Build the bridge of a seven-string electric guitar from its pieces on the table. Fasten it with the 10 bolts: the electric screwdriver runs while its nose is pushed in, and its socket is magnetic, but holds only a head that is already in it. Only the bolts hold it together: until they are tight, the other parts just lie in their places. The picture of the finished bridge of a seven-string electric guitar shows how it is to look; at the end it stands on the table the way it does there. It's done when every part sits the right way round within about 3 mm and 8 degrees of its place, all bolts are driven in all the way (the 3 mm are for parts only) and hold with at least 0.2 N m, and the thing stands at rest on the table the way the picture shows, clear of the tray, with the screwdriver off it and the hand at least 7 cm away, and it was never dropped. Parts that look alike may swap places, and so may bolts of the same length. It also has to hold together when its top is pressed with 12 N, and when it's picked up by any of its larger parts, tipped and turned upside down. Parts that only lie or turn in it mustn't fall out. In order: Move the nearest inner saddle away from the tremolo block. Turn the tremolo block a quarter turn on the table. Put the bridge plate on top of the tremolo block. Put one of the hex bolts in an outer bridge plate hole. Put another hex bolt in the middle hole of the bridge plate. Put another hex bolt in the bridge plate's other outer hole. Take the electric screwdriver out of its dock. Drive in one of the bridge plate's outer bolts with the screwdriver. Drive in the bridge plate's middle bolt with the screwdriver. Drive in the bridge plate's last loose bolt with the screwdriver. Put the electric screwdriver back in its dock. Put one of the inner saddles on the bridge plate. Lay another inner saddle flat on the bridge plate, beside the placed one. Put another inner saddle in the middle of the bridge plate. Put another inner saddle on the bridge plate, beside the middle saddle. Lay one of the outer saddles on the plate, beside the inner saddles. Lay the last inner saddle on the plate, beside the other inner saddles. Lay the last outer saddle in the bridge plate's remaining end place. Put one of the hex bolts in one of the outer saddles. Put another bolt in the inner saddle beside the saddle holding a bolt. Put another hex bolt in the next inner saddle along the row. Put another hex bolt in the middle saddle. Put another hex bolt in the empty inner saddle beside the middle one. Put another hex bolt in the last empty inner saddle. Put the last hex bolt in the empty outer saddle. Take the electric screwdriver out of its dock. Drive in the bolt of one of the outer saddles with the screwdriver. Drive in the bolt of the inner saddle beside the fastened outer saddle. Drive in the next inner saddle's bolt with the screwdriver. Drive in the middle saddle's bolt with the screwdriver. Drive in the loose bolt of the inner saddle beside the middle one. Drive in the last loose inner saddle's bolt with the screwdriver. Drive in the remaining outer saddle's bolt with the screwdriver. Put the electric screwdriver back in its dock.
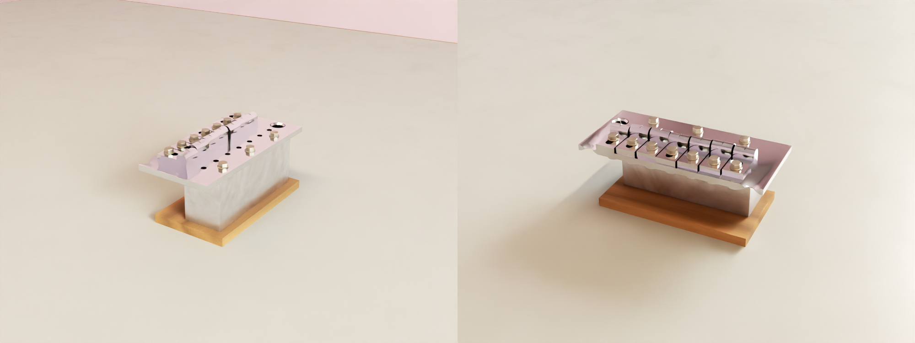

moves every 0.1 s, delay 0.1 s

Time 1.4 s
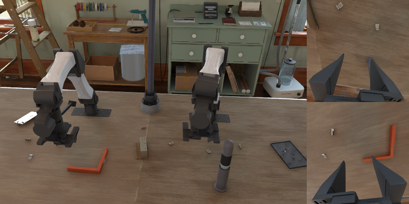C534 R412685460501600503600500491075 L541678451500600502600500491075

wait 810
L500500501500501500500
L498499507499507500500
L497498515499515501500
L492498523499527501500
L489500527499538501460
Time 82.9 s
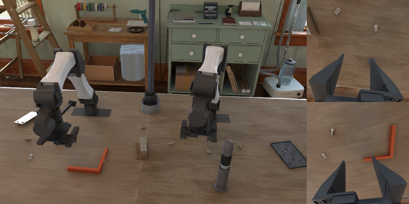C534 R412685460501600503600500491075 L540678455500600501596500473075

L485504528499546500460
L483508527500550500460
L482510525500551500500
L484510523500550500500
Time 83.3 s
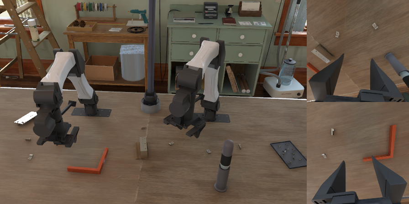C534 R412685460501600503600500491075 L533681466500600501554501416075

L483511522499550500500
L482513521499551500468
L481516520499550500500
L482519519500549500500
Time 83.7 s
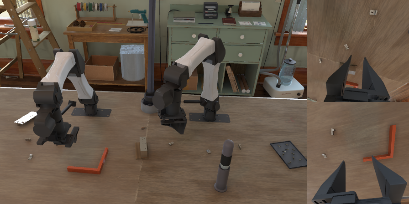C534 R412685460501600503600500491075 L526687474500600500490500400035

L482523519500549500500
L482527519499548500500
L484528517499540500500
L488527513499530500500
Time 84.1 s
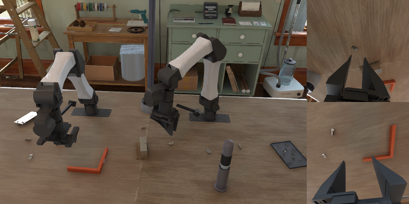C534 R412685460501600503600500491075 L520696480500600500441500419035

L493522508500519499500
L497518505500511499500
L500511502
hold
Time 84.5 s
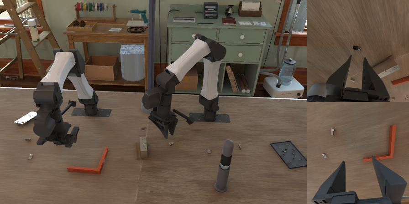C534 R412685460501600503600500491075 L519702482500600500428500431035

L500503501
hold
hold
hold
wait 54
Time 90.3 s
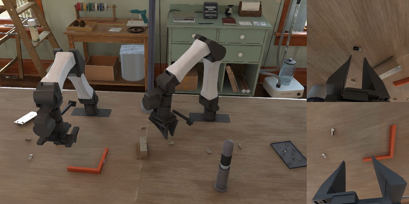C534 R412685460501600503600500491075 L519703482500600500428500431035

hold
L501502500501500499500
L503505498502500499500
L504508497504501499500
L506511495504501499500
L506512495504501499500
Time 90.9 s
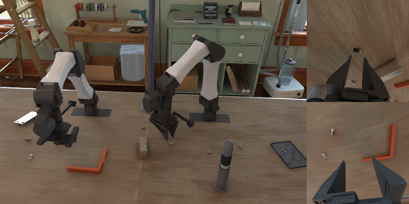C534 R412685460501600503600500491075 L520706481502600504427504431035

L505512497
L503509499502500499500
L502506500
hold
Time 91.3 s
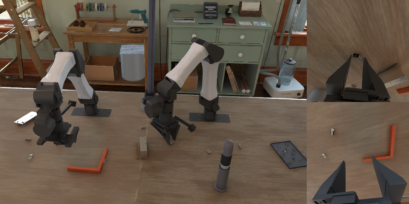C534 R412685460501600503600500491075 L521708480503600506427506431035

hold
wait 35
L500502500500500500497
L500503500500501500500
L500506501500502499500
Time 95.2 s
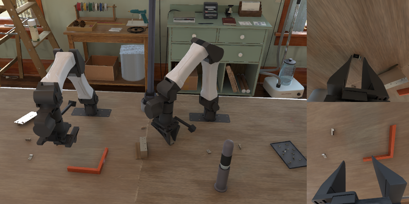C534 R412685460501600503600500491075 L521708480503600506427506432032

L501508501
L501509501499501499500
L500508501
L500506501499501499503
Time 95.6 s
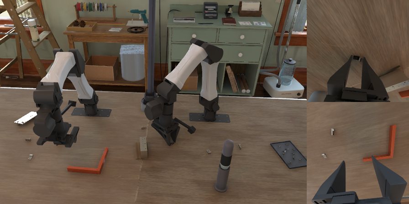C534 R412685460501600503600500491075 L521711481504600505426506433032

L500505500
L501505501501500499497
hold
L500505502501500500497
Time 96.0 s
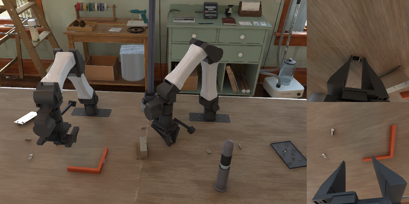C534 R412685460501600503600500491075 L521711480504600504426506433031

hold
L500505501500500500497
hold
L500505500501500500497
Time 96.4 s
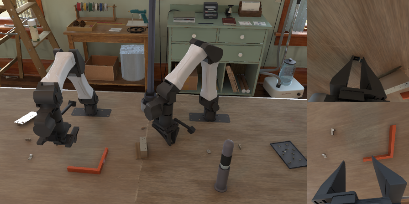C534 R412685460501600503600500491075 L521711481504600504426506433025

hold
L499505501500501500497
hold
hold
L500505500501500500500
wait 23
L500502499500500500490
L500497497500499501490
L504491494500500501490
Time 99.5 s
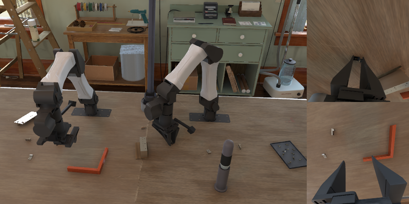C534 R412685460501600503600500491075 L522711480504600504426506433023

L511485490500500502500
L521484486
L531487482500500502500
L537494481
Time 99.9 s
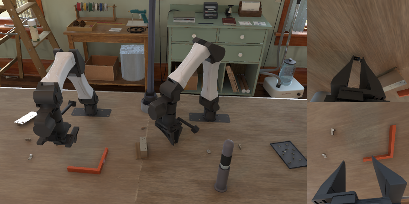C534 R412685460501600503600500491075 L529706475502600504426505433023

L536501482501500501500
L529507486
L520511492502500500500
L512512497
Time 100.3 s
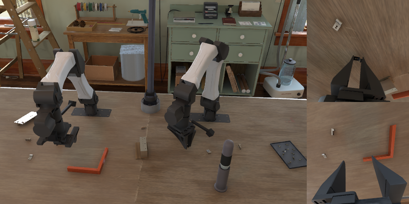C534 R412685460501600503600500491075 L540708469502600506426505432023

L505511499
L501509500
L500507500
L501506500
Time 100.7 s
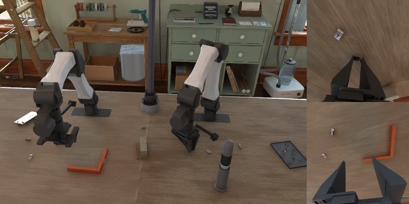C534 R412685460501600503600500491075 L541711469502600506426505433023

L500505500
hold
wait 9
L500504500500500500515
L500504500500500500511
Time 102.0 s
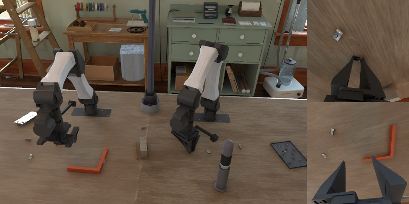C534 R412685460501600503600500491075 L541711469502600506426505433024

hold
hold
L505504505
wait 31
L502498503
L499491502502499499500
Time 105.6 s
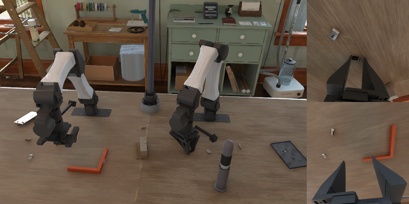C534 R412685460501600503600500491075 L540711468501600505426503433034

L493483499500494498500
L487478498499487498500
L477473499498475497500
L470471502497463497524
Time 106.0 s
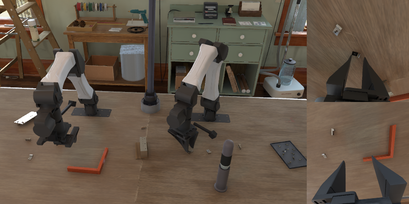C534 R412685460501600503600500491075 L535703468502600504439505421034

L465476504497456497500
L463483505496452497500
L463489505496450497500
L463492505496450498500
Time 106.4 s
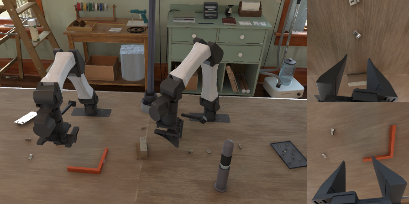C534 R412685460501600503600500491075 L523696469504600502488502401058

L464494504495449499500
L465497503495450499500
L466499503495450499500
L465500503496450500500
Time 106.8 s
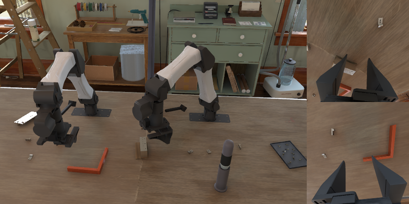C534 R412685460501600503600500491075 L509694471505600498559495420058

L465500504495449501500
L465502503495449501500
L467505502495453501500
L470509500495459501500
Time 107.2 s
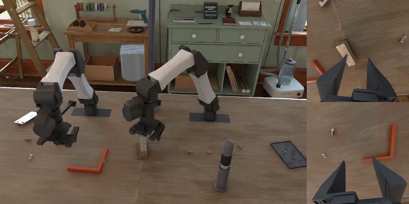C534 R412685460501600503600500491075 L495694472505600496596494474058

L480510501497470501500
L488510501498480500500
L494508500499489500500
hold
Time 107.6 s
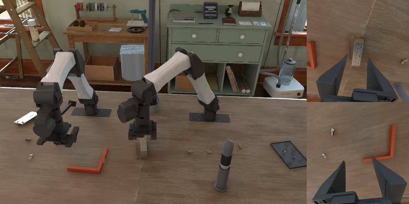C534 R412685460501600503600500491075 L490697472506600494600494505058

hold
hold
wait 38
L501505501500500499500
L502506501499499499500
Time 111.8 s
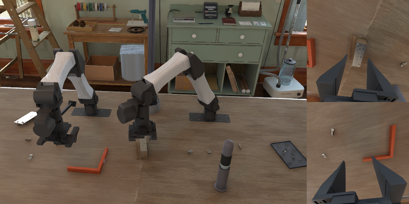C534 R412685460501600503600500491075 L490698472506600494600494506058

L503512502
L502518501499499499500
L502519500500499499500
L501516499
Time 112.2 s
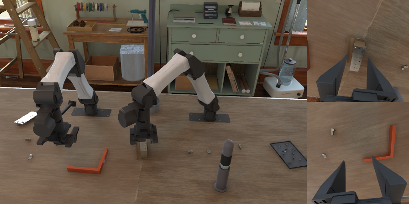C534 R412685460501600503600500491075 L491703473508600494599493508058

L500513499
L501511499
hold
hold
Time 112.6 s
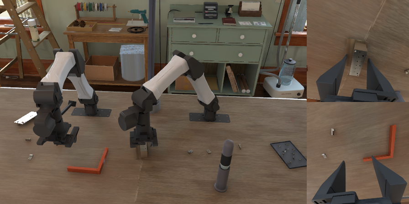C534 R412685460501600503600500491075 L491706472507600494599493507058

L501504500500500499460
L501504500500500499460
L502504499500500499460
L502504499500500499470
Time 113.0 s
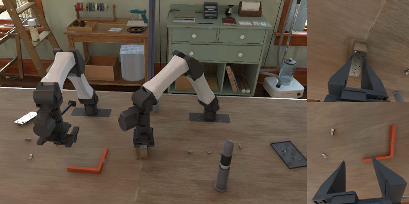C534 R412685460501600503600500491075 L491706472507600494600494508027

hold
L503504499
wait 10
L502501500500500499500
L501495499500500500500
L500490500499500500500
L499486501
L499482500
L497478499
L495476498499504503500
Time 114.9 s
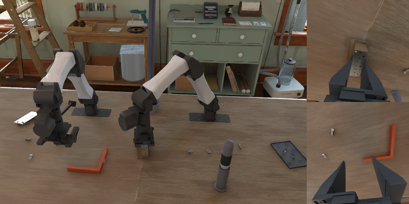C534 R412685460501600503600500491075 L492705474509599495599491507027

L494474499499511504500
L496475501500522505500
L500477502502532505500
L503480502503542505500
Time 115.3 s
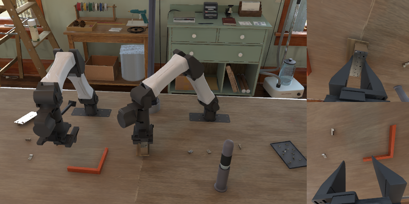C534 R412685460501600503600500491075 L492701474508600496599492489027

L504481502503548506500
L504484501503550506500
L504485501502550507500
L504485501501550508500
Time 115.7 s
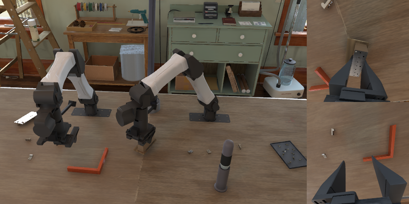C534 R412685460501600503600500491075 L495701475504600500574497433027

L504485501500550508500
L503486500499547508500
L502490501498544508500
L501493500498535508500
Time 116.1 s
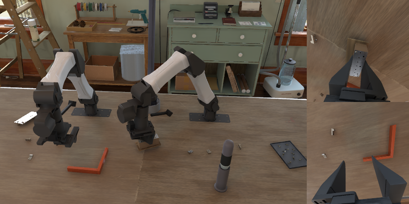C534 R412685460501600503600500491075 L498702476498600503519504402027

L500494500497524507500
L499495498497513505500
L498495498498505503500
L496494498
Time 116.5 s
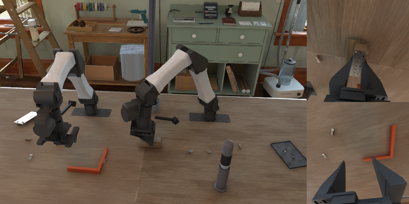C534 R412685460501600503600500491075 L500706476496600506490506401027

L494493498498501503500
L495494497
L495496497
L496498497
L496499498499501502500
L495501499
L495503500
L496504499
L496505499
L496506499
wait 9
L496506499500500501525
hold
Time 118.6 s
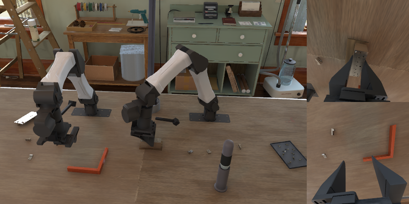C534 R412685460501600503600500491075 L500706477496600506490506401029

hold
hold
hold
L497504500
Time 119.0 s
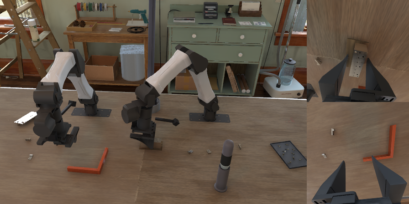C534 R412685460501600503600500491075 L500707477496600506490505401052

hold
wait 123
R499500501 L498502500
R493501507500502500500 L499494500499500501500
R485502515499504499500 L500485502499501502500
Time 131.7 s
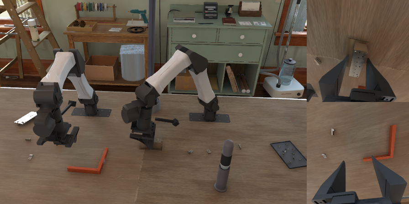C534 R411686461501600504600500490075 L499707477496600505490505401052

R474504526499507499500 L507477501
R466504535498509499500 L514473502500502502500
R463504540498509498500 L526475504501504503500
R463504542497508498500 L540480506502506503500
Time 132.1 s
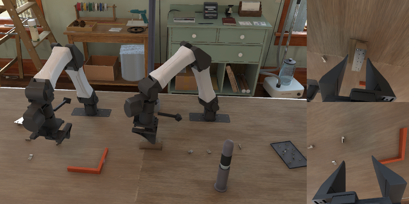C534 R399687473502600502598498479075 L505698477494600506487505401052

R463505542497507498500 L551486509502507503500
R462505542497507498500 L555491510502507504523
R462505541496507498500 L559494512503504504500
R462504541495506499500 L562497513503501504500
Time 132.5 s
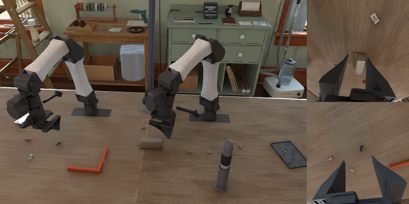C534 R383690490505600497595495469075 L527694480488599509479506402052

R462505541495506499500 L563497512502496504500
R461506540495506499500 L562497510501491504500
R460508539495505499500 L558497509501487503500
R459509540495504500500 L554498509501485502500
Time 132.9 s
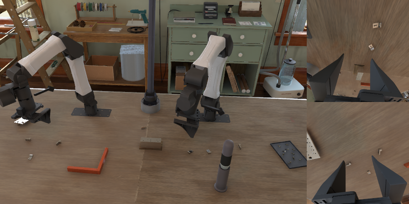C534 R367692506505599490593492463075 L550693482483598507492505400075

R458507539495503502500 L542499508501486502500
R458506538494502503500 L529500506501489501500
R460507536495500503500 L516500504
R463507533495499503500
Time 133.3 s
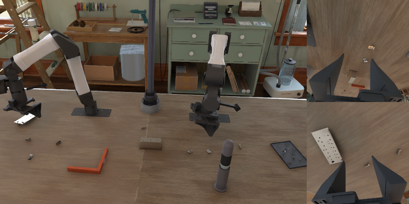C534 R353694518501599484592493462075 L560693483481598504504505400075

R468509529496498503500 L501500503501500501500
R474511525497498503500
R483512518498498502500
R491512511
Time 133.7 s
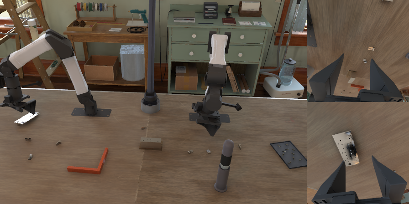C534 R343698528498598480593495464075 L560693484481598505504506400075

R497509505
hold
hold
R500502501
hold
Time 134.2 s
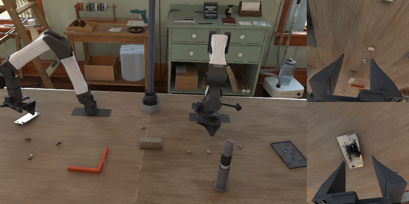C534 R343699529498598480593495465075 L560693484481598505504506400075

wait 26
R499503501
R496506503499499501500
R494508504498499502500
R493511505498499502500
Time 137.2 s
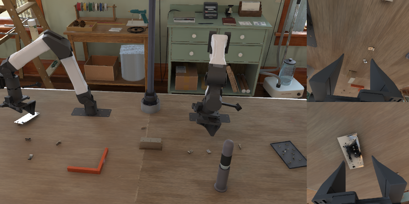C534 R341701530496598479594496465075 L560693484481598505504506400075

R494514503499499502500
R496516501
R499515499
R500513498
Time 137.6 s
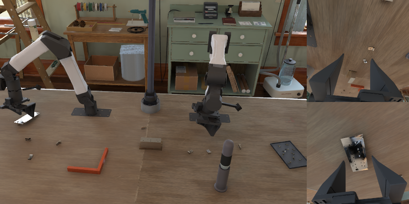C534 R340705530494597478594498466075 L560693484481598505504506400075

R500511498
R500509498
R501506499
hold
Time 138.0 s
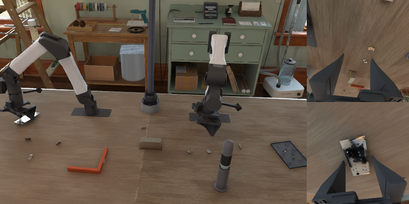C534 R339708530494597478594498466075 L560693484481598505504506400075

hold
R501503499500500499460
R501502499500500499460
R501502498500500499460
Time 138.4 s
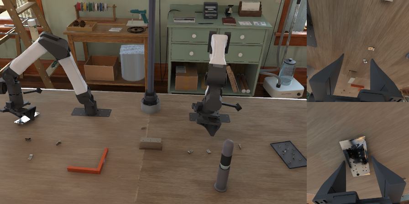C534 R340709530494597478594498466053 L560693484481598505504506400075

R501502499500500499490
R501502499500500500490
R501502499500500500490
R501502499
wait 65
R500499499
R498493500
R499485500500500501500
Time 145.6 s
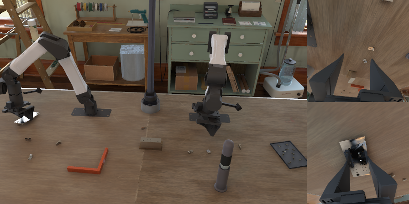C534 R340708530495597478594497466053 L560693484481598505504506400075

R502477497500499502500
R511472493500497502500
R523469487501494501500
R534470480501492501500
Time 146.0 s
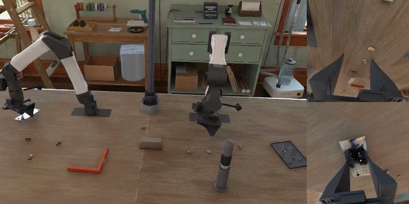C534 R346699527496598479596497471053 L560693484481598505504506400075

R543474475501489501500
R548479475501487500500
R551484476501486500500
R552486477501484500500
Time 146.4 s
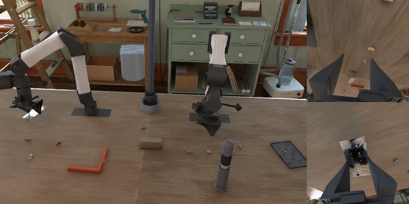C534 R361693518499598480599498485053 L560693484481598505504506400075

R553487478501481500500
R552488480502478501500
R554491480502476501500
R555492481501474501500
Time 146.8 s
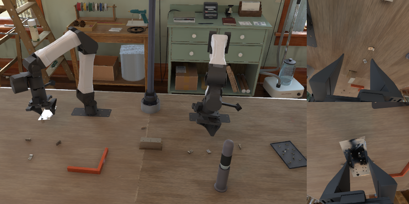C534 R384689508506598482598497518053 L560693484481598505504506400075

R555492481501472501500
R554491482501470501500
R554492482502469501500
R553493483501470502500
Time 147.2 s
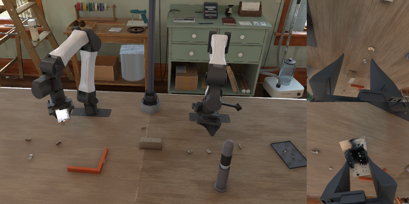C534 R405687501512599488584497554053 L560693484481598505504506400075

R554494480500470502500
R555495480500471502500
R555497481500472502500
R556497483499474502500
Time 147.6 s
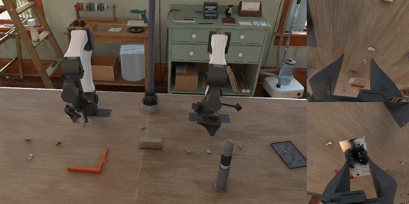C534 R423687494513599492561498579053 L560693484481598505504506400075

R557497484499477501500
R557496484499480501500
R558497485499482501500
R558497487499484502500
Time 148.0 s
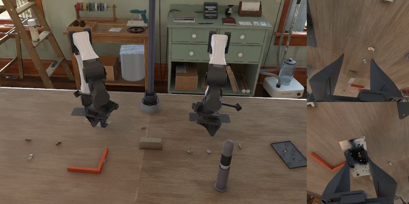C534 R445686488514599496537499593053 L560693484481598505504506400075

R558498489499486502500
R558498490499488501500
R557499492499490501500
R558500493499491501500
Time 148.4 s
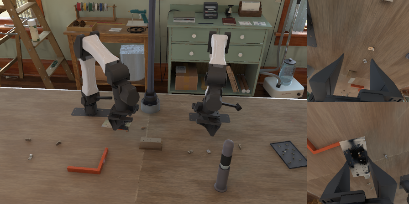C534 R469687484513599498520500598053 L560693484481598505504506400075

R559502493499492501500
R557503493499493501500
R552503495499495501500
R543504497499496501500
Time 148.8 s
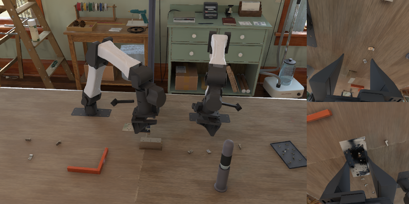C534 R490689482512599498511501599053 L560693484481598505504506400075

R533506499499497501500
R524507499499498501500
R516506499499499500500
R511503498
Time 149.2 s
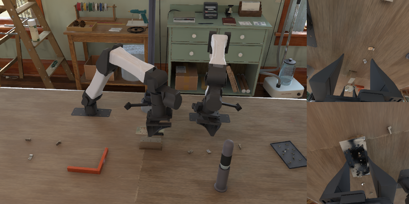C534 R499693481512599498509501600053 L560693484481598505504506400075

R505500499
hold
R501496499
hold
hold
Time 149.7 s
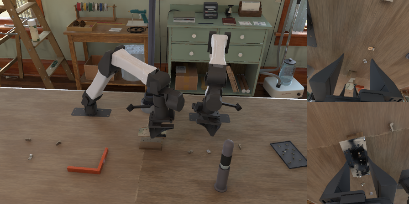C534 R500693481512599498509501600053 L560693484481598505504506400075

hold
hold
hold
hold
hold
hold
hold
hold
hold
hold
hold
hold
hold
hold
hold
hold
hold
hold
hold
hold
hold
hold
L500500501
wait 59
R499500499500500500500
R497504499501500500500
R497508501
R497511501501500500500
R497508499
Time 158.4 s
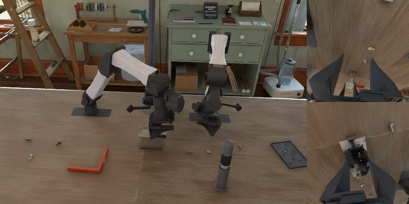C534 R499696481511599500509499600053 L560693484481598505504506400075

R498503498499500498500
R499501499
R499501501
R499498502
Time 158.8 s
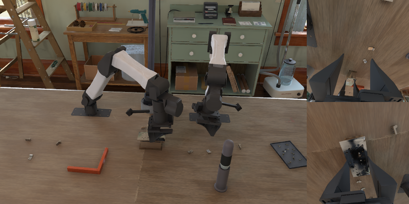C534 R499700482511599500508499600053 L560693484481598505504506400075

R499495503
R500494503
R500495502
R500498501500499500500
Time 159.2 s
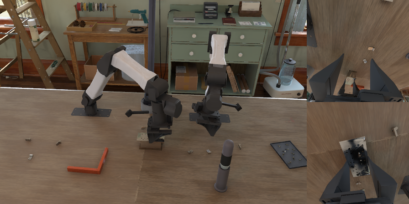C534 R498701482512599500509499600053 L560693484481598505504506400075

R500501500
R500502499501500501500
R501502498
R501502498
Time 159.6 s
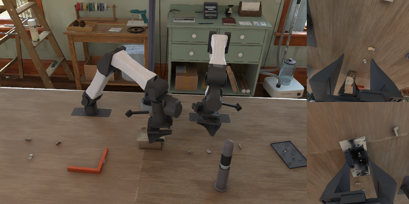C534 R498702482511599501509498600053 L560693484481598505504506400075

R500503498500500501500
R500506499501500501500
R499509500
R499510502502500502500
R498511502
R497511501
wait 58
R498511502502500502517
hold
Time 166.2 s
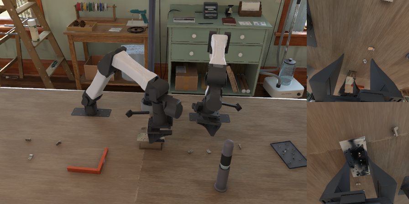C534 R498702482511599501508498600059 L560693484481598505504506400075

R498511502
hold
hold
hold
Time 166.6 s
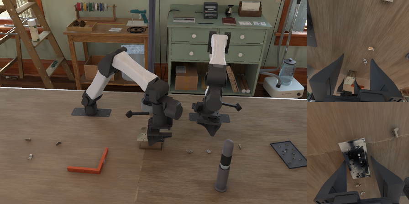C534 R498703483510599502508498600070 L560693484481598505504506400075

hold
hold
hold
hold
hold
hold
hold
hold
hold
hold
hold
hold
hold
hold
hold
hold
hold
hold
hold
hold
hold
hold
hold
hold
hold
hold
hold
hold
hold
hold
hold
L500500501
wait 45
R500503501 L505500499501497500500
R501496501500500500500 L514501496501490499500
R501489500 L526502492501481499500
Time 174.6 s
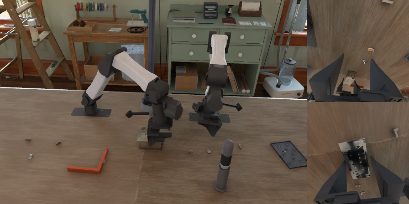C534 R498702483510599502508498600070 L564693483481598504513507401075

R501484500500499499500 L538503488501473498500
R496480501 L548505486502467497460
R486478503500497499500 L554506487503463497460
R475477505500496498500 L556507489504463497460
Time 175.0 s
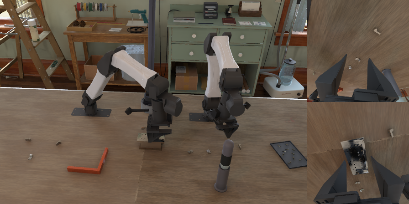C534 R496697483510599502506497600070 L579695479483599500549509413038

R463480507500495496500 L557507489505463496474
R454486510499494495506 L557507489506464496500
R448492511499494495500 L558505490507464496500
R446496511499495495500 L559505491508465496500
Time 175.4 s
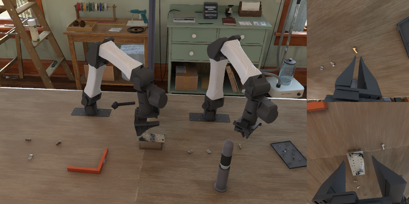C534 R480691486515599502499498600075 L600697475488599501584511447012

R446498509499497496500 L559505491508465496500
R447499508499499496500 L558506491509465496500
R447499508499501496500 L556507490509466496500
R446499509499505496500 L553508491509468495500
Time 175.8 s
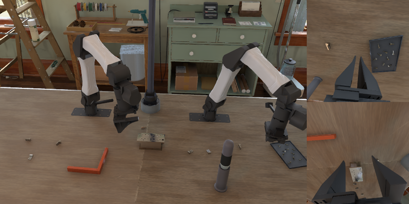C534 R459690489520598501498499600075 L621699471491599507599509491012

R445500510499508497500 L551509493509470495500
R447501511499511497500 L547510495508473496500
R452504510499512498500 L540511495507477497500
R462504508499512498500 L528511497506483498500
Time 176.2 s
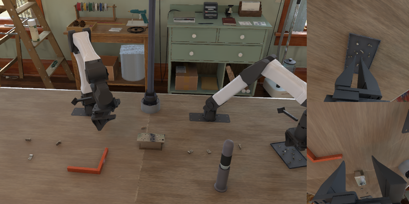C534 R437691493523597496513501599075 L640702468493599515596502529012

R473504506500510499500 L518511498504489498500
R484502505500507499500 L510509499
R492501503
L503503500
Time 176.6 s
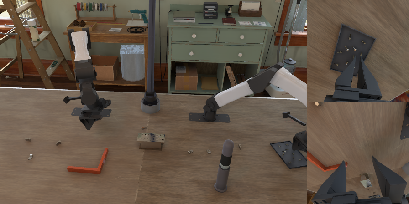C534 R431691494523597494521501598075 L643704467493598517594501535012

hold
L502501501501499500500
hold
hold
hold
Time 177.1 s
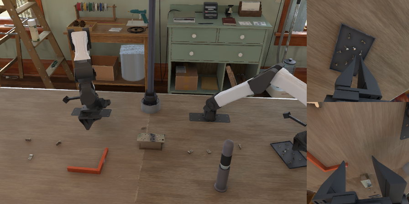C534 R431691494523597494521501598075 L644704467493598517594500535012

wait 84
R500500502500500500500
hold
hold
hold
R500501501
hold
hold
hold
hold
hold
hold
L502502501500502499500
L503502500500505499500
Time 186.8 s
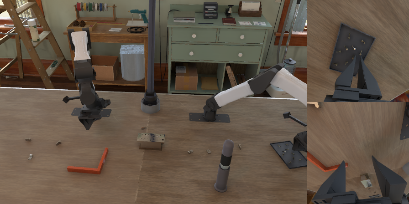C534 R431691494523597493521502598075 L644705467494598517594500534012

L504503502500508499500
L503505502500509500500
L502507502500507500500
L501506501500504500500
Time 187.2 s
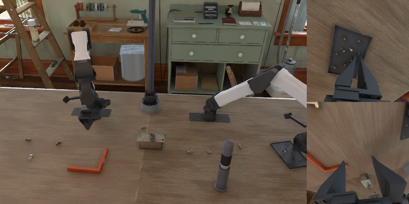C534 R431691494523597493521502598075 L645707468495598518597500525012

L499506500
L498506499500502500500
hold
L499503500501501500500
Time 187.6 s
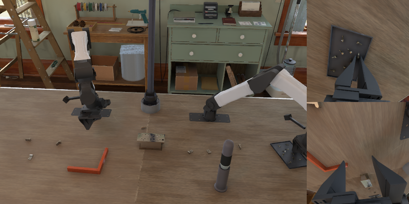C534 R431691494523597493521502598075 L645709468495598518597500524012

L499503500501501500496
hold
hold
hold
L499504499500500500495
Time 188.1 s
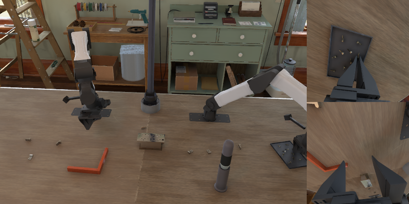C534 R431691494523597493521502598075 L645709468495598518597500524007

hold
hold
L499504500
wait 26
L500501499
L501494499499500499500
L498486497499501498500
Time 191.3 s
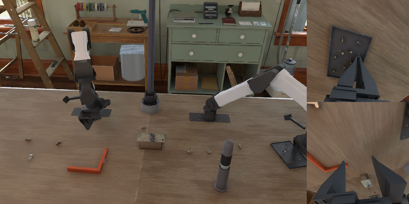C534 R431691494523597493521502598075 L645708468495598518597500524006

L489481497498501496500
L478477499497502494500
L464475502495504492500
L453478502494506490500
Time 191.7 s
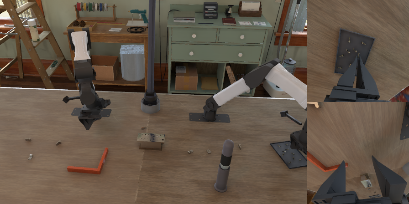C534 R431691494523597493521502598075 L635700468504599514598493520006

L447484503494507489500
L444489504493508489500
L444491506492509490500
L444492507492511491500
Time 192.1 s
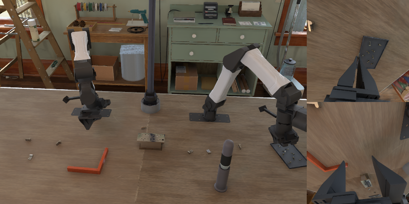C534 R431691494523597493521502598075 L617696468518598503598482511006

L444492506491513491500
L444494506489514492500
L443495505488516494500
L442496504488517495500
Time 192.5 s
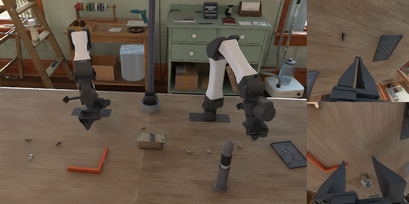C534 R431691494523597493521502598075 L593694469527595481596472494006

L442496503488518496500
L441497504487519498500
L441497505486519499500
L440497505486519501500
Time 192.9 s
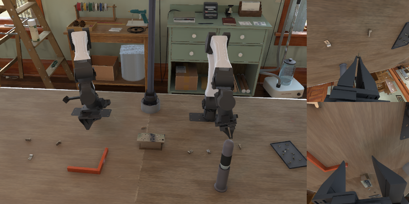C534 R431691494523597493521502598075 L573692469522589461592467477006

L439497505487519502500
L440497505487518504500
L442497505488516505500
L444498504488515507500
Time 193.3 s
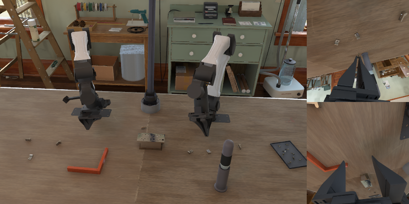C534 R431691494523597493521502598075 L547691470502580440585467459006

L444500503489513508500
L442502503490512509500
L441503501490510510500
L441504501491509511500
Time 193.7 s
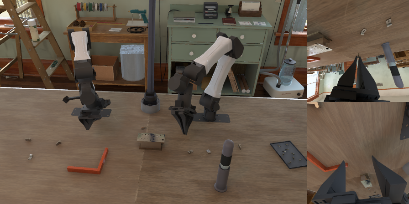C534 R431691494523597493521502598075 L527691471485572432582471451006

L441503501492507512500
L440502502492506513500
L442502501493504513500
L446502501494503513500
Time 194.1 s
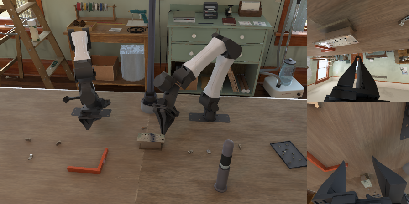C534 R431691494523597493521502598075 L505692472468561428582479446006

L455504501495502511500
L465505502496501509500
L477508502498501506500
L486509502
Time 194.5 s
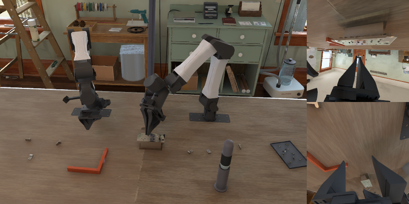C534 R431691494523597493521502598075 L491695472459553426583487445006

L493509502
L497507503
L499505502
L500503501
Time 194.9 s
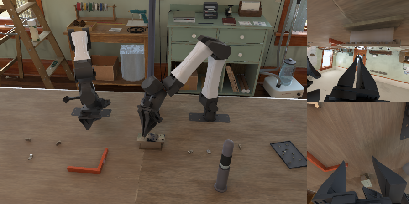C534 R431691494523597493521501598075 L490697473459553426583487445006

hold
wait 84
L499502500
L499503500
L499505501
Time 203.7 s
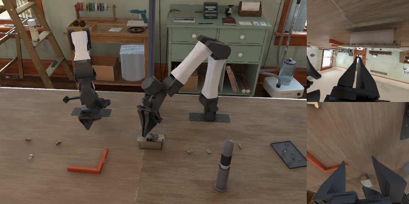C534 R431691494523597494521501598075 L490697473459553426582487445006

L498506501
L498506501
L499506501
L501506503500500499500
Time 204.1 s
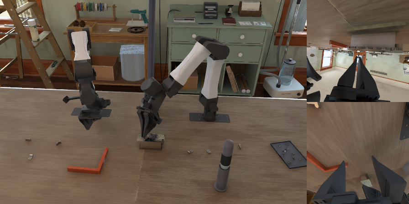C534 R431691494523597494521501598075 L489699473459553426583487445006

L502507504501501498500
hold
L501506502
L500506501
L499506501501501499500
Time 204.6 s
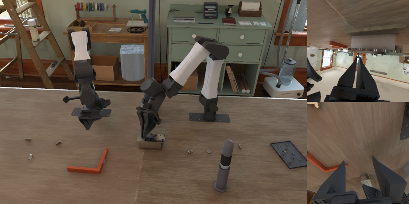C534 R431691494523597494521501598075 L489699473459553426583487445006

L500505502500501500500
L501504502499501501500
L502502501497500504500
L501501501495500506500
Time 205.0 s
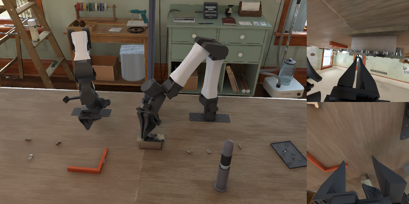C534 R431691494523597494521501598075 L489700473457550425583488445006

L502503501496500505500
L502505500497500503500
L502505500498500501500
L501504500
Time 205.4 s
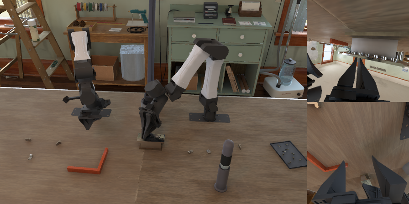C534 R431691494523597494521501598075 L489701473454544423583491445006

hold
L501503501
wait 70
L502503500500500499508
hold
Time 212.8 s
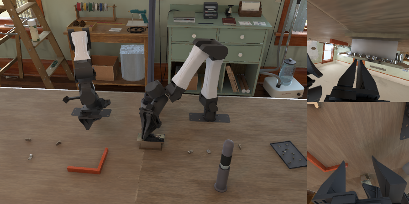C534 R431691494523597494521501598075 L489701473454544423584491446006

L501503501500500499514
L501503501500500499503
hold
hold
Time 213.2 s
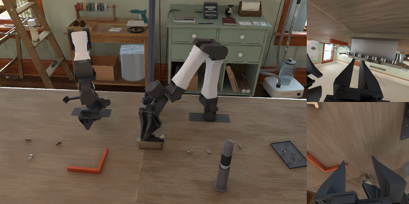C534 R431691494523597494521501598075 L489701473454544423583491446009

hold
hold
hold
hold
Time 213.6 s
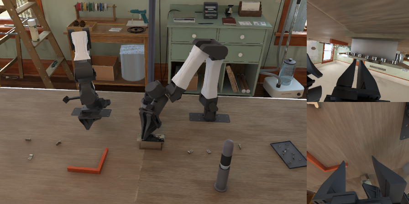C534 R431691494523597494521501598075 L489701473454544423583491446009

hold
hold
hold
hold
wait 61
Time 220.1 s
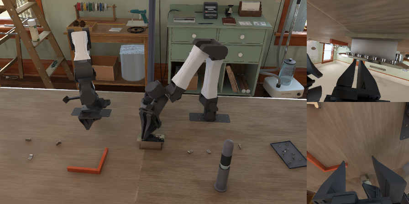C534 R431691494523597494521501598075 L489701473454544423583491446009

hold
L502499501500500500500
L503495503500500501500
L505490504
L506485504
L512481500500499498500
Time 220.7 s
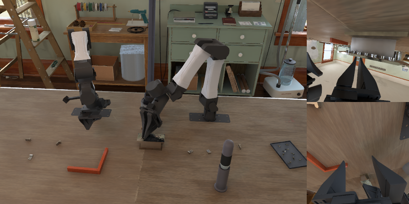C534 R431691494523597494521501598075 L490699474454544423583492445009

L521479495501498494500
L533481492503496490500
L546485488506494487500
L555490488508492485500
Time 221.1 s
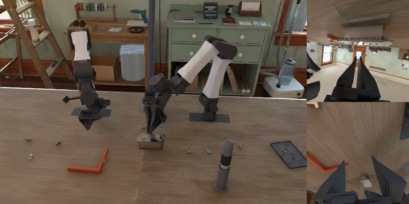C534 R431691494523597494521501598075 L502692471463551423584484449009

L558493489509492485500
L559495491510491486500
L560496492511490487500
L560498493513488488500
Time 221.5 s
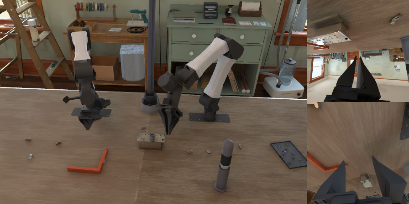C534 R431691494523597494521501598075 L524690467484566427586473457009

L561500493515487489500
L561500494515486490500
L561501494515485492500
L560501497516484494500
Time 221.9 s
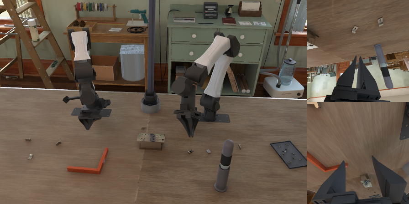C534 R431691494523597494521501598075 L545690465505578438588468466009

L559501500517483496500
L558501502517483498500
L558503502517482500500
L560505502517481502500
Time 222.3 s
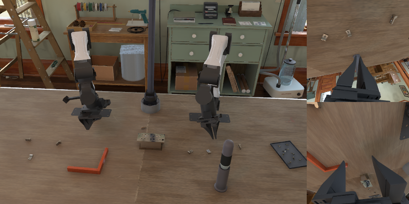C534 R431691494523597494521501598075 L567691465521589459593469481009

L563506504517480503500
L564506506516481505500
L561507508515482507500
L559508510514482509500
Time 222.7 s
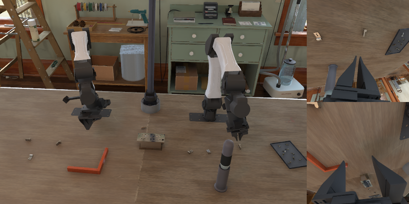C534 R431691494523597494521501598075 L593693467524596488597476502009

L557511511513482510500
L556512512512483511500
L555514512511484512500
L551514512509486512500
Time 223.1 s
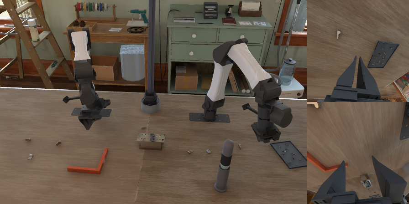C534 R431691494523597494521501598075 L612696470513599506597486520009

L547515512508487511500
L539515511506490509500
L531516508504493507500
L521514505502495505500
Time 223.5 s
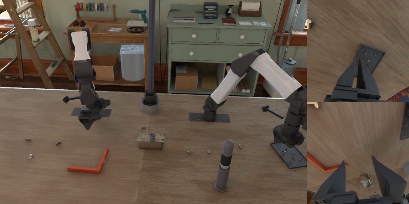C534 R431691494523597494521501598075 L628702474498599516594496534009

L513512501
L507508500
L503504499
hold
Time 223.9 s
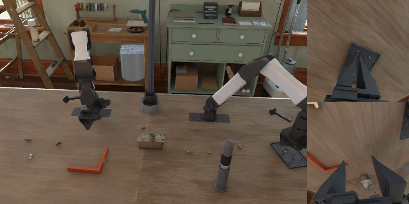C534 R431691494523597494521501598075 L633705474494598517593499537009

hold
hold
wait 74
L499504499500500501500
L498506498500501501500
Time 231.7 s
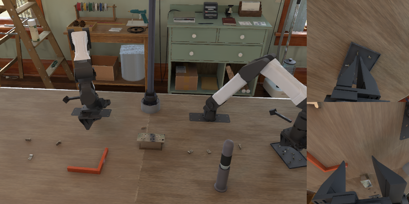C534 R431691494523597494521501598075 L633706474494598517593499536009

L498507499501501502500
L498508500
L498509500
L498509499
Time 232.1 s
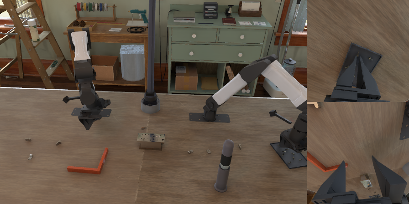C534 R431691494523597494521501598075 L632708474493598518593500536009

L497508499
hold
L498504500
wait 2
L498504500500501501491
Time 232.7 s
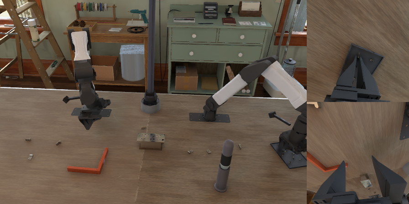C534 R431691494523597494521501598075 L632709474494598518593500536009

hold
hold
hold
L498504500
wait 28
L498502500
L499495499500500500500
L497488499499500498500
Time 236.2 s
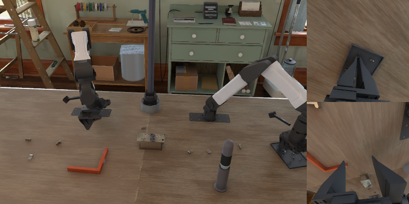C534 R431691494523597494521501598075 L632708474493598518594500535006

L490478500498501496500
L481471500497503494500
L469470498495506492500
L457473497493509490500
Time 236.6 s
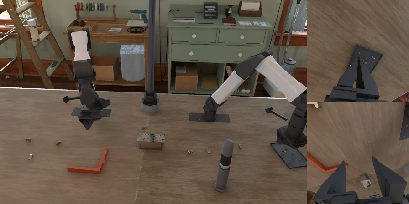C534 R431691494523597494521501598075 L625700473501599514595495532006

L447478500492512488500
L442482503490513488500
L442487502489515490500
L444490500488516491500
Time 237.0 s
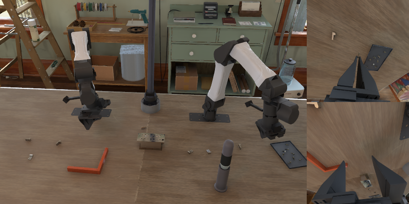C534 R431691494523597494521501598075 L602692472518598496597483514006

L442493499487518492500
L439494501486520493500
L439494502485521495500
L440495503485521497500
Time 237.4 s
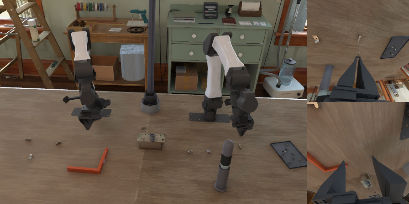C534 R431691494523597494521501598075 L579690471521593471597475492006

L441497503485521499500
L441498503485521501500
L439497503485521503500
L439496502485519505500
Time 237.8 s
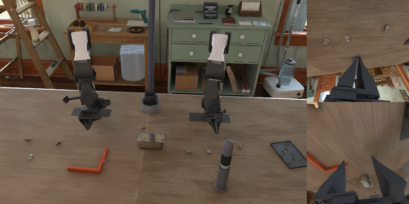C534 R431691494523597494521501598075 L559689471509586450592474472006

L439498501485517507500
L440502501486515508500
L438505501488514509500
L437506500489512510500
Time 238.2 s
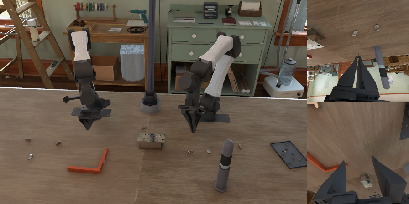C534 R431691494523597494521501598075 L532689471485574435586478455006

L439506500489510512500
L441506500490508513500
L444507502491506513500
L449508502492505512500
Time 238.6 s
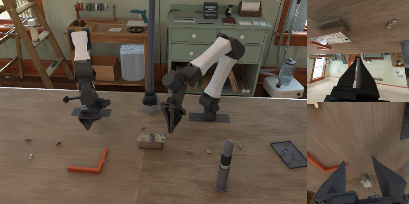C534 R431691494523597494521501598075 L512690471468563429585485449006

L457511503494504511500
L467513502496502509500
L478513501497501506500
L487512501
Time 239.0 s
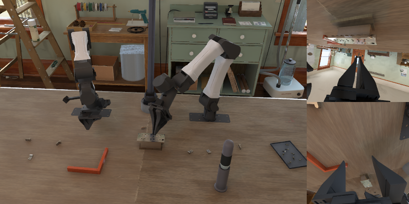C534 R431691494523597494521501598075 L499695472458554427584493446006

L493510501
L496508502
L499506502
hold
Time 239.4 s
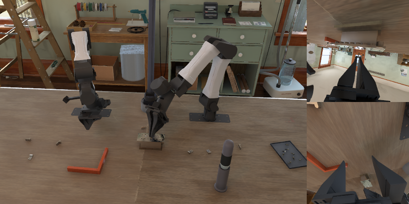C534 R431691494523597494521501598075 L497697472457553427584493446006

hold
L500501500
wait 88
L499503500
L499504500
L499505500
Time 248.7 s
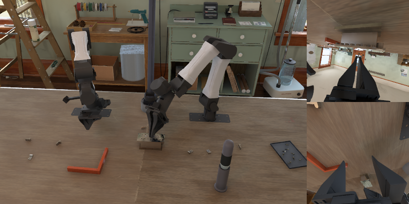C534 R431691494523597494521501598075 L497698472457553427584493446006

L500505501
L501506502500500499500
L502507503501500498500
L502507503
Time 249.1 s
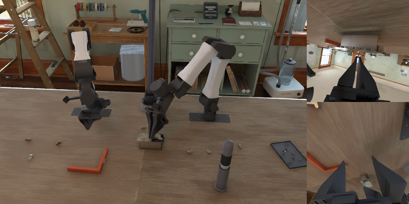C534 R431691494523597494521501598075 L497699473457553427584492446006

L502507503502501498500
L501506501502501498500
L500505501501501499500
L501505501
L501506502499501500500
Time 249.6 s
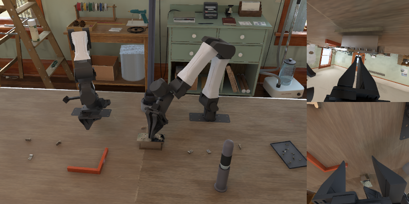C534 R431691494523597494521501598075 L497699472457552426584493446006

L501505502497500503500
L502504501495500505500
L501505501495500505500
L501505500496500504500
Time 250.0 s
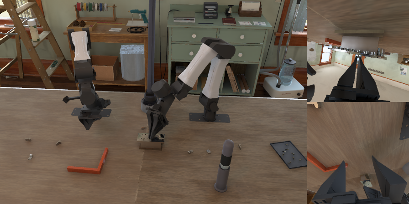C534 R431691494523597494521501598075 L496700473454547424584495446006

L502505500
hold
hold
hold
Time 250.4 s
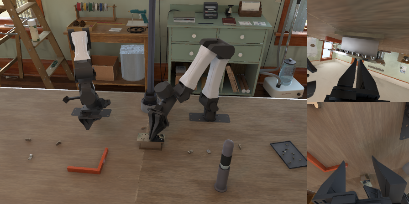C534 R431691494523597494521501598075 L496701473453543423584497446006

hold
hold
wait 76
L502503500500500499508
hold
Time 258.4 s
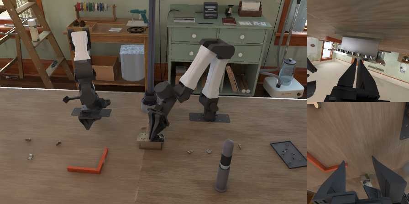C534 R431691494523597494521501598075 L496701472453543423584497446006

L501502501500500499514
L501502501500500499503
hold
L502503500
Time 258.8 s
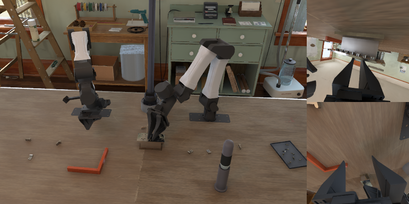C534 R431691494523597494521501598075 L496701473453543423584497446009

hold
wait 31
L501501501
L502497502
L504493503500500500500
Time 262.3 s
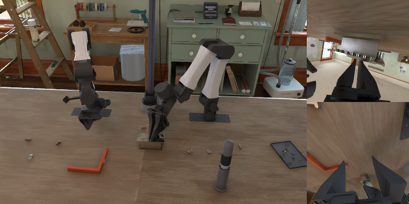C534 R431691494523597494521501598075 L496701473453543423584496446009

L504487504
L506483502500498501500
L515480497502496499500
L526480492505493497500
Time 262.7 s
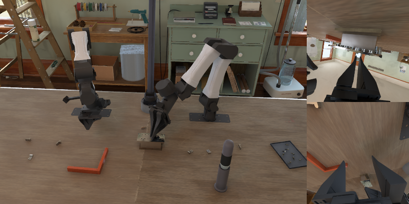C534 R431691494523597494521501598075 L499697473454544423585497447009

L540481488508490495500
L551485485510486493500
L556490485512483493500
L557496487513482494500
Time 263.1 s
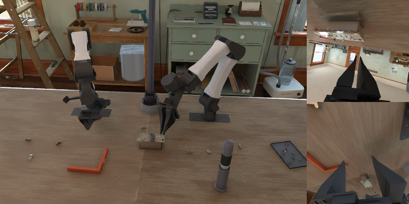C534 R431691494523597494521501598075 L515691468469555422591494460009

L558500490514481495500
L559502492515479495500
L561500493516477497500
L561499494515477499500
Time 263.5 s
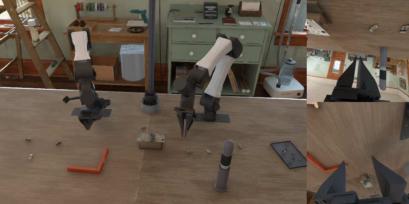C534 R431691494523597494521501598075 L537691464494570429598492484009

L561499495515475500500
L560501496516474501500
L558502497516474503500
L558503499515474505500
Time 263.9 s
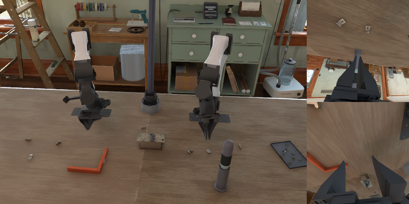C534 R431691494523597494521501598075 L563691462518584450597492521009

L558504500514473506500
L558505501514473507500
L559505501514473508500
L560504503513474510500
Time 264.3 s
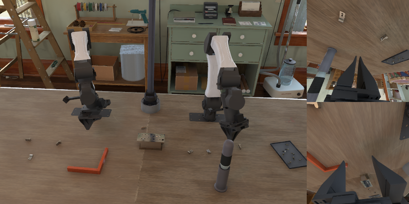C534 R431691494523597494521501598075 L582692462524593471587493549009

L563505506512474511500
L563505508512473512500
L561507509511475513500
L559509509510476513500
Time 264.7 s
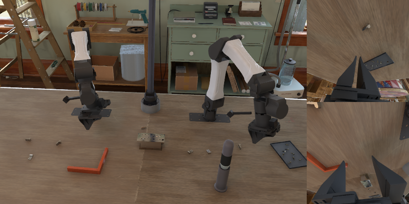C534 R431691494523597494521501598075 L605694464517598494565494576009

L556510511509477513500
L553510512508479513500
L550513511506481513500
L544516509505483512500
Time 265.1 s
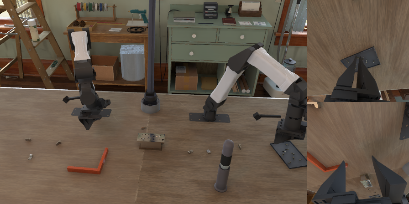C534 R431691494523597494521501598075 L628698468498600507539494592009

L534518507504487509500
L524517506503491506500
L516515504501494504500
L510512501
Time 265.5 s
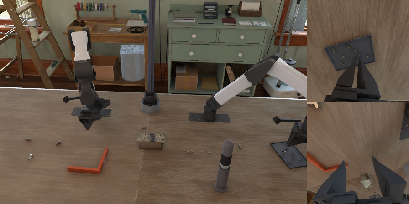C534 R431691494523597494521501598075 L639704470487599510528494596009

hold
hold
hold
hold
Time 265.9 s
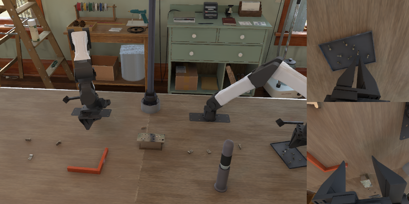C534 R431691494523597494521501598075 L640705470487599510527494596009

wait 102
L500502499
L498504498500502501500
L497506499500503502500
L497509498500503502500
L497510498500503501500
L498510499
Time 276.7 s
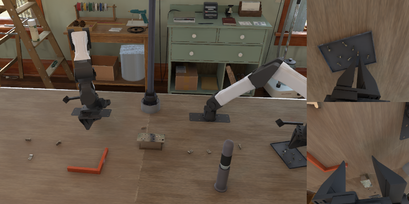C534 R431691494523597494521501598075 L639707469486599510530494595009

L498509499
L498508499
L499506500
hold
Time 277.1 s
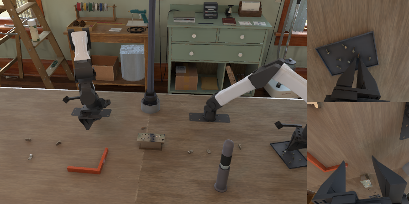C534 R431691494523597494521501598075 L639709469486599510531495595009

hold
L499504499501501501500
L499505499501501501491
hold
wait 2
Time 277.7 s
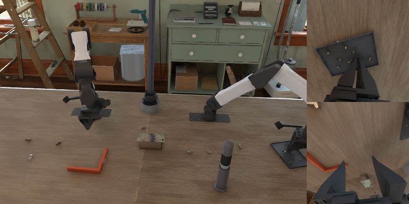C534 R431691494523597494521501598075 L639709469486598510531494595006

L500505500
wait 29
L500501499500501500500
L501494499500501499500
L496487499499503497500
L487481500498505495500
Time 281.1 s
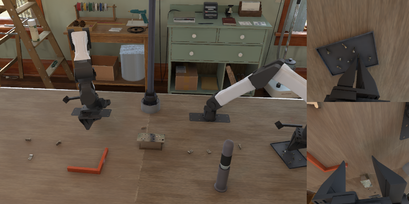C534 R431691494523597494521501598075 L638707469488599511533494594006

L473477501497509493500
L461476502495512490500
L452479503494516488500
L447484504493518488500
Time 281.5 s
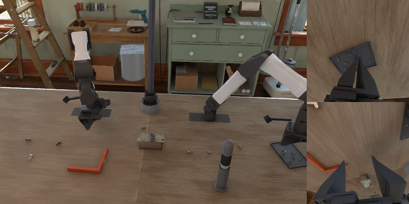C534 R431691494523597494521501598075 L625699469500600505545495589006

L444488504493520488500
L442491504492522489500
L441492505491524489500
L441492506491526489500
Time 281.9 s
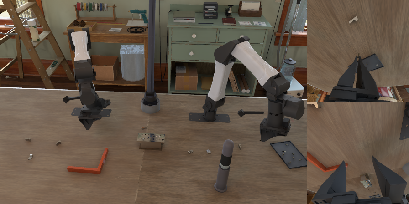C534 R431691494523597494521501598075 L604696469515598491568496573006

L440493505490527489500
L440496503489529491500
L440497502488530492500
L442497502488530493500
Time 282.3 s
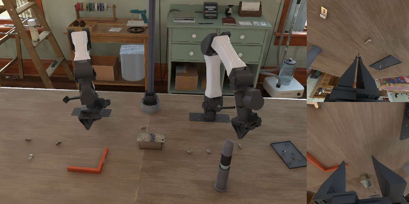C534 R431691494523597494521501598075 L579693469519592466592495539006

L441495501487530494500
L440495500487530495500
L440497500487529497500
L440501501486528499500
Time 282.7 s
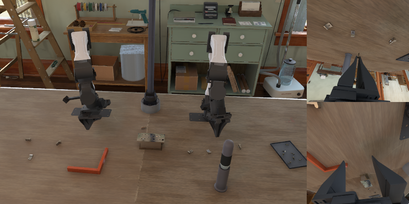C534 R431691494523597494521501598075 L558691469508584446600493504006

L440502502486526500500
L439502502486525502500
L439502502486523503500
L440505502487521503500
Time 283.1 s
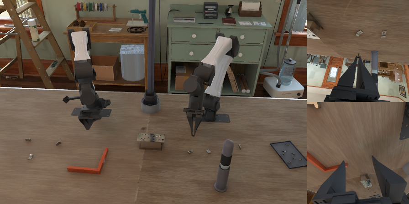C534 R431691494523597494521501598075 L535692469484572433595493471006

L442506502488518504500
L445507501488516505500
L452507501489513505500
L460508501491510504500
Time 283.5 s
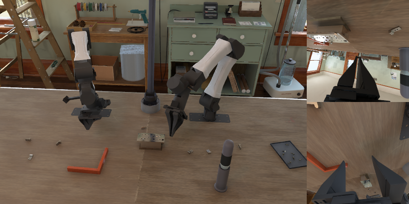C534 R431691494523597494521501598075 L514694469464560428587494451006

L471509502494507503500
L480510503496504502500
L488510503498502501500
L494508503499501501500
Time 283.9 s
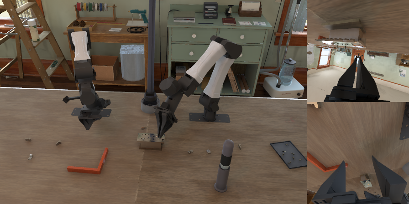C534 R431691494523597494521501598075 L505697470458554427584494446006

L498505502
hold
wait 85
L500502501
L500503502
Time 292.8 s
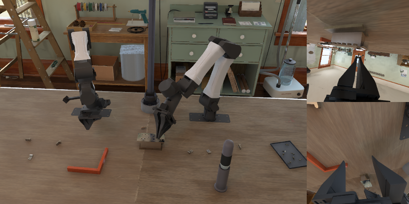C534 R431691494523597494521501598075 L504698471457554427584494446006

L500504503
L501505504
L501505504
L501505503500500499500
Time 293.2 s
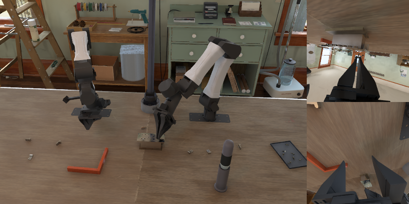C534 R431691494523597494521501598075 L505699472457554427584494446006

L501505503501500499500
L502507503502500498500
L502507503
L501507503
L501506502502501499500
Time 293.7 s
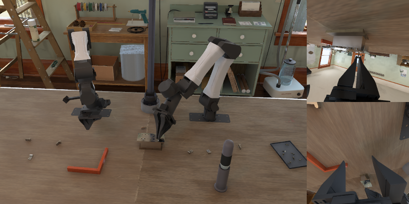C534 R431691494523597494521501598075 L504700472457553427584494446006

L501505500501501499500
L501504501500501499500
L502504502499501500500
L502504502497500503500
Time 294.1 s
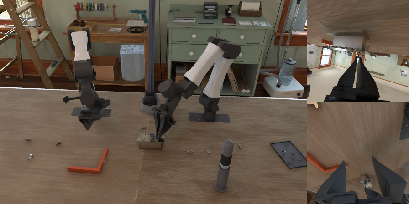C534 R431691494523597494521501598075 L504700472456553427583493445006

L502503502495500505500
L502504502495500505500
L502506503496500503500
L502506502498500501500
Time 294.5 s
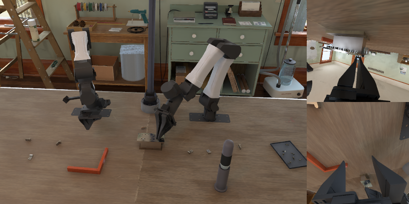C534 R431691494523597494521501598075 L504701472453544424584497446006

L502507501
hold
hold
hold
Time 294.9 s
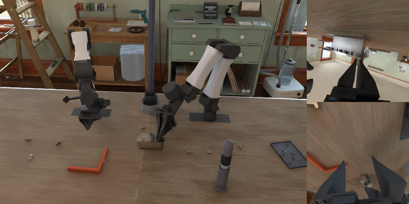C534 R431691494523597494521501598075 L504701472453544423584497446006

hold
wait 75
L501503502501500499508
hold
L502504501500500499514
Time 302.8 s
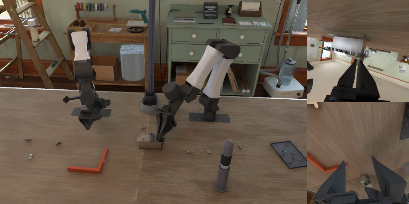C534 R431691494523597494521501598075 L504701472453544423584497446006

L502504501500501498503
hold
L500502502501501499500
hold
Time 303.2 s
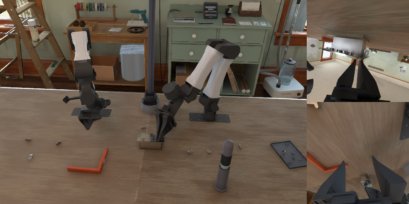C534 R431691494523597494521501598075 L504702472453544423584496446009

hold
hold
L501502502
hold
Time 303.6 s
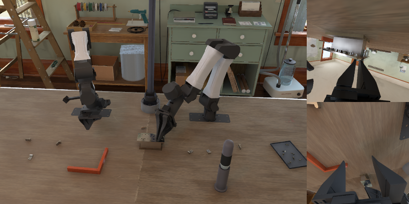C534 R431691494523597494521501598075 L504702472452544424584496446009

hold
hold
hold
hold
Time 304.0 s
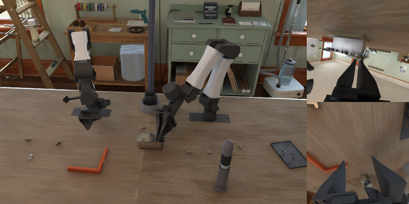C534 R431691494523597494521501598075 L504702472452544424584496446009

hold
hold
hold
hold
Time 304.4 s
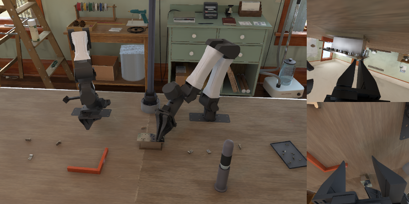C534 R431691494523597494521501598075 L504702472452544424584496446009

hold
hold
hold
hold
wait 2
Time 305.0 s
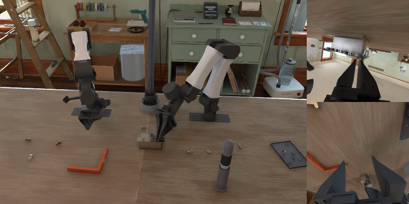C534 R431691494523597494521501598075 L504702472452544424584496446009

hold
hold
hold
hold
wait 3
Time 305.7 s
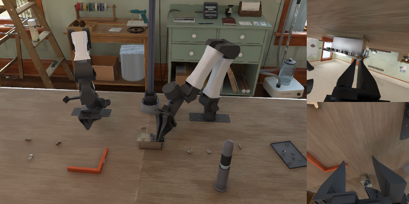C534 R431691494523597494521501598075 L504702472452544424584496446009

hold
hold
hold
hold
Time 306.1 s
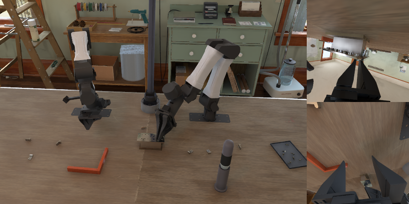C534 R431691494523597494521501598075 L504702472452544424584496446009

hold
hold
hold
hold
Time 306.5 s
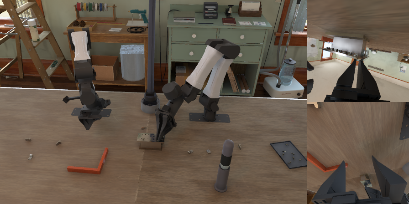C534 R431691494523597494521501598075 L504702472452544424584496446009

hold
hold
hold
hold
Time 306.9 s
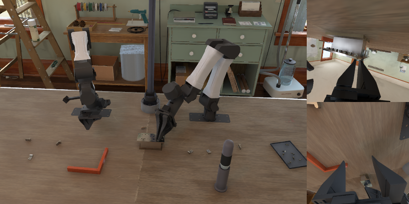C534 R431691494523597494521501598075 L504702472452544424584496446009

hold
hold
hold
hold
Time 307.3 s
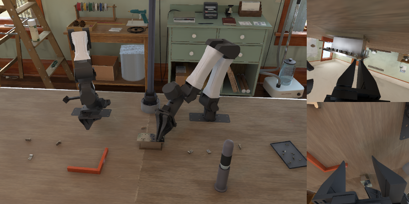C534 R431691494523597494521501598075 L504702472452544424584496446009

hold
hold
hold
hold
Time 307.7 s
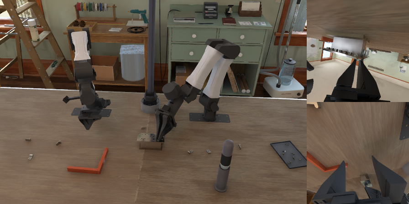C534 R431691494523597494521501598075 L504702472452544424584496446009

hold
hold
hold
hold
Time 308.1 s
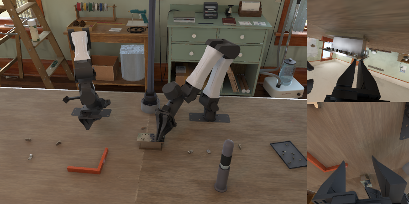C534 R431691494523597494521501598075 L504702472452544424584496446009

hold
hold
hold
hold
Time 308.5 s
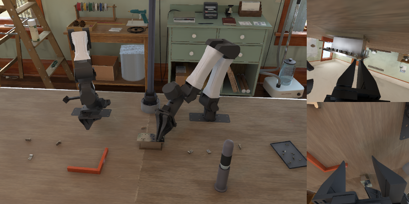C534 R431691494523597494521501598075 L504702472452544424584496446009

hold
hold
hold
hold
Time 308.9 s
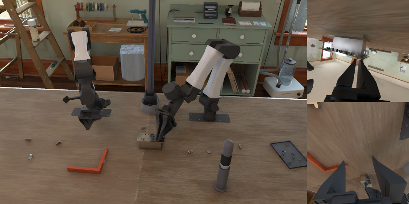C534 R431691494523597494521501598075 L504702472452544424584496446009

L502500503
L502498505501500500500
L502492506500499501500
L502485505
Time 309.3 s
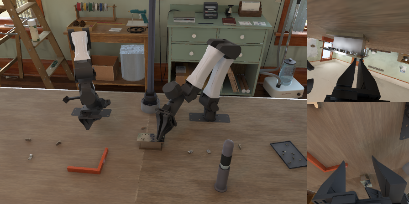C534 R431691494523597494521501598075 L505700474453544424584497446009

L506477501500499499500
L510469496502498498500
L519463491504496495500
L530460485507493492540
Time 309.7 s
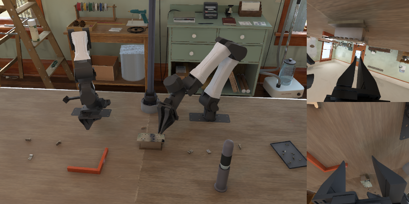C534 R431691494523597494521501598075 L510689472457548423586495449010

L540465480511491489540
L544472478515489488540
L549478476517487489525
L551481475519486491500
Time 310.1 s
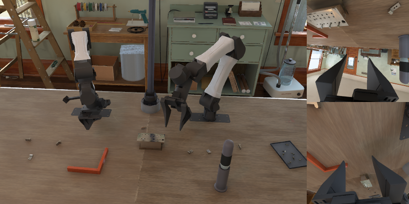C534 R431691494523597494521501598075 L524679464475565428591490459066

L553482473520485493500
L552483472520485495500
L551485471520485498500
L551489470520485500500
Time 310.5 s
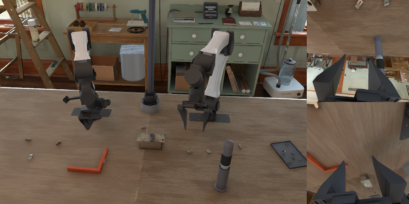C534 R431691494523597494521501598075 L546672452495585447597492478066

L548494469519486501500
L541498470516488502500
L530500473512492503500
L519500475508495503500
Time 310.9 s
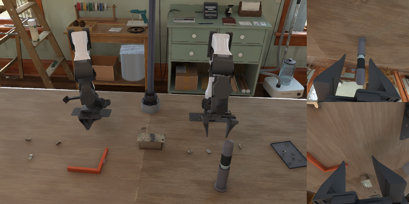C534 R431691494523597494521501598075 L560671441500593464600497491066

L511502476505497502500
L505504477
L501506481
L499505485
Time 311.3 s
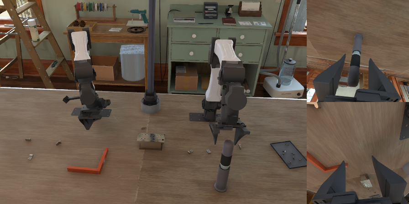C534 R431691494523597494521501598075 L562672434499594467600498493066

L499503489
hold
hold
hold
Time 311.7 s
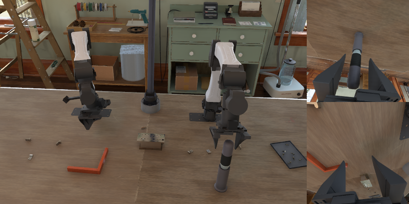C534 R431691494523597494521501598075 L561672432499594467600498493066

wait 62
L500501496
L500501494
L499501490
L499502488500501499500
L498502486
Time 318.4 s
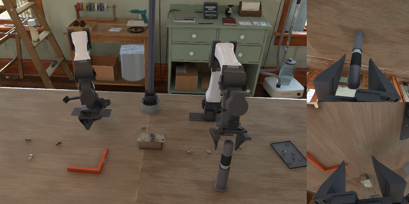C534 R431691494523597494521501598075 L561673429499594467600498493066

L498502486500500499500
L497502487
L497502490
L498502494
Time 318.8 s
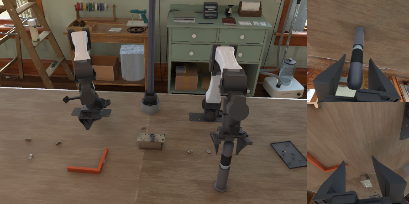C534 R431691494523597494521501598075 L560673424500594467600497493066

hold
hold
L499500499500500500460
L499501499500500500460
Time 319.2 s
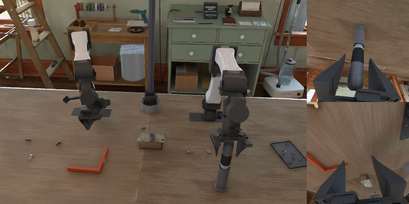C534 R431691494523597494521501598075 L561673424500594467600497493064

L498501499500501500460
L498501499500500500460
L498501499500500500490
L499501499500500500490
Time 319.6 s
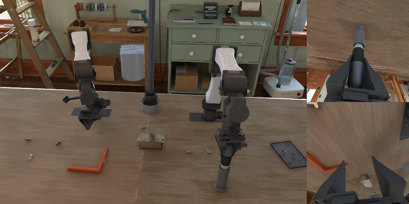C534 R431691494523597494521501598075 L560673424500594467600497493034

L499501499500500500490
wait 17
L498498499
L498493499499500500500
L498486498498500500500
L498479498497500500500
L498473497495500500500
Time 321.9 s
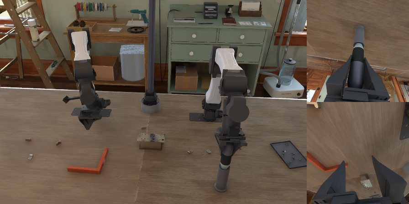C534 R431691494523597494521501598075 L560671424501595468600497493034

L498466496493500500500
L499459496489500501500
L500454498486499501500
L499454502485499501500
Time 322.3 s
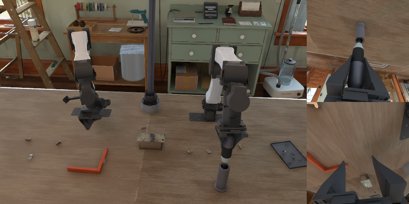C534 R431691495523597494521501598075 L560662425500593463600497493034

L500453506484500502500
L498449511484501502500
L493447516484502501500
L484453520487505501500
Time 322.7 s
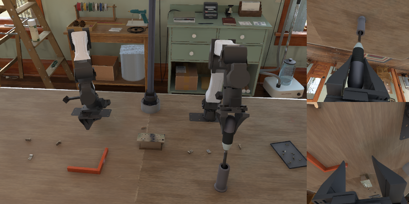C534 R431691494523597494521501598075 L560649430499588452600497493034

L472463524490509502500
L460473527492513502500
L453480529492515502500
L449486533494517503500
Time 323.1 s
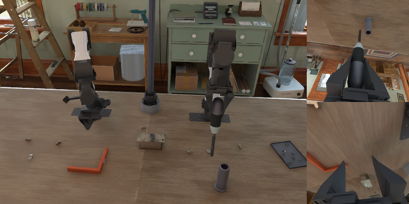C534 R431691494523597494521501598075 L544642443489586450597498475034

L449489534495518503500
L448490533494518503500
L447492531494518503500
L445494531494519503500
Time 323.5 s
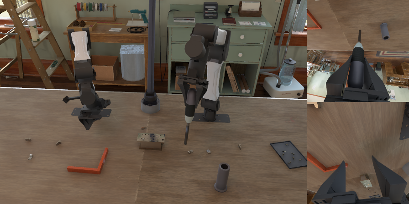C534 R431691494523597494521501598075 L528643455478586455589499454034

L446495530495520504500
L447497531495520504500
L447499532495519504500
L448505530495518504500
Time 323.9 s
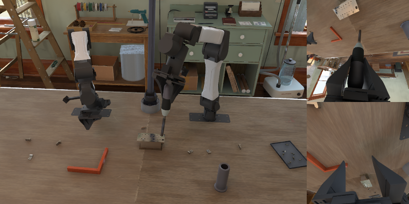C534 R431691494523597494521501598075 L509647469467587463573499432034

L450510526496516505500
L460511519496512505500
L469508514496508506500
L479506507496505506500
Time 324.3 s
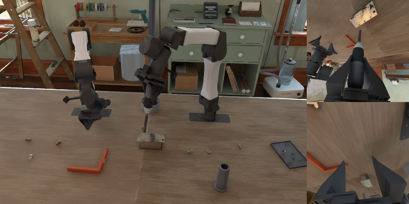C534 R431691494523597494521501598075 L496654479460587470560499420034

L487504501495503506500
L492500496
L495495494495500506500
L494490494
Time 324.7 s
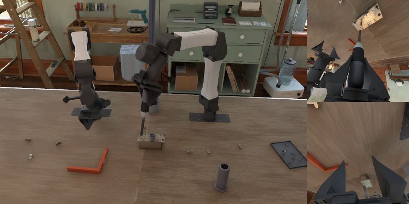C534 R431691495523597494521501598075 L495660480460587471558499418034

hold
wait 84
L493486493
L494487491495499507500
L494487490
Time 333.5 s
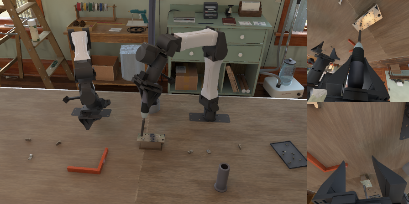C534 R431691494523597494521501598075 L495660480460587471558499418034

L495488490
L494488492495500507500
hold
hold
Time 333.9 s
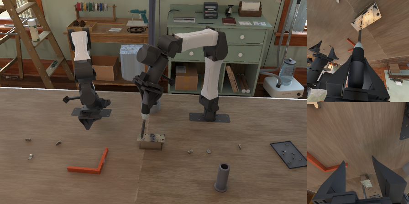C534 R431691495523597494521501598075 L495661479460586470558499419034

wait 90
L494486494
L495487493495499507500
L496488494
L497490495495499506500
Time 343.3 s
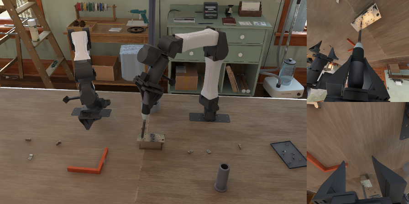C534 R431691494523597494521501598075 L496661479460586469559499419034

L497491495
L496491494
L495490494
L494489494
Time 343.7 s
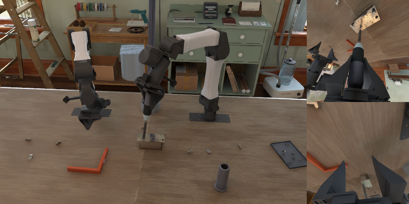C534 R431691495523597494521501598075 L497663479460586469559499419034

L493490493
L492492492496499505500
hold
L492491491
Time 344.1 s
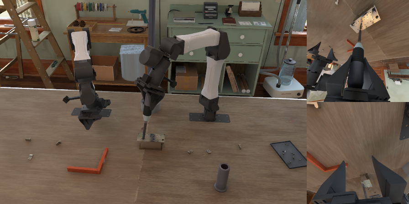C534 R431691495523597494521501598075 L497663479460586469559499419034

hold
L490491491
L490491491497500504500
L489492490498500503500
L486492490499500501500
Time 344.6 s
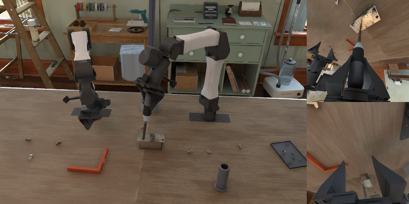C534 R431691495523597494521501598075 L496663479460587470559499419034

L484492489500500499500
L483493488502500497500
L483494488503500496500
L482495488504500495500
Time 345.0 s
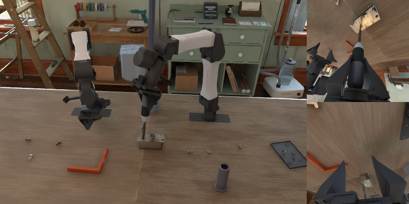C534 R431691494523597494521501598075 L493662478467591474558498419034

L483496488504500494500
L485497489503500495500
L488498492503500497500
L491498494
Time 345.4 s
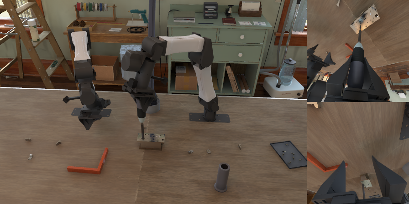C534 R431691494523597494521501598075 L490661475477595481558497419034

hold
hold
hold
hold
L494499497
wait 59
L495500497500500502500
L497502498501500501500
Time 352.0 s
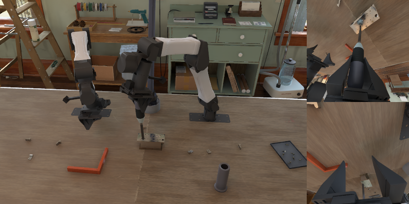C534 R431691494523597494521501598075 L489661474478596482558498419034

L499505499501500500500
L501508500503500498500
L503513501504500496500
L506517502506500495500
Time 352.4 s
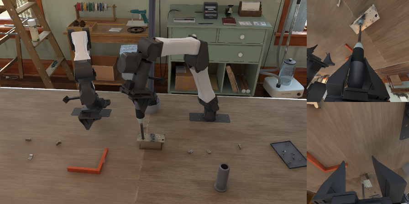C534 R431691494523597494521501598075 L489661474479596482558498419034

L507519503507500494500
L509521504507500493500
L509521506507500492500
L509522506
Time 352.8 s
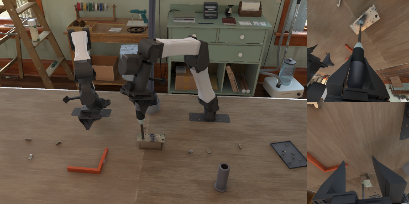C534 R431691495523597494521501598075 L490662474478596484559499419034

hold
L509520507
hold
L510520506
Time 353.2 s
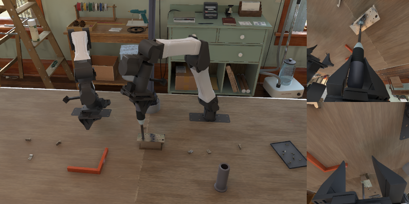C534 R431691494523597494521501598075 L490663474478596484558500419034

L510521507
L511521508506500492500
L513521508505500493500
L514521509504500494500
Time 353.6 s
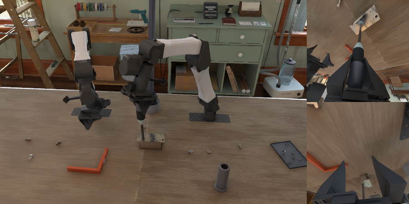C534 R431691494523597494521501598075 L490663474477596483558500419034

L514522509504500494500
L514522509505500494500
hold
L510521508506500492500
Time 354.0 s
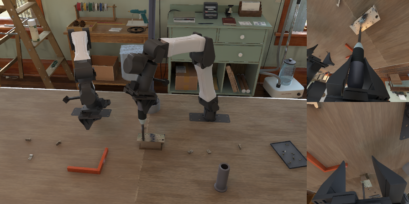C534 R431691495523597494521501598075 L492663475473594480559500419034

hold
L509521508
L509521507
hold
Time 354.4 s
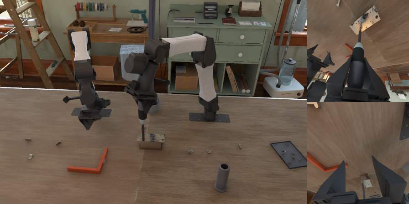C534 R431691494523597494521501598075 L492663475473594480559500419034

L509521507
hold
L510521507
hold
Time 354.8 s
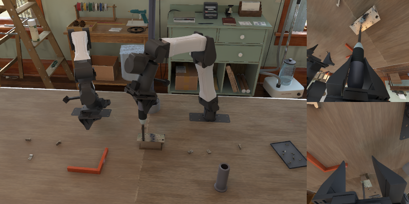C534 R431691494523597494521501598075 L492664475473594480559500419034

L509521508
L509521507
L510521506
hold
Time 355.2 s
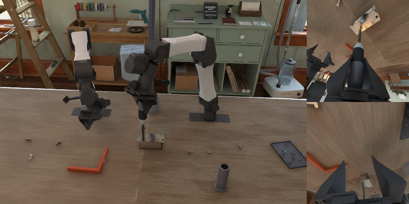C534 R431691495523597494521501598075 L492664475473594480559500419034

hold
hold
hold
L509521507
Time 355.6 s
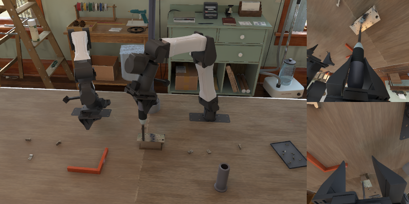C534 R431691495523597494521501598075 L492664475473594480559500419034

hold
hold
L510522506
hold
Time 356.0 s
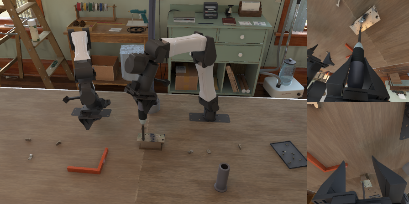C534 R431691494523597494521501598075 L492664475473594480559500419034

hold
hold
L510521507
hold
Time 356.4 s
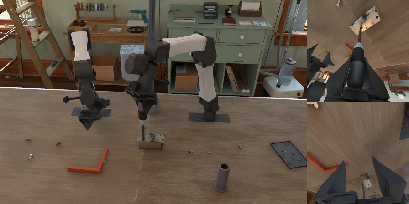C534 R431691495523597494521501598075 L492664475473594480560500420034

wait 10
L509518506505501492500
L507513504504501494500
L505508501503501496500
L502502500501501498500
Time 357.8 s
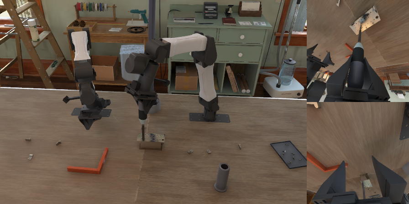C534 R431691494523597494521501598075 L492663475472594480559500419034

L500498500498501501500
L497495501496501503500
L498493502492500505500
L498492504488500506500
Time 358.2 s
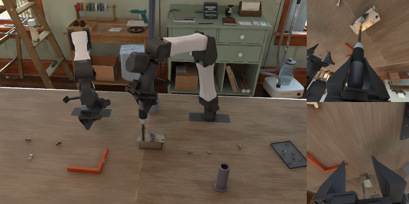C534 R431691494523597494521501598075 L492663476471593477559499419034

L499493507485500508500
L500494508483500509500
L501495509482500509500
L500494510482500509500
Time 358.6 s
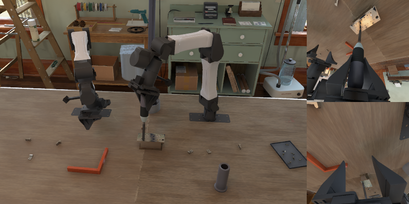C534 R431691495523597494521501598075 L494664481466587465559491420034

L500493510482499509500
L499492509483499509500
L498489507486499509500
L497486505490499508500
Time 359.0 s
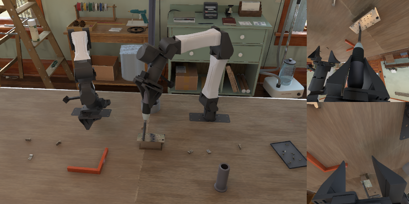C534 R431691494523597494521501598075 L496666487461577450559480422034

L496482500494499506500
L494480495497499504500
L493478491499499504500
L492476487501500505500
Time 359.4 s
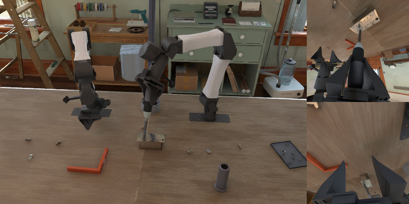C534 R431691495523597494521501598075 L497665488462578450559478422034

L495477482504500506500
L500480478506500507500
L504483476508500508500
L506485476509501508500
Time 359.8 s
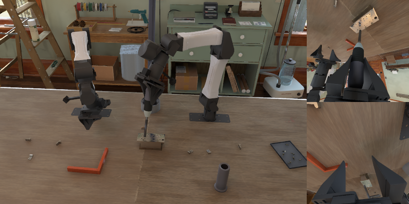C534 R431691495523597494521501598075 L499662484462583459559488420034

L504486478506501508500
L501487482503501508500
L498487488
L495487491
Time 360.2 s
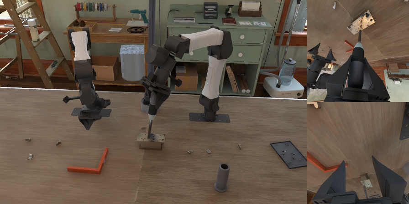C534 R431691494523597494521501598075 L503662478459587471558501419034

hold
L492487493
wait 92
L493487494
L495487494495499506500
L496487494
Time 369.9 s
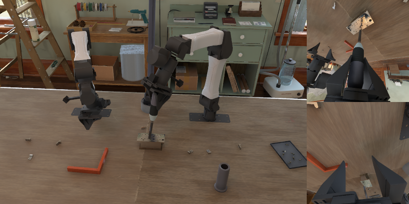C534 R431691494523597494521501598075 L503662478459586471559501419034

L498488495
L497489495
L496490495
L494490495
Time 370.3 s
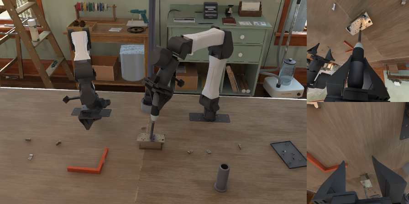C534 R431691494523597494521501598075 L505662479459586471559501419034

L494490494
L493491493
L492492493496500505500
L492492492
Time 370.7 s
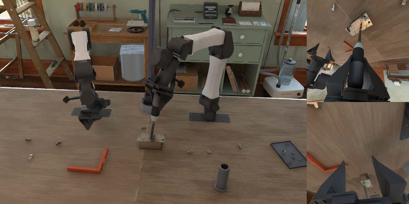C534 R431691495523597494521501598075 L505663478459586470559501420034

L490491492
L488490492496501505500
L488491492
hold
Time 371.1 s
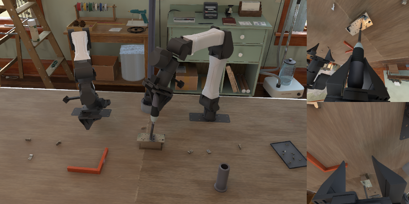C534 R431691494523597494521501598075 L504663479459586471559501419034

L489491491497500504500
L488490490498500502500
L486490489500500500500
L486491486501500499500
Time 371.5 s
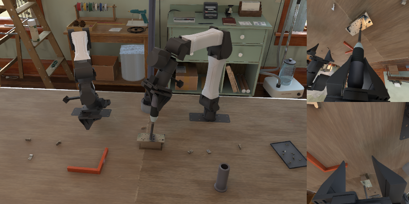C534 R431691495523597494521501598075 L503663477463589474559501419034

L486492486503500497500
L487492485504499496500
L486493485504499495500
L488493486503499496500
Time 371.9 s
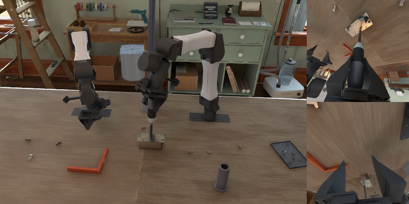C534 R431691495523597494521501598075 L500662474471594480560501420034

L490494488503499497500
L492494490501500499500
hold
hold
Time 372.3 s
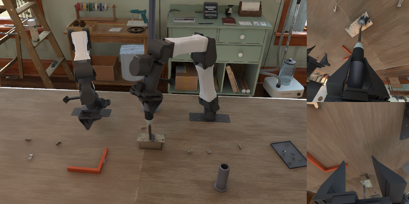C534 R431691495523597494521501598075 L498662472476596485560502420034

hold
hold
hold
hold
L497495495
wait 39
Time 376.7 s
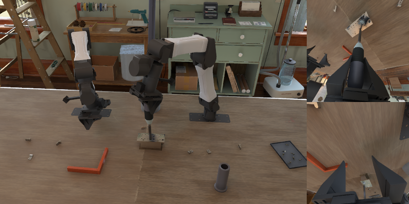C534 R431691495523597494521501598075 L498662472476596485560502420034

hold
hold
hold
hold
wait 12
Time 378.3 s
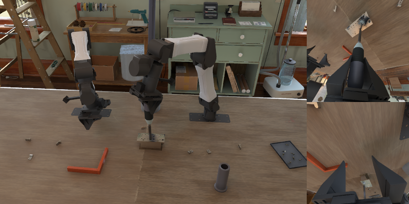C534 R431691495523597494521501598075 L498662472476596485560502420034

hold
hold
hold
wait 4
L497496496498500502500
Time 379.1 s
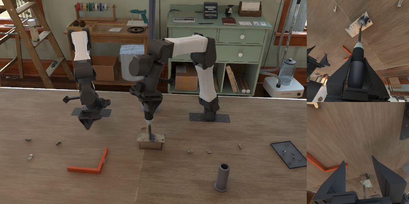C534 R431691495523597494521501598075 L498662472476596485560502420034

L498498497
L501502499498499501500
L504507502499500499500
L506512505500500498500
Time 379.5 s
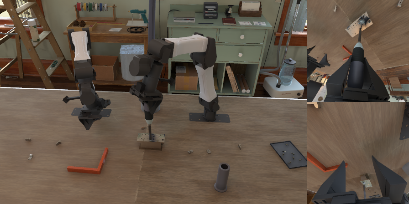C534 R431691494523597494521501598075 L498662473476596484560502420034

L508518508501500496500
L510521510502500495500
L510521509
L509522509505500492500
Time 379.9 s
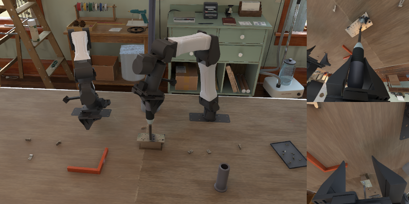C534 R431691495523597494521501598075 L499663475473594481560501420034

L508522508
hold
hold
hold
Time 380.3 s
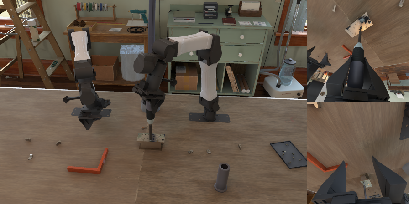C534 R431691495523597494521501598075 L499663475473594480560500420034

hold
hold
hold
hold
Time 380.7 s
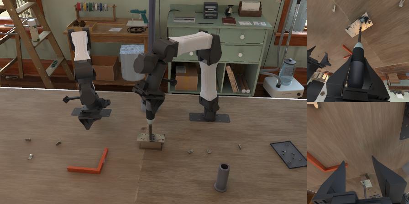C534 R431691495523597494521501598075 L499663475473594480560500420034

hold
hold
hold
hold
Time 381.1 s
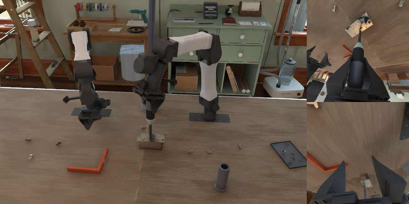C534 R431691495523597494521501598075 L499663475473594480560500420034

L509521507
hold
hold
hold
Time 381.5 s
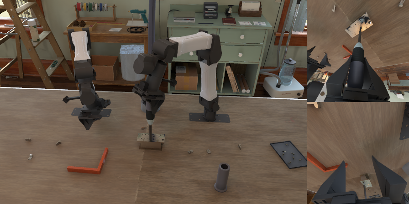C534 R431691495523597494521501598075 L499664475473594480560500420034

hold
hold
L509520508
hold
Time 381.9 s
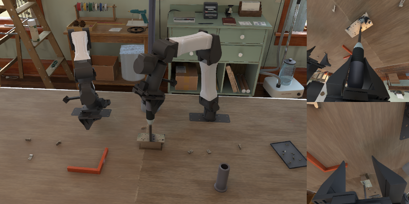C534 R431691495523597494521501598075 L499664475473594480560500420034

hold
hold
hold
hold
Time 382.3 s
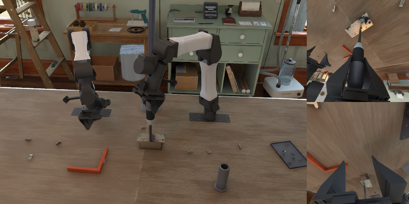C534 R431691495523597494521501598075 L499664475473594480560500420034

hold
hold
hold
L509520507
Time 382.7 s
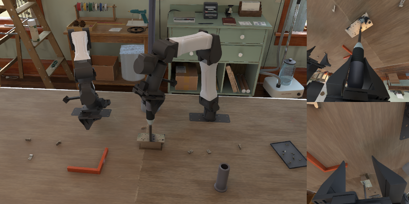C534 R431691495523597494521501598075 L499664475473594480560500420034

hold
L509520508
hold
L509520509
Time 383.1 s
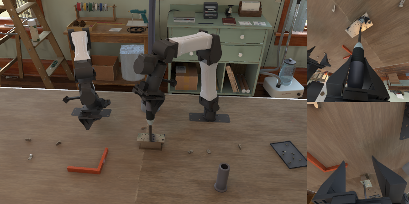C534 R431691495523597494521501598075 L499664475473594480560500420034

L509520508
hold
hold
hold
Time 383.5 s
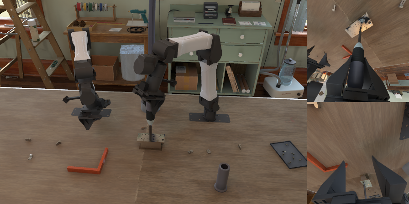C534 R431691495523597494521501598075 L499664475473594480561500421034

hold
hold
hold
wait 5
L508517507505502493500
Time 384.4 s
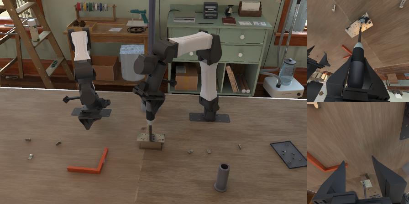C534 R431691495523597494521501598075 L499664475473594480561500420034

L506512506504502495500
L503507504502501497500
L499502502500501499500
L498497501498501501500
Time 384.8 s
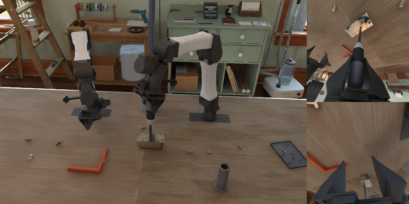C534 R431691495523597494521501598075 L499663475472594479560500420034

L497494500495501503500
L497494502492501505500
L498494505488500507500
L499494507485500508500
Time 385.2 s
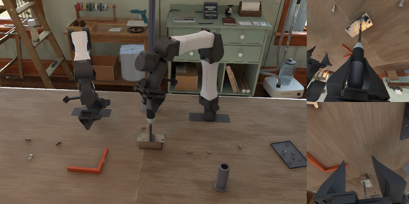C534 R431691495523597494521501598075 L500663478469591472560495420034

L498495508483500509500
L498494510483500509500
L498493511482500509500
L498492511483500509500
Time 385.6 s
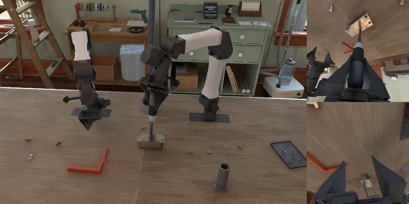C534 R431691495523597494521501598075 L502665483465584458560486421034

L498490510484500509500
L497487508487500509500
L497484505490500508500
L496481501494500507500
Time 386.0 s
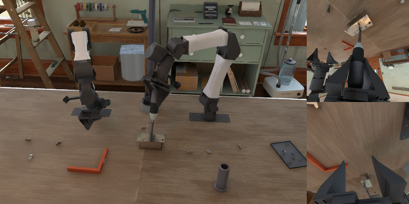C534 R431691495523597494521501598075 L504665487462576448560478423034

L494479496497499505500
L493479491500499504500
L492477487502500505500
L496479481504500506500
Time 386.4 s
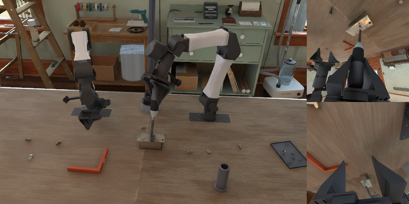C534 R431691494523597494521501598075 L504663486463580453559482422034

L500481478506501507500
L504483476508501508500
L506484475509502508500
L505485477506502508500
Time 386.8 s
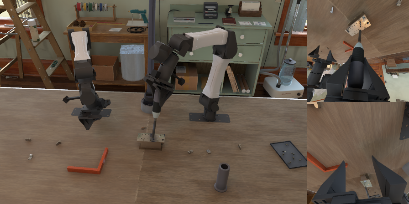C534 R431691495523597494521501598075 L508662480460586468558497419034

L502486482502501507500
L499487487
L495488490497501506500
L493488492496501506500
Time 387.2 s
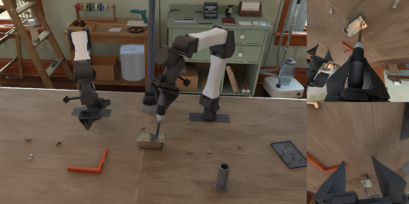C534 R431691494523597494521501598075 L510661478459587472558501418034

hold
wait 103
L494488493
L495488493495499506500
L497488494494499506500
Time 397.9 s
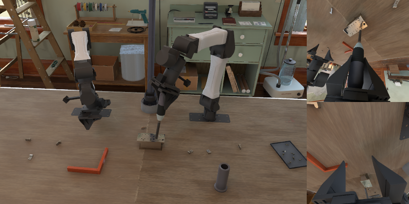C534 R431691495523597494521501598075 L511661477459586472559501419034

L497489496
L498489496495499505500
L498490494
L497491494
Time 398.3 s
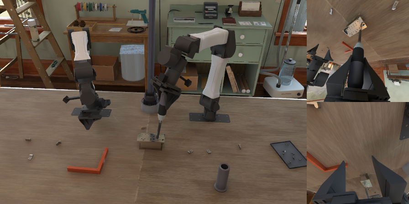C534 R431691495523597494521501598075 L512662478459586471559501419034

L497491494
L495491493
L494491493
L492492493
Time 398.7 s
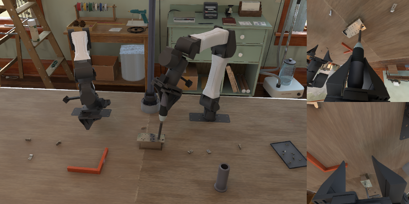C534 R431691495523597494521501598075 L513663479459587471559501419034

L491493492496500505500
L491493491496500504500
L489492492496501504500
L489491490
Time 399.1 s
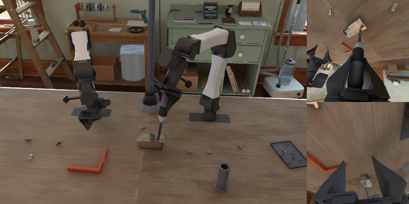C534 R431691494523597494521501598075 L512663478459587471559501419034

hold
L489491490
L489492491496501504500
L488492489498501502500
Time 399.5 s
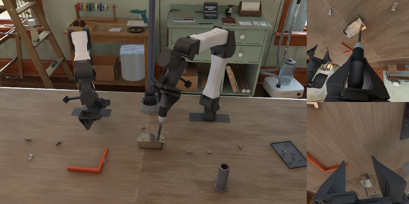C534 R431691494523597494521501598075 L511663478459587472559502419034

L487491486500500500500
L486492484502500499500
L485493484503500498500
L485494483504499497500
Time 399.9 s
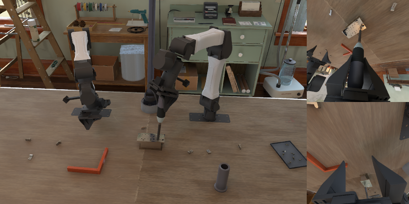C534 R431691495523597494521501598075 L509662475465591478559503420034

L485495483504499496500
L487496485504500497500
L489497487503500498500
L491497489501500499500
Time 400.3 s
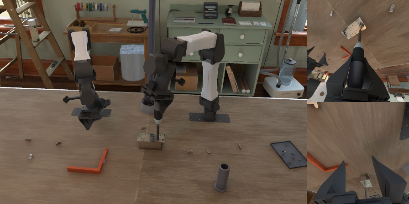C534 R431691494523597494521501598075 L506661472474595486560505420034

hold
hold
hold
hold
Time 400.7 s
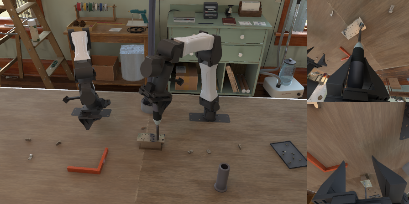C534 R431691494523597494521501598075 L506661472475596487560505420034

hold
hold
hold
hold
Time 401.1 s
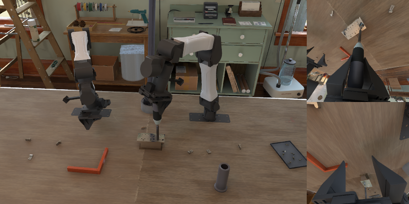C534 R431691494523597494521501598075 L506661472475596487560505420034

hold
hold
hold
hold
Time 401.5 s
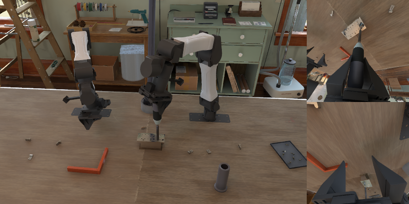C534 R431691494523597494521501598075 L506661472475596487560505420034

hold
hold
hold
hold
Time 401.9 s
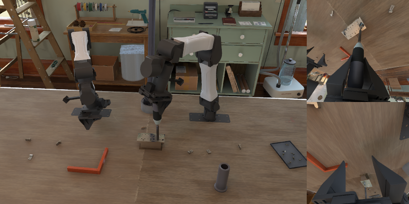C534 R431691494523597494521501598075 L506661472475596487560505420034

hold
hold
hold
hold
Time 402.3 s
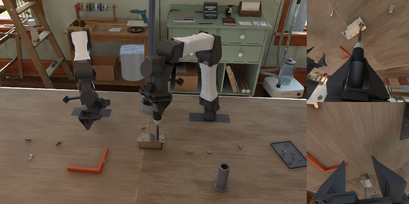C534 R431691494523597494521501598075 L506661472475596487560505420034

hold
hold
hold
hold
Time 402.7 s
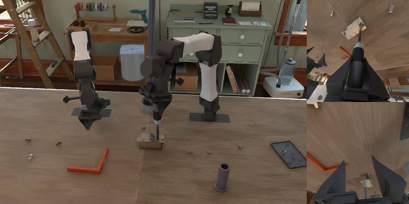C534 R431691494523597494521501598075 L506661472475596487560505420034

hold
hold
hold
hold
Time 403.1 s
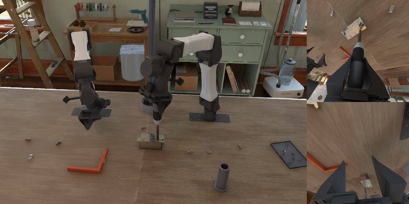C534 R431691494523597494521501598075 L506661472475596487560505420034

hold
hold
hold
hold
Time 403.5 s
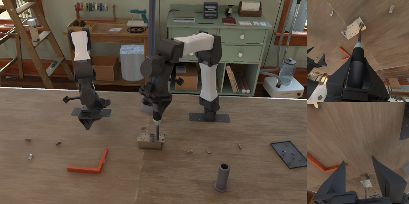C534 R431691494523597494521501598075 L506661472475596487560505420034

hold
hold
hold
hold
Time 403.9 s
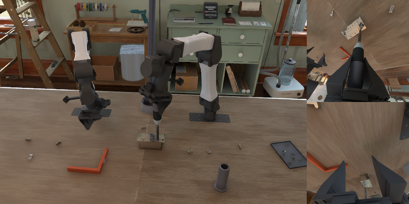C534 R431691494523597494521501598075 L506661472475596487560505420034

hold
hold
hold
hold
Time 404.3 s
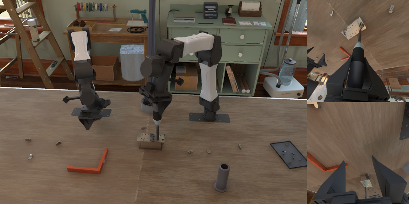C534 R431691494523597494521501598075 L506661472475596487560505420034

hold
hold
hold
hold
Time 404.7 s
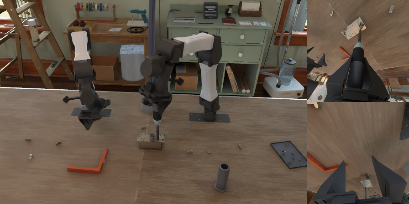C534 R431691494523597494521501598075 L506661472475596487560505420034

hold
hold
hold
hold
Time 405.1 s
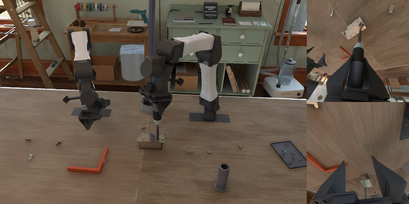C534 R431691494523597494521501598075 L506661472475596487560505420034

hold
hold
hold
hold
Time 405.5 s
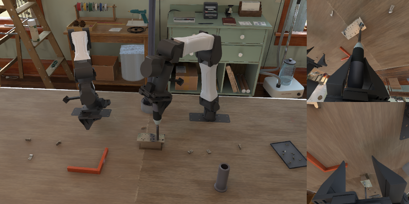C534 R431691494523597494521501598075 L506661472475596487560505420034

hold
hold
hold
hold
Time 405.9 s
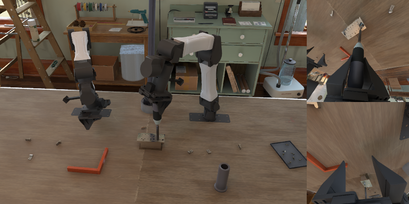C534 R431691494523597494521501598075 L506661472475596487560505420034

hold
hold
hold
hold
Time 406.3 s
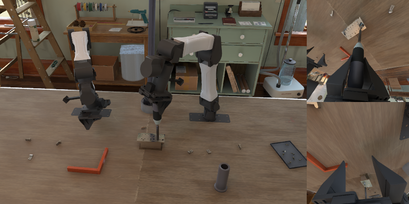C534 R431691494523597494521501598075 L506661472475596487560505420034

hold
hold
hold
hold
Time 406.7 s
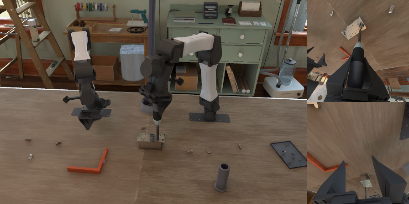C534 R431691494523597494521501598075 L506661472475596487560505420034

hold
hold
hold
hold
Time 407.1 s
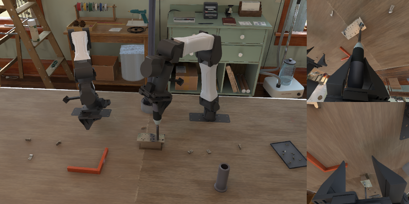C534 R431691494523597494521501598075 L506661472475596487560505420034

hold
hold
hold
hold
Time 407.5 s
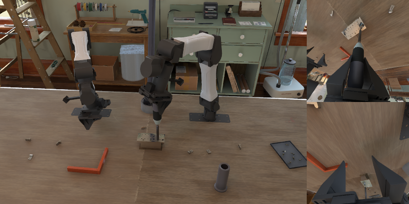C534 R431691494523597494521501598075 L506661472475596487560505420034

hold
hold
hold
hold
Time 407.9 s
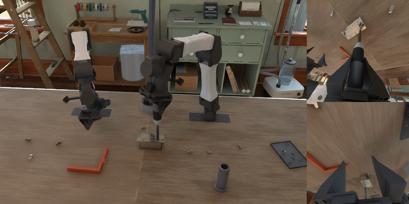C534 R431691494523597494521501598075 L506661472475596487560505420034

hold
hold
L496499495498500501500
L497502496499500500500
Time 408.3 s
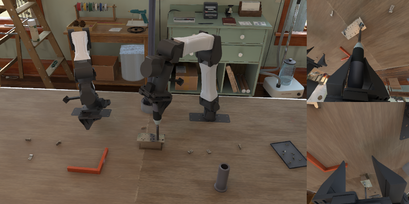C534 R431691495523597494521501598075 L506662472475596487560505420034

L499505498499500499500
L501507501500500497500
L503510503501500495500
L505514505503500493500
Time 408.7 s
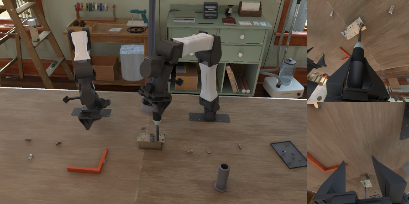C534 R431691494523597494521501598075 L506662472476596486560503420034

L506516507504500492500
L507517509504500492500
L508517509505500492500
L508517509
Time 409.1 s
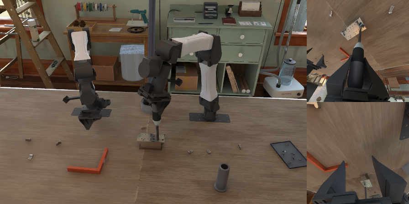C534 R431691494523597494521501598075 L505663473477596485560501420034

L508517508
hold
L509517508
hold
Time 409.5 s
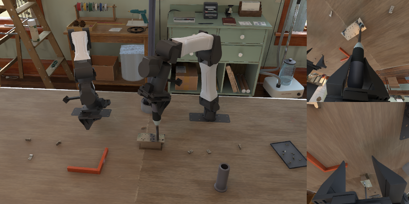C534 R431691495523597494521501598075 L505663473477596484560501420034

L510518510505501493500
L512518511504501494500
L513518511504500495500
L513519511504500495500
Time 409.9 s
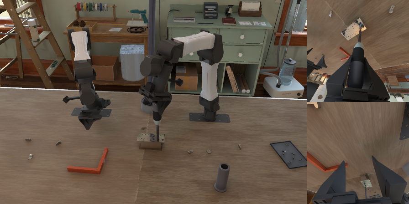C534 R431691494523597494521501598075 L506663473475595482560501420034

L511519511
L510518510
L509518509506500493500
hold
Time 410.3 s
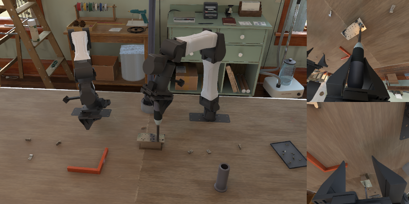C534 R431691495523597494521501598075 L507663474473594480560501420034

hold
L508518508
hold
L508518508
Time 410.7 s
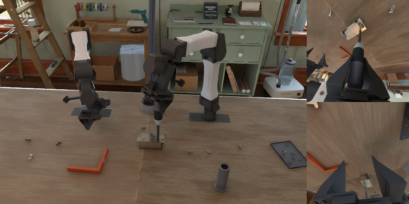C534 R431691494523597494521501598075 L507664474473594480560500420034

hold
hold
L508518508
hold
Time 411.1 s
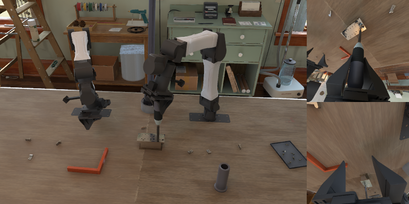C534 R431691494523597494521501598075 L507664474473594480560500420034

hold
hold
hold
hold
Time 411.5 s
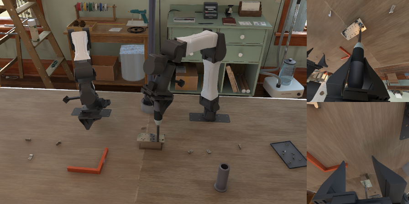C534 R431691495523597494521501598075 L507664474473594480560500420034

L508518508
hold
L508518508
hold
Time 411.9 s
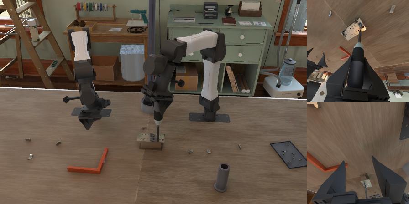C534 R431691495523597494521501598075 L507664474473594480560500420034

L509518508
hold
hold
L507518508
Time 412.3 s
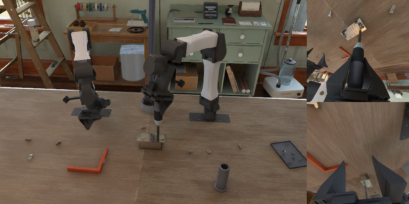C534 R431691495523597494521501598075 L507664474473594480561501421034

hold
hold
hold
hold
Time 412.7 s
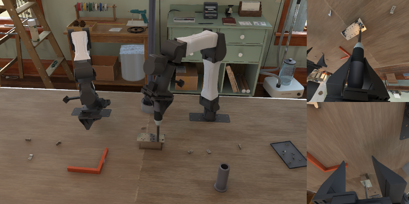C534 R431691495523597494521501598075 L507664474473594480561501421034

hold
hold
hold
hold
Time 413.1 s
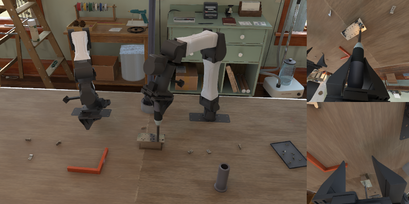C534 R431691495523597494521501598075 L507664474473594480561501421034

hold
hold
hold
hold
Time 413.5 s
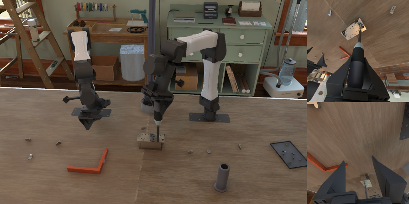C534 R431691495523597494521501598075 L507664474473594480561501421034

hold
hold
L506516507506502493500
L504511505504502495500
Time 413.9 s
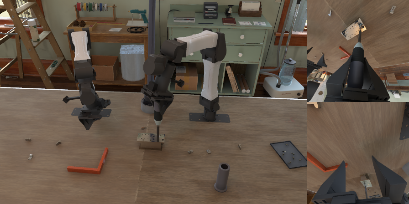C534 R431691494523597494521501598075 L507664474473594480561501421034

L502506503502501497500
L499501501500501499500
L497497500498501501500
L497495500495501503500
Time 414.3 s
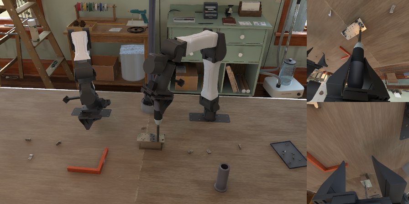C534 R431691495523597494521501598075 L507663475473594479561500420034

L497494501492501505500
L499494504488501507500
L499494507485500508500
L499494509483500508500
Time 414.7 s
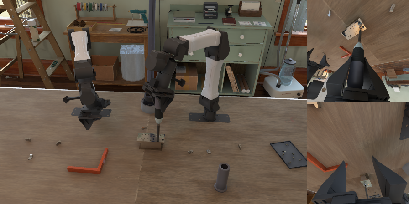C534 R431691495523597494521501598075 L508664478469590471560495420034

L499493510482500508500
L499492510482500509500
L498491510483500509500
L498490510484500509500
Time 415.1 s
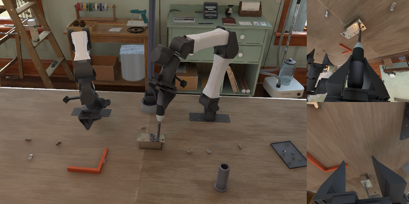C534 R431691494523597494521501598075 L510665483464582456560484422034

L497489509485500508500
L497486506488499508500
L496484501493499506500
L494482494496499505500
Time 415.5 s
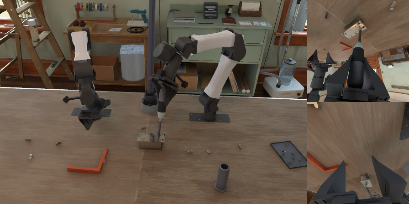C534 R431691495523597494521501598075 L512665488462577448560478423034

L493479490499499504500
L492474487500499505500
L494469480499496505500
L498464472498493505500
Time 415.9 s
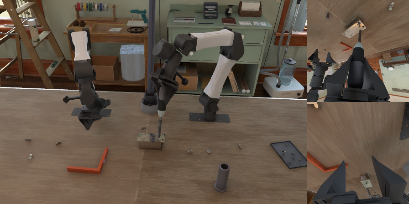C534 R431691494523597494521501598075 L512661486464580451561480423034

L504461462498489505500
L512462453497484506500
L519465447497481506500
L525470446497481506500
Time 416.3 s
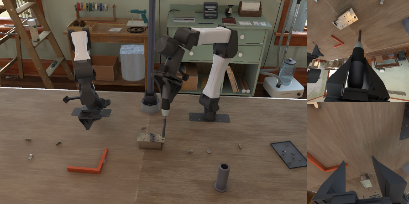C534 R431691494523597494521501598075 L518651470475582448577484438034

L529473445498481506500
L531476444498481505500
L533478444497481505500
L539480446496482505500
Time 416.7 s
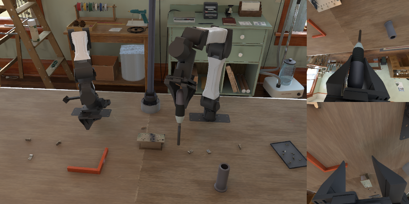C534 R431691495523597494521501598075 L529648454485583447589489457034

L545481451496483505500
L547482455497483506500
L547483460496484506500
L547484465496485505500
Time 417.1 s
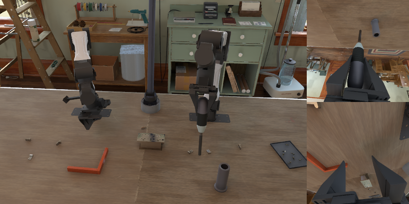C534 R431691495523597494521501598075 L548645438494585448598495481034

L544485470495487504500
L535488475494490503500
L524494480494494503500
L514500482496497502500
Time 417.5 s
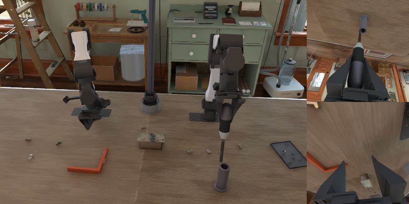C534 R431691495523597494521501598075 L560646432498586450600498493034

L506503482497499501500
L501504481497500500500
L499505481497500500500
L500510480499500500500
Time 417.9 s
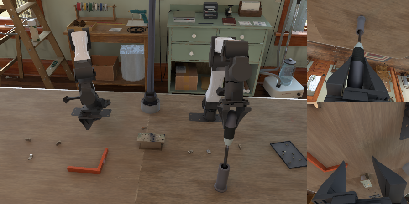C534 R431691494523597494521501598075 L561651429499589454600498494034

L501514480500500500500
L500515482500500500500
L500515484500501500500
L500515485500501500500
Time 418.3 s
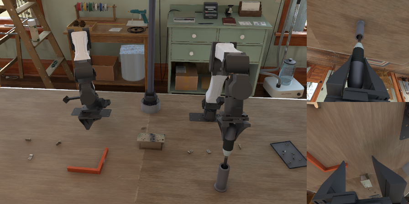C534 R431691494523597494521501598075 L562662426500593464600498494034

L500513486498500500500
L500506489
L501499491
hold
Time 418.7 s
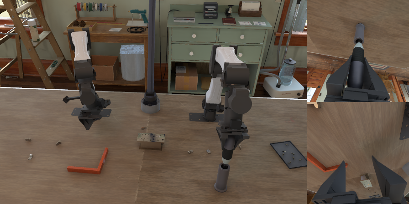C534 R431691494523597494521501598075 L561667424500594466600498493034

hold
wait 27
L499491492494500501500
L498492492
L498495492
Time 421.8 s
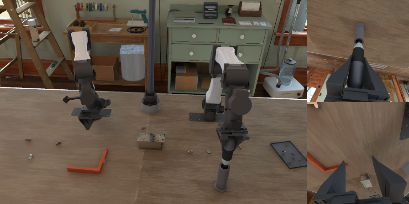C534 R431691495523597494521501598075 L561667424499594465600498493034

L498497492495500500500
L497495492
L497493493
L498495493
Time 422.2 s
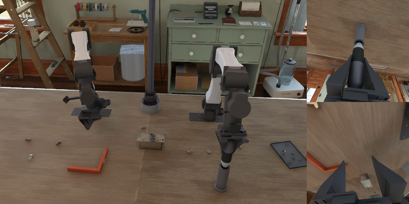C534 R431691494523597494521501598075 L560670423499594466600498493034

L499498494496500501500
L498500495497500501500
L497500495497500501500
L499501496497500500500
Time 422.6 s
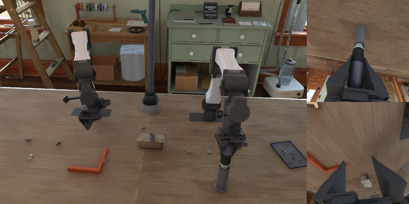C534 R431691495523597494521501598075 L561673423499595468600499493034

L497501497498500500500
L498503498499500500500
L498504498
L498504498500500501500
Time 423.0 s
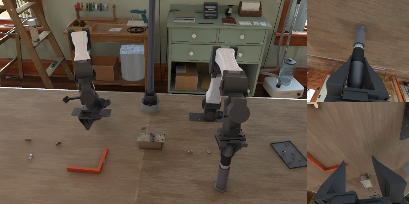C534 R431691495523597494521501598075 L560673424500594467600498493034

hold
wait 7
L498504498500500500528
hold
hold
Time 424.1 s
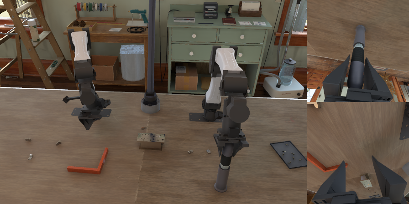C534 R431691494523597494521501598075 L560673423500594466600498493062

hold
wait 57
L499500504
L499496511499500501500
L501494520
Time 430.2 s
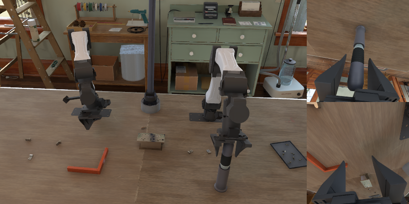C534 R431691495523597494521501598075 L561674425499594467600498493062

L500493526
L500493531499503499500
L500494535500507498500
L497497538503515496500
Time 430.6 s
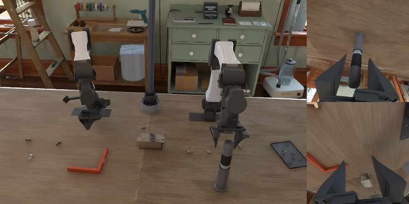C534 R431691495523597494521501598075 L561672436499594466599497489062

L494500539505524495500
L490504538507534493500
L487507535507541492472
L486508530507545492500
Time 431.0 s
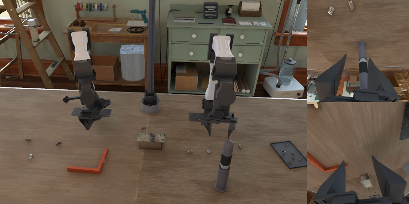C534 R431691494523597494521501598075 L557673451494597476582491444045

L486509526507547492500
L486510522507547493500
L485512520507547494500
L485515518506547495500
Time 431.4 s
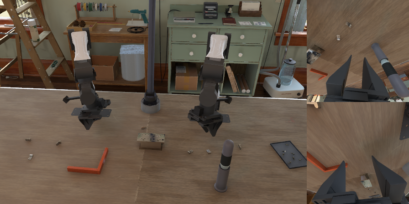C534 R431691494523597494521501598075 L552677458492599489533492406034

L485517518506547496500
L485519518506547497500
L483521516506547497500
L481528515507546498500
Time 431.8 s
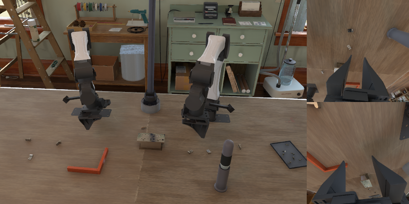C534 R431691495523597494521501598075 L547684464493600500478499402034

L480536514508545499500
L484542512508539500500
L490544510506532500500
L495538507504521501500
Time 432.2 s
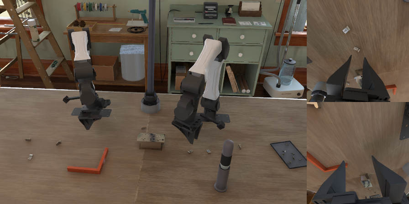C534 R431691494523597494521501598075 L541698468497599511433507426034

L497529505503512501500
L497520502501506501500
L498514501501503500500
L499509501501502500500
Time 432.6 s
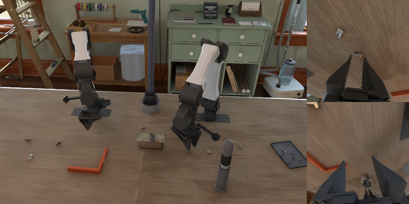C534 R431691494523597494521501598075 L540707469498599514425508435034

hold
hold
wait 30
L499504501
L498507502500501500497
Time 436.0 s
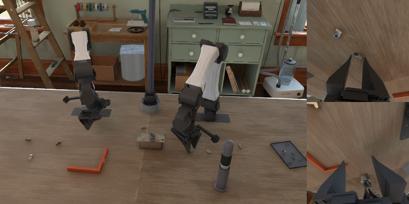C534 R431691495523597494521501598075 L540708469498599514424508435034

L498510502500502500500
L499512502
L499511501
L499508501
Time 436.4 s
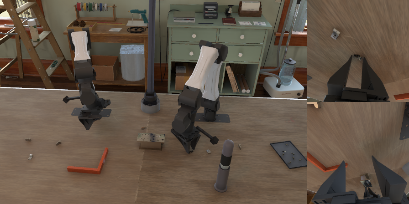C534 R431691494523597494521501598075 L540711469498599514423508436031

hold
L499505500500501500497
hold
L499505500501500501497
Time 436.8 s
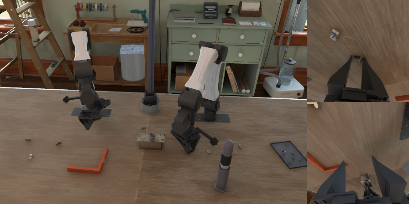C534 R431691494523597494521501598075 L539711469498599514423508436028

hold
L498505501500501500497
hold
L499505500501500501497
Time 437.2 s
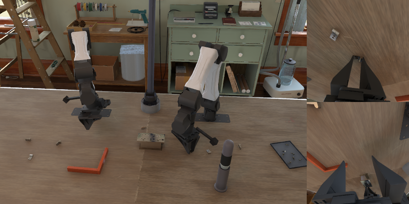C534 R431691494523597494521501598075 L540711469498599514423508436023

L499505500501500501500
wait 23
L499505501501501501490
L498500500500500501490
L496493499499500501490
L494481500499498501500
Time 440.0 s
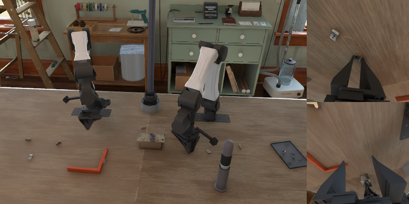C534 R431691494523597494521501598075 L540711469499599514423508436023

L489469501498497501500
L480461503498494499500
L471459505498490498500
L462462508498485497500
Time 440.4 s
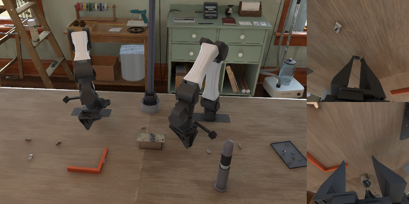C534 R431691494523597494521501598075 L533698470499599512429507430023

L455470510498481497500
L450479513497478497500
L447486514497475498500
L445494515497473499500
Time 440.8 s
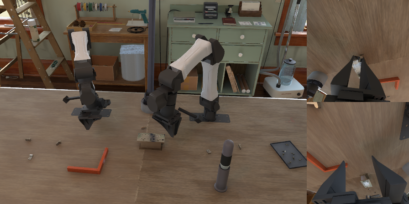C534 R431691494523597494521501598075 L515689475499600508451506413023

L444501514497472500500
L451510514497474500500
L462517512498479500500
L475520509499486500500
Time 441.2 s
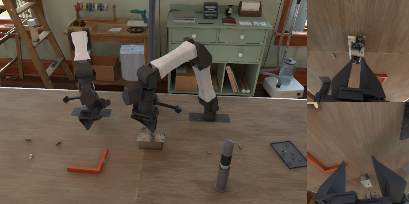C534 R431691494523597494521501598075 L497691480497600504483503402023

L485519506499492500500
L492515504499496500500
L497511503
L499507502
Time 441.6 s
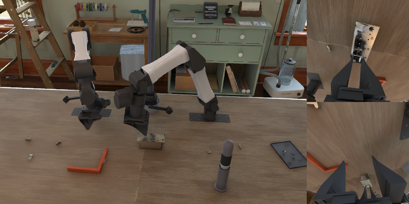C534 R431691495523597494521501598075 L493697482496600503490502401023

hold
hold
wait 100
L501504502501500498500
L502504503
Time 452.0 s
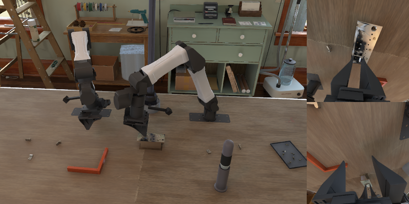C534 R431691494523597494521501598075 L493697482496600503490503401023

L502504502
L500505502
hold
L499505502
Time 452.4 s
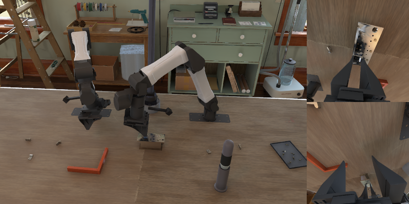C534 R431691494523597494521501598075 L493698483497600504490503401023

L500505501501500499500
L500506502
L500506502
L501506501501500499500
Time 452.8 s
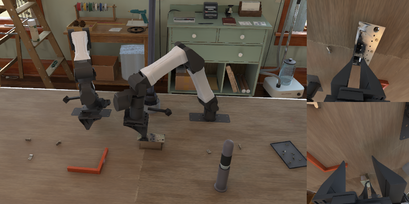C534 R431691494523597494521501598075 L493699483497600504490504401023

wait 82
L501506502501500499515
L501506502501500499509
hold
hold
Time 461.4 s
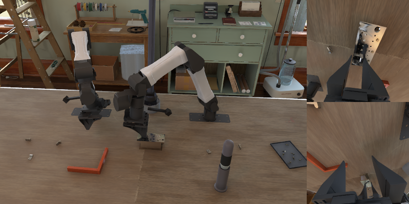C534 R431691494523597494521501598075 L493699483497600504490504401032

hold
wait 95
R498500499500501500500 L501505501
R490503496501504502500 L500501500500500500500
R480505492501508505500 L499497499
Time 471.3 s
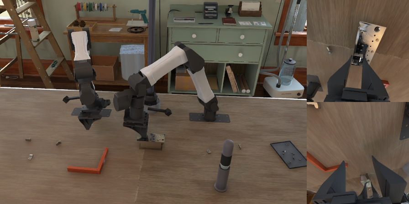C534 R430692494522597494523501597075 L493699483497600504490503401032

R468508488502512509500 L500493497
R459509486503514513460 L501488498499500501500
R452510485506513517460 L506483498500501501500
R449511486508510520461 L513478499501503502500
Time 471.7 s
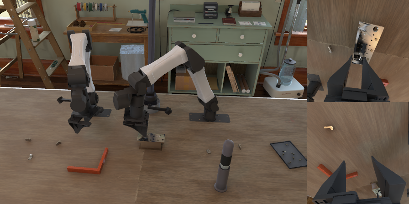C534 R413696489502600497540501592041 L494695482497600504489504401032

R449513485509508522500 L527477499502506502500
R453515487510505521500 L540479499502508503500
R463516488509503518500 L549486500502509503500
R472516491507502514500 L554492501502508504540
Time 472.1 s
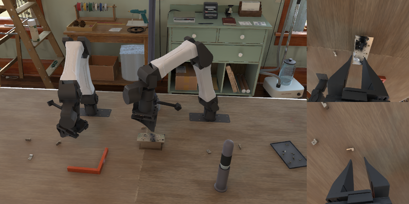C534 R397702485477597510545501589034 L509688481494600507479505402033

R483514496505501509500 L556497504503506504540
R490511500503500505500 L558500505502504504533
R496507501502500502500 L558502507502500503500
R498504501 L560505507501496503500
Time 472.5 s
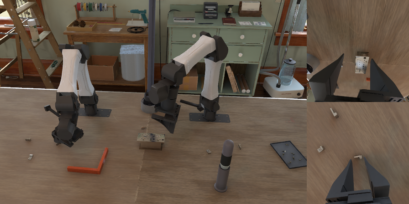C534 R394705484471595514545501589034 L531689483490599509476506403075

L560506505501491503500
L560507504501488503500
L554507503501485503500
L547508504501484502500
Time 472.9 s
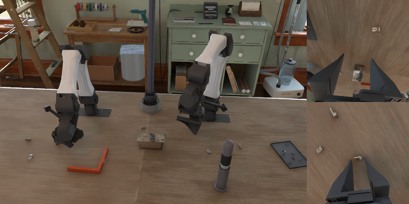C534 R394705484471595514545500589034 L550691483485599507490505401075

L535506504501486501500
L524504502501490501500
L513502501
hold
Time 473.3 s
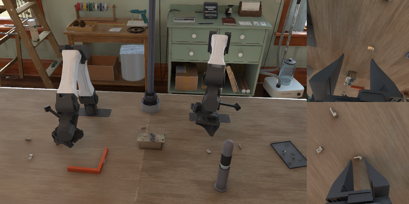C534 R394705484471595514545500589034 L560693483483598505505506400075

hold
hold
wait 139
R499500500499503501500
R498497499497510503500
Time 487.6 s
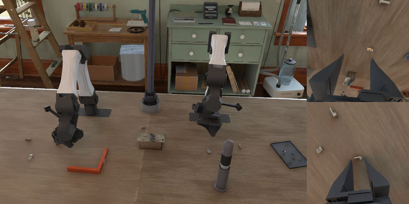C534 R394705484471595514547501588034 L561693483483598505505506400075

R498495498495520506500
R498493497491531509500
R498494499489539511500
R498496501487544512500
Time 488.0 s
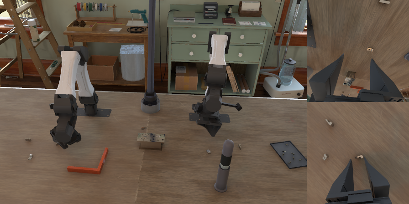C534 R393703484466593516578518560034 L561693483483598505505506400075

R498498501487545512500
R499499501486545513500
R499499500486545514500
R499499500485545514500
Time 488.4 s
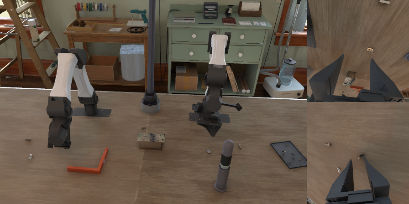C534 R393702484461590520592539502034 L561693483483598505505506400075

R498499500484544514500
R499497500483544515500
R499497500483544515500
R500498501483543515500
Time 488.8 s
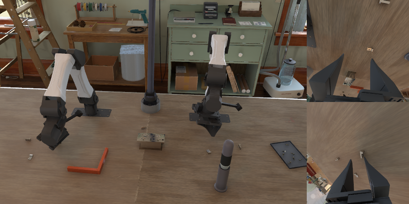C534 R393702484458587525567549444034 L561693483483598505505506400075

R499499502482542516500
R499499502481541517500
R499499502480541518500
R500500501479540518500
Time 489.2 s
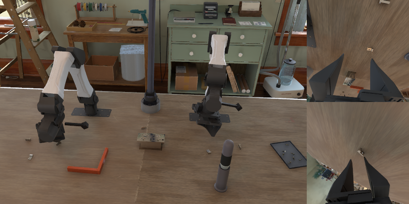C534 R393702484453584527516539409034 L561693483483598505505506400075

R500501501478539518500
R500503500477537518500
R500504499478533518500
R500505499481526515500
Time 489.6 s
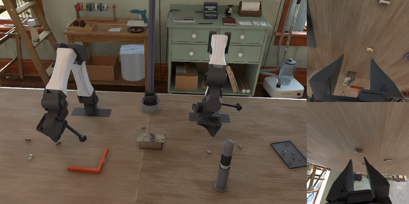C534 R393703484447580528470513405034 L561693483483598505505506400075

R500504500486518510500
R500502500492509505500
hold
hold
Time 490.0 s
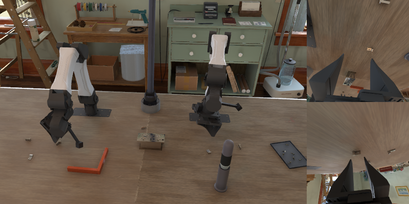C534 R393705484445579527454498411034 L561693483483598505505506400075

R500499500500500501500
hold
hold
hold
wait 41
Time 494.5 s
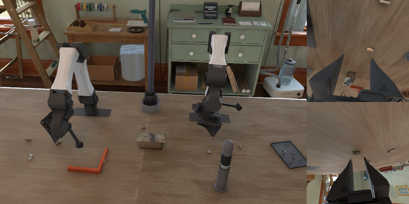C534 R393704484445579527454498411034 L561693483483598505505506400075

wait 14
R498502500
R497506502501500500497
R497509503502499500500
R497512503
R498512503502499500500
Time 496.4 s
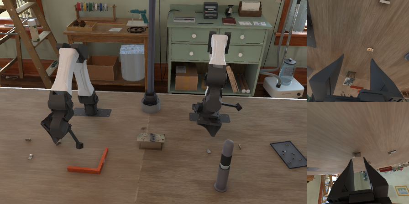C534 R392707485445579527455499411031 L561693483483598505505506400075

R499512502
R498509502
R498507502
R499505502
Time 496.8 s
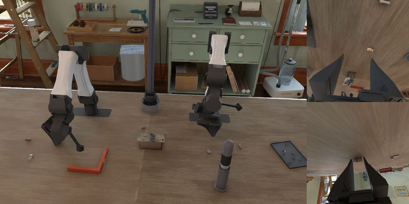C534 R392710485445579527455500410031 L561693483483598505505506400075

R499504502500500501497
hold
R498504502501500500497
hold
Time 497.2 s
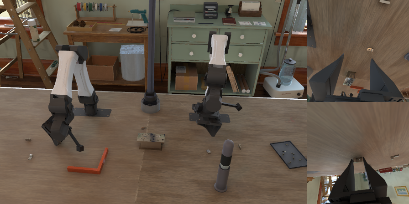C534 R392710485445579527456500410026 L561693483483598505505506400075

R499504501501500501497
hold
R498504501501500500497
hold
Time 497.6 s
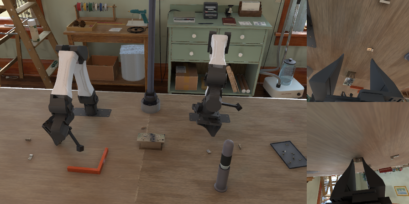C534 R392710485444579527456500410023 L561693483483598505505506400075

hold
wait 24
R499503501500500500490
R499498500501500499500
R500493500502498496500
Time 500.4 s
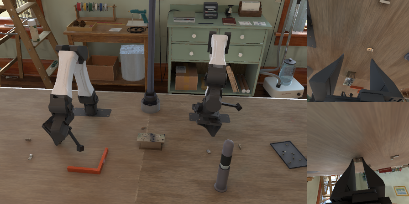C534 R392710486445579528456501410023 L561693483483598505505506400075

R503490499505495490500
R505489498509490483500
R507491496512485477500
R509494496513480472500
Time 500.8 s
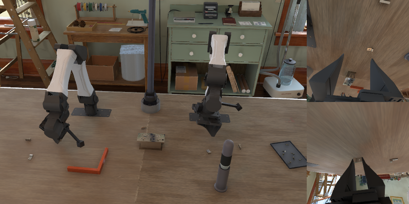C534 R394706485460586531473521406023 L561693483483598505505506400075

R510497497512477470500
R509497497509476469500
R509498497505474469500
R509500497502473470500
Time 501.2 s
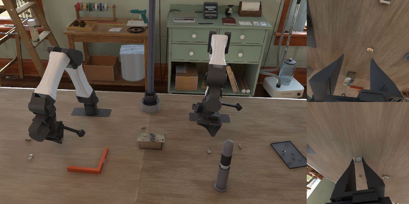C534 R398705483487594531516533407023 L561693483483598505505506400075

R509501497500472471500
R508502496497471471500
R508504495494471472500
R508505495492472475500
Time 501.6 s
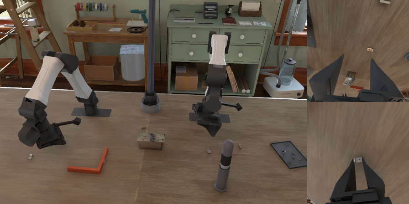C534 R401706482512596526559514420023 L561693483483598505505506400075

R507507496492477479500
R505509498494483485500
R503509499496491491500
R501508499498496496500
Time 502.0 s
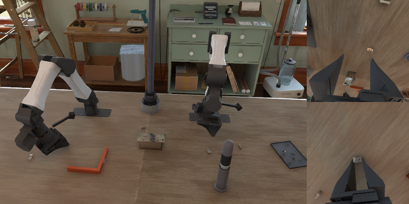C534 R403709481524595522575497433023 L561693483483598505505506400075

R500507500
R500507501
R500505501
R500504501
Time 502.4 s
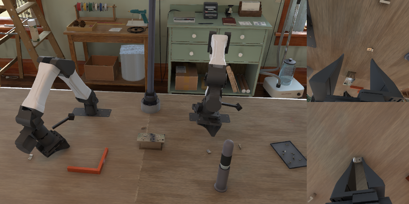C534 R403710481524595522575497434023 L561693483483598505505506400075

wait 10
R500504501501500499515
R500504501501500499511
hold
hold
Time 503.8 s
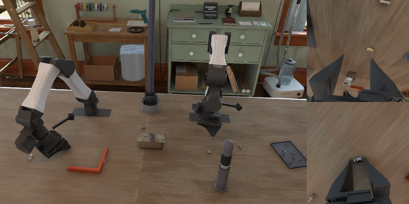C534 R403710481524595522575496434034 L561693483483598505505506400075

R499505502
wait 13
R499503502501500500500
R499498501500499502500
R499492500497499504500
R498489499493500508500
R499487498487500512500
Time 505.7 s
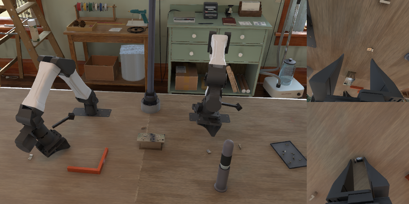C534 R403708481518597517575498434034 L561693483483598505505506400075

R499489497482499516500
R498492497480500518500
R498496497482501515500
R498498499486501511500
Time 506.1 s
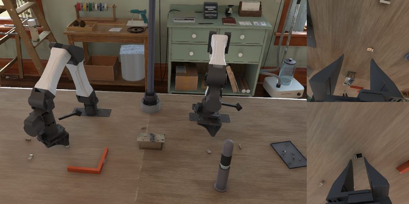C534 R402705479498600493576497435034 L561693483483598505505506400075

R499499500
R500499500497500503500
hold
hold
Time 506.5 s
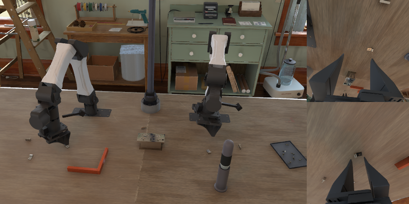C534 R402705479494599489576497435034 L561693483483598505505506400075

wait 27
R500500500
R501503500500501500500
R503507500501501499497
R502509500
R503511501
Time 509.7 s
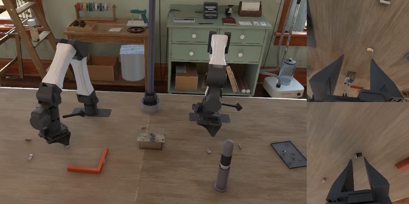C534 R402707479494599489575497434031 L561693483483598505505506400075

R502511501
R502511501
R502508500
R502506500
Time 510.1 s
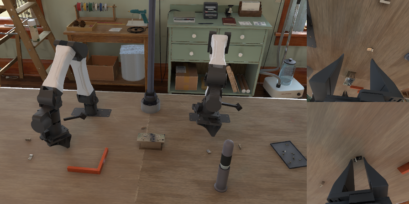C534 R403710479494599490575497434031 L561693483483598505505506400075

hold
hold
R501502501500500499497
hold
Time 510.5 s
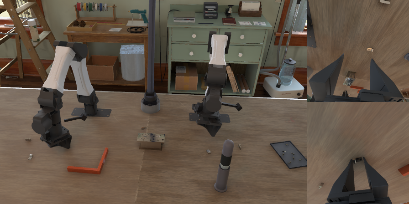C534 R403711479495599490575497434031 L561693483483598505505506400075

R502502500500500499497
hold
R502502500500500499497
hold
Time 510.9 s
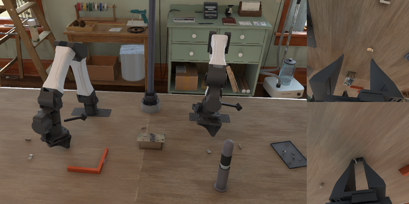C534 R403711480494599490575498434023 L561693483483598505505506400075

hold
hold
hold
R502502500
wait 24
R502499499499500499490
R503492499499499500490
R506483500498495500490
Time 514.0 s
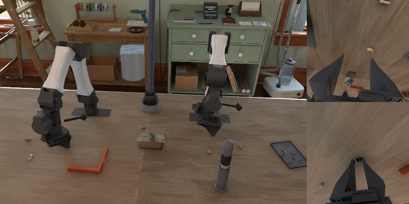C534 R403710480495599490576497435023 L561693483483598505505506400075

R514473501498490500500
R524467501498482500500
R536465502499474500500
R544468504500467500500
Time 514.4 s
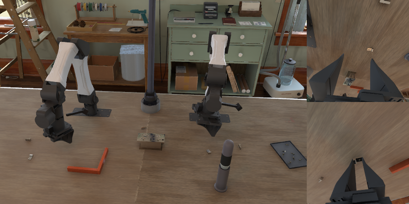C534 R411699480497599487588497452023 L561693483483598505505506400075

R549474505500462501500
R551480506500460501500
R554485507501458500500
R556487506501457500500
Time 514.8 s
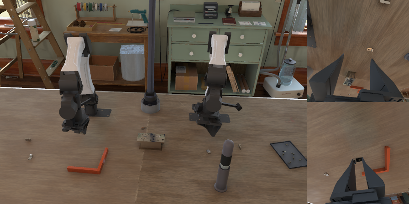C534 R431692482503599488600497502023 L561693483483598505505506400075

R559489504501457501500
R560491504500457501500
R559493505501458500500
R557494506501459500500
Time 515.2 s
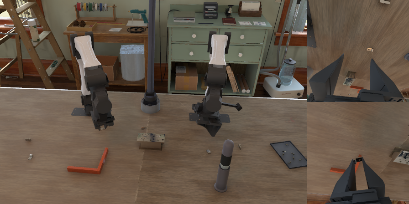C534 R454688483509599491584498555023 L561693483483598505505506400075

R557496506500461500500
R557499507500462500500
R558502506500464500500
R556505506500467500500
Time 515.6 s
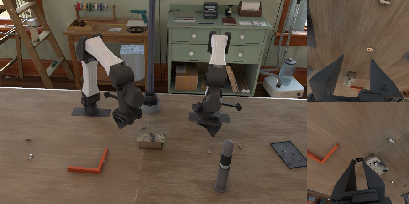C534 R473687485512599495552498585023 L561693483483598505505506400075

R552508507500470500500
R546510508500474500500
R538512505500480500500
R526513503500486500500
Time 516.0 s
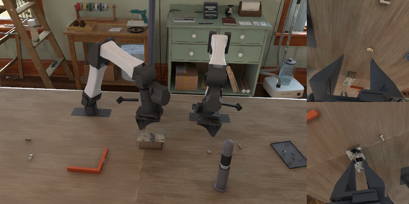C534 R492690486514599499517499598023 L561693483483598505505506400075

R514515503501492501500
R505513502501496501500
R500509498500499500500
R498505498
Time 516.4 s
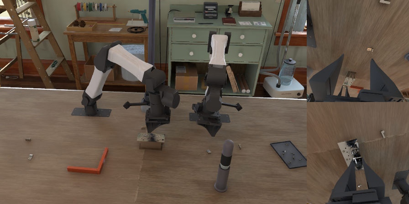C534 R496695487513599500508498600023 L561693483483598505505506400075

hold
hold
R500500499500500499500
hold
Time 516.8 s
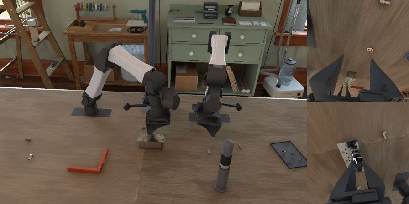C534 R496696487513599501508498600023 L561693483483598505505506400075

hold
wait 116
R500499499
R499500497498499499500
R498501496497499499500
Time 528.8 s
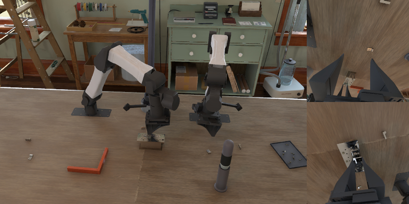C534 R496696486513599500508499600023 L561693483483598505505506400075

R497503497
R498503497498500498500
R498502498
R498501498
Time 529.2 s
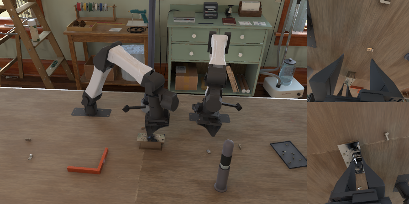C534 R495698486515599498508501600023 L561693483483598505505506400075

R498500498
R498502499500500500500
R498505500501500501500
R499507501501499501500
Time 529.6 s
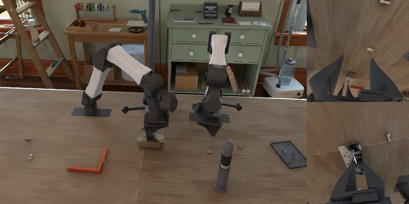C534 R495699485515599498508501600023 L561693483483598505505506400075

R498507501502499501500
R497507500502500502500
hold
hold
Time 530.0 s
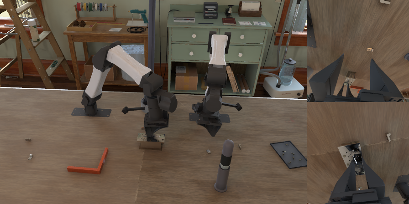C534 R495699486515599499507500600023 L561693483483598505505506400075

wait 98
R498508501501500502515
R498508501501500502509
hold
hold
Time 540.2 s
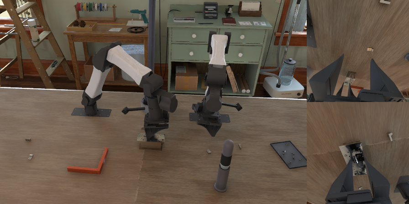C534 R495699485515599498507501600032 L561693483483598505505506400075

R497507503
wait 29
R498503502502500501500 L498505494501499499500
R498498501501500500500 L497510486501497497500
R499495501 L495518477501494495500
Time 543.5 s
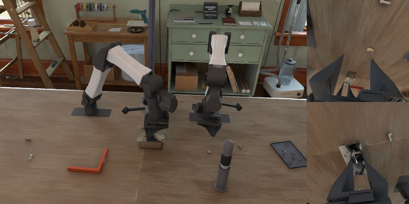C534 R495699485515599498507501600032 L561694482484599506506507400075

R501491501500499499500 L493522472500491493460
R500485500 L494524472500490493460
R495480499 L496524477499491494465
R485477503500497499500 L498521487500495496500
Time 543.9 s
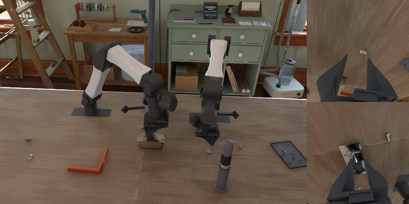C534 R494696485515599499507500600032 L559702473492599506517507402036

R473477505501495498500 L499517495500497498500
R460481506500494497500 L500511500501499499500
R450487507500494497540
R444493509500495497540
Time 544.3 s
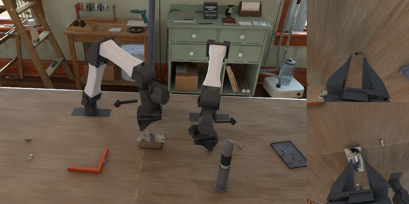C534 R483688487518598500501500600032 L558707470494600506521507403034

R443497510500496497540
R442501511500499497520
R442504511499502497500
R444507510499506497500
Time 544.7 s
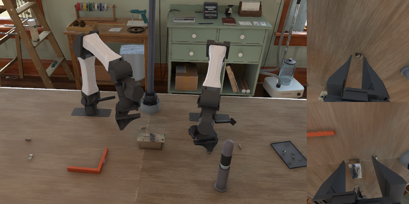C534 R458688491521598500498501600075 L558707471494600506521507403034

R446508509499509497500
R450508509499512498500
R455506509499513499500
R467505506500512499500
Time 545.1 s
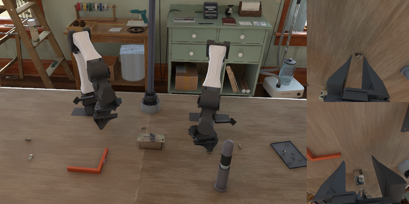C534 R439690494522597495513502599075 L558707471494600506521507403034

R478504503500509499500
R488503502500506499500
R495502501
hold
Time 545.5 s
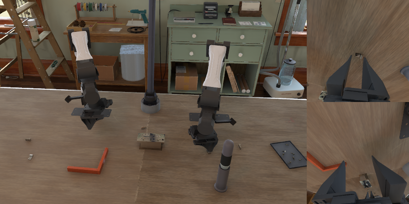C534 R433692495523597493522502598075 L558707471494600506521507403034

R500500500
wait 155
L501503500
L503505499
L503508499500500499497
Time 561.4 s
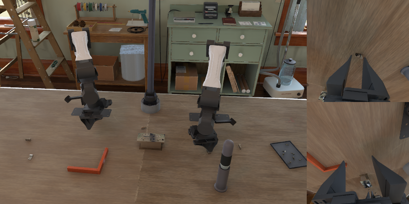C534 R432692495522597493522502598075 L559708471494600506521507403034

L504510498
L503510498499500500500
L502509498
L501507499
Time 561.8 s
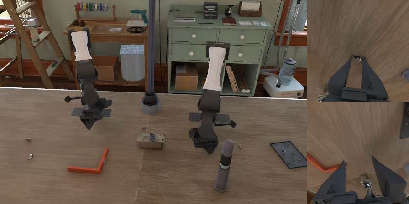C534 R432692495522597493522502598075 L559711470494600505521506403031

hold
L501504500500500499497
hold
L502504499500500500497
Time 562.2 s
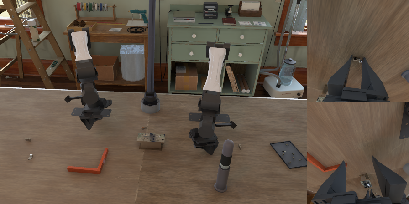C534 R432692495522597493522502598075 L559711470494600505521506402028

hold
L501504499500500500497
hold
hold
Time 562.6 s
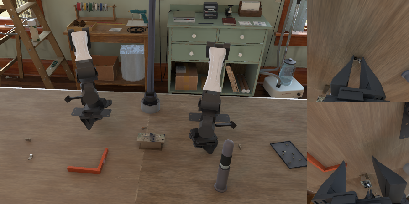C534 R432692495522597493522502598075 L559711470494600505521506403023

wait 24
L501503500500500499490
L499497499500500500490
L497488500499500500490
L492476503499502500500
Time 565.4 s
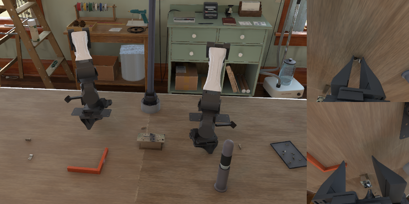C534 R432692495522597493522502598075 L559709470494600505521507402023

L486467507498504500500
L478465514498506500500
L471467521499508500500
L462473524499511499500
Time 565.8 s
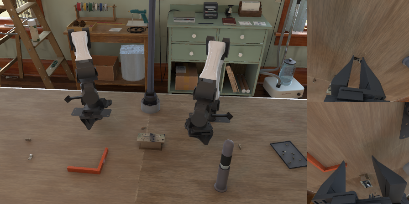C534 R432692495522597493522502598075 L550697476494600504512505401023

L455478522499513499500
L448484519500513499500
L446489515500511499500
L444495510500509498500
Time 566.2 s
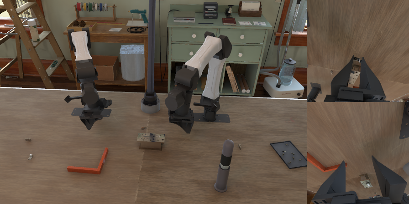C534 R432692495523597493522502598075 L533692482495600504497504400023

L442498505500507498500
L444501499500504499500
L448503496499502500500
L457505494
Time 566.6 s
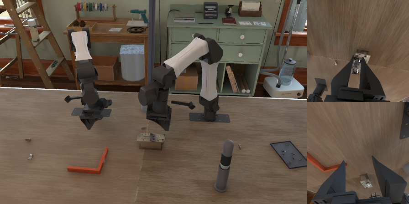C534 R432692495523597493522502598075 L512691483497600504490504401023

L465507493499500500500
L476509495
L485510498
L492509501
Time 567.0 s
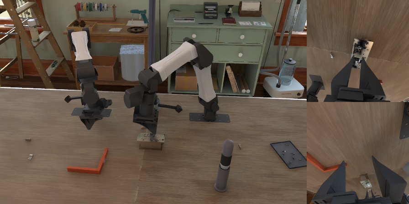C534 R432692495523597493522502598075 L502694481497600504491504401023

L496508501500500499500
L498506501
hold
hold
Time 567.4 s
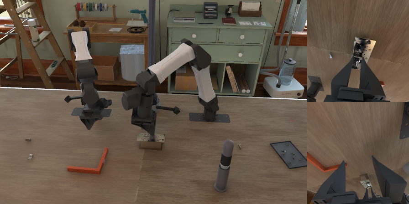C534 R432692495523597493522502598075 L501696482497600504490504401023

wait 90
L500502500
hold
hold
hold
hold
hold
hold
hold
hold
hold
hold
hold
hold
hold
hold
hold
hold
hold
hold
hold
hold
hold
hold
hold
hold
hold
hold
hold
hold
hold
L499501502500500501500
L499502503
L499504503
L499505503
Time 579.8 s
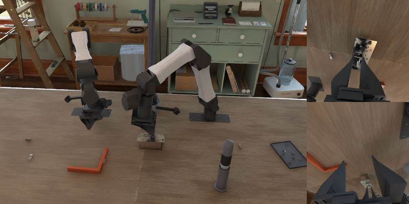C534 R432692495523597493522502598075 L501697482497600505490504401023

L498505502500500500500
L498504502
L498503501
L499504501
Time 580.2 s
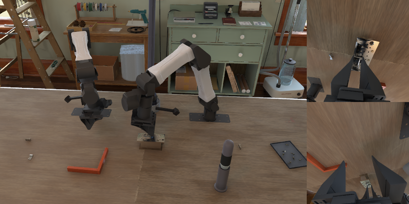C534 R432692495523597493522502598075 L500698483496600504490504401023

L500506501
L500507502501500499500
L500506502
hold
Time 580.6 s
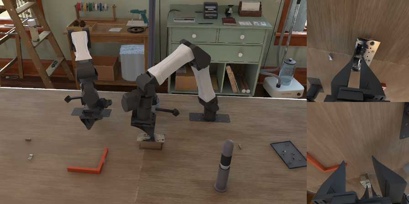C534 R432692495523597493522502598075 L500699483497600505490504401023

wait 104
L500505501501500499515
L500505501501500499510
hold
hold
L500506500
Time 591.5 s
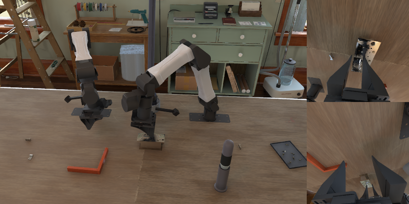C534 R432692495523597493522502598075 L500699483497600505490505401033

hold
hold
hold
hold
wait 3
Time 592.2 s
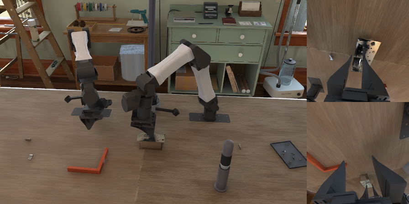C534 R432692495523597493522502598075 L500699483497600505490505401033

hold
hold
hold
hold
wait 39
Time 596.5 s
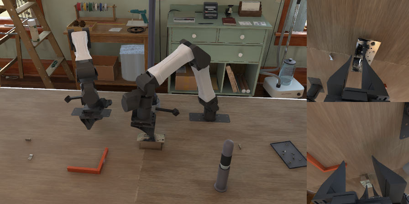C534 R432692495523597493522502598075 L500699483497600505490505401033

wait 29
R499500499 L500505500
R492500495500507500500 L499501499500500500500
R483501489501516501500 L499497498499500501500
R472503483502528501500 L500492497
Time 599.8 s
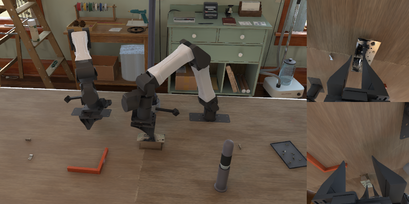C534 R430692494522597492527501596075 L501699483497600505491505401033

R464505479503537500460 L501487496
R459506478504545500460 L505480497499501502500
R459506478505549500461 L511477499499502502500
R461506480505550500500 L526477501501505503500
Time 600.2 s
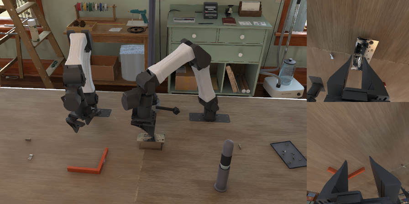C534 R415694486515598487576497565034 L503694482496600505489504401033

R462505482505550500500 L540481502502508503500
R462505483505550500500 L554487502503508503500
R463505482505549499500 L560493503503507503540
R465506483504549499500 L562498503503503503540
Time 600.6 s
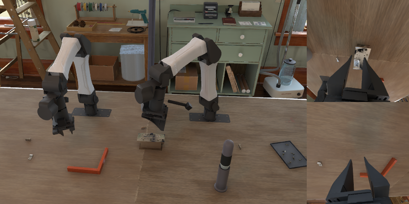C534 R403696480507599486599495513034 L517688482492599507480506402033

R466506485504549499500 L563502504503500503534
R466506485504550500500 L561505503502495504500
R465505484504551500500 L560508503501491504500
R466505484503551500500 L557508504501487503500
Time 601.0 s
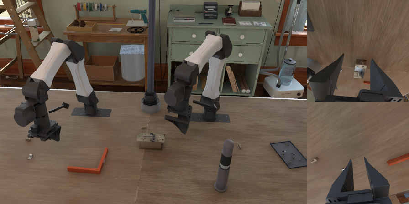C534 R390698474500599489587495450034 L541690482488599509483507402075

R467506485502550500500 L551508503501485502500
R468507485502549501500 L539506503501486502500
R468508485501548501500 L527505504501489501500
R470510486500544501500 L515503503501494501500
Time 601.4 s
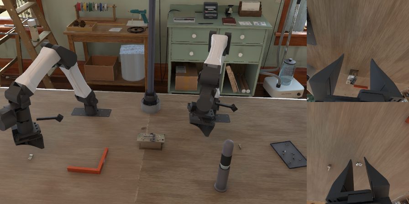C534 R377700468493600493538496408034 L558692482484598506501506400075

R473511489500540501500
R480512493501529501500
R487512496501519501500
hold
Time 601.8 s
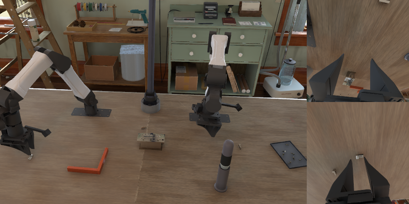C534 R368705464490599498491497400034 L561693482483598506505507400075

R497504499
R498502500500501500500
hold
R499502501
hold
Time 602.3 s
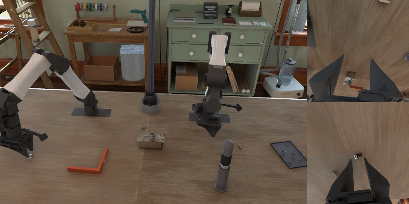C534 R368705464489599498488497401034 L561693482483598506505507400075

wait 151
R499503500
R499505500
R498507500500500501497
R499510500
R498512500
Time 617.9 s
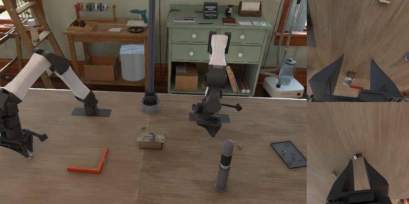C534 R368707463488599498489496401031 L561693482483598506505507400075

R498512501501500500500
R498510501
R500508500
R500507500
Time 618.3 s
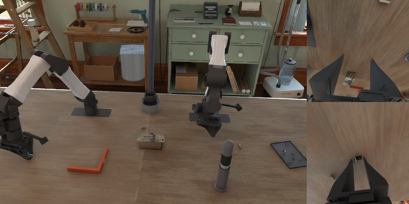C534 R367710463488599498489496401031 L561693482483598506505507400075

hold
R501504501501499500497
hold
R499504501500500500497
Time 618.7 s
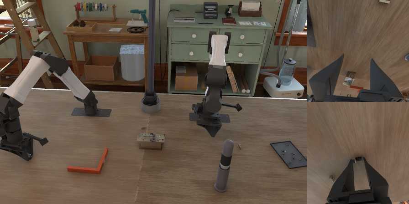C534 R367710463488599498489497401028 L561693482483598506505507400075

hold
R500504500500500500497
hold
R500505500500500500497
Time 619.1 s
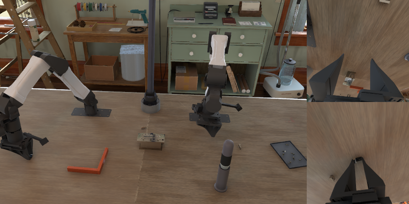C534 R367710463488599498489497401023 L561693482483598506505507400075

hold
R500504500
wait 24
R500503500500500500490
R502495498499499500490
R505486497499497500490
R512475499499492501500
R521466500498486501500
R536465504498479500500
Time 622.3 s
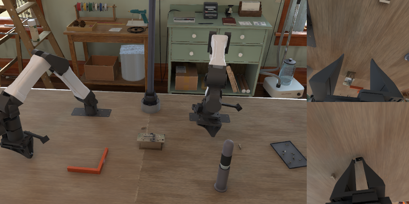C534 R371705464489599498495497400023 L561693482483598506505507400075

R548469508500473499500
R556476512501467499500
R559482513501463500500
R561486512501461500500
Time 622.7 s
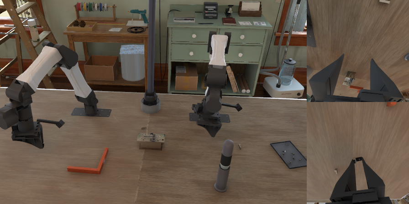C534 R392694467492599493538496407023 L561693482483598506505507400075

R561487511501460500500
R559489511500460500500
R557490513500459500500
R557490514500457500500
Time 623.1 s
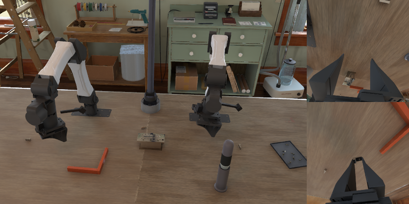C534 R414690470496599490580497440023 L561693482483598506505507400075

R558491514499455500500
R560494514500454500500
R561498514501453501500
R560498513500454501500
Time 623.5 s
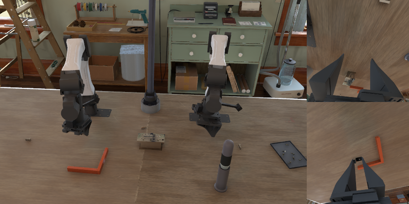C534 R437688475503599489600497495023 L561693482483598506505507400075

R559498511500454500500
R559499511500455500500
R560500511500455500500
R561501511499457500500
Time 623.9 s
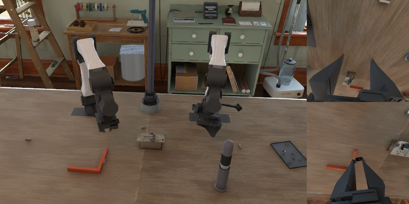C534 R457687478508599491589497546023 L561693482483598506505507400075

R561502510499458500500
R563503512499460500500
R564503514500461500500
R560506515500464500500
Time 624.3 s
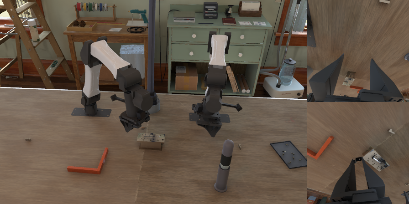C534 R484688482513599495547498588023 L561693482483598506505507400075

R553509514500468500500
R543512511499474499500
R534513507499480499500
R520513505500487500500
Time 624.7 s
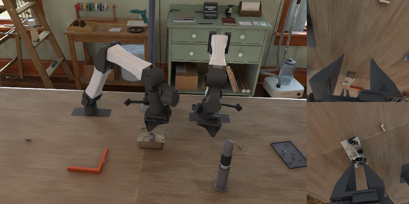C534 R501692485515599499513499599023 L561693482483598506505507400075

R509513503500493500500
R502508500
R499504497500499499500
hold
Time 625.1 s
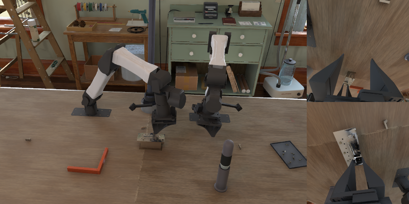C534 R503695485516599499507500600023 L561693482483598506505507400075

hold
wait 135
R500499499
R500500498499500499500
R499501497
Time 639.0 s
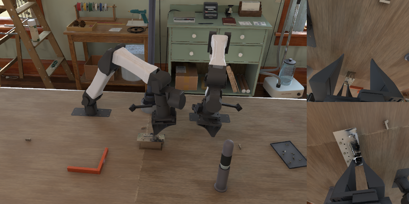C534 R503695485516599499507500600023 L561693482483598506505507400075

R498503497498499500500
R498503498
R498503498499500499500
R498503498
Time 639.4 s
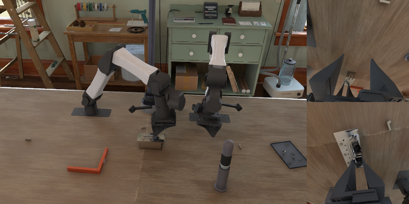C534 R502697485515599498507501600023 L561693482483598506505507400075

R499502499
R499501499
R498503499500500500500
R498507500501500501500
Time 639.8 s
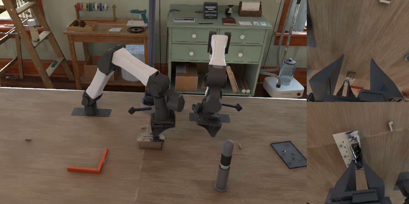C534 R502699485516599498507501600023 L561693482483598506505507400075

R497508501
R497509501502500501500
R496510500502500502500
R497510501
hold
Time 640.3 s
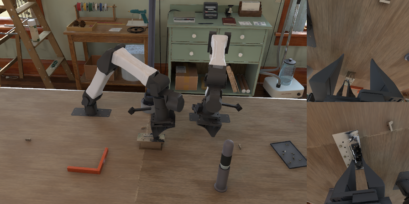C534 R502699485516599499507500600023 L561693482483598506505507400075

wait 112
R497510501502500502515
R497510501502500502509
hold
hold
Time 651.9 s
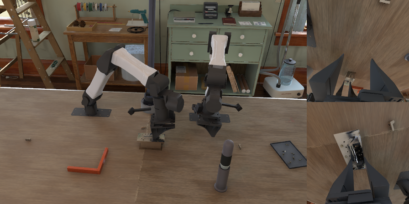C534 R502699485517599499507500600032 L561693482483598506505507400075

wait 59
R498506502501500502500
R499501501500500501500
R499497500500500500500
R499493500
R501487503500501500500
R503481505499502500500
R500476508500509500500
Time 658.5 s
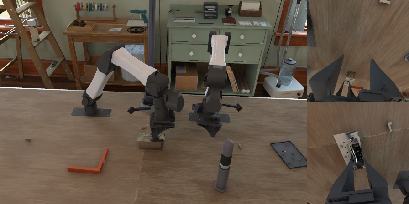C534 R502695485516599499508500600032 L561693482483598506505507400075

R495474515502518501500
R487477525504530502500
R481485533506541504505
R478498537506547504500
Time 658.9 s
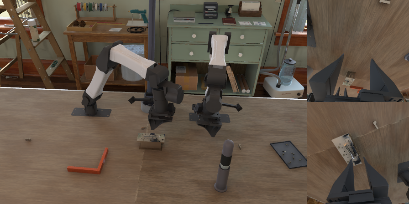C534 R499688492513599498535497593033 L561693482483598506505507400075

R479510538505548504497
R479522538504545503500
R481531535503541503500
R484533526502531502500
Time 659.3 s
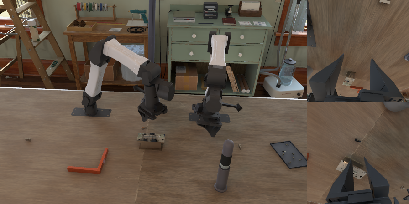C534 R490695508507600499586494550034 L561693482483598506505507400075

R490531516501520502500
R495524507501510501500
R498518503501505501500
R499511501
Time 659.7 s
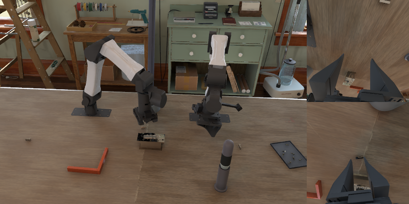C534 R488705512505600500594495533034 L561693482483598506505507400075

hold
hold
hold
R499503501
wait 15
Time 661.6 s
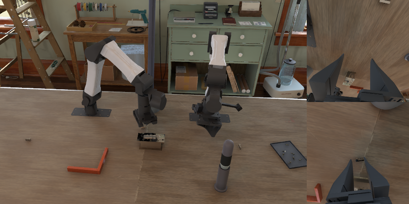C534 R488706512505600500594496532034 L561693483483598506505507400075

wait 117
R500504500
R501506500501501501497
R503508500
R504508500
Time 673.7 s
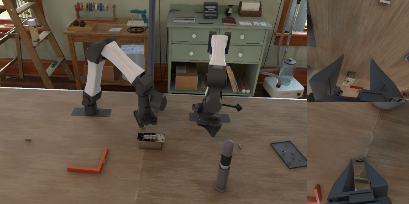C534 R488707512505600501595495532031 L561693483483598506505507400075

R503510497500501500500
R502512497
R501513497
R497512498
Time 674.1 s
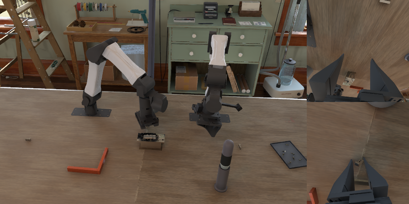C534 R490709512506600502595494531031 L561693483483598506505507400075

hold
R496505498499501501497
hold
R497505499499500502497
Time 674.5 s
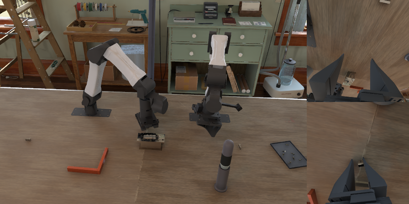C534 R490710512507600501595493531028 L561693483483598506505507400075

hold
R497505498500501502497
hold
R498505499499500501497
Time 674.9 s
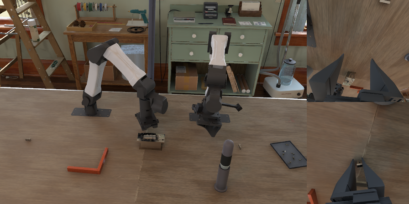C534 R490710512506600501595494532018 L561693483483598506505507400075

hold
R497505498500501501497
hold
R499505500500500501497
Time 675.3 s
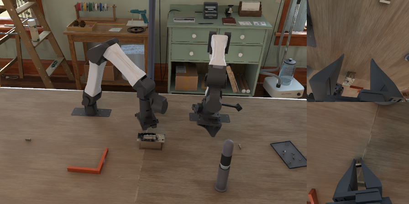C534 R490710512506600501595494531015 L561693483483598506505507400075

hold
R498505498499501502497
hold
hold
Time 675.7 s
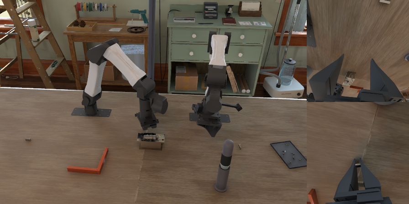C534 R490710512506600501595494531012 L561693483483598506505507400075

R498505498500500501496
R498505498500500501508
hold
hold
hold
hold
R498505499
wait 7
R498505499499500502522
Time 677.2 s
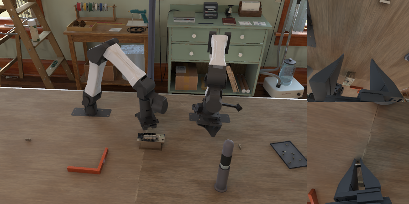C534 R490710512506600501595494531012 L561693483483598506505507400075

hold
hold
R496505499500500502500
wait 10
R496505499
R497501499499500502500
R498495498499500501500
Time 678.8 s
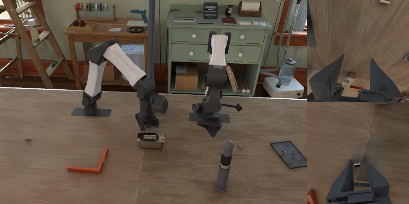C534 R490710512506600501595494531034 L561693483483598506505507400075

R498491497
R500488498
R501488497
R501490497
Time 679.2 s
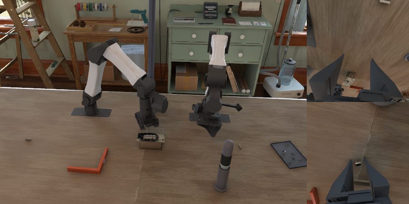C534 R490707511505600502595495531034 L561693483483598506505507400075

hold
R500496498
hold
hold
hold
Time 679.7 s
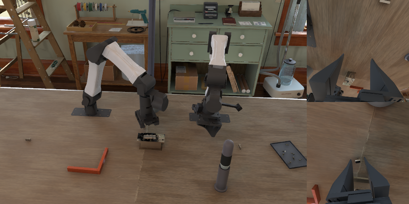C534 R490706511506600501595494531034 L561693483483598506505507400075

hold
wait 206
R499499499498500500500
R499500500498500500488
R499501501
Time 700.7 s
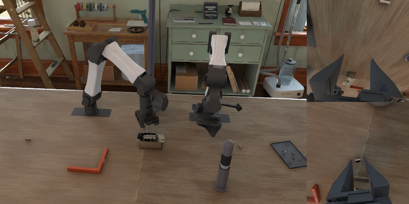C534 R490706511506600500595495531022 L561693483483598506505507400075

R500502502499500500500
hold
hold
hold
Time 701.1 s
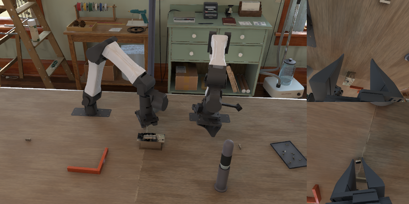C534 R490707512505600500595495531022 L561693483483598506505507400075

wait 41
R500499500
hold
hold
hold
hold
hold
hold
hold
hold
hold
hold
hold
hold
hold
hold
hold
hold
hold
hold
hold
R500500500499500500497
R500502501
R500505501
R499508502
R499510502500501501500
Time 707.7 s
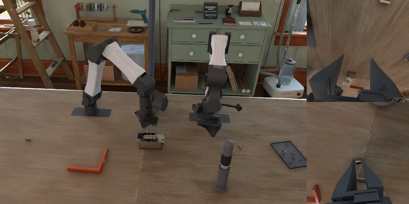C534 R490708512505600499595495531019 L561693483483598506505507400075

R499510502
R500508501500500501500
hold
R500504501500500501497
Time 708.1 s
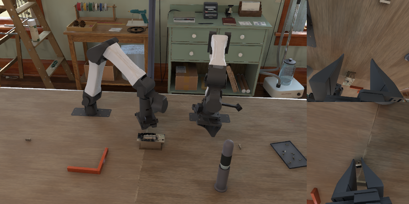C534 R490710512505600499595496531019 L561693483483598506505507400075

hold
hold
R500504501500500500497
hold
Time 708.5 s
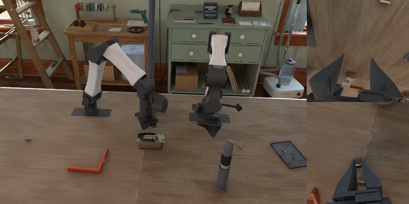C534 R490710512505600499595495530013 L561693483483598506505507400075

R499505501500499501497
hold
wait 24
R499504501500500501494
R499502500500498501494
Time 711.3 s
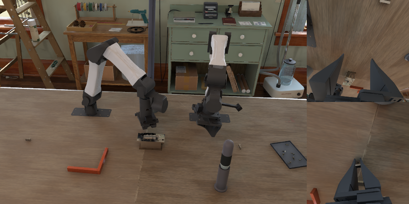C534 R490710512505600499595495530012 L561693483483598506505507400075

R499498499500494501494
R500496499499485501500
R500496499499475500500
R500497499499465500500
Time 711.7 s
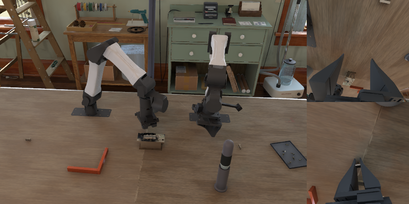C534 R490709512505600499591496542012 L561693483483598506505507400075

R500497499499458500500
R501498499498455500500
R501499500498455500500
R500502501499460500500
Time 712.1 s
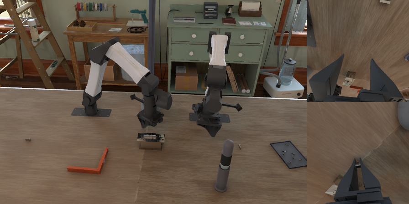C534 R490708512505600500549498587012 L561693483483598506505507400075

R500504502500469500500
R500506502500480500500
R500508501500490501500
R500509501500496501500
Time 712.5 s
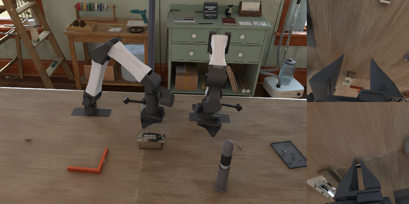C534 R490709512506600501522498597012 L561693483483598506505507400075

R499508501
R499506501
R498506501
hold
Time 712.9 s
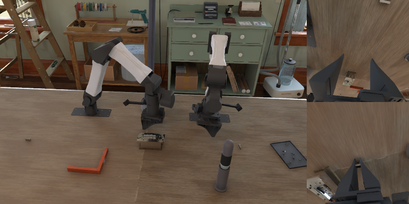C534 R490710511505600501521498598012 L561693483483598506505507400075

hold
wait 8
R498507501500499501515
R498507501500499501511
hold
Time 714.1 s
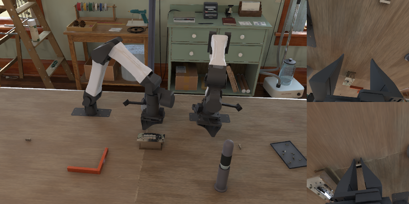C534 R490710511505600498520501598023 L561693483483598506505507400075

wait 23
R499505505503500500500
R499500502503500499500
R500495501502500497500
R499490499500501494500
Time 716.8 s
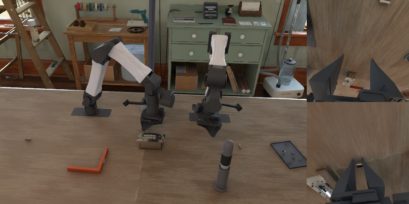C534 R490710511506600500520499598023 L561693483483598506505507400075

R500485497498501488500
R502483498497501481500
R503484500495501476500
R502488502494501473500
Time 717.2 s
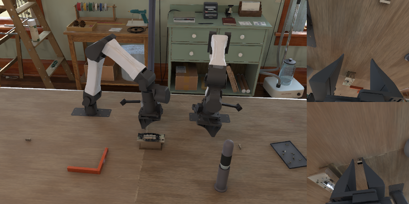C534 R490704510527596496522498597023 L561693483483598506505507400075

R501491502494500472500
R500493502493499473500
R501494502493499476500
R501496502494499480500
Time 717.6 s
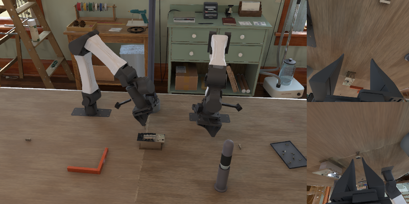C534 R490701511555583488522499598023 L561693483483598506505507400075

R501497501495498485500
R501498501497499491500
hold
hold
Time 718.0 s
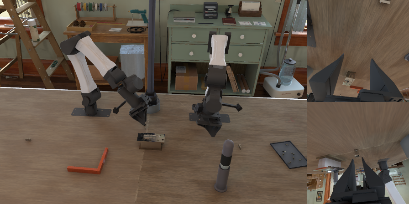C534 R491700511569571484521501598023 L561693483483598506505507400075

R499500500
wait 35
R500501500
R500505500501499500500
R499509500502499500497
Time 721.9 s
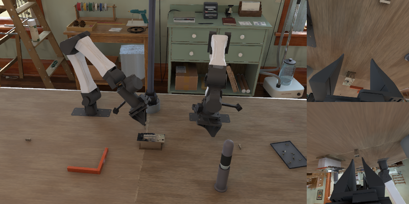C534 R491701511569571485521501598023 L561693483483598506505507400075

R499513499
R500514499501499500500
R500512500
R500509500
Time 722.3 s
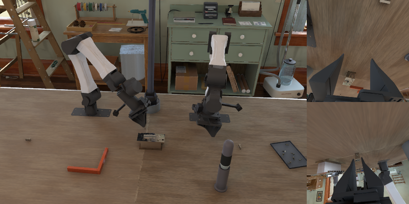C534 R491705511569571487520499598020 L561693483483598506505507400075

hold
R499504499
hold
R499502500
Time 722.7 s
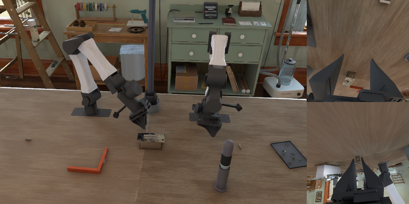C534 R491706511569571487520499598020 L561693483483598506505507400075

R500502501500499500497
R499502500
R499502499500500501497
hold
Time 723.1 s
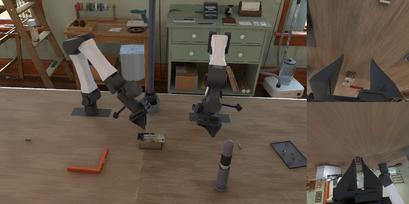C534 R491707511569571487519499598014 L561693483483598506505507400075

R499501499500500500497
hold
R500500500500500500497
hold
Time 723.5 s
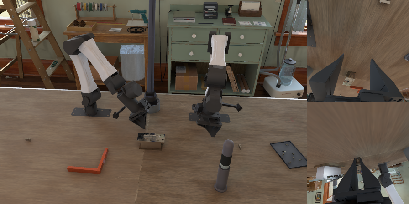C534 R491707511569571487519499598012 L561693483483598506505507400075

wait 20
R500499499501501500494
R499494499504504500494
R499489500509509500494
R498489500517518501500
R497492500524526503500
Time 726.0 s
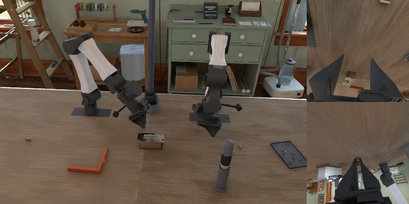C534 R490705511567573488527491596012 L561693483483598506505507400075

R497494500530532504500
R497495500533535504500
R496497500533537505500
R496498501532537505500
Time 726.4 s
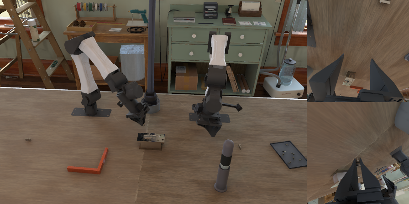C534 R488703511558581492567458561012 L561693483483598506505507400075

R498498501531537505500
R498498501530538506500
R498499500530538507500
R497500500529538507500
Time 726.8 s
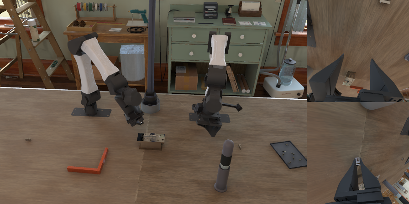C534 R487703512550587498586451510012 L561693483483598506505507400075

R497501500529539508500
R497501501529540509500
R496503501529539510500
R495505502527537510500
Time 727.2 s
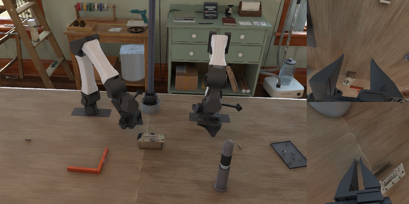C534 R485704513541591511577472443012 L561693483483598506505507400075

R496507501522531509500
R497509501517524507500
R498509501511514505500
R499508501505507503500
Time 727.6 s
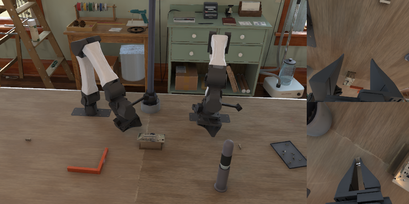C534 R484706513537591519556495417012 L561693483483598506505507400075

R500507501
R499506500
R499506500
R499506501501500500500
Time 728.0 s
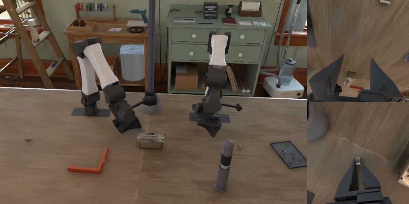C534 R484708512537591519554496416012 L561693483483598506505507400075

hold
hold
hold
R499506501
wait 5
R499506501500500501515
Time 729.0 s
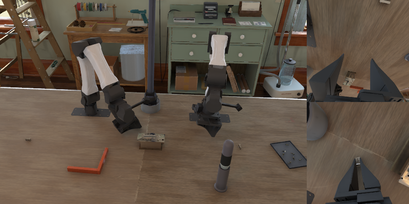C534 R484708513538591520554496416012 L561693483483598506505507400075

R499506501500500501511
hold
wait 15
R499504500
R500500500498498501500
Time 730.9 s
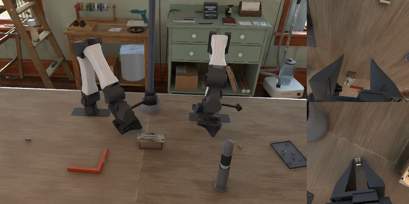C534 R484708513538591519554496416023 L561693483483598506505507400075

R501496501496494501500
R501494500492487501500
R501494500488479501500
R501495500484469502500
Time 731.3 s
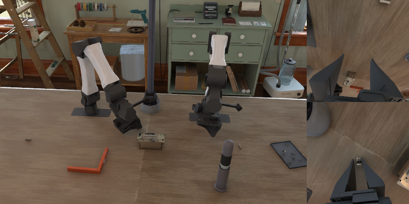C534 R484706513532593516570488429023 L561693483483598506505507400075

R501497500482462503500
R501499501481458504500
R500500502481457505500
R500500502482456506500
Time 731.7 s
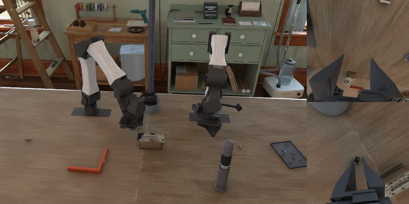C534 R485706514521598507596481480023 L561693483483598506505507400075

R500500501483456506511
R500500500484456506500
R500500500485458506500
R501500500488464506500
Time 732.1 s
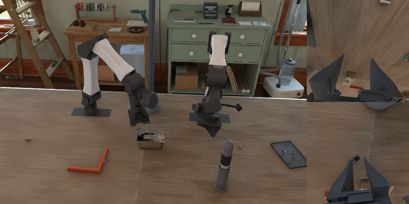C534 R485706514512599495592490538034 L561693483483598506505507400075

R501500501491472505500
R501500501494483503500
hold
hold
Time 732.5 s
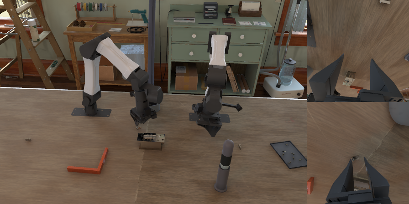C534 R485706514510599491583497556034 L561693483483598506505507400075

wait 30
R500498498500500500500
R499494497500500499500
R497494497500500498500
R495496496
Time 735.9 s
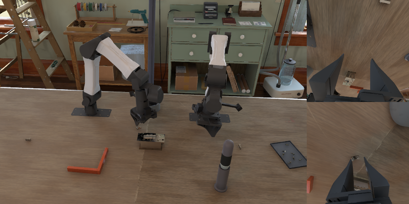C534 R484705514511599491583496555034 L561693483483598506505507400075

R494500497500501499500
R495505498
R496506499501500501500
hold
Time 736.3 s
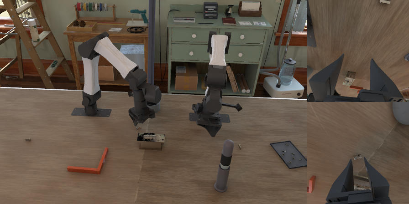C534 R483706513511599491584495555034 L561693483483598506505507400075

hold
R500501500
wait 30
R500502500
R500504501500499500500
R500507501500499500497
R499510501
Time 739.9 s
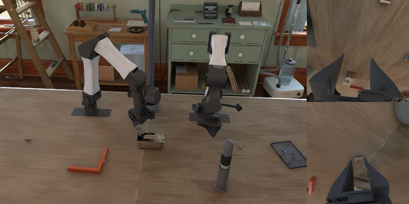C534 R483706513511599491583495555034 L561693483483598506505507400075

R499511501
R500509501500499501500
R500507500
hold
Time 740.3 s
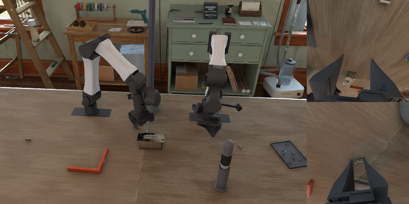C534 R483710513511599491583496555031 L561693483483598506505507400075

R499503501
hold
R499503501500500500497
hold
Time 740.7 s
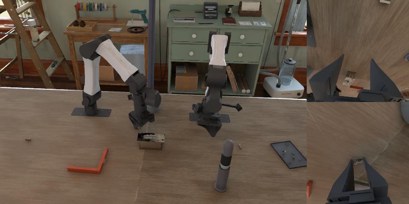C534 R483710513511599491583495555028 L561693483483598506505507400075

R498503501500499501497
hold
R498503501500500501497
hold
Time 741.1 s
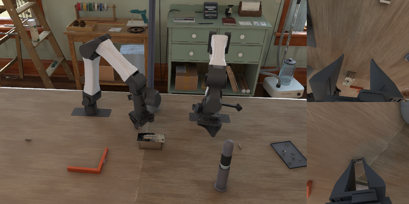C534 R483710513511599491583496556023 L561693483483598506505507400075

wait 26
R498502501501500501490
R499496499500500500490
R500488497500499500490
R502475492499495499500
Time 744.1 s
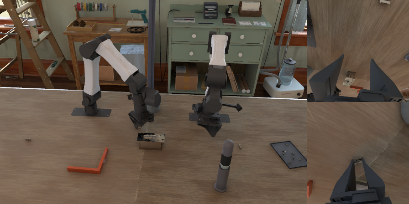C534 R482709513511599492583496556023 L561693483483598506505507400075

R503464485499489499500
R504460475499479499500
R505462466499469501500
R505472458498462501500
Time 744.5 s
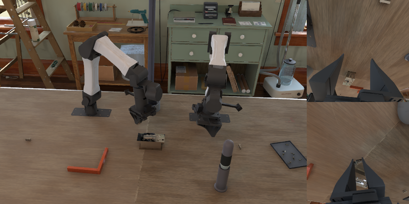C534 R484694502513599493561497579023 L561693483483598506505507400075

R504482455498458501500
R503494457498460500500
R504502462498465499500
R503510474499476499500
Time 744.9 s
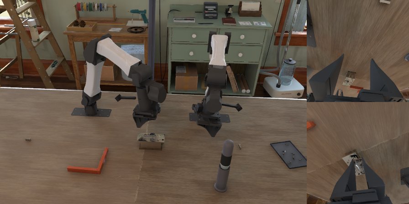C534 R486692487516599498516500599023 L561693483483598506505507400075

R501514486500486500500
R502513495500493500500
R503510500
hold
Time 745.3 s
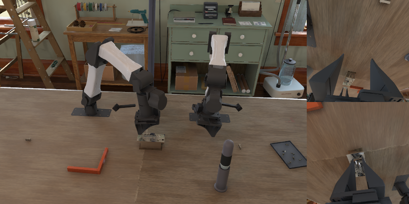C534 R486696485516599498508500600023 L561693483483598506505507400075

hold
R500504501
hold
hold
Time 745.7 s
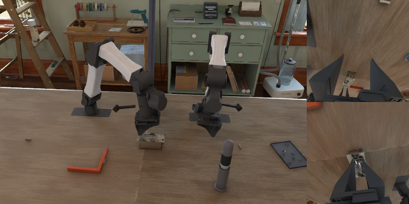C534 R486696485516599498508500600023 L561693483483598506505507400075

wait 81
R501502501
hold
hold
hold
hold
hold
hold
hold
hold
hold
hold
hold
hold
hold
hold
hold
hold
hold
hold
hold
hold
hold
hold
hold
hold
hold
hold
hold
hold
hold
hold
hold
hold
hold
hold
hold
hold
hold
hold
hold
hold
hold
hold
hold
R501503501
R501504502
R502506503502500500500
R502508504
R502508504
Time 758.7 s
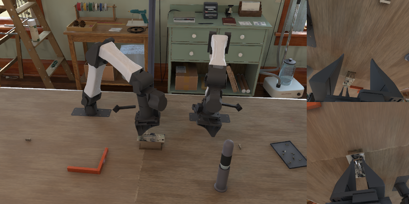C534 R487697485516599500507499600023 L561693483483598506505507400075

R502506503
R503505502
hold
R501505502501500501500
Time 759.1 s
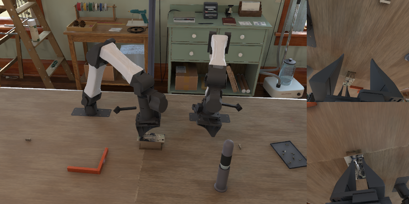C534 R487698486516599500507499600023 L561693483483598506505507400075

R501506502
R500507502
R499506502501500501500
R499508503
R499508503502500501500
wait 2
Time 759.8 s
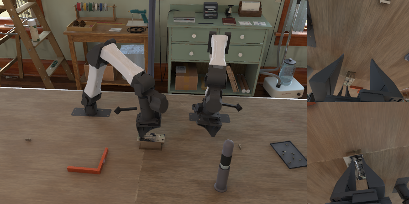C534 R487699486516599500507499600023 L561693483483598506505507400075

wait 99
R499508503502500501515
R499508503502500501509
hold
R499508500
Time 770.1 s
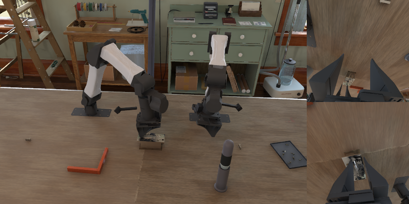C534 R487699487516599501508498600032 L561693483483598506505507400075

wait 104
R499505499
R500501499499500501500
R501497498498500500500
R500492496
R497488498
R490486500499501498500
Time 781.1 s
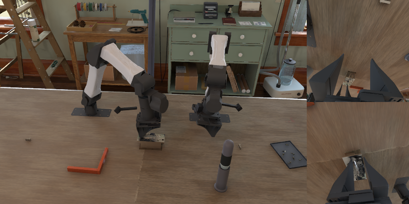C534 R487698486516599500508498600032 L561693483483598506505507400075

R479486499499504496500
R468489499499508495500
R457493500499511494500
R448496503499514493500
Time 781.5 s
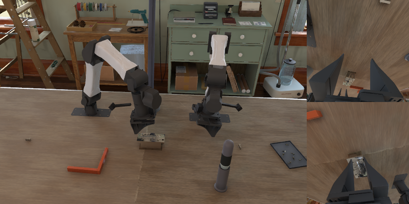C534 R478693486520598498515499599032 L561693483483598506505507400075

R442499504499516492505
R440502504498518492500
R441503504498520492497
R443501504498522493500
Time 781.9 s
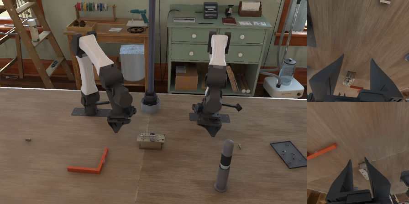C534 R456693487528595490537499593037 L561693483483598506505507400075

R444500503497524493500
R442500504495527493500
R441502504495529494500
R440503503494530494500
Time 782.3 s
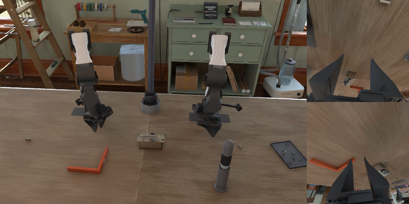C534 R434693488531592475565499576034 L561693483483598506505507400075

R440503502494530495500
R440503503494529496500
R440504504494529497500
R439507505493529497500
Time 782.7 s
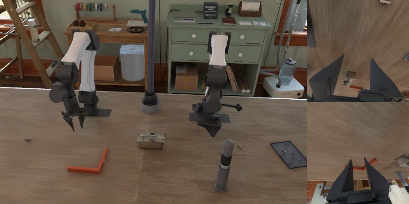C534 R410694488522588457589499545034 L561693483483598506505507400075

R438507504493527498500
R437504502493525499500
R437504500493522500500
R437505499492520500500
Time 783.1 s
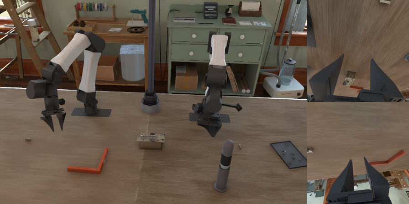C534 R386696490506583444599500512034 L561693483483598506505507400075

R439506499492517501500
R444507501493515502500
R453508503494512502500
R462510503495509502500
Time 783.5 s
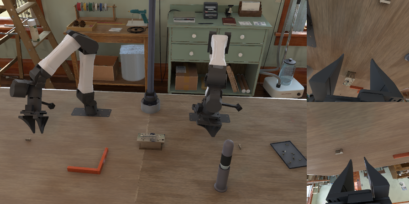C534 R365699490492577437599502490034 L561693483483598506505507400075

R474511503497506501500
R485510502
R493507502
hold
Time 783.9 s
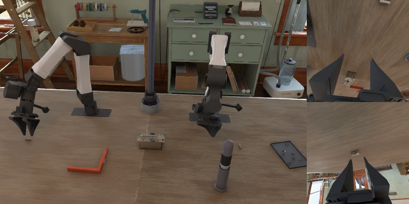C534 R356702491486575435598503483034 L561693483483598506505507400075

hold
hold
hold
hold
hold
hold
hold
hold
hold
hold
hold
hold
hold
hold
hold
hold
hold
hold
hold
hold
hold
hold
hold
hold
hold
hold
hold
hold
hold
hold
hold
hold
hold
hold
hold
hold
hold
hold
hold
hold
hold
hold
hold
hold
hold
hold
hold
hold
hold
hold
hold
hold
hold
hold
R500502500
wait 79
R500502500
R500504499
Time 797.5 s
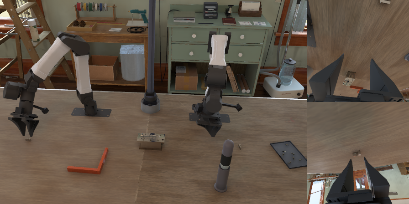C534 R355703491486575435598503483034 L561693483483598506505507400075

R500507499500498500497
R500510499
R501511498500497499500
R501511499
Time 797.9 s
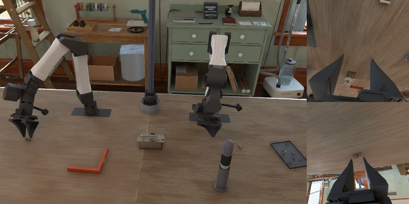C534 R355706490488575435599503485031 L561693483483598506505507400075

R502510499500498500500
R500508500
R500506499
hold
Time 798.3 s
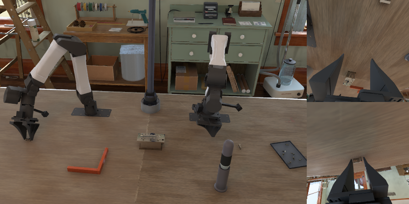C534 R355708490488575435599503486031 L561693483483598506505507400075

R500504500500500500497
hold
R501504500500499499497
R501504499
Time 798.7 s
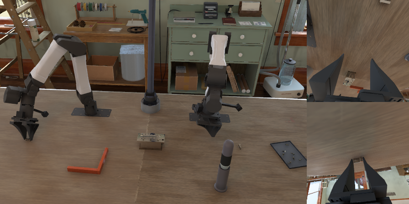C534 R355708491488575435599503485025 L561693483483598506505507400075

R502504498500499499497
hold
hold
R502504500
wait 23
R502504500500500499490
R502500499501499500490
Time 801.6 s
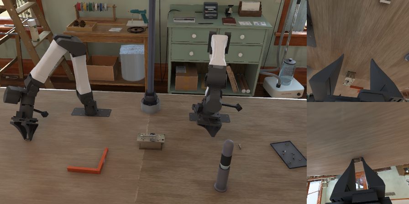C534 R355708490488575435599504485023 L561693483483598506505507400075

R503494497502497502490
R506490497507492505500
R508487497512486509500
R510488497517479513500
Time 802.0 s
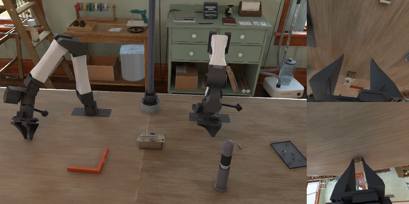C534 R357707490489578439599507492023 L561693483483598506505507400075

R513491496520474516500
R515495497523470516500
R516499499524468515500
R515500500524467515500
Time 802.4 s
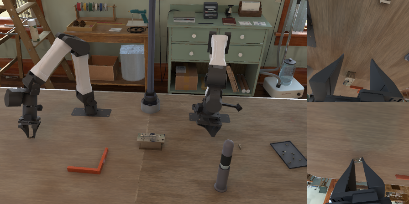C534 R362704489491591459592523530023 L561693483483598506505507400075

R514501499523466515500
R514502499524465515500
R514503499523465514500
R514503499523465514500
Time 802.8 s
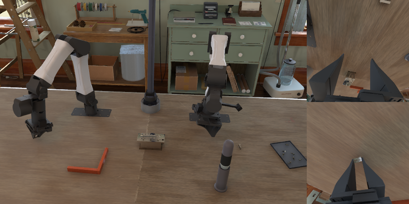C534 R368705489485598484564522573023 L561693483483598506505507400075

R513504499522466514500
R512507500520470513500
R509508500516476510500
R506509500510484507500
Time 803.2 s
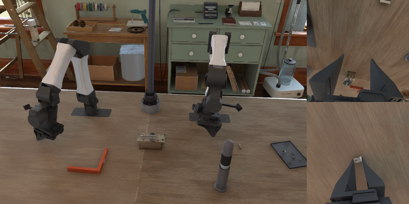C534 R372707488471596500525507597023 L561693483483598506505507400075

R502508499505492504500
R501507500
R500506500
R500505500501499500500
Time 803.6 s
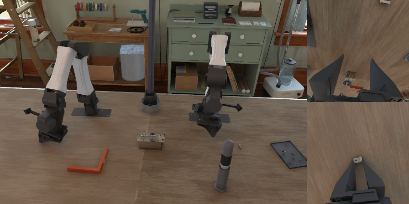C534 R373710488467594503515502599023 L561693483483598506505507400075

R500504500
hold
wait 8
R500504500501499500515
R500504500501499500511
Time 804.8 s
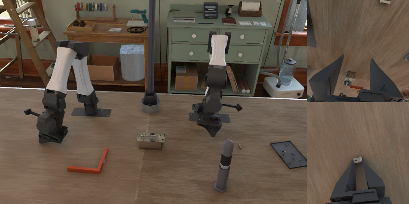C534 R373710488467594503515502599029 L561693483483598506505507400075

hold
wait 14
R500501501500500500500
R499497500498503500500
R499493498496508499500
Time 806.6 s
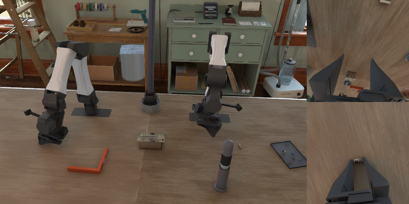C534 R373710488467594503516502599034 L561693483483598506505507400075

R499491498493519498500
R499491498490530498500
R499494499487539498500
R500497500486544498500
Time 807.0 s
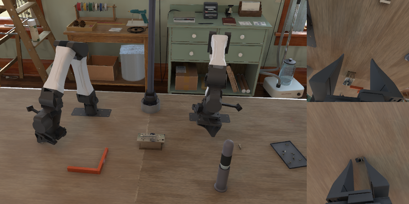C534 R373707487470595503549513586034 L561693483483598506505507400075

R500498501486547497500
R499498501486549497500
R499499501487549497500
R500499501488549497500
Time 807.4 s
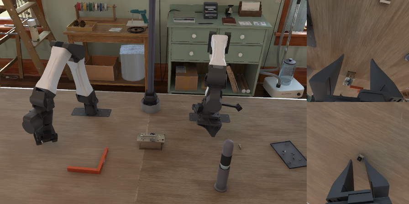C534 R372706488475597502593523529034 L561693483483598506505507400075

R500499501488549497500
R500499501488550497500
R500499501489549497500
R499499500490549497500
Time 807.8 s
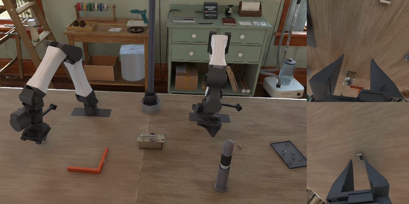C534 R372706488480598502591519463034 L561693483483598506505507400075

R498498499489549497500
R498496500489550498500
R500497501490550497500
R500498501491549497500
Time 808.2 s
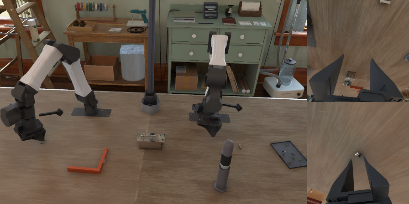C534 R372705488484599501557510418034 L561693483483598506505507400075

R500499501490550497500
R499499500491547497500
R499499500492540498500
R499499500494530498500
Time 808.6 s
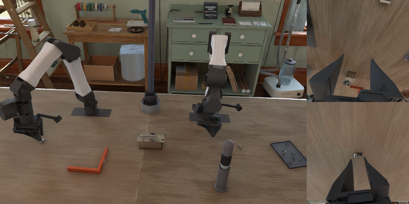C534 R371705488487599498495497400034 L561693483483598506505507400075

R500499501497517499500
R500499500
hold
hold
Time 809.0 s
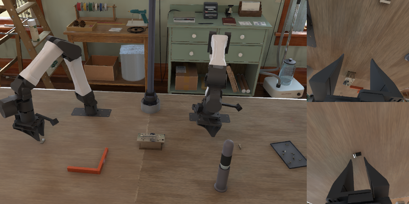C534 R372705488488599498485496401034 L561693483483598506505507400075

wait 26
R501500500
R502504500500500500500
R502508500501500500497
R502511500501500501500
R502512500
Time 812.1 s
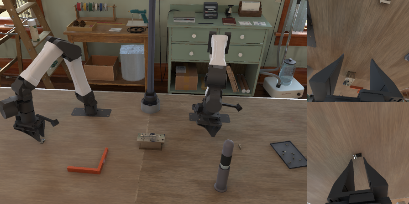C534 R372707488487599498485496401031 L561693483483598506505507400075

R502512501
R501510500
R501508500
R500505500
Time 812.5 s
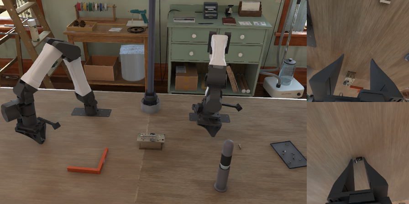C534 R372710488487599498485496401031 L561693483483598506505507400075

R500505501
R501505500501500500497
hold
R500505500500500500497
hold
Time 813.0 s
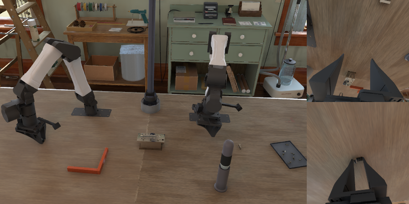C534 R372710489487599499485497401025 L561693483483598506505507400075

R500505499500500500497
hold
R501505498500500500497
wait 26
R500503499500500500490
R501496499499499501490
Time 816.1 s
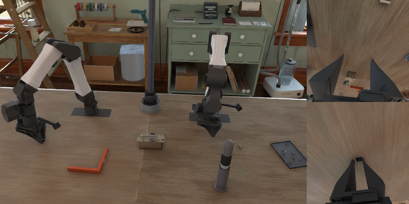C534 R373710489487599499485497401023 L561693483483598506505507400075

R504487498499497501490
R513477498499492500500
R523469498499485500500
R536467497499475500500
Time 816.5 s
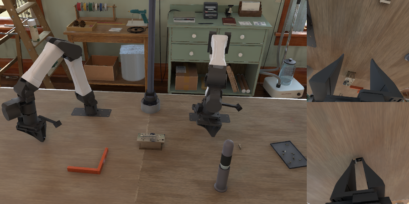C534 R376705488488599498492497400023 L561693483483598506505507400075

R546469498499468500500
R554477500501463500500
R557482502501459500500
R559484501501456500500
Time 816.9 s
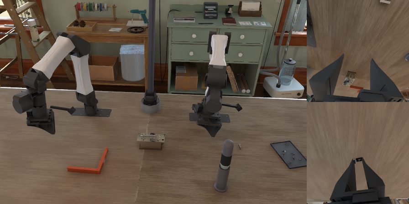C534 R397694487490599492541497409023 L561693483483598506505507400075

R558484500501453500500
R558488500502451500500
R558491500502451500500
R559493500501451500500
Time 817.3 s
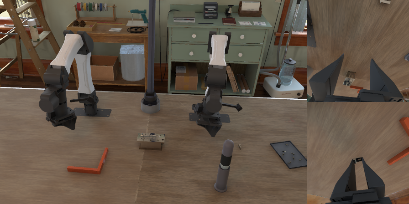C534 R416690487495599490582498443023 L561693483483598506505507400075

R561493500500450500500
R561493501500450500500
R558493502501452500500
R558495502501454501500
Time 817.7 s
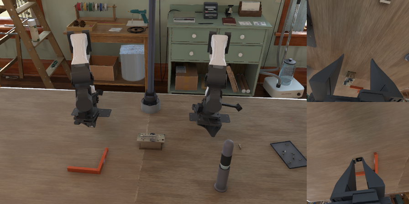C534 R442687486504599489599498513023 L561693483483598506505507400075

R559498501501455501500
R561501502500457500500
R561503502500459500500
R561503502500461500500
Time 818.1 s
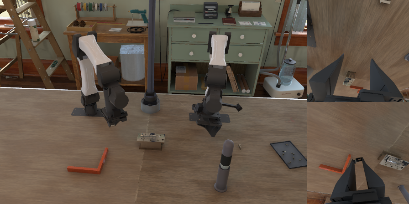C534 R462687486508599491581498559023 L561693483483598506505507400075

R562504500500463500500
R561505500500465500500
R559507501500467500500
R556509502500470500500
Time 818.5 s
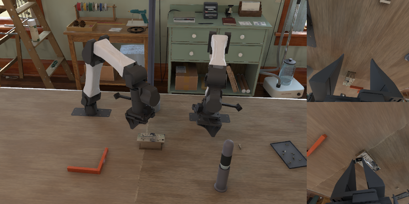C534 R485689486512599495545499589023 L561693483483598506505507400075

R551511503500473500500
R541512503500479500500
R530513503500484500500
R519514503501490501500
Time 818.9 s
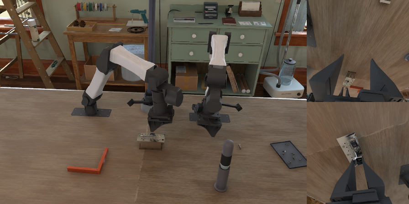C534 R504693486514599498512500599023 L561693483483598506505507400075

R509513502501494501500
R503508499500498500500
R499502497499500499500
hold
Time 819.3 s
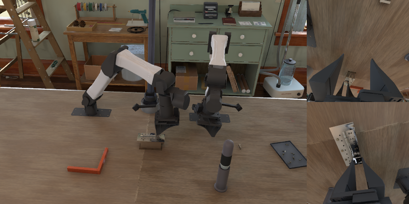C534 R506696486514599499508500600023 L561693483483598506505507400075

R499500500500499499500
hold
hold
hold
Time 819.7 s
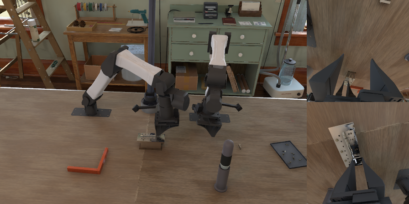C534 R506697486513599500508499600023 L561693483483598506505507400075

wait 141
R501498499
R501499498
R499500497499500498500
R499501498
R498502499
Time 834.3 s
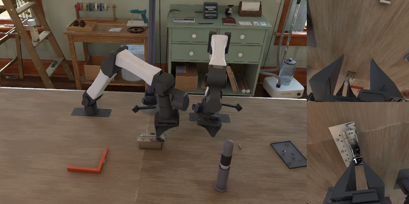C534 R505698485515599499508500600023 L561693483483598506505507400075

R498501499
R498500499
R498501499500499500500
R498504500
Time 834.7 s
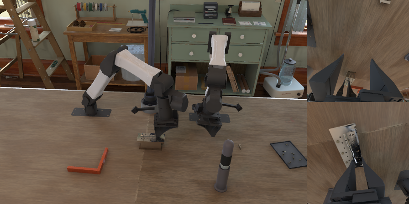C534 R505699485515599499507500600023 L561693483483598506505507400075

R498507501501500501500
R497508501502500502500
R497509500
hold
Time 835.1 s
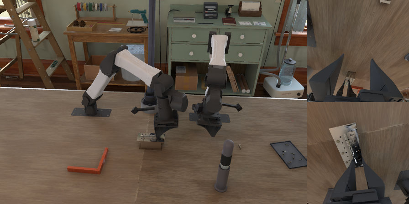C534 R505699485515599499507500600023 L561693483483598506505507400075

hold
hold
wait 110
R497509501502500502514
R497509501502500502510
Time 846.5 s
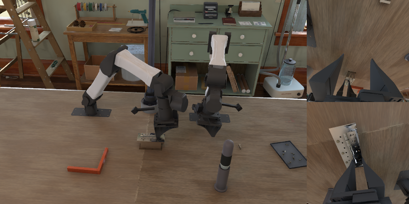C534 R505699485515599499507500600027 L561693483483598506505507400075

hold
hold
hold
hold
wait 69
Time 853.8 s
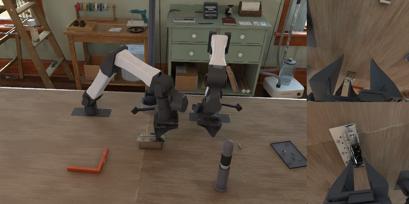C534 R505699485515599499507500600033 L561693483483598506505507400075

hold
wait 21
R498508501 L501500500500498500500
R499504500500500501500 L506502498501491500500
R501499499499500500500 L511505496503481500500
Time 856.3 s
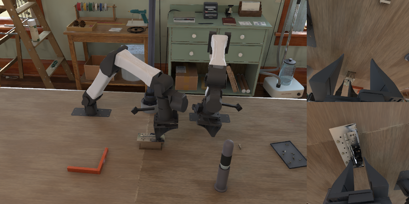C534 R505699485515599499507500600033 L561693483483598506507507400075

R501495499 L518507494506469500500
R501491499 L520507492508460499460
R500487498499500499500 L520505491509453499460
R496484498500499499500 L518504492509451499468
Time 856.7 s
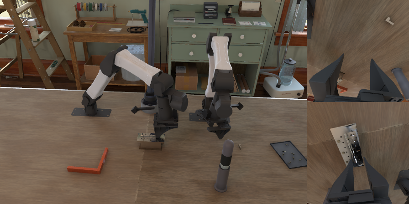C534 R505696485515599498507501600033 L568695480481598507555516418045

R486482502500497499500 L518504494510451500500
R473480504500495499500 L517503495510452500500
R459482506500494498500 L515503496511452500500
R450487507500493497540 L513503496511452499500
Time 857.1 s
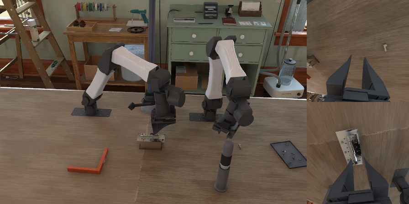C534 R496690486516599500501500600033 L574696479477597508592524470035

R444493508500493497540 L513503495512452499500
R444497509500494497540 L514503495512452500500
R444500509500496497519 L514504495512452500500
R444502509 L514504496512453500500
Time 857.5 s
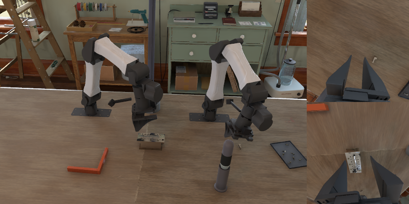C534 R475688489520598501494500600075 L579698478473596508591523535035

R443503509500502497500 L513504495513452500500
R443505509500505497500 L513504494513452501500
R444506509499508497500 L513506495514452501500
R445507509499510498500 L513509496515452501500
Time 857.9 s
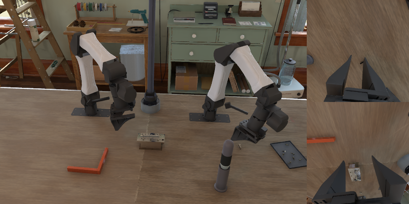C534 R456690492522598500498501600075 L583699477469595507558514580035

R449507507499513498500 L512511496515455501500
R455506504499514499500 L510512497514459502500
R466505503499512499500 L508512498511469502500
R479503503500509499500 L505510499507479501500
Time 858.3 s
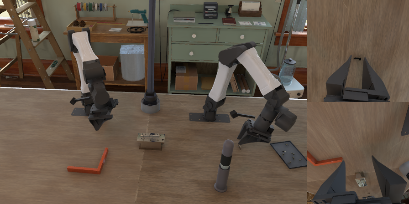C534 R436692494523597494517502599075 L588703475464593505500495600035

R489502502500505499500 L503506499504489501500
R496501501 L501503500
L500502500
hold
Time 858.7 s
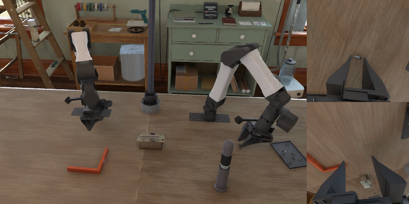C534 R433693495523597493521502598075 L588705475463593505491491599035

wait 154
L500502500
L500504500
L500506500500499500497
L500508500
L500509500
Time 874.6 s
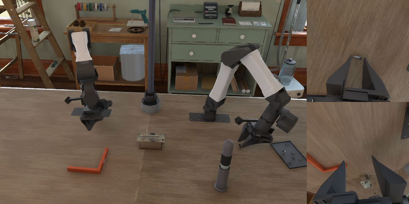C534 R433693495523597493521502598075 L589706475463593504491492599032

L500510500
L501509500
L501507500
L500506501500499500503
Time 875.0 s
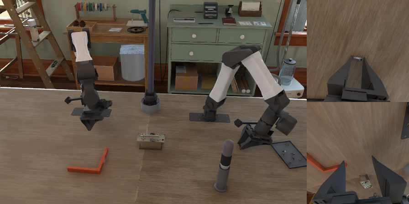C534 R433693495523597493521502598075 L589709475463593504491492599032

hold
L500502501500500500497
hold
L501502500500499500497
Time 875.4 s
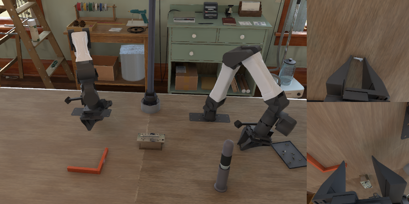C534 R433693495523597493521502598075 L589710475463593504491492599032

hold
L500501500500500500497
hold
L501502501500499500497
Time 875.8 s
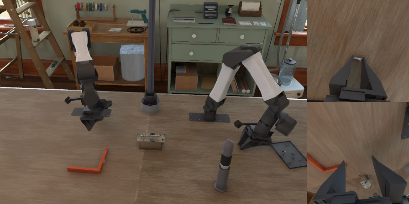C534 R433693495523597493521502598075 L589710475463593504491492599027

hold
L500502500500500500497
hold
hold
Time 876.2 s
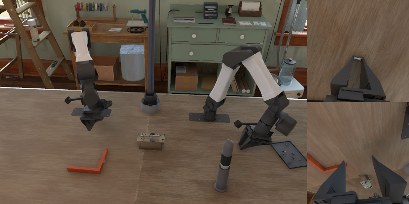C534 R433693495523597493521502598075 L589710475463593504490492599023

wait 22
L500501501500500500490
L500498500499502498490
L499493499498505496490
L499490499496510492500
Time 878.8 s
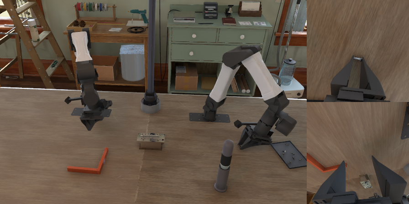C534 R433693495523597493521502598075 L589709475465594504493493599023

L497490499495516488500
L495493498493521483500
L494495498491525479500
L494497498490527478500
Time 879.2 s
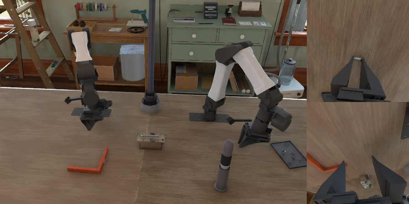C534 R433693495523597493521502598075 L587706474490600501522501597023

L495498498490527478500
L495499498490526478500
L494499498489525477500
L494500498488524477500
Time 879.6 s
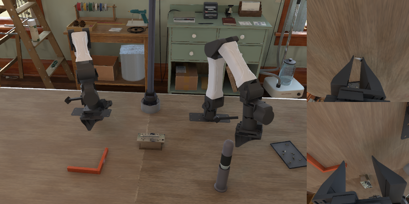C534 R433693495523597493521502598075 L586706474515598488551503586023

L494501497487524478500
L493503497487523479500
L493505497487521480500
L494508498489516483500
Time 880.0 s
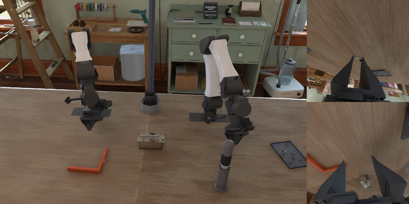C534 R433693495523597493521502598075 L583707472534587464575498567023

L496510500492511488500
L498510501496506493500
L499510503
L500508502500501498500
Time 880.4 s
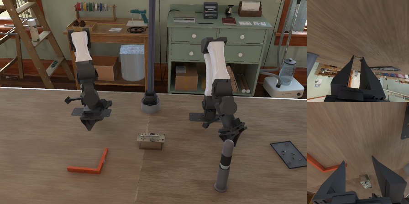C534 R433693495523597493521502598075 L582711472539580454581494559023

L500507502
L500506501
hold
L500505501
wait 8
L500505501501500500514
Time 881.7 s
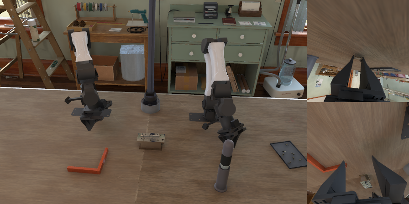C534 R433693495523597493521502598075 L582712472540580454581493559023

L500505501501500500511
L496506497
hold
hold
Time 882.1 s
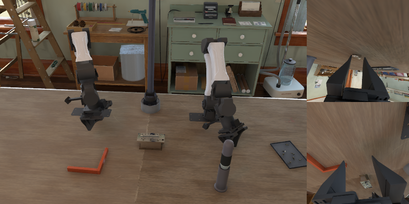C534 R433693495523597493521502598075 L583712473541580456580491559034

L496506498499501502500
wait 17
L497504498
L497500497498501503500
L498496497500501504500
L498491498505501507500
L499487499512500509500
L498486499518500513500
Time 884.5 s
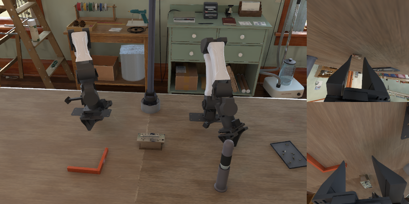C534 R433693495523597493521502598075 L583710473536584460581493558034

L496490500522499515500
L495493500522499517500
L495496501521498517500
L497497500517498514500
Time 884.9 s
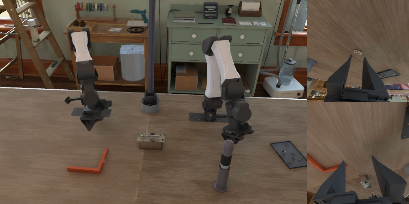C534 R433693495523597493521502598075 L581706474518597486582493557034

L498499500512498510500
L499499499506499506500
hold
hold
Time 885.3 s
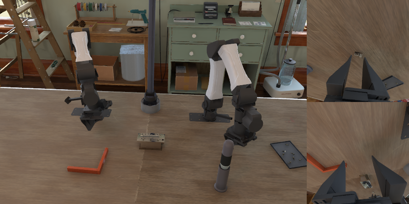C534 R433693495523597493521502598075 L580706474506600500581495558034

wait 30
L501502499
L500505501
L500508502500501500497
L500510504
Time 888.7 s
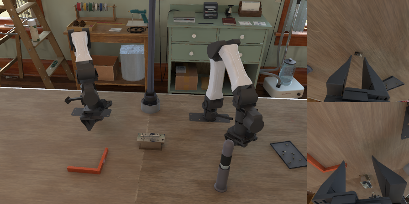C534 R433693495523597493521502598075 L580707474507600500582495558032

L500511504
L499510502
L500509501
L501507501
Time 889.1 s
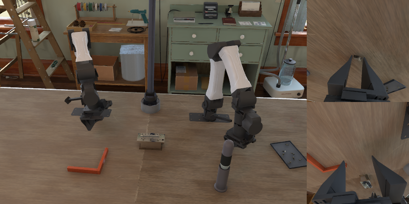C534 R433693495523597493521502598075 L580710475506600500582495557031

L501505501
hold
L500503500500500500497
hold
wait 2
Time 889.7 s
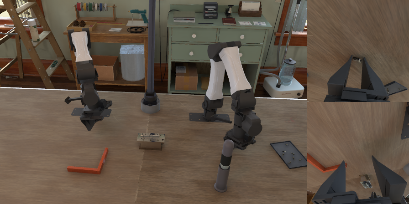C534 R433693495523597493521502598075 L580711475507600500582495558031

L500503501500500500497
hold
L501503501500500500497
hold
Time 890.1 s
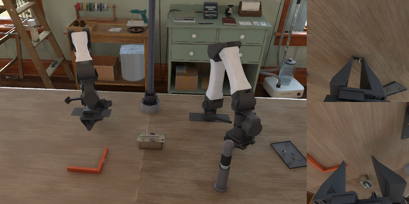C534 R433693495523597493521502598075 L580711475506600500582495558023

L500503501500500500497
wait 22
L500501500500501500490
L498494500500502500490
L494486499499506500490
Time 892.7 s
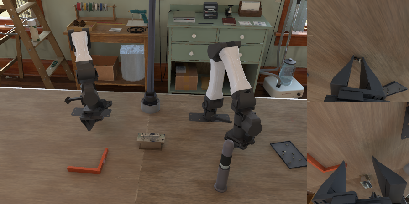C534 R433693495523597493521502598075 L580710475506600500582495556023

L485477498499514500500
L476472498498524501500
L466472502499534501500
L459476506501542502500
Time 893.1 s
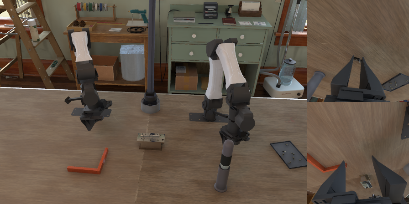C534 R433693495523597493521502598075 L570701475505600497597496525023

L455482507502546502500
L455487506502547502500
L454489506502547501500
L453490505502548501500
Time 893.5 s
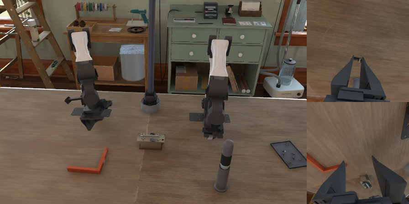C534 R433693495523597493521502598075 L553696477501600498593499463023

L451491505502548502500
L451493505502547502500
L449494506502547502500
L448496505501548502500
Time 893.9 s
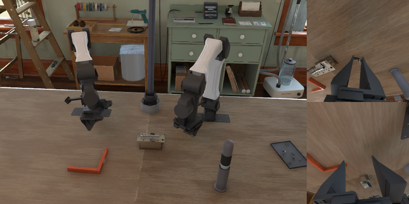C534 R433693495523597493521502598075 L534693479497600500553502415023

L447498505501546502500
L450500505502541502500
L455502505502535502500
L464503505501528502500
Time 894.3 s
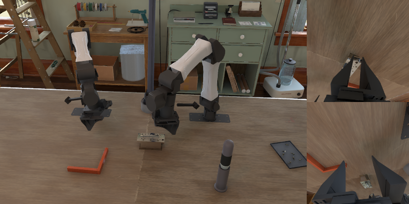C534 R433693495523597493521502598075 L518693480496600504508504400023

L474505504501519501500
L483508503500511500500
L490508502
L495506502
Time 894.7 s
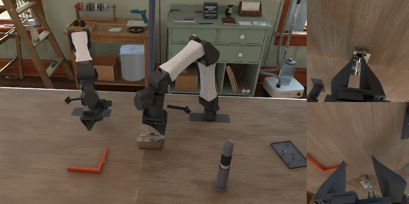C534 R433693495523597493521502598075 L511696482496600504490504401023

hold
L500503501501500500500
hold
hold
hold
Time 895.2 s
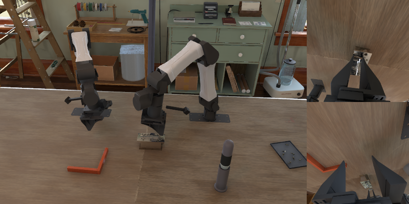C534 R433693495523597493521502598075 L511696482495600505490504401023

L500501501
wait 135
L500502501500500499500
L501504501499500499500
L501506501
L500507501
L499505501
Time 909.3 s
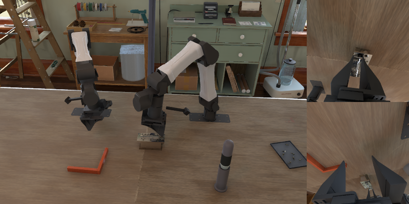C534 R433693495523597493521502598075 L511698482496600504490504401023

L498504501
L498504501
L498504501
L499505502
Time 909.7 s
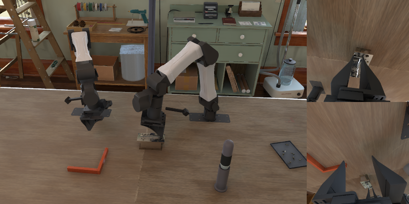C534 R433693495523597493521502598075 L510699482496600504490504401023

L499505502501500499500
L500505502
L500505501
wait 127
L500505501501500499514
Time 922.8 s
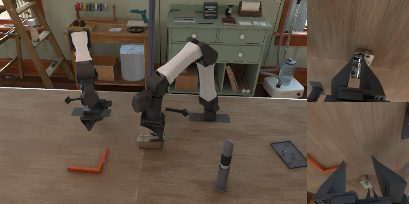C534 R433693495523597493521502598075 L510699482496600504490504401023

L500505501501500499509
L499505500500501500500
hold
hold
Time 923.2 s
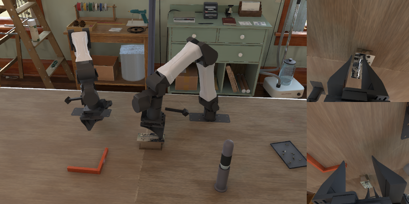C534 R433693495523597493521502598075 L510699483496600505490505401032

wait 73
L499503499
L499499498499500501500
L499494498498500501500
L499490497498500501500
L503486496499496501500
L509484497500491501500
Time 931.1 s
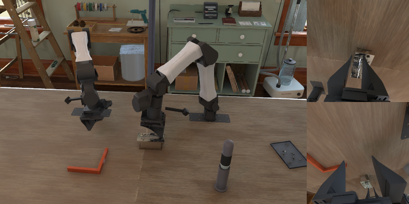C534 R433693495523597493521502598075 L510698482496600504491504401032

L521485496500481501500
L535489495501468500500
L545493494503459499480
L550496494504453499500
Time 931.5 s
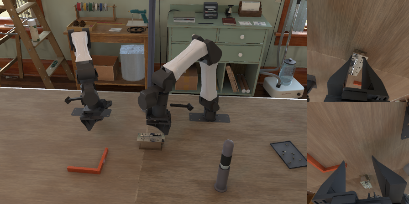C534 R433693495523597493521502598075 L522693480494600504528505404032

L550498494503451499500
L547500496503451499500
L545501496504451500500
L545501496504451500500
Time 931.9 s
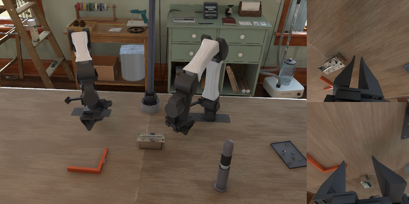C534 R433693495523597493521502598075 L539693477493600504580508441012

L545501496503451500500
L544501497503451500500
L543502498504451501500
L544505497505451501500
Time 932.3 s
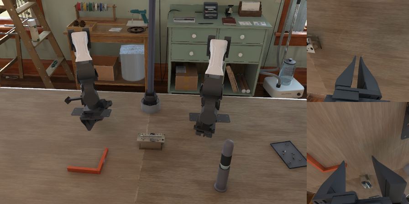C534 R433693495523597493521502598075 L554693475492600502599508494012

L545506497505451501500
L545504495504451501500
L545502494503451501500
L547502492503451502500
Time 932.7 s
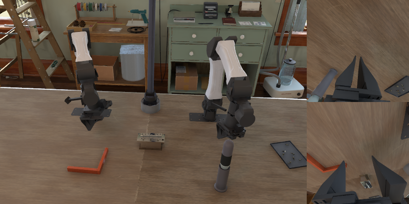C534 R433693495523597493521502598075 L571695473490599501582508557012

L550502490503451502500
L553504489504450502500
L556506490504450502500
L556507491504450503500
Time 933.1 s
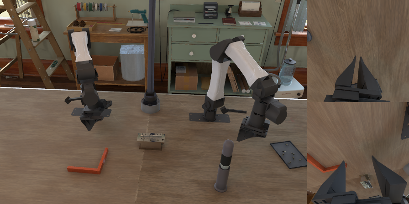C534 R433693495523597493521502598075 L593696469487599498521504598012

L557507492504451503500
L558507492504453503500
L557509492504456503500
L553511492504459504500
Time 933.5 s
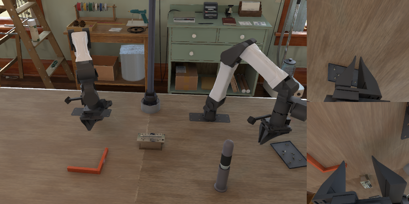C534 R433693495523597493521502598075 L611699467486599496467499594012

L547512493504465503500
L539513494503472502500
L529513495502480502500
L518511497501487502500
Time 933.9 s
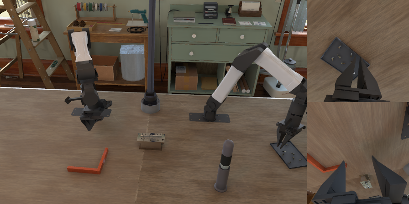C534 R433693495523597493521502598075 L629704464485599494429494570012

L510508498500493501500
hold
L503501499
L502501499
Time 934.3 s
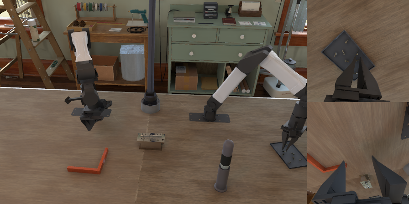C534 R433693495523597493521502598075 L631705464485599493425493566012

hold
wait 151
L501502499500500500500
L500505498500502500500
L500507498500504500500
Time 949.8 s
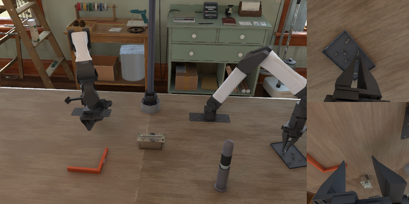C534 R433693495523597493521502598075 L631706463485599493426493566012

L499510497500505501500
L498511498500504501500
L498511499
L498509500
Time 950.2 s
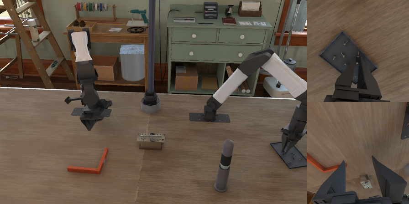C534 R433693495523597493521502598075 L631709463484598494429492570012

L498507500500501501500
L498506500
L497505499
hold
L498505500501501501497
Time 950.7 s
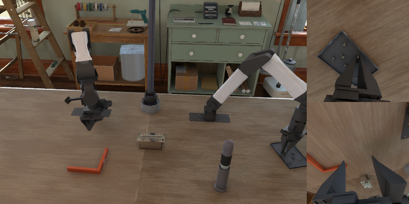C534 R433693495523597493521502598075 L631710463484598494429493570012

L498505500501501501505
hold
hold
L499505499500500501495
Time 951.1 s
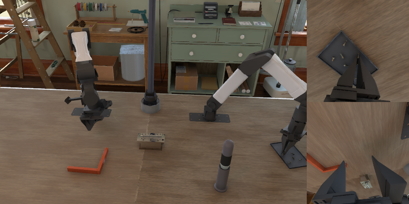C534 R433693495523597493521502598075 L631710463483598494429492570007

hold
hold
hold
L498505500
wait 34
L498502500
L499495500500501500500
L496486501500502498500
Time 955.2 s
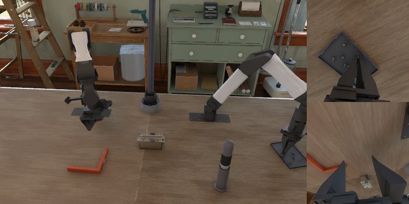C534 R433693495523597493521502598075 L631710463483598494429492570006

L489477501500506496500
L479470503500511493500
L466469505499518490500
L455471507499524488500
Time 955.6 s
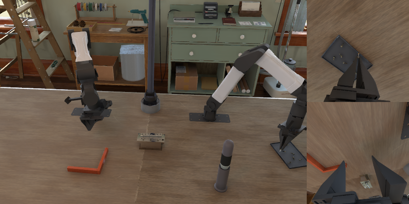C534 R433693495523597493521502598075 L621699464493600495442499581006

L448477510499528487500
L445482511499531486500
L443487512499534486500
L441488510498537485500
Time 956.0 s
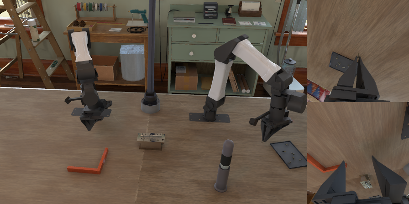C534 R433693495523597493521502598075 L600693467509599493481508598006

L442489508497539485500
L443489507496540486500
L443492507496542486500
L442494508495543486500
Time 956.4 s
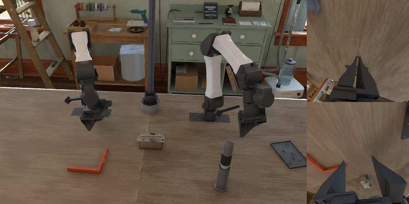C534 R433693495523597493521502598075 L579689469520596479537513592006

L441495508494543486500
L443496508493542487500
L444498508492543488500
L445500509492543488500
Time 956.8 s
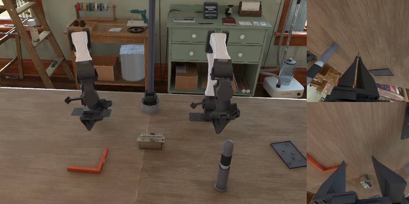C534 R433693495523597493521502598075 L560688471518590460578512562006

L445500509491541489500
L444500510489540489500
L442500511488539490500
L441501511488536491500
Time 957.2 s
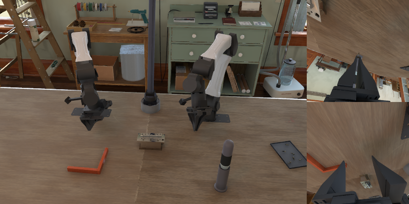C534 R433693495523597493521502598075 L538687474502582442599504510006

L440501510487534492500
L441503509487531493500
L440505509486529493500
L441506508485525495500
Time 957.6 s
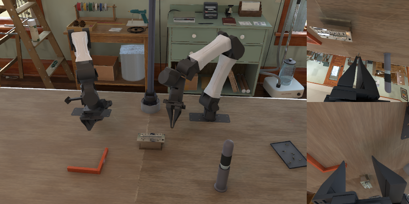C534 R433693495523597493521502598075 L512688478480570431593492464006

L442506507485521496500
L447507506487518497500
L456511505490514497500
L467513504492510498500
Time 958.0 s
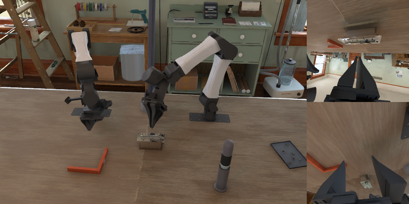C534 R433693495523597493521502598075 L495691480467560427584483448006

L477513503494506499500
L486512503
L493511503
L497510503
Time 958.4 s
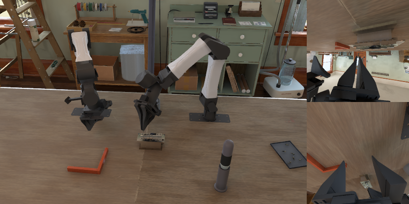C534 R433693495523597493521502598075 L488695481464557426581480445006

hold
hold
hold
hold
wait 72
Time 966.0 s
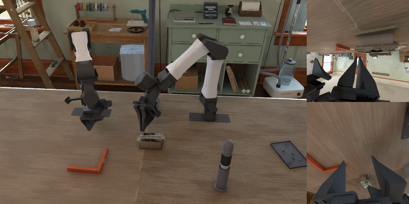C534 R433693495523597493521502598075 L488696482464557426581480445006

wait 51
L500502501
L500503502499500500500
L500504502
L499505502
L500506502501500499500
L502506503
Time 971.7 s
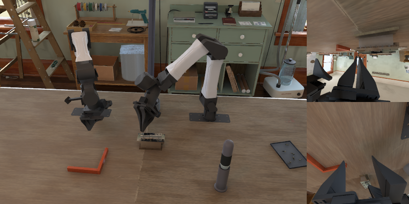C534 R433693495523597493521502598075 L488697482464557426581479445006

L501505502501501499500
hold
L501503502500501499500
L500501502499501501500
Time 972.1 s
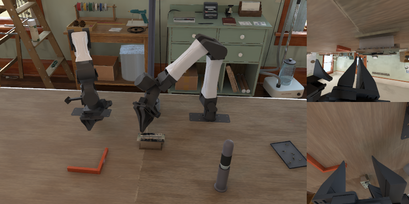C534 R433693495523597493521502598075 L488698482463557426580479444006

L501501500497500504500
L501501500496500506500
L501500501496500507500
L500500501496500506500
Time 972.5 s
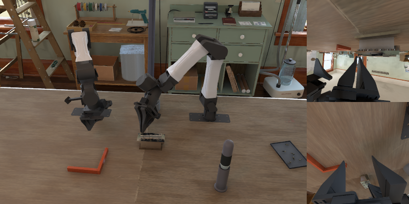C534 R433693495523597493521502598075 L488698482461552424581482445006

L501502500
L502504499
L501503499
L500502501
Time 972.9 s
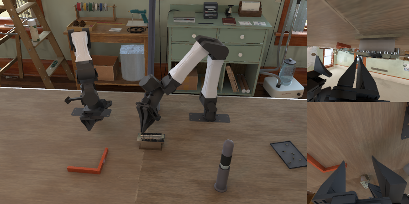C534 R433693495523597493521502598075 L488699482459548423582484446006

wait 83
L501502500
hold
hold
hold
hold
hold
hold
hold
hold
hold
hold
hold
hold
hold
hold
L501502500500500499508
hold
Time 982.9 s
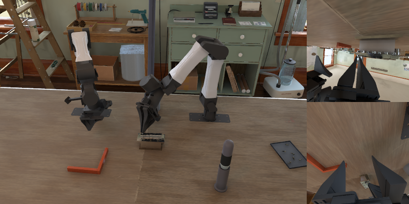C534 R433693495523597493521502598075 L488699482458548423582484446006

L501502501500501499514
L501502500500501499503
hold
hold
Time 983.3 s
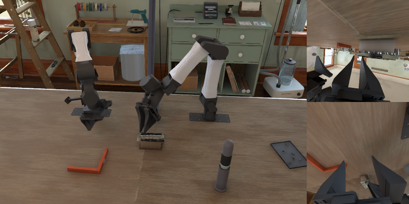C534 R433693495523597493521502598075 L488699482458548423582484445009

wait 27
L501500501500500500500
L502497502
L504493502500499501500
L504487503
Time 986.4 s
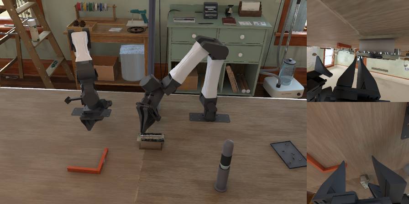C534 R433693495523597493521502598075 L489698483458548423582484445009

L507482502501499501500
L516478499503496501500
L528478496506493501500
L543481491509489500500
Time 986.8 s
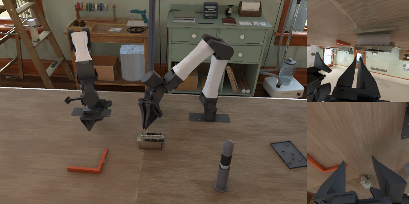C534 R433693495523597493521502598075 L493693483460550423584486447009

L554486488512485499500
L559491489513482499500
L560495489514479500500
L561497489514476501500
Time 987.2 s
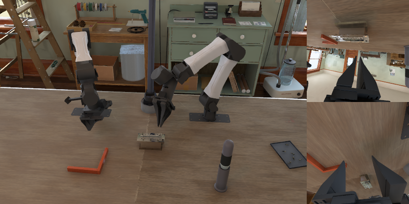C534 R433693495523597493521502598075 L513688478476562425593491464009

L561497487515473502500
L561499487515470503500
L561501486515467504500
L561502487514464506500
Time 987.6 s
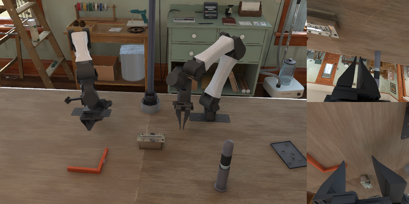C534 R433693495523597493521502598075 L539688472505577436600497505009

L561501488514462507500
L561503489513462509500
L561504490512461510500
L561505490511461511500
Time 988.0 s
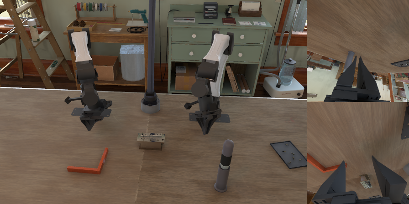C534 R433693495523597493521502598075 L562689468524588458585502553009

L561505489511461512500
L561506489510462513500
L560507488508463513500
L561509487507465513500
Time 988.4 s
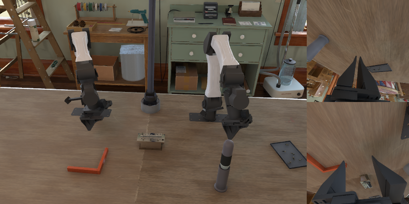C534 R433693495523597493521502598075 L585691463525595483547504588009

L561511486507466514500
L560512487506468515500
L558512488505470515500
L558513489505471515500
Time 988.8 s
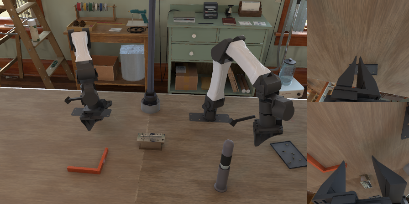C534 R433693495523597493521502598075 L607695457510599498506501600009

L557515489505473514500
L552518490504476513500
L544519492503480512500
L534520494503485509500
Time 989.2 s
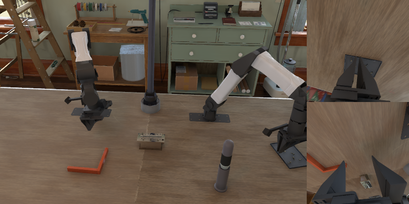C534 R433693495523597493521502598075 L625700453495600503477496597009

L525519496502489507500
L516516497501493504500
L510512496500496502500
L505507498
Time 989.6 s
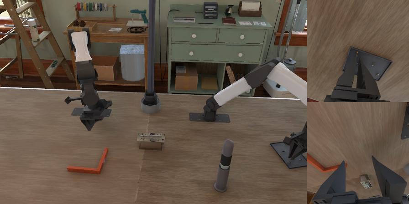C534 R433693495523597493521502598075 L634706451487599504465492593009

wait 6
L502502499
hold
hold
hold
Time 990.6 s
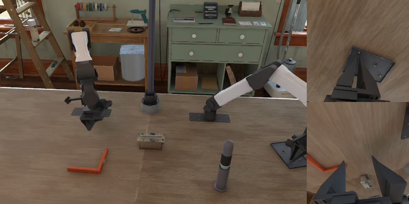C534 R433693495523597493521502598075 L634707451486599504465492593009

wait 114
L501501500499499500500
L501502501
L500504502499498500500
L500506502
L500508501500499500500
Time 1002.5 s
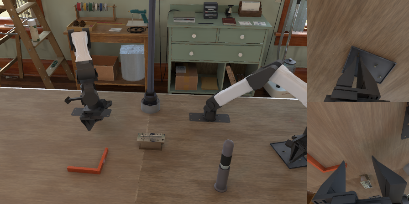C534 R433693495523597493521502598075 L634708452486599503464492593009

L500507500500500501500
L501505500
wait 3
L500505500
L500505500500499500492
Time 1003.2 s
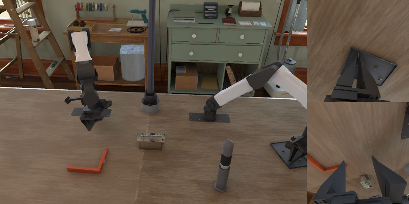C534 R433693495523597493521502598075 L634710452486599503464492593009

hold
hold
L500505501501500501500
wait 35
L499500499500500500500
L498493498500501499500
L494485500499504497500
L486476502498507495500
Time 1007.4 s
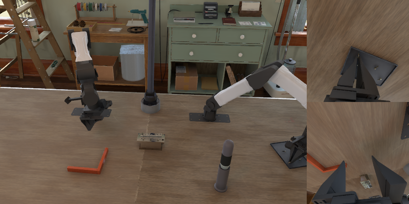C534 R433693495523597493521502598075 L633708452487599504465492593006

L474470505497512493500
L463470509497516491500
L453475512497520489500
L448480515496524487500
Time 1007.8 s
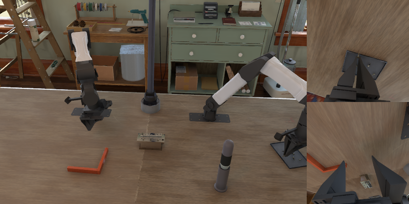C534 R433693495523597493521502598075 L620698454498600501484499599006

L445485515496527486500
L445486515496528487500
L444488514495529487500
L444488514494530487500
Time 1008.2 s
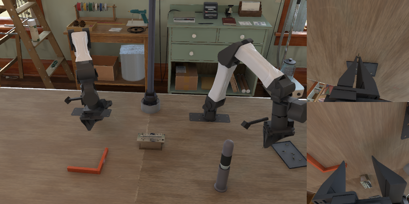C534 R433693495523597493521502598075 L599693459515598491521505598006

L443491514494532487500
L442493514493534487500
L442495514493536488500
L442495514492536489500
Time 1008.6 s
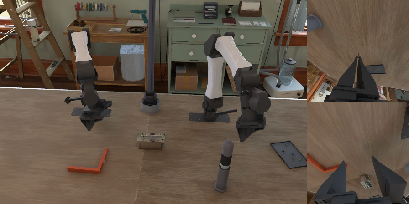C534 R433693495523597493521502598075 L577690463523593472562508578006

L442496513491537489500
L441497514490538490500
L441498514489538491500
L443499514489537492500
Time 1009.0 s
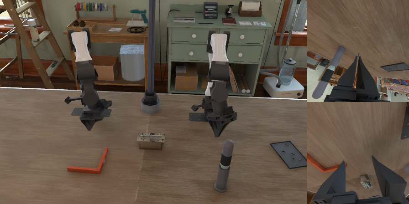C534 R433693495523597493521502598075 L558688467516586452590506542006

L444500513488535492500
L446499513487533493500
L444500513487532495500
L442503513487530495500
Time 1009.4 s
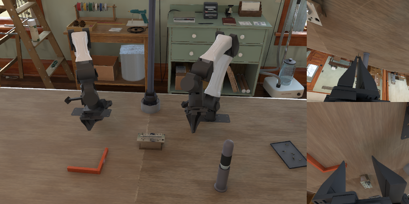C534 R433693495523597493521502598075 L533688472493575434600501491006

L439505514486528496500
L438507514486526497500
L441508513487523499500
L445509511487519499500
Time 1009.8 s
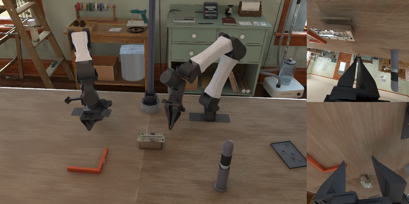C534 R433693495523597493521502598075 L510689477471563428590493457006

L452511510489516500500
L461513509491512500500
L473513507493508500500
L483513506495505500500
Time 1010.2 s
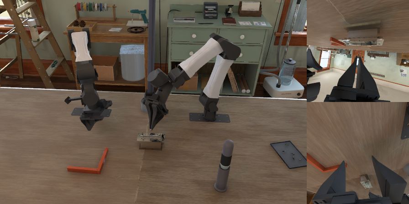C534 R433693495523597493521502598075 L494693480458554427582488444006

L491511504
L496508503
L498505502500500500500
hold
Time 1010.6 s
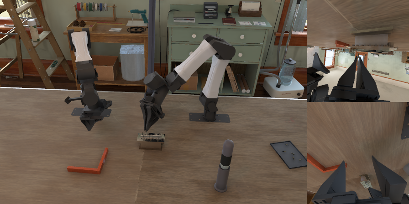C534 R433693495523597493521502598075 L492696481456552427581487442006

hold
hold
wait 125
L500503500
L499504501
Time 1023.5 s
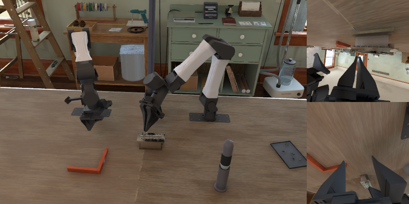C534 R433693495523597493521502598075 L492696481457552427581487443006

L498505502
L499505501
L500505501
L501505502500500499500
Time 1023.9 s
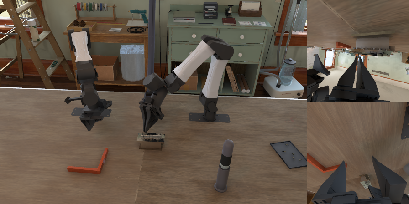C534 R433693495523597493521502598075 L491698482456552427581487442006

L502506502501501499500
L503506502501501498500
L502505502
L501504501501500499500
L501503502499501501500
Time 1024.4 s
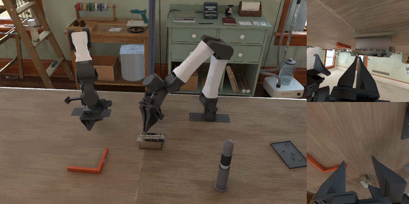C534 R433693495523597493521502598075 L491698482456552427581487442006

L502502501498500503500
L501502501496500505500
L500502501496500506500
L501503500496500505500
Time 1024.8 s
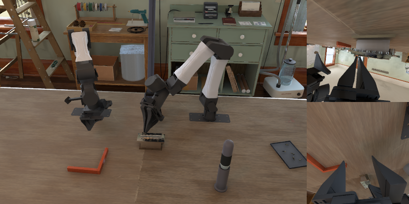C534 R433693495523597493521502598075 L491699482453547425581489443006

L501504500497500504500
L500503500
L500503500
hold
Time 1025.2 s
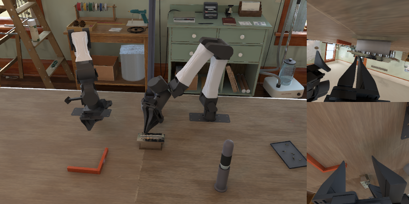C534 R433693495523597493521502598075 L491700482451543424582492443006

hold
hold
hold
hold
hold
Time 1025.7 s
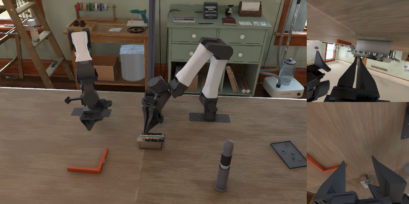C534 R433693495523597493521502598075 L491700482451543424582492443006

hold
hold
hold
hold
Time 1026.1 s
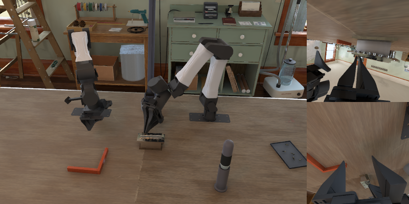C534 R433693495523597493521502598075 L491700482451543424582492443006

hold
hold
hold
hold
hold
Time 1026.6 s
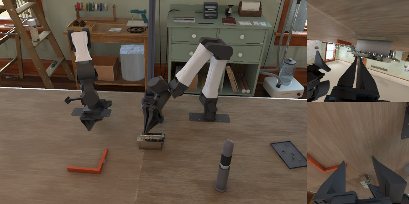C534 R433693495523597493521502598075 L491700482451543424582492443006

hold
hold
hold
hold
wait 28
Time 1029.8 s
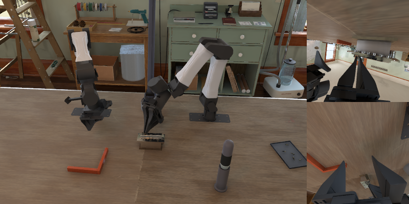C534 R433693495523597493521502598075 L491700482451543424582492443006

hold
hold
hold
hold
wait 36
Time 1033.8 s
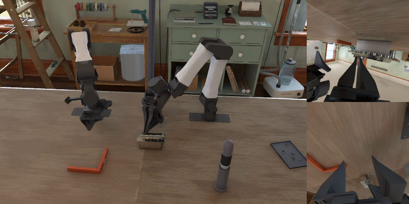C534 R433693495523597493521502598075 L491700482451543424582492443006

hold
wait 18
L501502500500500499508
hold
L501502501500501499514
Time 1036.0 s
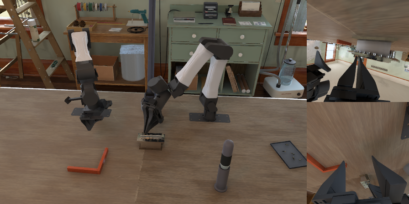C534 R433693495523597493521502598075 L491700482452543424582492443006

L501502501500501499503
hold
hold
hold
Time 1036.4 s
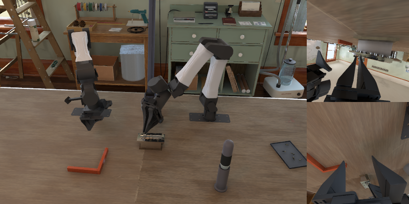C534 R433693495523597493521502598075 L490700482450543425581492442009

hold
hold
hold
hold
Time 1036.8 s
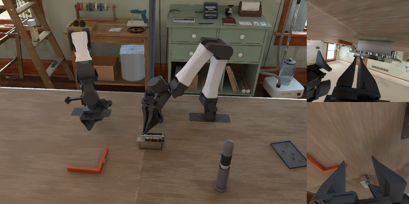C534 R433693495523597493521502598075 L490700482450543425581492442009

hold
hold
hold
hold
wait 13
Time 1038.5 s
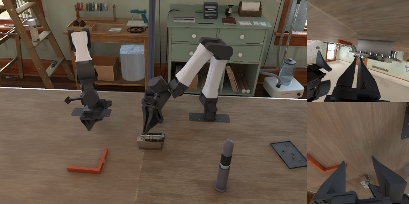C534 R433693495523597493521502598075 L490700482450543425581492442009

hold
hold
hold
hold
hold
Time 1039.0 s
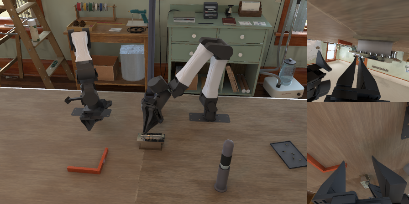C534 R433693495523597493521502598075 L490700482450543425581492442009

hold
hold
hold
hold
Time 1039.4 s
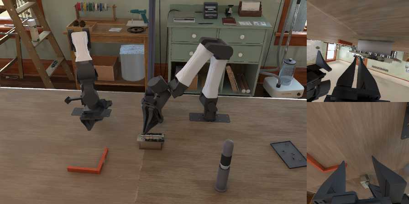C534 R433693495523597493521502598075 L490700482450543425581492442009

hold
hold
hold
hold
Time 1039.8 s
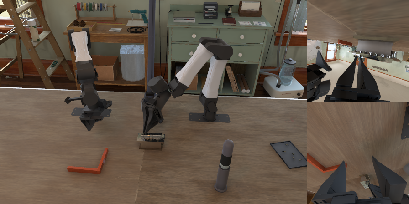C534 R433693495523597493521502598075 L490700482450543425581492442009

hold
hold
hold
hold
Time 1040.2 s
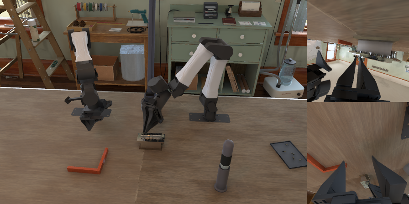C534 R433693495523597493521502598075 L490700482450543425581492442009

hold
hold
hold
hold
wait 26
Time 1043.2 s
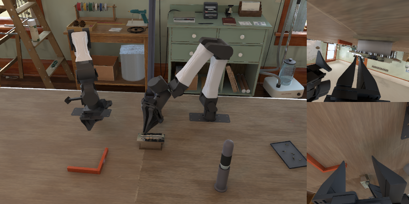C534 R433693495523597493521502598075 L490700482451543425581492442009

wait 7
L502499500
L500494501500499500500
L501489502
L501485504
L509482503498501497500
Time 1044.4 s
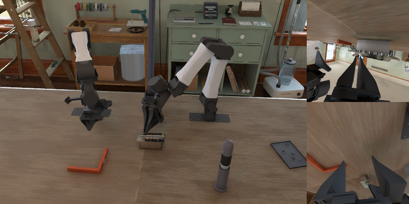C534 R433693495523597493521502598075 L491698483451544424582492443009

L519480498498501493500
L532481495498502486500
L544484492498502481500
L554489490499501477500
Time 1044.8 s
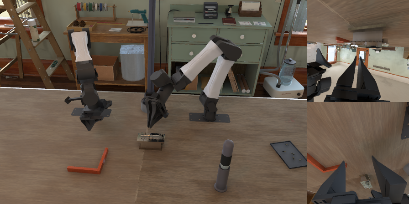C534 R433693495523597493521502598075 L502691481457549424578477441009

L559493490500501476500
L562494490502500475500
L563495488503499475500
L562496488505498476500
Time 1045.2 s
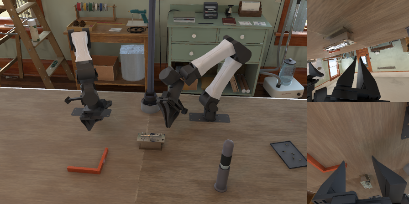C534 R433693495523597493521502598075 L522689477472559424568456441009

L561499489507497478500
L559502489509495479500
L559504488511494480500
L560504488514492481500
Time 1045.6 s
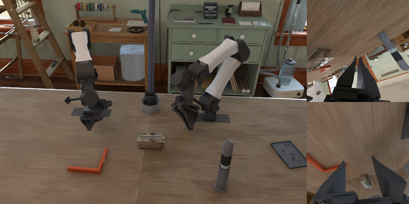C534 R433693495523597493521502598075 L548689472499572431554442439009

L562503488515491483500
L561503489516491485500
L560502490517491488500
L558503490518492491500
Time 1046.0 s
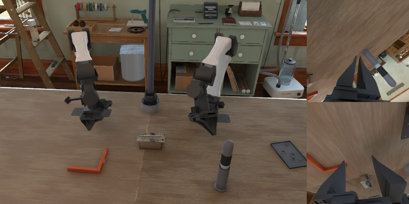C534 R433693495523597493521502598075 L571690468524582448551444434009

L559506490519492493500
L559508490519493495500
L560506489520494498500
L560505489519496500500
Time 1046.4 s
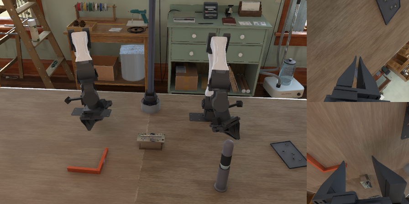C534 R433693495523597493521502598075 L591692465534589470553455428009

L560505490518498502500
L558507491518500504500
L557508489517501506500
L557512489516502508500
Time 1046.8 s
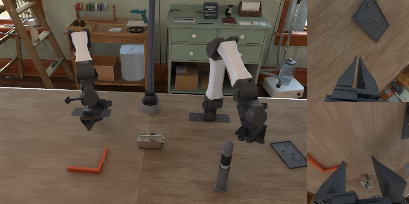C534 R433693495523597493521502598075 L613693461532594493556475421009

L558515490515502509500
L554518492513503510500
L549519493511504510500
L539519496509504509500
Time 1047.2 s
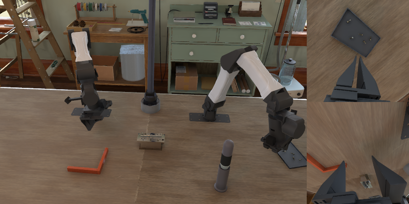C534 R433693495523597493521502598075 L635699456520597511554498416009

L530519498507503507500
L520516499504502505500
L513513498
L507508498
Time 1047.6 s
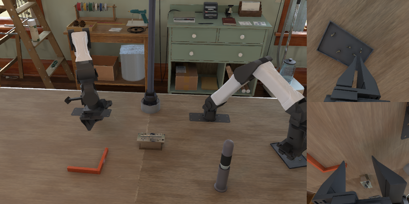C534 R433693495523597493521502598075 L644705455514598516552507415009

L504504499
hold
hold
hold
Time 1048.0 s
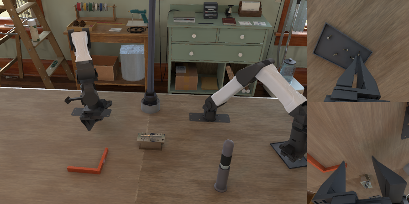C534 R433693495523597493521502598075 L645705455514598516552507415009

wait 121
L500503499500501501500
L500505499
L501508500501501500500
L500510500
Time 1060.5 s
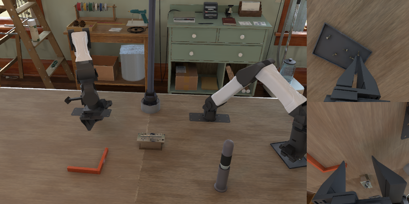C534 R433693495523597493521502598075 L645706454514598516550507414009

L500510501
L499509500
L499508499
L499507499
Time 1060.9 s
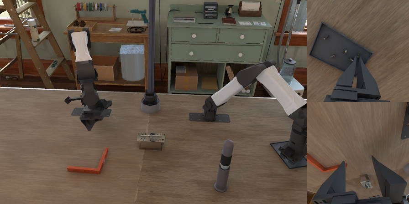C534 R433693495523597493521502598075 L645709454514598516550507414009

L499505499
L499504499
hold
hold
L499503499501501500491
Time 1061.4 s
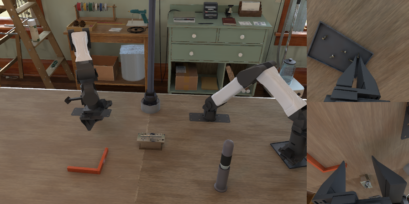C534 R433693495523597493521502598075 L645710454514598517550507414009

hold
hold
L499503499500500500500
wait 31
L498498499500500500500
L498490498499500499500
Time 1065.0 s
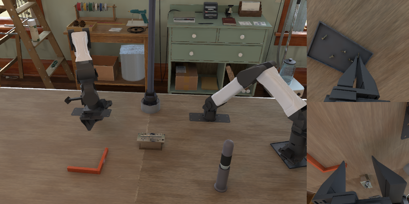C534 R433693495523597493521502598075 L645710454514598517550507414006

L494481499498499498500
L487471500497497497500
L475467503495496494500
L462468507492495491500
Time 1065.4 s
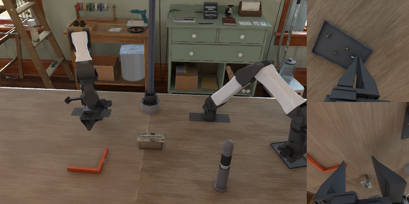C534 R433693495523597493521502598075 L640701454518598514553502415006

L452473510490495490500
L449479510488495491500
L446485512487495492500
L444488515487496493500
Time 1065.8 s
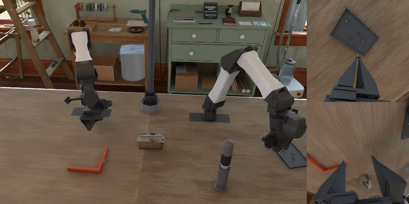C534 R433693495523597493521502598075 L621693457529596500557483420006

L441489517486497494500
L440490516484499495500
L440492515483501497500
L439494514483502500500
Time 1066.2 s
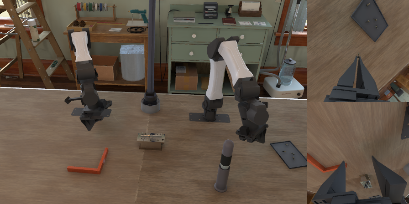C534 R433693495523597493521502598075 L598689462535592480556463426006

L439496513483503502500
L439497513483505504500
L439498513484506506500
L439497511484506508500
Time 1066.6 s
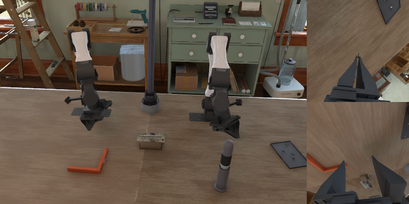C534 R433693495523597493521502598075 L575688466527586457554450433006

L438497511484507511500
L439497513485506513500
L439498514487506515500
L438499514488504516500
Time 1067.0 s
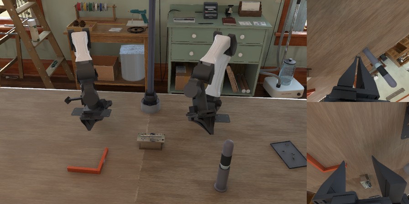C534 R433693495523597493521502598075 L551687469508579439557446438006

L437502515490503518500
L437504516491502519500
L438505515493500520500
L440505514495499520500
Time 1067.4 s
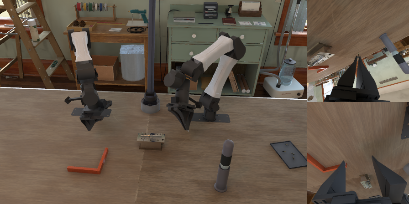C534 R433693495523597493521502598075 L529687474488571431566453441006

L443506512496498521500
L445506509497497522500
L450507507498496520500
L457509506499496516500
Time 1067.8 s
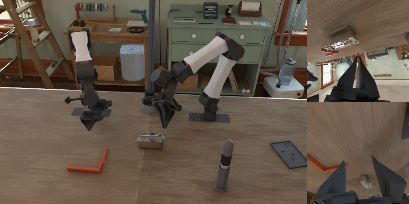C534 R433693495523597493521502598075 L507689479471562427579472445006

L468511506499497512500
L478512505499498508500
L487512504500499505500
L493511503
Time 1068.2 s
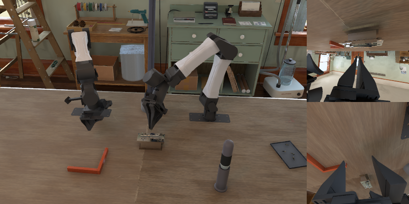C534 R433693495523597493521502598075 L496693481465557425584483448006

L498508502
L499505501
hold
hold
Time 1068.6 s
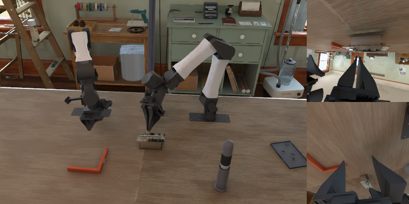C534 R433693495523597493521502598075 L495696481465557426584485448006

hold
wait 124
L500502501499500500500
L500504501
L500506501
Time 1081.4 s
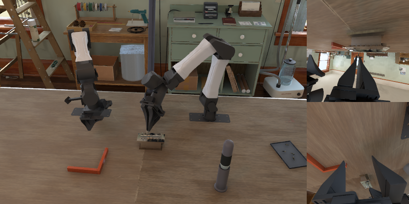C534 R433693495523597493521502598075 L495696482465556425584484448006

L500506501
L500506501501500500500
L501506502501500499500
L501506503501501498500
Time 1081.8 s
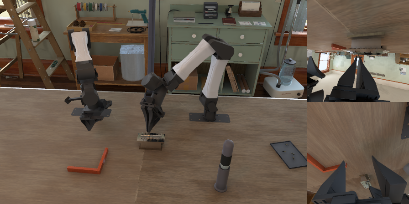C534 R433693495523597493521502598075 L495698482465557426584484448006

L502505501
L501504500
L500503501501501500500
L500502501499501502500
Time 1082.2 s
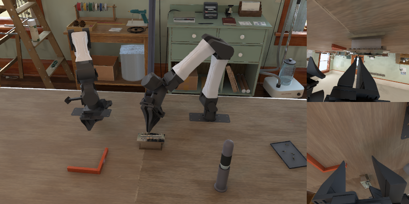C534 R433693495523597493521502598075 L495698482464556426584484448006

L500502501497501504500
L501503500496500506500
L501502501496500506500
L501501501496500505500
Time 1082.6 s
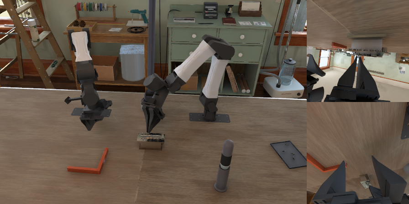C534 R433693495523597493521502598075 L495699482460550423585489449006

L501501500
L501503499
L501503500
L501503501
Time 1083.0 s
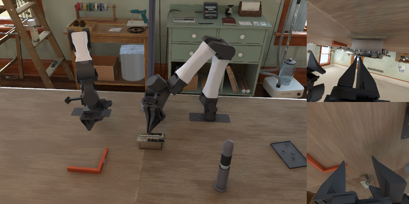C534 R433693495523597493521502598075 L495699482459548423585490449006

L502503499500500499500
hold
hold
hold
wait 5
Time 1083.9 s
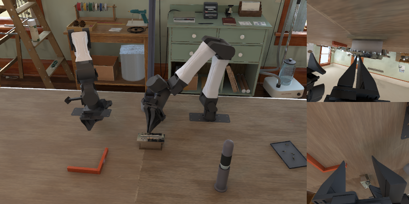C534 R433693495523597493521502598075 L495699482459548422585489449006

hold
hold
hold
hold
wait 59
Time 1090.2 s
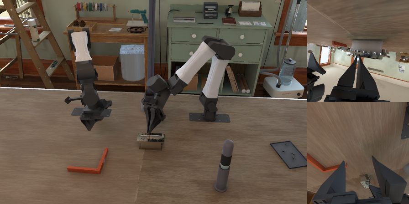C534 R433693495523597493521502598075 L495699481459548422585489449006

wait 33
L501502500500500499508
hold
L501502500500500499514
L501502500500500499503
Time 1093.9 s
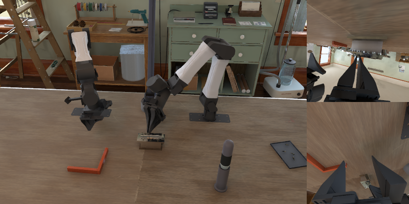C534 R433693495523597493521502598075 L494699482458548423585490448020

L503502498
hold
hold
hold
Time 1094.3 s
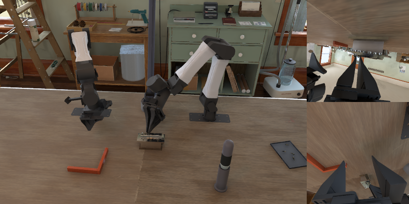C534 R433693495523597493521502598075 L494699482459548423585490448009

hold
hold
hold
hold
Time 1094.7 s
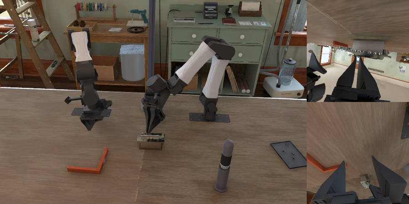C534 R433693495523597493521502598075 L494699482459548423585490448009

hold
hold
hold
hold
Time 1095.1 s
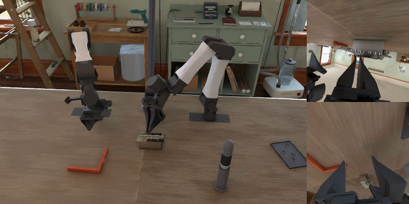C534 R433693495523597493521502598075 L494699482459548423585490448009

hold
hold
hold
hold
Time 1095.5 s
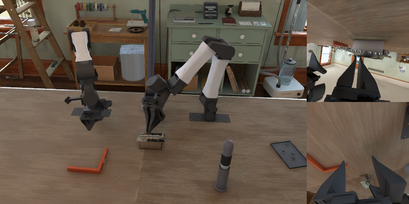C534 R433693495523597493521502598075 L494699482459548423585490448009

hold
hold
hold
hold
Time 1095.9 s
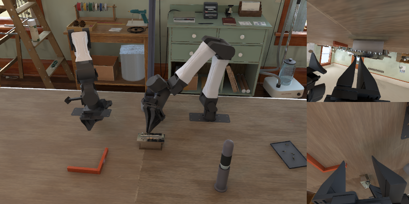C534 R433693495523597493521502598075 L494699482459548423585490448009

hold
hold
hold
hold
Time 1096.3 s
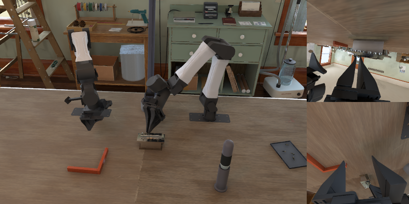C534 R433693495523597493521502598075 L494699482459548423585490448009

hold
hold
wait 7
L502501499
L502498500500499500500
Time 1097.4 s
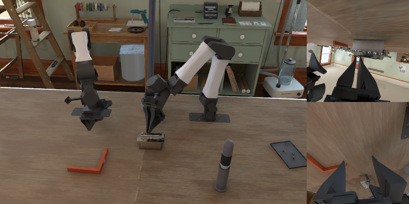C534 R433693495523597493521502598075 L494699482459548423585490448009

L502494501500499501500
L502488501
L503485502
L510481500501498499500
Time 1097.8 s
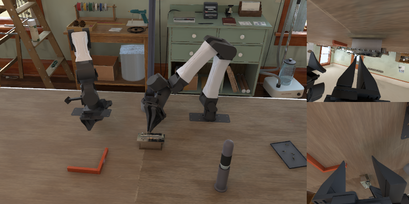C534 R433693495523597493521502598075 L496696483459548423585490449009

L520480496502496497500
L531481490505492495500
L542485484507489494500
L551488482510486492500
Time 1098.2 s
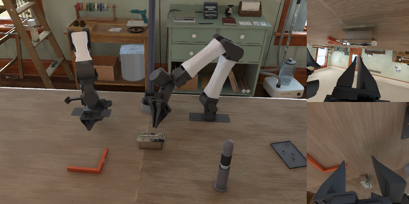C534 R433693495523597493521502598075 L509690478472556422589486457009

L557491483511485492500
L559493483512483493500
L560496484513481494500
L561499484514478495500
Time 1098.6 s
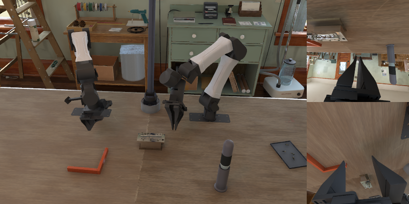C534 R433693495523597493521502598075 L528688472493568427595482474009

L561501486515476496500
L561502487516476498500
L562503488516475500500
L562503490515474502500
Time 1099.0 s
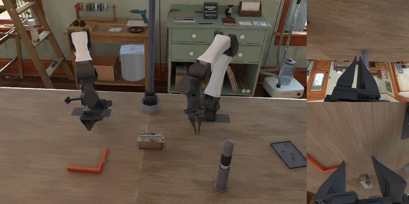C534 R433693495523597493521502598075 L552689467517581444598481503009

L562503493515473503500
L561503495515473505500
L562504496515472507500
L561505497514473508500
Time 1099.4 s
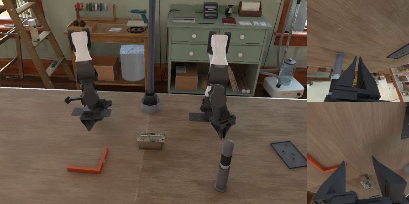C534 R433693495523597493521502598075 L575690464529591470592483535009

L560506499513474509500
L559507500512475511500
L558507500511475512500
L558509501510475513500
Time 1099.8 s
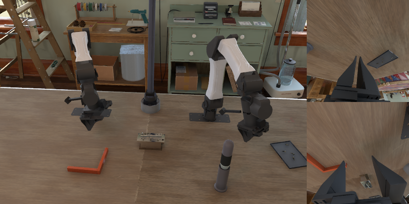C534 R433693495523597493521502598075 L597692464522597494577487563009

L557511504509476514500
L558514507508477515500
L557515509507479514500
L552518508505482513500
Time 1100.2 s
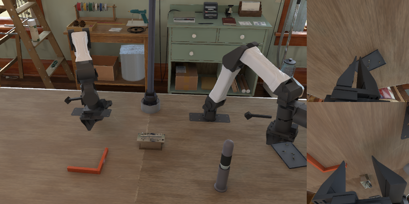C534 R433693495523597493521502598075 L618696465504600508556491583009

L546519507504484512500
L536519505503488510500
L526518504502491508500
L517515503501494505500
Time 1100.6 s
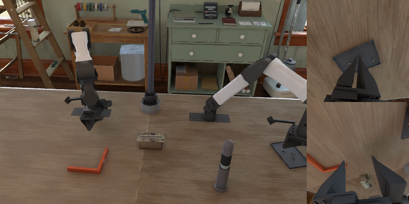C534 R433693495523597493521502598075 L634704467488599511541495591009

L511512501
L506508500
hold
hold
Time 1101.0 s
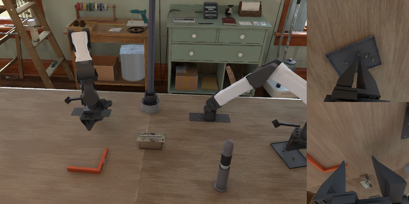C534 R433693495523597493521502598075 L635706467487598511540495592009

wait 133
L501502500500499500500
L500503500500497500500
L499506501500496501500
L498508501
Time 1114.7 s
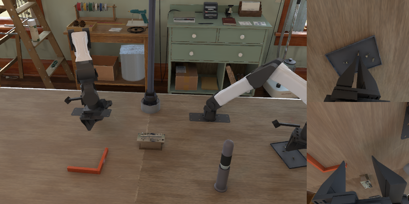C534 R433693495523597493521502598075 L636706467487599511538495593009

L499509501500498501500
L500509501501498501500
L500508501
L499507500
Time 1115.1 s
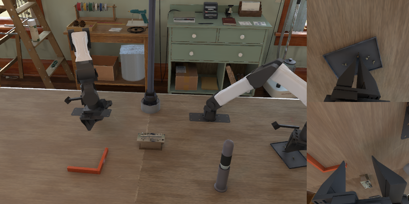C534 R433693495523597493521502598075 L635709467486598511535494593009

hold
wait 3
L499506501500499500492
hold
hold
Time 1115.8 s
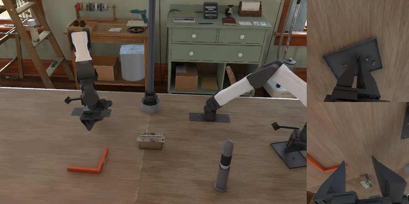C534 R433693495523597493521502598075 L635709467486599511535495594006

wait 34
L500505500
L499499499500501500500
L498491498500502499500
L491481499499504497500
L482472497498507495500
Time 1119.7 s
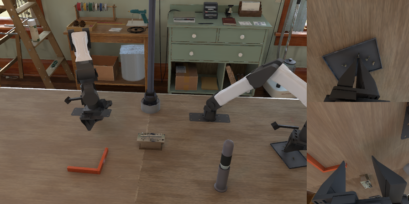C534 R433693495523597493521502598075 L633706467488599512538494592006

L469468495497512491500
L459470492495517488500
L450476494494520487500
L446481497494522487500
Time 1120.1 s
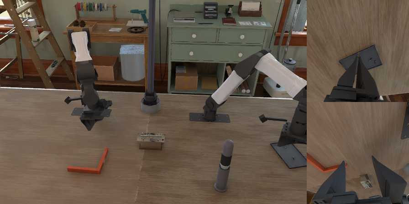C534 R433693495523597493521502598075 L617695464505600505557493582006

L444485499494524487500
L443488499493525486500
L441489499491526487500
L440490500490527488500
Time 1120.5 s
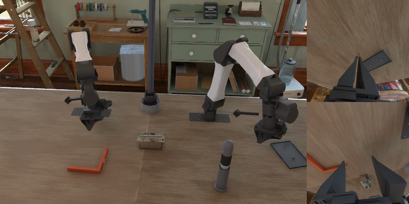C534 R433693495523597493521502598075 L598691462520598492577489563006

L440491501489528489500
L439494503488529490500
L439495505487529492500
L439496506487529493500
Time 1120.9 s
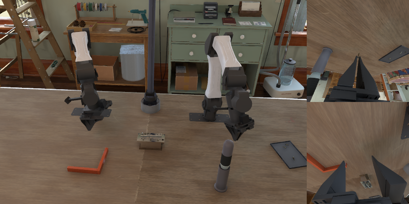C534 R433693495523597493521502598075 L571688462524590463595486527006

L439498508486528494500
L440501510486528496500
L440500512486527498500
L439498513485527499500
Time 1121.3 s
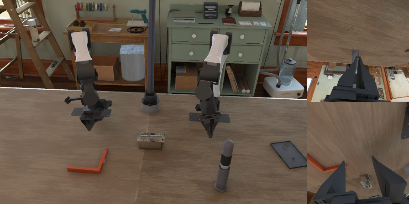C534 R433693495523597493521502598075 L548688465508580440598484492006

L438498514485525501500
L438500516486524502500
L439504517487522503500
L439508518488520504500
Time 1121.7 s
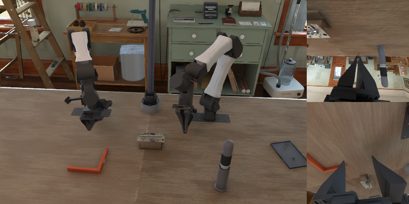C534 R433693495523597493521502598075 L527688470487569428593483466006

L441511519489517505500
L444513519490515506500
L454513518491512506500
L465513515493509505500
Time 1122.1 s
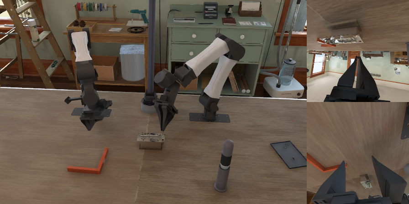C534 R433693495523597493521502598075 L504692478464556425584485449006

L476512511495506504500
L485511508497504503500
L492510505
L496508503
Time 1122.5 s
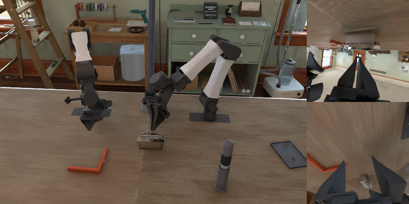C534 R433693495523597493521502598075 L498696480459552425582486445006

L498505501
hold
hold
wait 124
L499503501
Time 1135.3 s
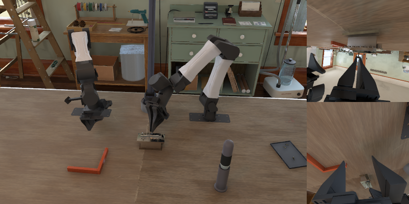C534 R433693495523597493521502598075 L498697481459552425582486445006

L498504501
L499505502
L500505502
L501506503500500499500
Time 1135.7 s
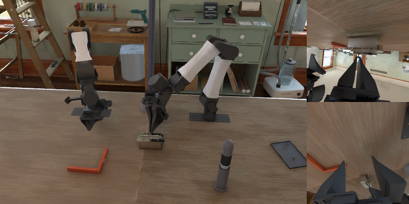C534 R433693495523597493521502598075 L498698481459552425582485445006

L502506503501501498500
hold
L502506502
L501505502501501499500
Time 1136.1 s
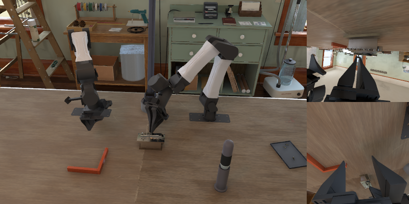C534 R433693495523597493521502598075 L498698481459552425582485445006

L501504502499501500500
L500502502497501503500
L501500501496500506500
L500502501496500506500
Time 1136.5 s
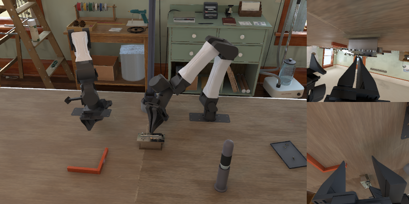C534 R433693495523597493521502598075 L497699481456547423583488445006

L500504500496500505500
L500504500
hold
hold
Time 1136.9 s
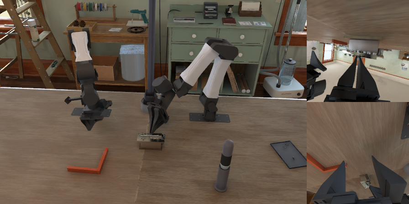C534 R433693495523597493521502598075 L497700481454543422583490446006

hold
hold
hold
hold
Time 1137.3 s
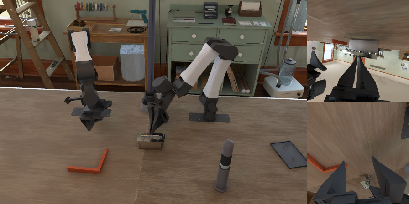C534 R433693495523597493521502598075 L497700481454543422583490446006

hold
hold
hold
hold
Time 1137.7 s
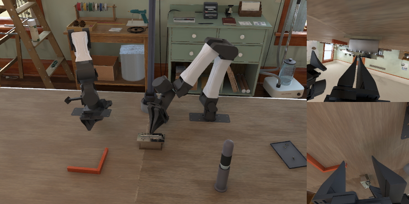C534 R433693495523597493521502598075 L497700481454543422583490446006

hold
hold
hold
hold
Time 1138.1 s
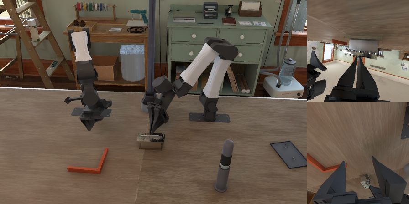C534 R433693495523597493521502598075 L497700481454543422583490446006

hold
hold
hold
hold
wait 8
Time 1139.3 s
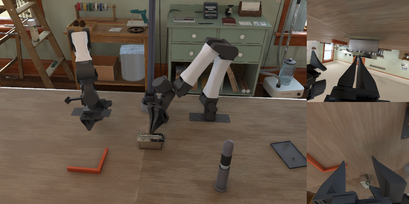C534 R433693495523597493521502598075 L497700481454543422583490446006

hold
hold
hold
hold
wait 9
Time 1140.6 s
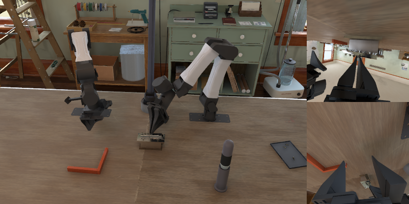C534 R433693495523597493521502598075 L497700481454543422583490446006

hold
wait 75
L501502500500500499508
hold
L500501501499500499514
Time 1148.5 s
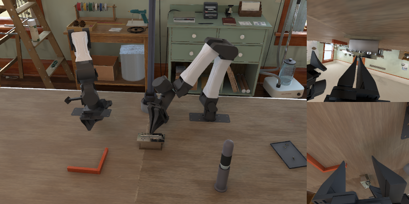C534 R433693495523597493521502598075 L497700481455543422583490446006

L500501501499500499503
L503502499
L502502499500500499500
hold
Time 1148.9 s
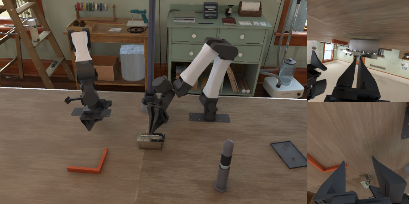C534 R433693495523597493521502598075 L497700481455543422583489446009

hold
hold
hold
hold
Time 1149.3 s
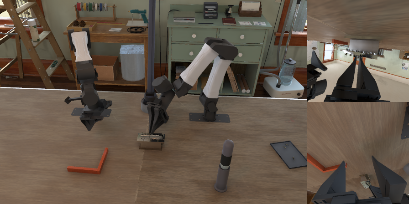C534 R433693495523597493521502598075 L497700481454543422583489446009

hold
hold
hold
hold
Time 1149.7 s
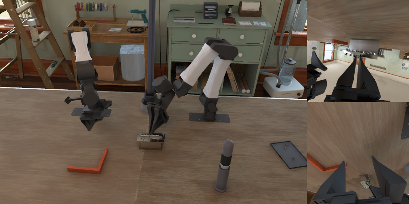C534 R433693495523597493521502598075 L497700481454543422583489446009

hold
hold
hold
hold
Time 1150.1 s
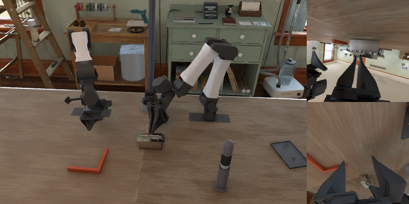C534 R433693495523597493521502598075 L497700481454543422583489446009

hold
hold
hold
hold
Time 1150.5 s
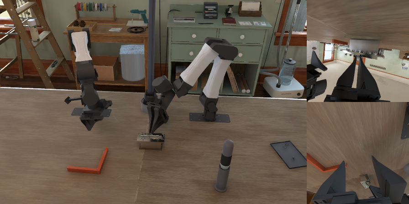C534 R433693495523597493521502598075 L497700481454543422583489446009

hold
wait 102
L501500500500500500500
L500496501500500501500
L499491503500500502500
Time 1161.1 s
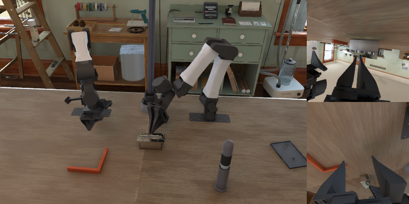C534 R433693495523597493521502598075 L497699482454543422583490446009

L501487504
L506483503500499500500
L515480498501498497500
L526479493503496494500
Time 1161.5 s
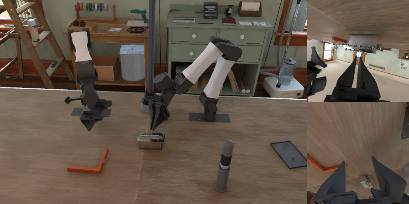C534 R433693495523597493521502598075 L500694482456543422584489447009

L539482488505493491500
L549486485507490488503
L556491485509488487500
L557494485511487488500
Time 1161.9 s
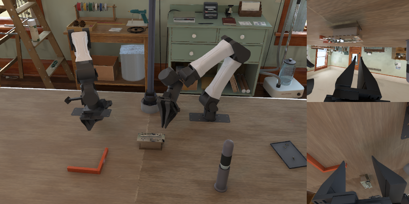C534 R433693495523597493521502598075 L517689477472555421587481455012

L558496485512485489500
L558498486513483490500
L558502488514482491500
L558505491515481492500
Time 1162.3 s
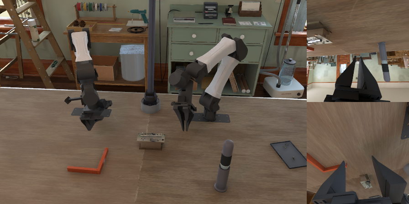C534 R433693495523597493521502598075 L542689471501571430593473474012

L560505492516479494500
L562504493517478497500
L563503493517477499500
L562504494517477501500
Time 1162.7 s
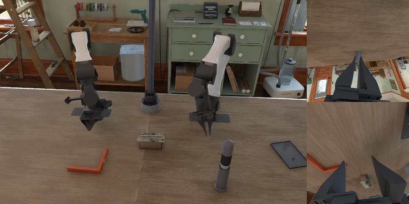C534 R433693495523597493521502598075 L563690468521583448596472494012

L561504496517476503500
L560503497517476505500
L559503498516477507500
L559504499515478508500
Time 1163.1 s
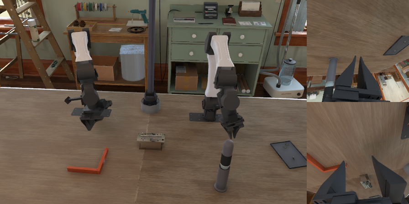C534 R433693495523597493521502598075 L588691467529593479594476523012

L559507501514478510500
L558508503513479511500
L559509505512480512500
L560509508511481514500
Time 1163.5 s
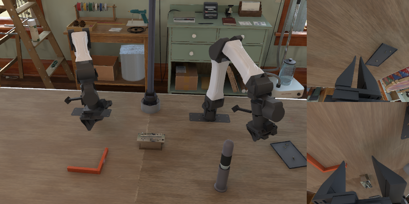C534 R433693495523597493521502598075 L607693467520598499589482542012

L560512510510482515500
L556515511508484515500
L549518510507486513500
L541519509505488512500
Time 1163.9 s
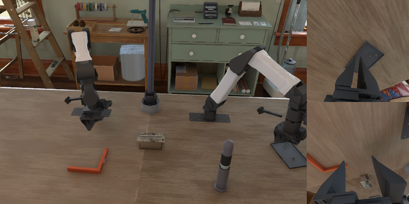C534 R433693495523597493521502598075 L630699470498599513579493561012

L531520507504491509500
L522518505502494507500
L514514503501496504500
L508510501
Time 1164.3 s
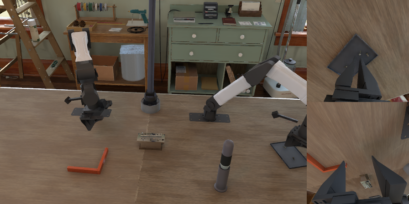C534 R433693495523597493521502598075 L637704472490598515574498567012

hold
hold
hold
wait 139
L500502500500503500500
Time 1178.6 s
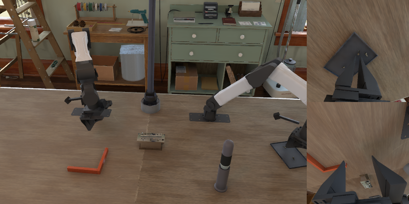C534 R433693495523597493521502598075 L638705472489598515574498567012

L499501499500506500500
L498503501500507500500
L497504501500507500500
L497507501500505500500
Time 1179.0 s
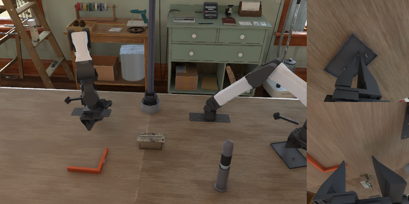C534 R433693495523597493521502598075 L637707472490598517580498560012

L499508500500503500500
L500506500
L500504499500501500500
hold
L500504500501501500497
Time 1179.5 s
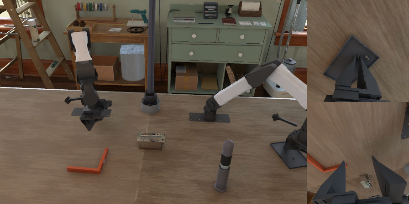C534 R433693495523597493521502598075 L637709473490598517580498560012

L501504499
hold
hold
hold
L501504499500501500493
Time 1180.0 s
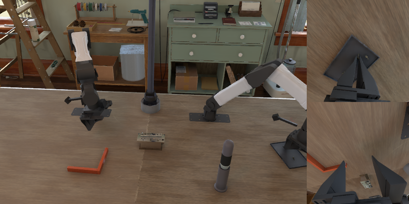C534 R433693495523597493521502598075 L637709473490598517580498560006

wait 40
L501500499500501499500
L501492499499501498500
L495484498499501497500
L486475497499503496500
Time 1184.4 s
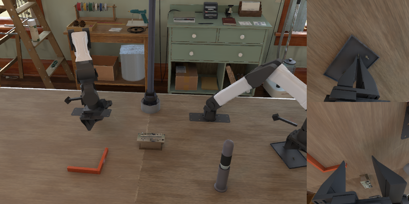C534 R433693495523597493521502598075 L637707473491598517581498559006

L473471495498506493500
L461470492496509489500
L452474491495512487500
L447479491494514486500
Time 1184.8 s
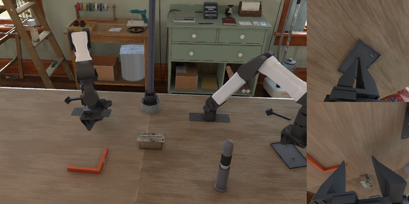C534 R433693495523597493521502598075 L626698470503599513585491552006

L445485495493516486500
L443488498491517486500
L442490499490518487500
L441492498488519488500
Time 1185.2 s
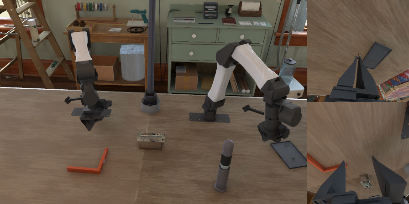C534 R433693495523597493521502598075 L602692466524597496592478531006

L440494499487520490500
L440494501487520492500
L441495502486521493500
L442496503485521495500
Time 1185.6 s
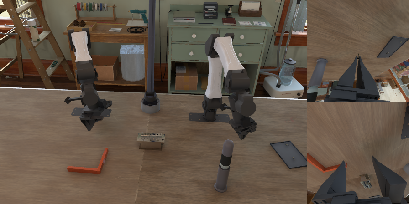C534 R433693495523597493521502598075 L579689465531591471595471510006

L442498505485521497500
L441498507484521499500
L440499509484521501500
L439499510484520503500
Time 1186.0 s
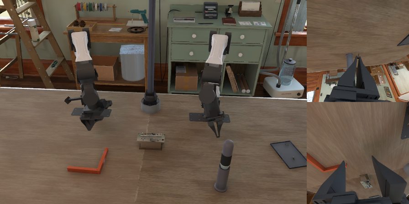C534 R433693495523597493521502598075 L556688466519581444595470488006

L439500511485519505500
L439501513485518507500
L440504515486516508500
L440507517488514509500
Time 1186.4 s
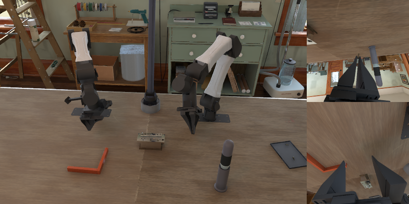C534 R433693495523597493521502598075 L535688470498570429592474471006

L442508518489513510500
L445509518491511510500
L452509517492509510500
L459510513494506509500
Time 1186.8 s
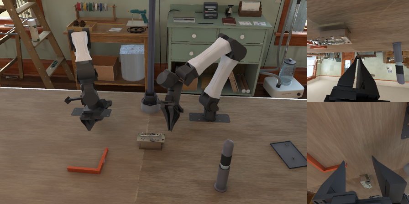C534 R433693495523597493521502598075 L513691477477559422589481459006

L470511510496504507500
L480512506497503504500
L490511504
L496509503
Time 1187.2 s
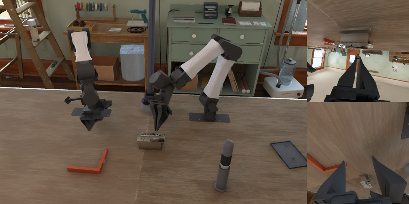C534 R433693495523597493521502598075 L502695480467552421588487455006

L498506502
hold
hold
hold
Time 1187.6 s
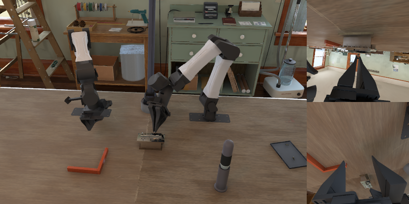C534 R433693495523597493521502598075 L502697481467552421588486455006

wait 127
L500503501
L499504501
L499505501
L500505502500500499500
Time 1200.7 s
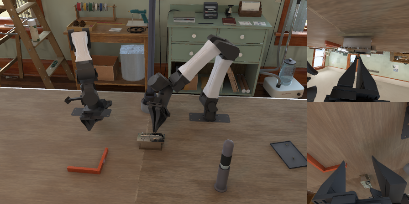C534 R433693495523597493521502598075 L501698481467552421588486455006

L501506503501501499500
L501506502501501499500
L501506501
L501504501
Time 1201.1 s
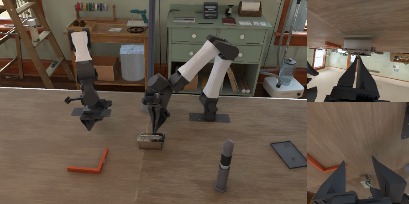C534 R433693495523597493521502598075 L501698481467552421588486455006

L501503501499501500500
L501502501498500503500
L502502500496500506500
L501502500496500506500
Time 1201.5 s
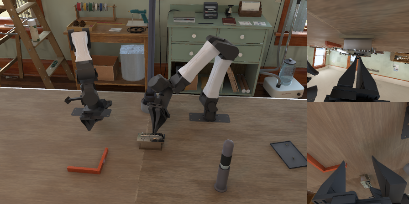C534 R433693495523597493521502598075 L501699481464547420588490454006

L500503500496500505500
L500503500
L500503500498500501500
hold
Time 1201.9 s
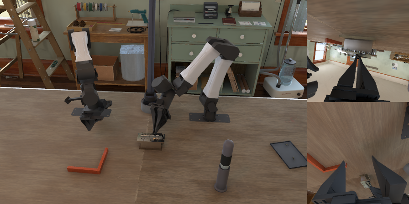C534 R433693495523597493521502598075 L501700481463544418589491455006

hold
hold
hold
hold
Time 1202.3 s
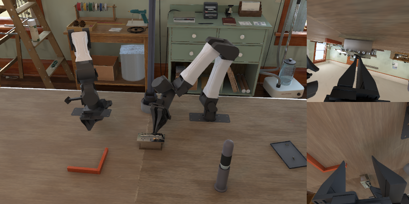C534 R433693495523597493521502598075 L501700481463544418589491455006

hold
hold
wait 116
L500502500500500500508
hold
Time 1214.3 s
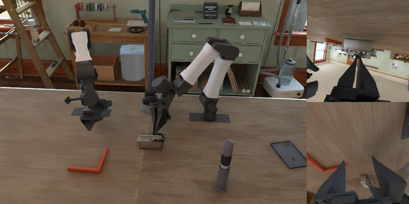C534 R433693495523597493521502598075 L501700481463544418589491455006

L500502501500500500514
L500502501500500500503
L498503501501501500500
hold
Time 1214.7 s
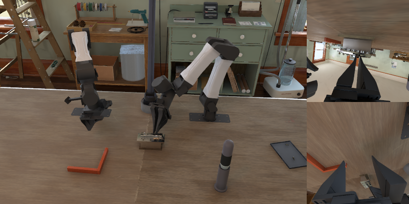C534 R433693495523597493521502598075 L502700481464543417589490456009

hold
hold
L498502501
hold
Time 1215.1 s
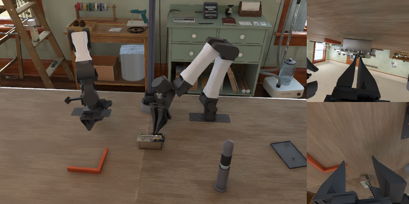C534 R433693495523597493521502598075 L502700480464543417589491456009

hold
hold
hold
hold
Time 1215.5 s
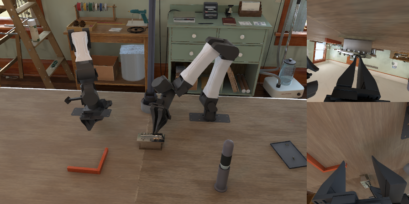C534 R433693495523597493521502598075 L501700481463543418589491456009

hold
hold
hold
hold
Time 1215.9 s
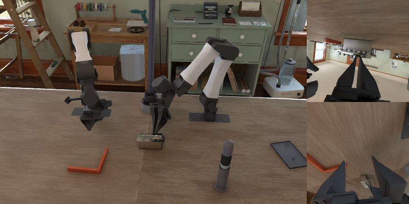C534 R433693495523597493521502598075 L501700481463543418589491456009

hold
hold
hold
hold
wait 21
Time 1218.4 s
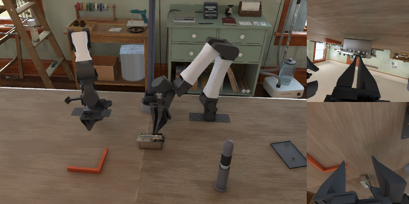C534 R433693495523597493521502598075 L501700481463543418589491456009

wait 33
L499501501
L501498502
L502494503501500501500
L502486504500500502500
L505480502501499502500
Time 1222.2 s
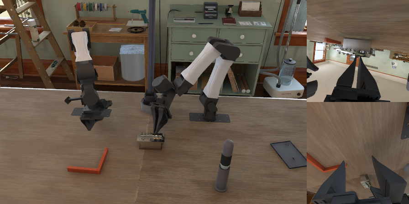C534 R433693495523597493521502598075 L502698482463543418589492456009

L515477498502497500500
L527477494505494497500
L542482489507490495500
L554487486510486494513
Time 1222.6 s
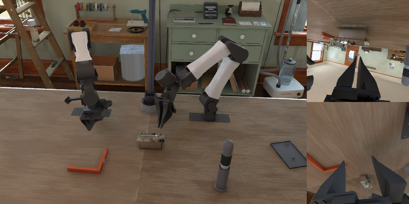C534 R433693495523597493521502598075 L514689478473550418593490464009

L560493487512483493500
L561495489513481494500
L562496490513478496500
L563497491514476497500
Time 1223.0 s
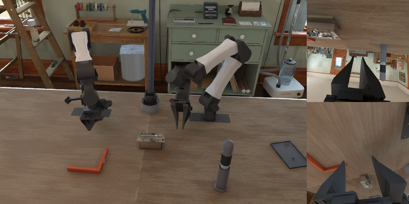C534 R433693495523597493521502598075 L538688474499564424598487488022

L562500493515474498500
L561502495516472500500
L562504496516471502500
L564505496515469504500
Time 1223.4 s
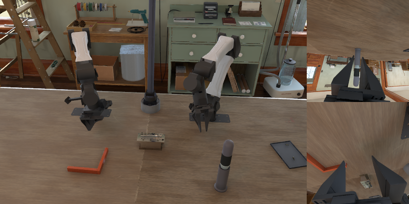C534 R433693495523597493521502598075 L562689471526578443596485523022

L563504495515468506500
L561503495514468508500
L560502497513469510500
L561503501512470511500
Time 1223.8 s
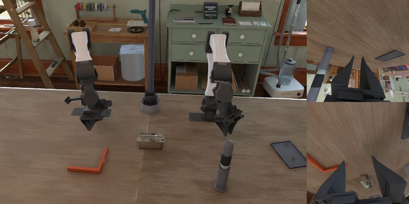C534 R433693495523597493521502598075 L582690470535588469582487556022

L562505504511471512500
L562509506510472513500
L561512509509474514500
L561514511508475515500
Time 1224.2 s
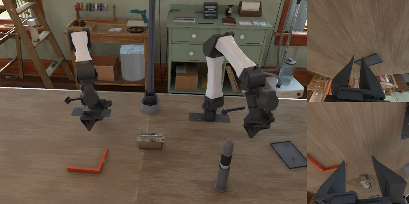C534 R433693495523597493521502598075 L605693471527596493556490583022

L561515513506475516500
L558516512505476516500
L555517513504478515500
L548518513503481514500
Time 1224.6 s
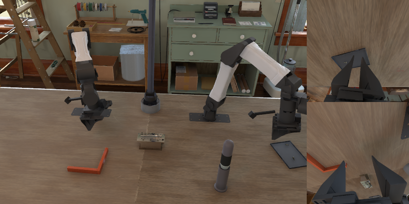C534 R433693495523597493521502598075 L629699476505600505525494597022

L537519510502486511500
L527519506501490508500
L518515503501494504500
L510510500500497502500
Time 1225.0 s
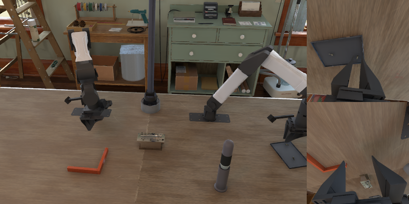C534 R433693495523597493521502598075 L638704478496600507515494599022

hold
hold
L501501500
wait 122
L501502500500499501490
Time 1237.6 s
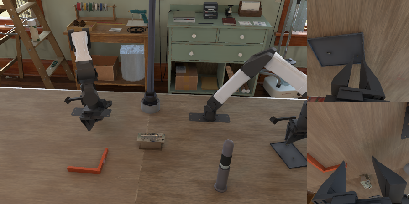C534 R433693495523597493521502598075 L639705478496600506514494599022

L500503500
L500504501
L499505501500498501500
L498506501
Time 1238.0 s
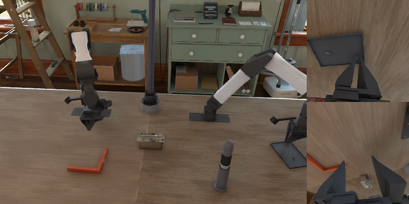C534 R433693495523597493521502598075 L639706478495600506513495599012

L498506501501498501500
L499506501
L500506501
L500507500500499501500
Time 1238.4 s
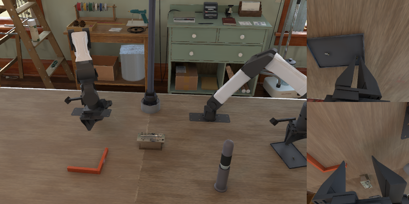C534 R433693495523597493521502598075 L639708478495600507511494599012

L501507500
L500508499
L499507500
L499506501
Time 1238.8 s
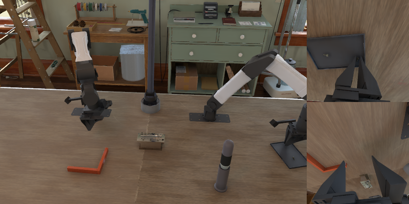C534 R433693495523597493521502598075 L639709477494600507511494599012

L499505500500499500500
L500505501500499500497
hold
hold
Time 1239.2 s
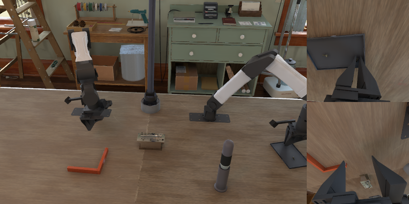C534 R433693495523597493521502598075 L639710478495600507511494599008

hold
L499505500500499501493
hold
hold
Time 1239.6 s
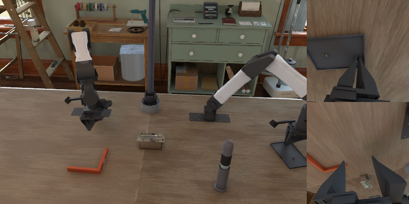C534 R433693495523597493521502598075 L639710478495600507511494599006

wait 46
L499501500500499500500
L499495499499498499500
L499492500500491499500
L498492501500483499500
L499494500501471499500
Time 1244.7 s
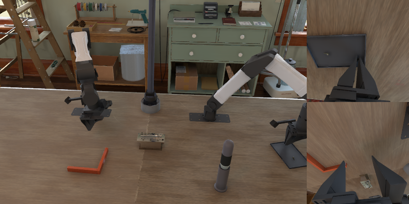C534 R433693495523597493521502598075 L638708477495600506496494600006

L501497499501461497500
L502499497501456497500
L500501498501457497500
L501503499501464498500
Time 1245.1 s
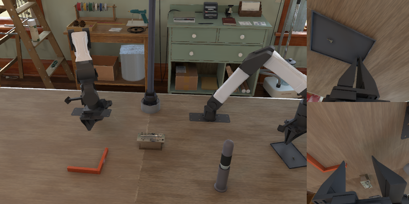C534 R433693495523597493521502598075 L639708477495600505449493586006

L501505500501474498500
L501506501501485499500
L499508501501493500500
L500507501
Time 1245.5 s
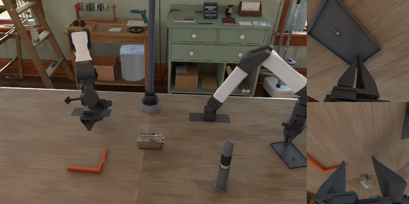C534 R433693495523597493521502598075 L639710476495600506430492571006

L500506502
L500506501
hold
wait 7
L500506501501499501514
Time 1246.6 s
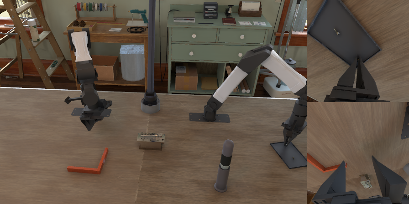C534 R433693495523597493521502598075 L639710476495600505430492571006

L500506501501499501505
hold
hold
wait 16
L500501501500502500500
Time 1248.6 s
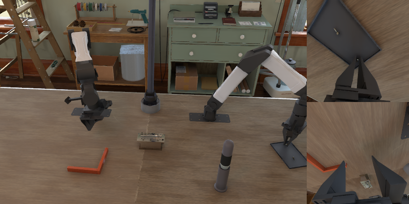C534 R433693495523597493521502598075 L639710476495600505430492571011

L499495500500505499500
L500492500501514500500
L501491500501525501500
L502492498500537501500
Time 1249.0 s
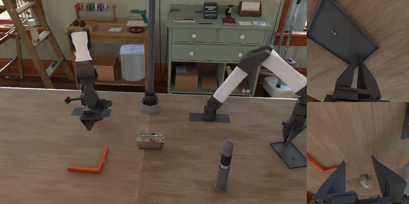C534 R433693495523597493521502598075 L638708477495600508448491585011

L501495499501546502500
L500497500501550503500
L500499500502550503500
L500499500502550503500
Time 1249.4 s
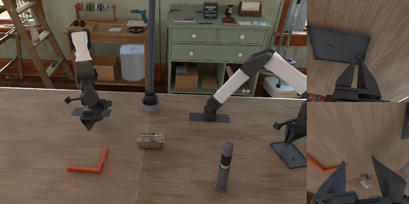C534 R433693495523597493521502598075 L638707477497599511501489599011

L501499499502551504500
L501498499502551504500
L502498499503552504500
L501498500503552504500
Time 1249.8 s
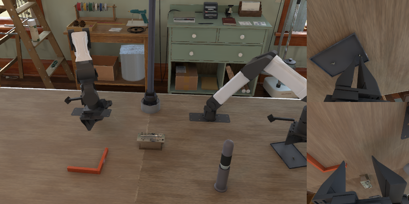C534 R433693495523597493521502598075 L639706477501599514564489576011

L502497500503551504504
L501497500503551504500
L501496500504552504500
L501496499504552505497
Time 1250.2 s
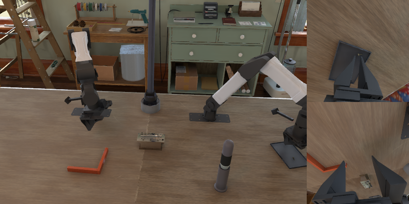C534 R433693495523597493521502598075 L639705477506598517599493509014

L502497499505551505500
L502498499506551505500
L501498499506550506500
L501498499505542505500
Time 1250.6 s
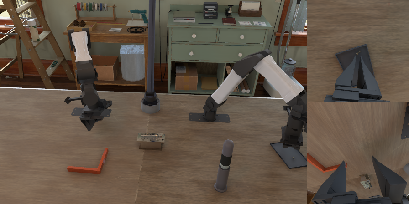C534 R433693495523597493521502598075 L640705476509598519584502446012

L501498500504532504500
L501498500502519502500
L501499500501509501500
hold
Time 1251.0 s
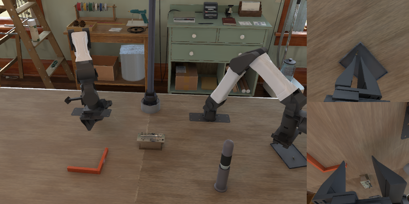C534 R433693495523597493521502598075 L640705477511598519570507429012

L499499499500501499500
hold
hold
hold
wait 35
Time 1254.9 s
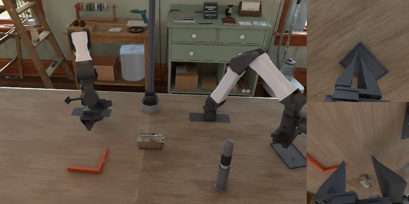C534 R433693495523597493521502598075 L640705476511597519570506428012

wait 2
L500499500500501499500
L500500500500504500500
L499502500500508500500
L498504500499512500500
L499505503499513500500
L499505503500512500500
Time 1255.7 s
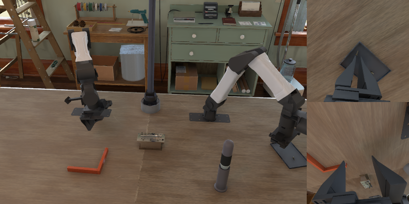C534 R433693495523597493521502598075 L640706477512598518561507421012

L499507502500509501500
L500509502500505501500
L499510502501502501500
L500507501
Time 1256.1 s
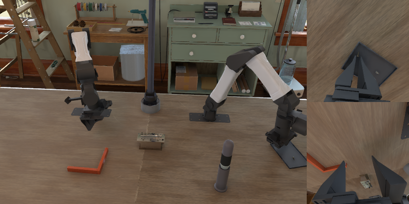C534 R433693495523597493521502598075 L639709478513598517553508415012

L500506502
hold
L500504503500500500496
hold
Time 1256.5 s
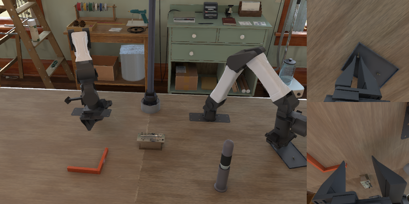C534 R433693495523597493521502598075 L639710478513598517553507415010

hold
L500505501
L500505501501500501495
hold
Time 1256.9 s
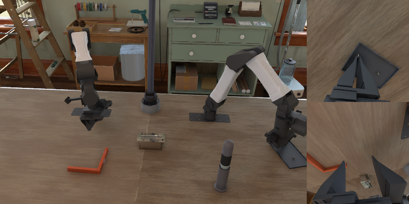C534 R433693495523597493521502598075 L639710478513598517553507415006

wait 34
L500502500500500500500
L499496498
L496489497499500499500
L489481496498499497500
L479475494495499494500
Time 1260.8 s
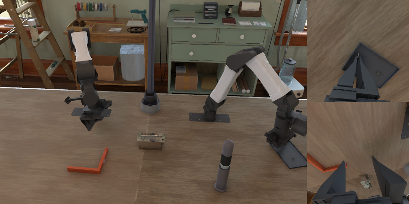C534 R433693495523597493521502598075 L637707477514598517553507416006

L467474491492498491500
L456477489489498490500
L449482489487497490500
L446486491486498491500
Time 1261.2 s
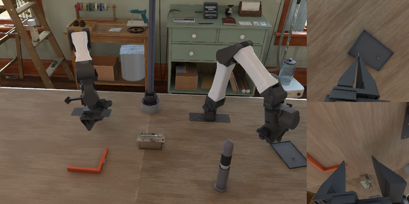C534 R433693495523597493521502598075 L622698473526597504555488417006

L444488492485498493500
L441489492483499494500
L441491494482500497500
L440492497482501499500
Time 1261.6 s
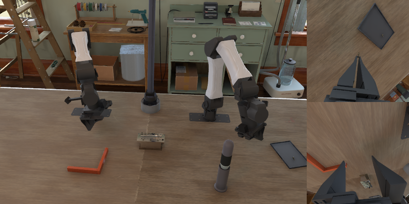C534 R433693495523597493521502598075 L600694469533593482554466423006

L441493499482501501500
L442494501482502504500
L442496503482502507500
L441497505482502509500
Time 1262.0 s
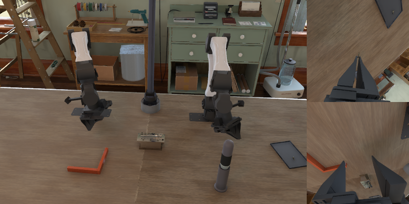C534 R433693495523597493521502598075 L581692468529588462553452430006

L439497505482502512500
L438497507483502514500
L439496507485501516500
L440497509487501517500
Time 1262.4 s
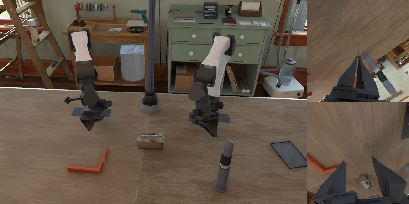C534 R433693495523597493521502598075 L554691469510579439561447441006

L441499510489500519500
L441502512491500520500
L441504512492499522500
L443505512493498522500
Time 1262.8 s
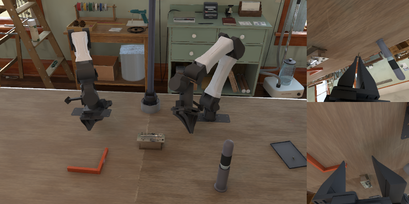C534 R433693495523597493521502598075 L534690473491572431572456446006

L447505512495498522500
L451505512497498521500
L460506511498498518500
L469507510499498515500
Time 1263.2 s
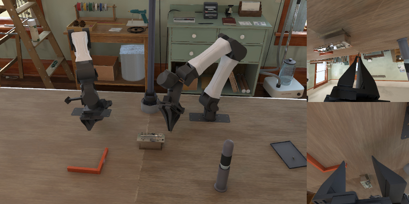C534 R433693495523597493521502598075 L514692477473562427583476450006

L479509508499498510500
L486509505500499506500
L491508503
L495506501
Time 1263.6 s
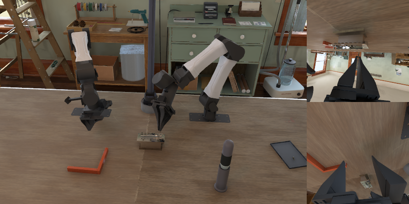C534 R433693495523597493521502598075 L506695480467558426586487451006

hold
hold
hold
hold
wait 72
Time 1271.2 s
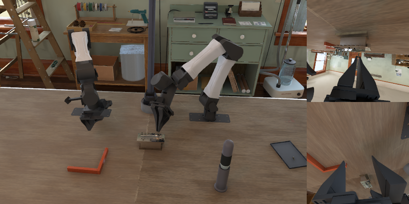C534 R433693495523597493521502598075 L505696480467558426586487451006

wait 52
L499502500
L499504501
L499506501
L499506502
L499506502
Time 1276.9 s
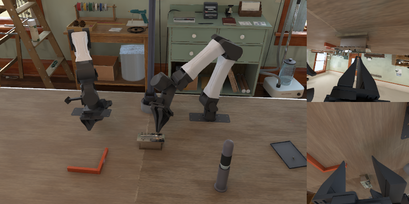C534 R433693495523597493521502598075 L505697481467558426586487451006

L500505502501500499500
L502505503501501498500
L501505503
L500504501501500499500
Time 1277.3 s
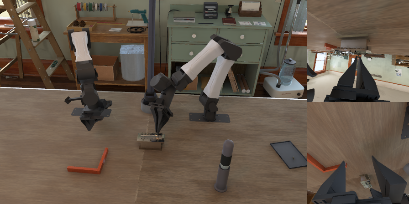C534 R433693495523597493521502598075 L505698481467558426586486451006

L500503501500500500500
L500501502499501502500
L501501501497501504500
L501501501495500506500
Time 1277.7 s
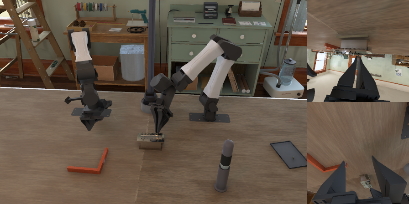C534 R433693495523597493521502598075 L504698481465555425586489451006

L500501501495500506500
L500501500496500505500
L500503500
L500504501499500500500
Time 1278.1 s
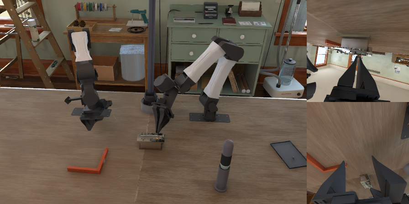C534 R433693495523597493521502598075 L504699481462550422587492452006

L500503501
hold
hold
hold
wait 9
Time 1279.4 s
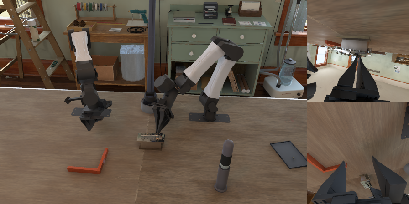C534 R433693495523597493521502598075 L504699481462550422587491452006

hold
hold
hold
hold
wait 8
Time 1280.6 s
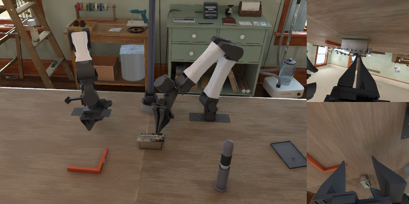C534 R433693495523597493521502598075 L504699481462550422587491452006

hold
hold
hold
hold
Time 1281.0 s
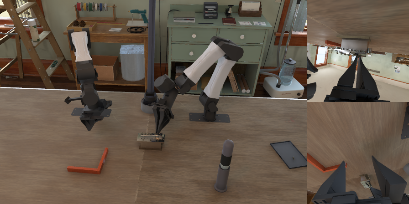C534 R433693495523597493521502598075 L504699481462550422587491452006

hold
hold
hold
hold
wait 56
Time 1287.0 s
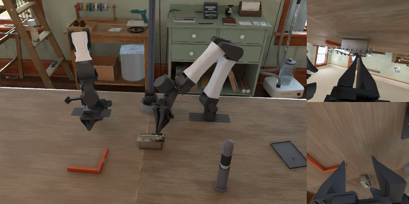C534 R433693495523597493521502598075 L504699481462550422587491452006

hold
hold
hold
hold
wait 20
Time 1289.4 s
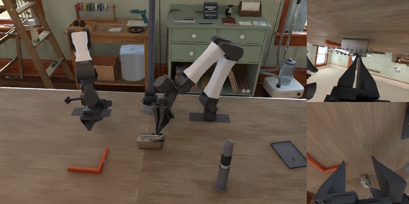C534 R433693495523597493521502598075 L504699481462550422587491452006

hold
hold
hold
hold
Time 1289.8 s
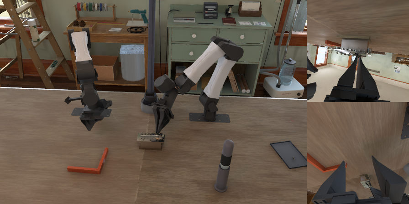C534 R433693495523597493521502598075 L504699481462550422587491452006

hold
hold
hold
hold
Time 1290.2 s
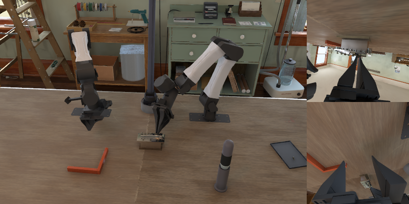C534 R433693495523597493521502598075 L504699481462550422587491452006

hold
hold
hold
hold
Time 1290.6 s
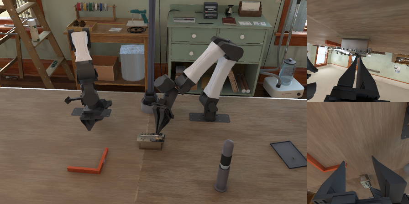C534 R433693495523597493521502598075 L504699481462550422587491452006

hold
L500501500500500500508
hold
L500501501500501500514
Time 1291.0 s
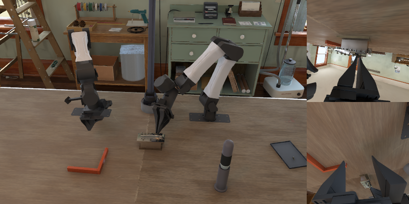C534 R433693495523597493521502598075 L504699481462550422587491452017

L500501501500501500503
L499501501
hold
hold
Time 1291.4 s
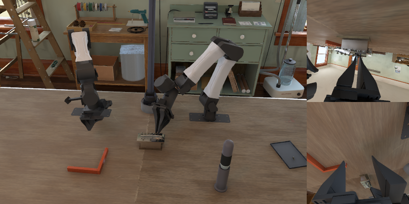C534 R433693495523597493521502598075 L504699481462550422587491452009

hold
hold
hold
hold
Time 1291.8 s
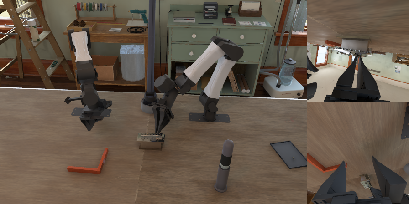C534 R433693495523597493521502598075 L504699481462550422587491452009

hold
hold
hold
hold
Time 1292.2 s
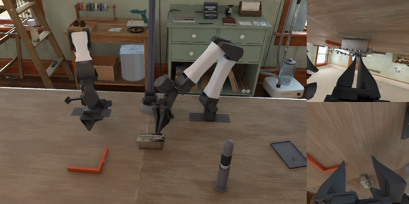C534 R433693495523597493521502598075 L504699481462550422587491452009

hold
hold
hold
hold
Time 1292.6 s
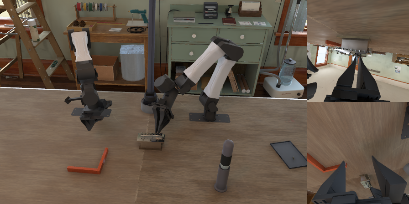C534 R433693495523597493521502598075 L504699481462550422587491452009

hold
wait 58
L500499501
L500495502500500501500
L501490502
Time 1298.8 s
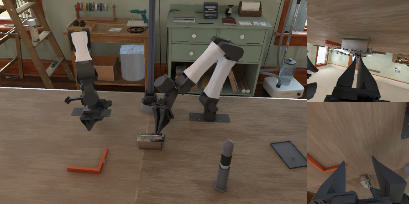C534 R433693495523597493521502598075 L505699481462550422587491452009

L501486503
L505483502500499500500
L514481497501498497500
L524480491502496494500
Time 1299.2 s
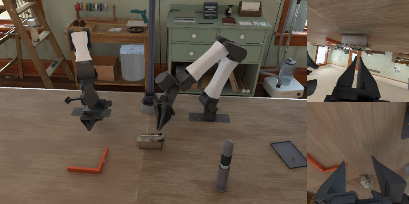C534 R433693495523597493521502598075 L507694481463551422587490452009

L535483484503494490500
L545488479505492487514
L552493478507490486500
L557495479509489486500
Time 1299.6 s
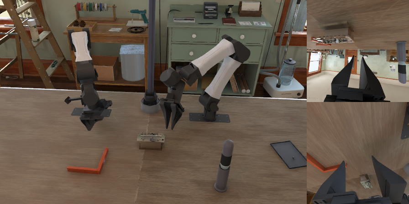C534 R433693495523597493521502598075 L526689473483562423590477462023

L558497481511488486500
L558498483512487487500
L557497485513486488500
L557498486514486490500
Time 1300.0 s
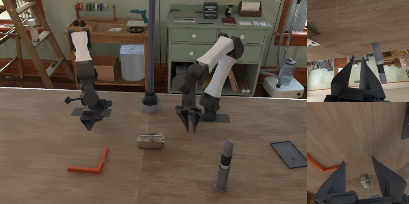C534 R433693495523597493521502598075 L545688467505572431591467473023

L559499486515486492500
L560501487516486495500
L560502487516486497500
L559504488516487498500
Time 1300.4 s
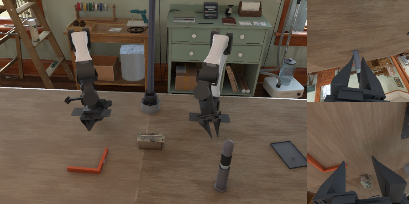C534 R433693495523597493521502598075 L570688462525584452592464485023

L558505490516488500500
L558506491516488502500
L557505492515489504500
L557505493515490506500
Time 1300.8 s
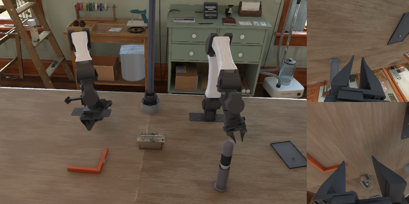C534 R433693495523597493521502598075 L589690459529592472594468492023

L557506495515491507500
L558509496514492509500
L558511497513493510500
L559512499511493511500
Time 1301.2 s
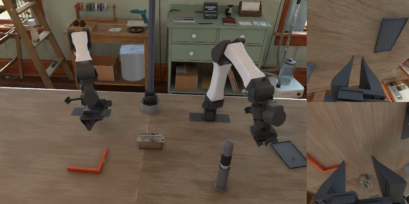C534 R433693495523597493521502598075 L610692456521597492598479498023

L556514501510494512500
L552516505509495512500
L548518505507496512500
L541520505505497511500
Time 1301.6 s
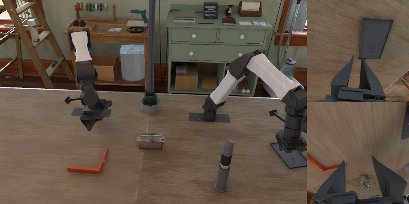C534 R433693495523597493521502598075 L630698457506600504600494503023

L531521505504497508500
L520520504503498505500
L513516502501499503500
L509511499
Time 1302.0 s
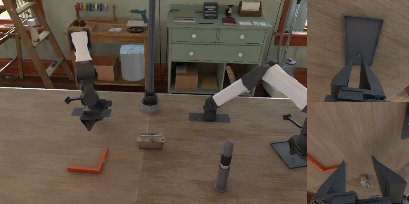C534 R433693495523597493521502598075 L640705458498600508600502506023

L504506499
hold
hold
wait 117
L501503499500500501490
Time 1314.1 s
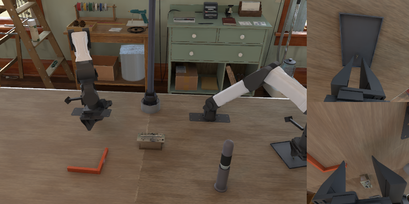C534 R433693495523597493521502598075 L640705458498600508600501506023

L500503500
L500502500499501500500
L500502501
L500502502
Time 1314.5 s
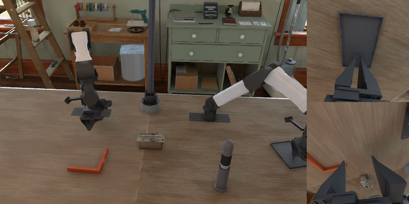C534 R433693495523597493521502598075 L640706458498600508600502505013

L499502501500501500500
L500504501
L501508502500500501500
L499508500
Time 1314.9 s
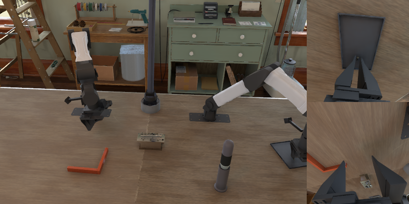C534 R433693495523597493521502598075 L640708459497600508600502505013

L500507499
L500506500
hold
hold
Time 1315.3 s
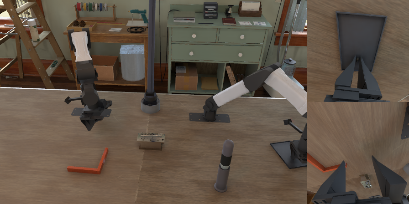C534 R433693495523597493521502598075 L640709458497600508600502504013

L500504501501500501496
hold
L500504501500500501495
hold
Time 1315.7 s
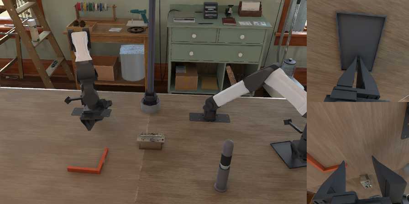C534 R433693495523597493521502598075 L640709458498600508600502504006

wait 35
L499502500
L500498500500498501500
L502493500500491500500
L501489498501481499500
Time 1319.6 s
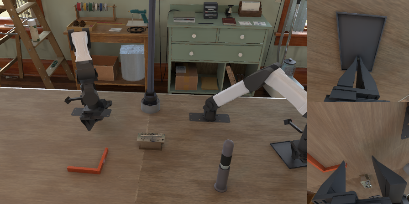C534 R433693495523597493521502598075 L640708458497600508599502511006

L501489498501470498500
L500493500501460497500
L499497500501453497500
L499499500501450497500
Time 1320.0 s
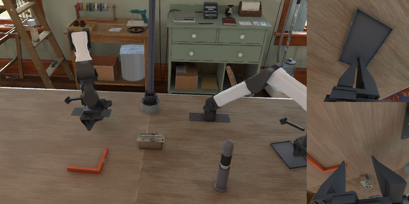C534 R433693495523597493521502598075 L640705458497600508585499553006

L500499499501449497500
L500498499501449496500
L499498499501449497500
L498498500501449497500
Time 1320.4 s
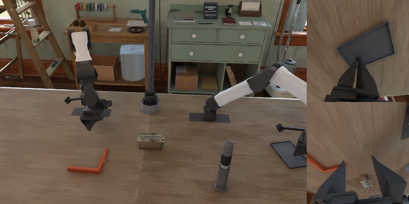C534 R433693495523597493521502598075 L639705457496600507525494597006

L499499500501449497500
L499499499501449497500
L499501499501451497500
L499504499501452497500
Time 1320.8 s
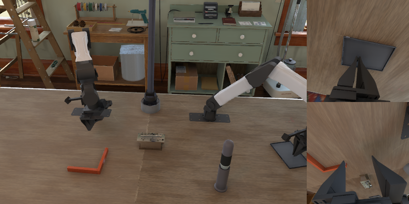C534 R433693495523597493521502598075 L639706457496600506459493591006

L499506499501460497500
L500508499501471498500
L500509500501482499500
L499510501
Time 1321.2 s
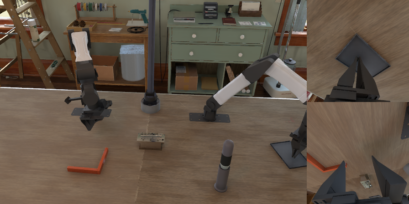C534 R433693495523597493521502598075 L638710457496600507430492571006

L500508502500496501500
L500504501
L500504500
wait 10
L500504501500500500514
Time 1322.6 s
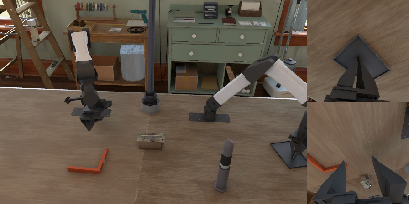C534 R433693495523597493521502598075 L638710457495600506429492570006

L500504501500500500505
hold
hold
hold
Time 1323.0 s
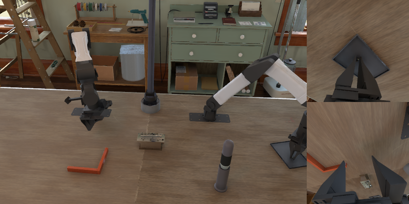C534 R433693495523597493521502598075 L638710457495600506430492571011

hold
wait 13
L502502499
L501496498500501499500
L501491497500505499500
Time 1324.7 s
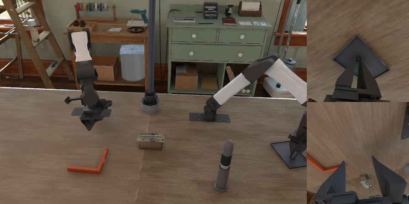C534 R433693495523597493521502598075 L638710457495600506430492571011

L501489499500513499500
L500489500501523500500
L499491500501534502500
L500494500502542503500
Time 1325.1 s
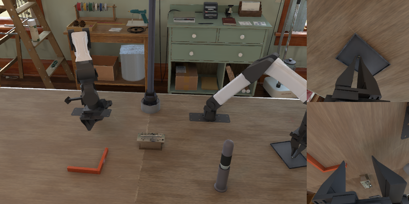C534 R433693495523597493521502598075 L638706457497600508452491587011

L500496501502546503500
L500497501502548503504
L500498500502548503500
L501499500502548503497
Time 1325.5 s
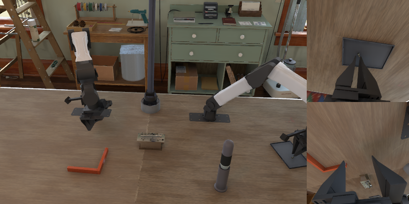C534 R433693495523597493521502598075 L638704457498599512504489599015

L501501499502548504500
L502501499503548504500
L502501499503548504500
L502500500503547504500
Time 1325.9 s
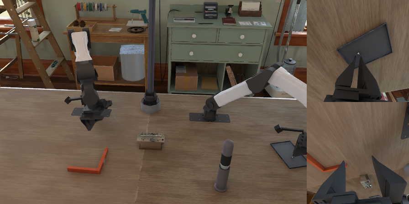C534 R433693495523597493521502598075 L639704457502599515568488572012

L501499499503548504500
L500499499504548504500
L500498499504548504500
L501497498504547505500
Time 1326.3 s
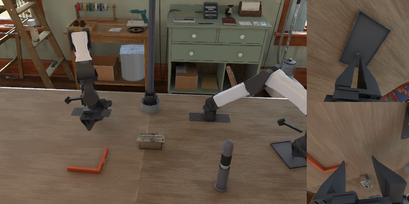C534 R433693495523597493521502598075 L639704457506598517597490524012

L502497498504546505500
L502498498505546505500
L501500499506546505500
L500502498506543505500
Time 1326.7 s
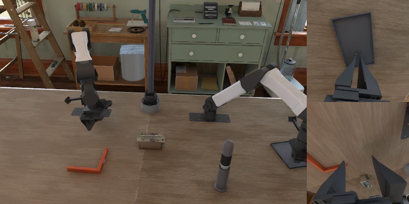C534 R433693495523597493521502598075 L639704457509598518593498464012

L500502499505534504500
L500501499503524503500
L500500499501512501500
L500499499500505500500
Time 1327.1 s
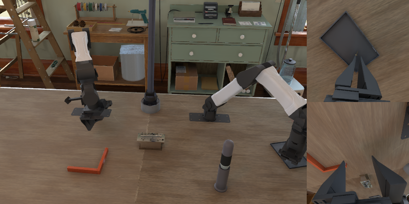C534 R433693495523597493521502598075 L639706456511597520571506430012

hold
hold
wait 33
L500498499500502499500
L499499499500504500500
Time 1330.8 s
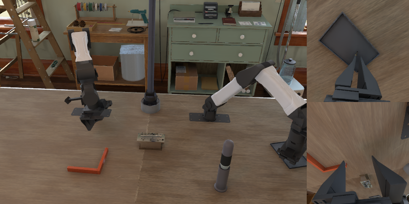C534 R433693495523597493521502598075 L639706456512597520569506428012

L498501500500507500500
L497501501499511500500
L497502501499513500500
L498502501499511500500
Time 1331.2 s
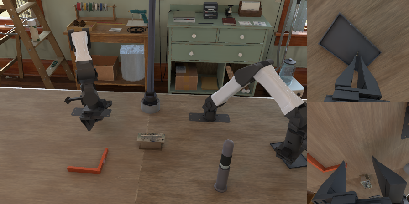C534 R433693495523597493521502598075 L638707457513597518560507420012

L499504501500508500500
L499506502
L499507501501502500500
L499505500
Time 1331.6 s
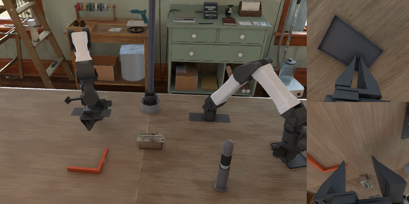C534 R433693495523597493521502598075 L638709457514597518555507417012

L500503500
hold
L499502500501501500496
hold
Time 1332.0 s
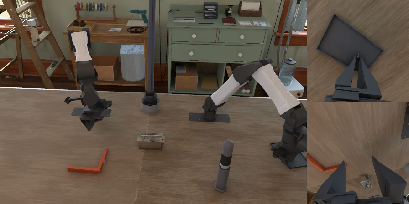C534 R433693495523597493521502598075 L638710457514597518555507416007

hold
L500502500501501500495
hold
hold
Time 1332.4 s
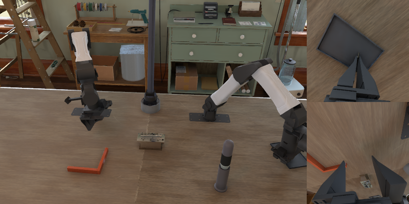C534 R433693495523597493521502598075 L638710458514597518555507417006

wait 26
L500500500500500500500
L499493500499500499500
L493486499498499498500
L485480502496497496500
L472478505493496494500
L460480507490495493500
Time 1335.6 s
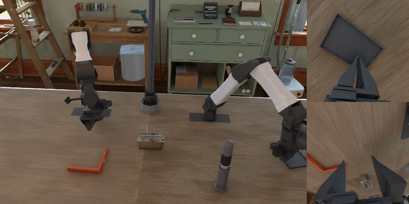C534 R433693495523597493521502598075 L635705458517597515557503418006

L450483509487494492500
L445486511485494492500
L442489513483495493500
L441491512483496495500
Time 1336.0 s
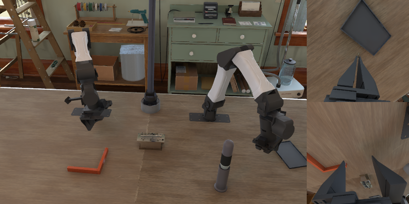C534 R433693495523597493521502598075 L613699461527596495562479424006

L441493512482498498500
L441494513482500500500
L440496515482501502500
L438496516482502504500
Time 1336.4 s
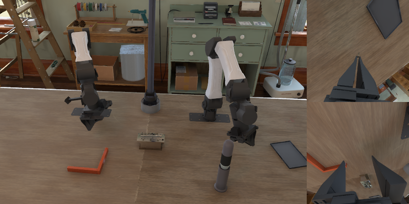C534 R433693495523597493521502598075 L593696464528593475562463431006

L439497516483503507500
L440497515483504509500
L440498514484505511500
L441498513485505514500
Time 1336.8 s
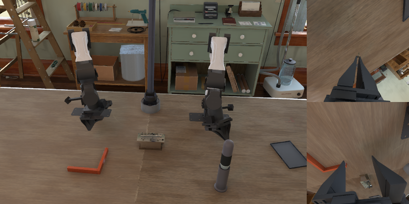C534 R433693495523597493521502598075 L569695468516586452563453438006

L440499513487505516500
L440498513488505518500
L440498513490504519500
L440499513492502521500
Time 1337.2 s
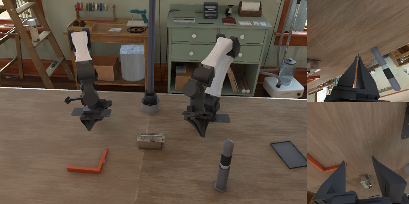C534 R433693495523597493521502598075 L546694473493577437568458440006

L440500512494501521500
L442500511496500521500
L447499509497500520500
L454500508498499519500
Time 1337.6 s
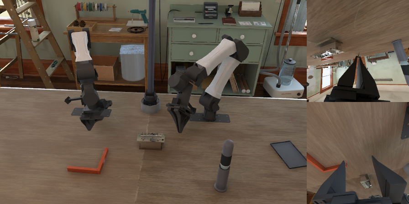C534 R433693495523597493521502598075 L521693478469566432578477441006

L462501507499499516500
L473505506500499511500
L483507504500499507500
L491508504
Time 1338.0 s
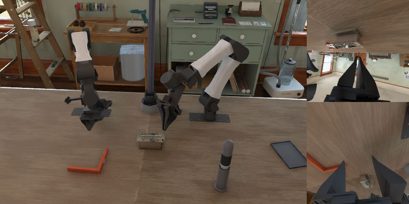C534 R433693495523597493521502598075 L509694480459560431581490442006

L496507503
hold
hold
hold
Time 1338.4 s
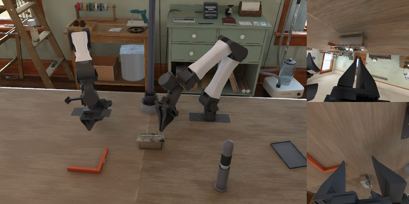C534 R433693495523597493521502598075 L508696481459560431581490442006

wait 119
L499502500
L499504500
L499505500
L499505500
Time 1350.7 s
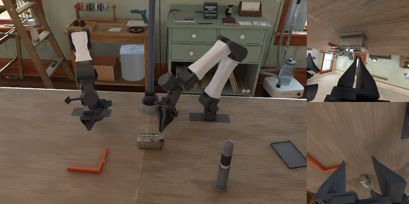C534 R433693495523597493521502598075 L508697481459560431581490442006

L499505500
L501505500
L502506502501500499500
L501506503502501498500
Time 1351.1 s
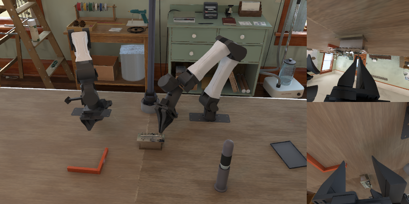C534 R433693495523597493521502598075 L508698481458560431581490442006

L501505502
L500504502501500499500
L501503502500500501500
L501502500498500502500
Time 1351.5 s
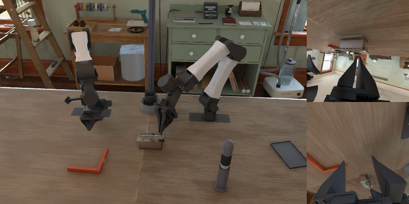C534 R433693495523597493521502598075 L508698480458560431581491443006

L500501501496500504500
L501501500495500506500
L500501500495500506500
L500501500496500505500
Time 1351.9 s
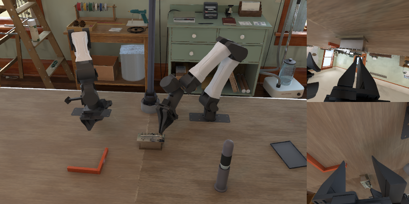C534 R433693495523597493521502598075 L507699481454553428582494443006

L500503500497500502500
L501504500499500500500
hold
L501503501
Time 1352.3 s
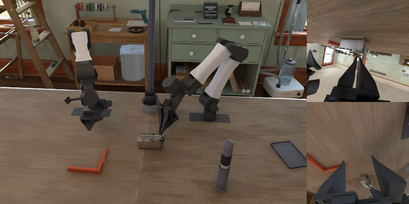C534 R433693495523597493521502598075 L508700480454551427582494443006

L500503501
hold
hold
hold
hold
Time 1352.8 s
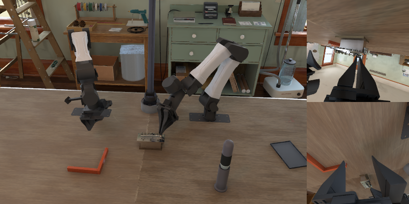C534 R433693495523597493521502598075 L507700481453551428582494443006

hold
hold
hold
hold
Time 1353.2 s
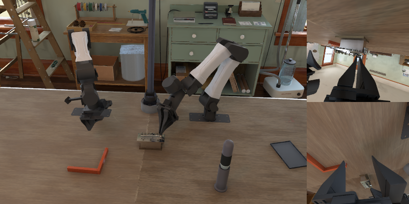C534 R433693495523597493521502598075 L507700481453551428582494443006

hold
hold
hold
hold
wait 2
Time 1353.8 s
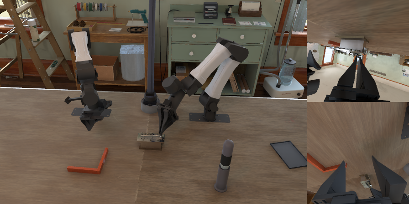C534 R433693495523597493521502598075 L507700481453551428582494443006

hold
hold
hold
hold
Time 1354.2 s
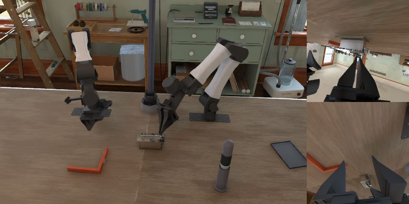C534 R433693495523597493521502598075 L507700481453551428582494443006

hold
hold
hold
hold
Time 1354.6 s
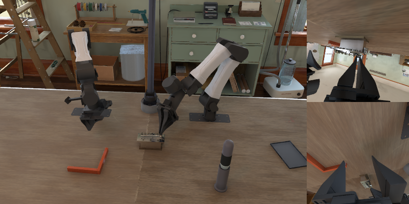C534 R433693495523597493521502598075 L507700481453551428582494443006

hold
hold
hold
hold
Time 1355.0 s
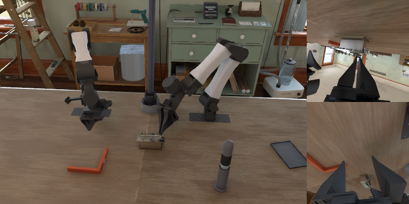C534 R433693495523597493521502598075 L507700481453551428582494443006

hold
hold
hold
hold
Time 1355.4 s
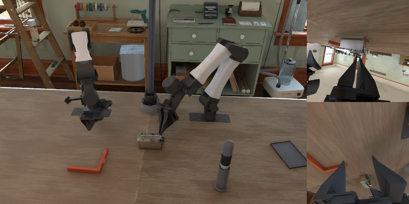C534 R433693495523597493521502598075 L507700481453551428582494443006

hold
hold
hold
hold
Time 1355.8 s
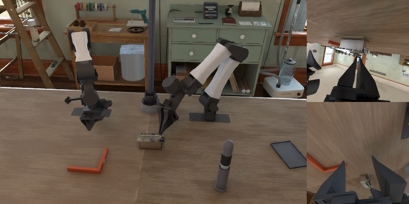C534 R433693495523597493521502598075 L507700481453551428582494443006

hold
hold
hold
hold
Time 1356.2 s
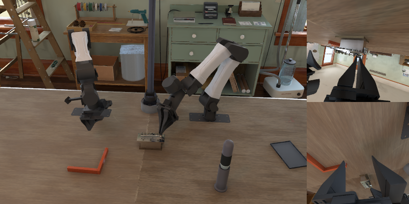C534 R433693495523597493521502598075 L507700481453551428582494443006

hold
hold
hold
hold
hold
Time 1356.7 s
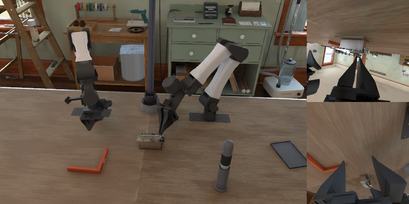C534 R433693495523597493521502598075 L507700481453551428582494443006

hold
hold
hold
hold
hold
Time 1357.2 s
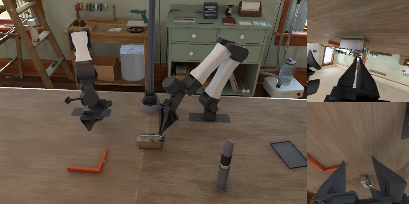C534 R433693495523597493521502598075 L507700481453551428582494443006

hold
hold
hold
hold
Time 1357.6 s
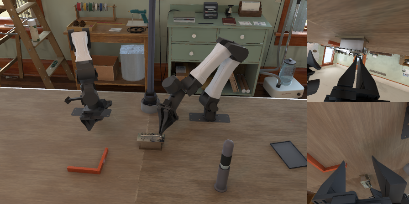C534 R433693495523597493521502598075 L507700481453551428582494443006

hold
hold
hold
hold
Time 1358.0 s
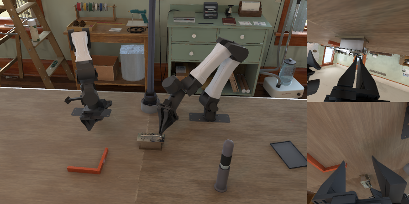C534 R433693495523597493521502598075 L507700481453551428582494443006

hold
hold
hold
hold
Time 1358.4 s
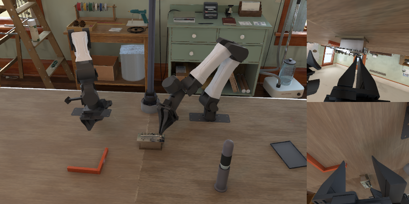C534 R433693495523597493521502598075 L507700481453551428582494443006

hold
hold
hold
hold
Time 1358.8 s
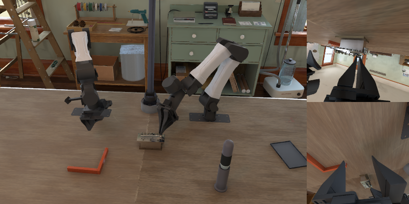C534 R433693495523597493521502598075 L507700481453551428582494443006

hold
hold
hold
hold
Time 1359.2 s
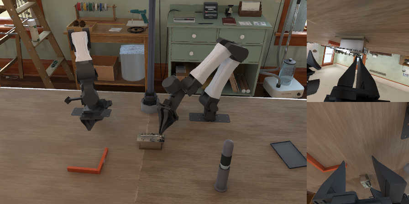C534 R433693495523597493521502598075 L507700481453551428582494443006

hold
hold
hold
hold
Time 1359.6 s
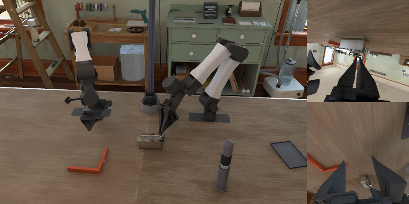C534 R433693495523597493521502598075 L507700481453551428582494443006

hold
hold
hold
hold
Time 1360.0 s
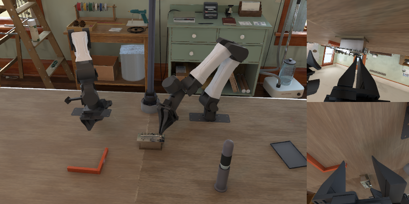C534 R433693495523597493521502598075 L507700481453551428582494443006

hold
hold
hold
hold
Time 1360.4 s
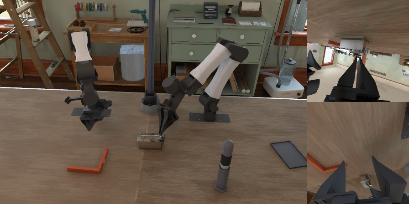C534 R433693495523597493521502598075 L507700481453551428582494443006

hold
hold
hold
hold
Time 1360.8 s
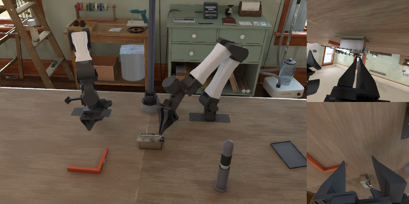C534 R433693495523597493521502598075 L507700480453551428582494443006

hold
hold
hold
hold
hold
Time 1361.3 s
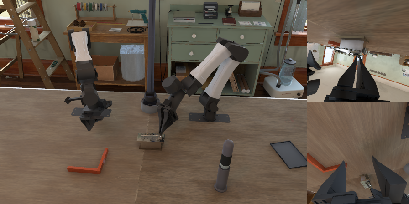C534 R433693495523597493521502598075 L507700480453551428582494443006

hold
hold
hold
hold
hold
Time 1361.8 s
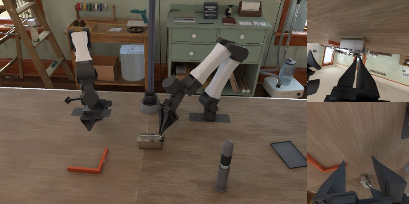C534 R433693495523597493521502598075 L507700480453551428582494443006

hold
hold
hold
hold
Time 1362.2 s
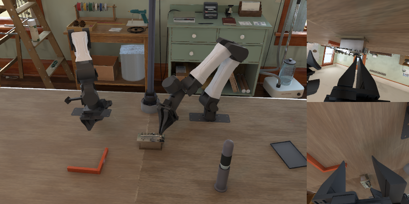C534 R433693495523597493521502598075 L507700480453551428582494443006

hold
hold
hold
hold
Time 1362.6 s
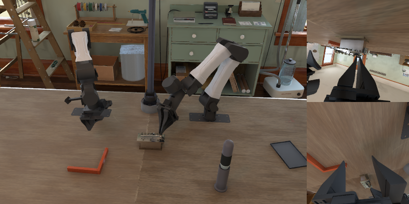C534 R433693495523597493521502598075 L507700480453551428582494443006

hold
hold
hold
hold
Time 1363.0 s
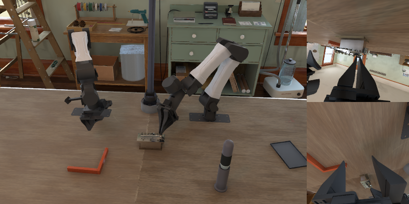C534 R433693495523597493521502598075 L507700480453551428582494443006

hold
hold
hold
hold
hold
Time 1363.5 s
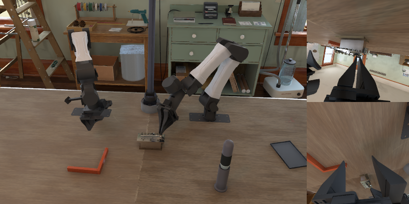C534 R433693495523597493521502598075 L507700480453551428582494443006

hold
hold
hold
hold
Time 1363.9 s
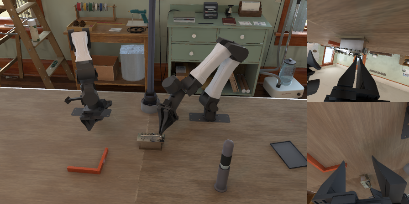C534 R433693495523597493521502598075 L507700480453551428582494443006

hold
hold
hold
hold
L501503501500500499508
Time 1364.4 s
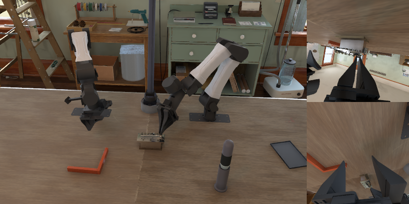C534 R433693495523597493521502598075 L507700481453551428582494443006

hold
L501503500500500499514
L501503500500500499503
hold
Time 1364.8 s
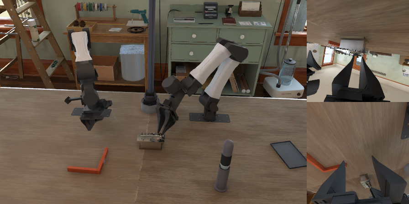C534 R433693495523597493521502598075 L507700481454551428582494443014

hold
hold
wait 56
L500498501500500500500
L499493502500500501500
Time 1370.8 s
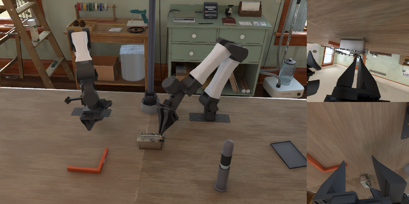C534 R433693495523597493521502598075 L507700481454551428582494443009

L501487503
L503481502
L507472497500498499500
L512465492502497497500
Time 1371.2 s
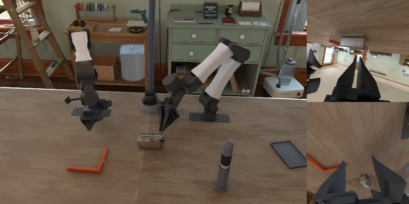C534 R433693495523597493521502598075 L509694481454552428582494444009

L523464484505493493500
L535467478509490490540
L541473474512487489540
L543477472514486490540
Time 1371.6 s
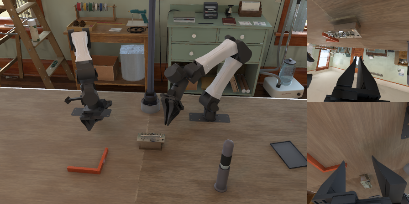C534 R433693495523597493521502598075 L518683475467561428587490451026

L544482469516485492530
L547484466517484494500
L548485464517483496500
L547487465517484497500
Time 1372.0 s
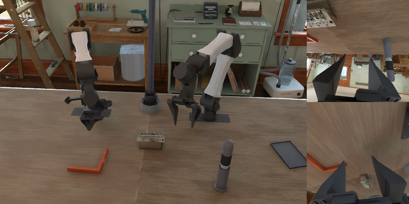C534 R433693495523597493521502598075 L535676463489577438594488468067

L546490463518485500500
L544492461518486502500
L540495462515489503500
L534497465513491503500
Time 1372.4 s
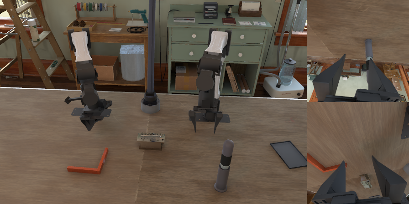C534 R433693495523597493521502598075 L554672447500590457599494487067

L526499469510494503500
L517501472506496502500
L510502477503498501500
L505503480502499501500
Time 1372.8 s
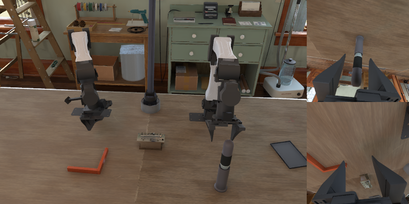C534 R433693495523597493521502598075 L561671437500594466600497493067

L501504483
L500504486
L500503491
hold
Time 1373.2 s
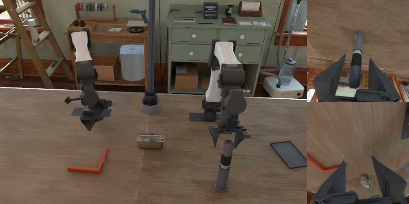C534 R433693495523597493521502598075 L561672431500594467600498494067

hold
hold
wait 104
L500501496
L500501493
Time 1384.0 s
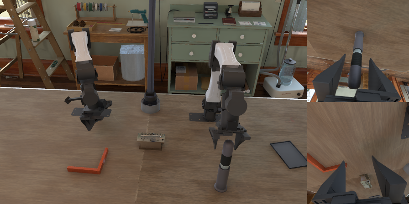C534 R433693495523597493521502598075 L561673430500594467600498494067

L500502490
L500503489
L500503488
L500504488
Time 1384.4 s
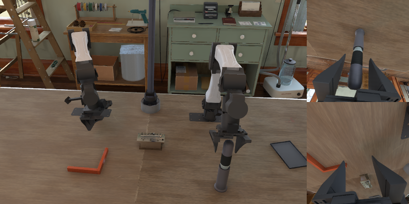C534 R433693495523597493521502598075 L561673427500594467600498494067

L501503489
L501502492
L500501495
hold
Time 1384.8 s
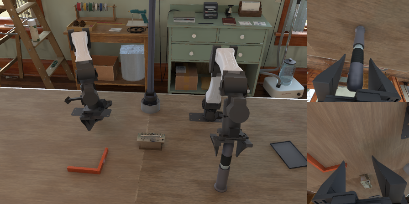C534 R433693495523597493521502598075 L561674424500594467600498493067

hold
L501501499500500500460
L500501499500500500460
L502501499500500500460
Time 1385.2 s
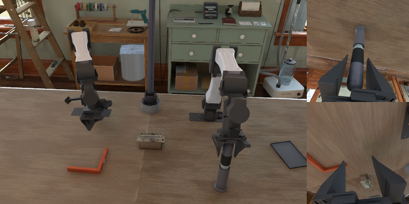C534 R433693495523597493521502598075 L561674424500594467600498494034

L502501499500500500466
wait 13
L501498499
L501495498
L500489498499500500500
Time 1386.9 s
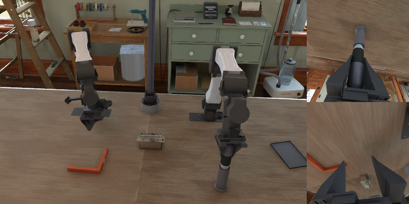C534 R433693495523597493521502598075 L561674423500595468600498493034

L500482498497500500500
L502475497495500500500
L502471496494500500500
L499464496491500500500
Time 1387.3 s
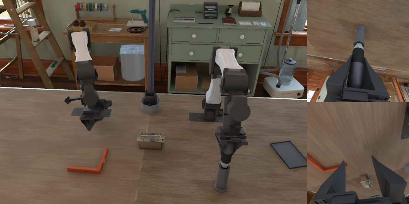C534 R433693495523597493521502598075 L561668424500595468600498493034

L501457497488499501500
L501453501486500501500
L498451505484501501500
L500450510483500501500
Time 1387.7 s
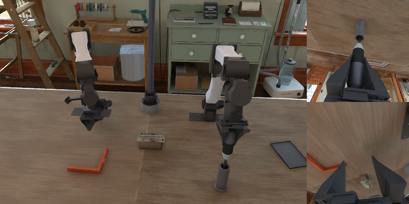C534 R433693495523597493521502598075 L561658426499591460600498493034

L498449516484500501500
L490454520486503501500
L480462522489506501500
L469471525491509501500
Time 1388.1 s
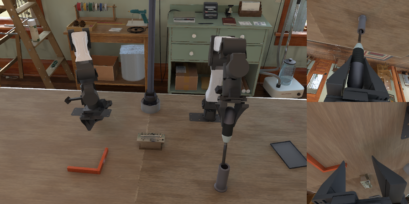C534 R433693495523597493521502598075 L556645435496586449599498489034

L462479529493511501500
L457485533494513502500
L455488534495515502500
L454489534494516502500
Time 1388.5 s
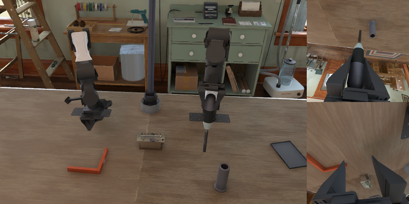C534 R433693495523597493521502598075 L540643448486586451595498470034

L452489534494516502500
L451490533494516502500
L449491532494517503500
L449493533495518503500
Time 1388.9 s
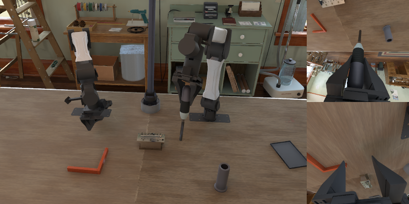C534 R433693495523597493521502598075 L523644463475586456586498449034

L449494533495518504500
L449497532495518504500
L448501532496517504500
L450504531496516504500
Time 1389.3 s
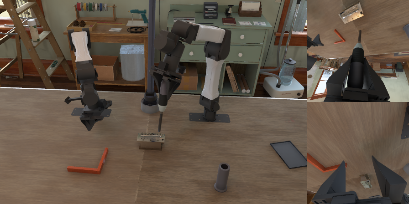C534 R433693495523597493521502598075 L507647475467587463573498432034

L452507529496514505500
L461508523496512505500
L470506516496509506500
L479504508496505506500
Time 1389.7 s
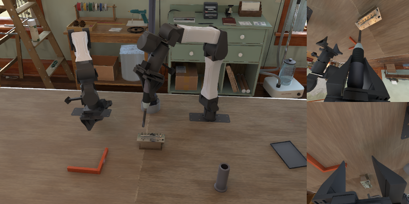C534 R433693495523597493521502598075 L494654487460586469559499420034

L485504501496502506500
L491501497496501506500
L494496495
L494492496
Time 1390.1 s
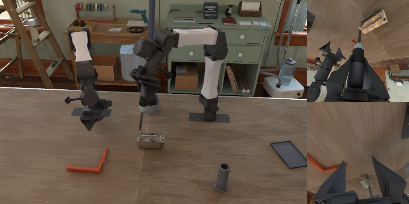C534 R433693495523597493521502598075 L493659488460587470558499419034

hold
hold
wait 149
L493487494495499507500
L494488494
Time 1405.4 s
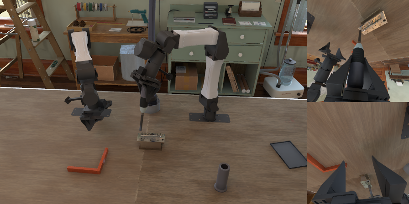C534 R433693495523597493521502598075 L493659488460586470558498419034

L497490493
L497491495
L497491495496499506500
L496491494
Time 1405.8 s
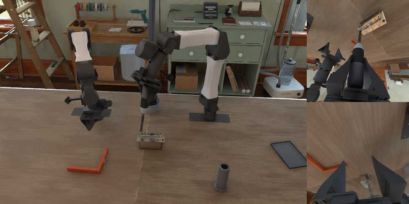C534 R433693495523597493521502598075 L495661488460586469559498419034

L495491494
L495490494
L494490494
L493490494
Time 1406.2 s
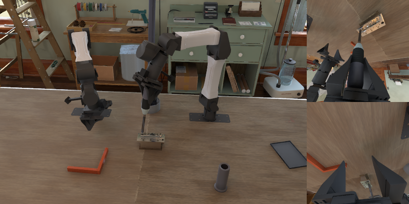C534 R433693495523597493521502598075 L496662488460586469559498419034

L492492493497499506500
L492493493497499505500
L491492493
L490492492
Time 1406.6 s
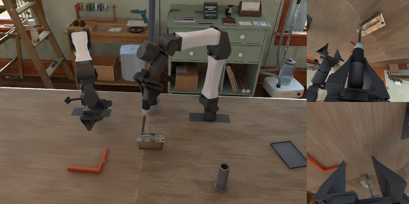C534 R433693495523597493521502598075 L495662488460586469559498419034

L490492491498499504500
L490492491498499502500
L488493491499499500500
L487493490501499498500
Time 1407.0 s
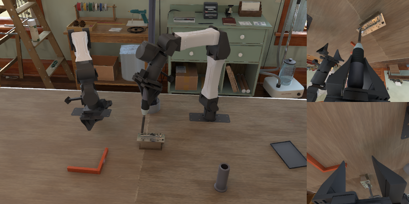C534 R433693495523597493521502598075 L494662487462587470559498419034

L486494489502500495500
L485495491503500494500
L485496491503500493500
L486497491503500494500
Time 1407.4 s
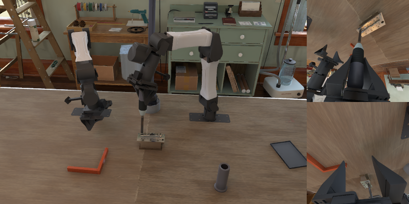C534 R433693495523597493521502598075 L491661485471592474559496419034

L488498492503500495500
L491498494502500496500
hold
hold
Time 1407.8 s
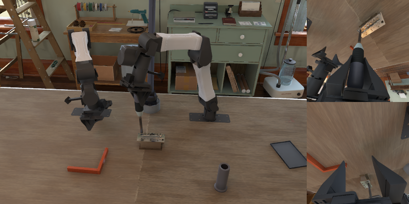C534 R433693495523597493521502598075 L487661484479595479558495419034

hold
hold
hold
hold
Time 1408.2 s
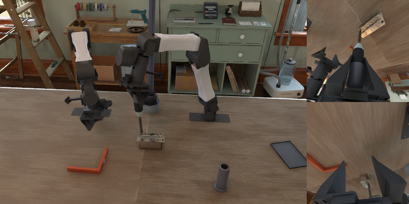C534 R433693495523597493521502598075 L488661484479595479558495419034

hold
hold
hold
hold
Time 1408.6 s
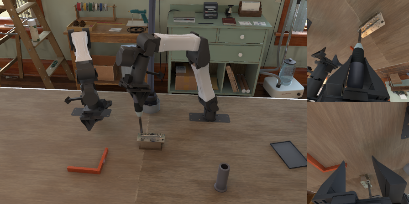C534 R433693495523597493521502598075 L488661484479595479558495419034

hold
hold
hold
hold
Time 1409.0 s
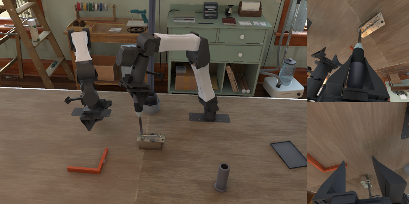C534 R433693495523597493521502598075 L488661484479595479558495419034

hold
hold
hold
hold
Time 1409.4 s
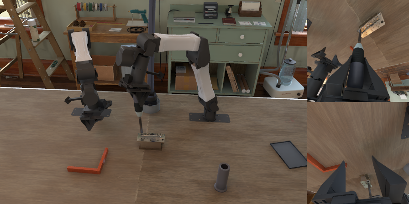C534 R433693495523597493521502598075 L488661484479595479558495419034

hold
hold
hold
hold
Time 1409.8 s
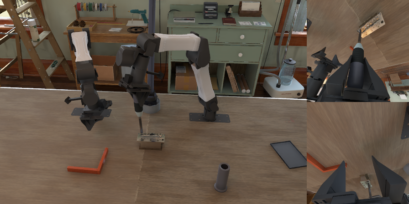C534 R433693495523597493521502598075 L488661484479595479558495419034

hold
hold
hold
hold
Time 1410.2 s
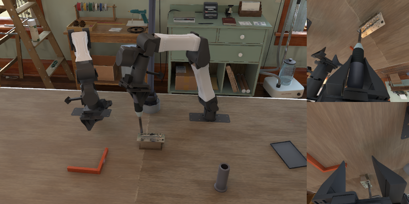C534 R433693495523597493521502598075 L488661484479595479558495419034

hold
hold
hold
hold
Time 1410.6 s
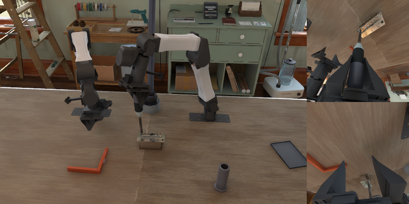C534 R433693495523597493521502598075 L488661484479595479558495419034

hold
hold
hold
hold
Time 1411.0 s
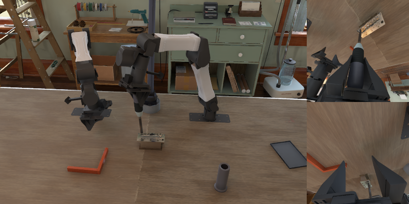C534 R433693495523597493521502598075 L488661484479595479558495419034

hold
hold
hold
hold
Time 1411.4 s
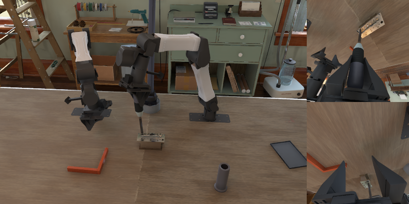C534 R433693495523597493521502598075 L488661484479596479558495419034

hold
hold
hold
hold
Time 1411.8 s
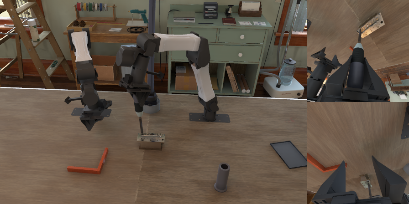C534 R433693495523597493521502598075 L488661484479596479558495419034

hold
hold
hold
hold
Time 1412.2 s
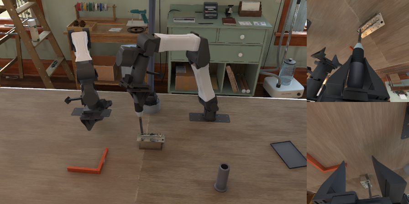C534 R433693495523597493521502598075 L488661484479596479558495419034

hold
hold
hold
hold
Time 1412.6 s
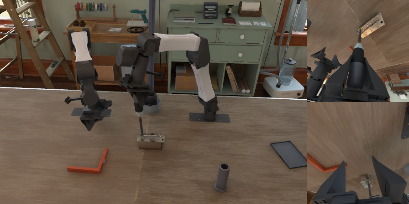C534 R433693495523597493521502598075 L488661484479596479558495419034

hold
hold
hold
hold
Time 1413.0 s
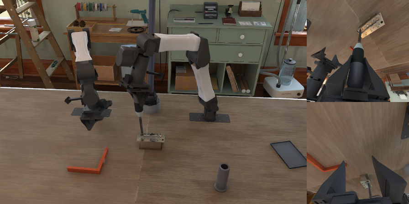C534 R433693495523597493521502598075 L488661484479596479558495419034

hold
hold
hold
hold
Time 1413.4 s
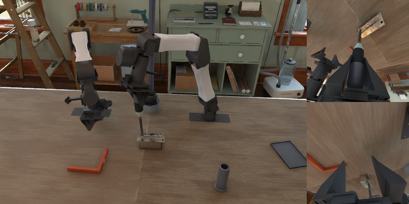C534 R433693495523597493521502598075 L488661484479596479558495419034

hold
hold
hold
hold
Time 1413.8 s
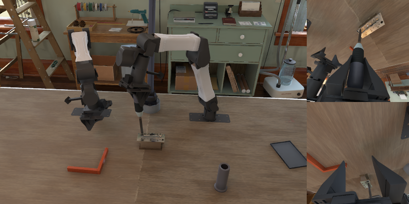C534 R433693495523597493521502598075 L488661484479596479558495419034

hold
hold
hold
hold
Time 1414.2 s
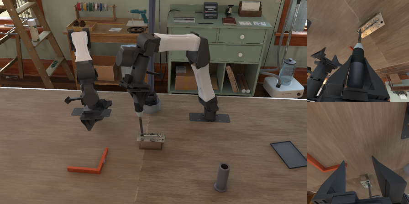C534 R433693495523597493521502598075 L488661484479596479558495419034

hold
hold
hold
hold
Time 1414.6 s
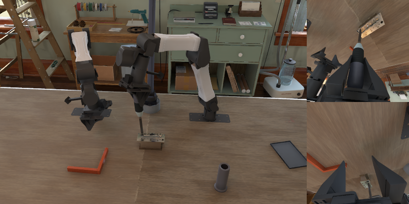C534 R433693495523597493521502598075 L488661484479596479558495419034

hold
hold
hold
hold
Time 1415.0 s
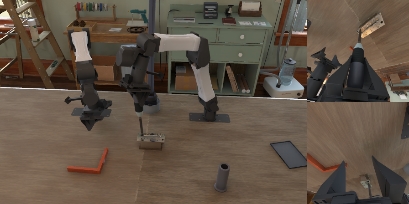C534 R433693495523597493521502598075 L488661484479596479558495419034

hold
hold
hold
hold
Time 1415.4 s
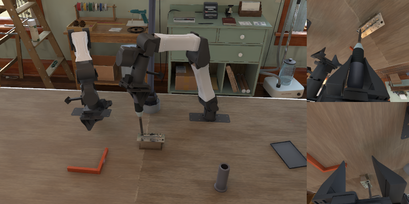C534 R433693495523597493521502598075 L488661484479596479558495419034

hold
hold
hold
hold
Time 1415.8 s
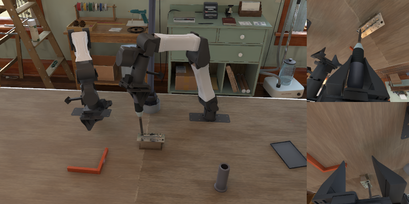C534 R433693495523597493521502598075 L488661484479596479558495419034

hold
hold
hold
hold
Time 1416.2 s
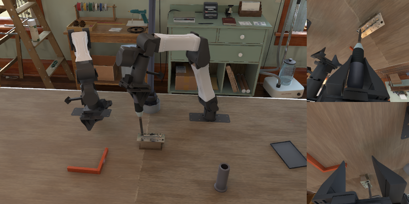C534 R433693495523597493521502598075 L488661484479596479558495419034

hold
hold
hold
hold
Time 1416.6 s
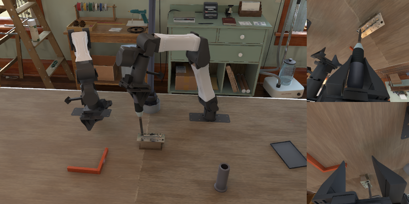C534 R433693495523597493521502598075 L488661484479596479558495419034

hold
hold
hold
hold
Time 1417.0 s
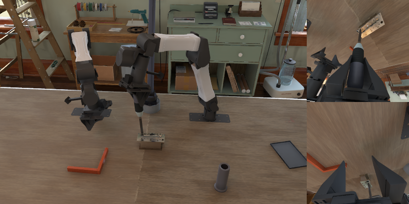C534 R433693495523597493521502598075 L488661484479596479558495419034

hold
hold
hold
hold
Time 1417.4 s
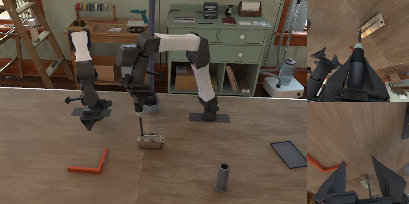C534 R433693495523597493521502598075 L488661484479596479558495419034

hold
hold
hold
hold
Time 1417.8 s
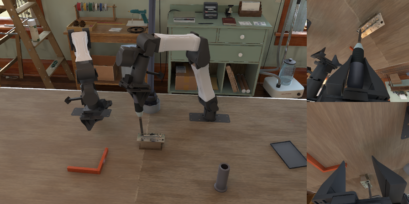C534 R433693495523597493521502598075 L488661484479596479558495419034

hold
hold
hold
hold
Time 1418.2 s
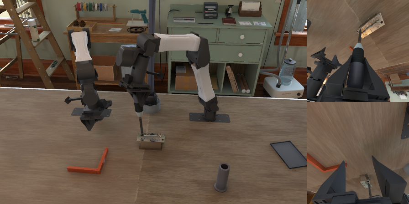C534 R433693495523597493521502598075 L488661484479596479558495419034

hold
hold
hold
hold
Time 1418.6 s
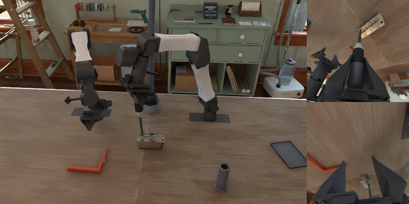C534 R433693495523597493521502598075 L488661484479596479558495419034

hold
hold
hold
hold
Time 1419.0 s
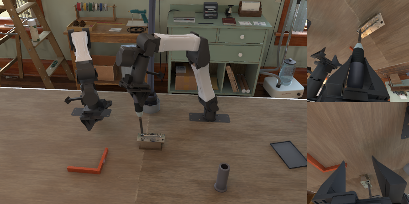C534 R433693495523597493521502598075 L488661484479596479558495419034

hold
hold
hold
hold
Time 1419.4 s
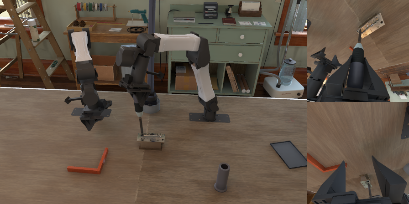C534 R433693495523597493521502598075 L488661484479596479558495419034

hold
hold
hold
hold
hold
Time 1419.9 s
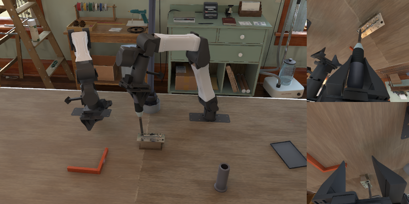C534 R433693495523597493521502598075 L488661484479596479558495419034

hold
hold
hold
hold
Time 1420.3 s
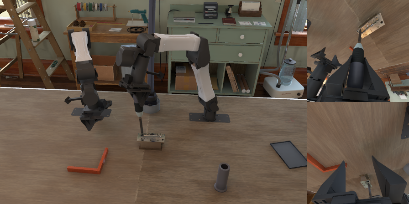C534 R433693495523597493521502598075 L488661484479596479558495419034

L496498498
L497500498500500501500
L499502498500500500500
L500505500501500498500
L503509500502499496500
L504512502504500494500
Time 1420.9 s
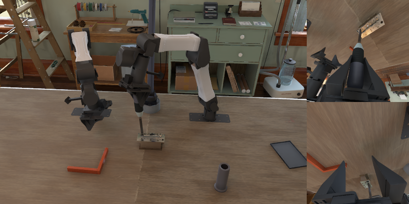C534 R433693495523597493521502598075 L488661484480596479558494419034

L506515503505500493500
L507518504505500491500
L509519504506500490500
L510520504
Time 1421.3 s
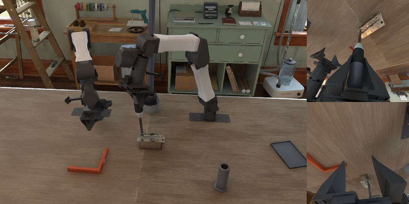C534 R433693495523597493521502598075 L488662484481596480558494419034

L510520506
L510520505
L511520504506499490500
hold
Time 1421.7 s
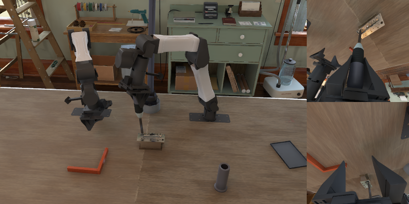C534 R433693495523597493521502598075 L488662483481596480558494419034

L510520505
hold
hold
L511520506506500491500
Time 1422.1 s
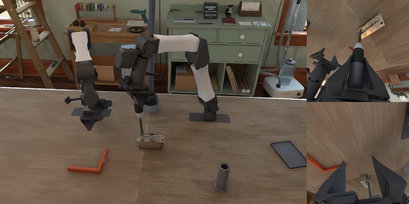C534 R433693495523597493521502598075 L488662483481596480558494419034

L512520505506500492500
L514521506506500494500
L516521506505500495500
L516522507505500495500
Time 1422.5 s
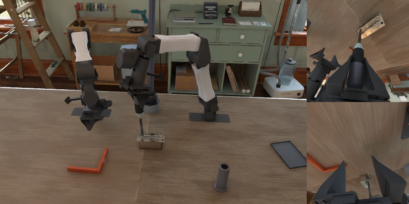C534 R433693495523597493521502598075 L489663483477595480559497419034

L516522507505500495500
L515522507
L513521506506500493500
hold
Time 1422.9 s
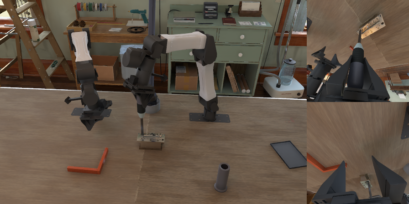C534 R433693495523597493521502598075 L491663484473594479559499419034

hold
hold
hold
hold
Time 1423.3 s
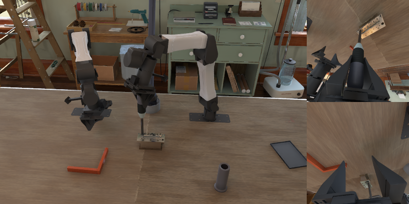C534 R433693495523597493521502598075 L491663484473594479559499419034

hold
hold
hold
L510521507
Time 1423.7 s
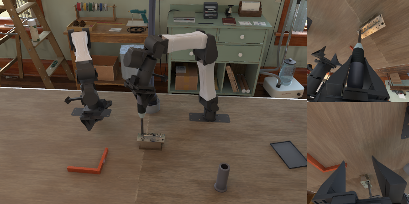C534 R433693495523597493521502598075 L491663484473594479559499419034

hold
hold
hold
hold
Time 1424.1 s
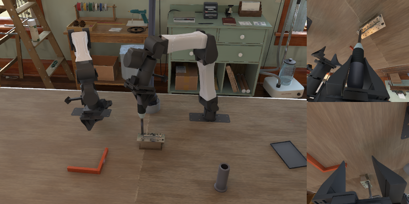C534 R433693495523597493521502598075 L491663484473594479559499419034

hold
hold
hold
hold
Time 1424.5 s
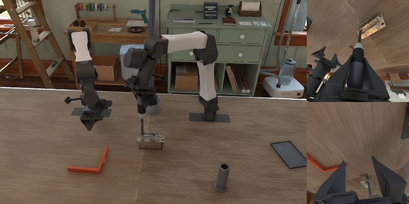C534 R433693495523597493521502598075 L491663484473594479559499419034

hold
L511520506
hold
L511520507
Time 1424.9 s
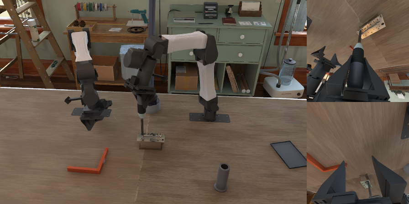C534 R433693495523597493521502598075 L491664484473594479560499420034

hold
hold
hold
L510520507
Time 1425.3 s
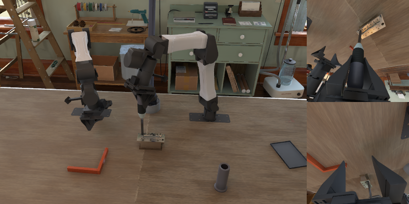C534 R433693495523597493521502598075 L491664484473594479560499420034

hold
hold
hold
hold
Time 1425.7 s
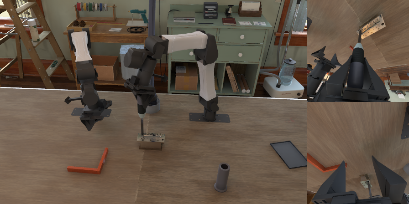C534 R433693495523597493521502598075 L491664484473594479559499420034

hold
hold
hold
hold
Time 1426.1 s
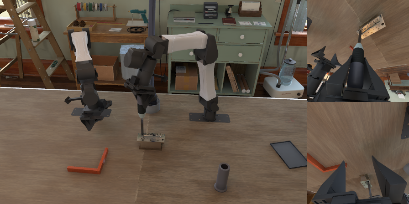C534 R433693495523597493521502598075 L491664484473594479559499420034

hold
hold
hold
hold
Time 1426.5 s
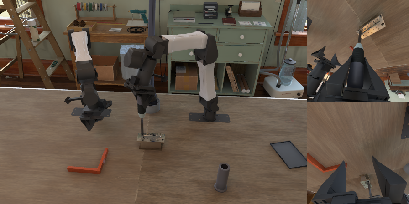C534 R433693495523597493521502598075 L491664484473594479559499420034

hold
hold
hold
hold
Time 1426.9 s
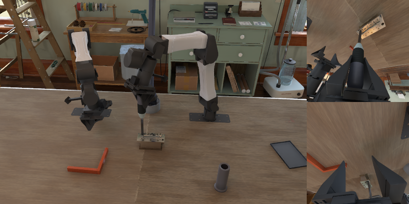C534 R433693495523597493521502598075 L491664484473594479559499420034

L509517505505501492500
L508513503503501494500
L505509502502501496500
L503504499500501498500
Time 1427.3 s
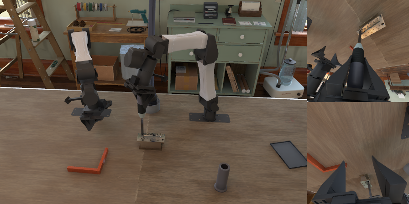C534 R433693495523597493521502598075 L491663484472594479560499420034

L501500499498501501500
L499496500496501503500
L498495501492500505500
L498494504488500506500
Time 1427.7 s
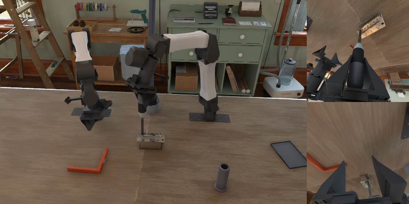C534 R433693495523597493521502598075 L491663485470592477559499419034

L499494507485500507500
L499495508484500508500
L499495509483500509500
L499494510483500509500
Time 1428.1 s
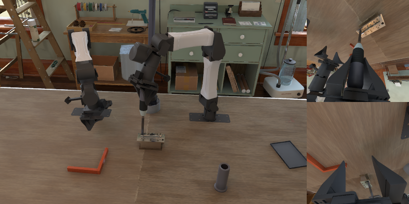C534 R433693495523597493521502598075 L493664490465586463559489420034

L498493510483499509500
L498492509484499509500
L498489507486499509500
L498487505489499508500
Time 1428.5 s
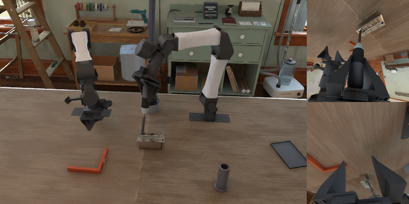C534 R433693495523597493521502598075 L495665495461577450559479422034

L497484500494499507500
L495483496497499505500
L492480493499499505500
L491477490501499505500
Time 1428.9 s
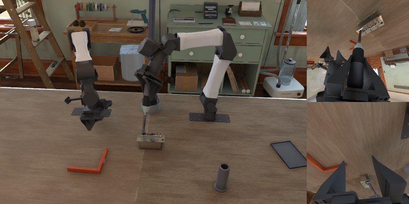C534 R433693495523597493521502598075 L496664496462577449559478422034

L492477484504499506500
L494479480507500506500
L496482477509500508500
L497483475510501508500
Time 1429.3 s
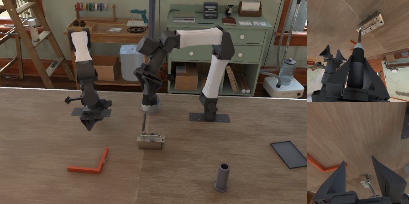C534 R433693495523597493521502598075 L496661492462582458559486420034

L497485478508501508500
L495487483503501508500
L494488488500500507500
hold
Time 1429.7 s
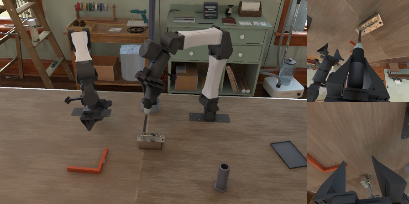C534 R433693495523597493521502598075 L498661487459586470559499419034

L492488493496500506500
hold
hold
hold
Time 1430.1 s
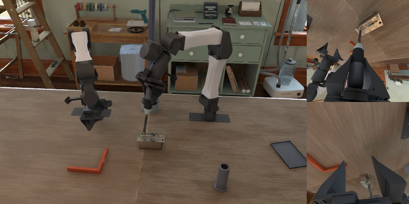C534 R433693495523597493521502598075 L498661487459586470559499419034

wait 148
L493487494
L494487495495500507500
L495488497
L496489498
L495490498496500506500
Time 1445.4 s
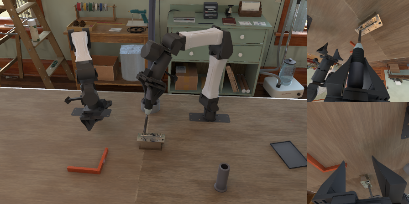C534 R433693495523597493521502598075 L499661487459586469559499419034

L494490497
L493490496
L492490496
L491491494496500506500
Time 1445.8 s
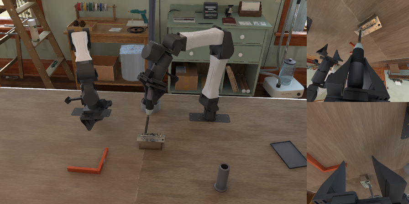C534 R433693495523597493521502598075 L499662488459586469559499419034

L490493493497500505500
L490492492
L490491490497499504500
L488491489498499501500
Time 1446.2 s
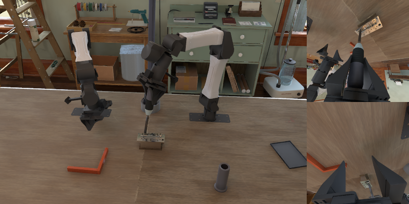C534 R433693495523597493521502598075 L498663487460586470559499419034

L486491489500499499500
L484492488502499497500
L484493488503499495500
L484494488503499494500
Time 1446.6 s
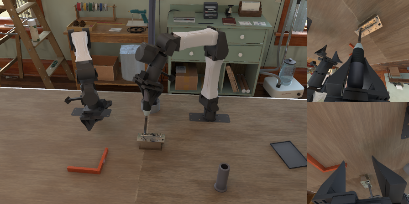C534 R433693495523597493521502598075 L495661485469592475559498419034

L486495488503499493500
L488496489503499494500
L491497490503499496500
L494497492501499498500
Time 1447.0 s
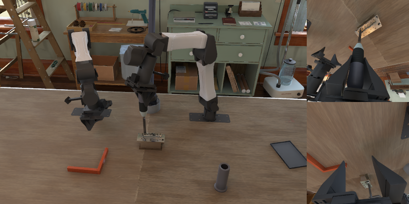C534 R433693495523597493521502598075 L492661483477595480559497419034

L496498494
hold
hold
hold
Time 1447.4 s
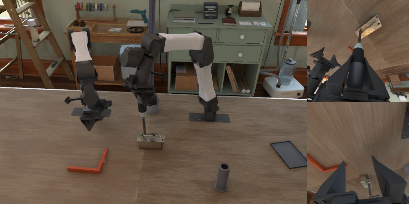C534 R433693495523597493521502598075 L491661483478596481559497419034

hold
hold
hold
hold
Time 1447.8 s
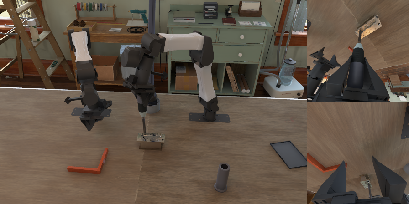C534 R433693495523597493521502598075 L491661483478596481559497419034

hold
hold
hold
hold
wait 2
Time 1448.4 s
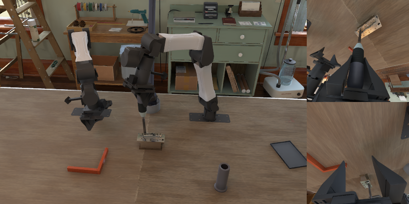C534 R433693495523597493521502598075 L491661483478596481559497419034

hold
hold
hold
hold
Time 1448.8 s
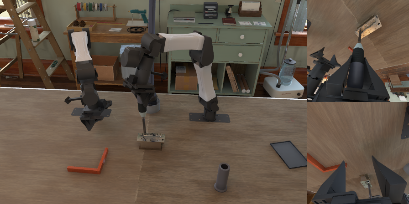C534 R433693495523597493521502598075 L491661483478596481559497419034

hold
hold
hold
hold
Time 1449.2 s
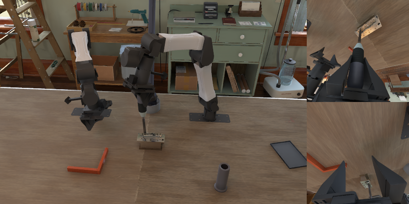C534 R433693495523597493521502598075 L491661483478596481559497419034

hold
hold
hold
hold
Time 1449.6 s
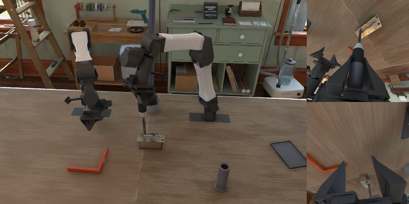C534 R433693495523597493521502598075 L491661483478596481559497419034

hold
hold
hold
hold
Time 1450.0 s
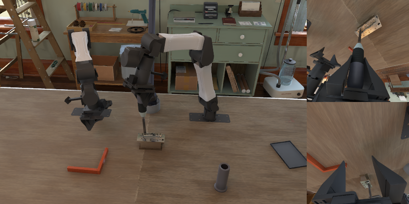C534 R433693495523597493521502598075 L491661483478596481559497419034

hold
hold
hold
hold
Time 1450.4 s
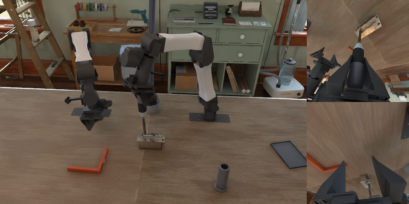C534 R433693495523597493521502598075 L491661483478596481559497419034

hold
hold
hold
hold
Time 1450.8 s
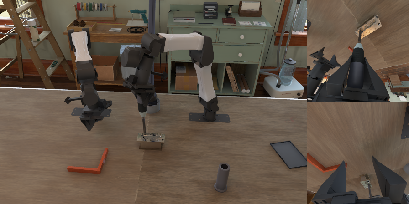C534 R433693495523597493521502598075 L491661483478596481559497419034

hold
hold
hold
hold
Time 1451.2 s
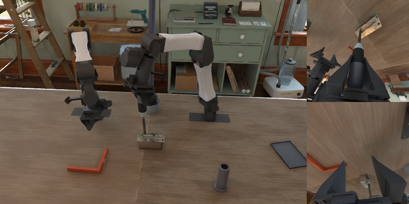C534 R433693495523597493521502598075 L491661483478596481559497419034

hold
hold
hold
hold
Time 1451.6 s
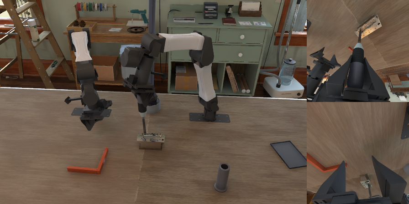C534 R433693495523597493521502598075 L491661483478596481559497419034

hold
hold
hold
hold
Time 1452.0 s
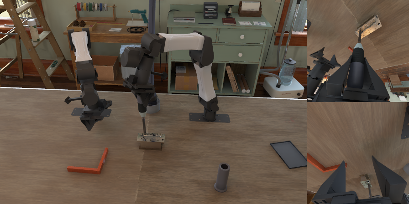C534 R433693495523597493521502598075 L491661483478596481559497419034

hold
hold
hold
hold
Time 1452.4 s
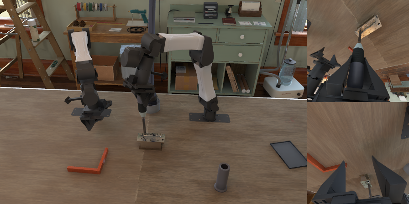C534 R433693495523597493521502598075 L491661483478596481559497419034

hold
hold
hold
hold
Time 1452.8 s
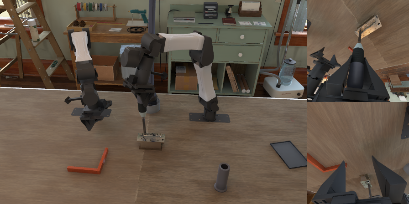C534 R433693495523597493521502598075 L491661483478596481559497419034

hold
hold
hold
hold
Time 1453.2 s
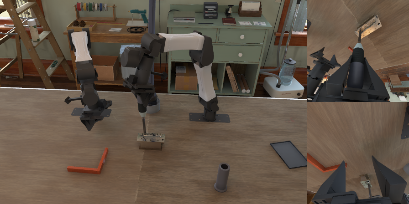C534 R433693495523597493521502598075 L491661483478596481559497419034

hold
hold
hold
hold
hold
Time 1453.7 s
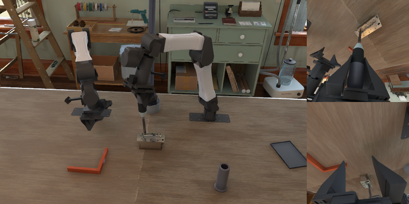C534 R433693495523597493521502598075 L491661483478596481559497419034

hold
hold
hold
hold
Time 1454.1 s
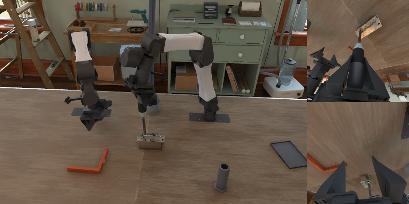C534 R433693495523597493521502598075 L491661483478596481559497419034

hold
hold
hold
hold
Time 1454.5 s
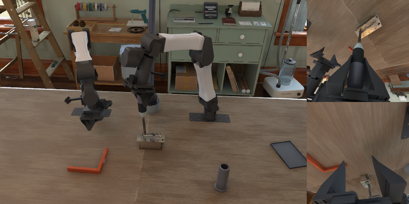C534 R433693495523597493521502598075 L491661483478596481559497419034

hold
hold
hold
hold
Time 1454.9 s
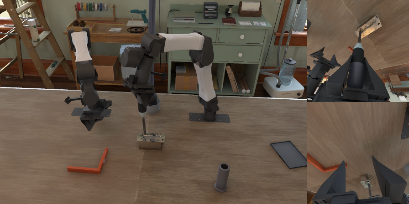C534 R433693495523597493521502598075 L491661483478596481559497419034

hold
hold
hold
hold
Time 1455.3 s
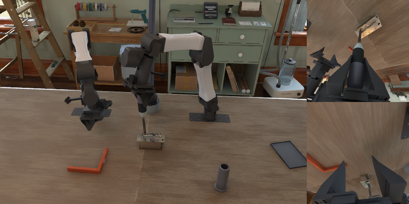C534 R433693495523597493521502598075 L491661483478596481559497419034

hold
hold
hold
hold
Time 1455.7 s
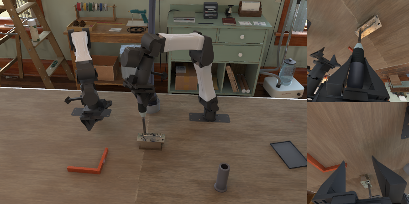C534 R433693495523597493521502598075 L491661483478596481559497419034

hold
hold
hold
hold
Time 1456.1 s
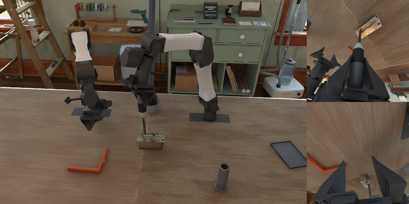C534 R433693495523597493521502598075 L491661483478596481559497419034

hold
hold
hold
hold
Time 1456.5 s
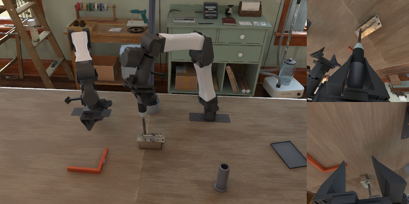C534 R433693495523597493521502598075 L491661483478596481559497419034

hold
hold
hold
hold
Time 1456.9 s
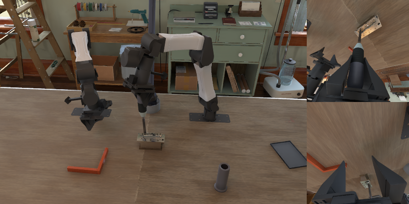C534 R433693495523597493521502598075 L491661483478596481559497419034

hold
hold
hold
hold
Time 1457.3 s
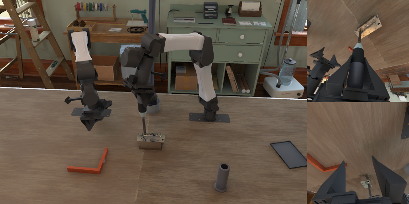C534 R433693495523597493521502598075 L491661483478596481559497419034

hold
hold
hold
hold
hold
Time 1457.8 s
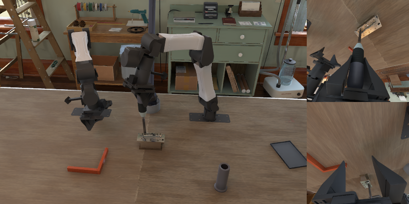C534 R433693495523597493521502598075 L491661483478596481559497419034

hold
hold
hold
hold
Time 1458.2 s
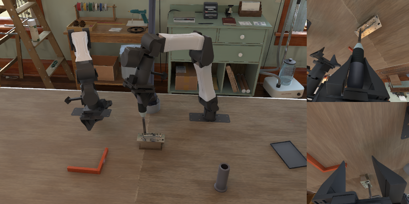C534 R433693495523597493521502598075 L491661483478596481559497419034

hold
hold
hold
hold
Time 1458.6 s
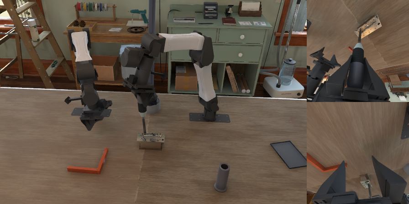C534 R433693495523597493521502598075 L491661483478596481559497419034

hold
hold
hold
hold
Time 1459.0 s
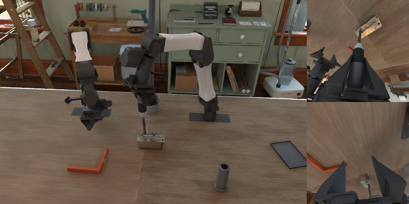C534 R433693495523597493521502598075 L491661483478596481559497419034

hold
hold
hold
hold
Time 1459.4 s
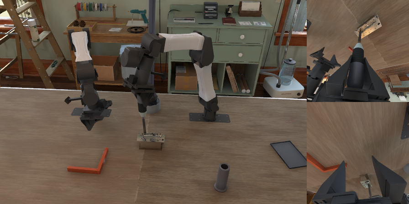C534 R433693495523597493521502598075 L491661483478596481559497419034

hold
hold
hold
hold
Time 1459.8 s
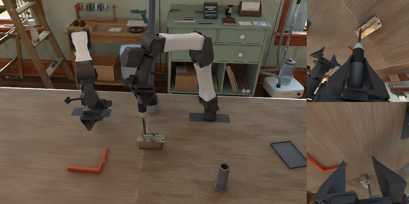C534 R433693495523597493521502598075 L491661483478596481559497419034

L499500496499500500500
L499503497500500499500
L501506498502500498500
L503509499503500496500
L504512501504500494500
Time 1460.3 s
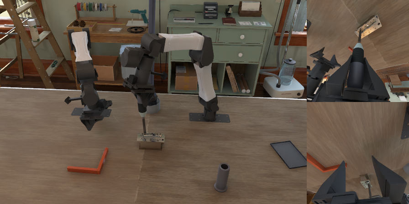C534 R433693495523597493521502598075 L492661482478596481559498419034

L505515502505500492500
L508518502506499491500
L509520504507500491500
L510520505507500490500
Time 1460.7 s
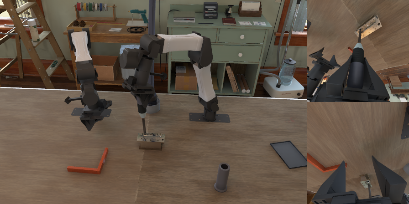C534 R433693495523597493521502598075 L491662482480596483559498419034

L510520505507500490500
hold
L510519506
L509519507
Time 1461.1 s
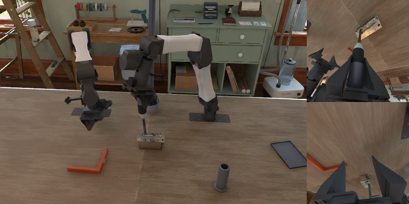C534 R433693495523597493521502598075 L491662482480597483559498419034

hold
hold
hold
L510519507506500491500
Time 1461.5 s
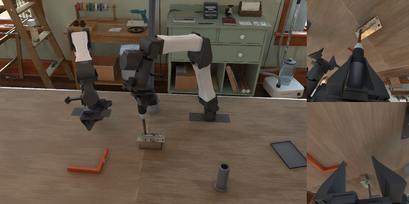C534 R433693495523597493521502598075 L491662482480597483559498419034

L511520508
L513520508505500493500
L515520509504500494500
L516520511503500495500
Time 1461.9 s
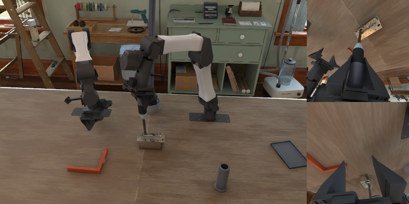C534 R433693495523597493521502598075 L492663483478596482559499419034

L516521510503500495500
L515521510504501494500
L514521509505500493500
hold
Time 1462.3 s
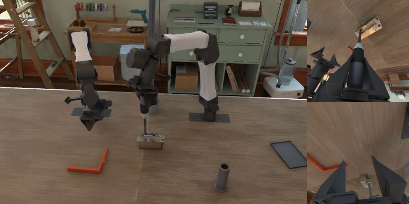C534 R433693495523597493521502598075 L494663483473594479559499420034

hold
hold
hold
hold
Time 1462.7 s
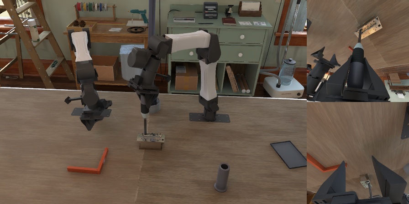C534 R433693495523597493521502598075 L494663484473594479559499419034

hold
L511520508
hold
hold
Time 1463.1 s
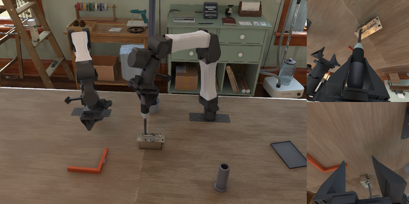C534 R433693495523597493521502598075 L494663484472594479559499419034

hold
L511520508
hold
hold
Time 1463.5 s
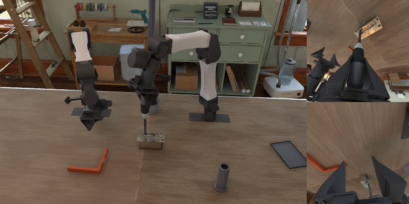C534 R433693495523597493521502598075 L494663484473594479559499419034

hold
hold
hold
hold
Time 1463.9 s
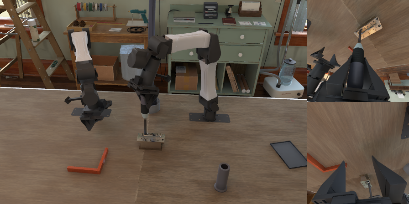C534 R433693495523597493521502598075 L494663484473594479559499419034

L511520508
hold
L511520508
hold
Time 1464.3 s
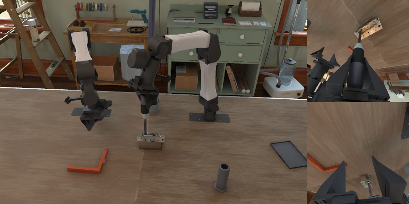C534 R433693495523597493521502598075 L494664484473594479560500420034

L511520509
hold
hold
L511521508506502490500
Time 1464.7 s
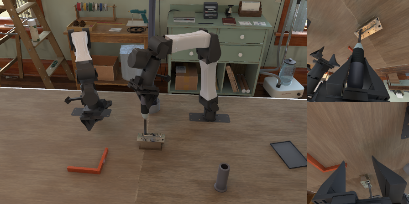C534 R433693495523597493521502598075 L494664484473594479560500420034

hold
hold
hold
hold
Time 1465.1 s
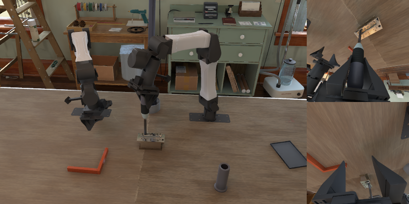C534 R433693495523597493521502598075 L494664484473594479560499420034

L512520508
hold
hold
L511521509
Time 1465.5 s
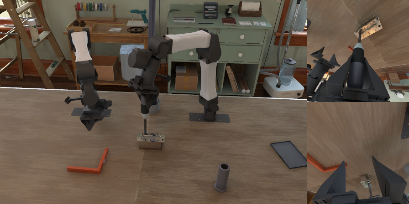C534 R433693495523597493521502598075 L494664484472594479560499420034

hold
hold
hold
hold
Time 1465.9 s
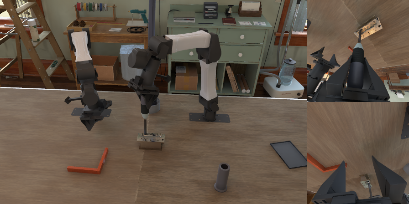C534 R433693495523597493521502598075 L494664484472594479560499420034

hold
hold
hold
hold
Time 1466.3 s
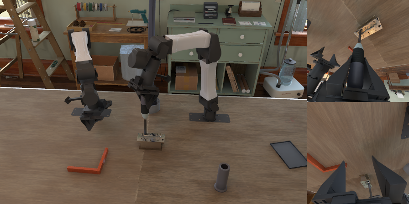C534 R433693495523597493521502598075 L494664484472594479560499420034

hold
hold
hold
hold
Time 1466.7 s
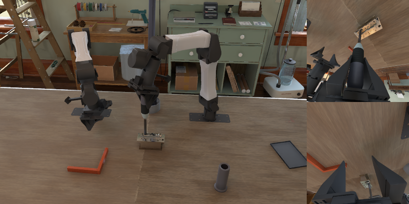C534 R433693495523597493521502598075 L494664484472594479560499420034

hold
hold
hold
hold
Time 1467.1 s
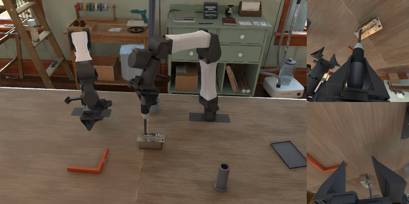C534 R433693495523597493521502598075 L494664484472594479560499420034

hold
hold
hold
hold
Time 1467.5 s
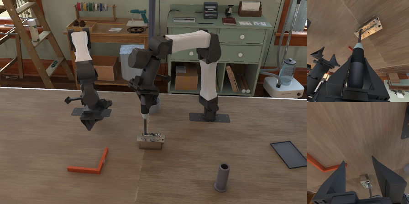C534 R433693495523597493521502598075 L494664484472594479560499420034

hold
hold
hold
hold
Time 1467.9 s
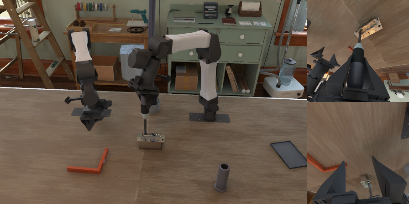C534 R433693495523597493521502598075 L494664484472594479560499420034

hold
hold
hold
hold
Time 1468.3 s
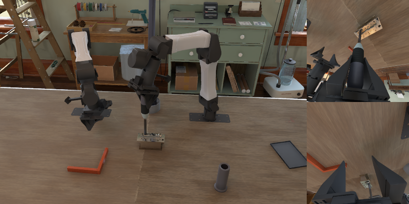C534 R433693495523597493521502598075 L494664484472594479560499420034

hold
hold
hold
hold
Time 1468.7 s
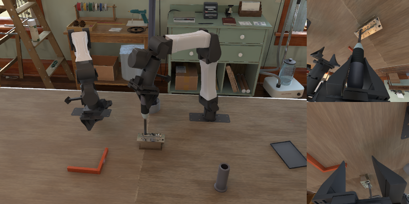C534 R433693495523597493521502598075 L494664484472594479560499420034

hold
hold
hold
hold
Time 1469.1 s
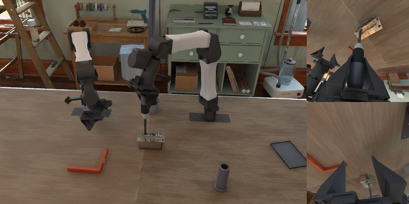C534 R433693495523597493521502598075 L494664484472594479560499420034

hold
hold
hold
hold
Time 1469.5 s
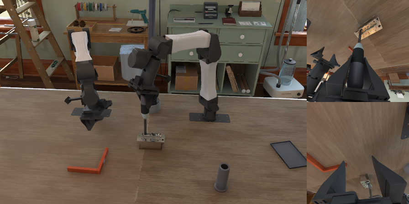C534 R433693495523597493521502598075 L494664484472594479560499420034

hold
hold
hold
hold
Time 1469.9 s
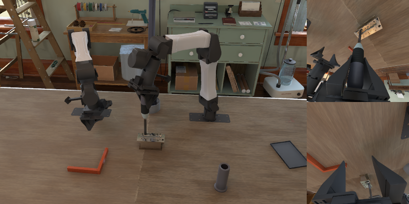C534 R433693495523597493521502598075 L494664484472594479560499420034

hold
hold
hold
L511520508
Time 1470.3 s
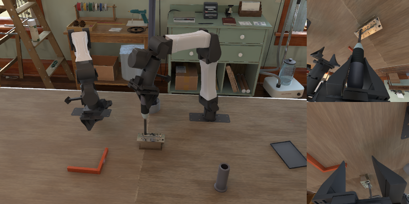C534 R433693495523597493521502598075 L494664484472594479560499420034

L510516506505501492500
L508511504503501493500
L505507503501501495500
L503503499500500498500
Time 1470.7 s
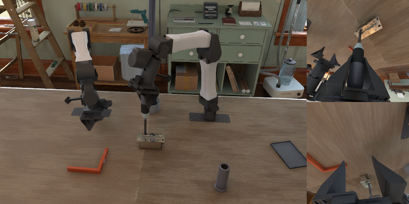C534 R433693495523597493521502598075 L494663484472593478559499419034

L500498500498500501500
L497495502496501503500
L498494503492500505500
L498493506489500507500
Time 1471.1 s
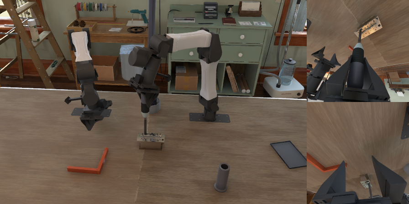C534 R433693495523597493521502598075 L495663485470592476559498420034

L499493508486500508500
L499493509485500509500
L499494510484500509500
L499493510483500510500
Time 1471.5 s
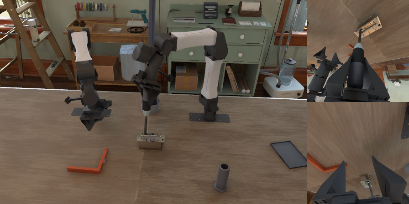C534 R433693495523597493521502598075 L496663489466587464559490420034

L499492510484500510500
L498491510484499510500
L497488509486499509500
L497485506489499508500
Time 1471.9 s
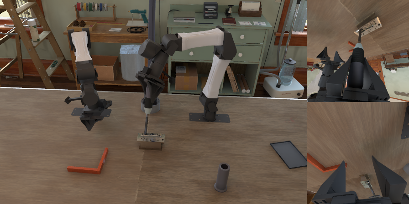C534 R433693495523597493521502598075 L498665495461577449559479422034

L496483500494499507500
L495483495497499505500
L493482493499499504500
L492479490501499505500
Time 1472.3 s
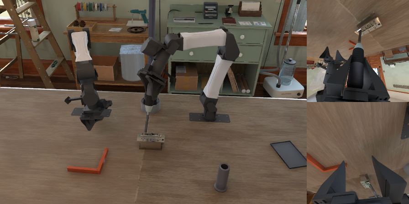C534 R433693495523597493521502598075 L499664496461576448559477422034

L492478484504499506500
L493480480507500507500
L495482476509501508500
L496484476510502508500
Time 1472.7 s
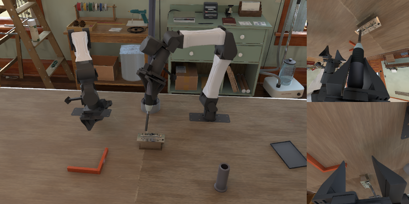C534 R433693495523597493521502598075 L499662492461582457559487420034

L497485479507501508500
L495486484503501507500
L494487489500501507500
hold
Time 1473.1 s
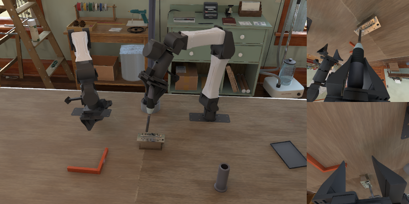C534 R433693495523597493521502598075 L501661488459586469558498419034

L492487493
hold
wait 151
L493487494
L495487494495499507500
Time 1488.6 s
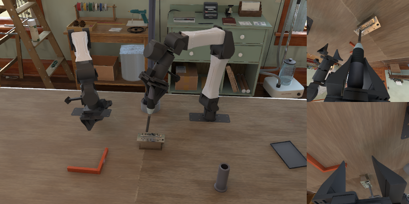C534 R433693495523597493521502598075 L501661487458586470558500419034

L496488494
L497489495
L497490495
L496491495
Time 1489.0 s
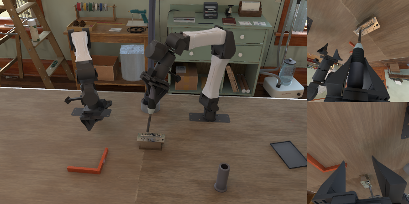C534 R433693495523597493521502598075 L502661487458585469558500419034

hold
L493490494
L492491493496499506500
L491493492496499505500
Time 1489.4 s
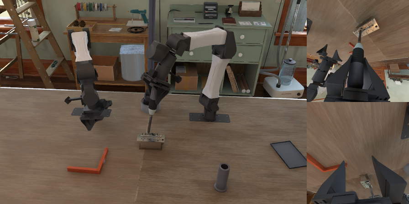C534 R433693495523597493521502598075 L502663488458586469559500419034

L490492491
L490491489
hold
L490491489497499503500
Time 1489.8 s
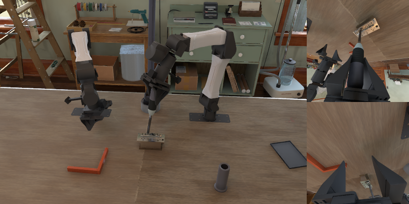C534 R433693495523597493521502598075 L502663487458586469559500419034

L489491488499499501500
L487492487501499498500
L486492487501499496500
L485494487502500495500
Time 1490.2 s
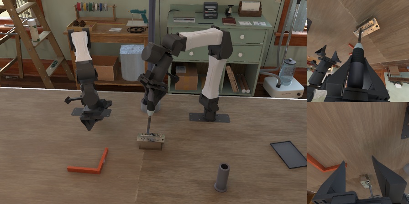C534 R433693495523597493521502598075 L499662485465590474559499419034

L486495487503500494500
L487495487503499494500
L489496489502499495500
L491497491502500496500
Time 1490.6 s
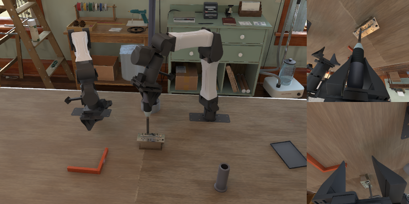C534 R433693495523597493521502598075 L496661483474594479559498419034

L493498492501500498500
hold
hold
hold
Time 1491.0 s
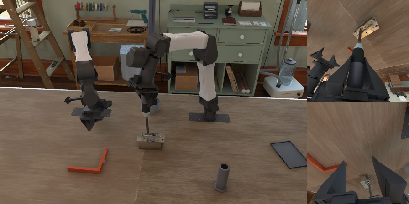C534 R433693495523597493521502598075 L495661482476595481559499419034

hold
hold
hold
hold
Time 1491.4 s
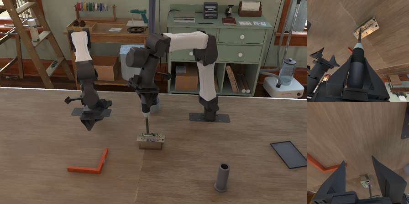C534 R433693495523597493521502598075 L495661482476595481559499419034

hold
hold
hold
hold
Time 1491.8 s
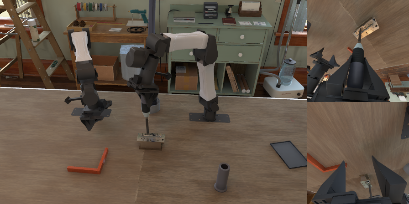C534 R433693495523597493521502598075 L495661482476595481559499419034

hold
hold
hold
hold
hold
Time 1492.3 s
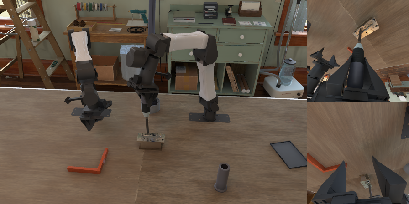C534 R433693495523597493521502598075 L495661482476595481559499419034

hold
hold
hold
hold
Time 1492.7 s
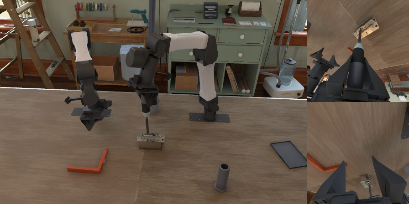C534 R433693495523597493521502598075 L495661482476595481559499419034

hold
hold
hold
hold
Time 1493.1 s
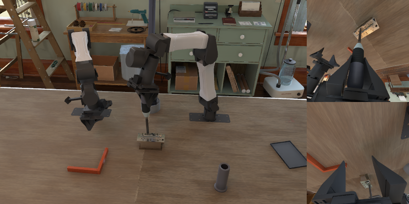C534 R433693495523597493521502598075 L495661482476595481559499419034

hold
hold
hold
hold
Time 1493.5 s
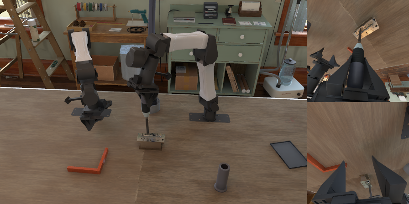C534 R433693495523597493521502598075 L495661482476595481559499419034

hold
hold
hold
hold
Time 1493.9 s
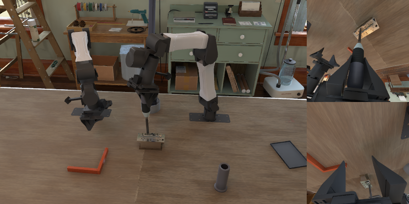C534 R433693495523597493521502598075 L495661482476595481559499419034

hold
hold
hold
hold
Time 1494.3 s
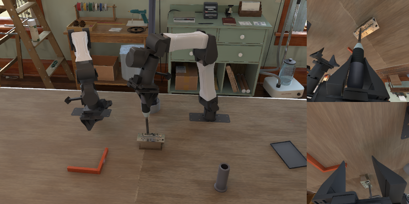C534 R433693495523597493521502598075 L495661482476595481559499419034

hold
hold
hold
hold
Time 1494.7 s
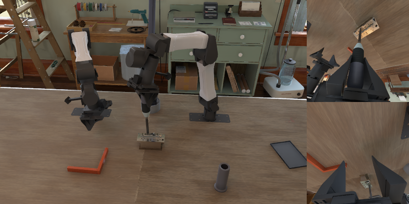C534 R433693495523597493521502598075 L495661482476595481559499419034

hold
hold
hold
hold
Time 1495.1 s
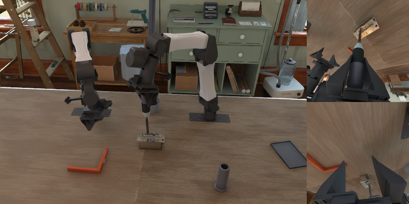C534 R433693495523597493521502598075 L495661482476595481559499419034

hold
hold
hold
hold
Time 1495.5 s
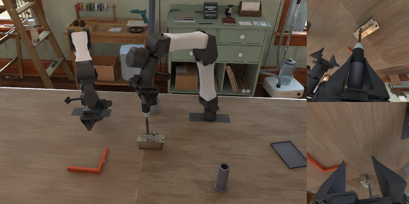C534 R433693495523597493521502598075 L495661482476595481559499419034

hold
hold
hold
hold
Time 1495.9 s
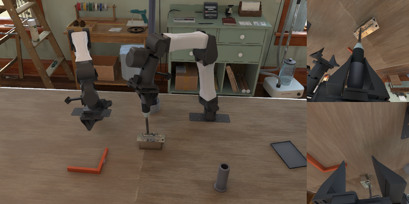C534 R433693495523597493521502598075 L495661482476595481559499419034

hold
hold
hold
hold
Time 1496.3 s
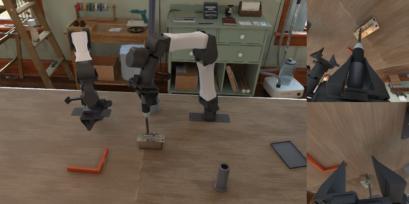C534 R433693495523597493521502598075 L495661482476595481559499419034

hold
hold
hold
hold
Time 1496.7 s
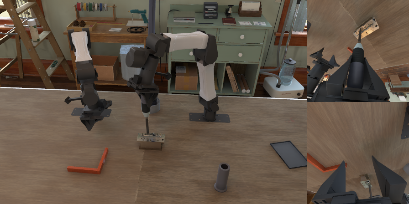C534 R433693495523597493521502598075 L495661482476595481559499419034

hold
hold
hold
hold
hold
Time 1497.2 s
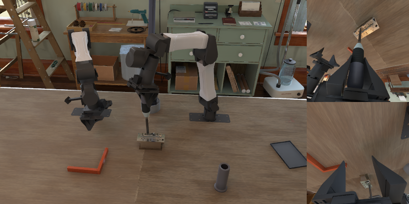C534 R433693495523597493521502598075 L495661482476595481559499419034

hold
hold
hold
hold
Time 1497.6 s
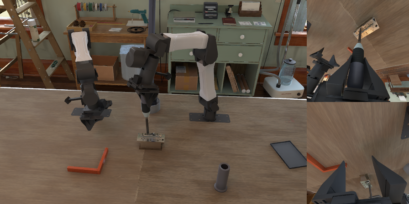C534 R433693495523597493521502598075 L495661482476595481559499419034

hold
hold
hold
hold
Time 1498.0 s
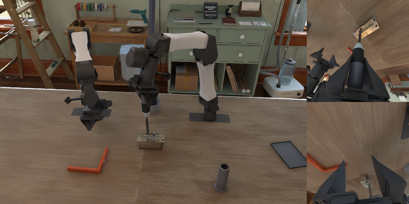C534 R433693495523597493521502598075 L495661482476595481559499419034

hold
hold
hold
hold
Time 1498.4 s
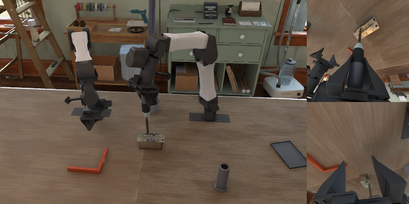C534 R433693495523597493521502598075 L495661482476595481559499419034

hold
hold
hold
hold
hold
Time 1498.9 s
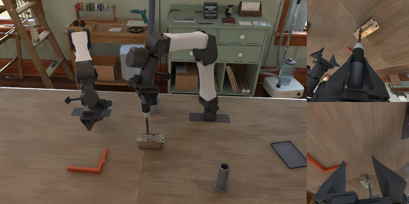C534 R433693495523597493521502598075 L495661482476595481559499419034

hold
hold
hold
hold
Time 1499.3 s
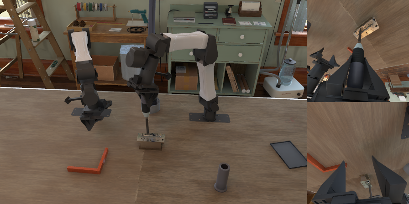C534 R433693495523597493521502598075 L495661482476595481559499419034

hold
hold
hold
hold
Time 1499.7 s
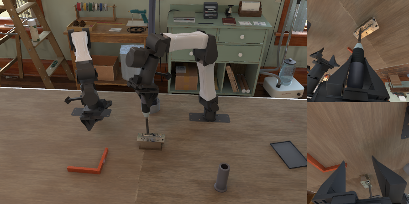C534 R433693495523597493521502598075 L495661482476595481559499419034

hold
hold
hold
hold
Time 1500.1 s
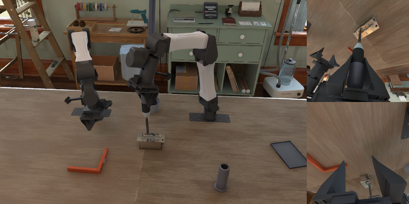C534 R433693495523597493521502598075 L495661482476595481559499419034

hold
hold
hold
hold
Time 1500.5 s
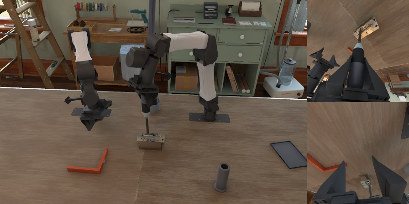C534 R433693495523597493521502598075 L495661482476595481559499419034

hold
hold
hold
hold
hold
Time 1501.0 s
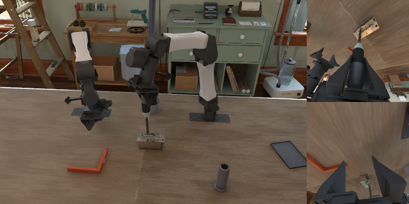C534 R433693495523597493521502598075 L495661482476595481559499419034

hold
hold
hold
hold
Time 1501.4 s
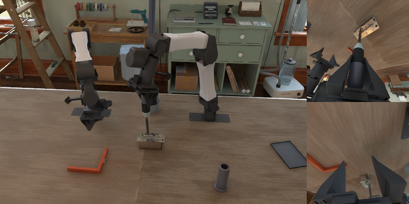C534 R433693495523597493521502598075 L495661482476595481559499419034

hold
hold
hold
hold
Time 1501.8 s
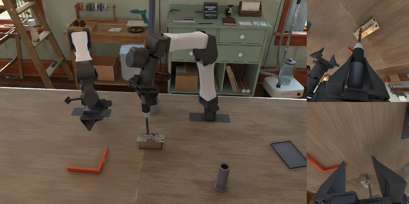C534 R433693495523597493521502598075 L495661482476595481559499419034

hold
hold
hold
hold
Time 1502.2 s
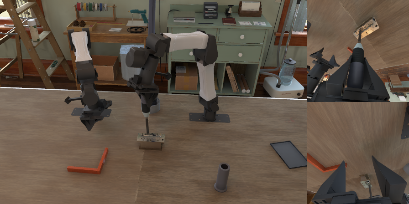C534 R433693495523597493521502598075 L495661482476595481559499419034

hold
hold
hold
hold
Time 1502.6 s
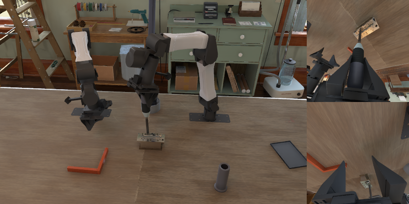C534 R433693495523597493521502598075 L495661482476595481559499419034

hold
hold
hold
hold
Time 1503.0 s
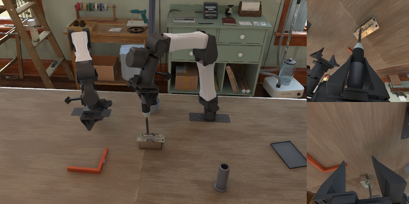C534 R433693495523597493521502598075 L495661482476595481559499419034

hold
hold
hold
hold
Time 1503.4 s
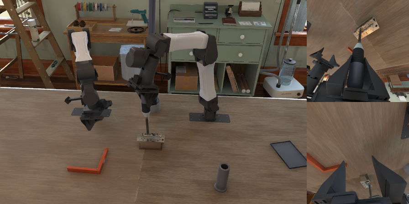C534 R433693495523597493521502598075 L495661482476595481559499419034

L498500496499500500500
L499501496499500498500
L500503497500499497500
L501506498501499495500
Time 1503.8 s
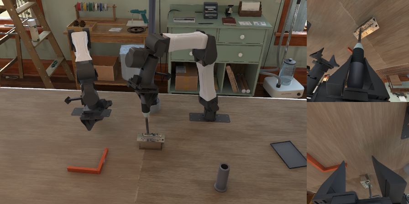C534 R433693495523597493521502598075 L495661483477596481559498419034

L503509500502500494500
L504512502503500492500
L506514503504500491500
L507517504505500490500
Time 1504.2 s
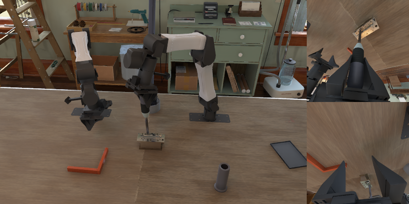C534 R433693495523597493521502598075 L494661482480596482559497419034

L509518506506500489500
L510519507506500489500
L510518508506501489500
hold
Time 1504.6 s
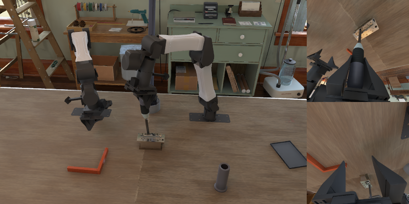C534 R433693495523597493521502598075 L494662482482597482559496419034

L511518507
hold
hold
L511519508506500490500
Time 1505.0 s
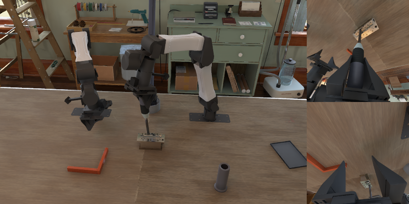C534 R433693495523597493521502598075 L494662482482597482559496419034

L512519508
hold
L513518508506500491500
L514519508506500492500
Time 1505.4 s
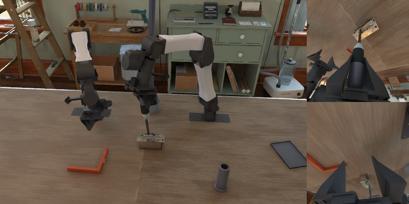C534 R433693495523597493521502598075 L494662482481597482559496420034

L515519510505501493500
L516520511505501495500
L517520511505500496500
L517520511505500496500
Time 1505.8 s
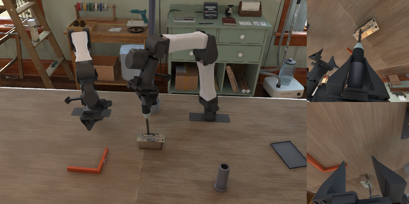C534 R433693495523597493521502598075 L496663483475595480559498419034

L515520510505500495500
L514520510
hold
L512519508
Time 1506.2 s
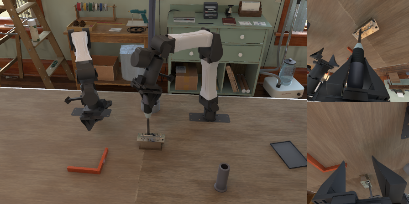C534 R433693495523597493521502598075 L497663484473594478559499420034

hold
hold
L511520508
hold
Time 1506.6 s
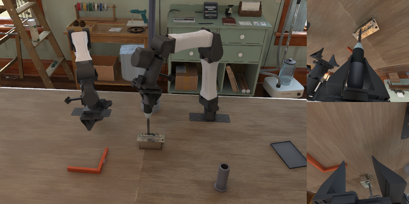C534 R433693495523597493521502598075 L497663484473594478559499420034

L512519508
hold
hold
hold
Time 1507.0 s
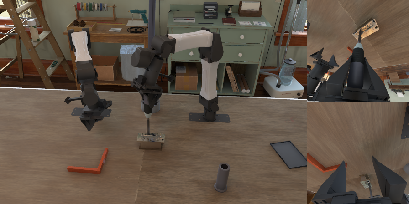C534 R433693495523597493521502598075 L497663484473594478559499420034

L512520508
hold
hold
L512520508
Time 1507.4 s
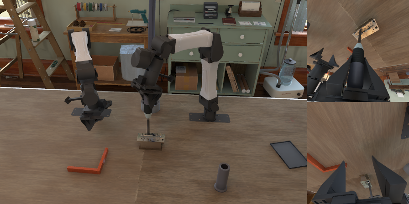C534 R433693495523597493521502598075 L497664484473594478559499420034

hold
L512519508
hold
hold
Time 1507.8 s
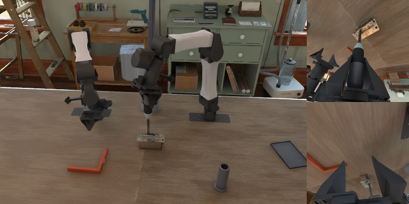C534 R433693495523597493521502598075 L497664484473594478559499420034

hold
L512519508
hold
hold
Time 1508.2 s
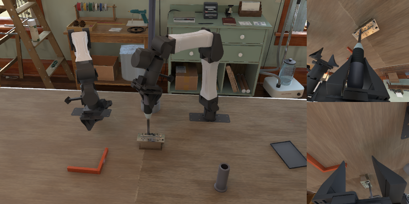C534 R433693495523597493521502598075 L497664484473594478560499420034

hold
hold
L511520508
hold
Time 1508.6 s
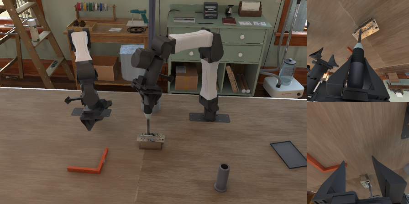C534 R433693495523597493521502598075 L497664484473594478560499420034

hold
L512519508
hold
hold
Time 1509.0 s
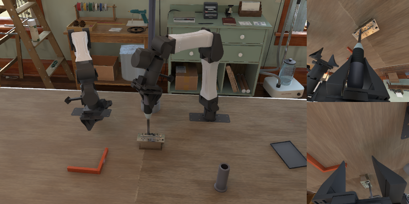C534 R433693495523597493521502598075 L497664484473594478560499420034

hold
hold
hold
hold
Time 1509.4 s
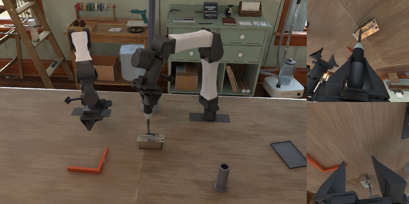C534 R433693495523597493521502598075 L497664484473594478560499420034

hold
hold
hold
hold
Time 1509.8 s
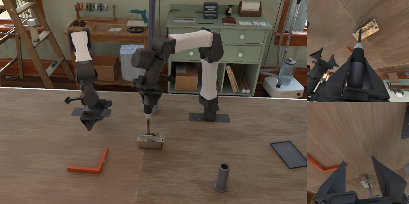C534 R433693495523597493521502598075 L497664484473594478560499420034

hold
hold
L511519508
L510516507505502493500
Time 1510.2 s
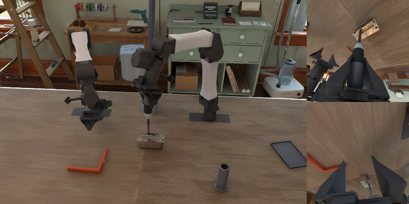C534 R433693495523597493521502598075 L497664484473594478560499420034

L508511505504502495500
L505506502502501497500
L502502500500500499500
L500498499498500502500
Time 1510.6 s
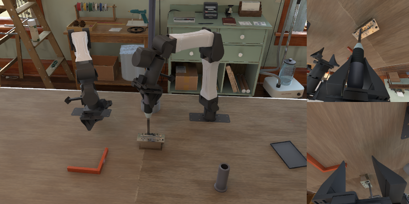C534 R433693495523597493521502598075 L498663484471593478559499420034

L497495500496500504500
L497495502492500505500
L497494505488500507500
L499495508485500508500
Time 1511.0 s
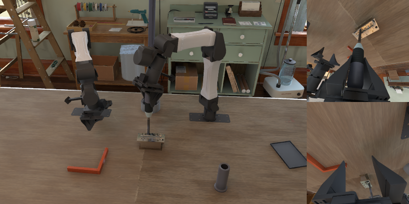C534 R433693495523597493521502598075 L499663487468590471559495420034

L499495509484500509500
L498495509484500509500
L498494509483500509500
L497493509484500509500
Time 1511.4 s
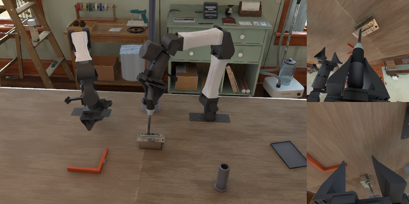C534 R433693495523597493521502598075 L501664492463582456559485421034

L497492509484499509500
L496489507487499509500
L496487505490499509500
L495484500494499507500
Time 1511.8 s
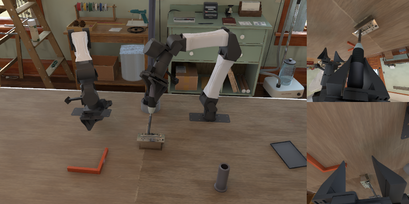C534 R433693495523597493521502598075 L502665496460575448559478423034

L494482496497499505500
L493480492499499504500
L492477490501499505500
L493478484504499506500
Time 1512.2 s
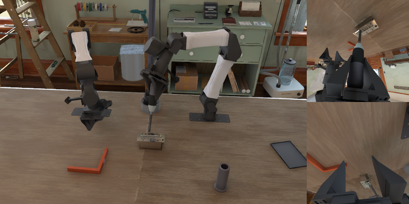C534 R433693495523597493521502598075 L502663496461578450559479422034

L494481480507500507500
L495483476509501508500
L496484475510502509500
L497485478507501509500
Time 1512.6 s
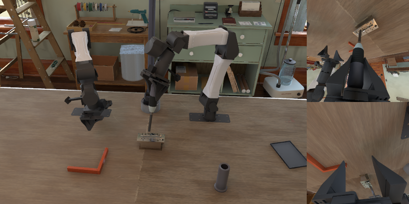C534 R433693495523597493521502598075 L503662490460584464558494419034

L496487483503501508500
hold
L493487492
L492487493
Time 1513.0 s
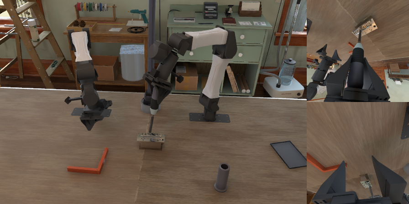C534 R433693495523597493521502598075 L504661487458586470558500419034

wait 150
L493487494
L494487494495499506500
L496487495495499507500
L497489495
L496490497
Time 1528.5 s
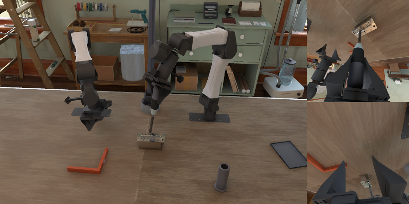C534 R433693495523597493521502598075 L505661487458585469559500419034

hold
L494489494
L494490494
L493491495
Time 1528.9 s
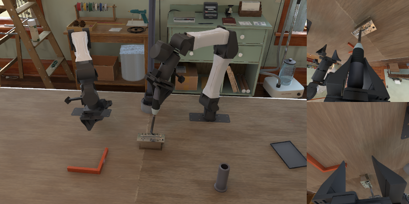C534 R433693495523597493521502598075 L506662488458585469559500419034

L491492494496500505500
L490491492
L489490491
L489490490497499505500
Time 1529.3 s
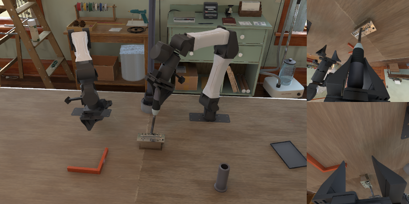C534 R433693495523597493521502598075 L505663488458585469558499419034

L490490489497499503500
L489490490498499501500
L487491488500499499500
L486491486502499497500
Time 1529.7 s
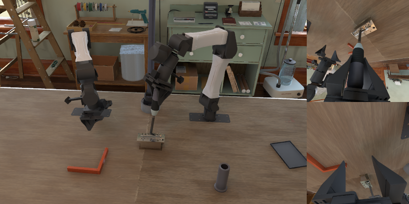C534 R433693495523597493521502598075 L504663487460587470559499419034

L485492487503500496500
L485493487503500495500
L486493487503500495500
L487494488503499495500
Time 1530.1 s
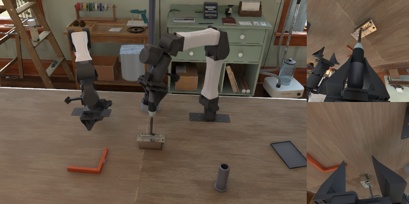C534 R433693495523597493521502598075 L501662484470592477559499419034

L489495490502499496500
L491495492501500498500
L494495493
hold
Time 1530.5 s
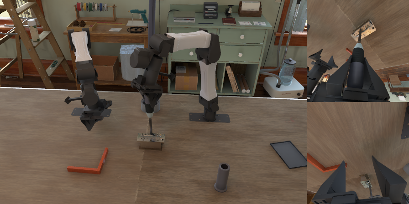C534 R433693495523597493521502598075 L498661482477596482559499419034

hold
hold
hold
hold
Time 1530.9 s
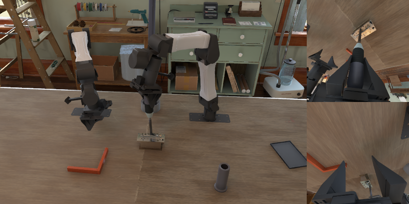C534 R433693495523597493521502598075 L498661482478596482559499419034

hold
hold
hold
hold
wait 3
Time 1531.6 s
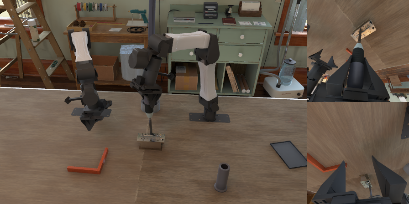C534 R433693495523597493521502598075 L498661482478596482559499419034

hold
hold
hold
hold
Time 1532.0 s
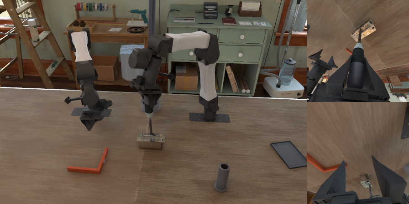C534 R433693495523597493521502598075 L498661482478596482559499419034

hold
hold
hold
hold
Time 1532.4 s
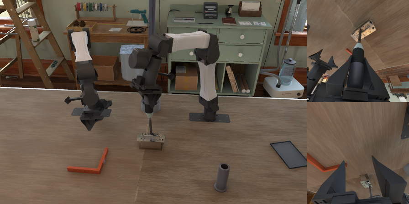C534 R433693495523597493521502598075 L498661482478596482559499419034

hold
hold
hold
hold
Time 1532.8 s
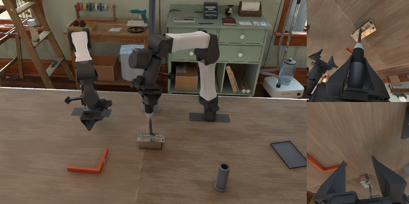C534 R433693495523597493521502598075 L498661482478596482559499419034

hold
hold
hold
hold
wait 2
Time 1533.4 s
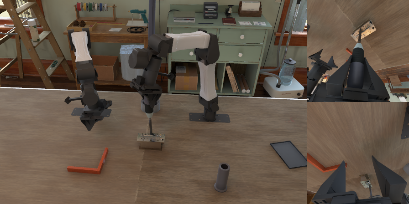C534 R433693495523597493521502598075 L498661482478596482559499419034

hold
hold
hold
hold
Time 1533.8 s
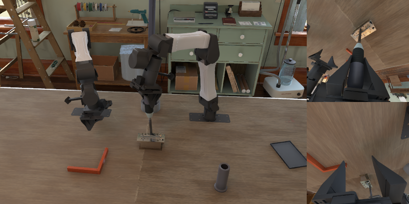C534 R433693495523597493521502598075 L498661482477596482559499419034

hold
hold
hold
hold
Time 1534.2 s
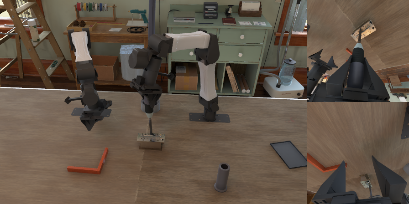C534 R433693495523597493521502598075 L498661482477596482559499419034

hold
hold
hold
hold
hold
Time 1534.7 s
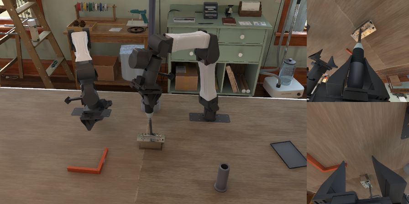C534 R433693495523597493521502598075 L498661482477596482559499419034

hold
hold
hold
hold
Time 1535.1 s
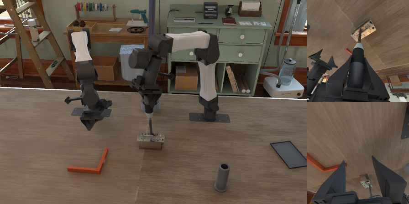C534 R433693495523597493521502598075 L498661482477596482559499419034

hold
hold
hold
hold
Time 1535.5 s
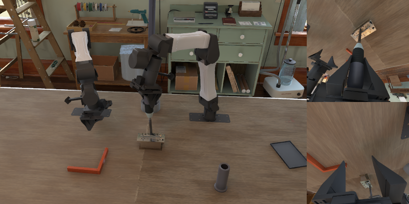C534 R433693495523597493521502598075 L498661482477596482559499419034

hold
hold
hold
hold
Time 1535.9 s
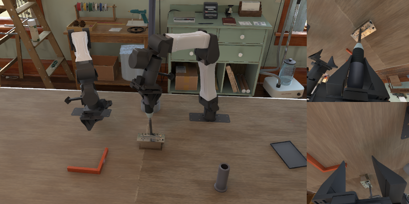C534 R433693495523597493521502598075 L498661482477596482559499419034

hold
hold
hold
hold
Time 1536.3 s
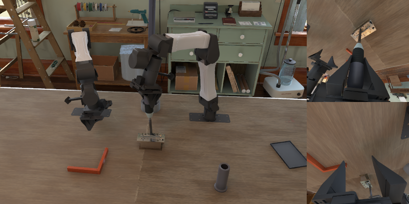C534 R433693495523597493521502598075 L498661482477596482559499419034

hold
hold
hold
hold
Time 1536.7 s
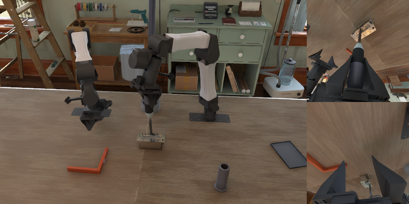C534 R433693495523597493521502598075 L498661482477596482559499419034

hold
hold
hold
hold
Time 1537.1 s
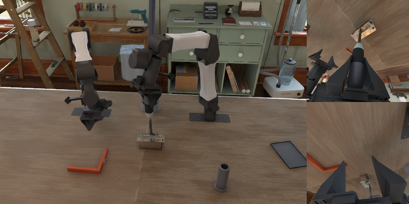C534 R433693495523597493521502598075 L498661482477596482559499419034

hold
hold
hold
hold
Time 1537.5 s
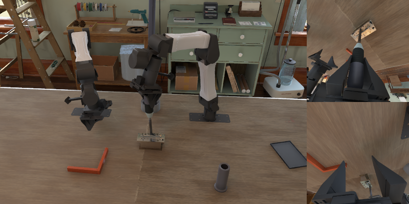C534 R433693495523597493521502598075 L498661482477596482559499419034

hold
hold
hold
hold
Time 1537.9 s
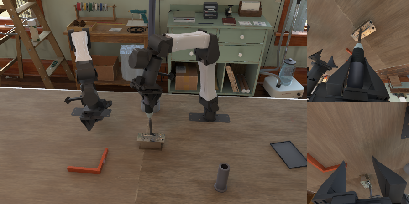C534 R433693495523597493521502598075 L498661482477596482559499419034

hold
hold
hold
hold
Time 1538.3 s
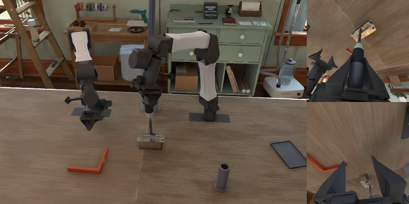C534 R433693495523597493521502598075 L498661482477596482559499419034

hold
hold
hold
hold
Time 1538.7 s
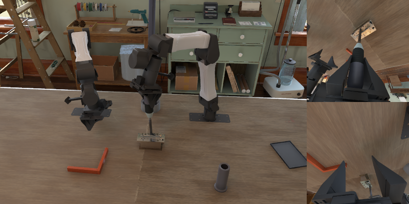C534 R433693495523597493521502598075 L498661482477596482559499419034

hold
hold
hold
hold
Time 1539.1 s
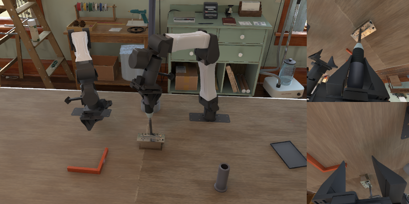C534 R433693495523597493521502598075 L498661482477596482559499419034

hold
hold
hold
hold
hold
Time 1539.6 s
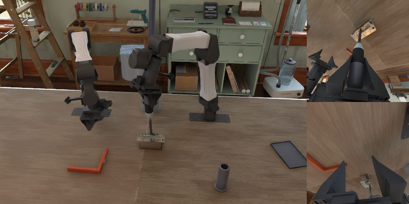C534 R433693495523597493521502598075 L498661482477596482559499419034

hold
hold
hold
hold
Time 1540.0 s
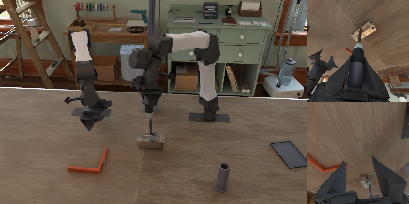C534 R433693495523597493521502598075 L498661482477596482559499419034

hold
hold
hold
hold
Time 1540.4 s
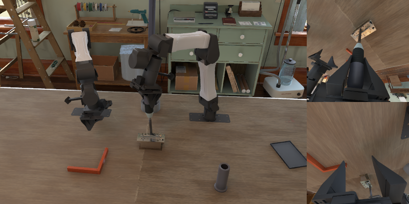C534 R433693495523597493521502598075 L498661482477596482559499419034

hold
hold
hold
hold
hold
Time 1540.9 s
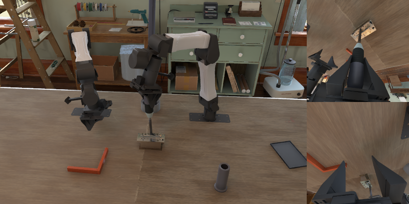C534 R433693495523597493521502598075 L498661482477596482559499419034

hold
hold
hold
hold
hold
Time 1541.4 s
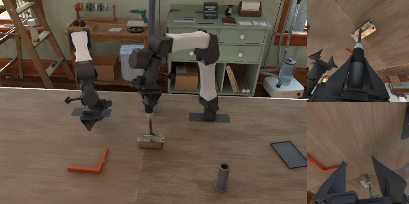C534 R433693495523597493521502598075 L498661482477596482559499419034

hold
hold
hold
hold
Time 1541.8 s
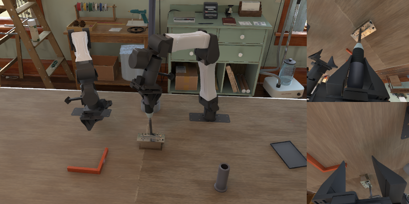C534 R433693495523597493521502598075 L498661482477596482559499419034

hold
hold
hold
hold
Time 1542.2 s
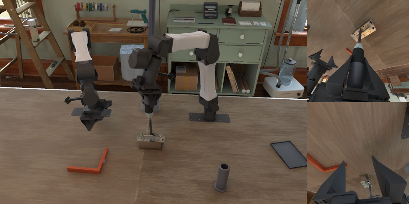C534 R433693495523597493521502598075 L498661482477596482559499419034

hold
hold
hold
hold
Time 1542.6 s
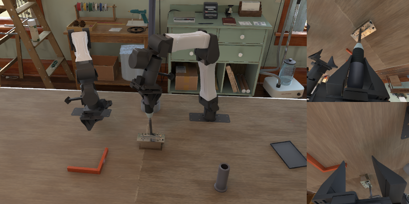C534 R433693495523597493521502598075 L498661482477596482559499419034

hold
hold
L497496496498499502500
L497498497499500501500
L499501497500500500500
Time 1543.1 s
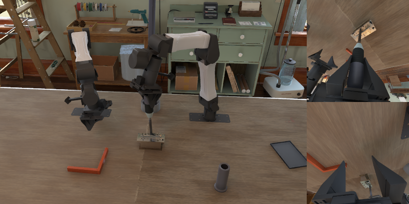C534 R433693495523597493521502598075 L498661482478596482559499419034

L502504499501500498500
L503508502502500497500
L506512503503500495500
L507515505504500493500
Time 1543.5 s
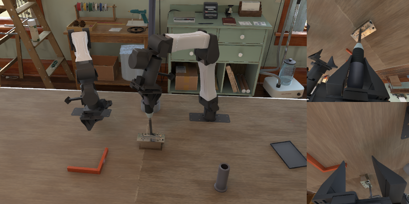C534 R433693495523597493521502598075 L498662482478596482558498419034

L509517506505500492500
L510518507506500492500
L511518507
L511517509506500491500
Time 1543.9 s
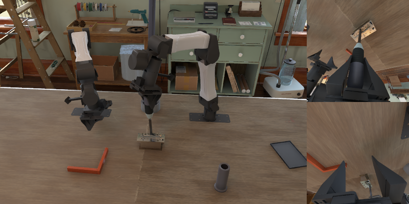C534 R433693495523597493521502598075 L498662482478596482559498419034

L510518508
L511518507
L511518508
L511518509
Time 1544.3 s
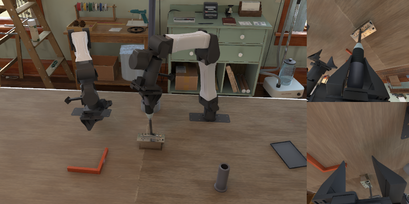C534 R433693495523597493521502598075 L498662482478596482559498419034

L512518510506500492500
L514519509505500493500
L515519511504501494500
L515519511504500495500
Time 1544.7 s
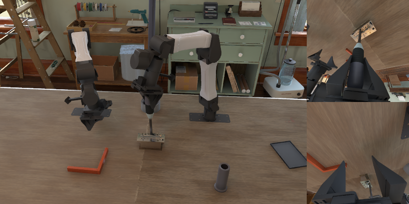C534 R433693495523597493521502598075 L500663483475595480559499419034

L514519511505500494500
L513520510
L511519510506501492500
hold
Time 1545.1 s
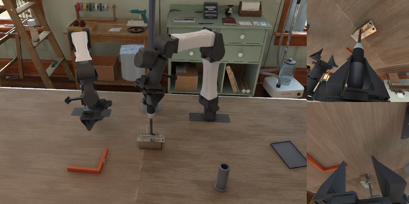C534 R433693495523597493521502598075 L500663484473594479559499419034

L512519508
hold
hold
L510519509
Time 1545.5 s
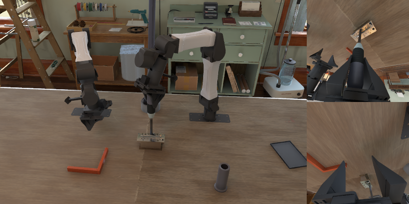C534 R433693495523597493521502598075 L500663484473594479559499419034

L511519508
hold
L511519508
hold
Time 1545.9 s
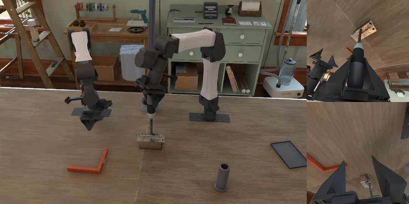C534 R433693495523597493521502598075 L501663483473594479559499419034

L510519508
hold
L511519508
hold
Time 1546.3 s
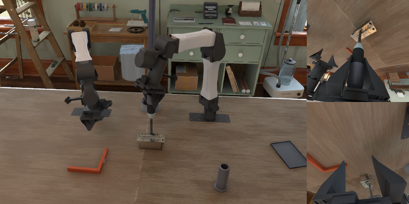C534 R433693495523597493521502598075 L500663484473594479559499419034

hold
hold
L510519508
hold
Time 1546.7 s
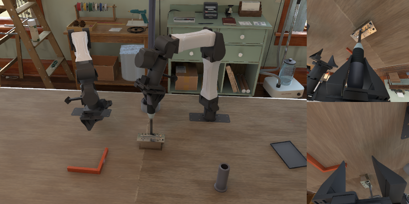C534 R433693495523597493521502598075 L500664484473594479559499419034

L511519507
L511519507
hold
hold
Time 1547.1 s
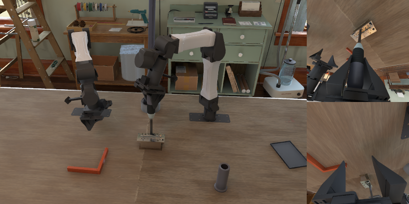C534 R433693495523597493521502598075 L501664483473594479560499420034

hold
L510519509
hold
L511519508
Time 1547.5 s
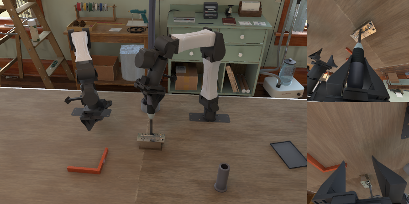C534 R433693495523597493521502598075 L500664484473594478560499420034

hold
hold
hold
hold
hold
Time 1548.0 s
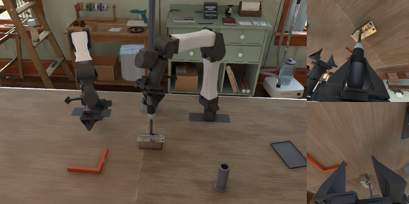C534 R433693495523597493521502598075 L500664484473594478560499420034

hold
hold
hold
hold
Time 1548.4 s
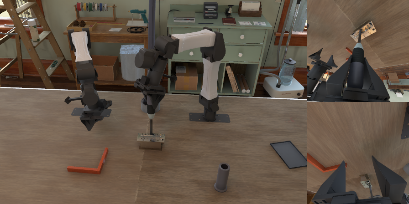C534 R433693495523597493521502598075 L500664484473594478560499420034

hold
hold
hold
L510516507506501492500
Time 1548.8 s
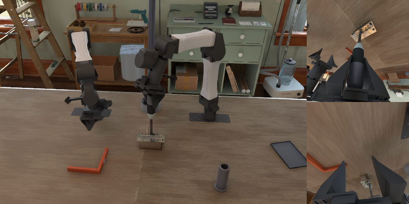C534 R433693495523597493521502598075 L501664483473594478560499420034

L507511505504501494500
L504506504503502497500
L503501500501501499500
L500497500498501501500
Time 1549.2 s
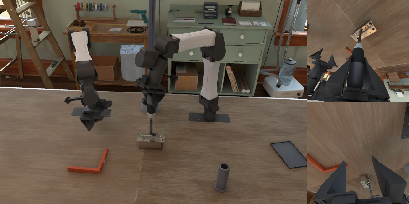C534 R433693495523597493521502598075 L501663484472593478559499419034

L497494500496501503500
L498493501492500505500
L498493504488500507500
L499493507485500508500
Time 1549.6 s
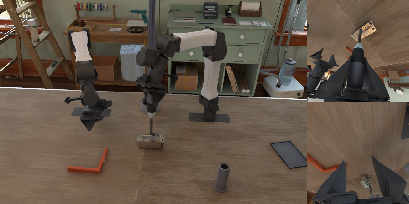C534 R433693495523597493521502598075 L501663486469591472559495419034

L500494508484500509500
L499494509483500509500
L499494510483499509500
L498492510483499509500
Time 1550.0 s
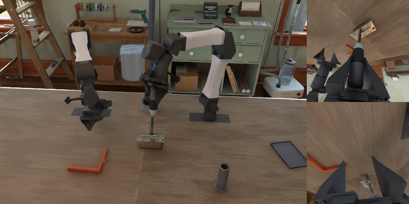C534 R433693495523597493521502598075 L503664491464584459559486420034

L498491510484499509500
L498489509486499509500
L497486507489499509500
L497483503493500507500
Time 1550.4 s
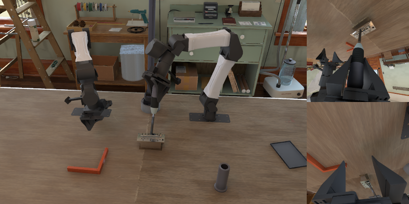C534 R433693495523597493521502598075 L505665496460575447559477423034

L496481498497500505500
L495481493499499504500
L493479491501499505500
L492478486503499506500
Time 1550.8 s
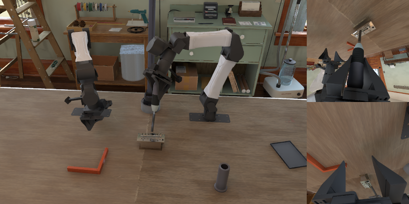C534 R433693495523597493521502598075 L505663496462577450559478422034

L493479481506500506500
L495482477509501507500
L497485474510502508500
L498486476508502508500
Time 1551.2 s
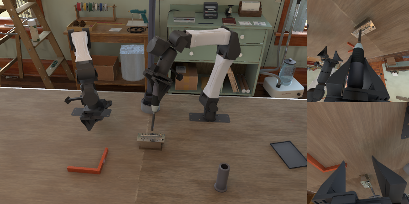C534 R433693495523597493521502598075 L506661489460585465558494419034

L497487481504501508500
L496487487
hold
hold
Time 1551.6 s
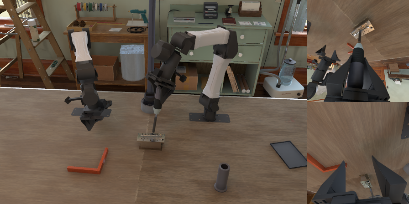C534 R433693495523597493521502598075 L507661487459586470558499419034

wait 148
L493487494
L495488495495500507500
L496489496
L496491497
L495491496
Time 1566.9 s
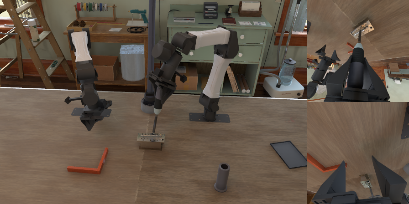C534 R433693495523597493521502598075 L508661487458585469558499419034

L494492494
L492492494
L492492493
L492492492496499505500
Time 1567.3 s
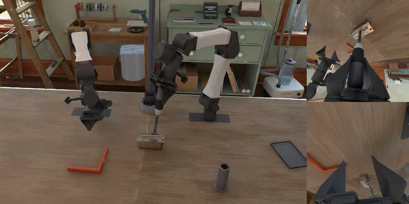C534 R433693495523597493521502598075 L509663487458585469558499419034

L491492492
L490491490
L490490489
L490490490497500503500
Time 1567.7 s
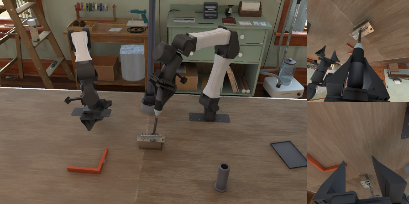C534 R433693495523597493521502598075 L508663487458585469558499419034

L489490489498499501500
L487490488500499499500
L486491487502499497500
L485492486503499496500
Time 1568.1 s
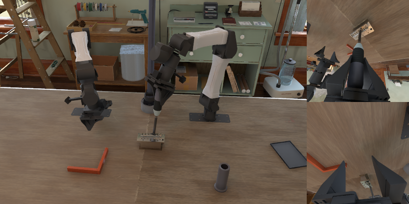C534 R433693495523597493521502598075 L506662486463589472559499419034

L485494486503499495500
L486494486503500494500
L487496487503500495500
L489496488503499496500
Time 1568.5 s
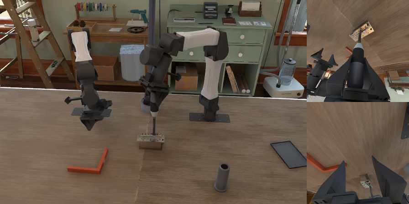C534 R433693495523597493521502598075 L502661483474594480559499419034

L492497490502499497500
hold
hold
L497498495
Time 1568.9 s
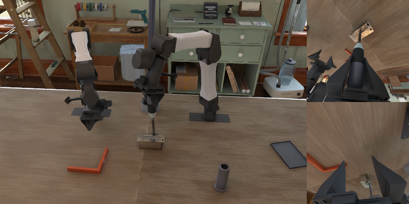C534 R433693495523597493521502598075 L501661481478596483559499419034

hold
hold
hold
hold
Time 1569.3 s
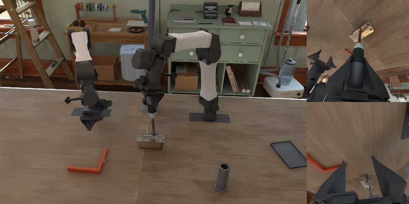C534 R433693495523597493521502598075 L501661481478596483559499419034

hold
hold
hold
hold
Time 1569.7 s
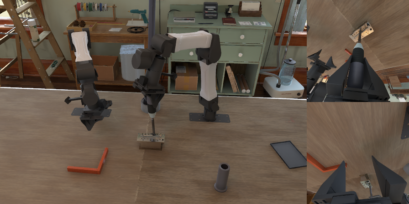C534 R433693495523597493521502598075 L501661481478596483559499419034

hold
hold
hold
hold
hold
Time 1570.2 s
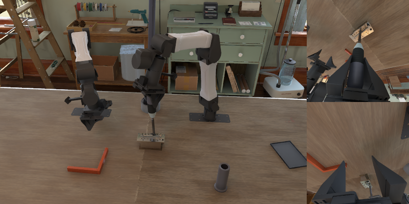C534 R433693495523597493521502598075 L501661481478596483559499419034

hold
hold
hold
hold
hold
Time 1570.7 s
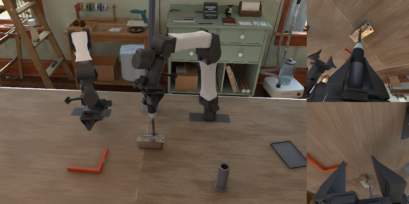C534 R433693495523597493521502598075 L501661481478596483559499419034

hold
hold
hold
hold
hold
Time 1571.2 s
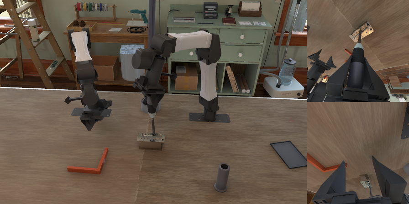C534 R433693495523597493521502598075 L501661481478596483559499419034

hold
hold
hold
hold
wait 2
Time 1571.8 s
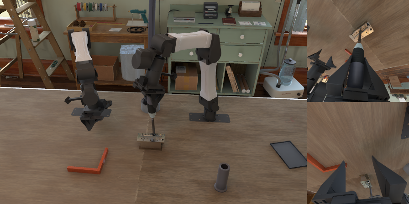C534 R433693495523597493521502598075 L501661481478596483559499419034

hold
hold
hold
hold
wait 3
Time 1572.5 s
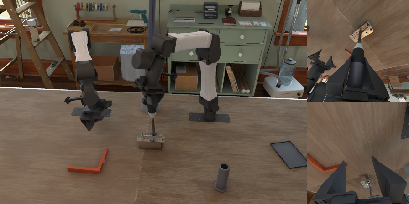C534 R433693495523597493521502598075 L501661481478596483559499419034

hold
hold
hold
hold
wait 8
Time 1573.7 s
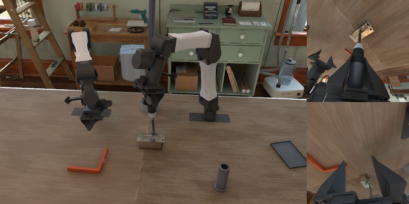C534 R433693495523597493521502598075 L501661481478596483559499419034

hold
hold
hold
hold
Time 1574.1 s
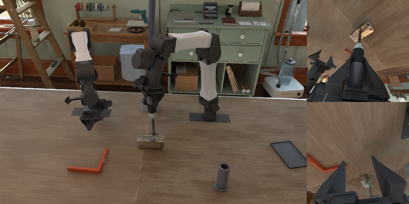C534 R433693495523597493521502598075 L501661481478596483559499419034

hold
hold
hold
hold
hold
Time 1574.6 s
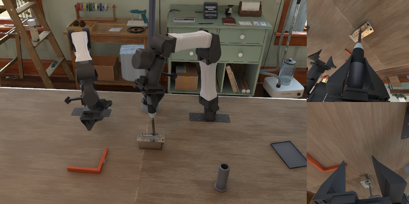C534 R433693495523597493521502598075 L501661481478596483559499419034

hold
hold
hold
hold
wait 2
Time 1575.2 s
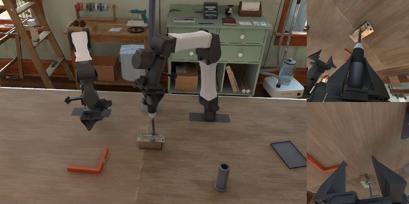C534 R433693495523597493521502598075 L501661481478596483559499419034

hold
hold
hold
hold
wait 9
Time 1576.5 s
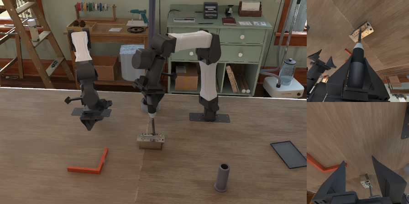C534 R433693495523597493521502598075 L501661481478596483559499419034

hold
hold
hold
hold
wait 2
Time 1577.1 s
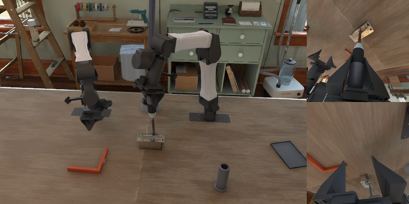C534 R433693495523597493521502598075 L501661481478596483559499419034

hold
hold
hold
hold
hold
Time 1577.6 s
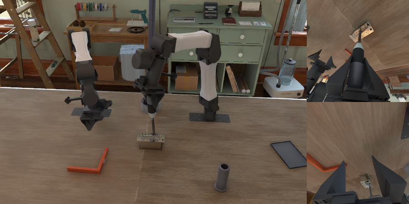C534 R433693495523597493521502598075 L501661481478596483559499419034

hold
hold
hold
hold
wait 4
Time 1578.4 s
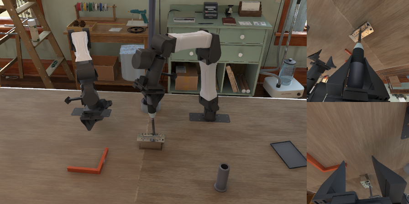C534 R433693495523597493521502598075 L501661481478596483559499419034

hold
hold
hold
hold
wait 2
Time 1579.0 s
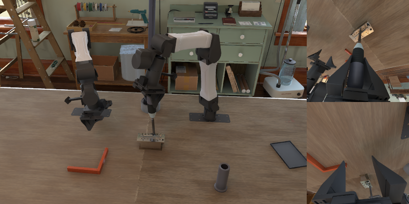C534 R433693495523597493521502598075 L501661481478596483559499419034

hold
hold
hold
hold
hold
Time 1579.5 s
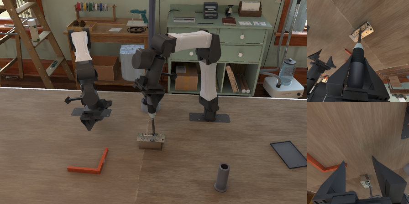C534 R433693495523597493521502598075 L501661481478596483559499419034

hold
hold
hold
hold
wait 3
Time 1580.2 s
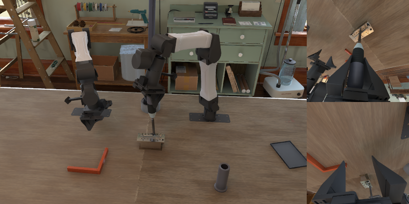C534 R433693495523597493521502598075 L501661481478596483559499419034

hold
hold
hold
hold
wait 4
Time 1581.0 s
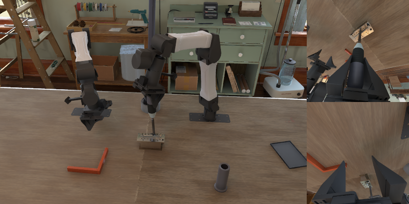C534 R433693495523597493521502598075 L501661481478596483559499419034

hold
hold
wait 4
L498499496498500500500
L499501497499500499500
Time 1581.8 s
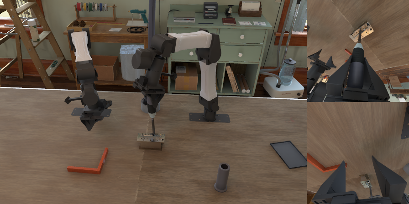C534 R433693495523597493521502598075 L501661482478596483559499419034

L500503497500500497500
L501506498501500495500
L503509499502500494500
L504512501503500493500
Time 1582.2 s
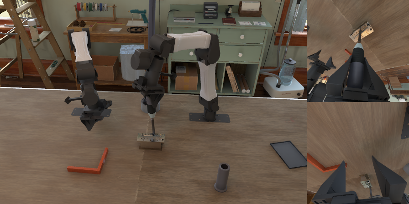C534 R433693495523597493521502598075 L500661481479596484559499419034

L505514503504500491500
L506516505504500490500
L507517506505500489500
L508516506506500489500
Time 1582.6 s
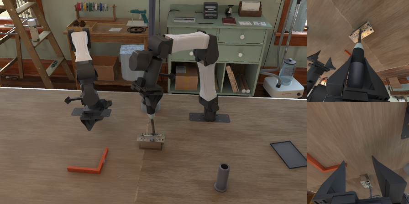C534 R433693495523597493521502598075 L500662481482597483559497419034

hold
L510515506
hold
hold
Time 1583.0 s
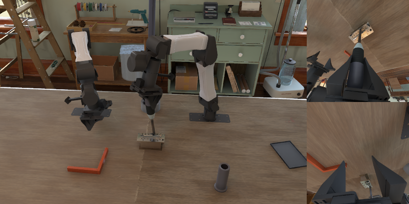C534 R433693495523597493521502598075 L500662481483597484559497419034

hold
L510516507
hold
L510516507
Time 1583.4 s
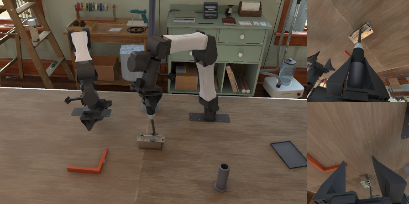C534 R433693495523597493521502598075 L500662481483597484559497419034

L512516507505500492500
L513516508505500493500
L514517510504500495500
L515518511504500496500
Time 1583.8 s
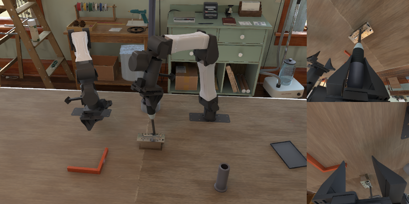C534 R433693495523597493521502598075 L501662482481597483559497419034

L516518511504500497500
L516518510504500496500
L514517509505500496500
L512517508
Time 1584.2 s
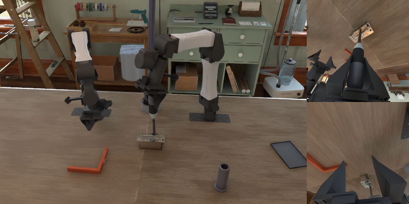C534 R433693495523597493521502598075 L503663483475595480559499420034

L511517508506500494500
hold
hold
L510517508
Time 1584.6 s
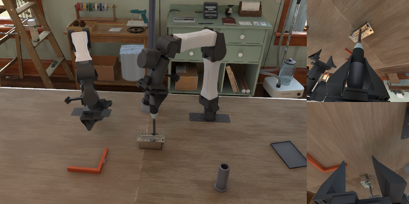C534 R433693495523597493521502598075 L503663483474594479559499420034

hold
L510517507
hold
hold
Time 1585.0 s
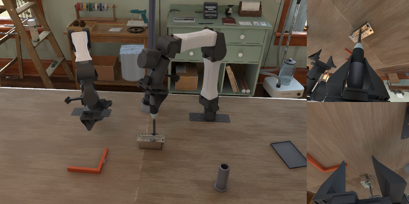C534 R433693495523597493521502598075 L503663483474594479559499420034

hold
hold
L509517508
hold
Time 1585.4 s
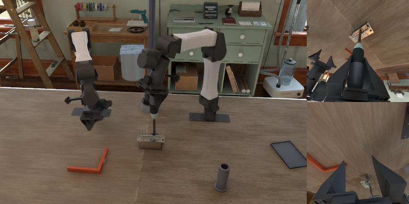C534 R433693495523597493521502598075 L503663483474594479559499419034

hold
hold
L509517508
hold
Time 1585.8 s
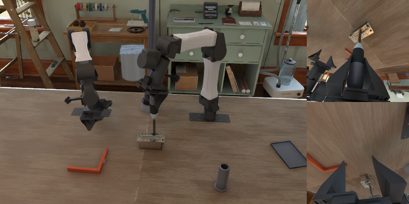C534 R433693495523597493521502598075 L503663483474594479559499419034

hold
hold
hold
L509517507
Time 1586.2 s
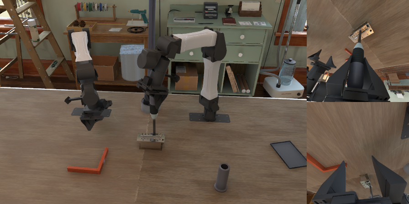C534 R433693495523597493521502598075 L503664483474594479559499420034

hold
hold
hold
hold
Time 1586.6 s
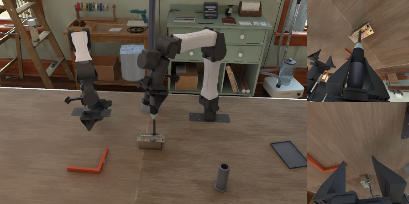C534 R433693495523597493521502598075 L503664483474594479560499420034

hold
hold
hold
hold
hold
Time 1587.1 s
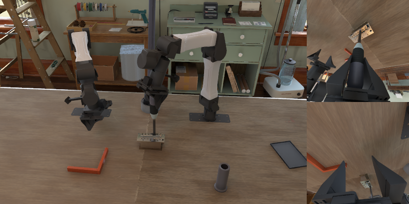C534 R433693495523597493521502598075 L503664483474594479560499420034

hold
hold
hold
hold
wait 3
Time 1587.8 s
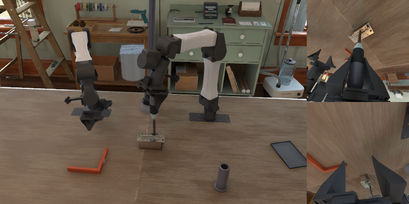C534 R433693495523597493521502598075 L503664483474594479560499420034

hold
hold
hold
hold
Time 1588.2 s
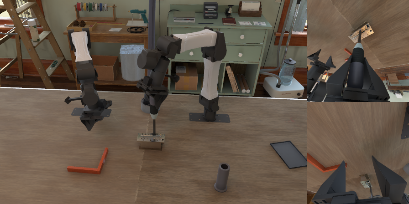C534 R433693495523597493521502598075 L503664483474594479560499420034

hold
hold
hold
hold
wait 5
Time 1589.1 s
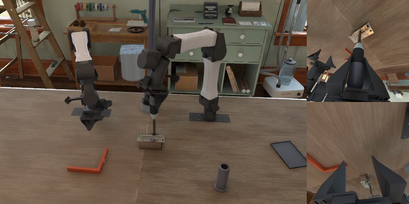C534 R433693495523597493521502598075 L503664483474594479560499420034

hold
hold
hold
hold
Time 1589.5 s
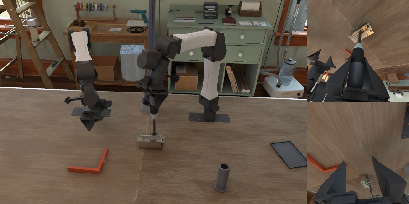C534 R433693495523597493521502598075 L503664483474594479560499420034

hold
hold
hold
hold
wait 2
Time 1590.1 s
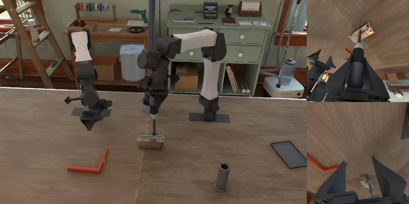C534 R433693495523597493521502598075 L503664483474594479560499420034

hold
hold
hold
hold
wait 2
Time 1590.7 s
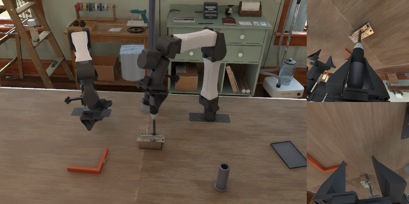C534 R433693495523597493521502598075 L503664483474594479560499420034

hold
hold
hold
hold
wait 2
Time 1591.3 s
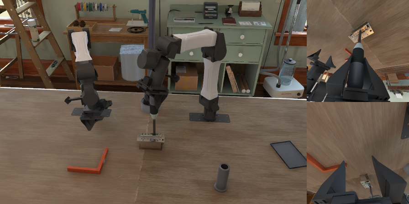C534 R433693495523597493521502598075 L503664483474594479560499420034

hold
hold
hold
hold
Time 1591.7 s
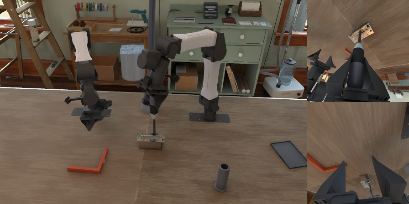C534 R433693495523597493521502598075 L503664483474594479560499420034

hold
hold
hold
hold
hold
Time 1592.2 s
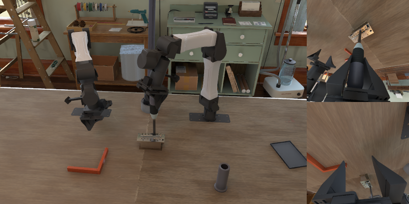C534 R433693495523597493521502598075 L503664483474594479560499420034

L508515507
L506511505504502494500
L505506503503501496500
L503501500501501499500
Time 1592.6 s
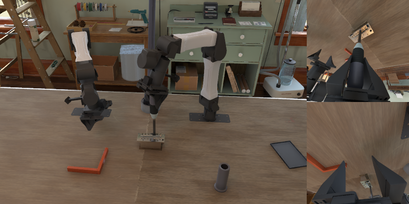C534 R433693495523597493521502598075 L503663483474594479560499420034

L500496500498501501500
L499494501496501503500
L499492502493500505500
L500492505489500507500
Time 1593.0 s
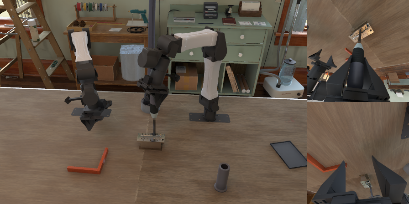C534 R433693495523597493521502598075 L503663484472593477559498420034

L500492508485500508500
L500492509484500508500
L499492509483500509500
L499492510483500509500
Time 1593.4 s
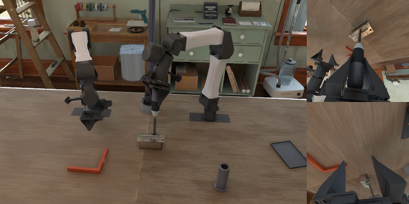C534 R433693495523597493521502598075 L506664489466586462559488420034

L499492510483500509500
L498491509484499509500
L497489507485499509500
L497487505488499508500
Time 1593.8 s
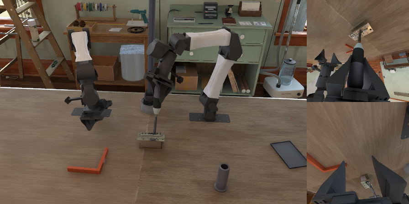C534 R433693495523597493521502598075 L507665495463578450559479422034

L496484501491499508500
L496481497494499506500
L495479494497499505500
L494475491499499505500
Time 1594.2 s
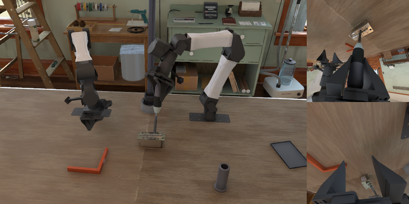C534 R433693495523597493521502598075 L507665495463578449559477423034

L494472489501500506500
L495472484504501507500
L496472479506501509500
L497473476507502511500
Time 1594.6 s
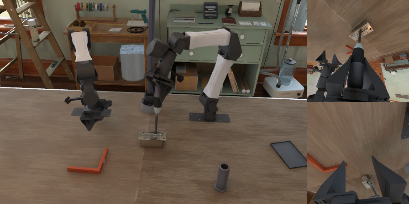C534 R433693495523597493521502598075 L508663491464585462559488420034

L498474476506502512500
L498482479504501510500
L497489485501501506500
L495492490499501505500
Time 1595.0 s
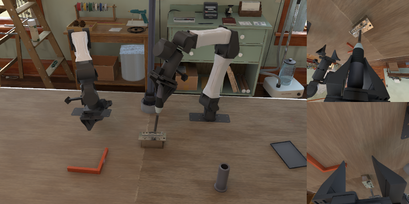C534 R433693495523597493521502598075 L510660487459586470558499419034

hold
hold
L493489494496500505500
hold
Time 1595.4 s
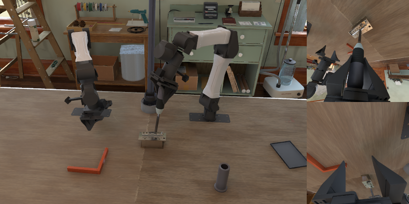C534 R433693495523597493521502598075 L510661487459586471558500418034

L493489493
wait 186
L493489495
L495489498
L497489501495500506500
L498489502
L497489501495501506500
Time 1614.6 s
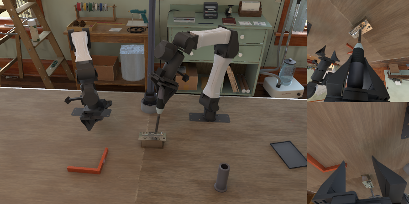C534 R433693495523597493521502598075 L511661488459586470558499418034

L495489498
hold
hold
hold
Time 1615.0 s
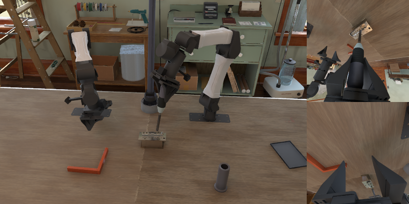C534 R433693495523597493521502598075 L511661489458586470557499418034

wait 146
L493489494495499506500
L494489493
L496490493495499506500
L496491494
L497492494
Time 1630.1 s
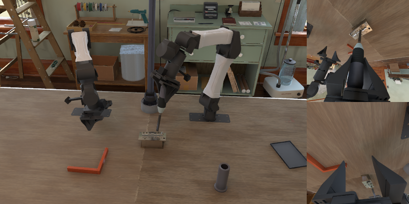C534 R433693495523597493521502598075 L512661489458586470557499418034

L497492494
L495492494496499506500
L494492494
L492492494
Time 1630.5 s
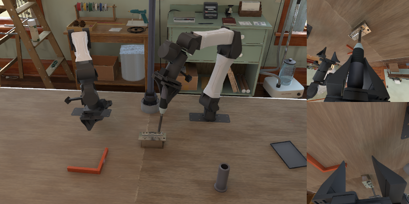C534 R433693495523597493521502598075 L513663489458586470558499419034

L492492493
L491492493496500505500
L490492493
L489492492
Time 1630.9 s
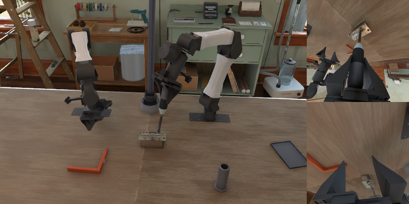C534 R433693495523597493521502598075 L513663489458585469558499418034

L489493492497500503500
L488493491498500502500
L487494489500499500500
L485494487502499498500
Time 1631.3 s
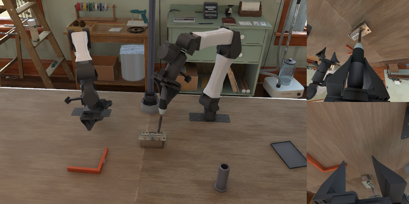C534 R433693495523597493521502598075 L512662488461587471558499419034

L484494486503500496500
L484495485504499494500
L485495486505499494500
L487495487505499495500
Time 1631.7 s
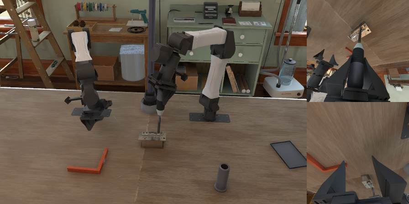C534 R433693495523597493521502598075 L509662486469592477558499419034

L490496489503500496500
L491495491501500498500
hold
L496496494
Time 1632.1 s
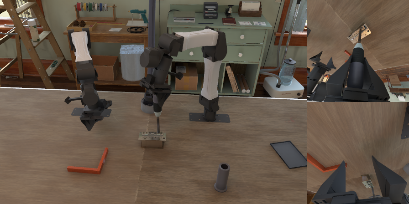C534 R433693495523597493521502598075 L506661484477596483559500419034

hold
hold
hold
hold
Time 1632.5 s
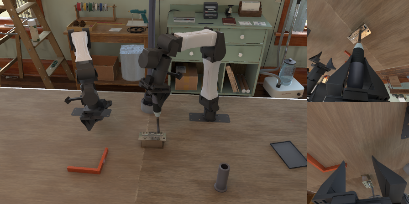C534 R433693495523597493521502598075 L506661484477596483559500419034

hold
hold
hold
hold
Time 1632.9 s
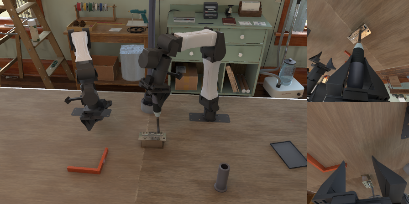C534 R433693495523597493521502598075 L506661484477596483559500419034

hold
hold
hold
hold
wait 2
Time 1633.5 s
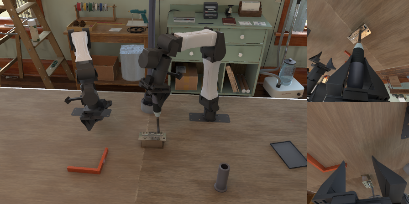C534 R433693495523597493521502598075 L506661484477596483559500419034

hold
hold
hold
hold
hold
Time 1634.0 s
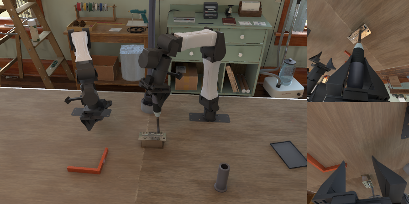C534 R433693495523597493521502598075 L506661484477596483559500419034

hold
hold
hold
hold
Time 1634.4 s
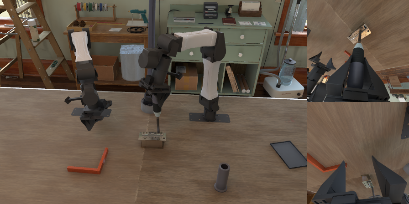C534 R433693495523597493521502598075 L506661484477596483559500419034

hold
hold
hold
hold
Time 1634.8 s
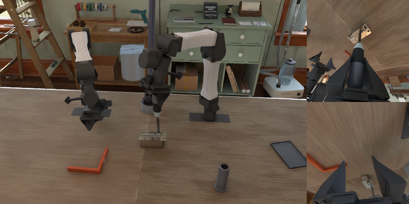C534 R433693495523597493521502598075 L506661484477596483559500419034

hold
hold
hold
hold
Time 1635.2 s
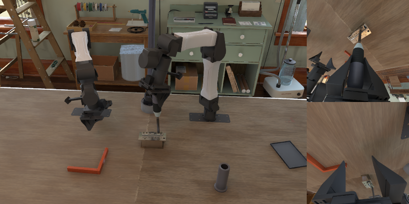C534 R433693495523597493521502598075 L506661484477596483559500419034

hold
hold
hold
hold
hold
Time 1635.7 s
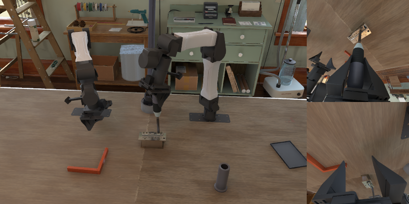C534 R433693495523597493521502598075 L506661484477596483559500419034

hold
hold
hold
hold
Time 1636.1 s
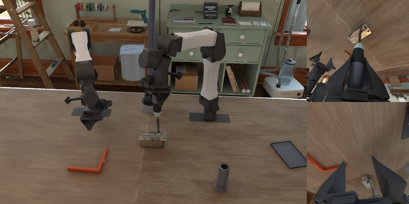C534 R433693495523597493521502598075 L506661484477596483559500419034

hold
hold
hold
hold
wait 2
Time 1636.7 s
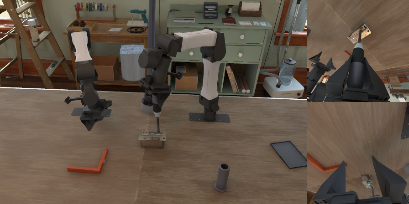C534 R433693495523597493521502598075 L506661484477596483559500419034

hold
hold
hold
hold
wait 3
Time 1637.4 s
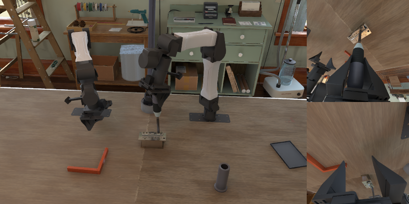C534 R433693495523597493521502598075 L506661484477596483559500419034

hold
hold
hold
hold
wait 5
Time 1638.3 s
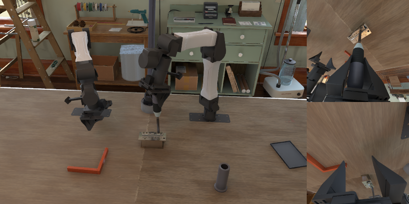C534 R433693495523597493521502598075 L506661484477596483559500419034

hold
hold
hold
hold
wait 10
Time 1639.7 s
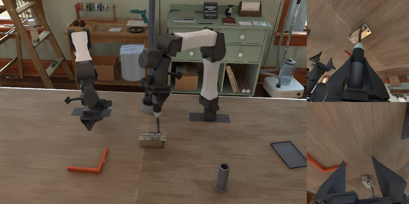C534 R433693495523597493521502598075 L506661484477596483559500419034

hold
hold
hold
hold
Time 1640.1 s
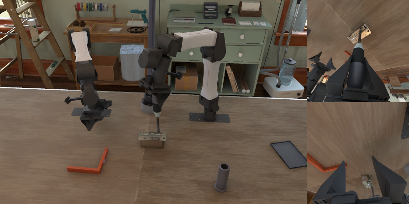C534 R433693495523597493521502598075 L506661484477596483559500419034

hold
hold
hold
hold
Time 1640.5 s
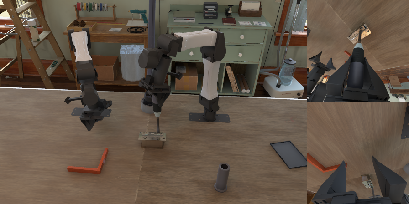C534 R433693495523597493521502598075 L506661484477596483559500419034

hold
hold
hold
hold
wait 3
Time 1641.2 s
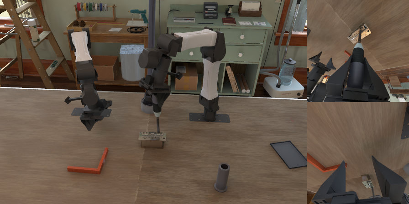C534 R433693495523597493521502598075 L506661484477596483559500419034

hold
hold
hold
hold
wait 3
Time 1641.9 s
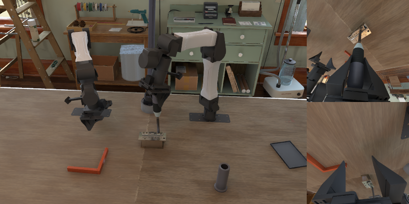C534 R433693495523597493521502598075 L506661484477596483559500419034

hold
hold
hold
hold
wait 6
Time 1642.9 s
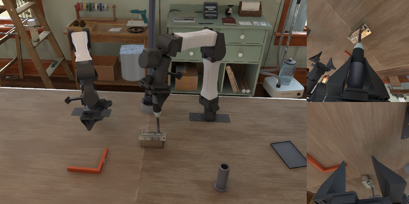C534 R433693495523597493521502598075 L506661484477596483559500419034

hold
hold
hold
hold
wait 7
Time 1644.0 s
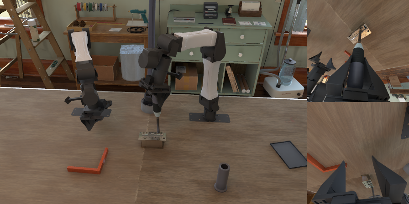C534 R433693495523597493521502598075 L506661484477596483559500419034

hold
hold
hold
hold
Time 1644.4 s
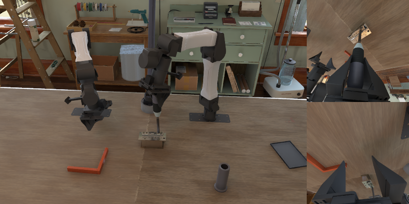C534 R433693495523597493521502598075 L506662484477596483559500419034

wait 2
L498498496498500501500
L499500498498500500500
L503504500499500499500
L506508503501500497500
L508512506502500494500
L511515509503500492500
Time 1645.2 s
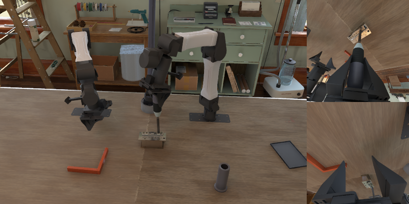C534 R433693495523597493521502598075 L506662484476596483559500419034

L512516511504500492500
L513518511506500491500
L513519510
hold
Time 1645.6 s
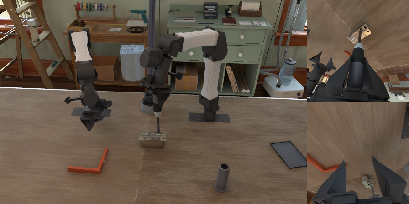C534 R433693495523597493521502598075 L507663485476595481559498419034

hold
L512517511
L513517511
L514518511507500491500
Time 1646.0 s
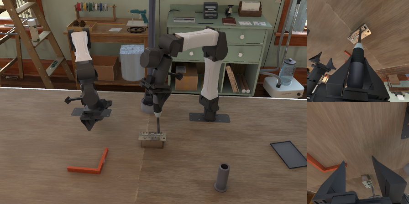C534 R433693495523597493521502598075 L507663485476595481559498419034

L515518512506500492500
L515518513505500493500
L516518513505500494500
L516518513505500494500
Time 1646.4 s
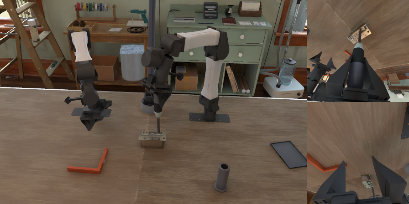C534 R433693495523597493521502598075 L508663485473594479559498419034

L515518513506500493500
L513518512
L512518511507501492500
hold
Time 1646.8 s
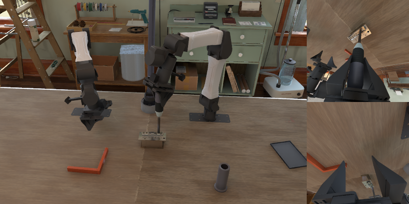C534 R433693495523597493521502598075 L509663486471593477559499419034

hold
hold
hold
L512518510
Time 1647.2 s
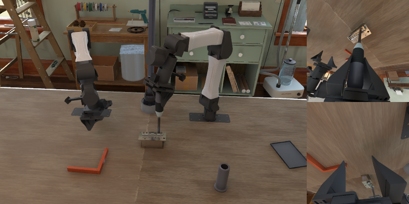C534 R433693495523597493521502598075 L509663486471593477559499419034

hold
hold
hold
hold
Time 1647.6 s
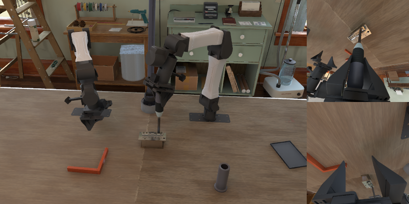C534 R433693495523597493521502598075 L509663486471593477559499419034

L512518510
hold
hold
L512517511
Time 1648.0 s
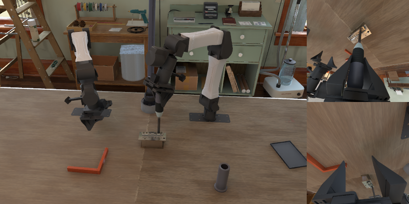C534 R433693495523597493521502598075 L509664486471593477559499419034

hold
hold
L513518510
hold
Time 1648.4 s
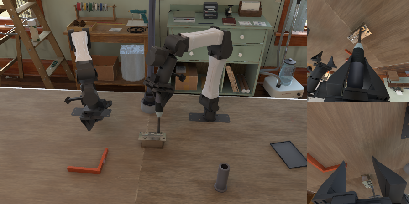C534 R433693495523597493521502598075 L509664486471593477559499419034

L512518511
hold
L513518510
hold
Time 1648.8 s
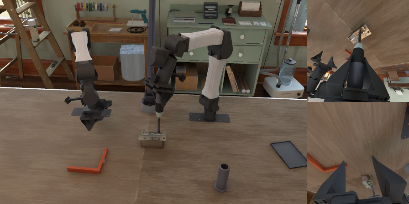C534 R433693495523597493521502598075 L509664486471593477559499420034

L512518511
L511518511
hold
hold
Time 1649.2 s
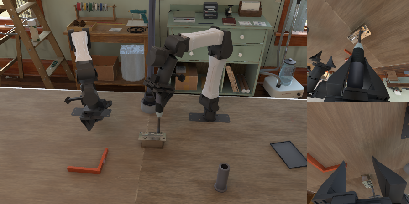C534 R433693495523597493521502598075 L509664486471593477560499420034

hold
hold
hold
hold
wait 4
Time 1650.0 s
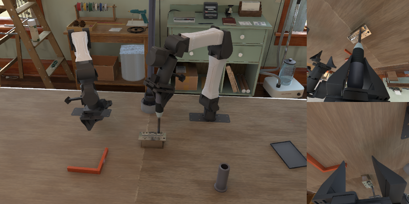C534 R433693495523597493521502598075 L509664486471593477560499420034

hold
hold
L510515508506501492500
L508511506505501494500
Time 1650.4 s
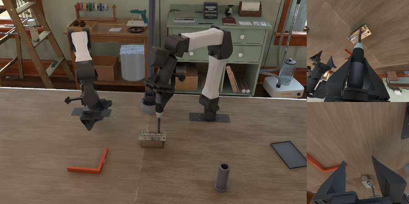C534 R433693495523597493521502598075 L509664486471593477560499420034

L504506504503501496500
L501501501500501499500
L499498499498501501500
L496496500495501504500
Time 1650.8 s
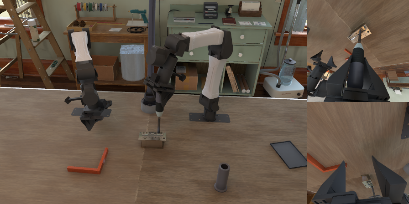C534 R433693495523597493521502598075 L509663486470592476559499420034

L497495501491501505500
L498494504488500507500
L498495506485500507500
L499495508484500508500
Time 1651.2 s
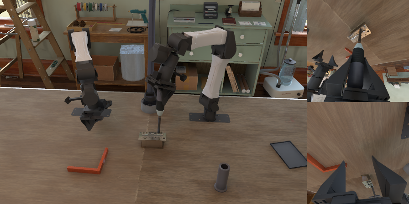C534 R433693495523597493521502598075 L510664490466588466559492420034

L499495509483500508500
L498494510483499508500
L498494510484499508500
L498493510485499508500
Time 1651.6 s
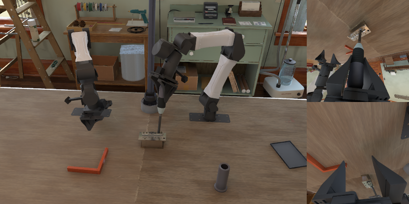C534 R433693495523597493521502598075 L512665495462580453559482421034

L498490509487499508500
L498488507490499507500
L497486501
L496485496497499504500
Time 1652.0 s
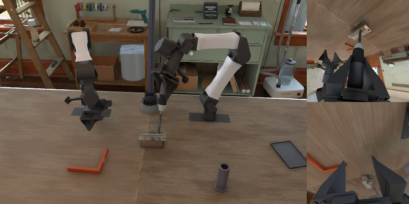C534 R433693495523597493521502598075 L513665499460574446559476423034

L495483492499499504500
L493479489501499505500
L493478484504499506500
L494480480507501507500
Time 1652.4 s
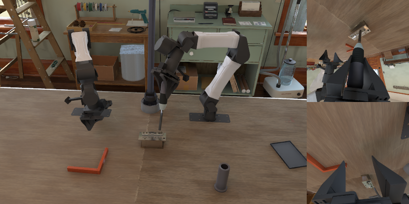C534 R433693495523597493521502598075 L514663497462578451559480422034

L496483477509502508500
L498486475510503509500
L497487478507502508500
L496487483502502508500
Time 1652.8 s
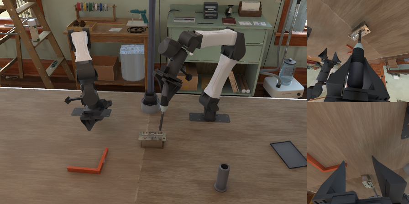C534 R433693495523597493521502598075 L515662491458585468557497418034

L494487488498501507500
hold
hold
hold
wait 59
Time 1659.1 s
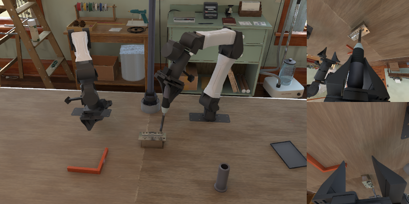C534 R433693495523597493521502598075 L516662490457585469557499418034

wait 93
L494488494
L496489495495499506500
L498489496
L499491496
hold
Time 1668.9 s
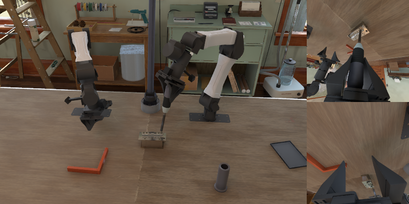C534 R433693495523597493521502598075 L517662491457584468558499418034

L495491493496499505500
L493491492
L493492492
L492494493
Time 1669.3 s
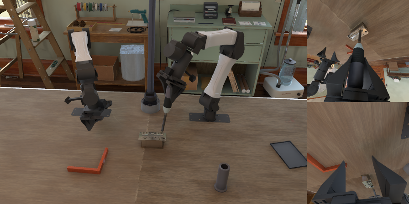C534 R433693495523597493521502598075 L518662490457585468558499419034

L491495492496500505500
L490493491
L490491492
L490490492
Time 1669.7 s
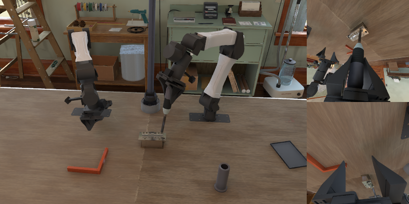C534 R433693495523597493521502598075 L517663490457585468558499419034

L490490491
L489491491496500505500
L489491490497500503500
L488491488499500501500
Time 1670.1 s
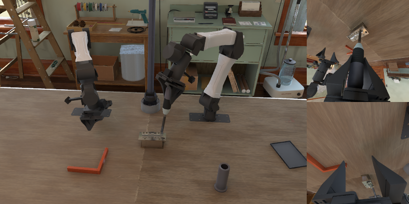C534 R433693495523597493521502598075 L516663489459586469558499419034

L486491486501500499500
L484492485502499497500
L483492484503499496500
L484492484504499495500
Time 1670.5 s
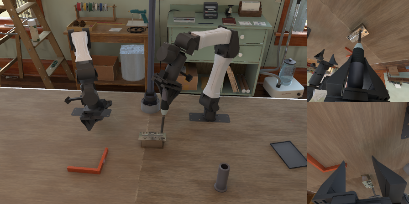C534 R433693495523597493521502598075 L514662487466590475558499419034

L485493485504500495500
L487494487503500497500
L490495489502499498500
hold
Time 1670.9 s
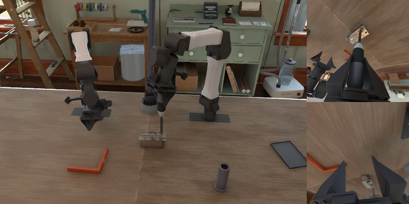C534 R433693495523597493521502598075 L510662484474595482559500419034

L494495493498500502500
hold
hold
hold
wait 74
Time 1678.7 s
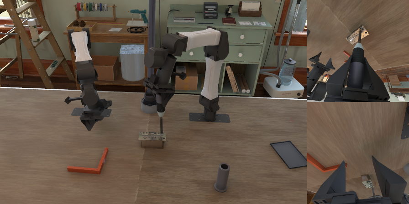C534 R433693495523597493521502598075 L510662484475595482559500419034

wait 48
L496496495
L497498496498500501500
L500500498499500500500
L502504500500500498500
L505508503501500496500
L508512506502500495500
L510515509503500493500
L511517510505500491500
L512517511
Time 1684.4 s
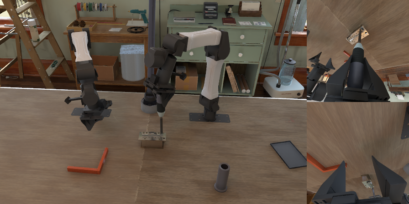C534 R433693495523597493521502598075 L510662485476595480558498419034

L513517511
hold
L512517511507500490500
L513517511
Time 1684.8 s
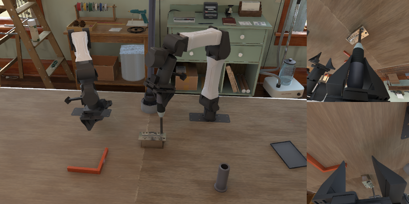C534 R433693495523597493521502598075 L510663485475595480559498419034

hold
L514517512507500492500
L515518513507500493500
L516518514506500494500
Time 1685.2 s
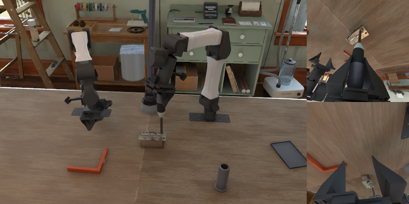C534 R433693495523597493521502598075 L511663485474594479559498419034

L516518513506500494500
L516518512507500494500
L515518511507500493500
hold
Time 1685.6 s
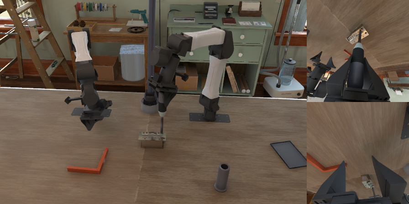C534 R433693495523597493521502598075 L512663486471593477559499419034

hold
hold
hold
L512518511
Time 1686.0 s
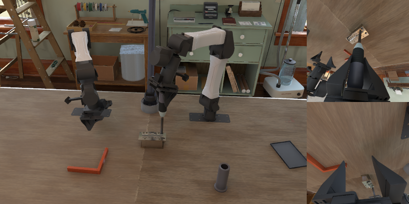C534 R433693495523597493521502598075 L512663486471593477559499419034

hold
hold
hold
hold
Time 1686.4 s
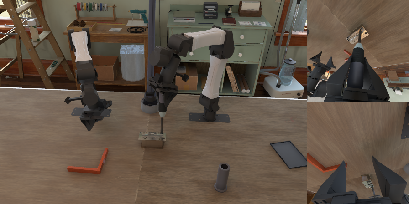C534 R433693495523597493521502598075 L512664486471593477559499419034

hold
hold
hold
hold
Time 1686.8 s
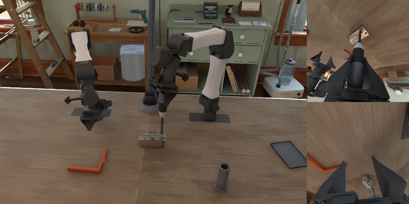C534 R433693495523597493521502598075 L512664486471593477559499419034

hold
hold
hold
hold
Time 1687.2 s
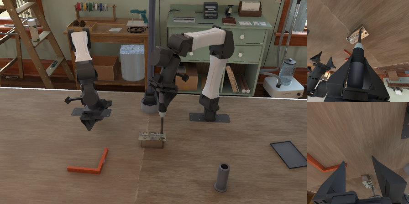C534 R433693495523597493521502598075 L512664486471593477559499419034

hold
L513518511
hold
hold
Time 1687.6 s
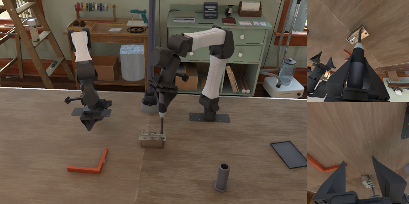C534 R433693495523597493521502598075 L512664486471593477559499419034

L513517511
hold
hold
hold
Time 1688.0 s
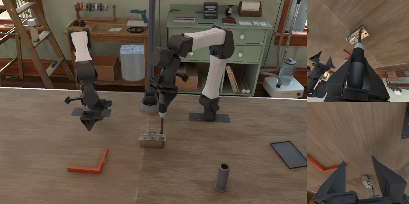C534 R433693495523597493521502598075 L512664486471593477560499420034

hold
hold
hold
hold
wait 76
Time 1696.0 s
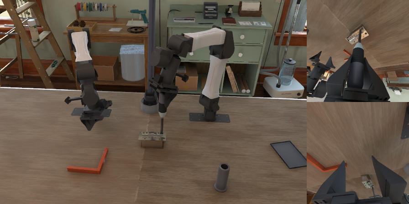C534 R433693495523597493521502598075 L512664486471593477560499420034

hold
hold
hold
hold
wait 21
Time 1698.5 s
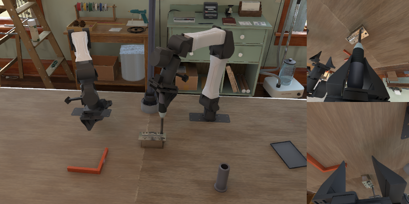C534 R433693495523597493521502598075 L512664486471593477560499420034

hold
hold
hold
hold
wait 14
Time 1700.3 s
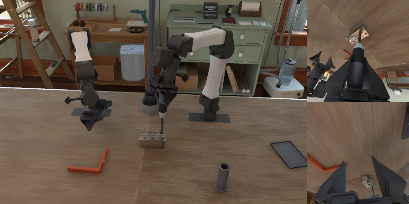C534 R433693495523597493521502598075 L512664486471593477560499420034

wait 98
L512517511
hold
hold
hold
hold
hold
hold
hold
hold
hold
hold
hold
hold
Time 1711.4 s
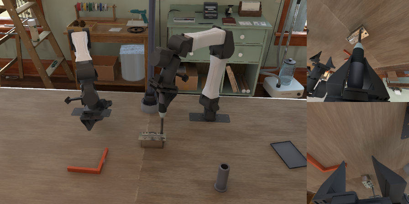C534 R433693495523597493521502598075 L512664486471593477560499420034

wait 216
L512516510
L511512508506501493500
L508508505504501495500
L505503503501501497500
L502499501499501500500
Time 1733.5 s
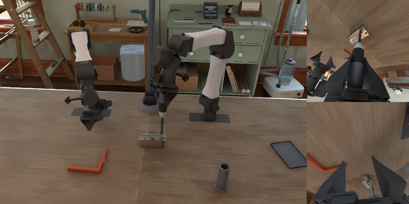C534 R433693495523597493521502598075 L512663486469592477559499419034

L500496500496501502500
L498495502493501504500
L498495504489501505500
L499495506485500506500
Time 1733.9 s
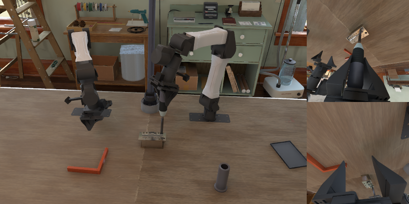C534 R433693495523597493521502598075 L513663488467590472558496419034

L499496508483500507500
L500496509483499508500
L499495509483499508500
L499493510483499508500
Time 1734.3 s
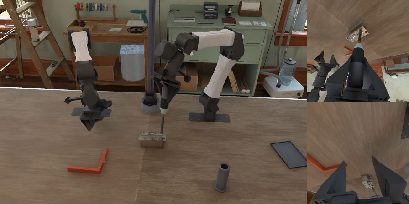C534 R433693495523597493521502598075 L515665494462581456559484421034

L499491509484499508500
L499489508486499508500
L498485505490499508500
L497483501
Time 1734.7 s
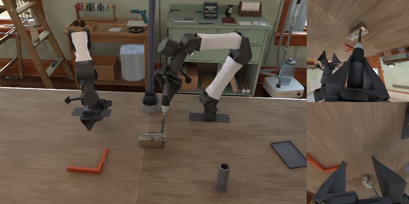C534 R433693495523597493521502598075 L516665498459575447558477422034

L495482495497498504500
L494481491500498503500
L492476487501497504500
L495471481500495505500
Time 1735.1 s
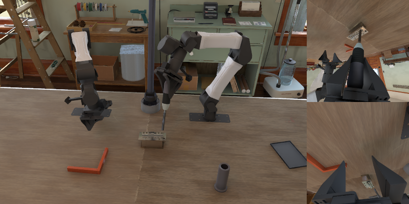C534 R433693495523597493521502598075 L517662497462578449559478422034

L500465470499490505500
L506463460499485505500
L512463449498481505500
L516466443498478505500
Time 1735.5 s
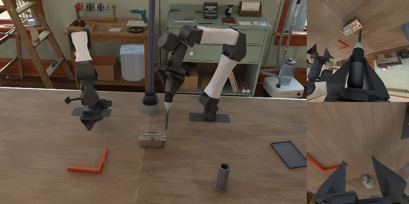C534 R433693495523597493521502598075 L520653486471580447572481433034

L519470441498478505500
L521474441498480505500
L524476441498482505500
L528478440498482505500
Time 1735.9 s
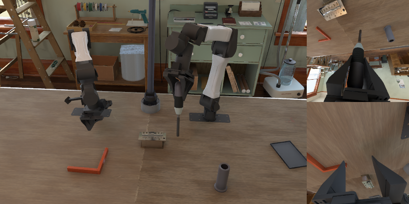C534 R433693495523597493521502598075 L530647464487582445589486457034

L532480439498483506500
L535483442497484506500
L539484445497485506500
L541484448497486505500
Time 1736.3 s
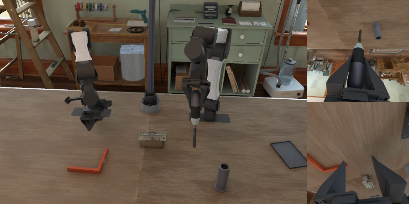C534 R433693495523597493521502598075 L543645445494585447597492477034

L541485453496487506500
L538487461496489505500
L533490470495491504500
L527494475495493503500
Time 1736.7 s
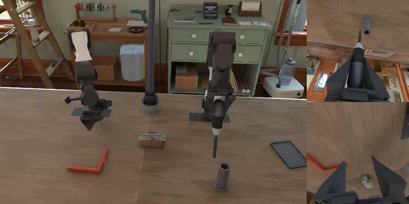C534 R433693495523597493521502598075 L557645433498586449600497491034

L518500479496496503500
L510503479497498502500
L504505479497500501500
L501505480497500500500
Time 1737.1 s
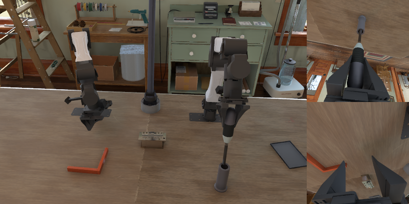C534 R433693495523597493521502598075 L561650429499589454600498494034

L499508483498500500500
L500512483499500501500
L501515484500500501500
L500518486501500500500
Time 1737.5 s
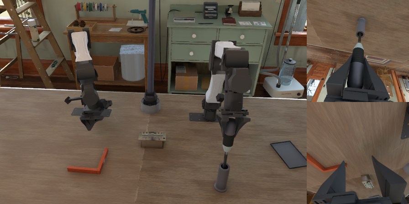C534 R433693495523597493521502598075 L561658426499591460600499494034

L500519487500500500500
L500516488499500500500
L500507489496500500500
L501499491
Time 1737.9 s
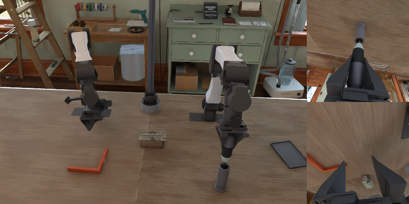C534 R433693495523597493521502598075 L561667424499594465600498493034

hold
hold
L500488493
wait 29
L501488493
L501489492493500500500
L501492492
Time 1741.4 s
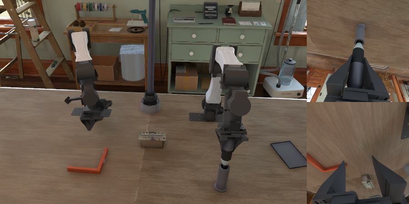C534 R433693495523597493521502598075 L561668424499594465600498493034

L501494492
L501495493494499500500
L502495493494499500500
L501496495495500500500
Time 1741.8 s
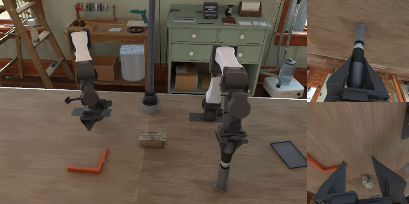C534 R433693495523597493521502598075 L561671423500594465600498494034

L501498496496500500500
L501499496497500500500
L500499498498500500500
L500500499
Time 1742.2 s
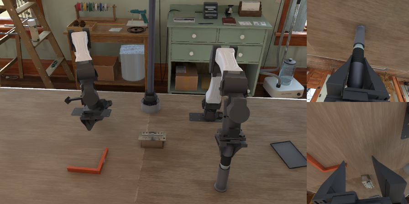C534 R433693495523597493521502598075 L561674423499594466600498493034

L502501500499499500500
L502503500
hold
hold
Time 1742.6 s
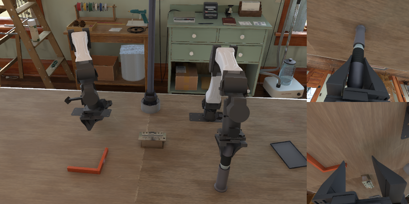C534 R433693495523597493521502598075 L561674424499594465600498493034

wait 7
L500502500501500500528
hold
L502502499
hold
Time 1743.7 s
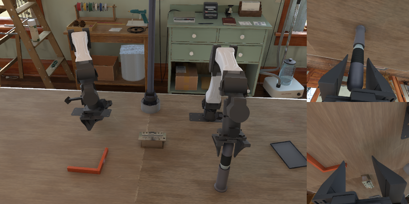C534 R433693495523597493521502598075 L561674424499594466600498493062

L500501499
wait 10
L501498504499500500500
L502495509
L503493516499500500500
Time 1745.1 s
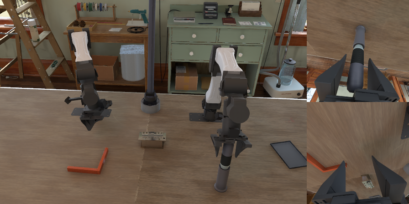C534 R433693495523597493521502598075 L561674425499594466600498493062

L502493520
L502494523
L502495523499500500500
L502497520
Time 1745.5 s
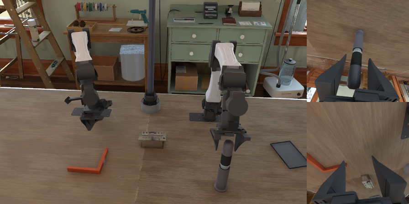C534 R433693495523597493521502598075 L561672433499594465600498493062

L503498516
L502499509
hold
hold
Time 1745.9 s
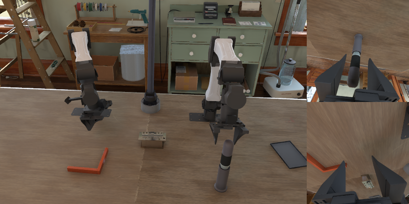C534 R433693495523597493521502598075 L562672437499594465600498493062

L500499501
hold
hold
hold
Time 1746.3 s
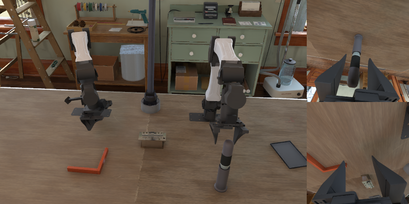C534 R433693495523597493521502598075 L562672437499594465600498493062

hold
hold
hold
hold
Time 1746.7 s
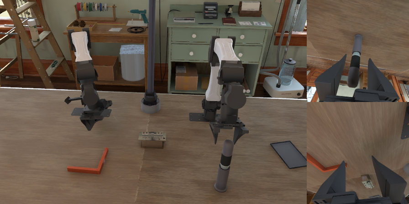C534 R433693495523597493521502598075 L562672437499594465600498493062

done
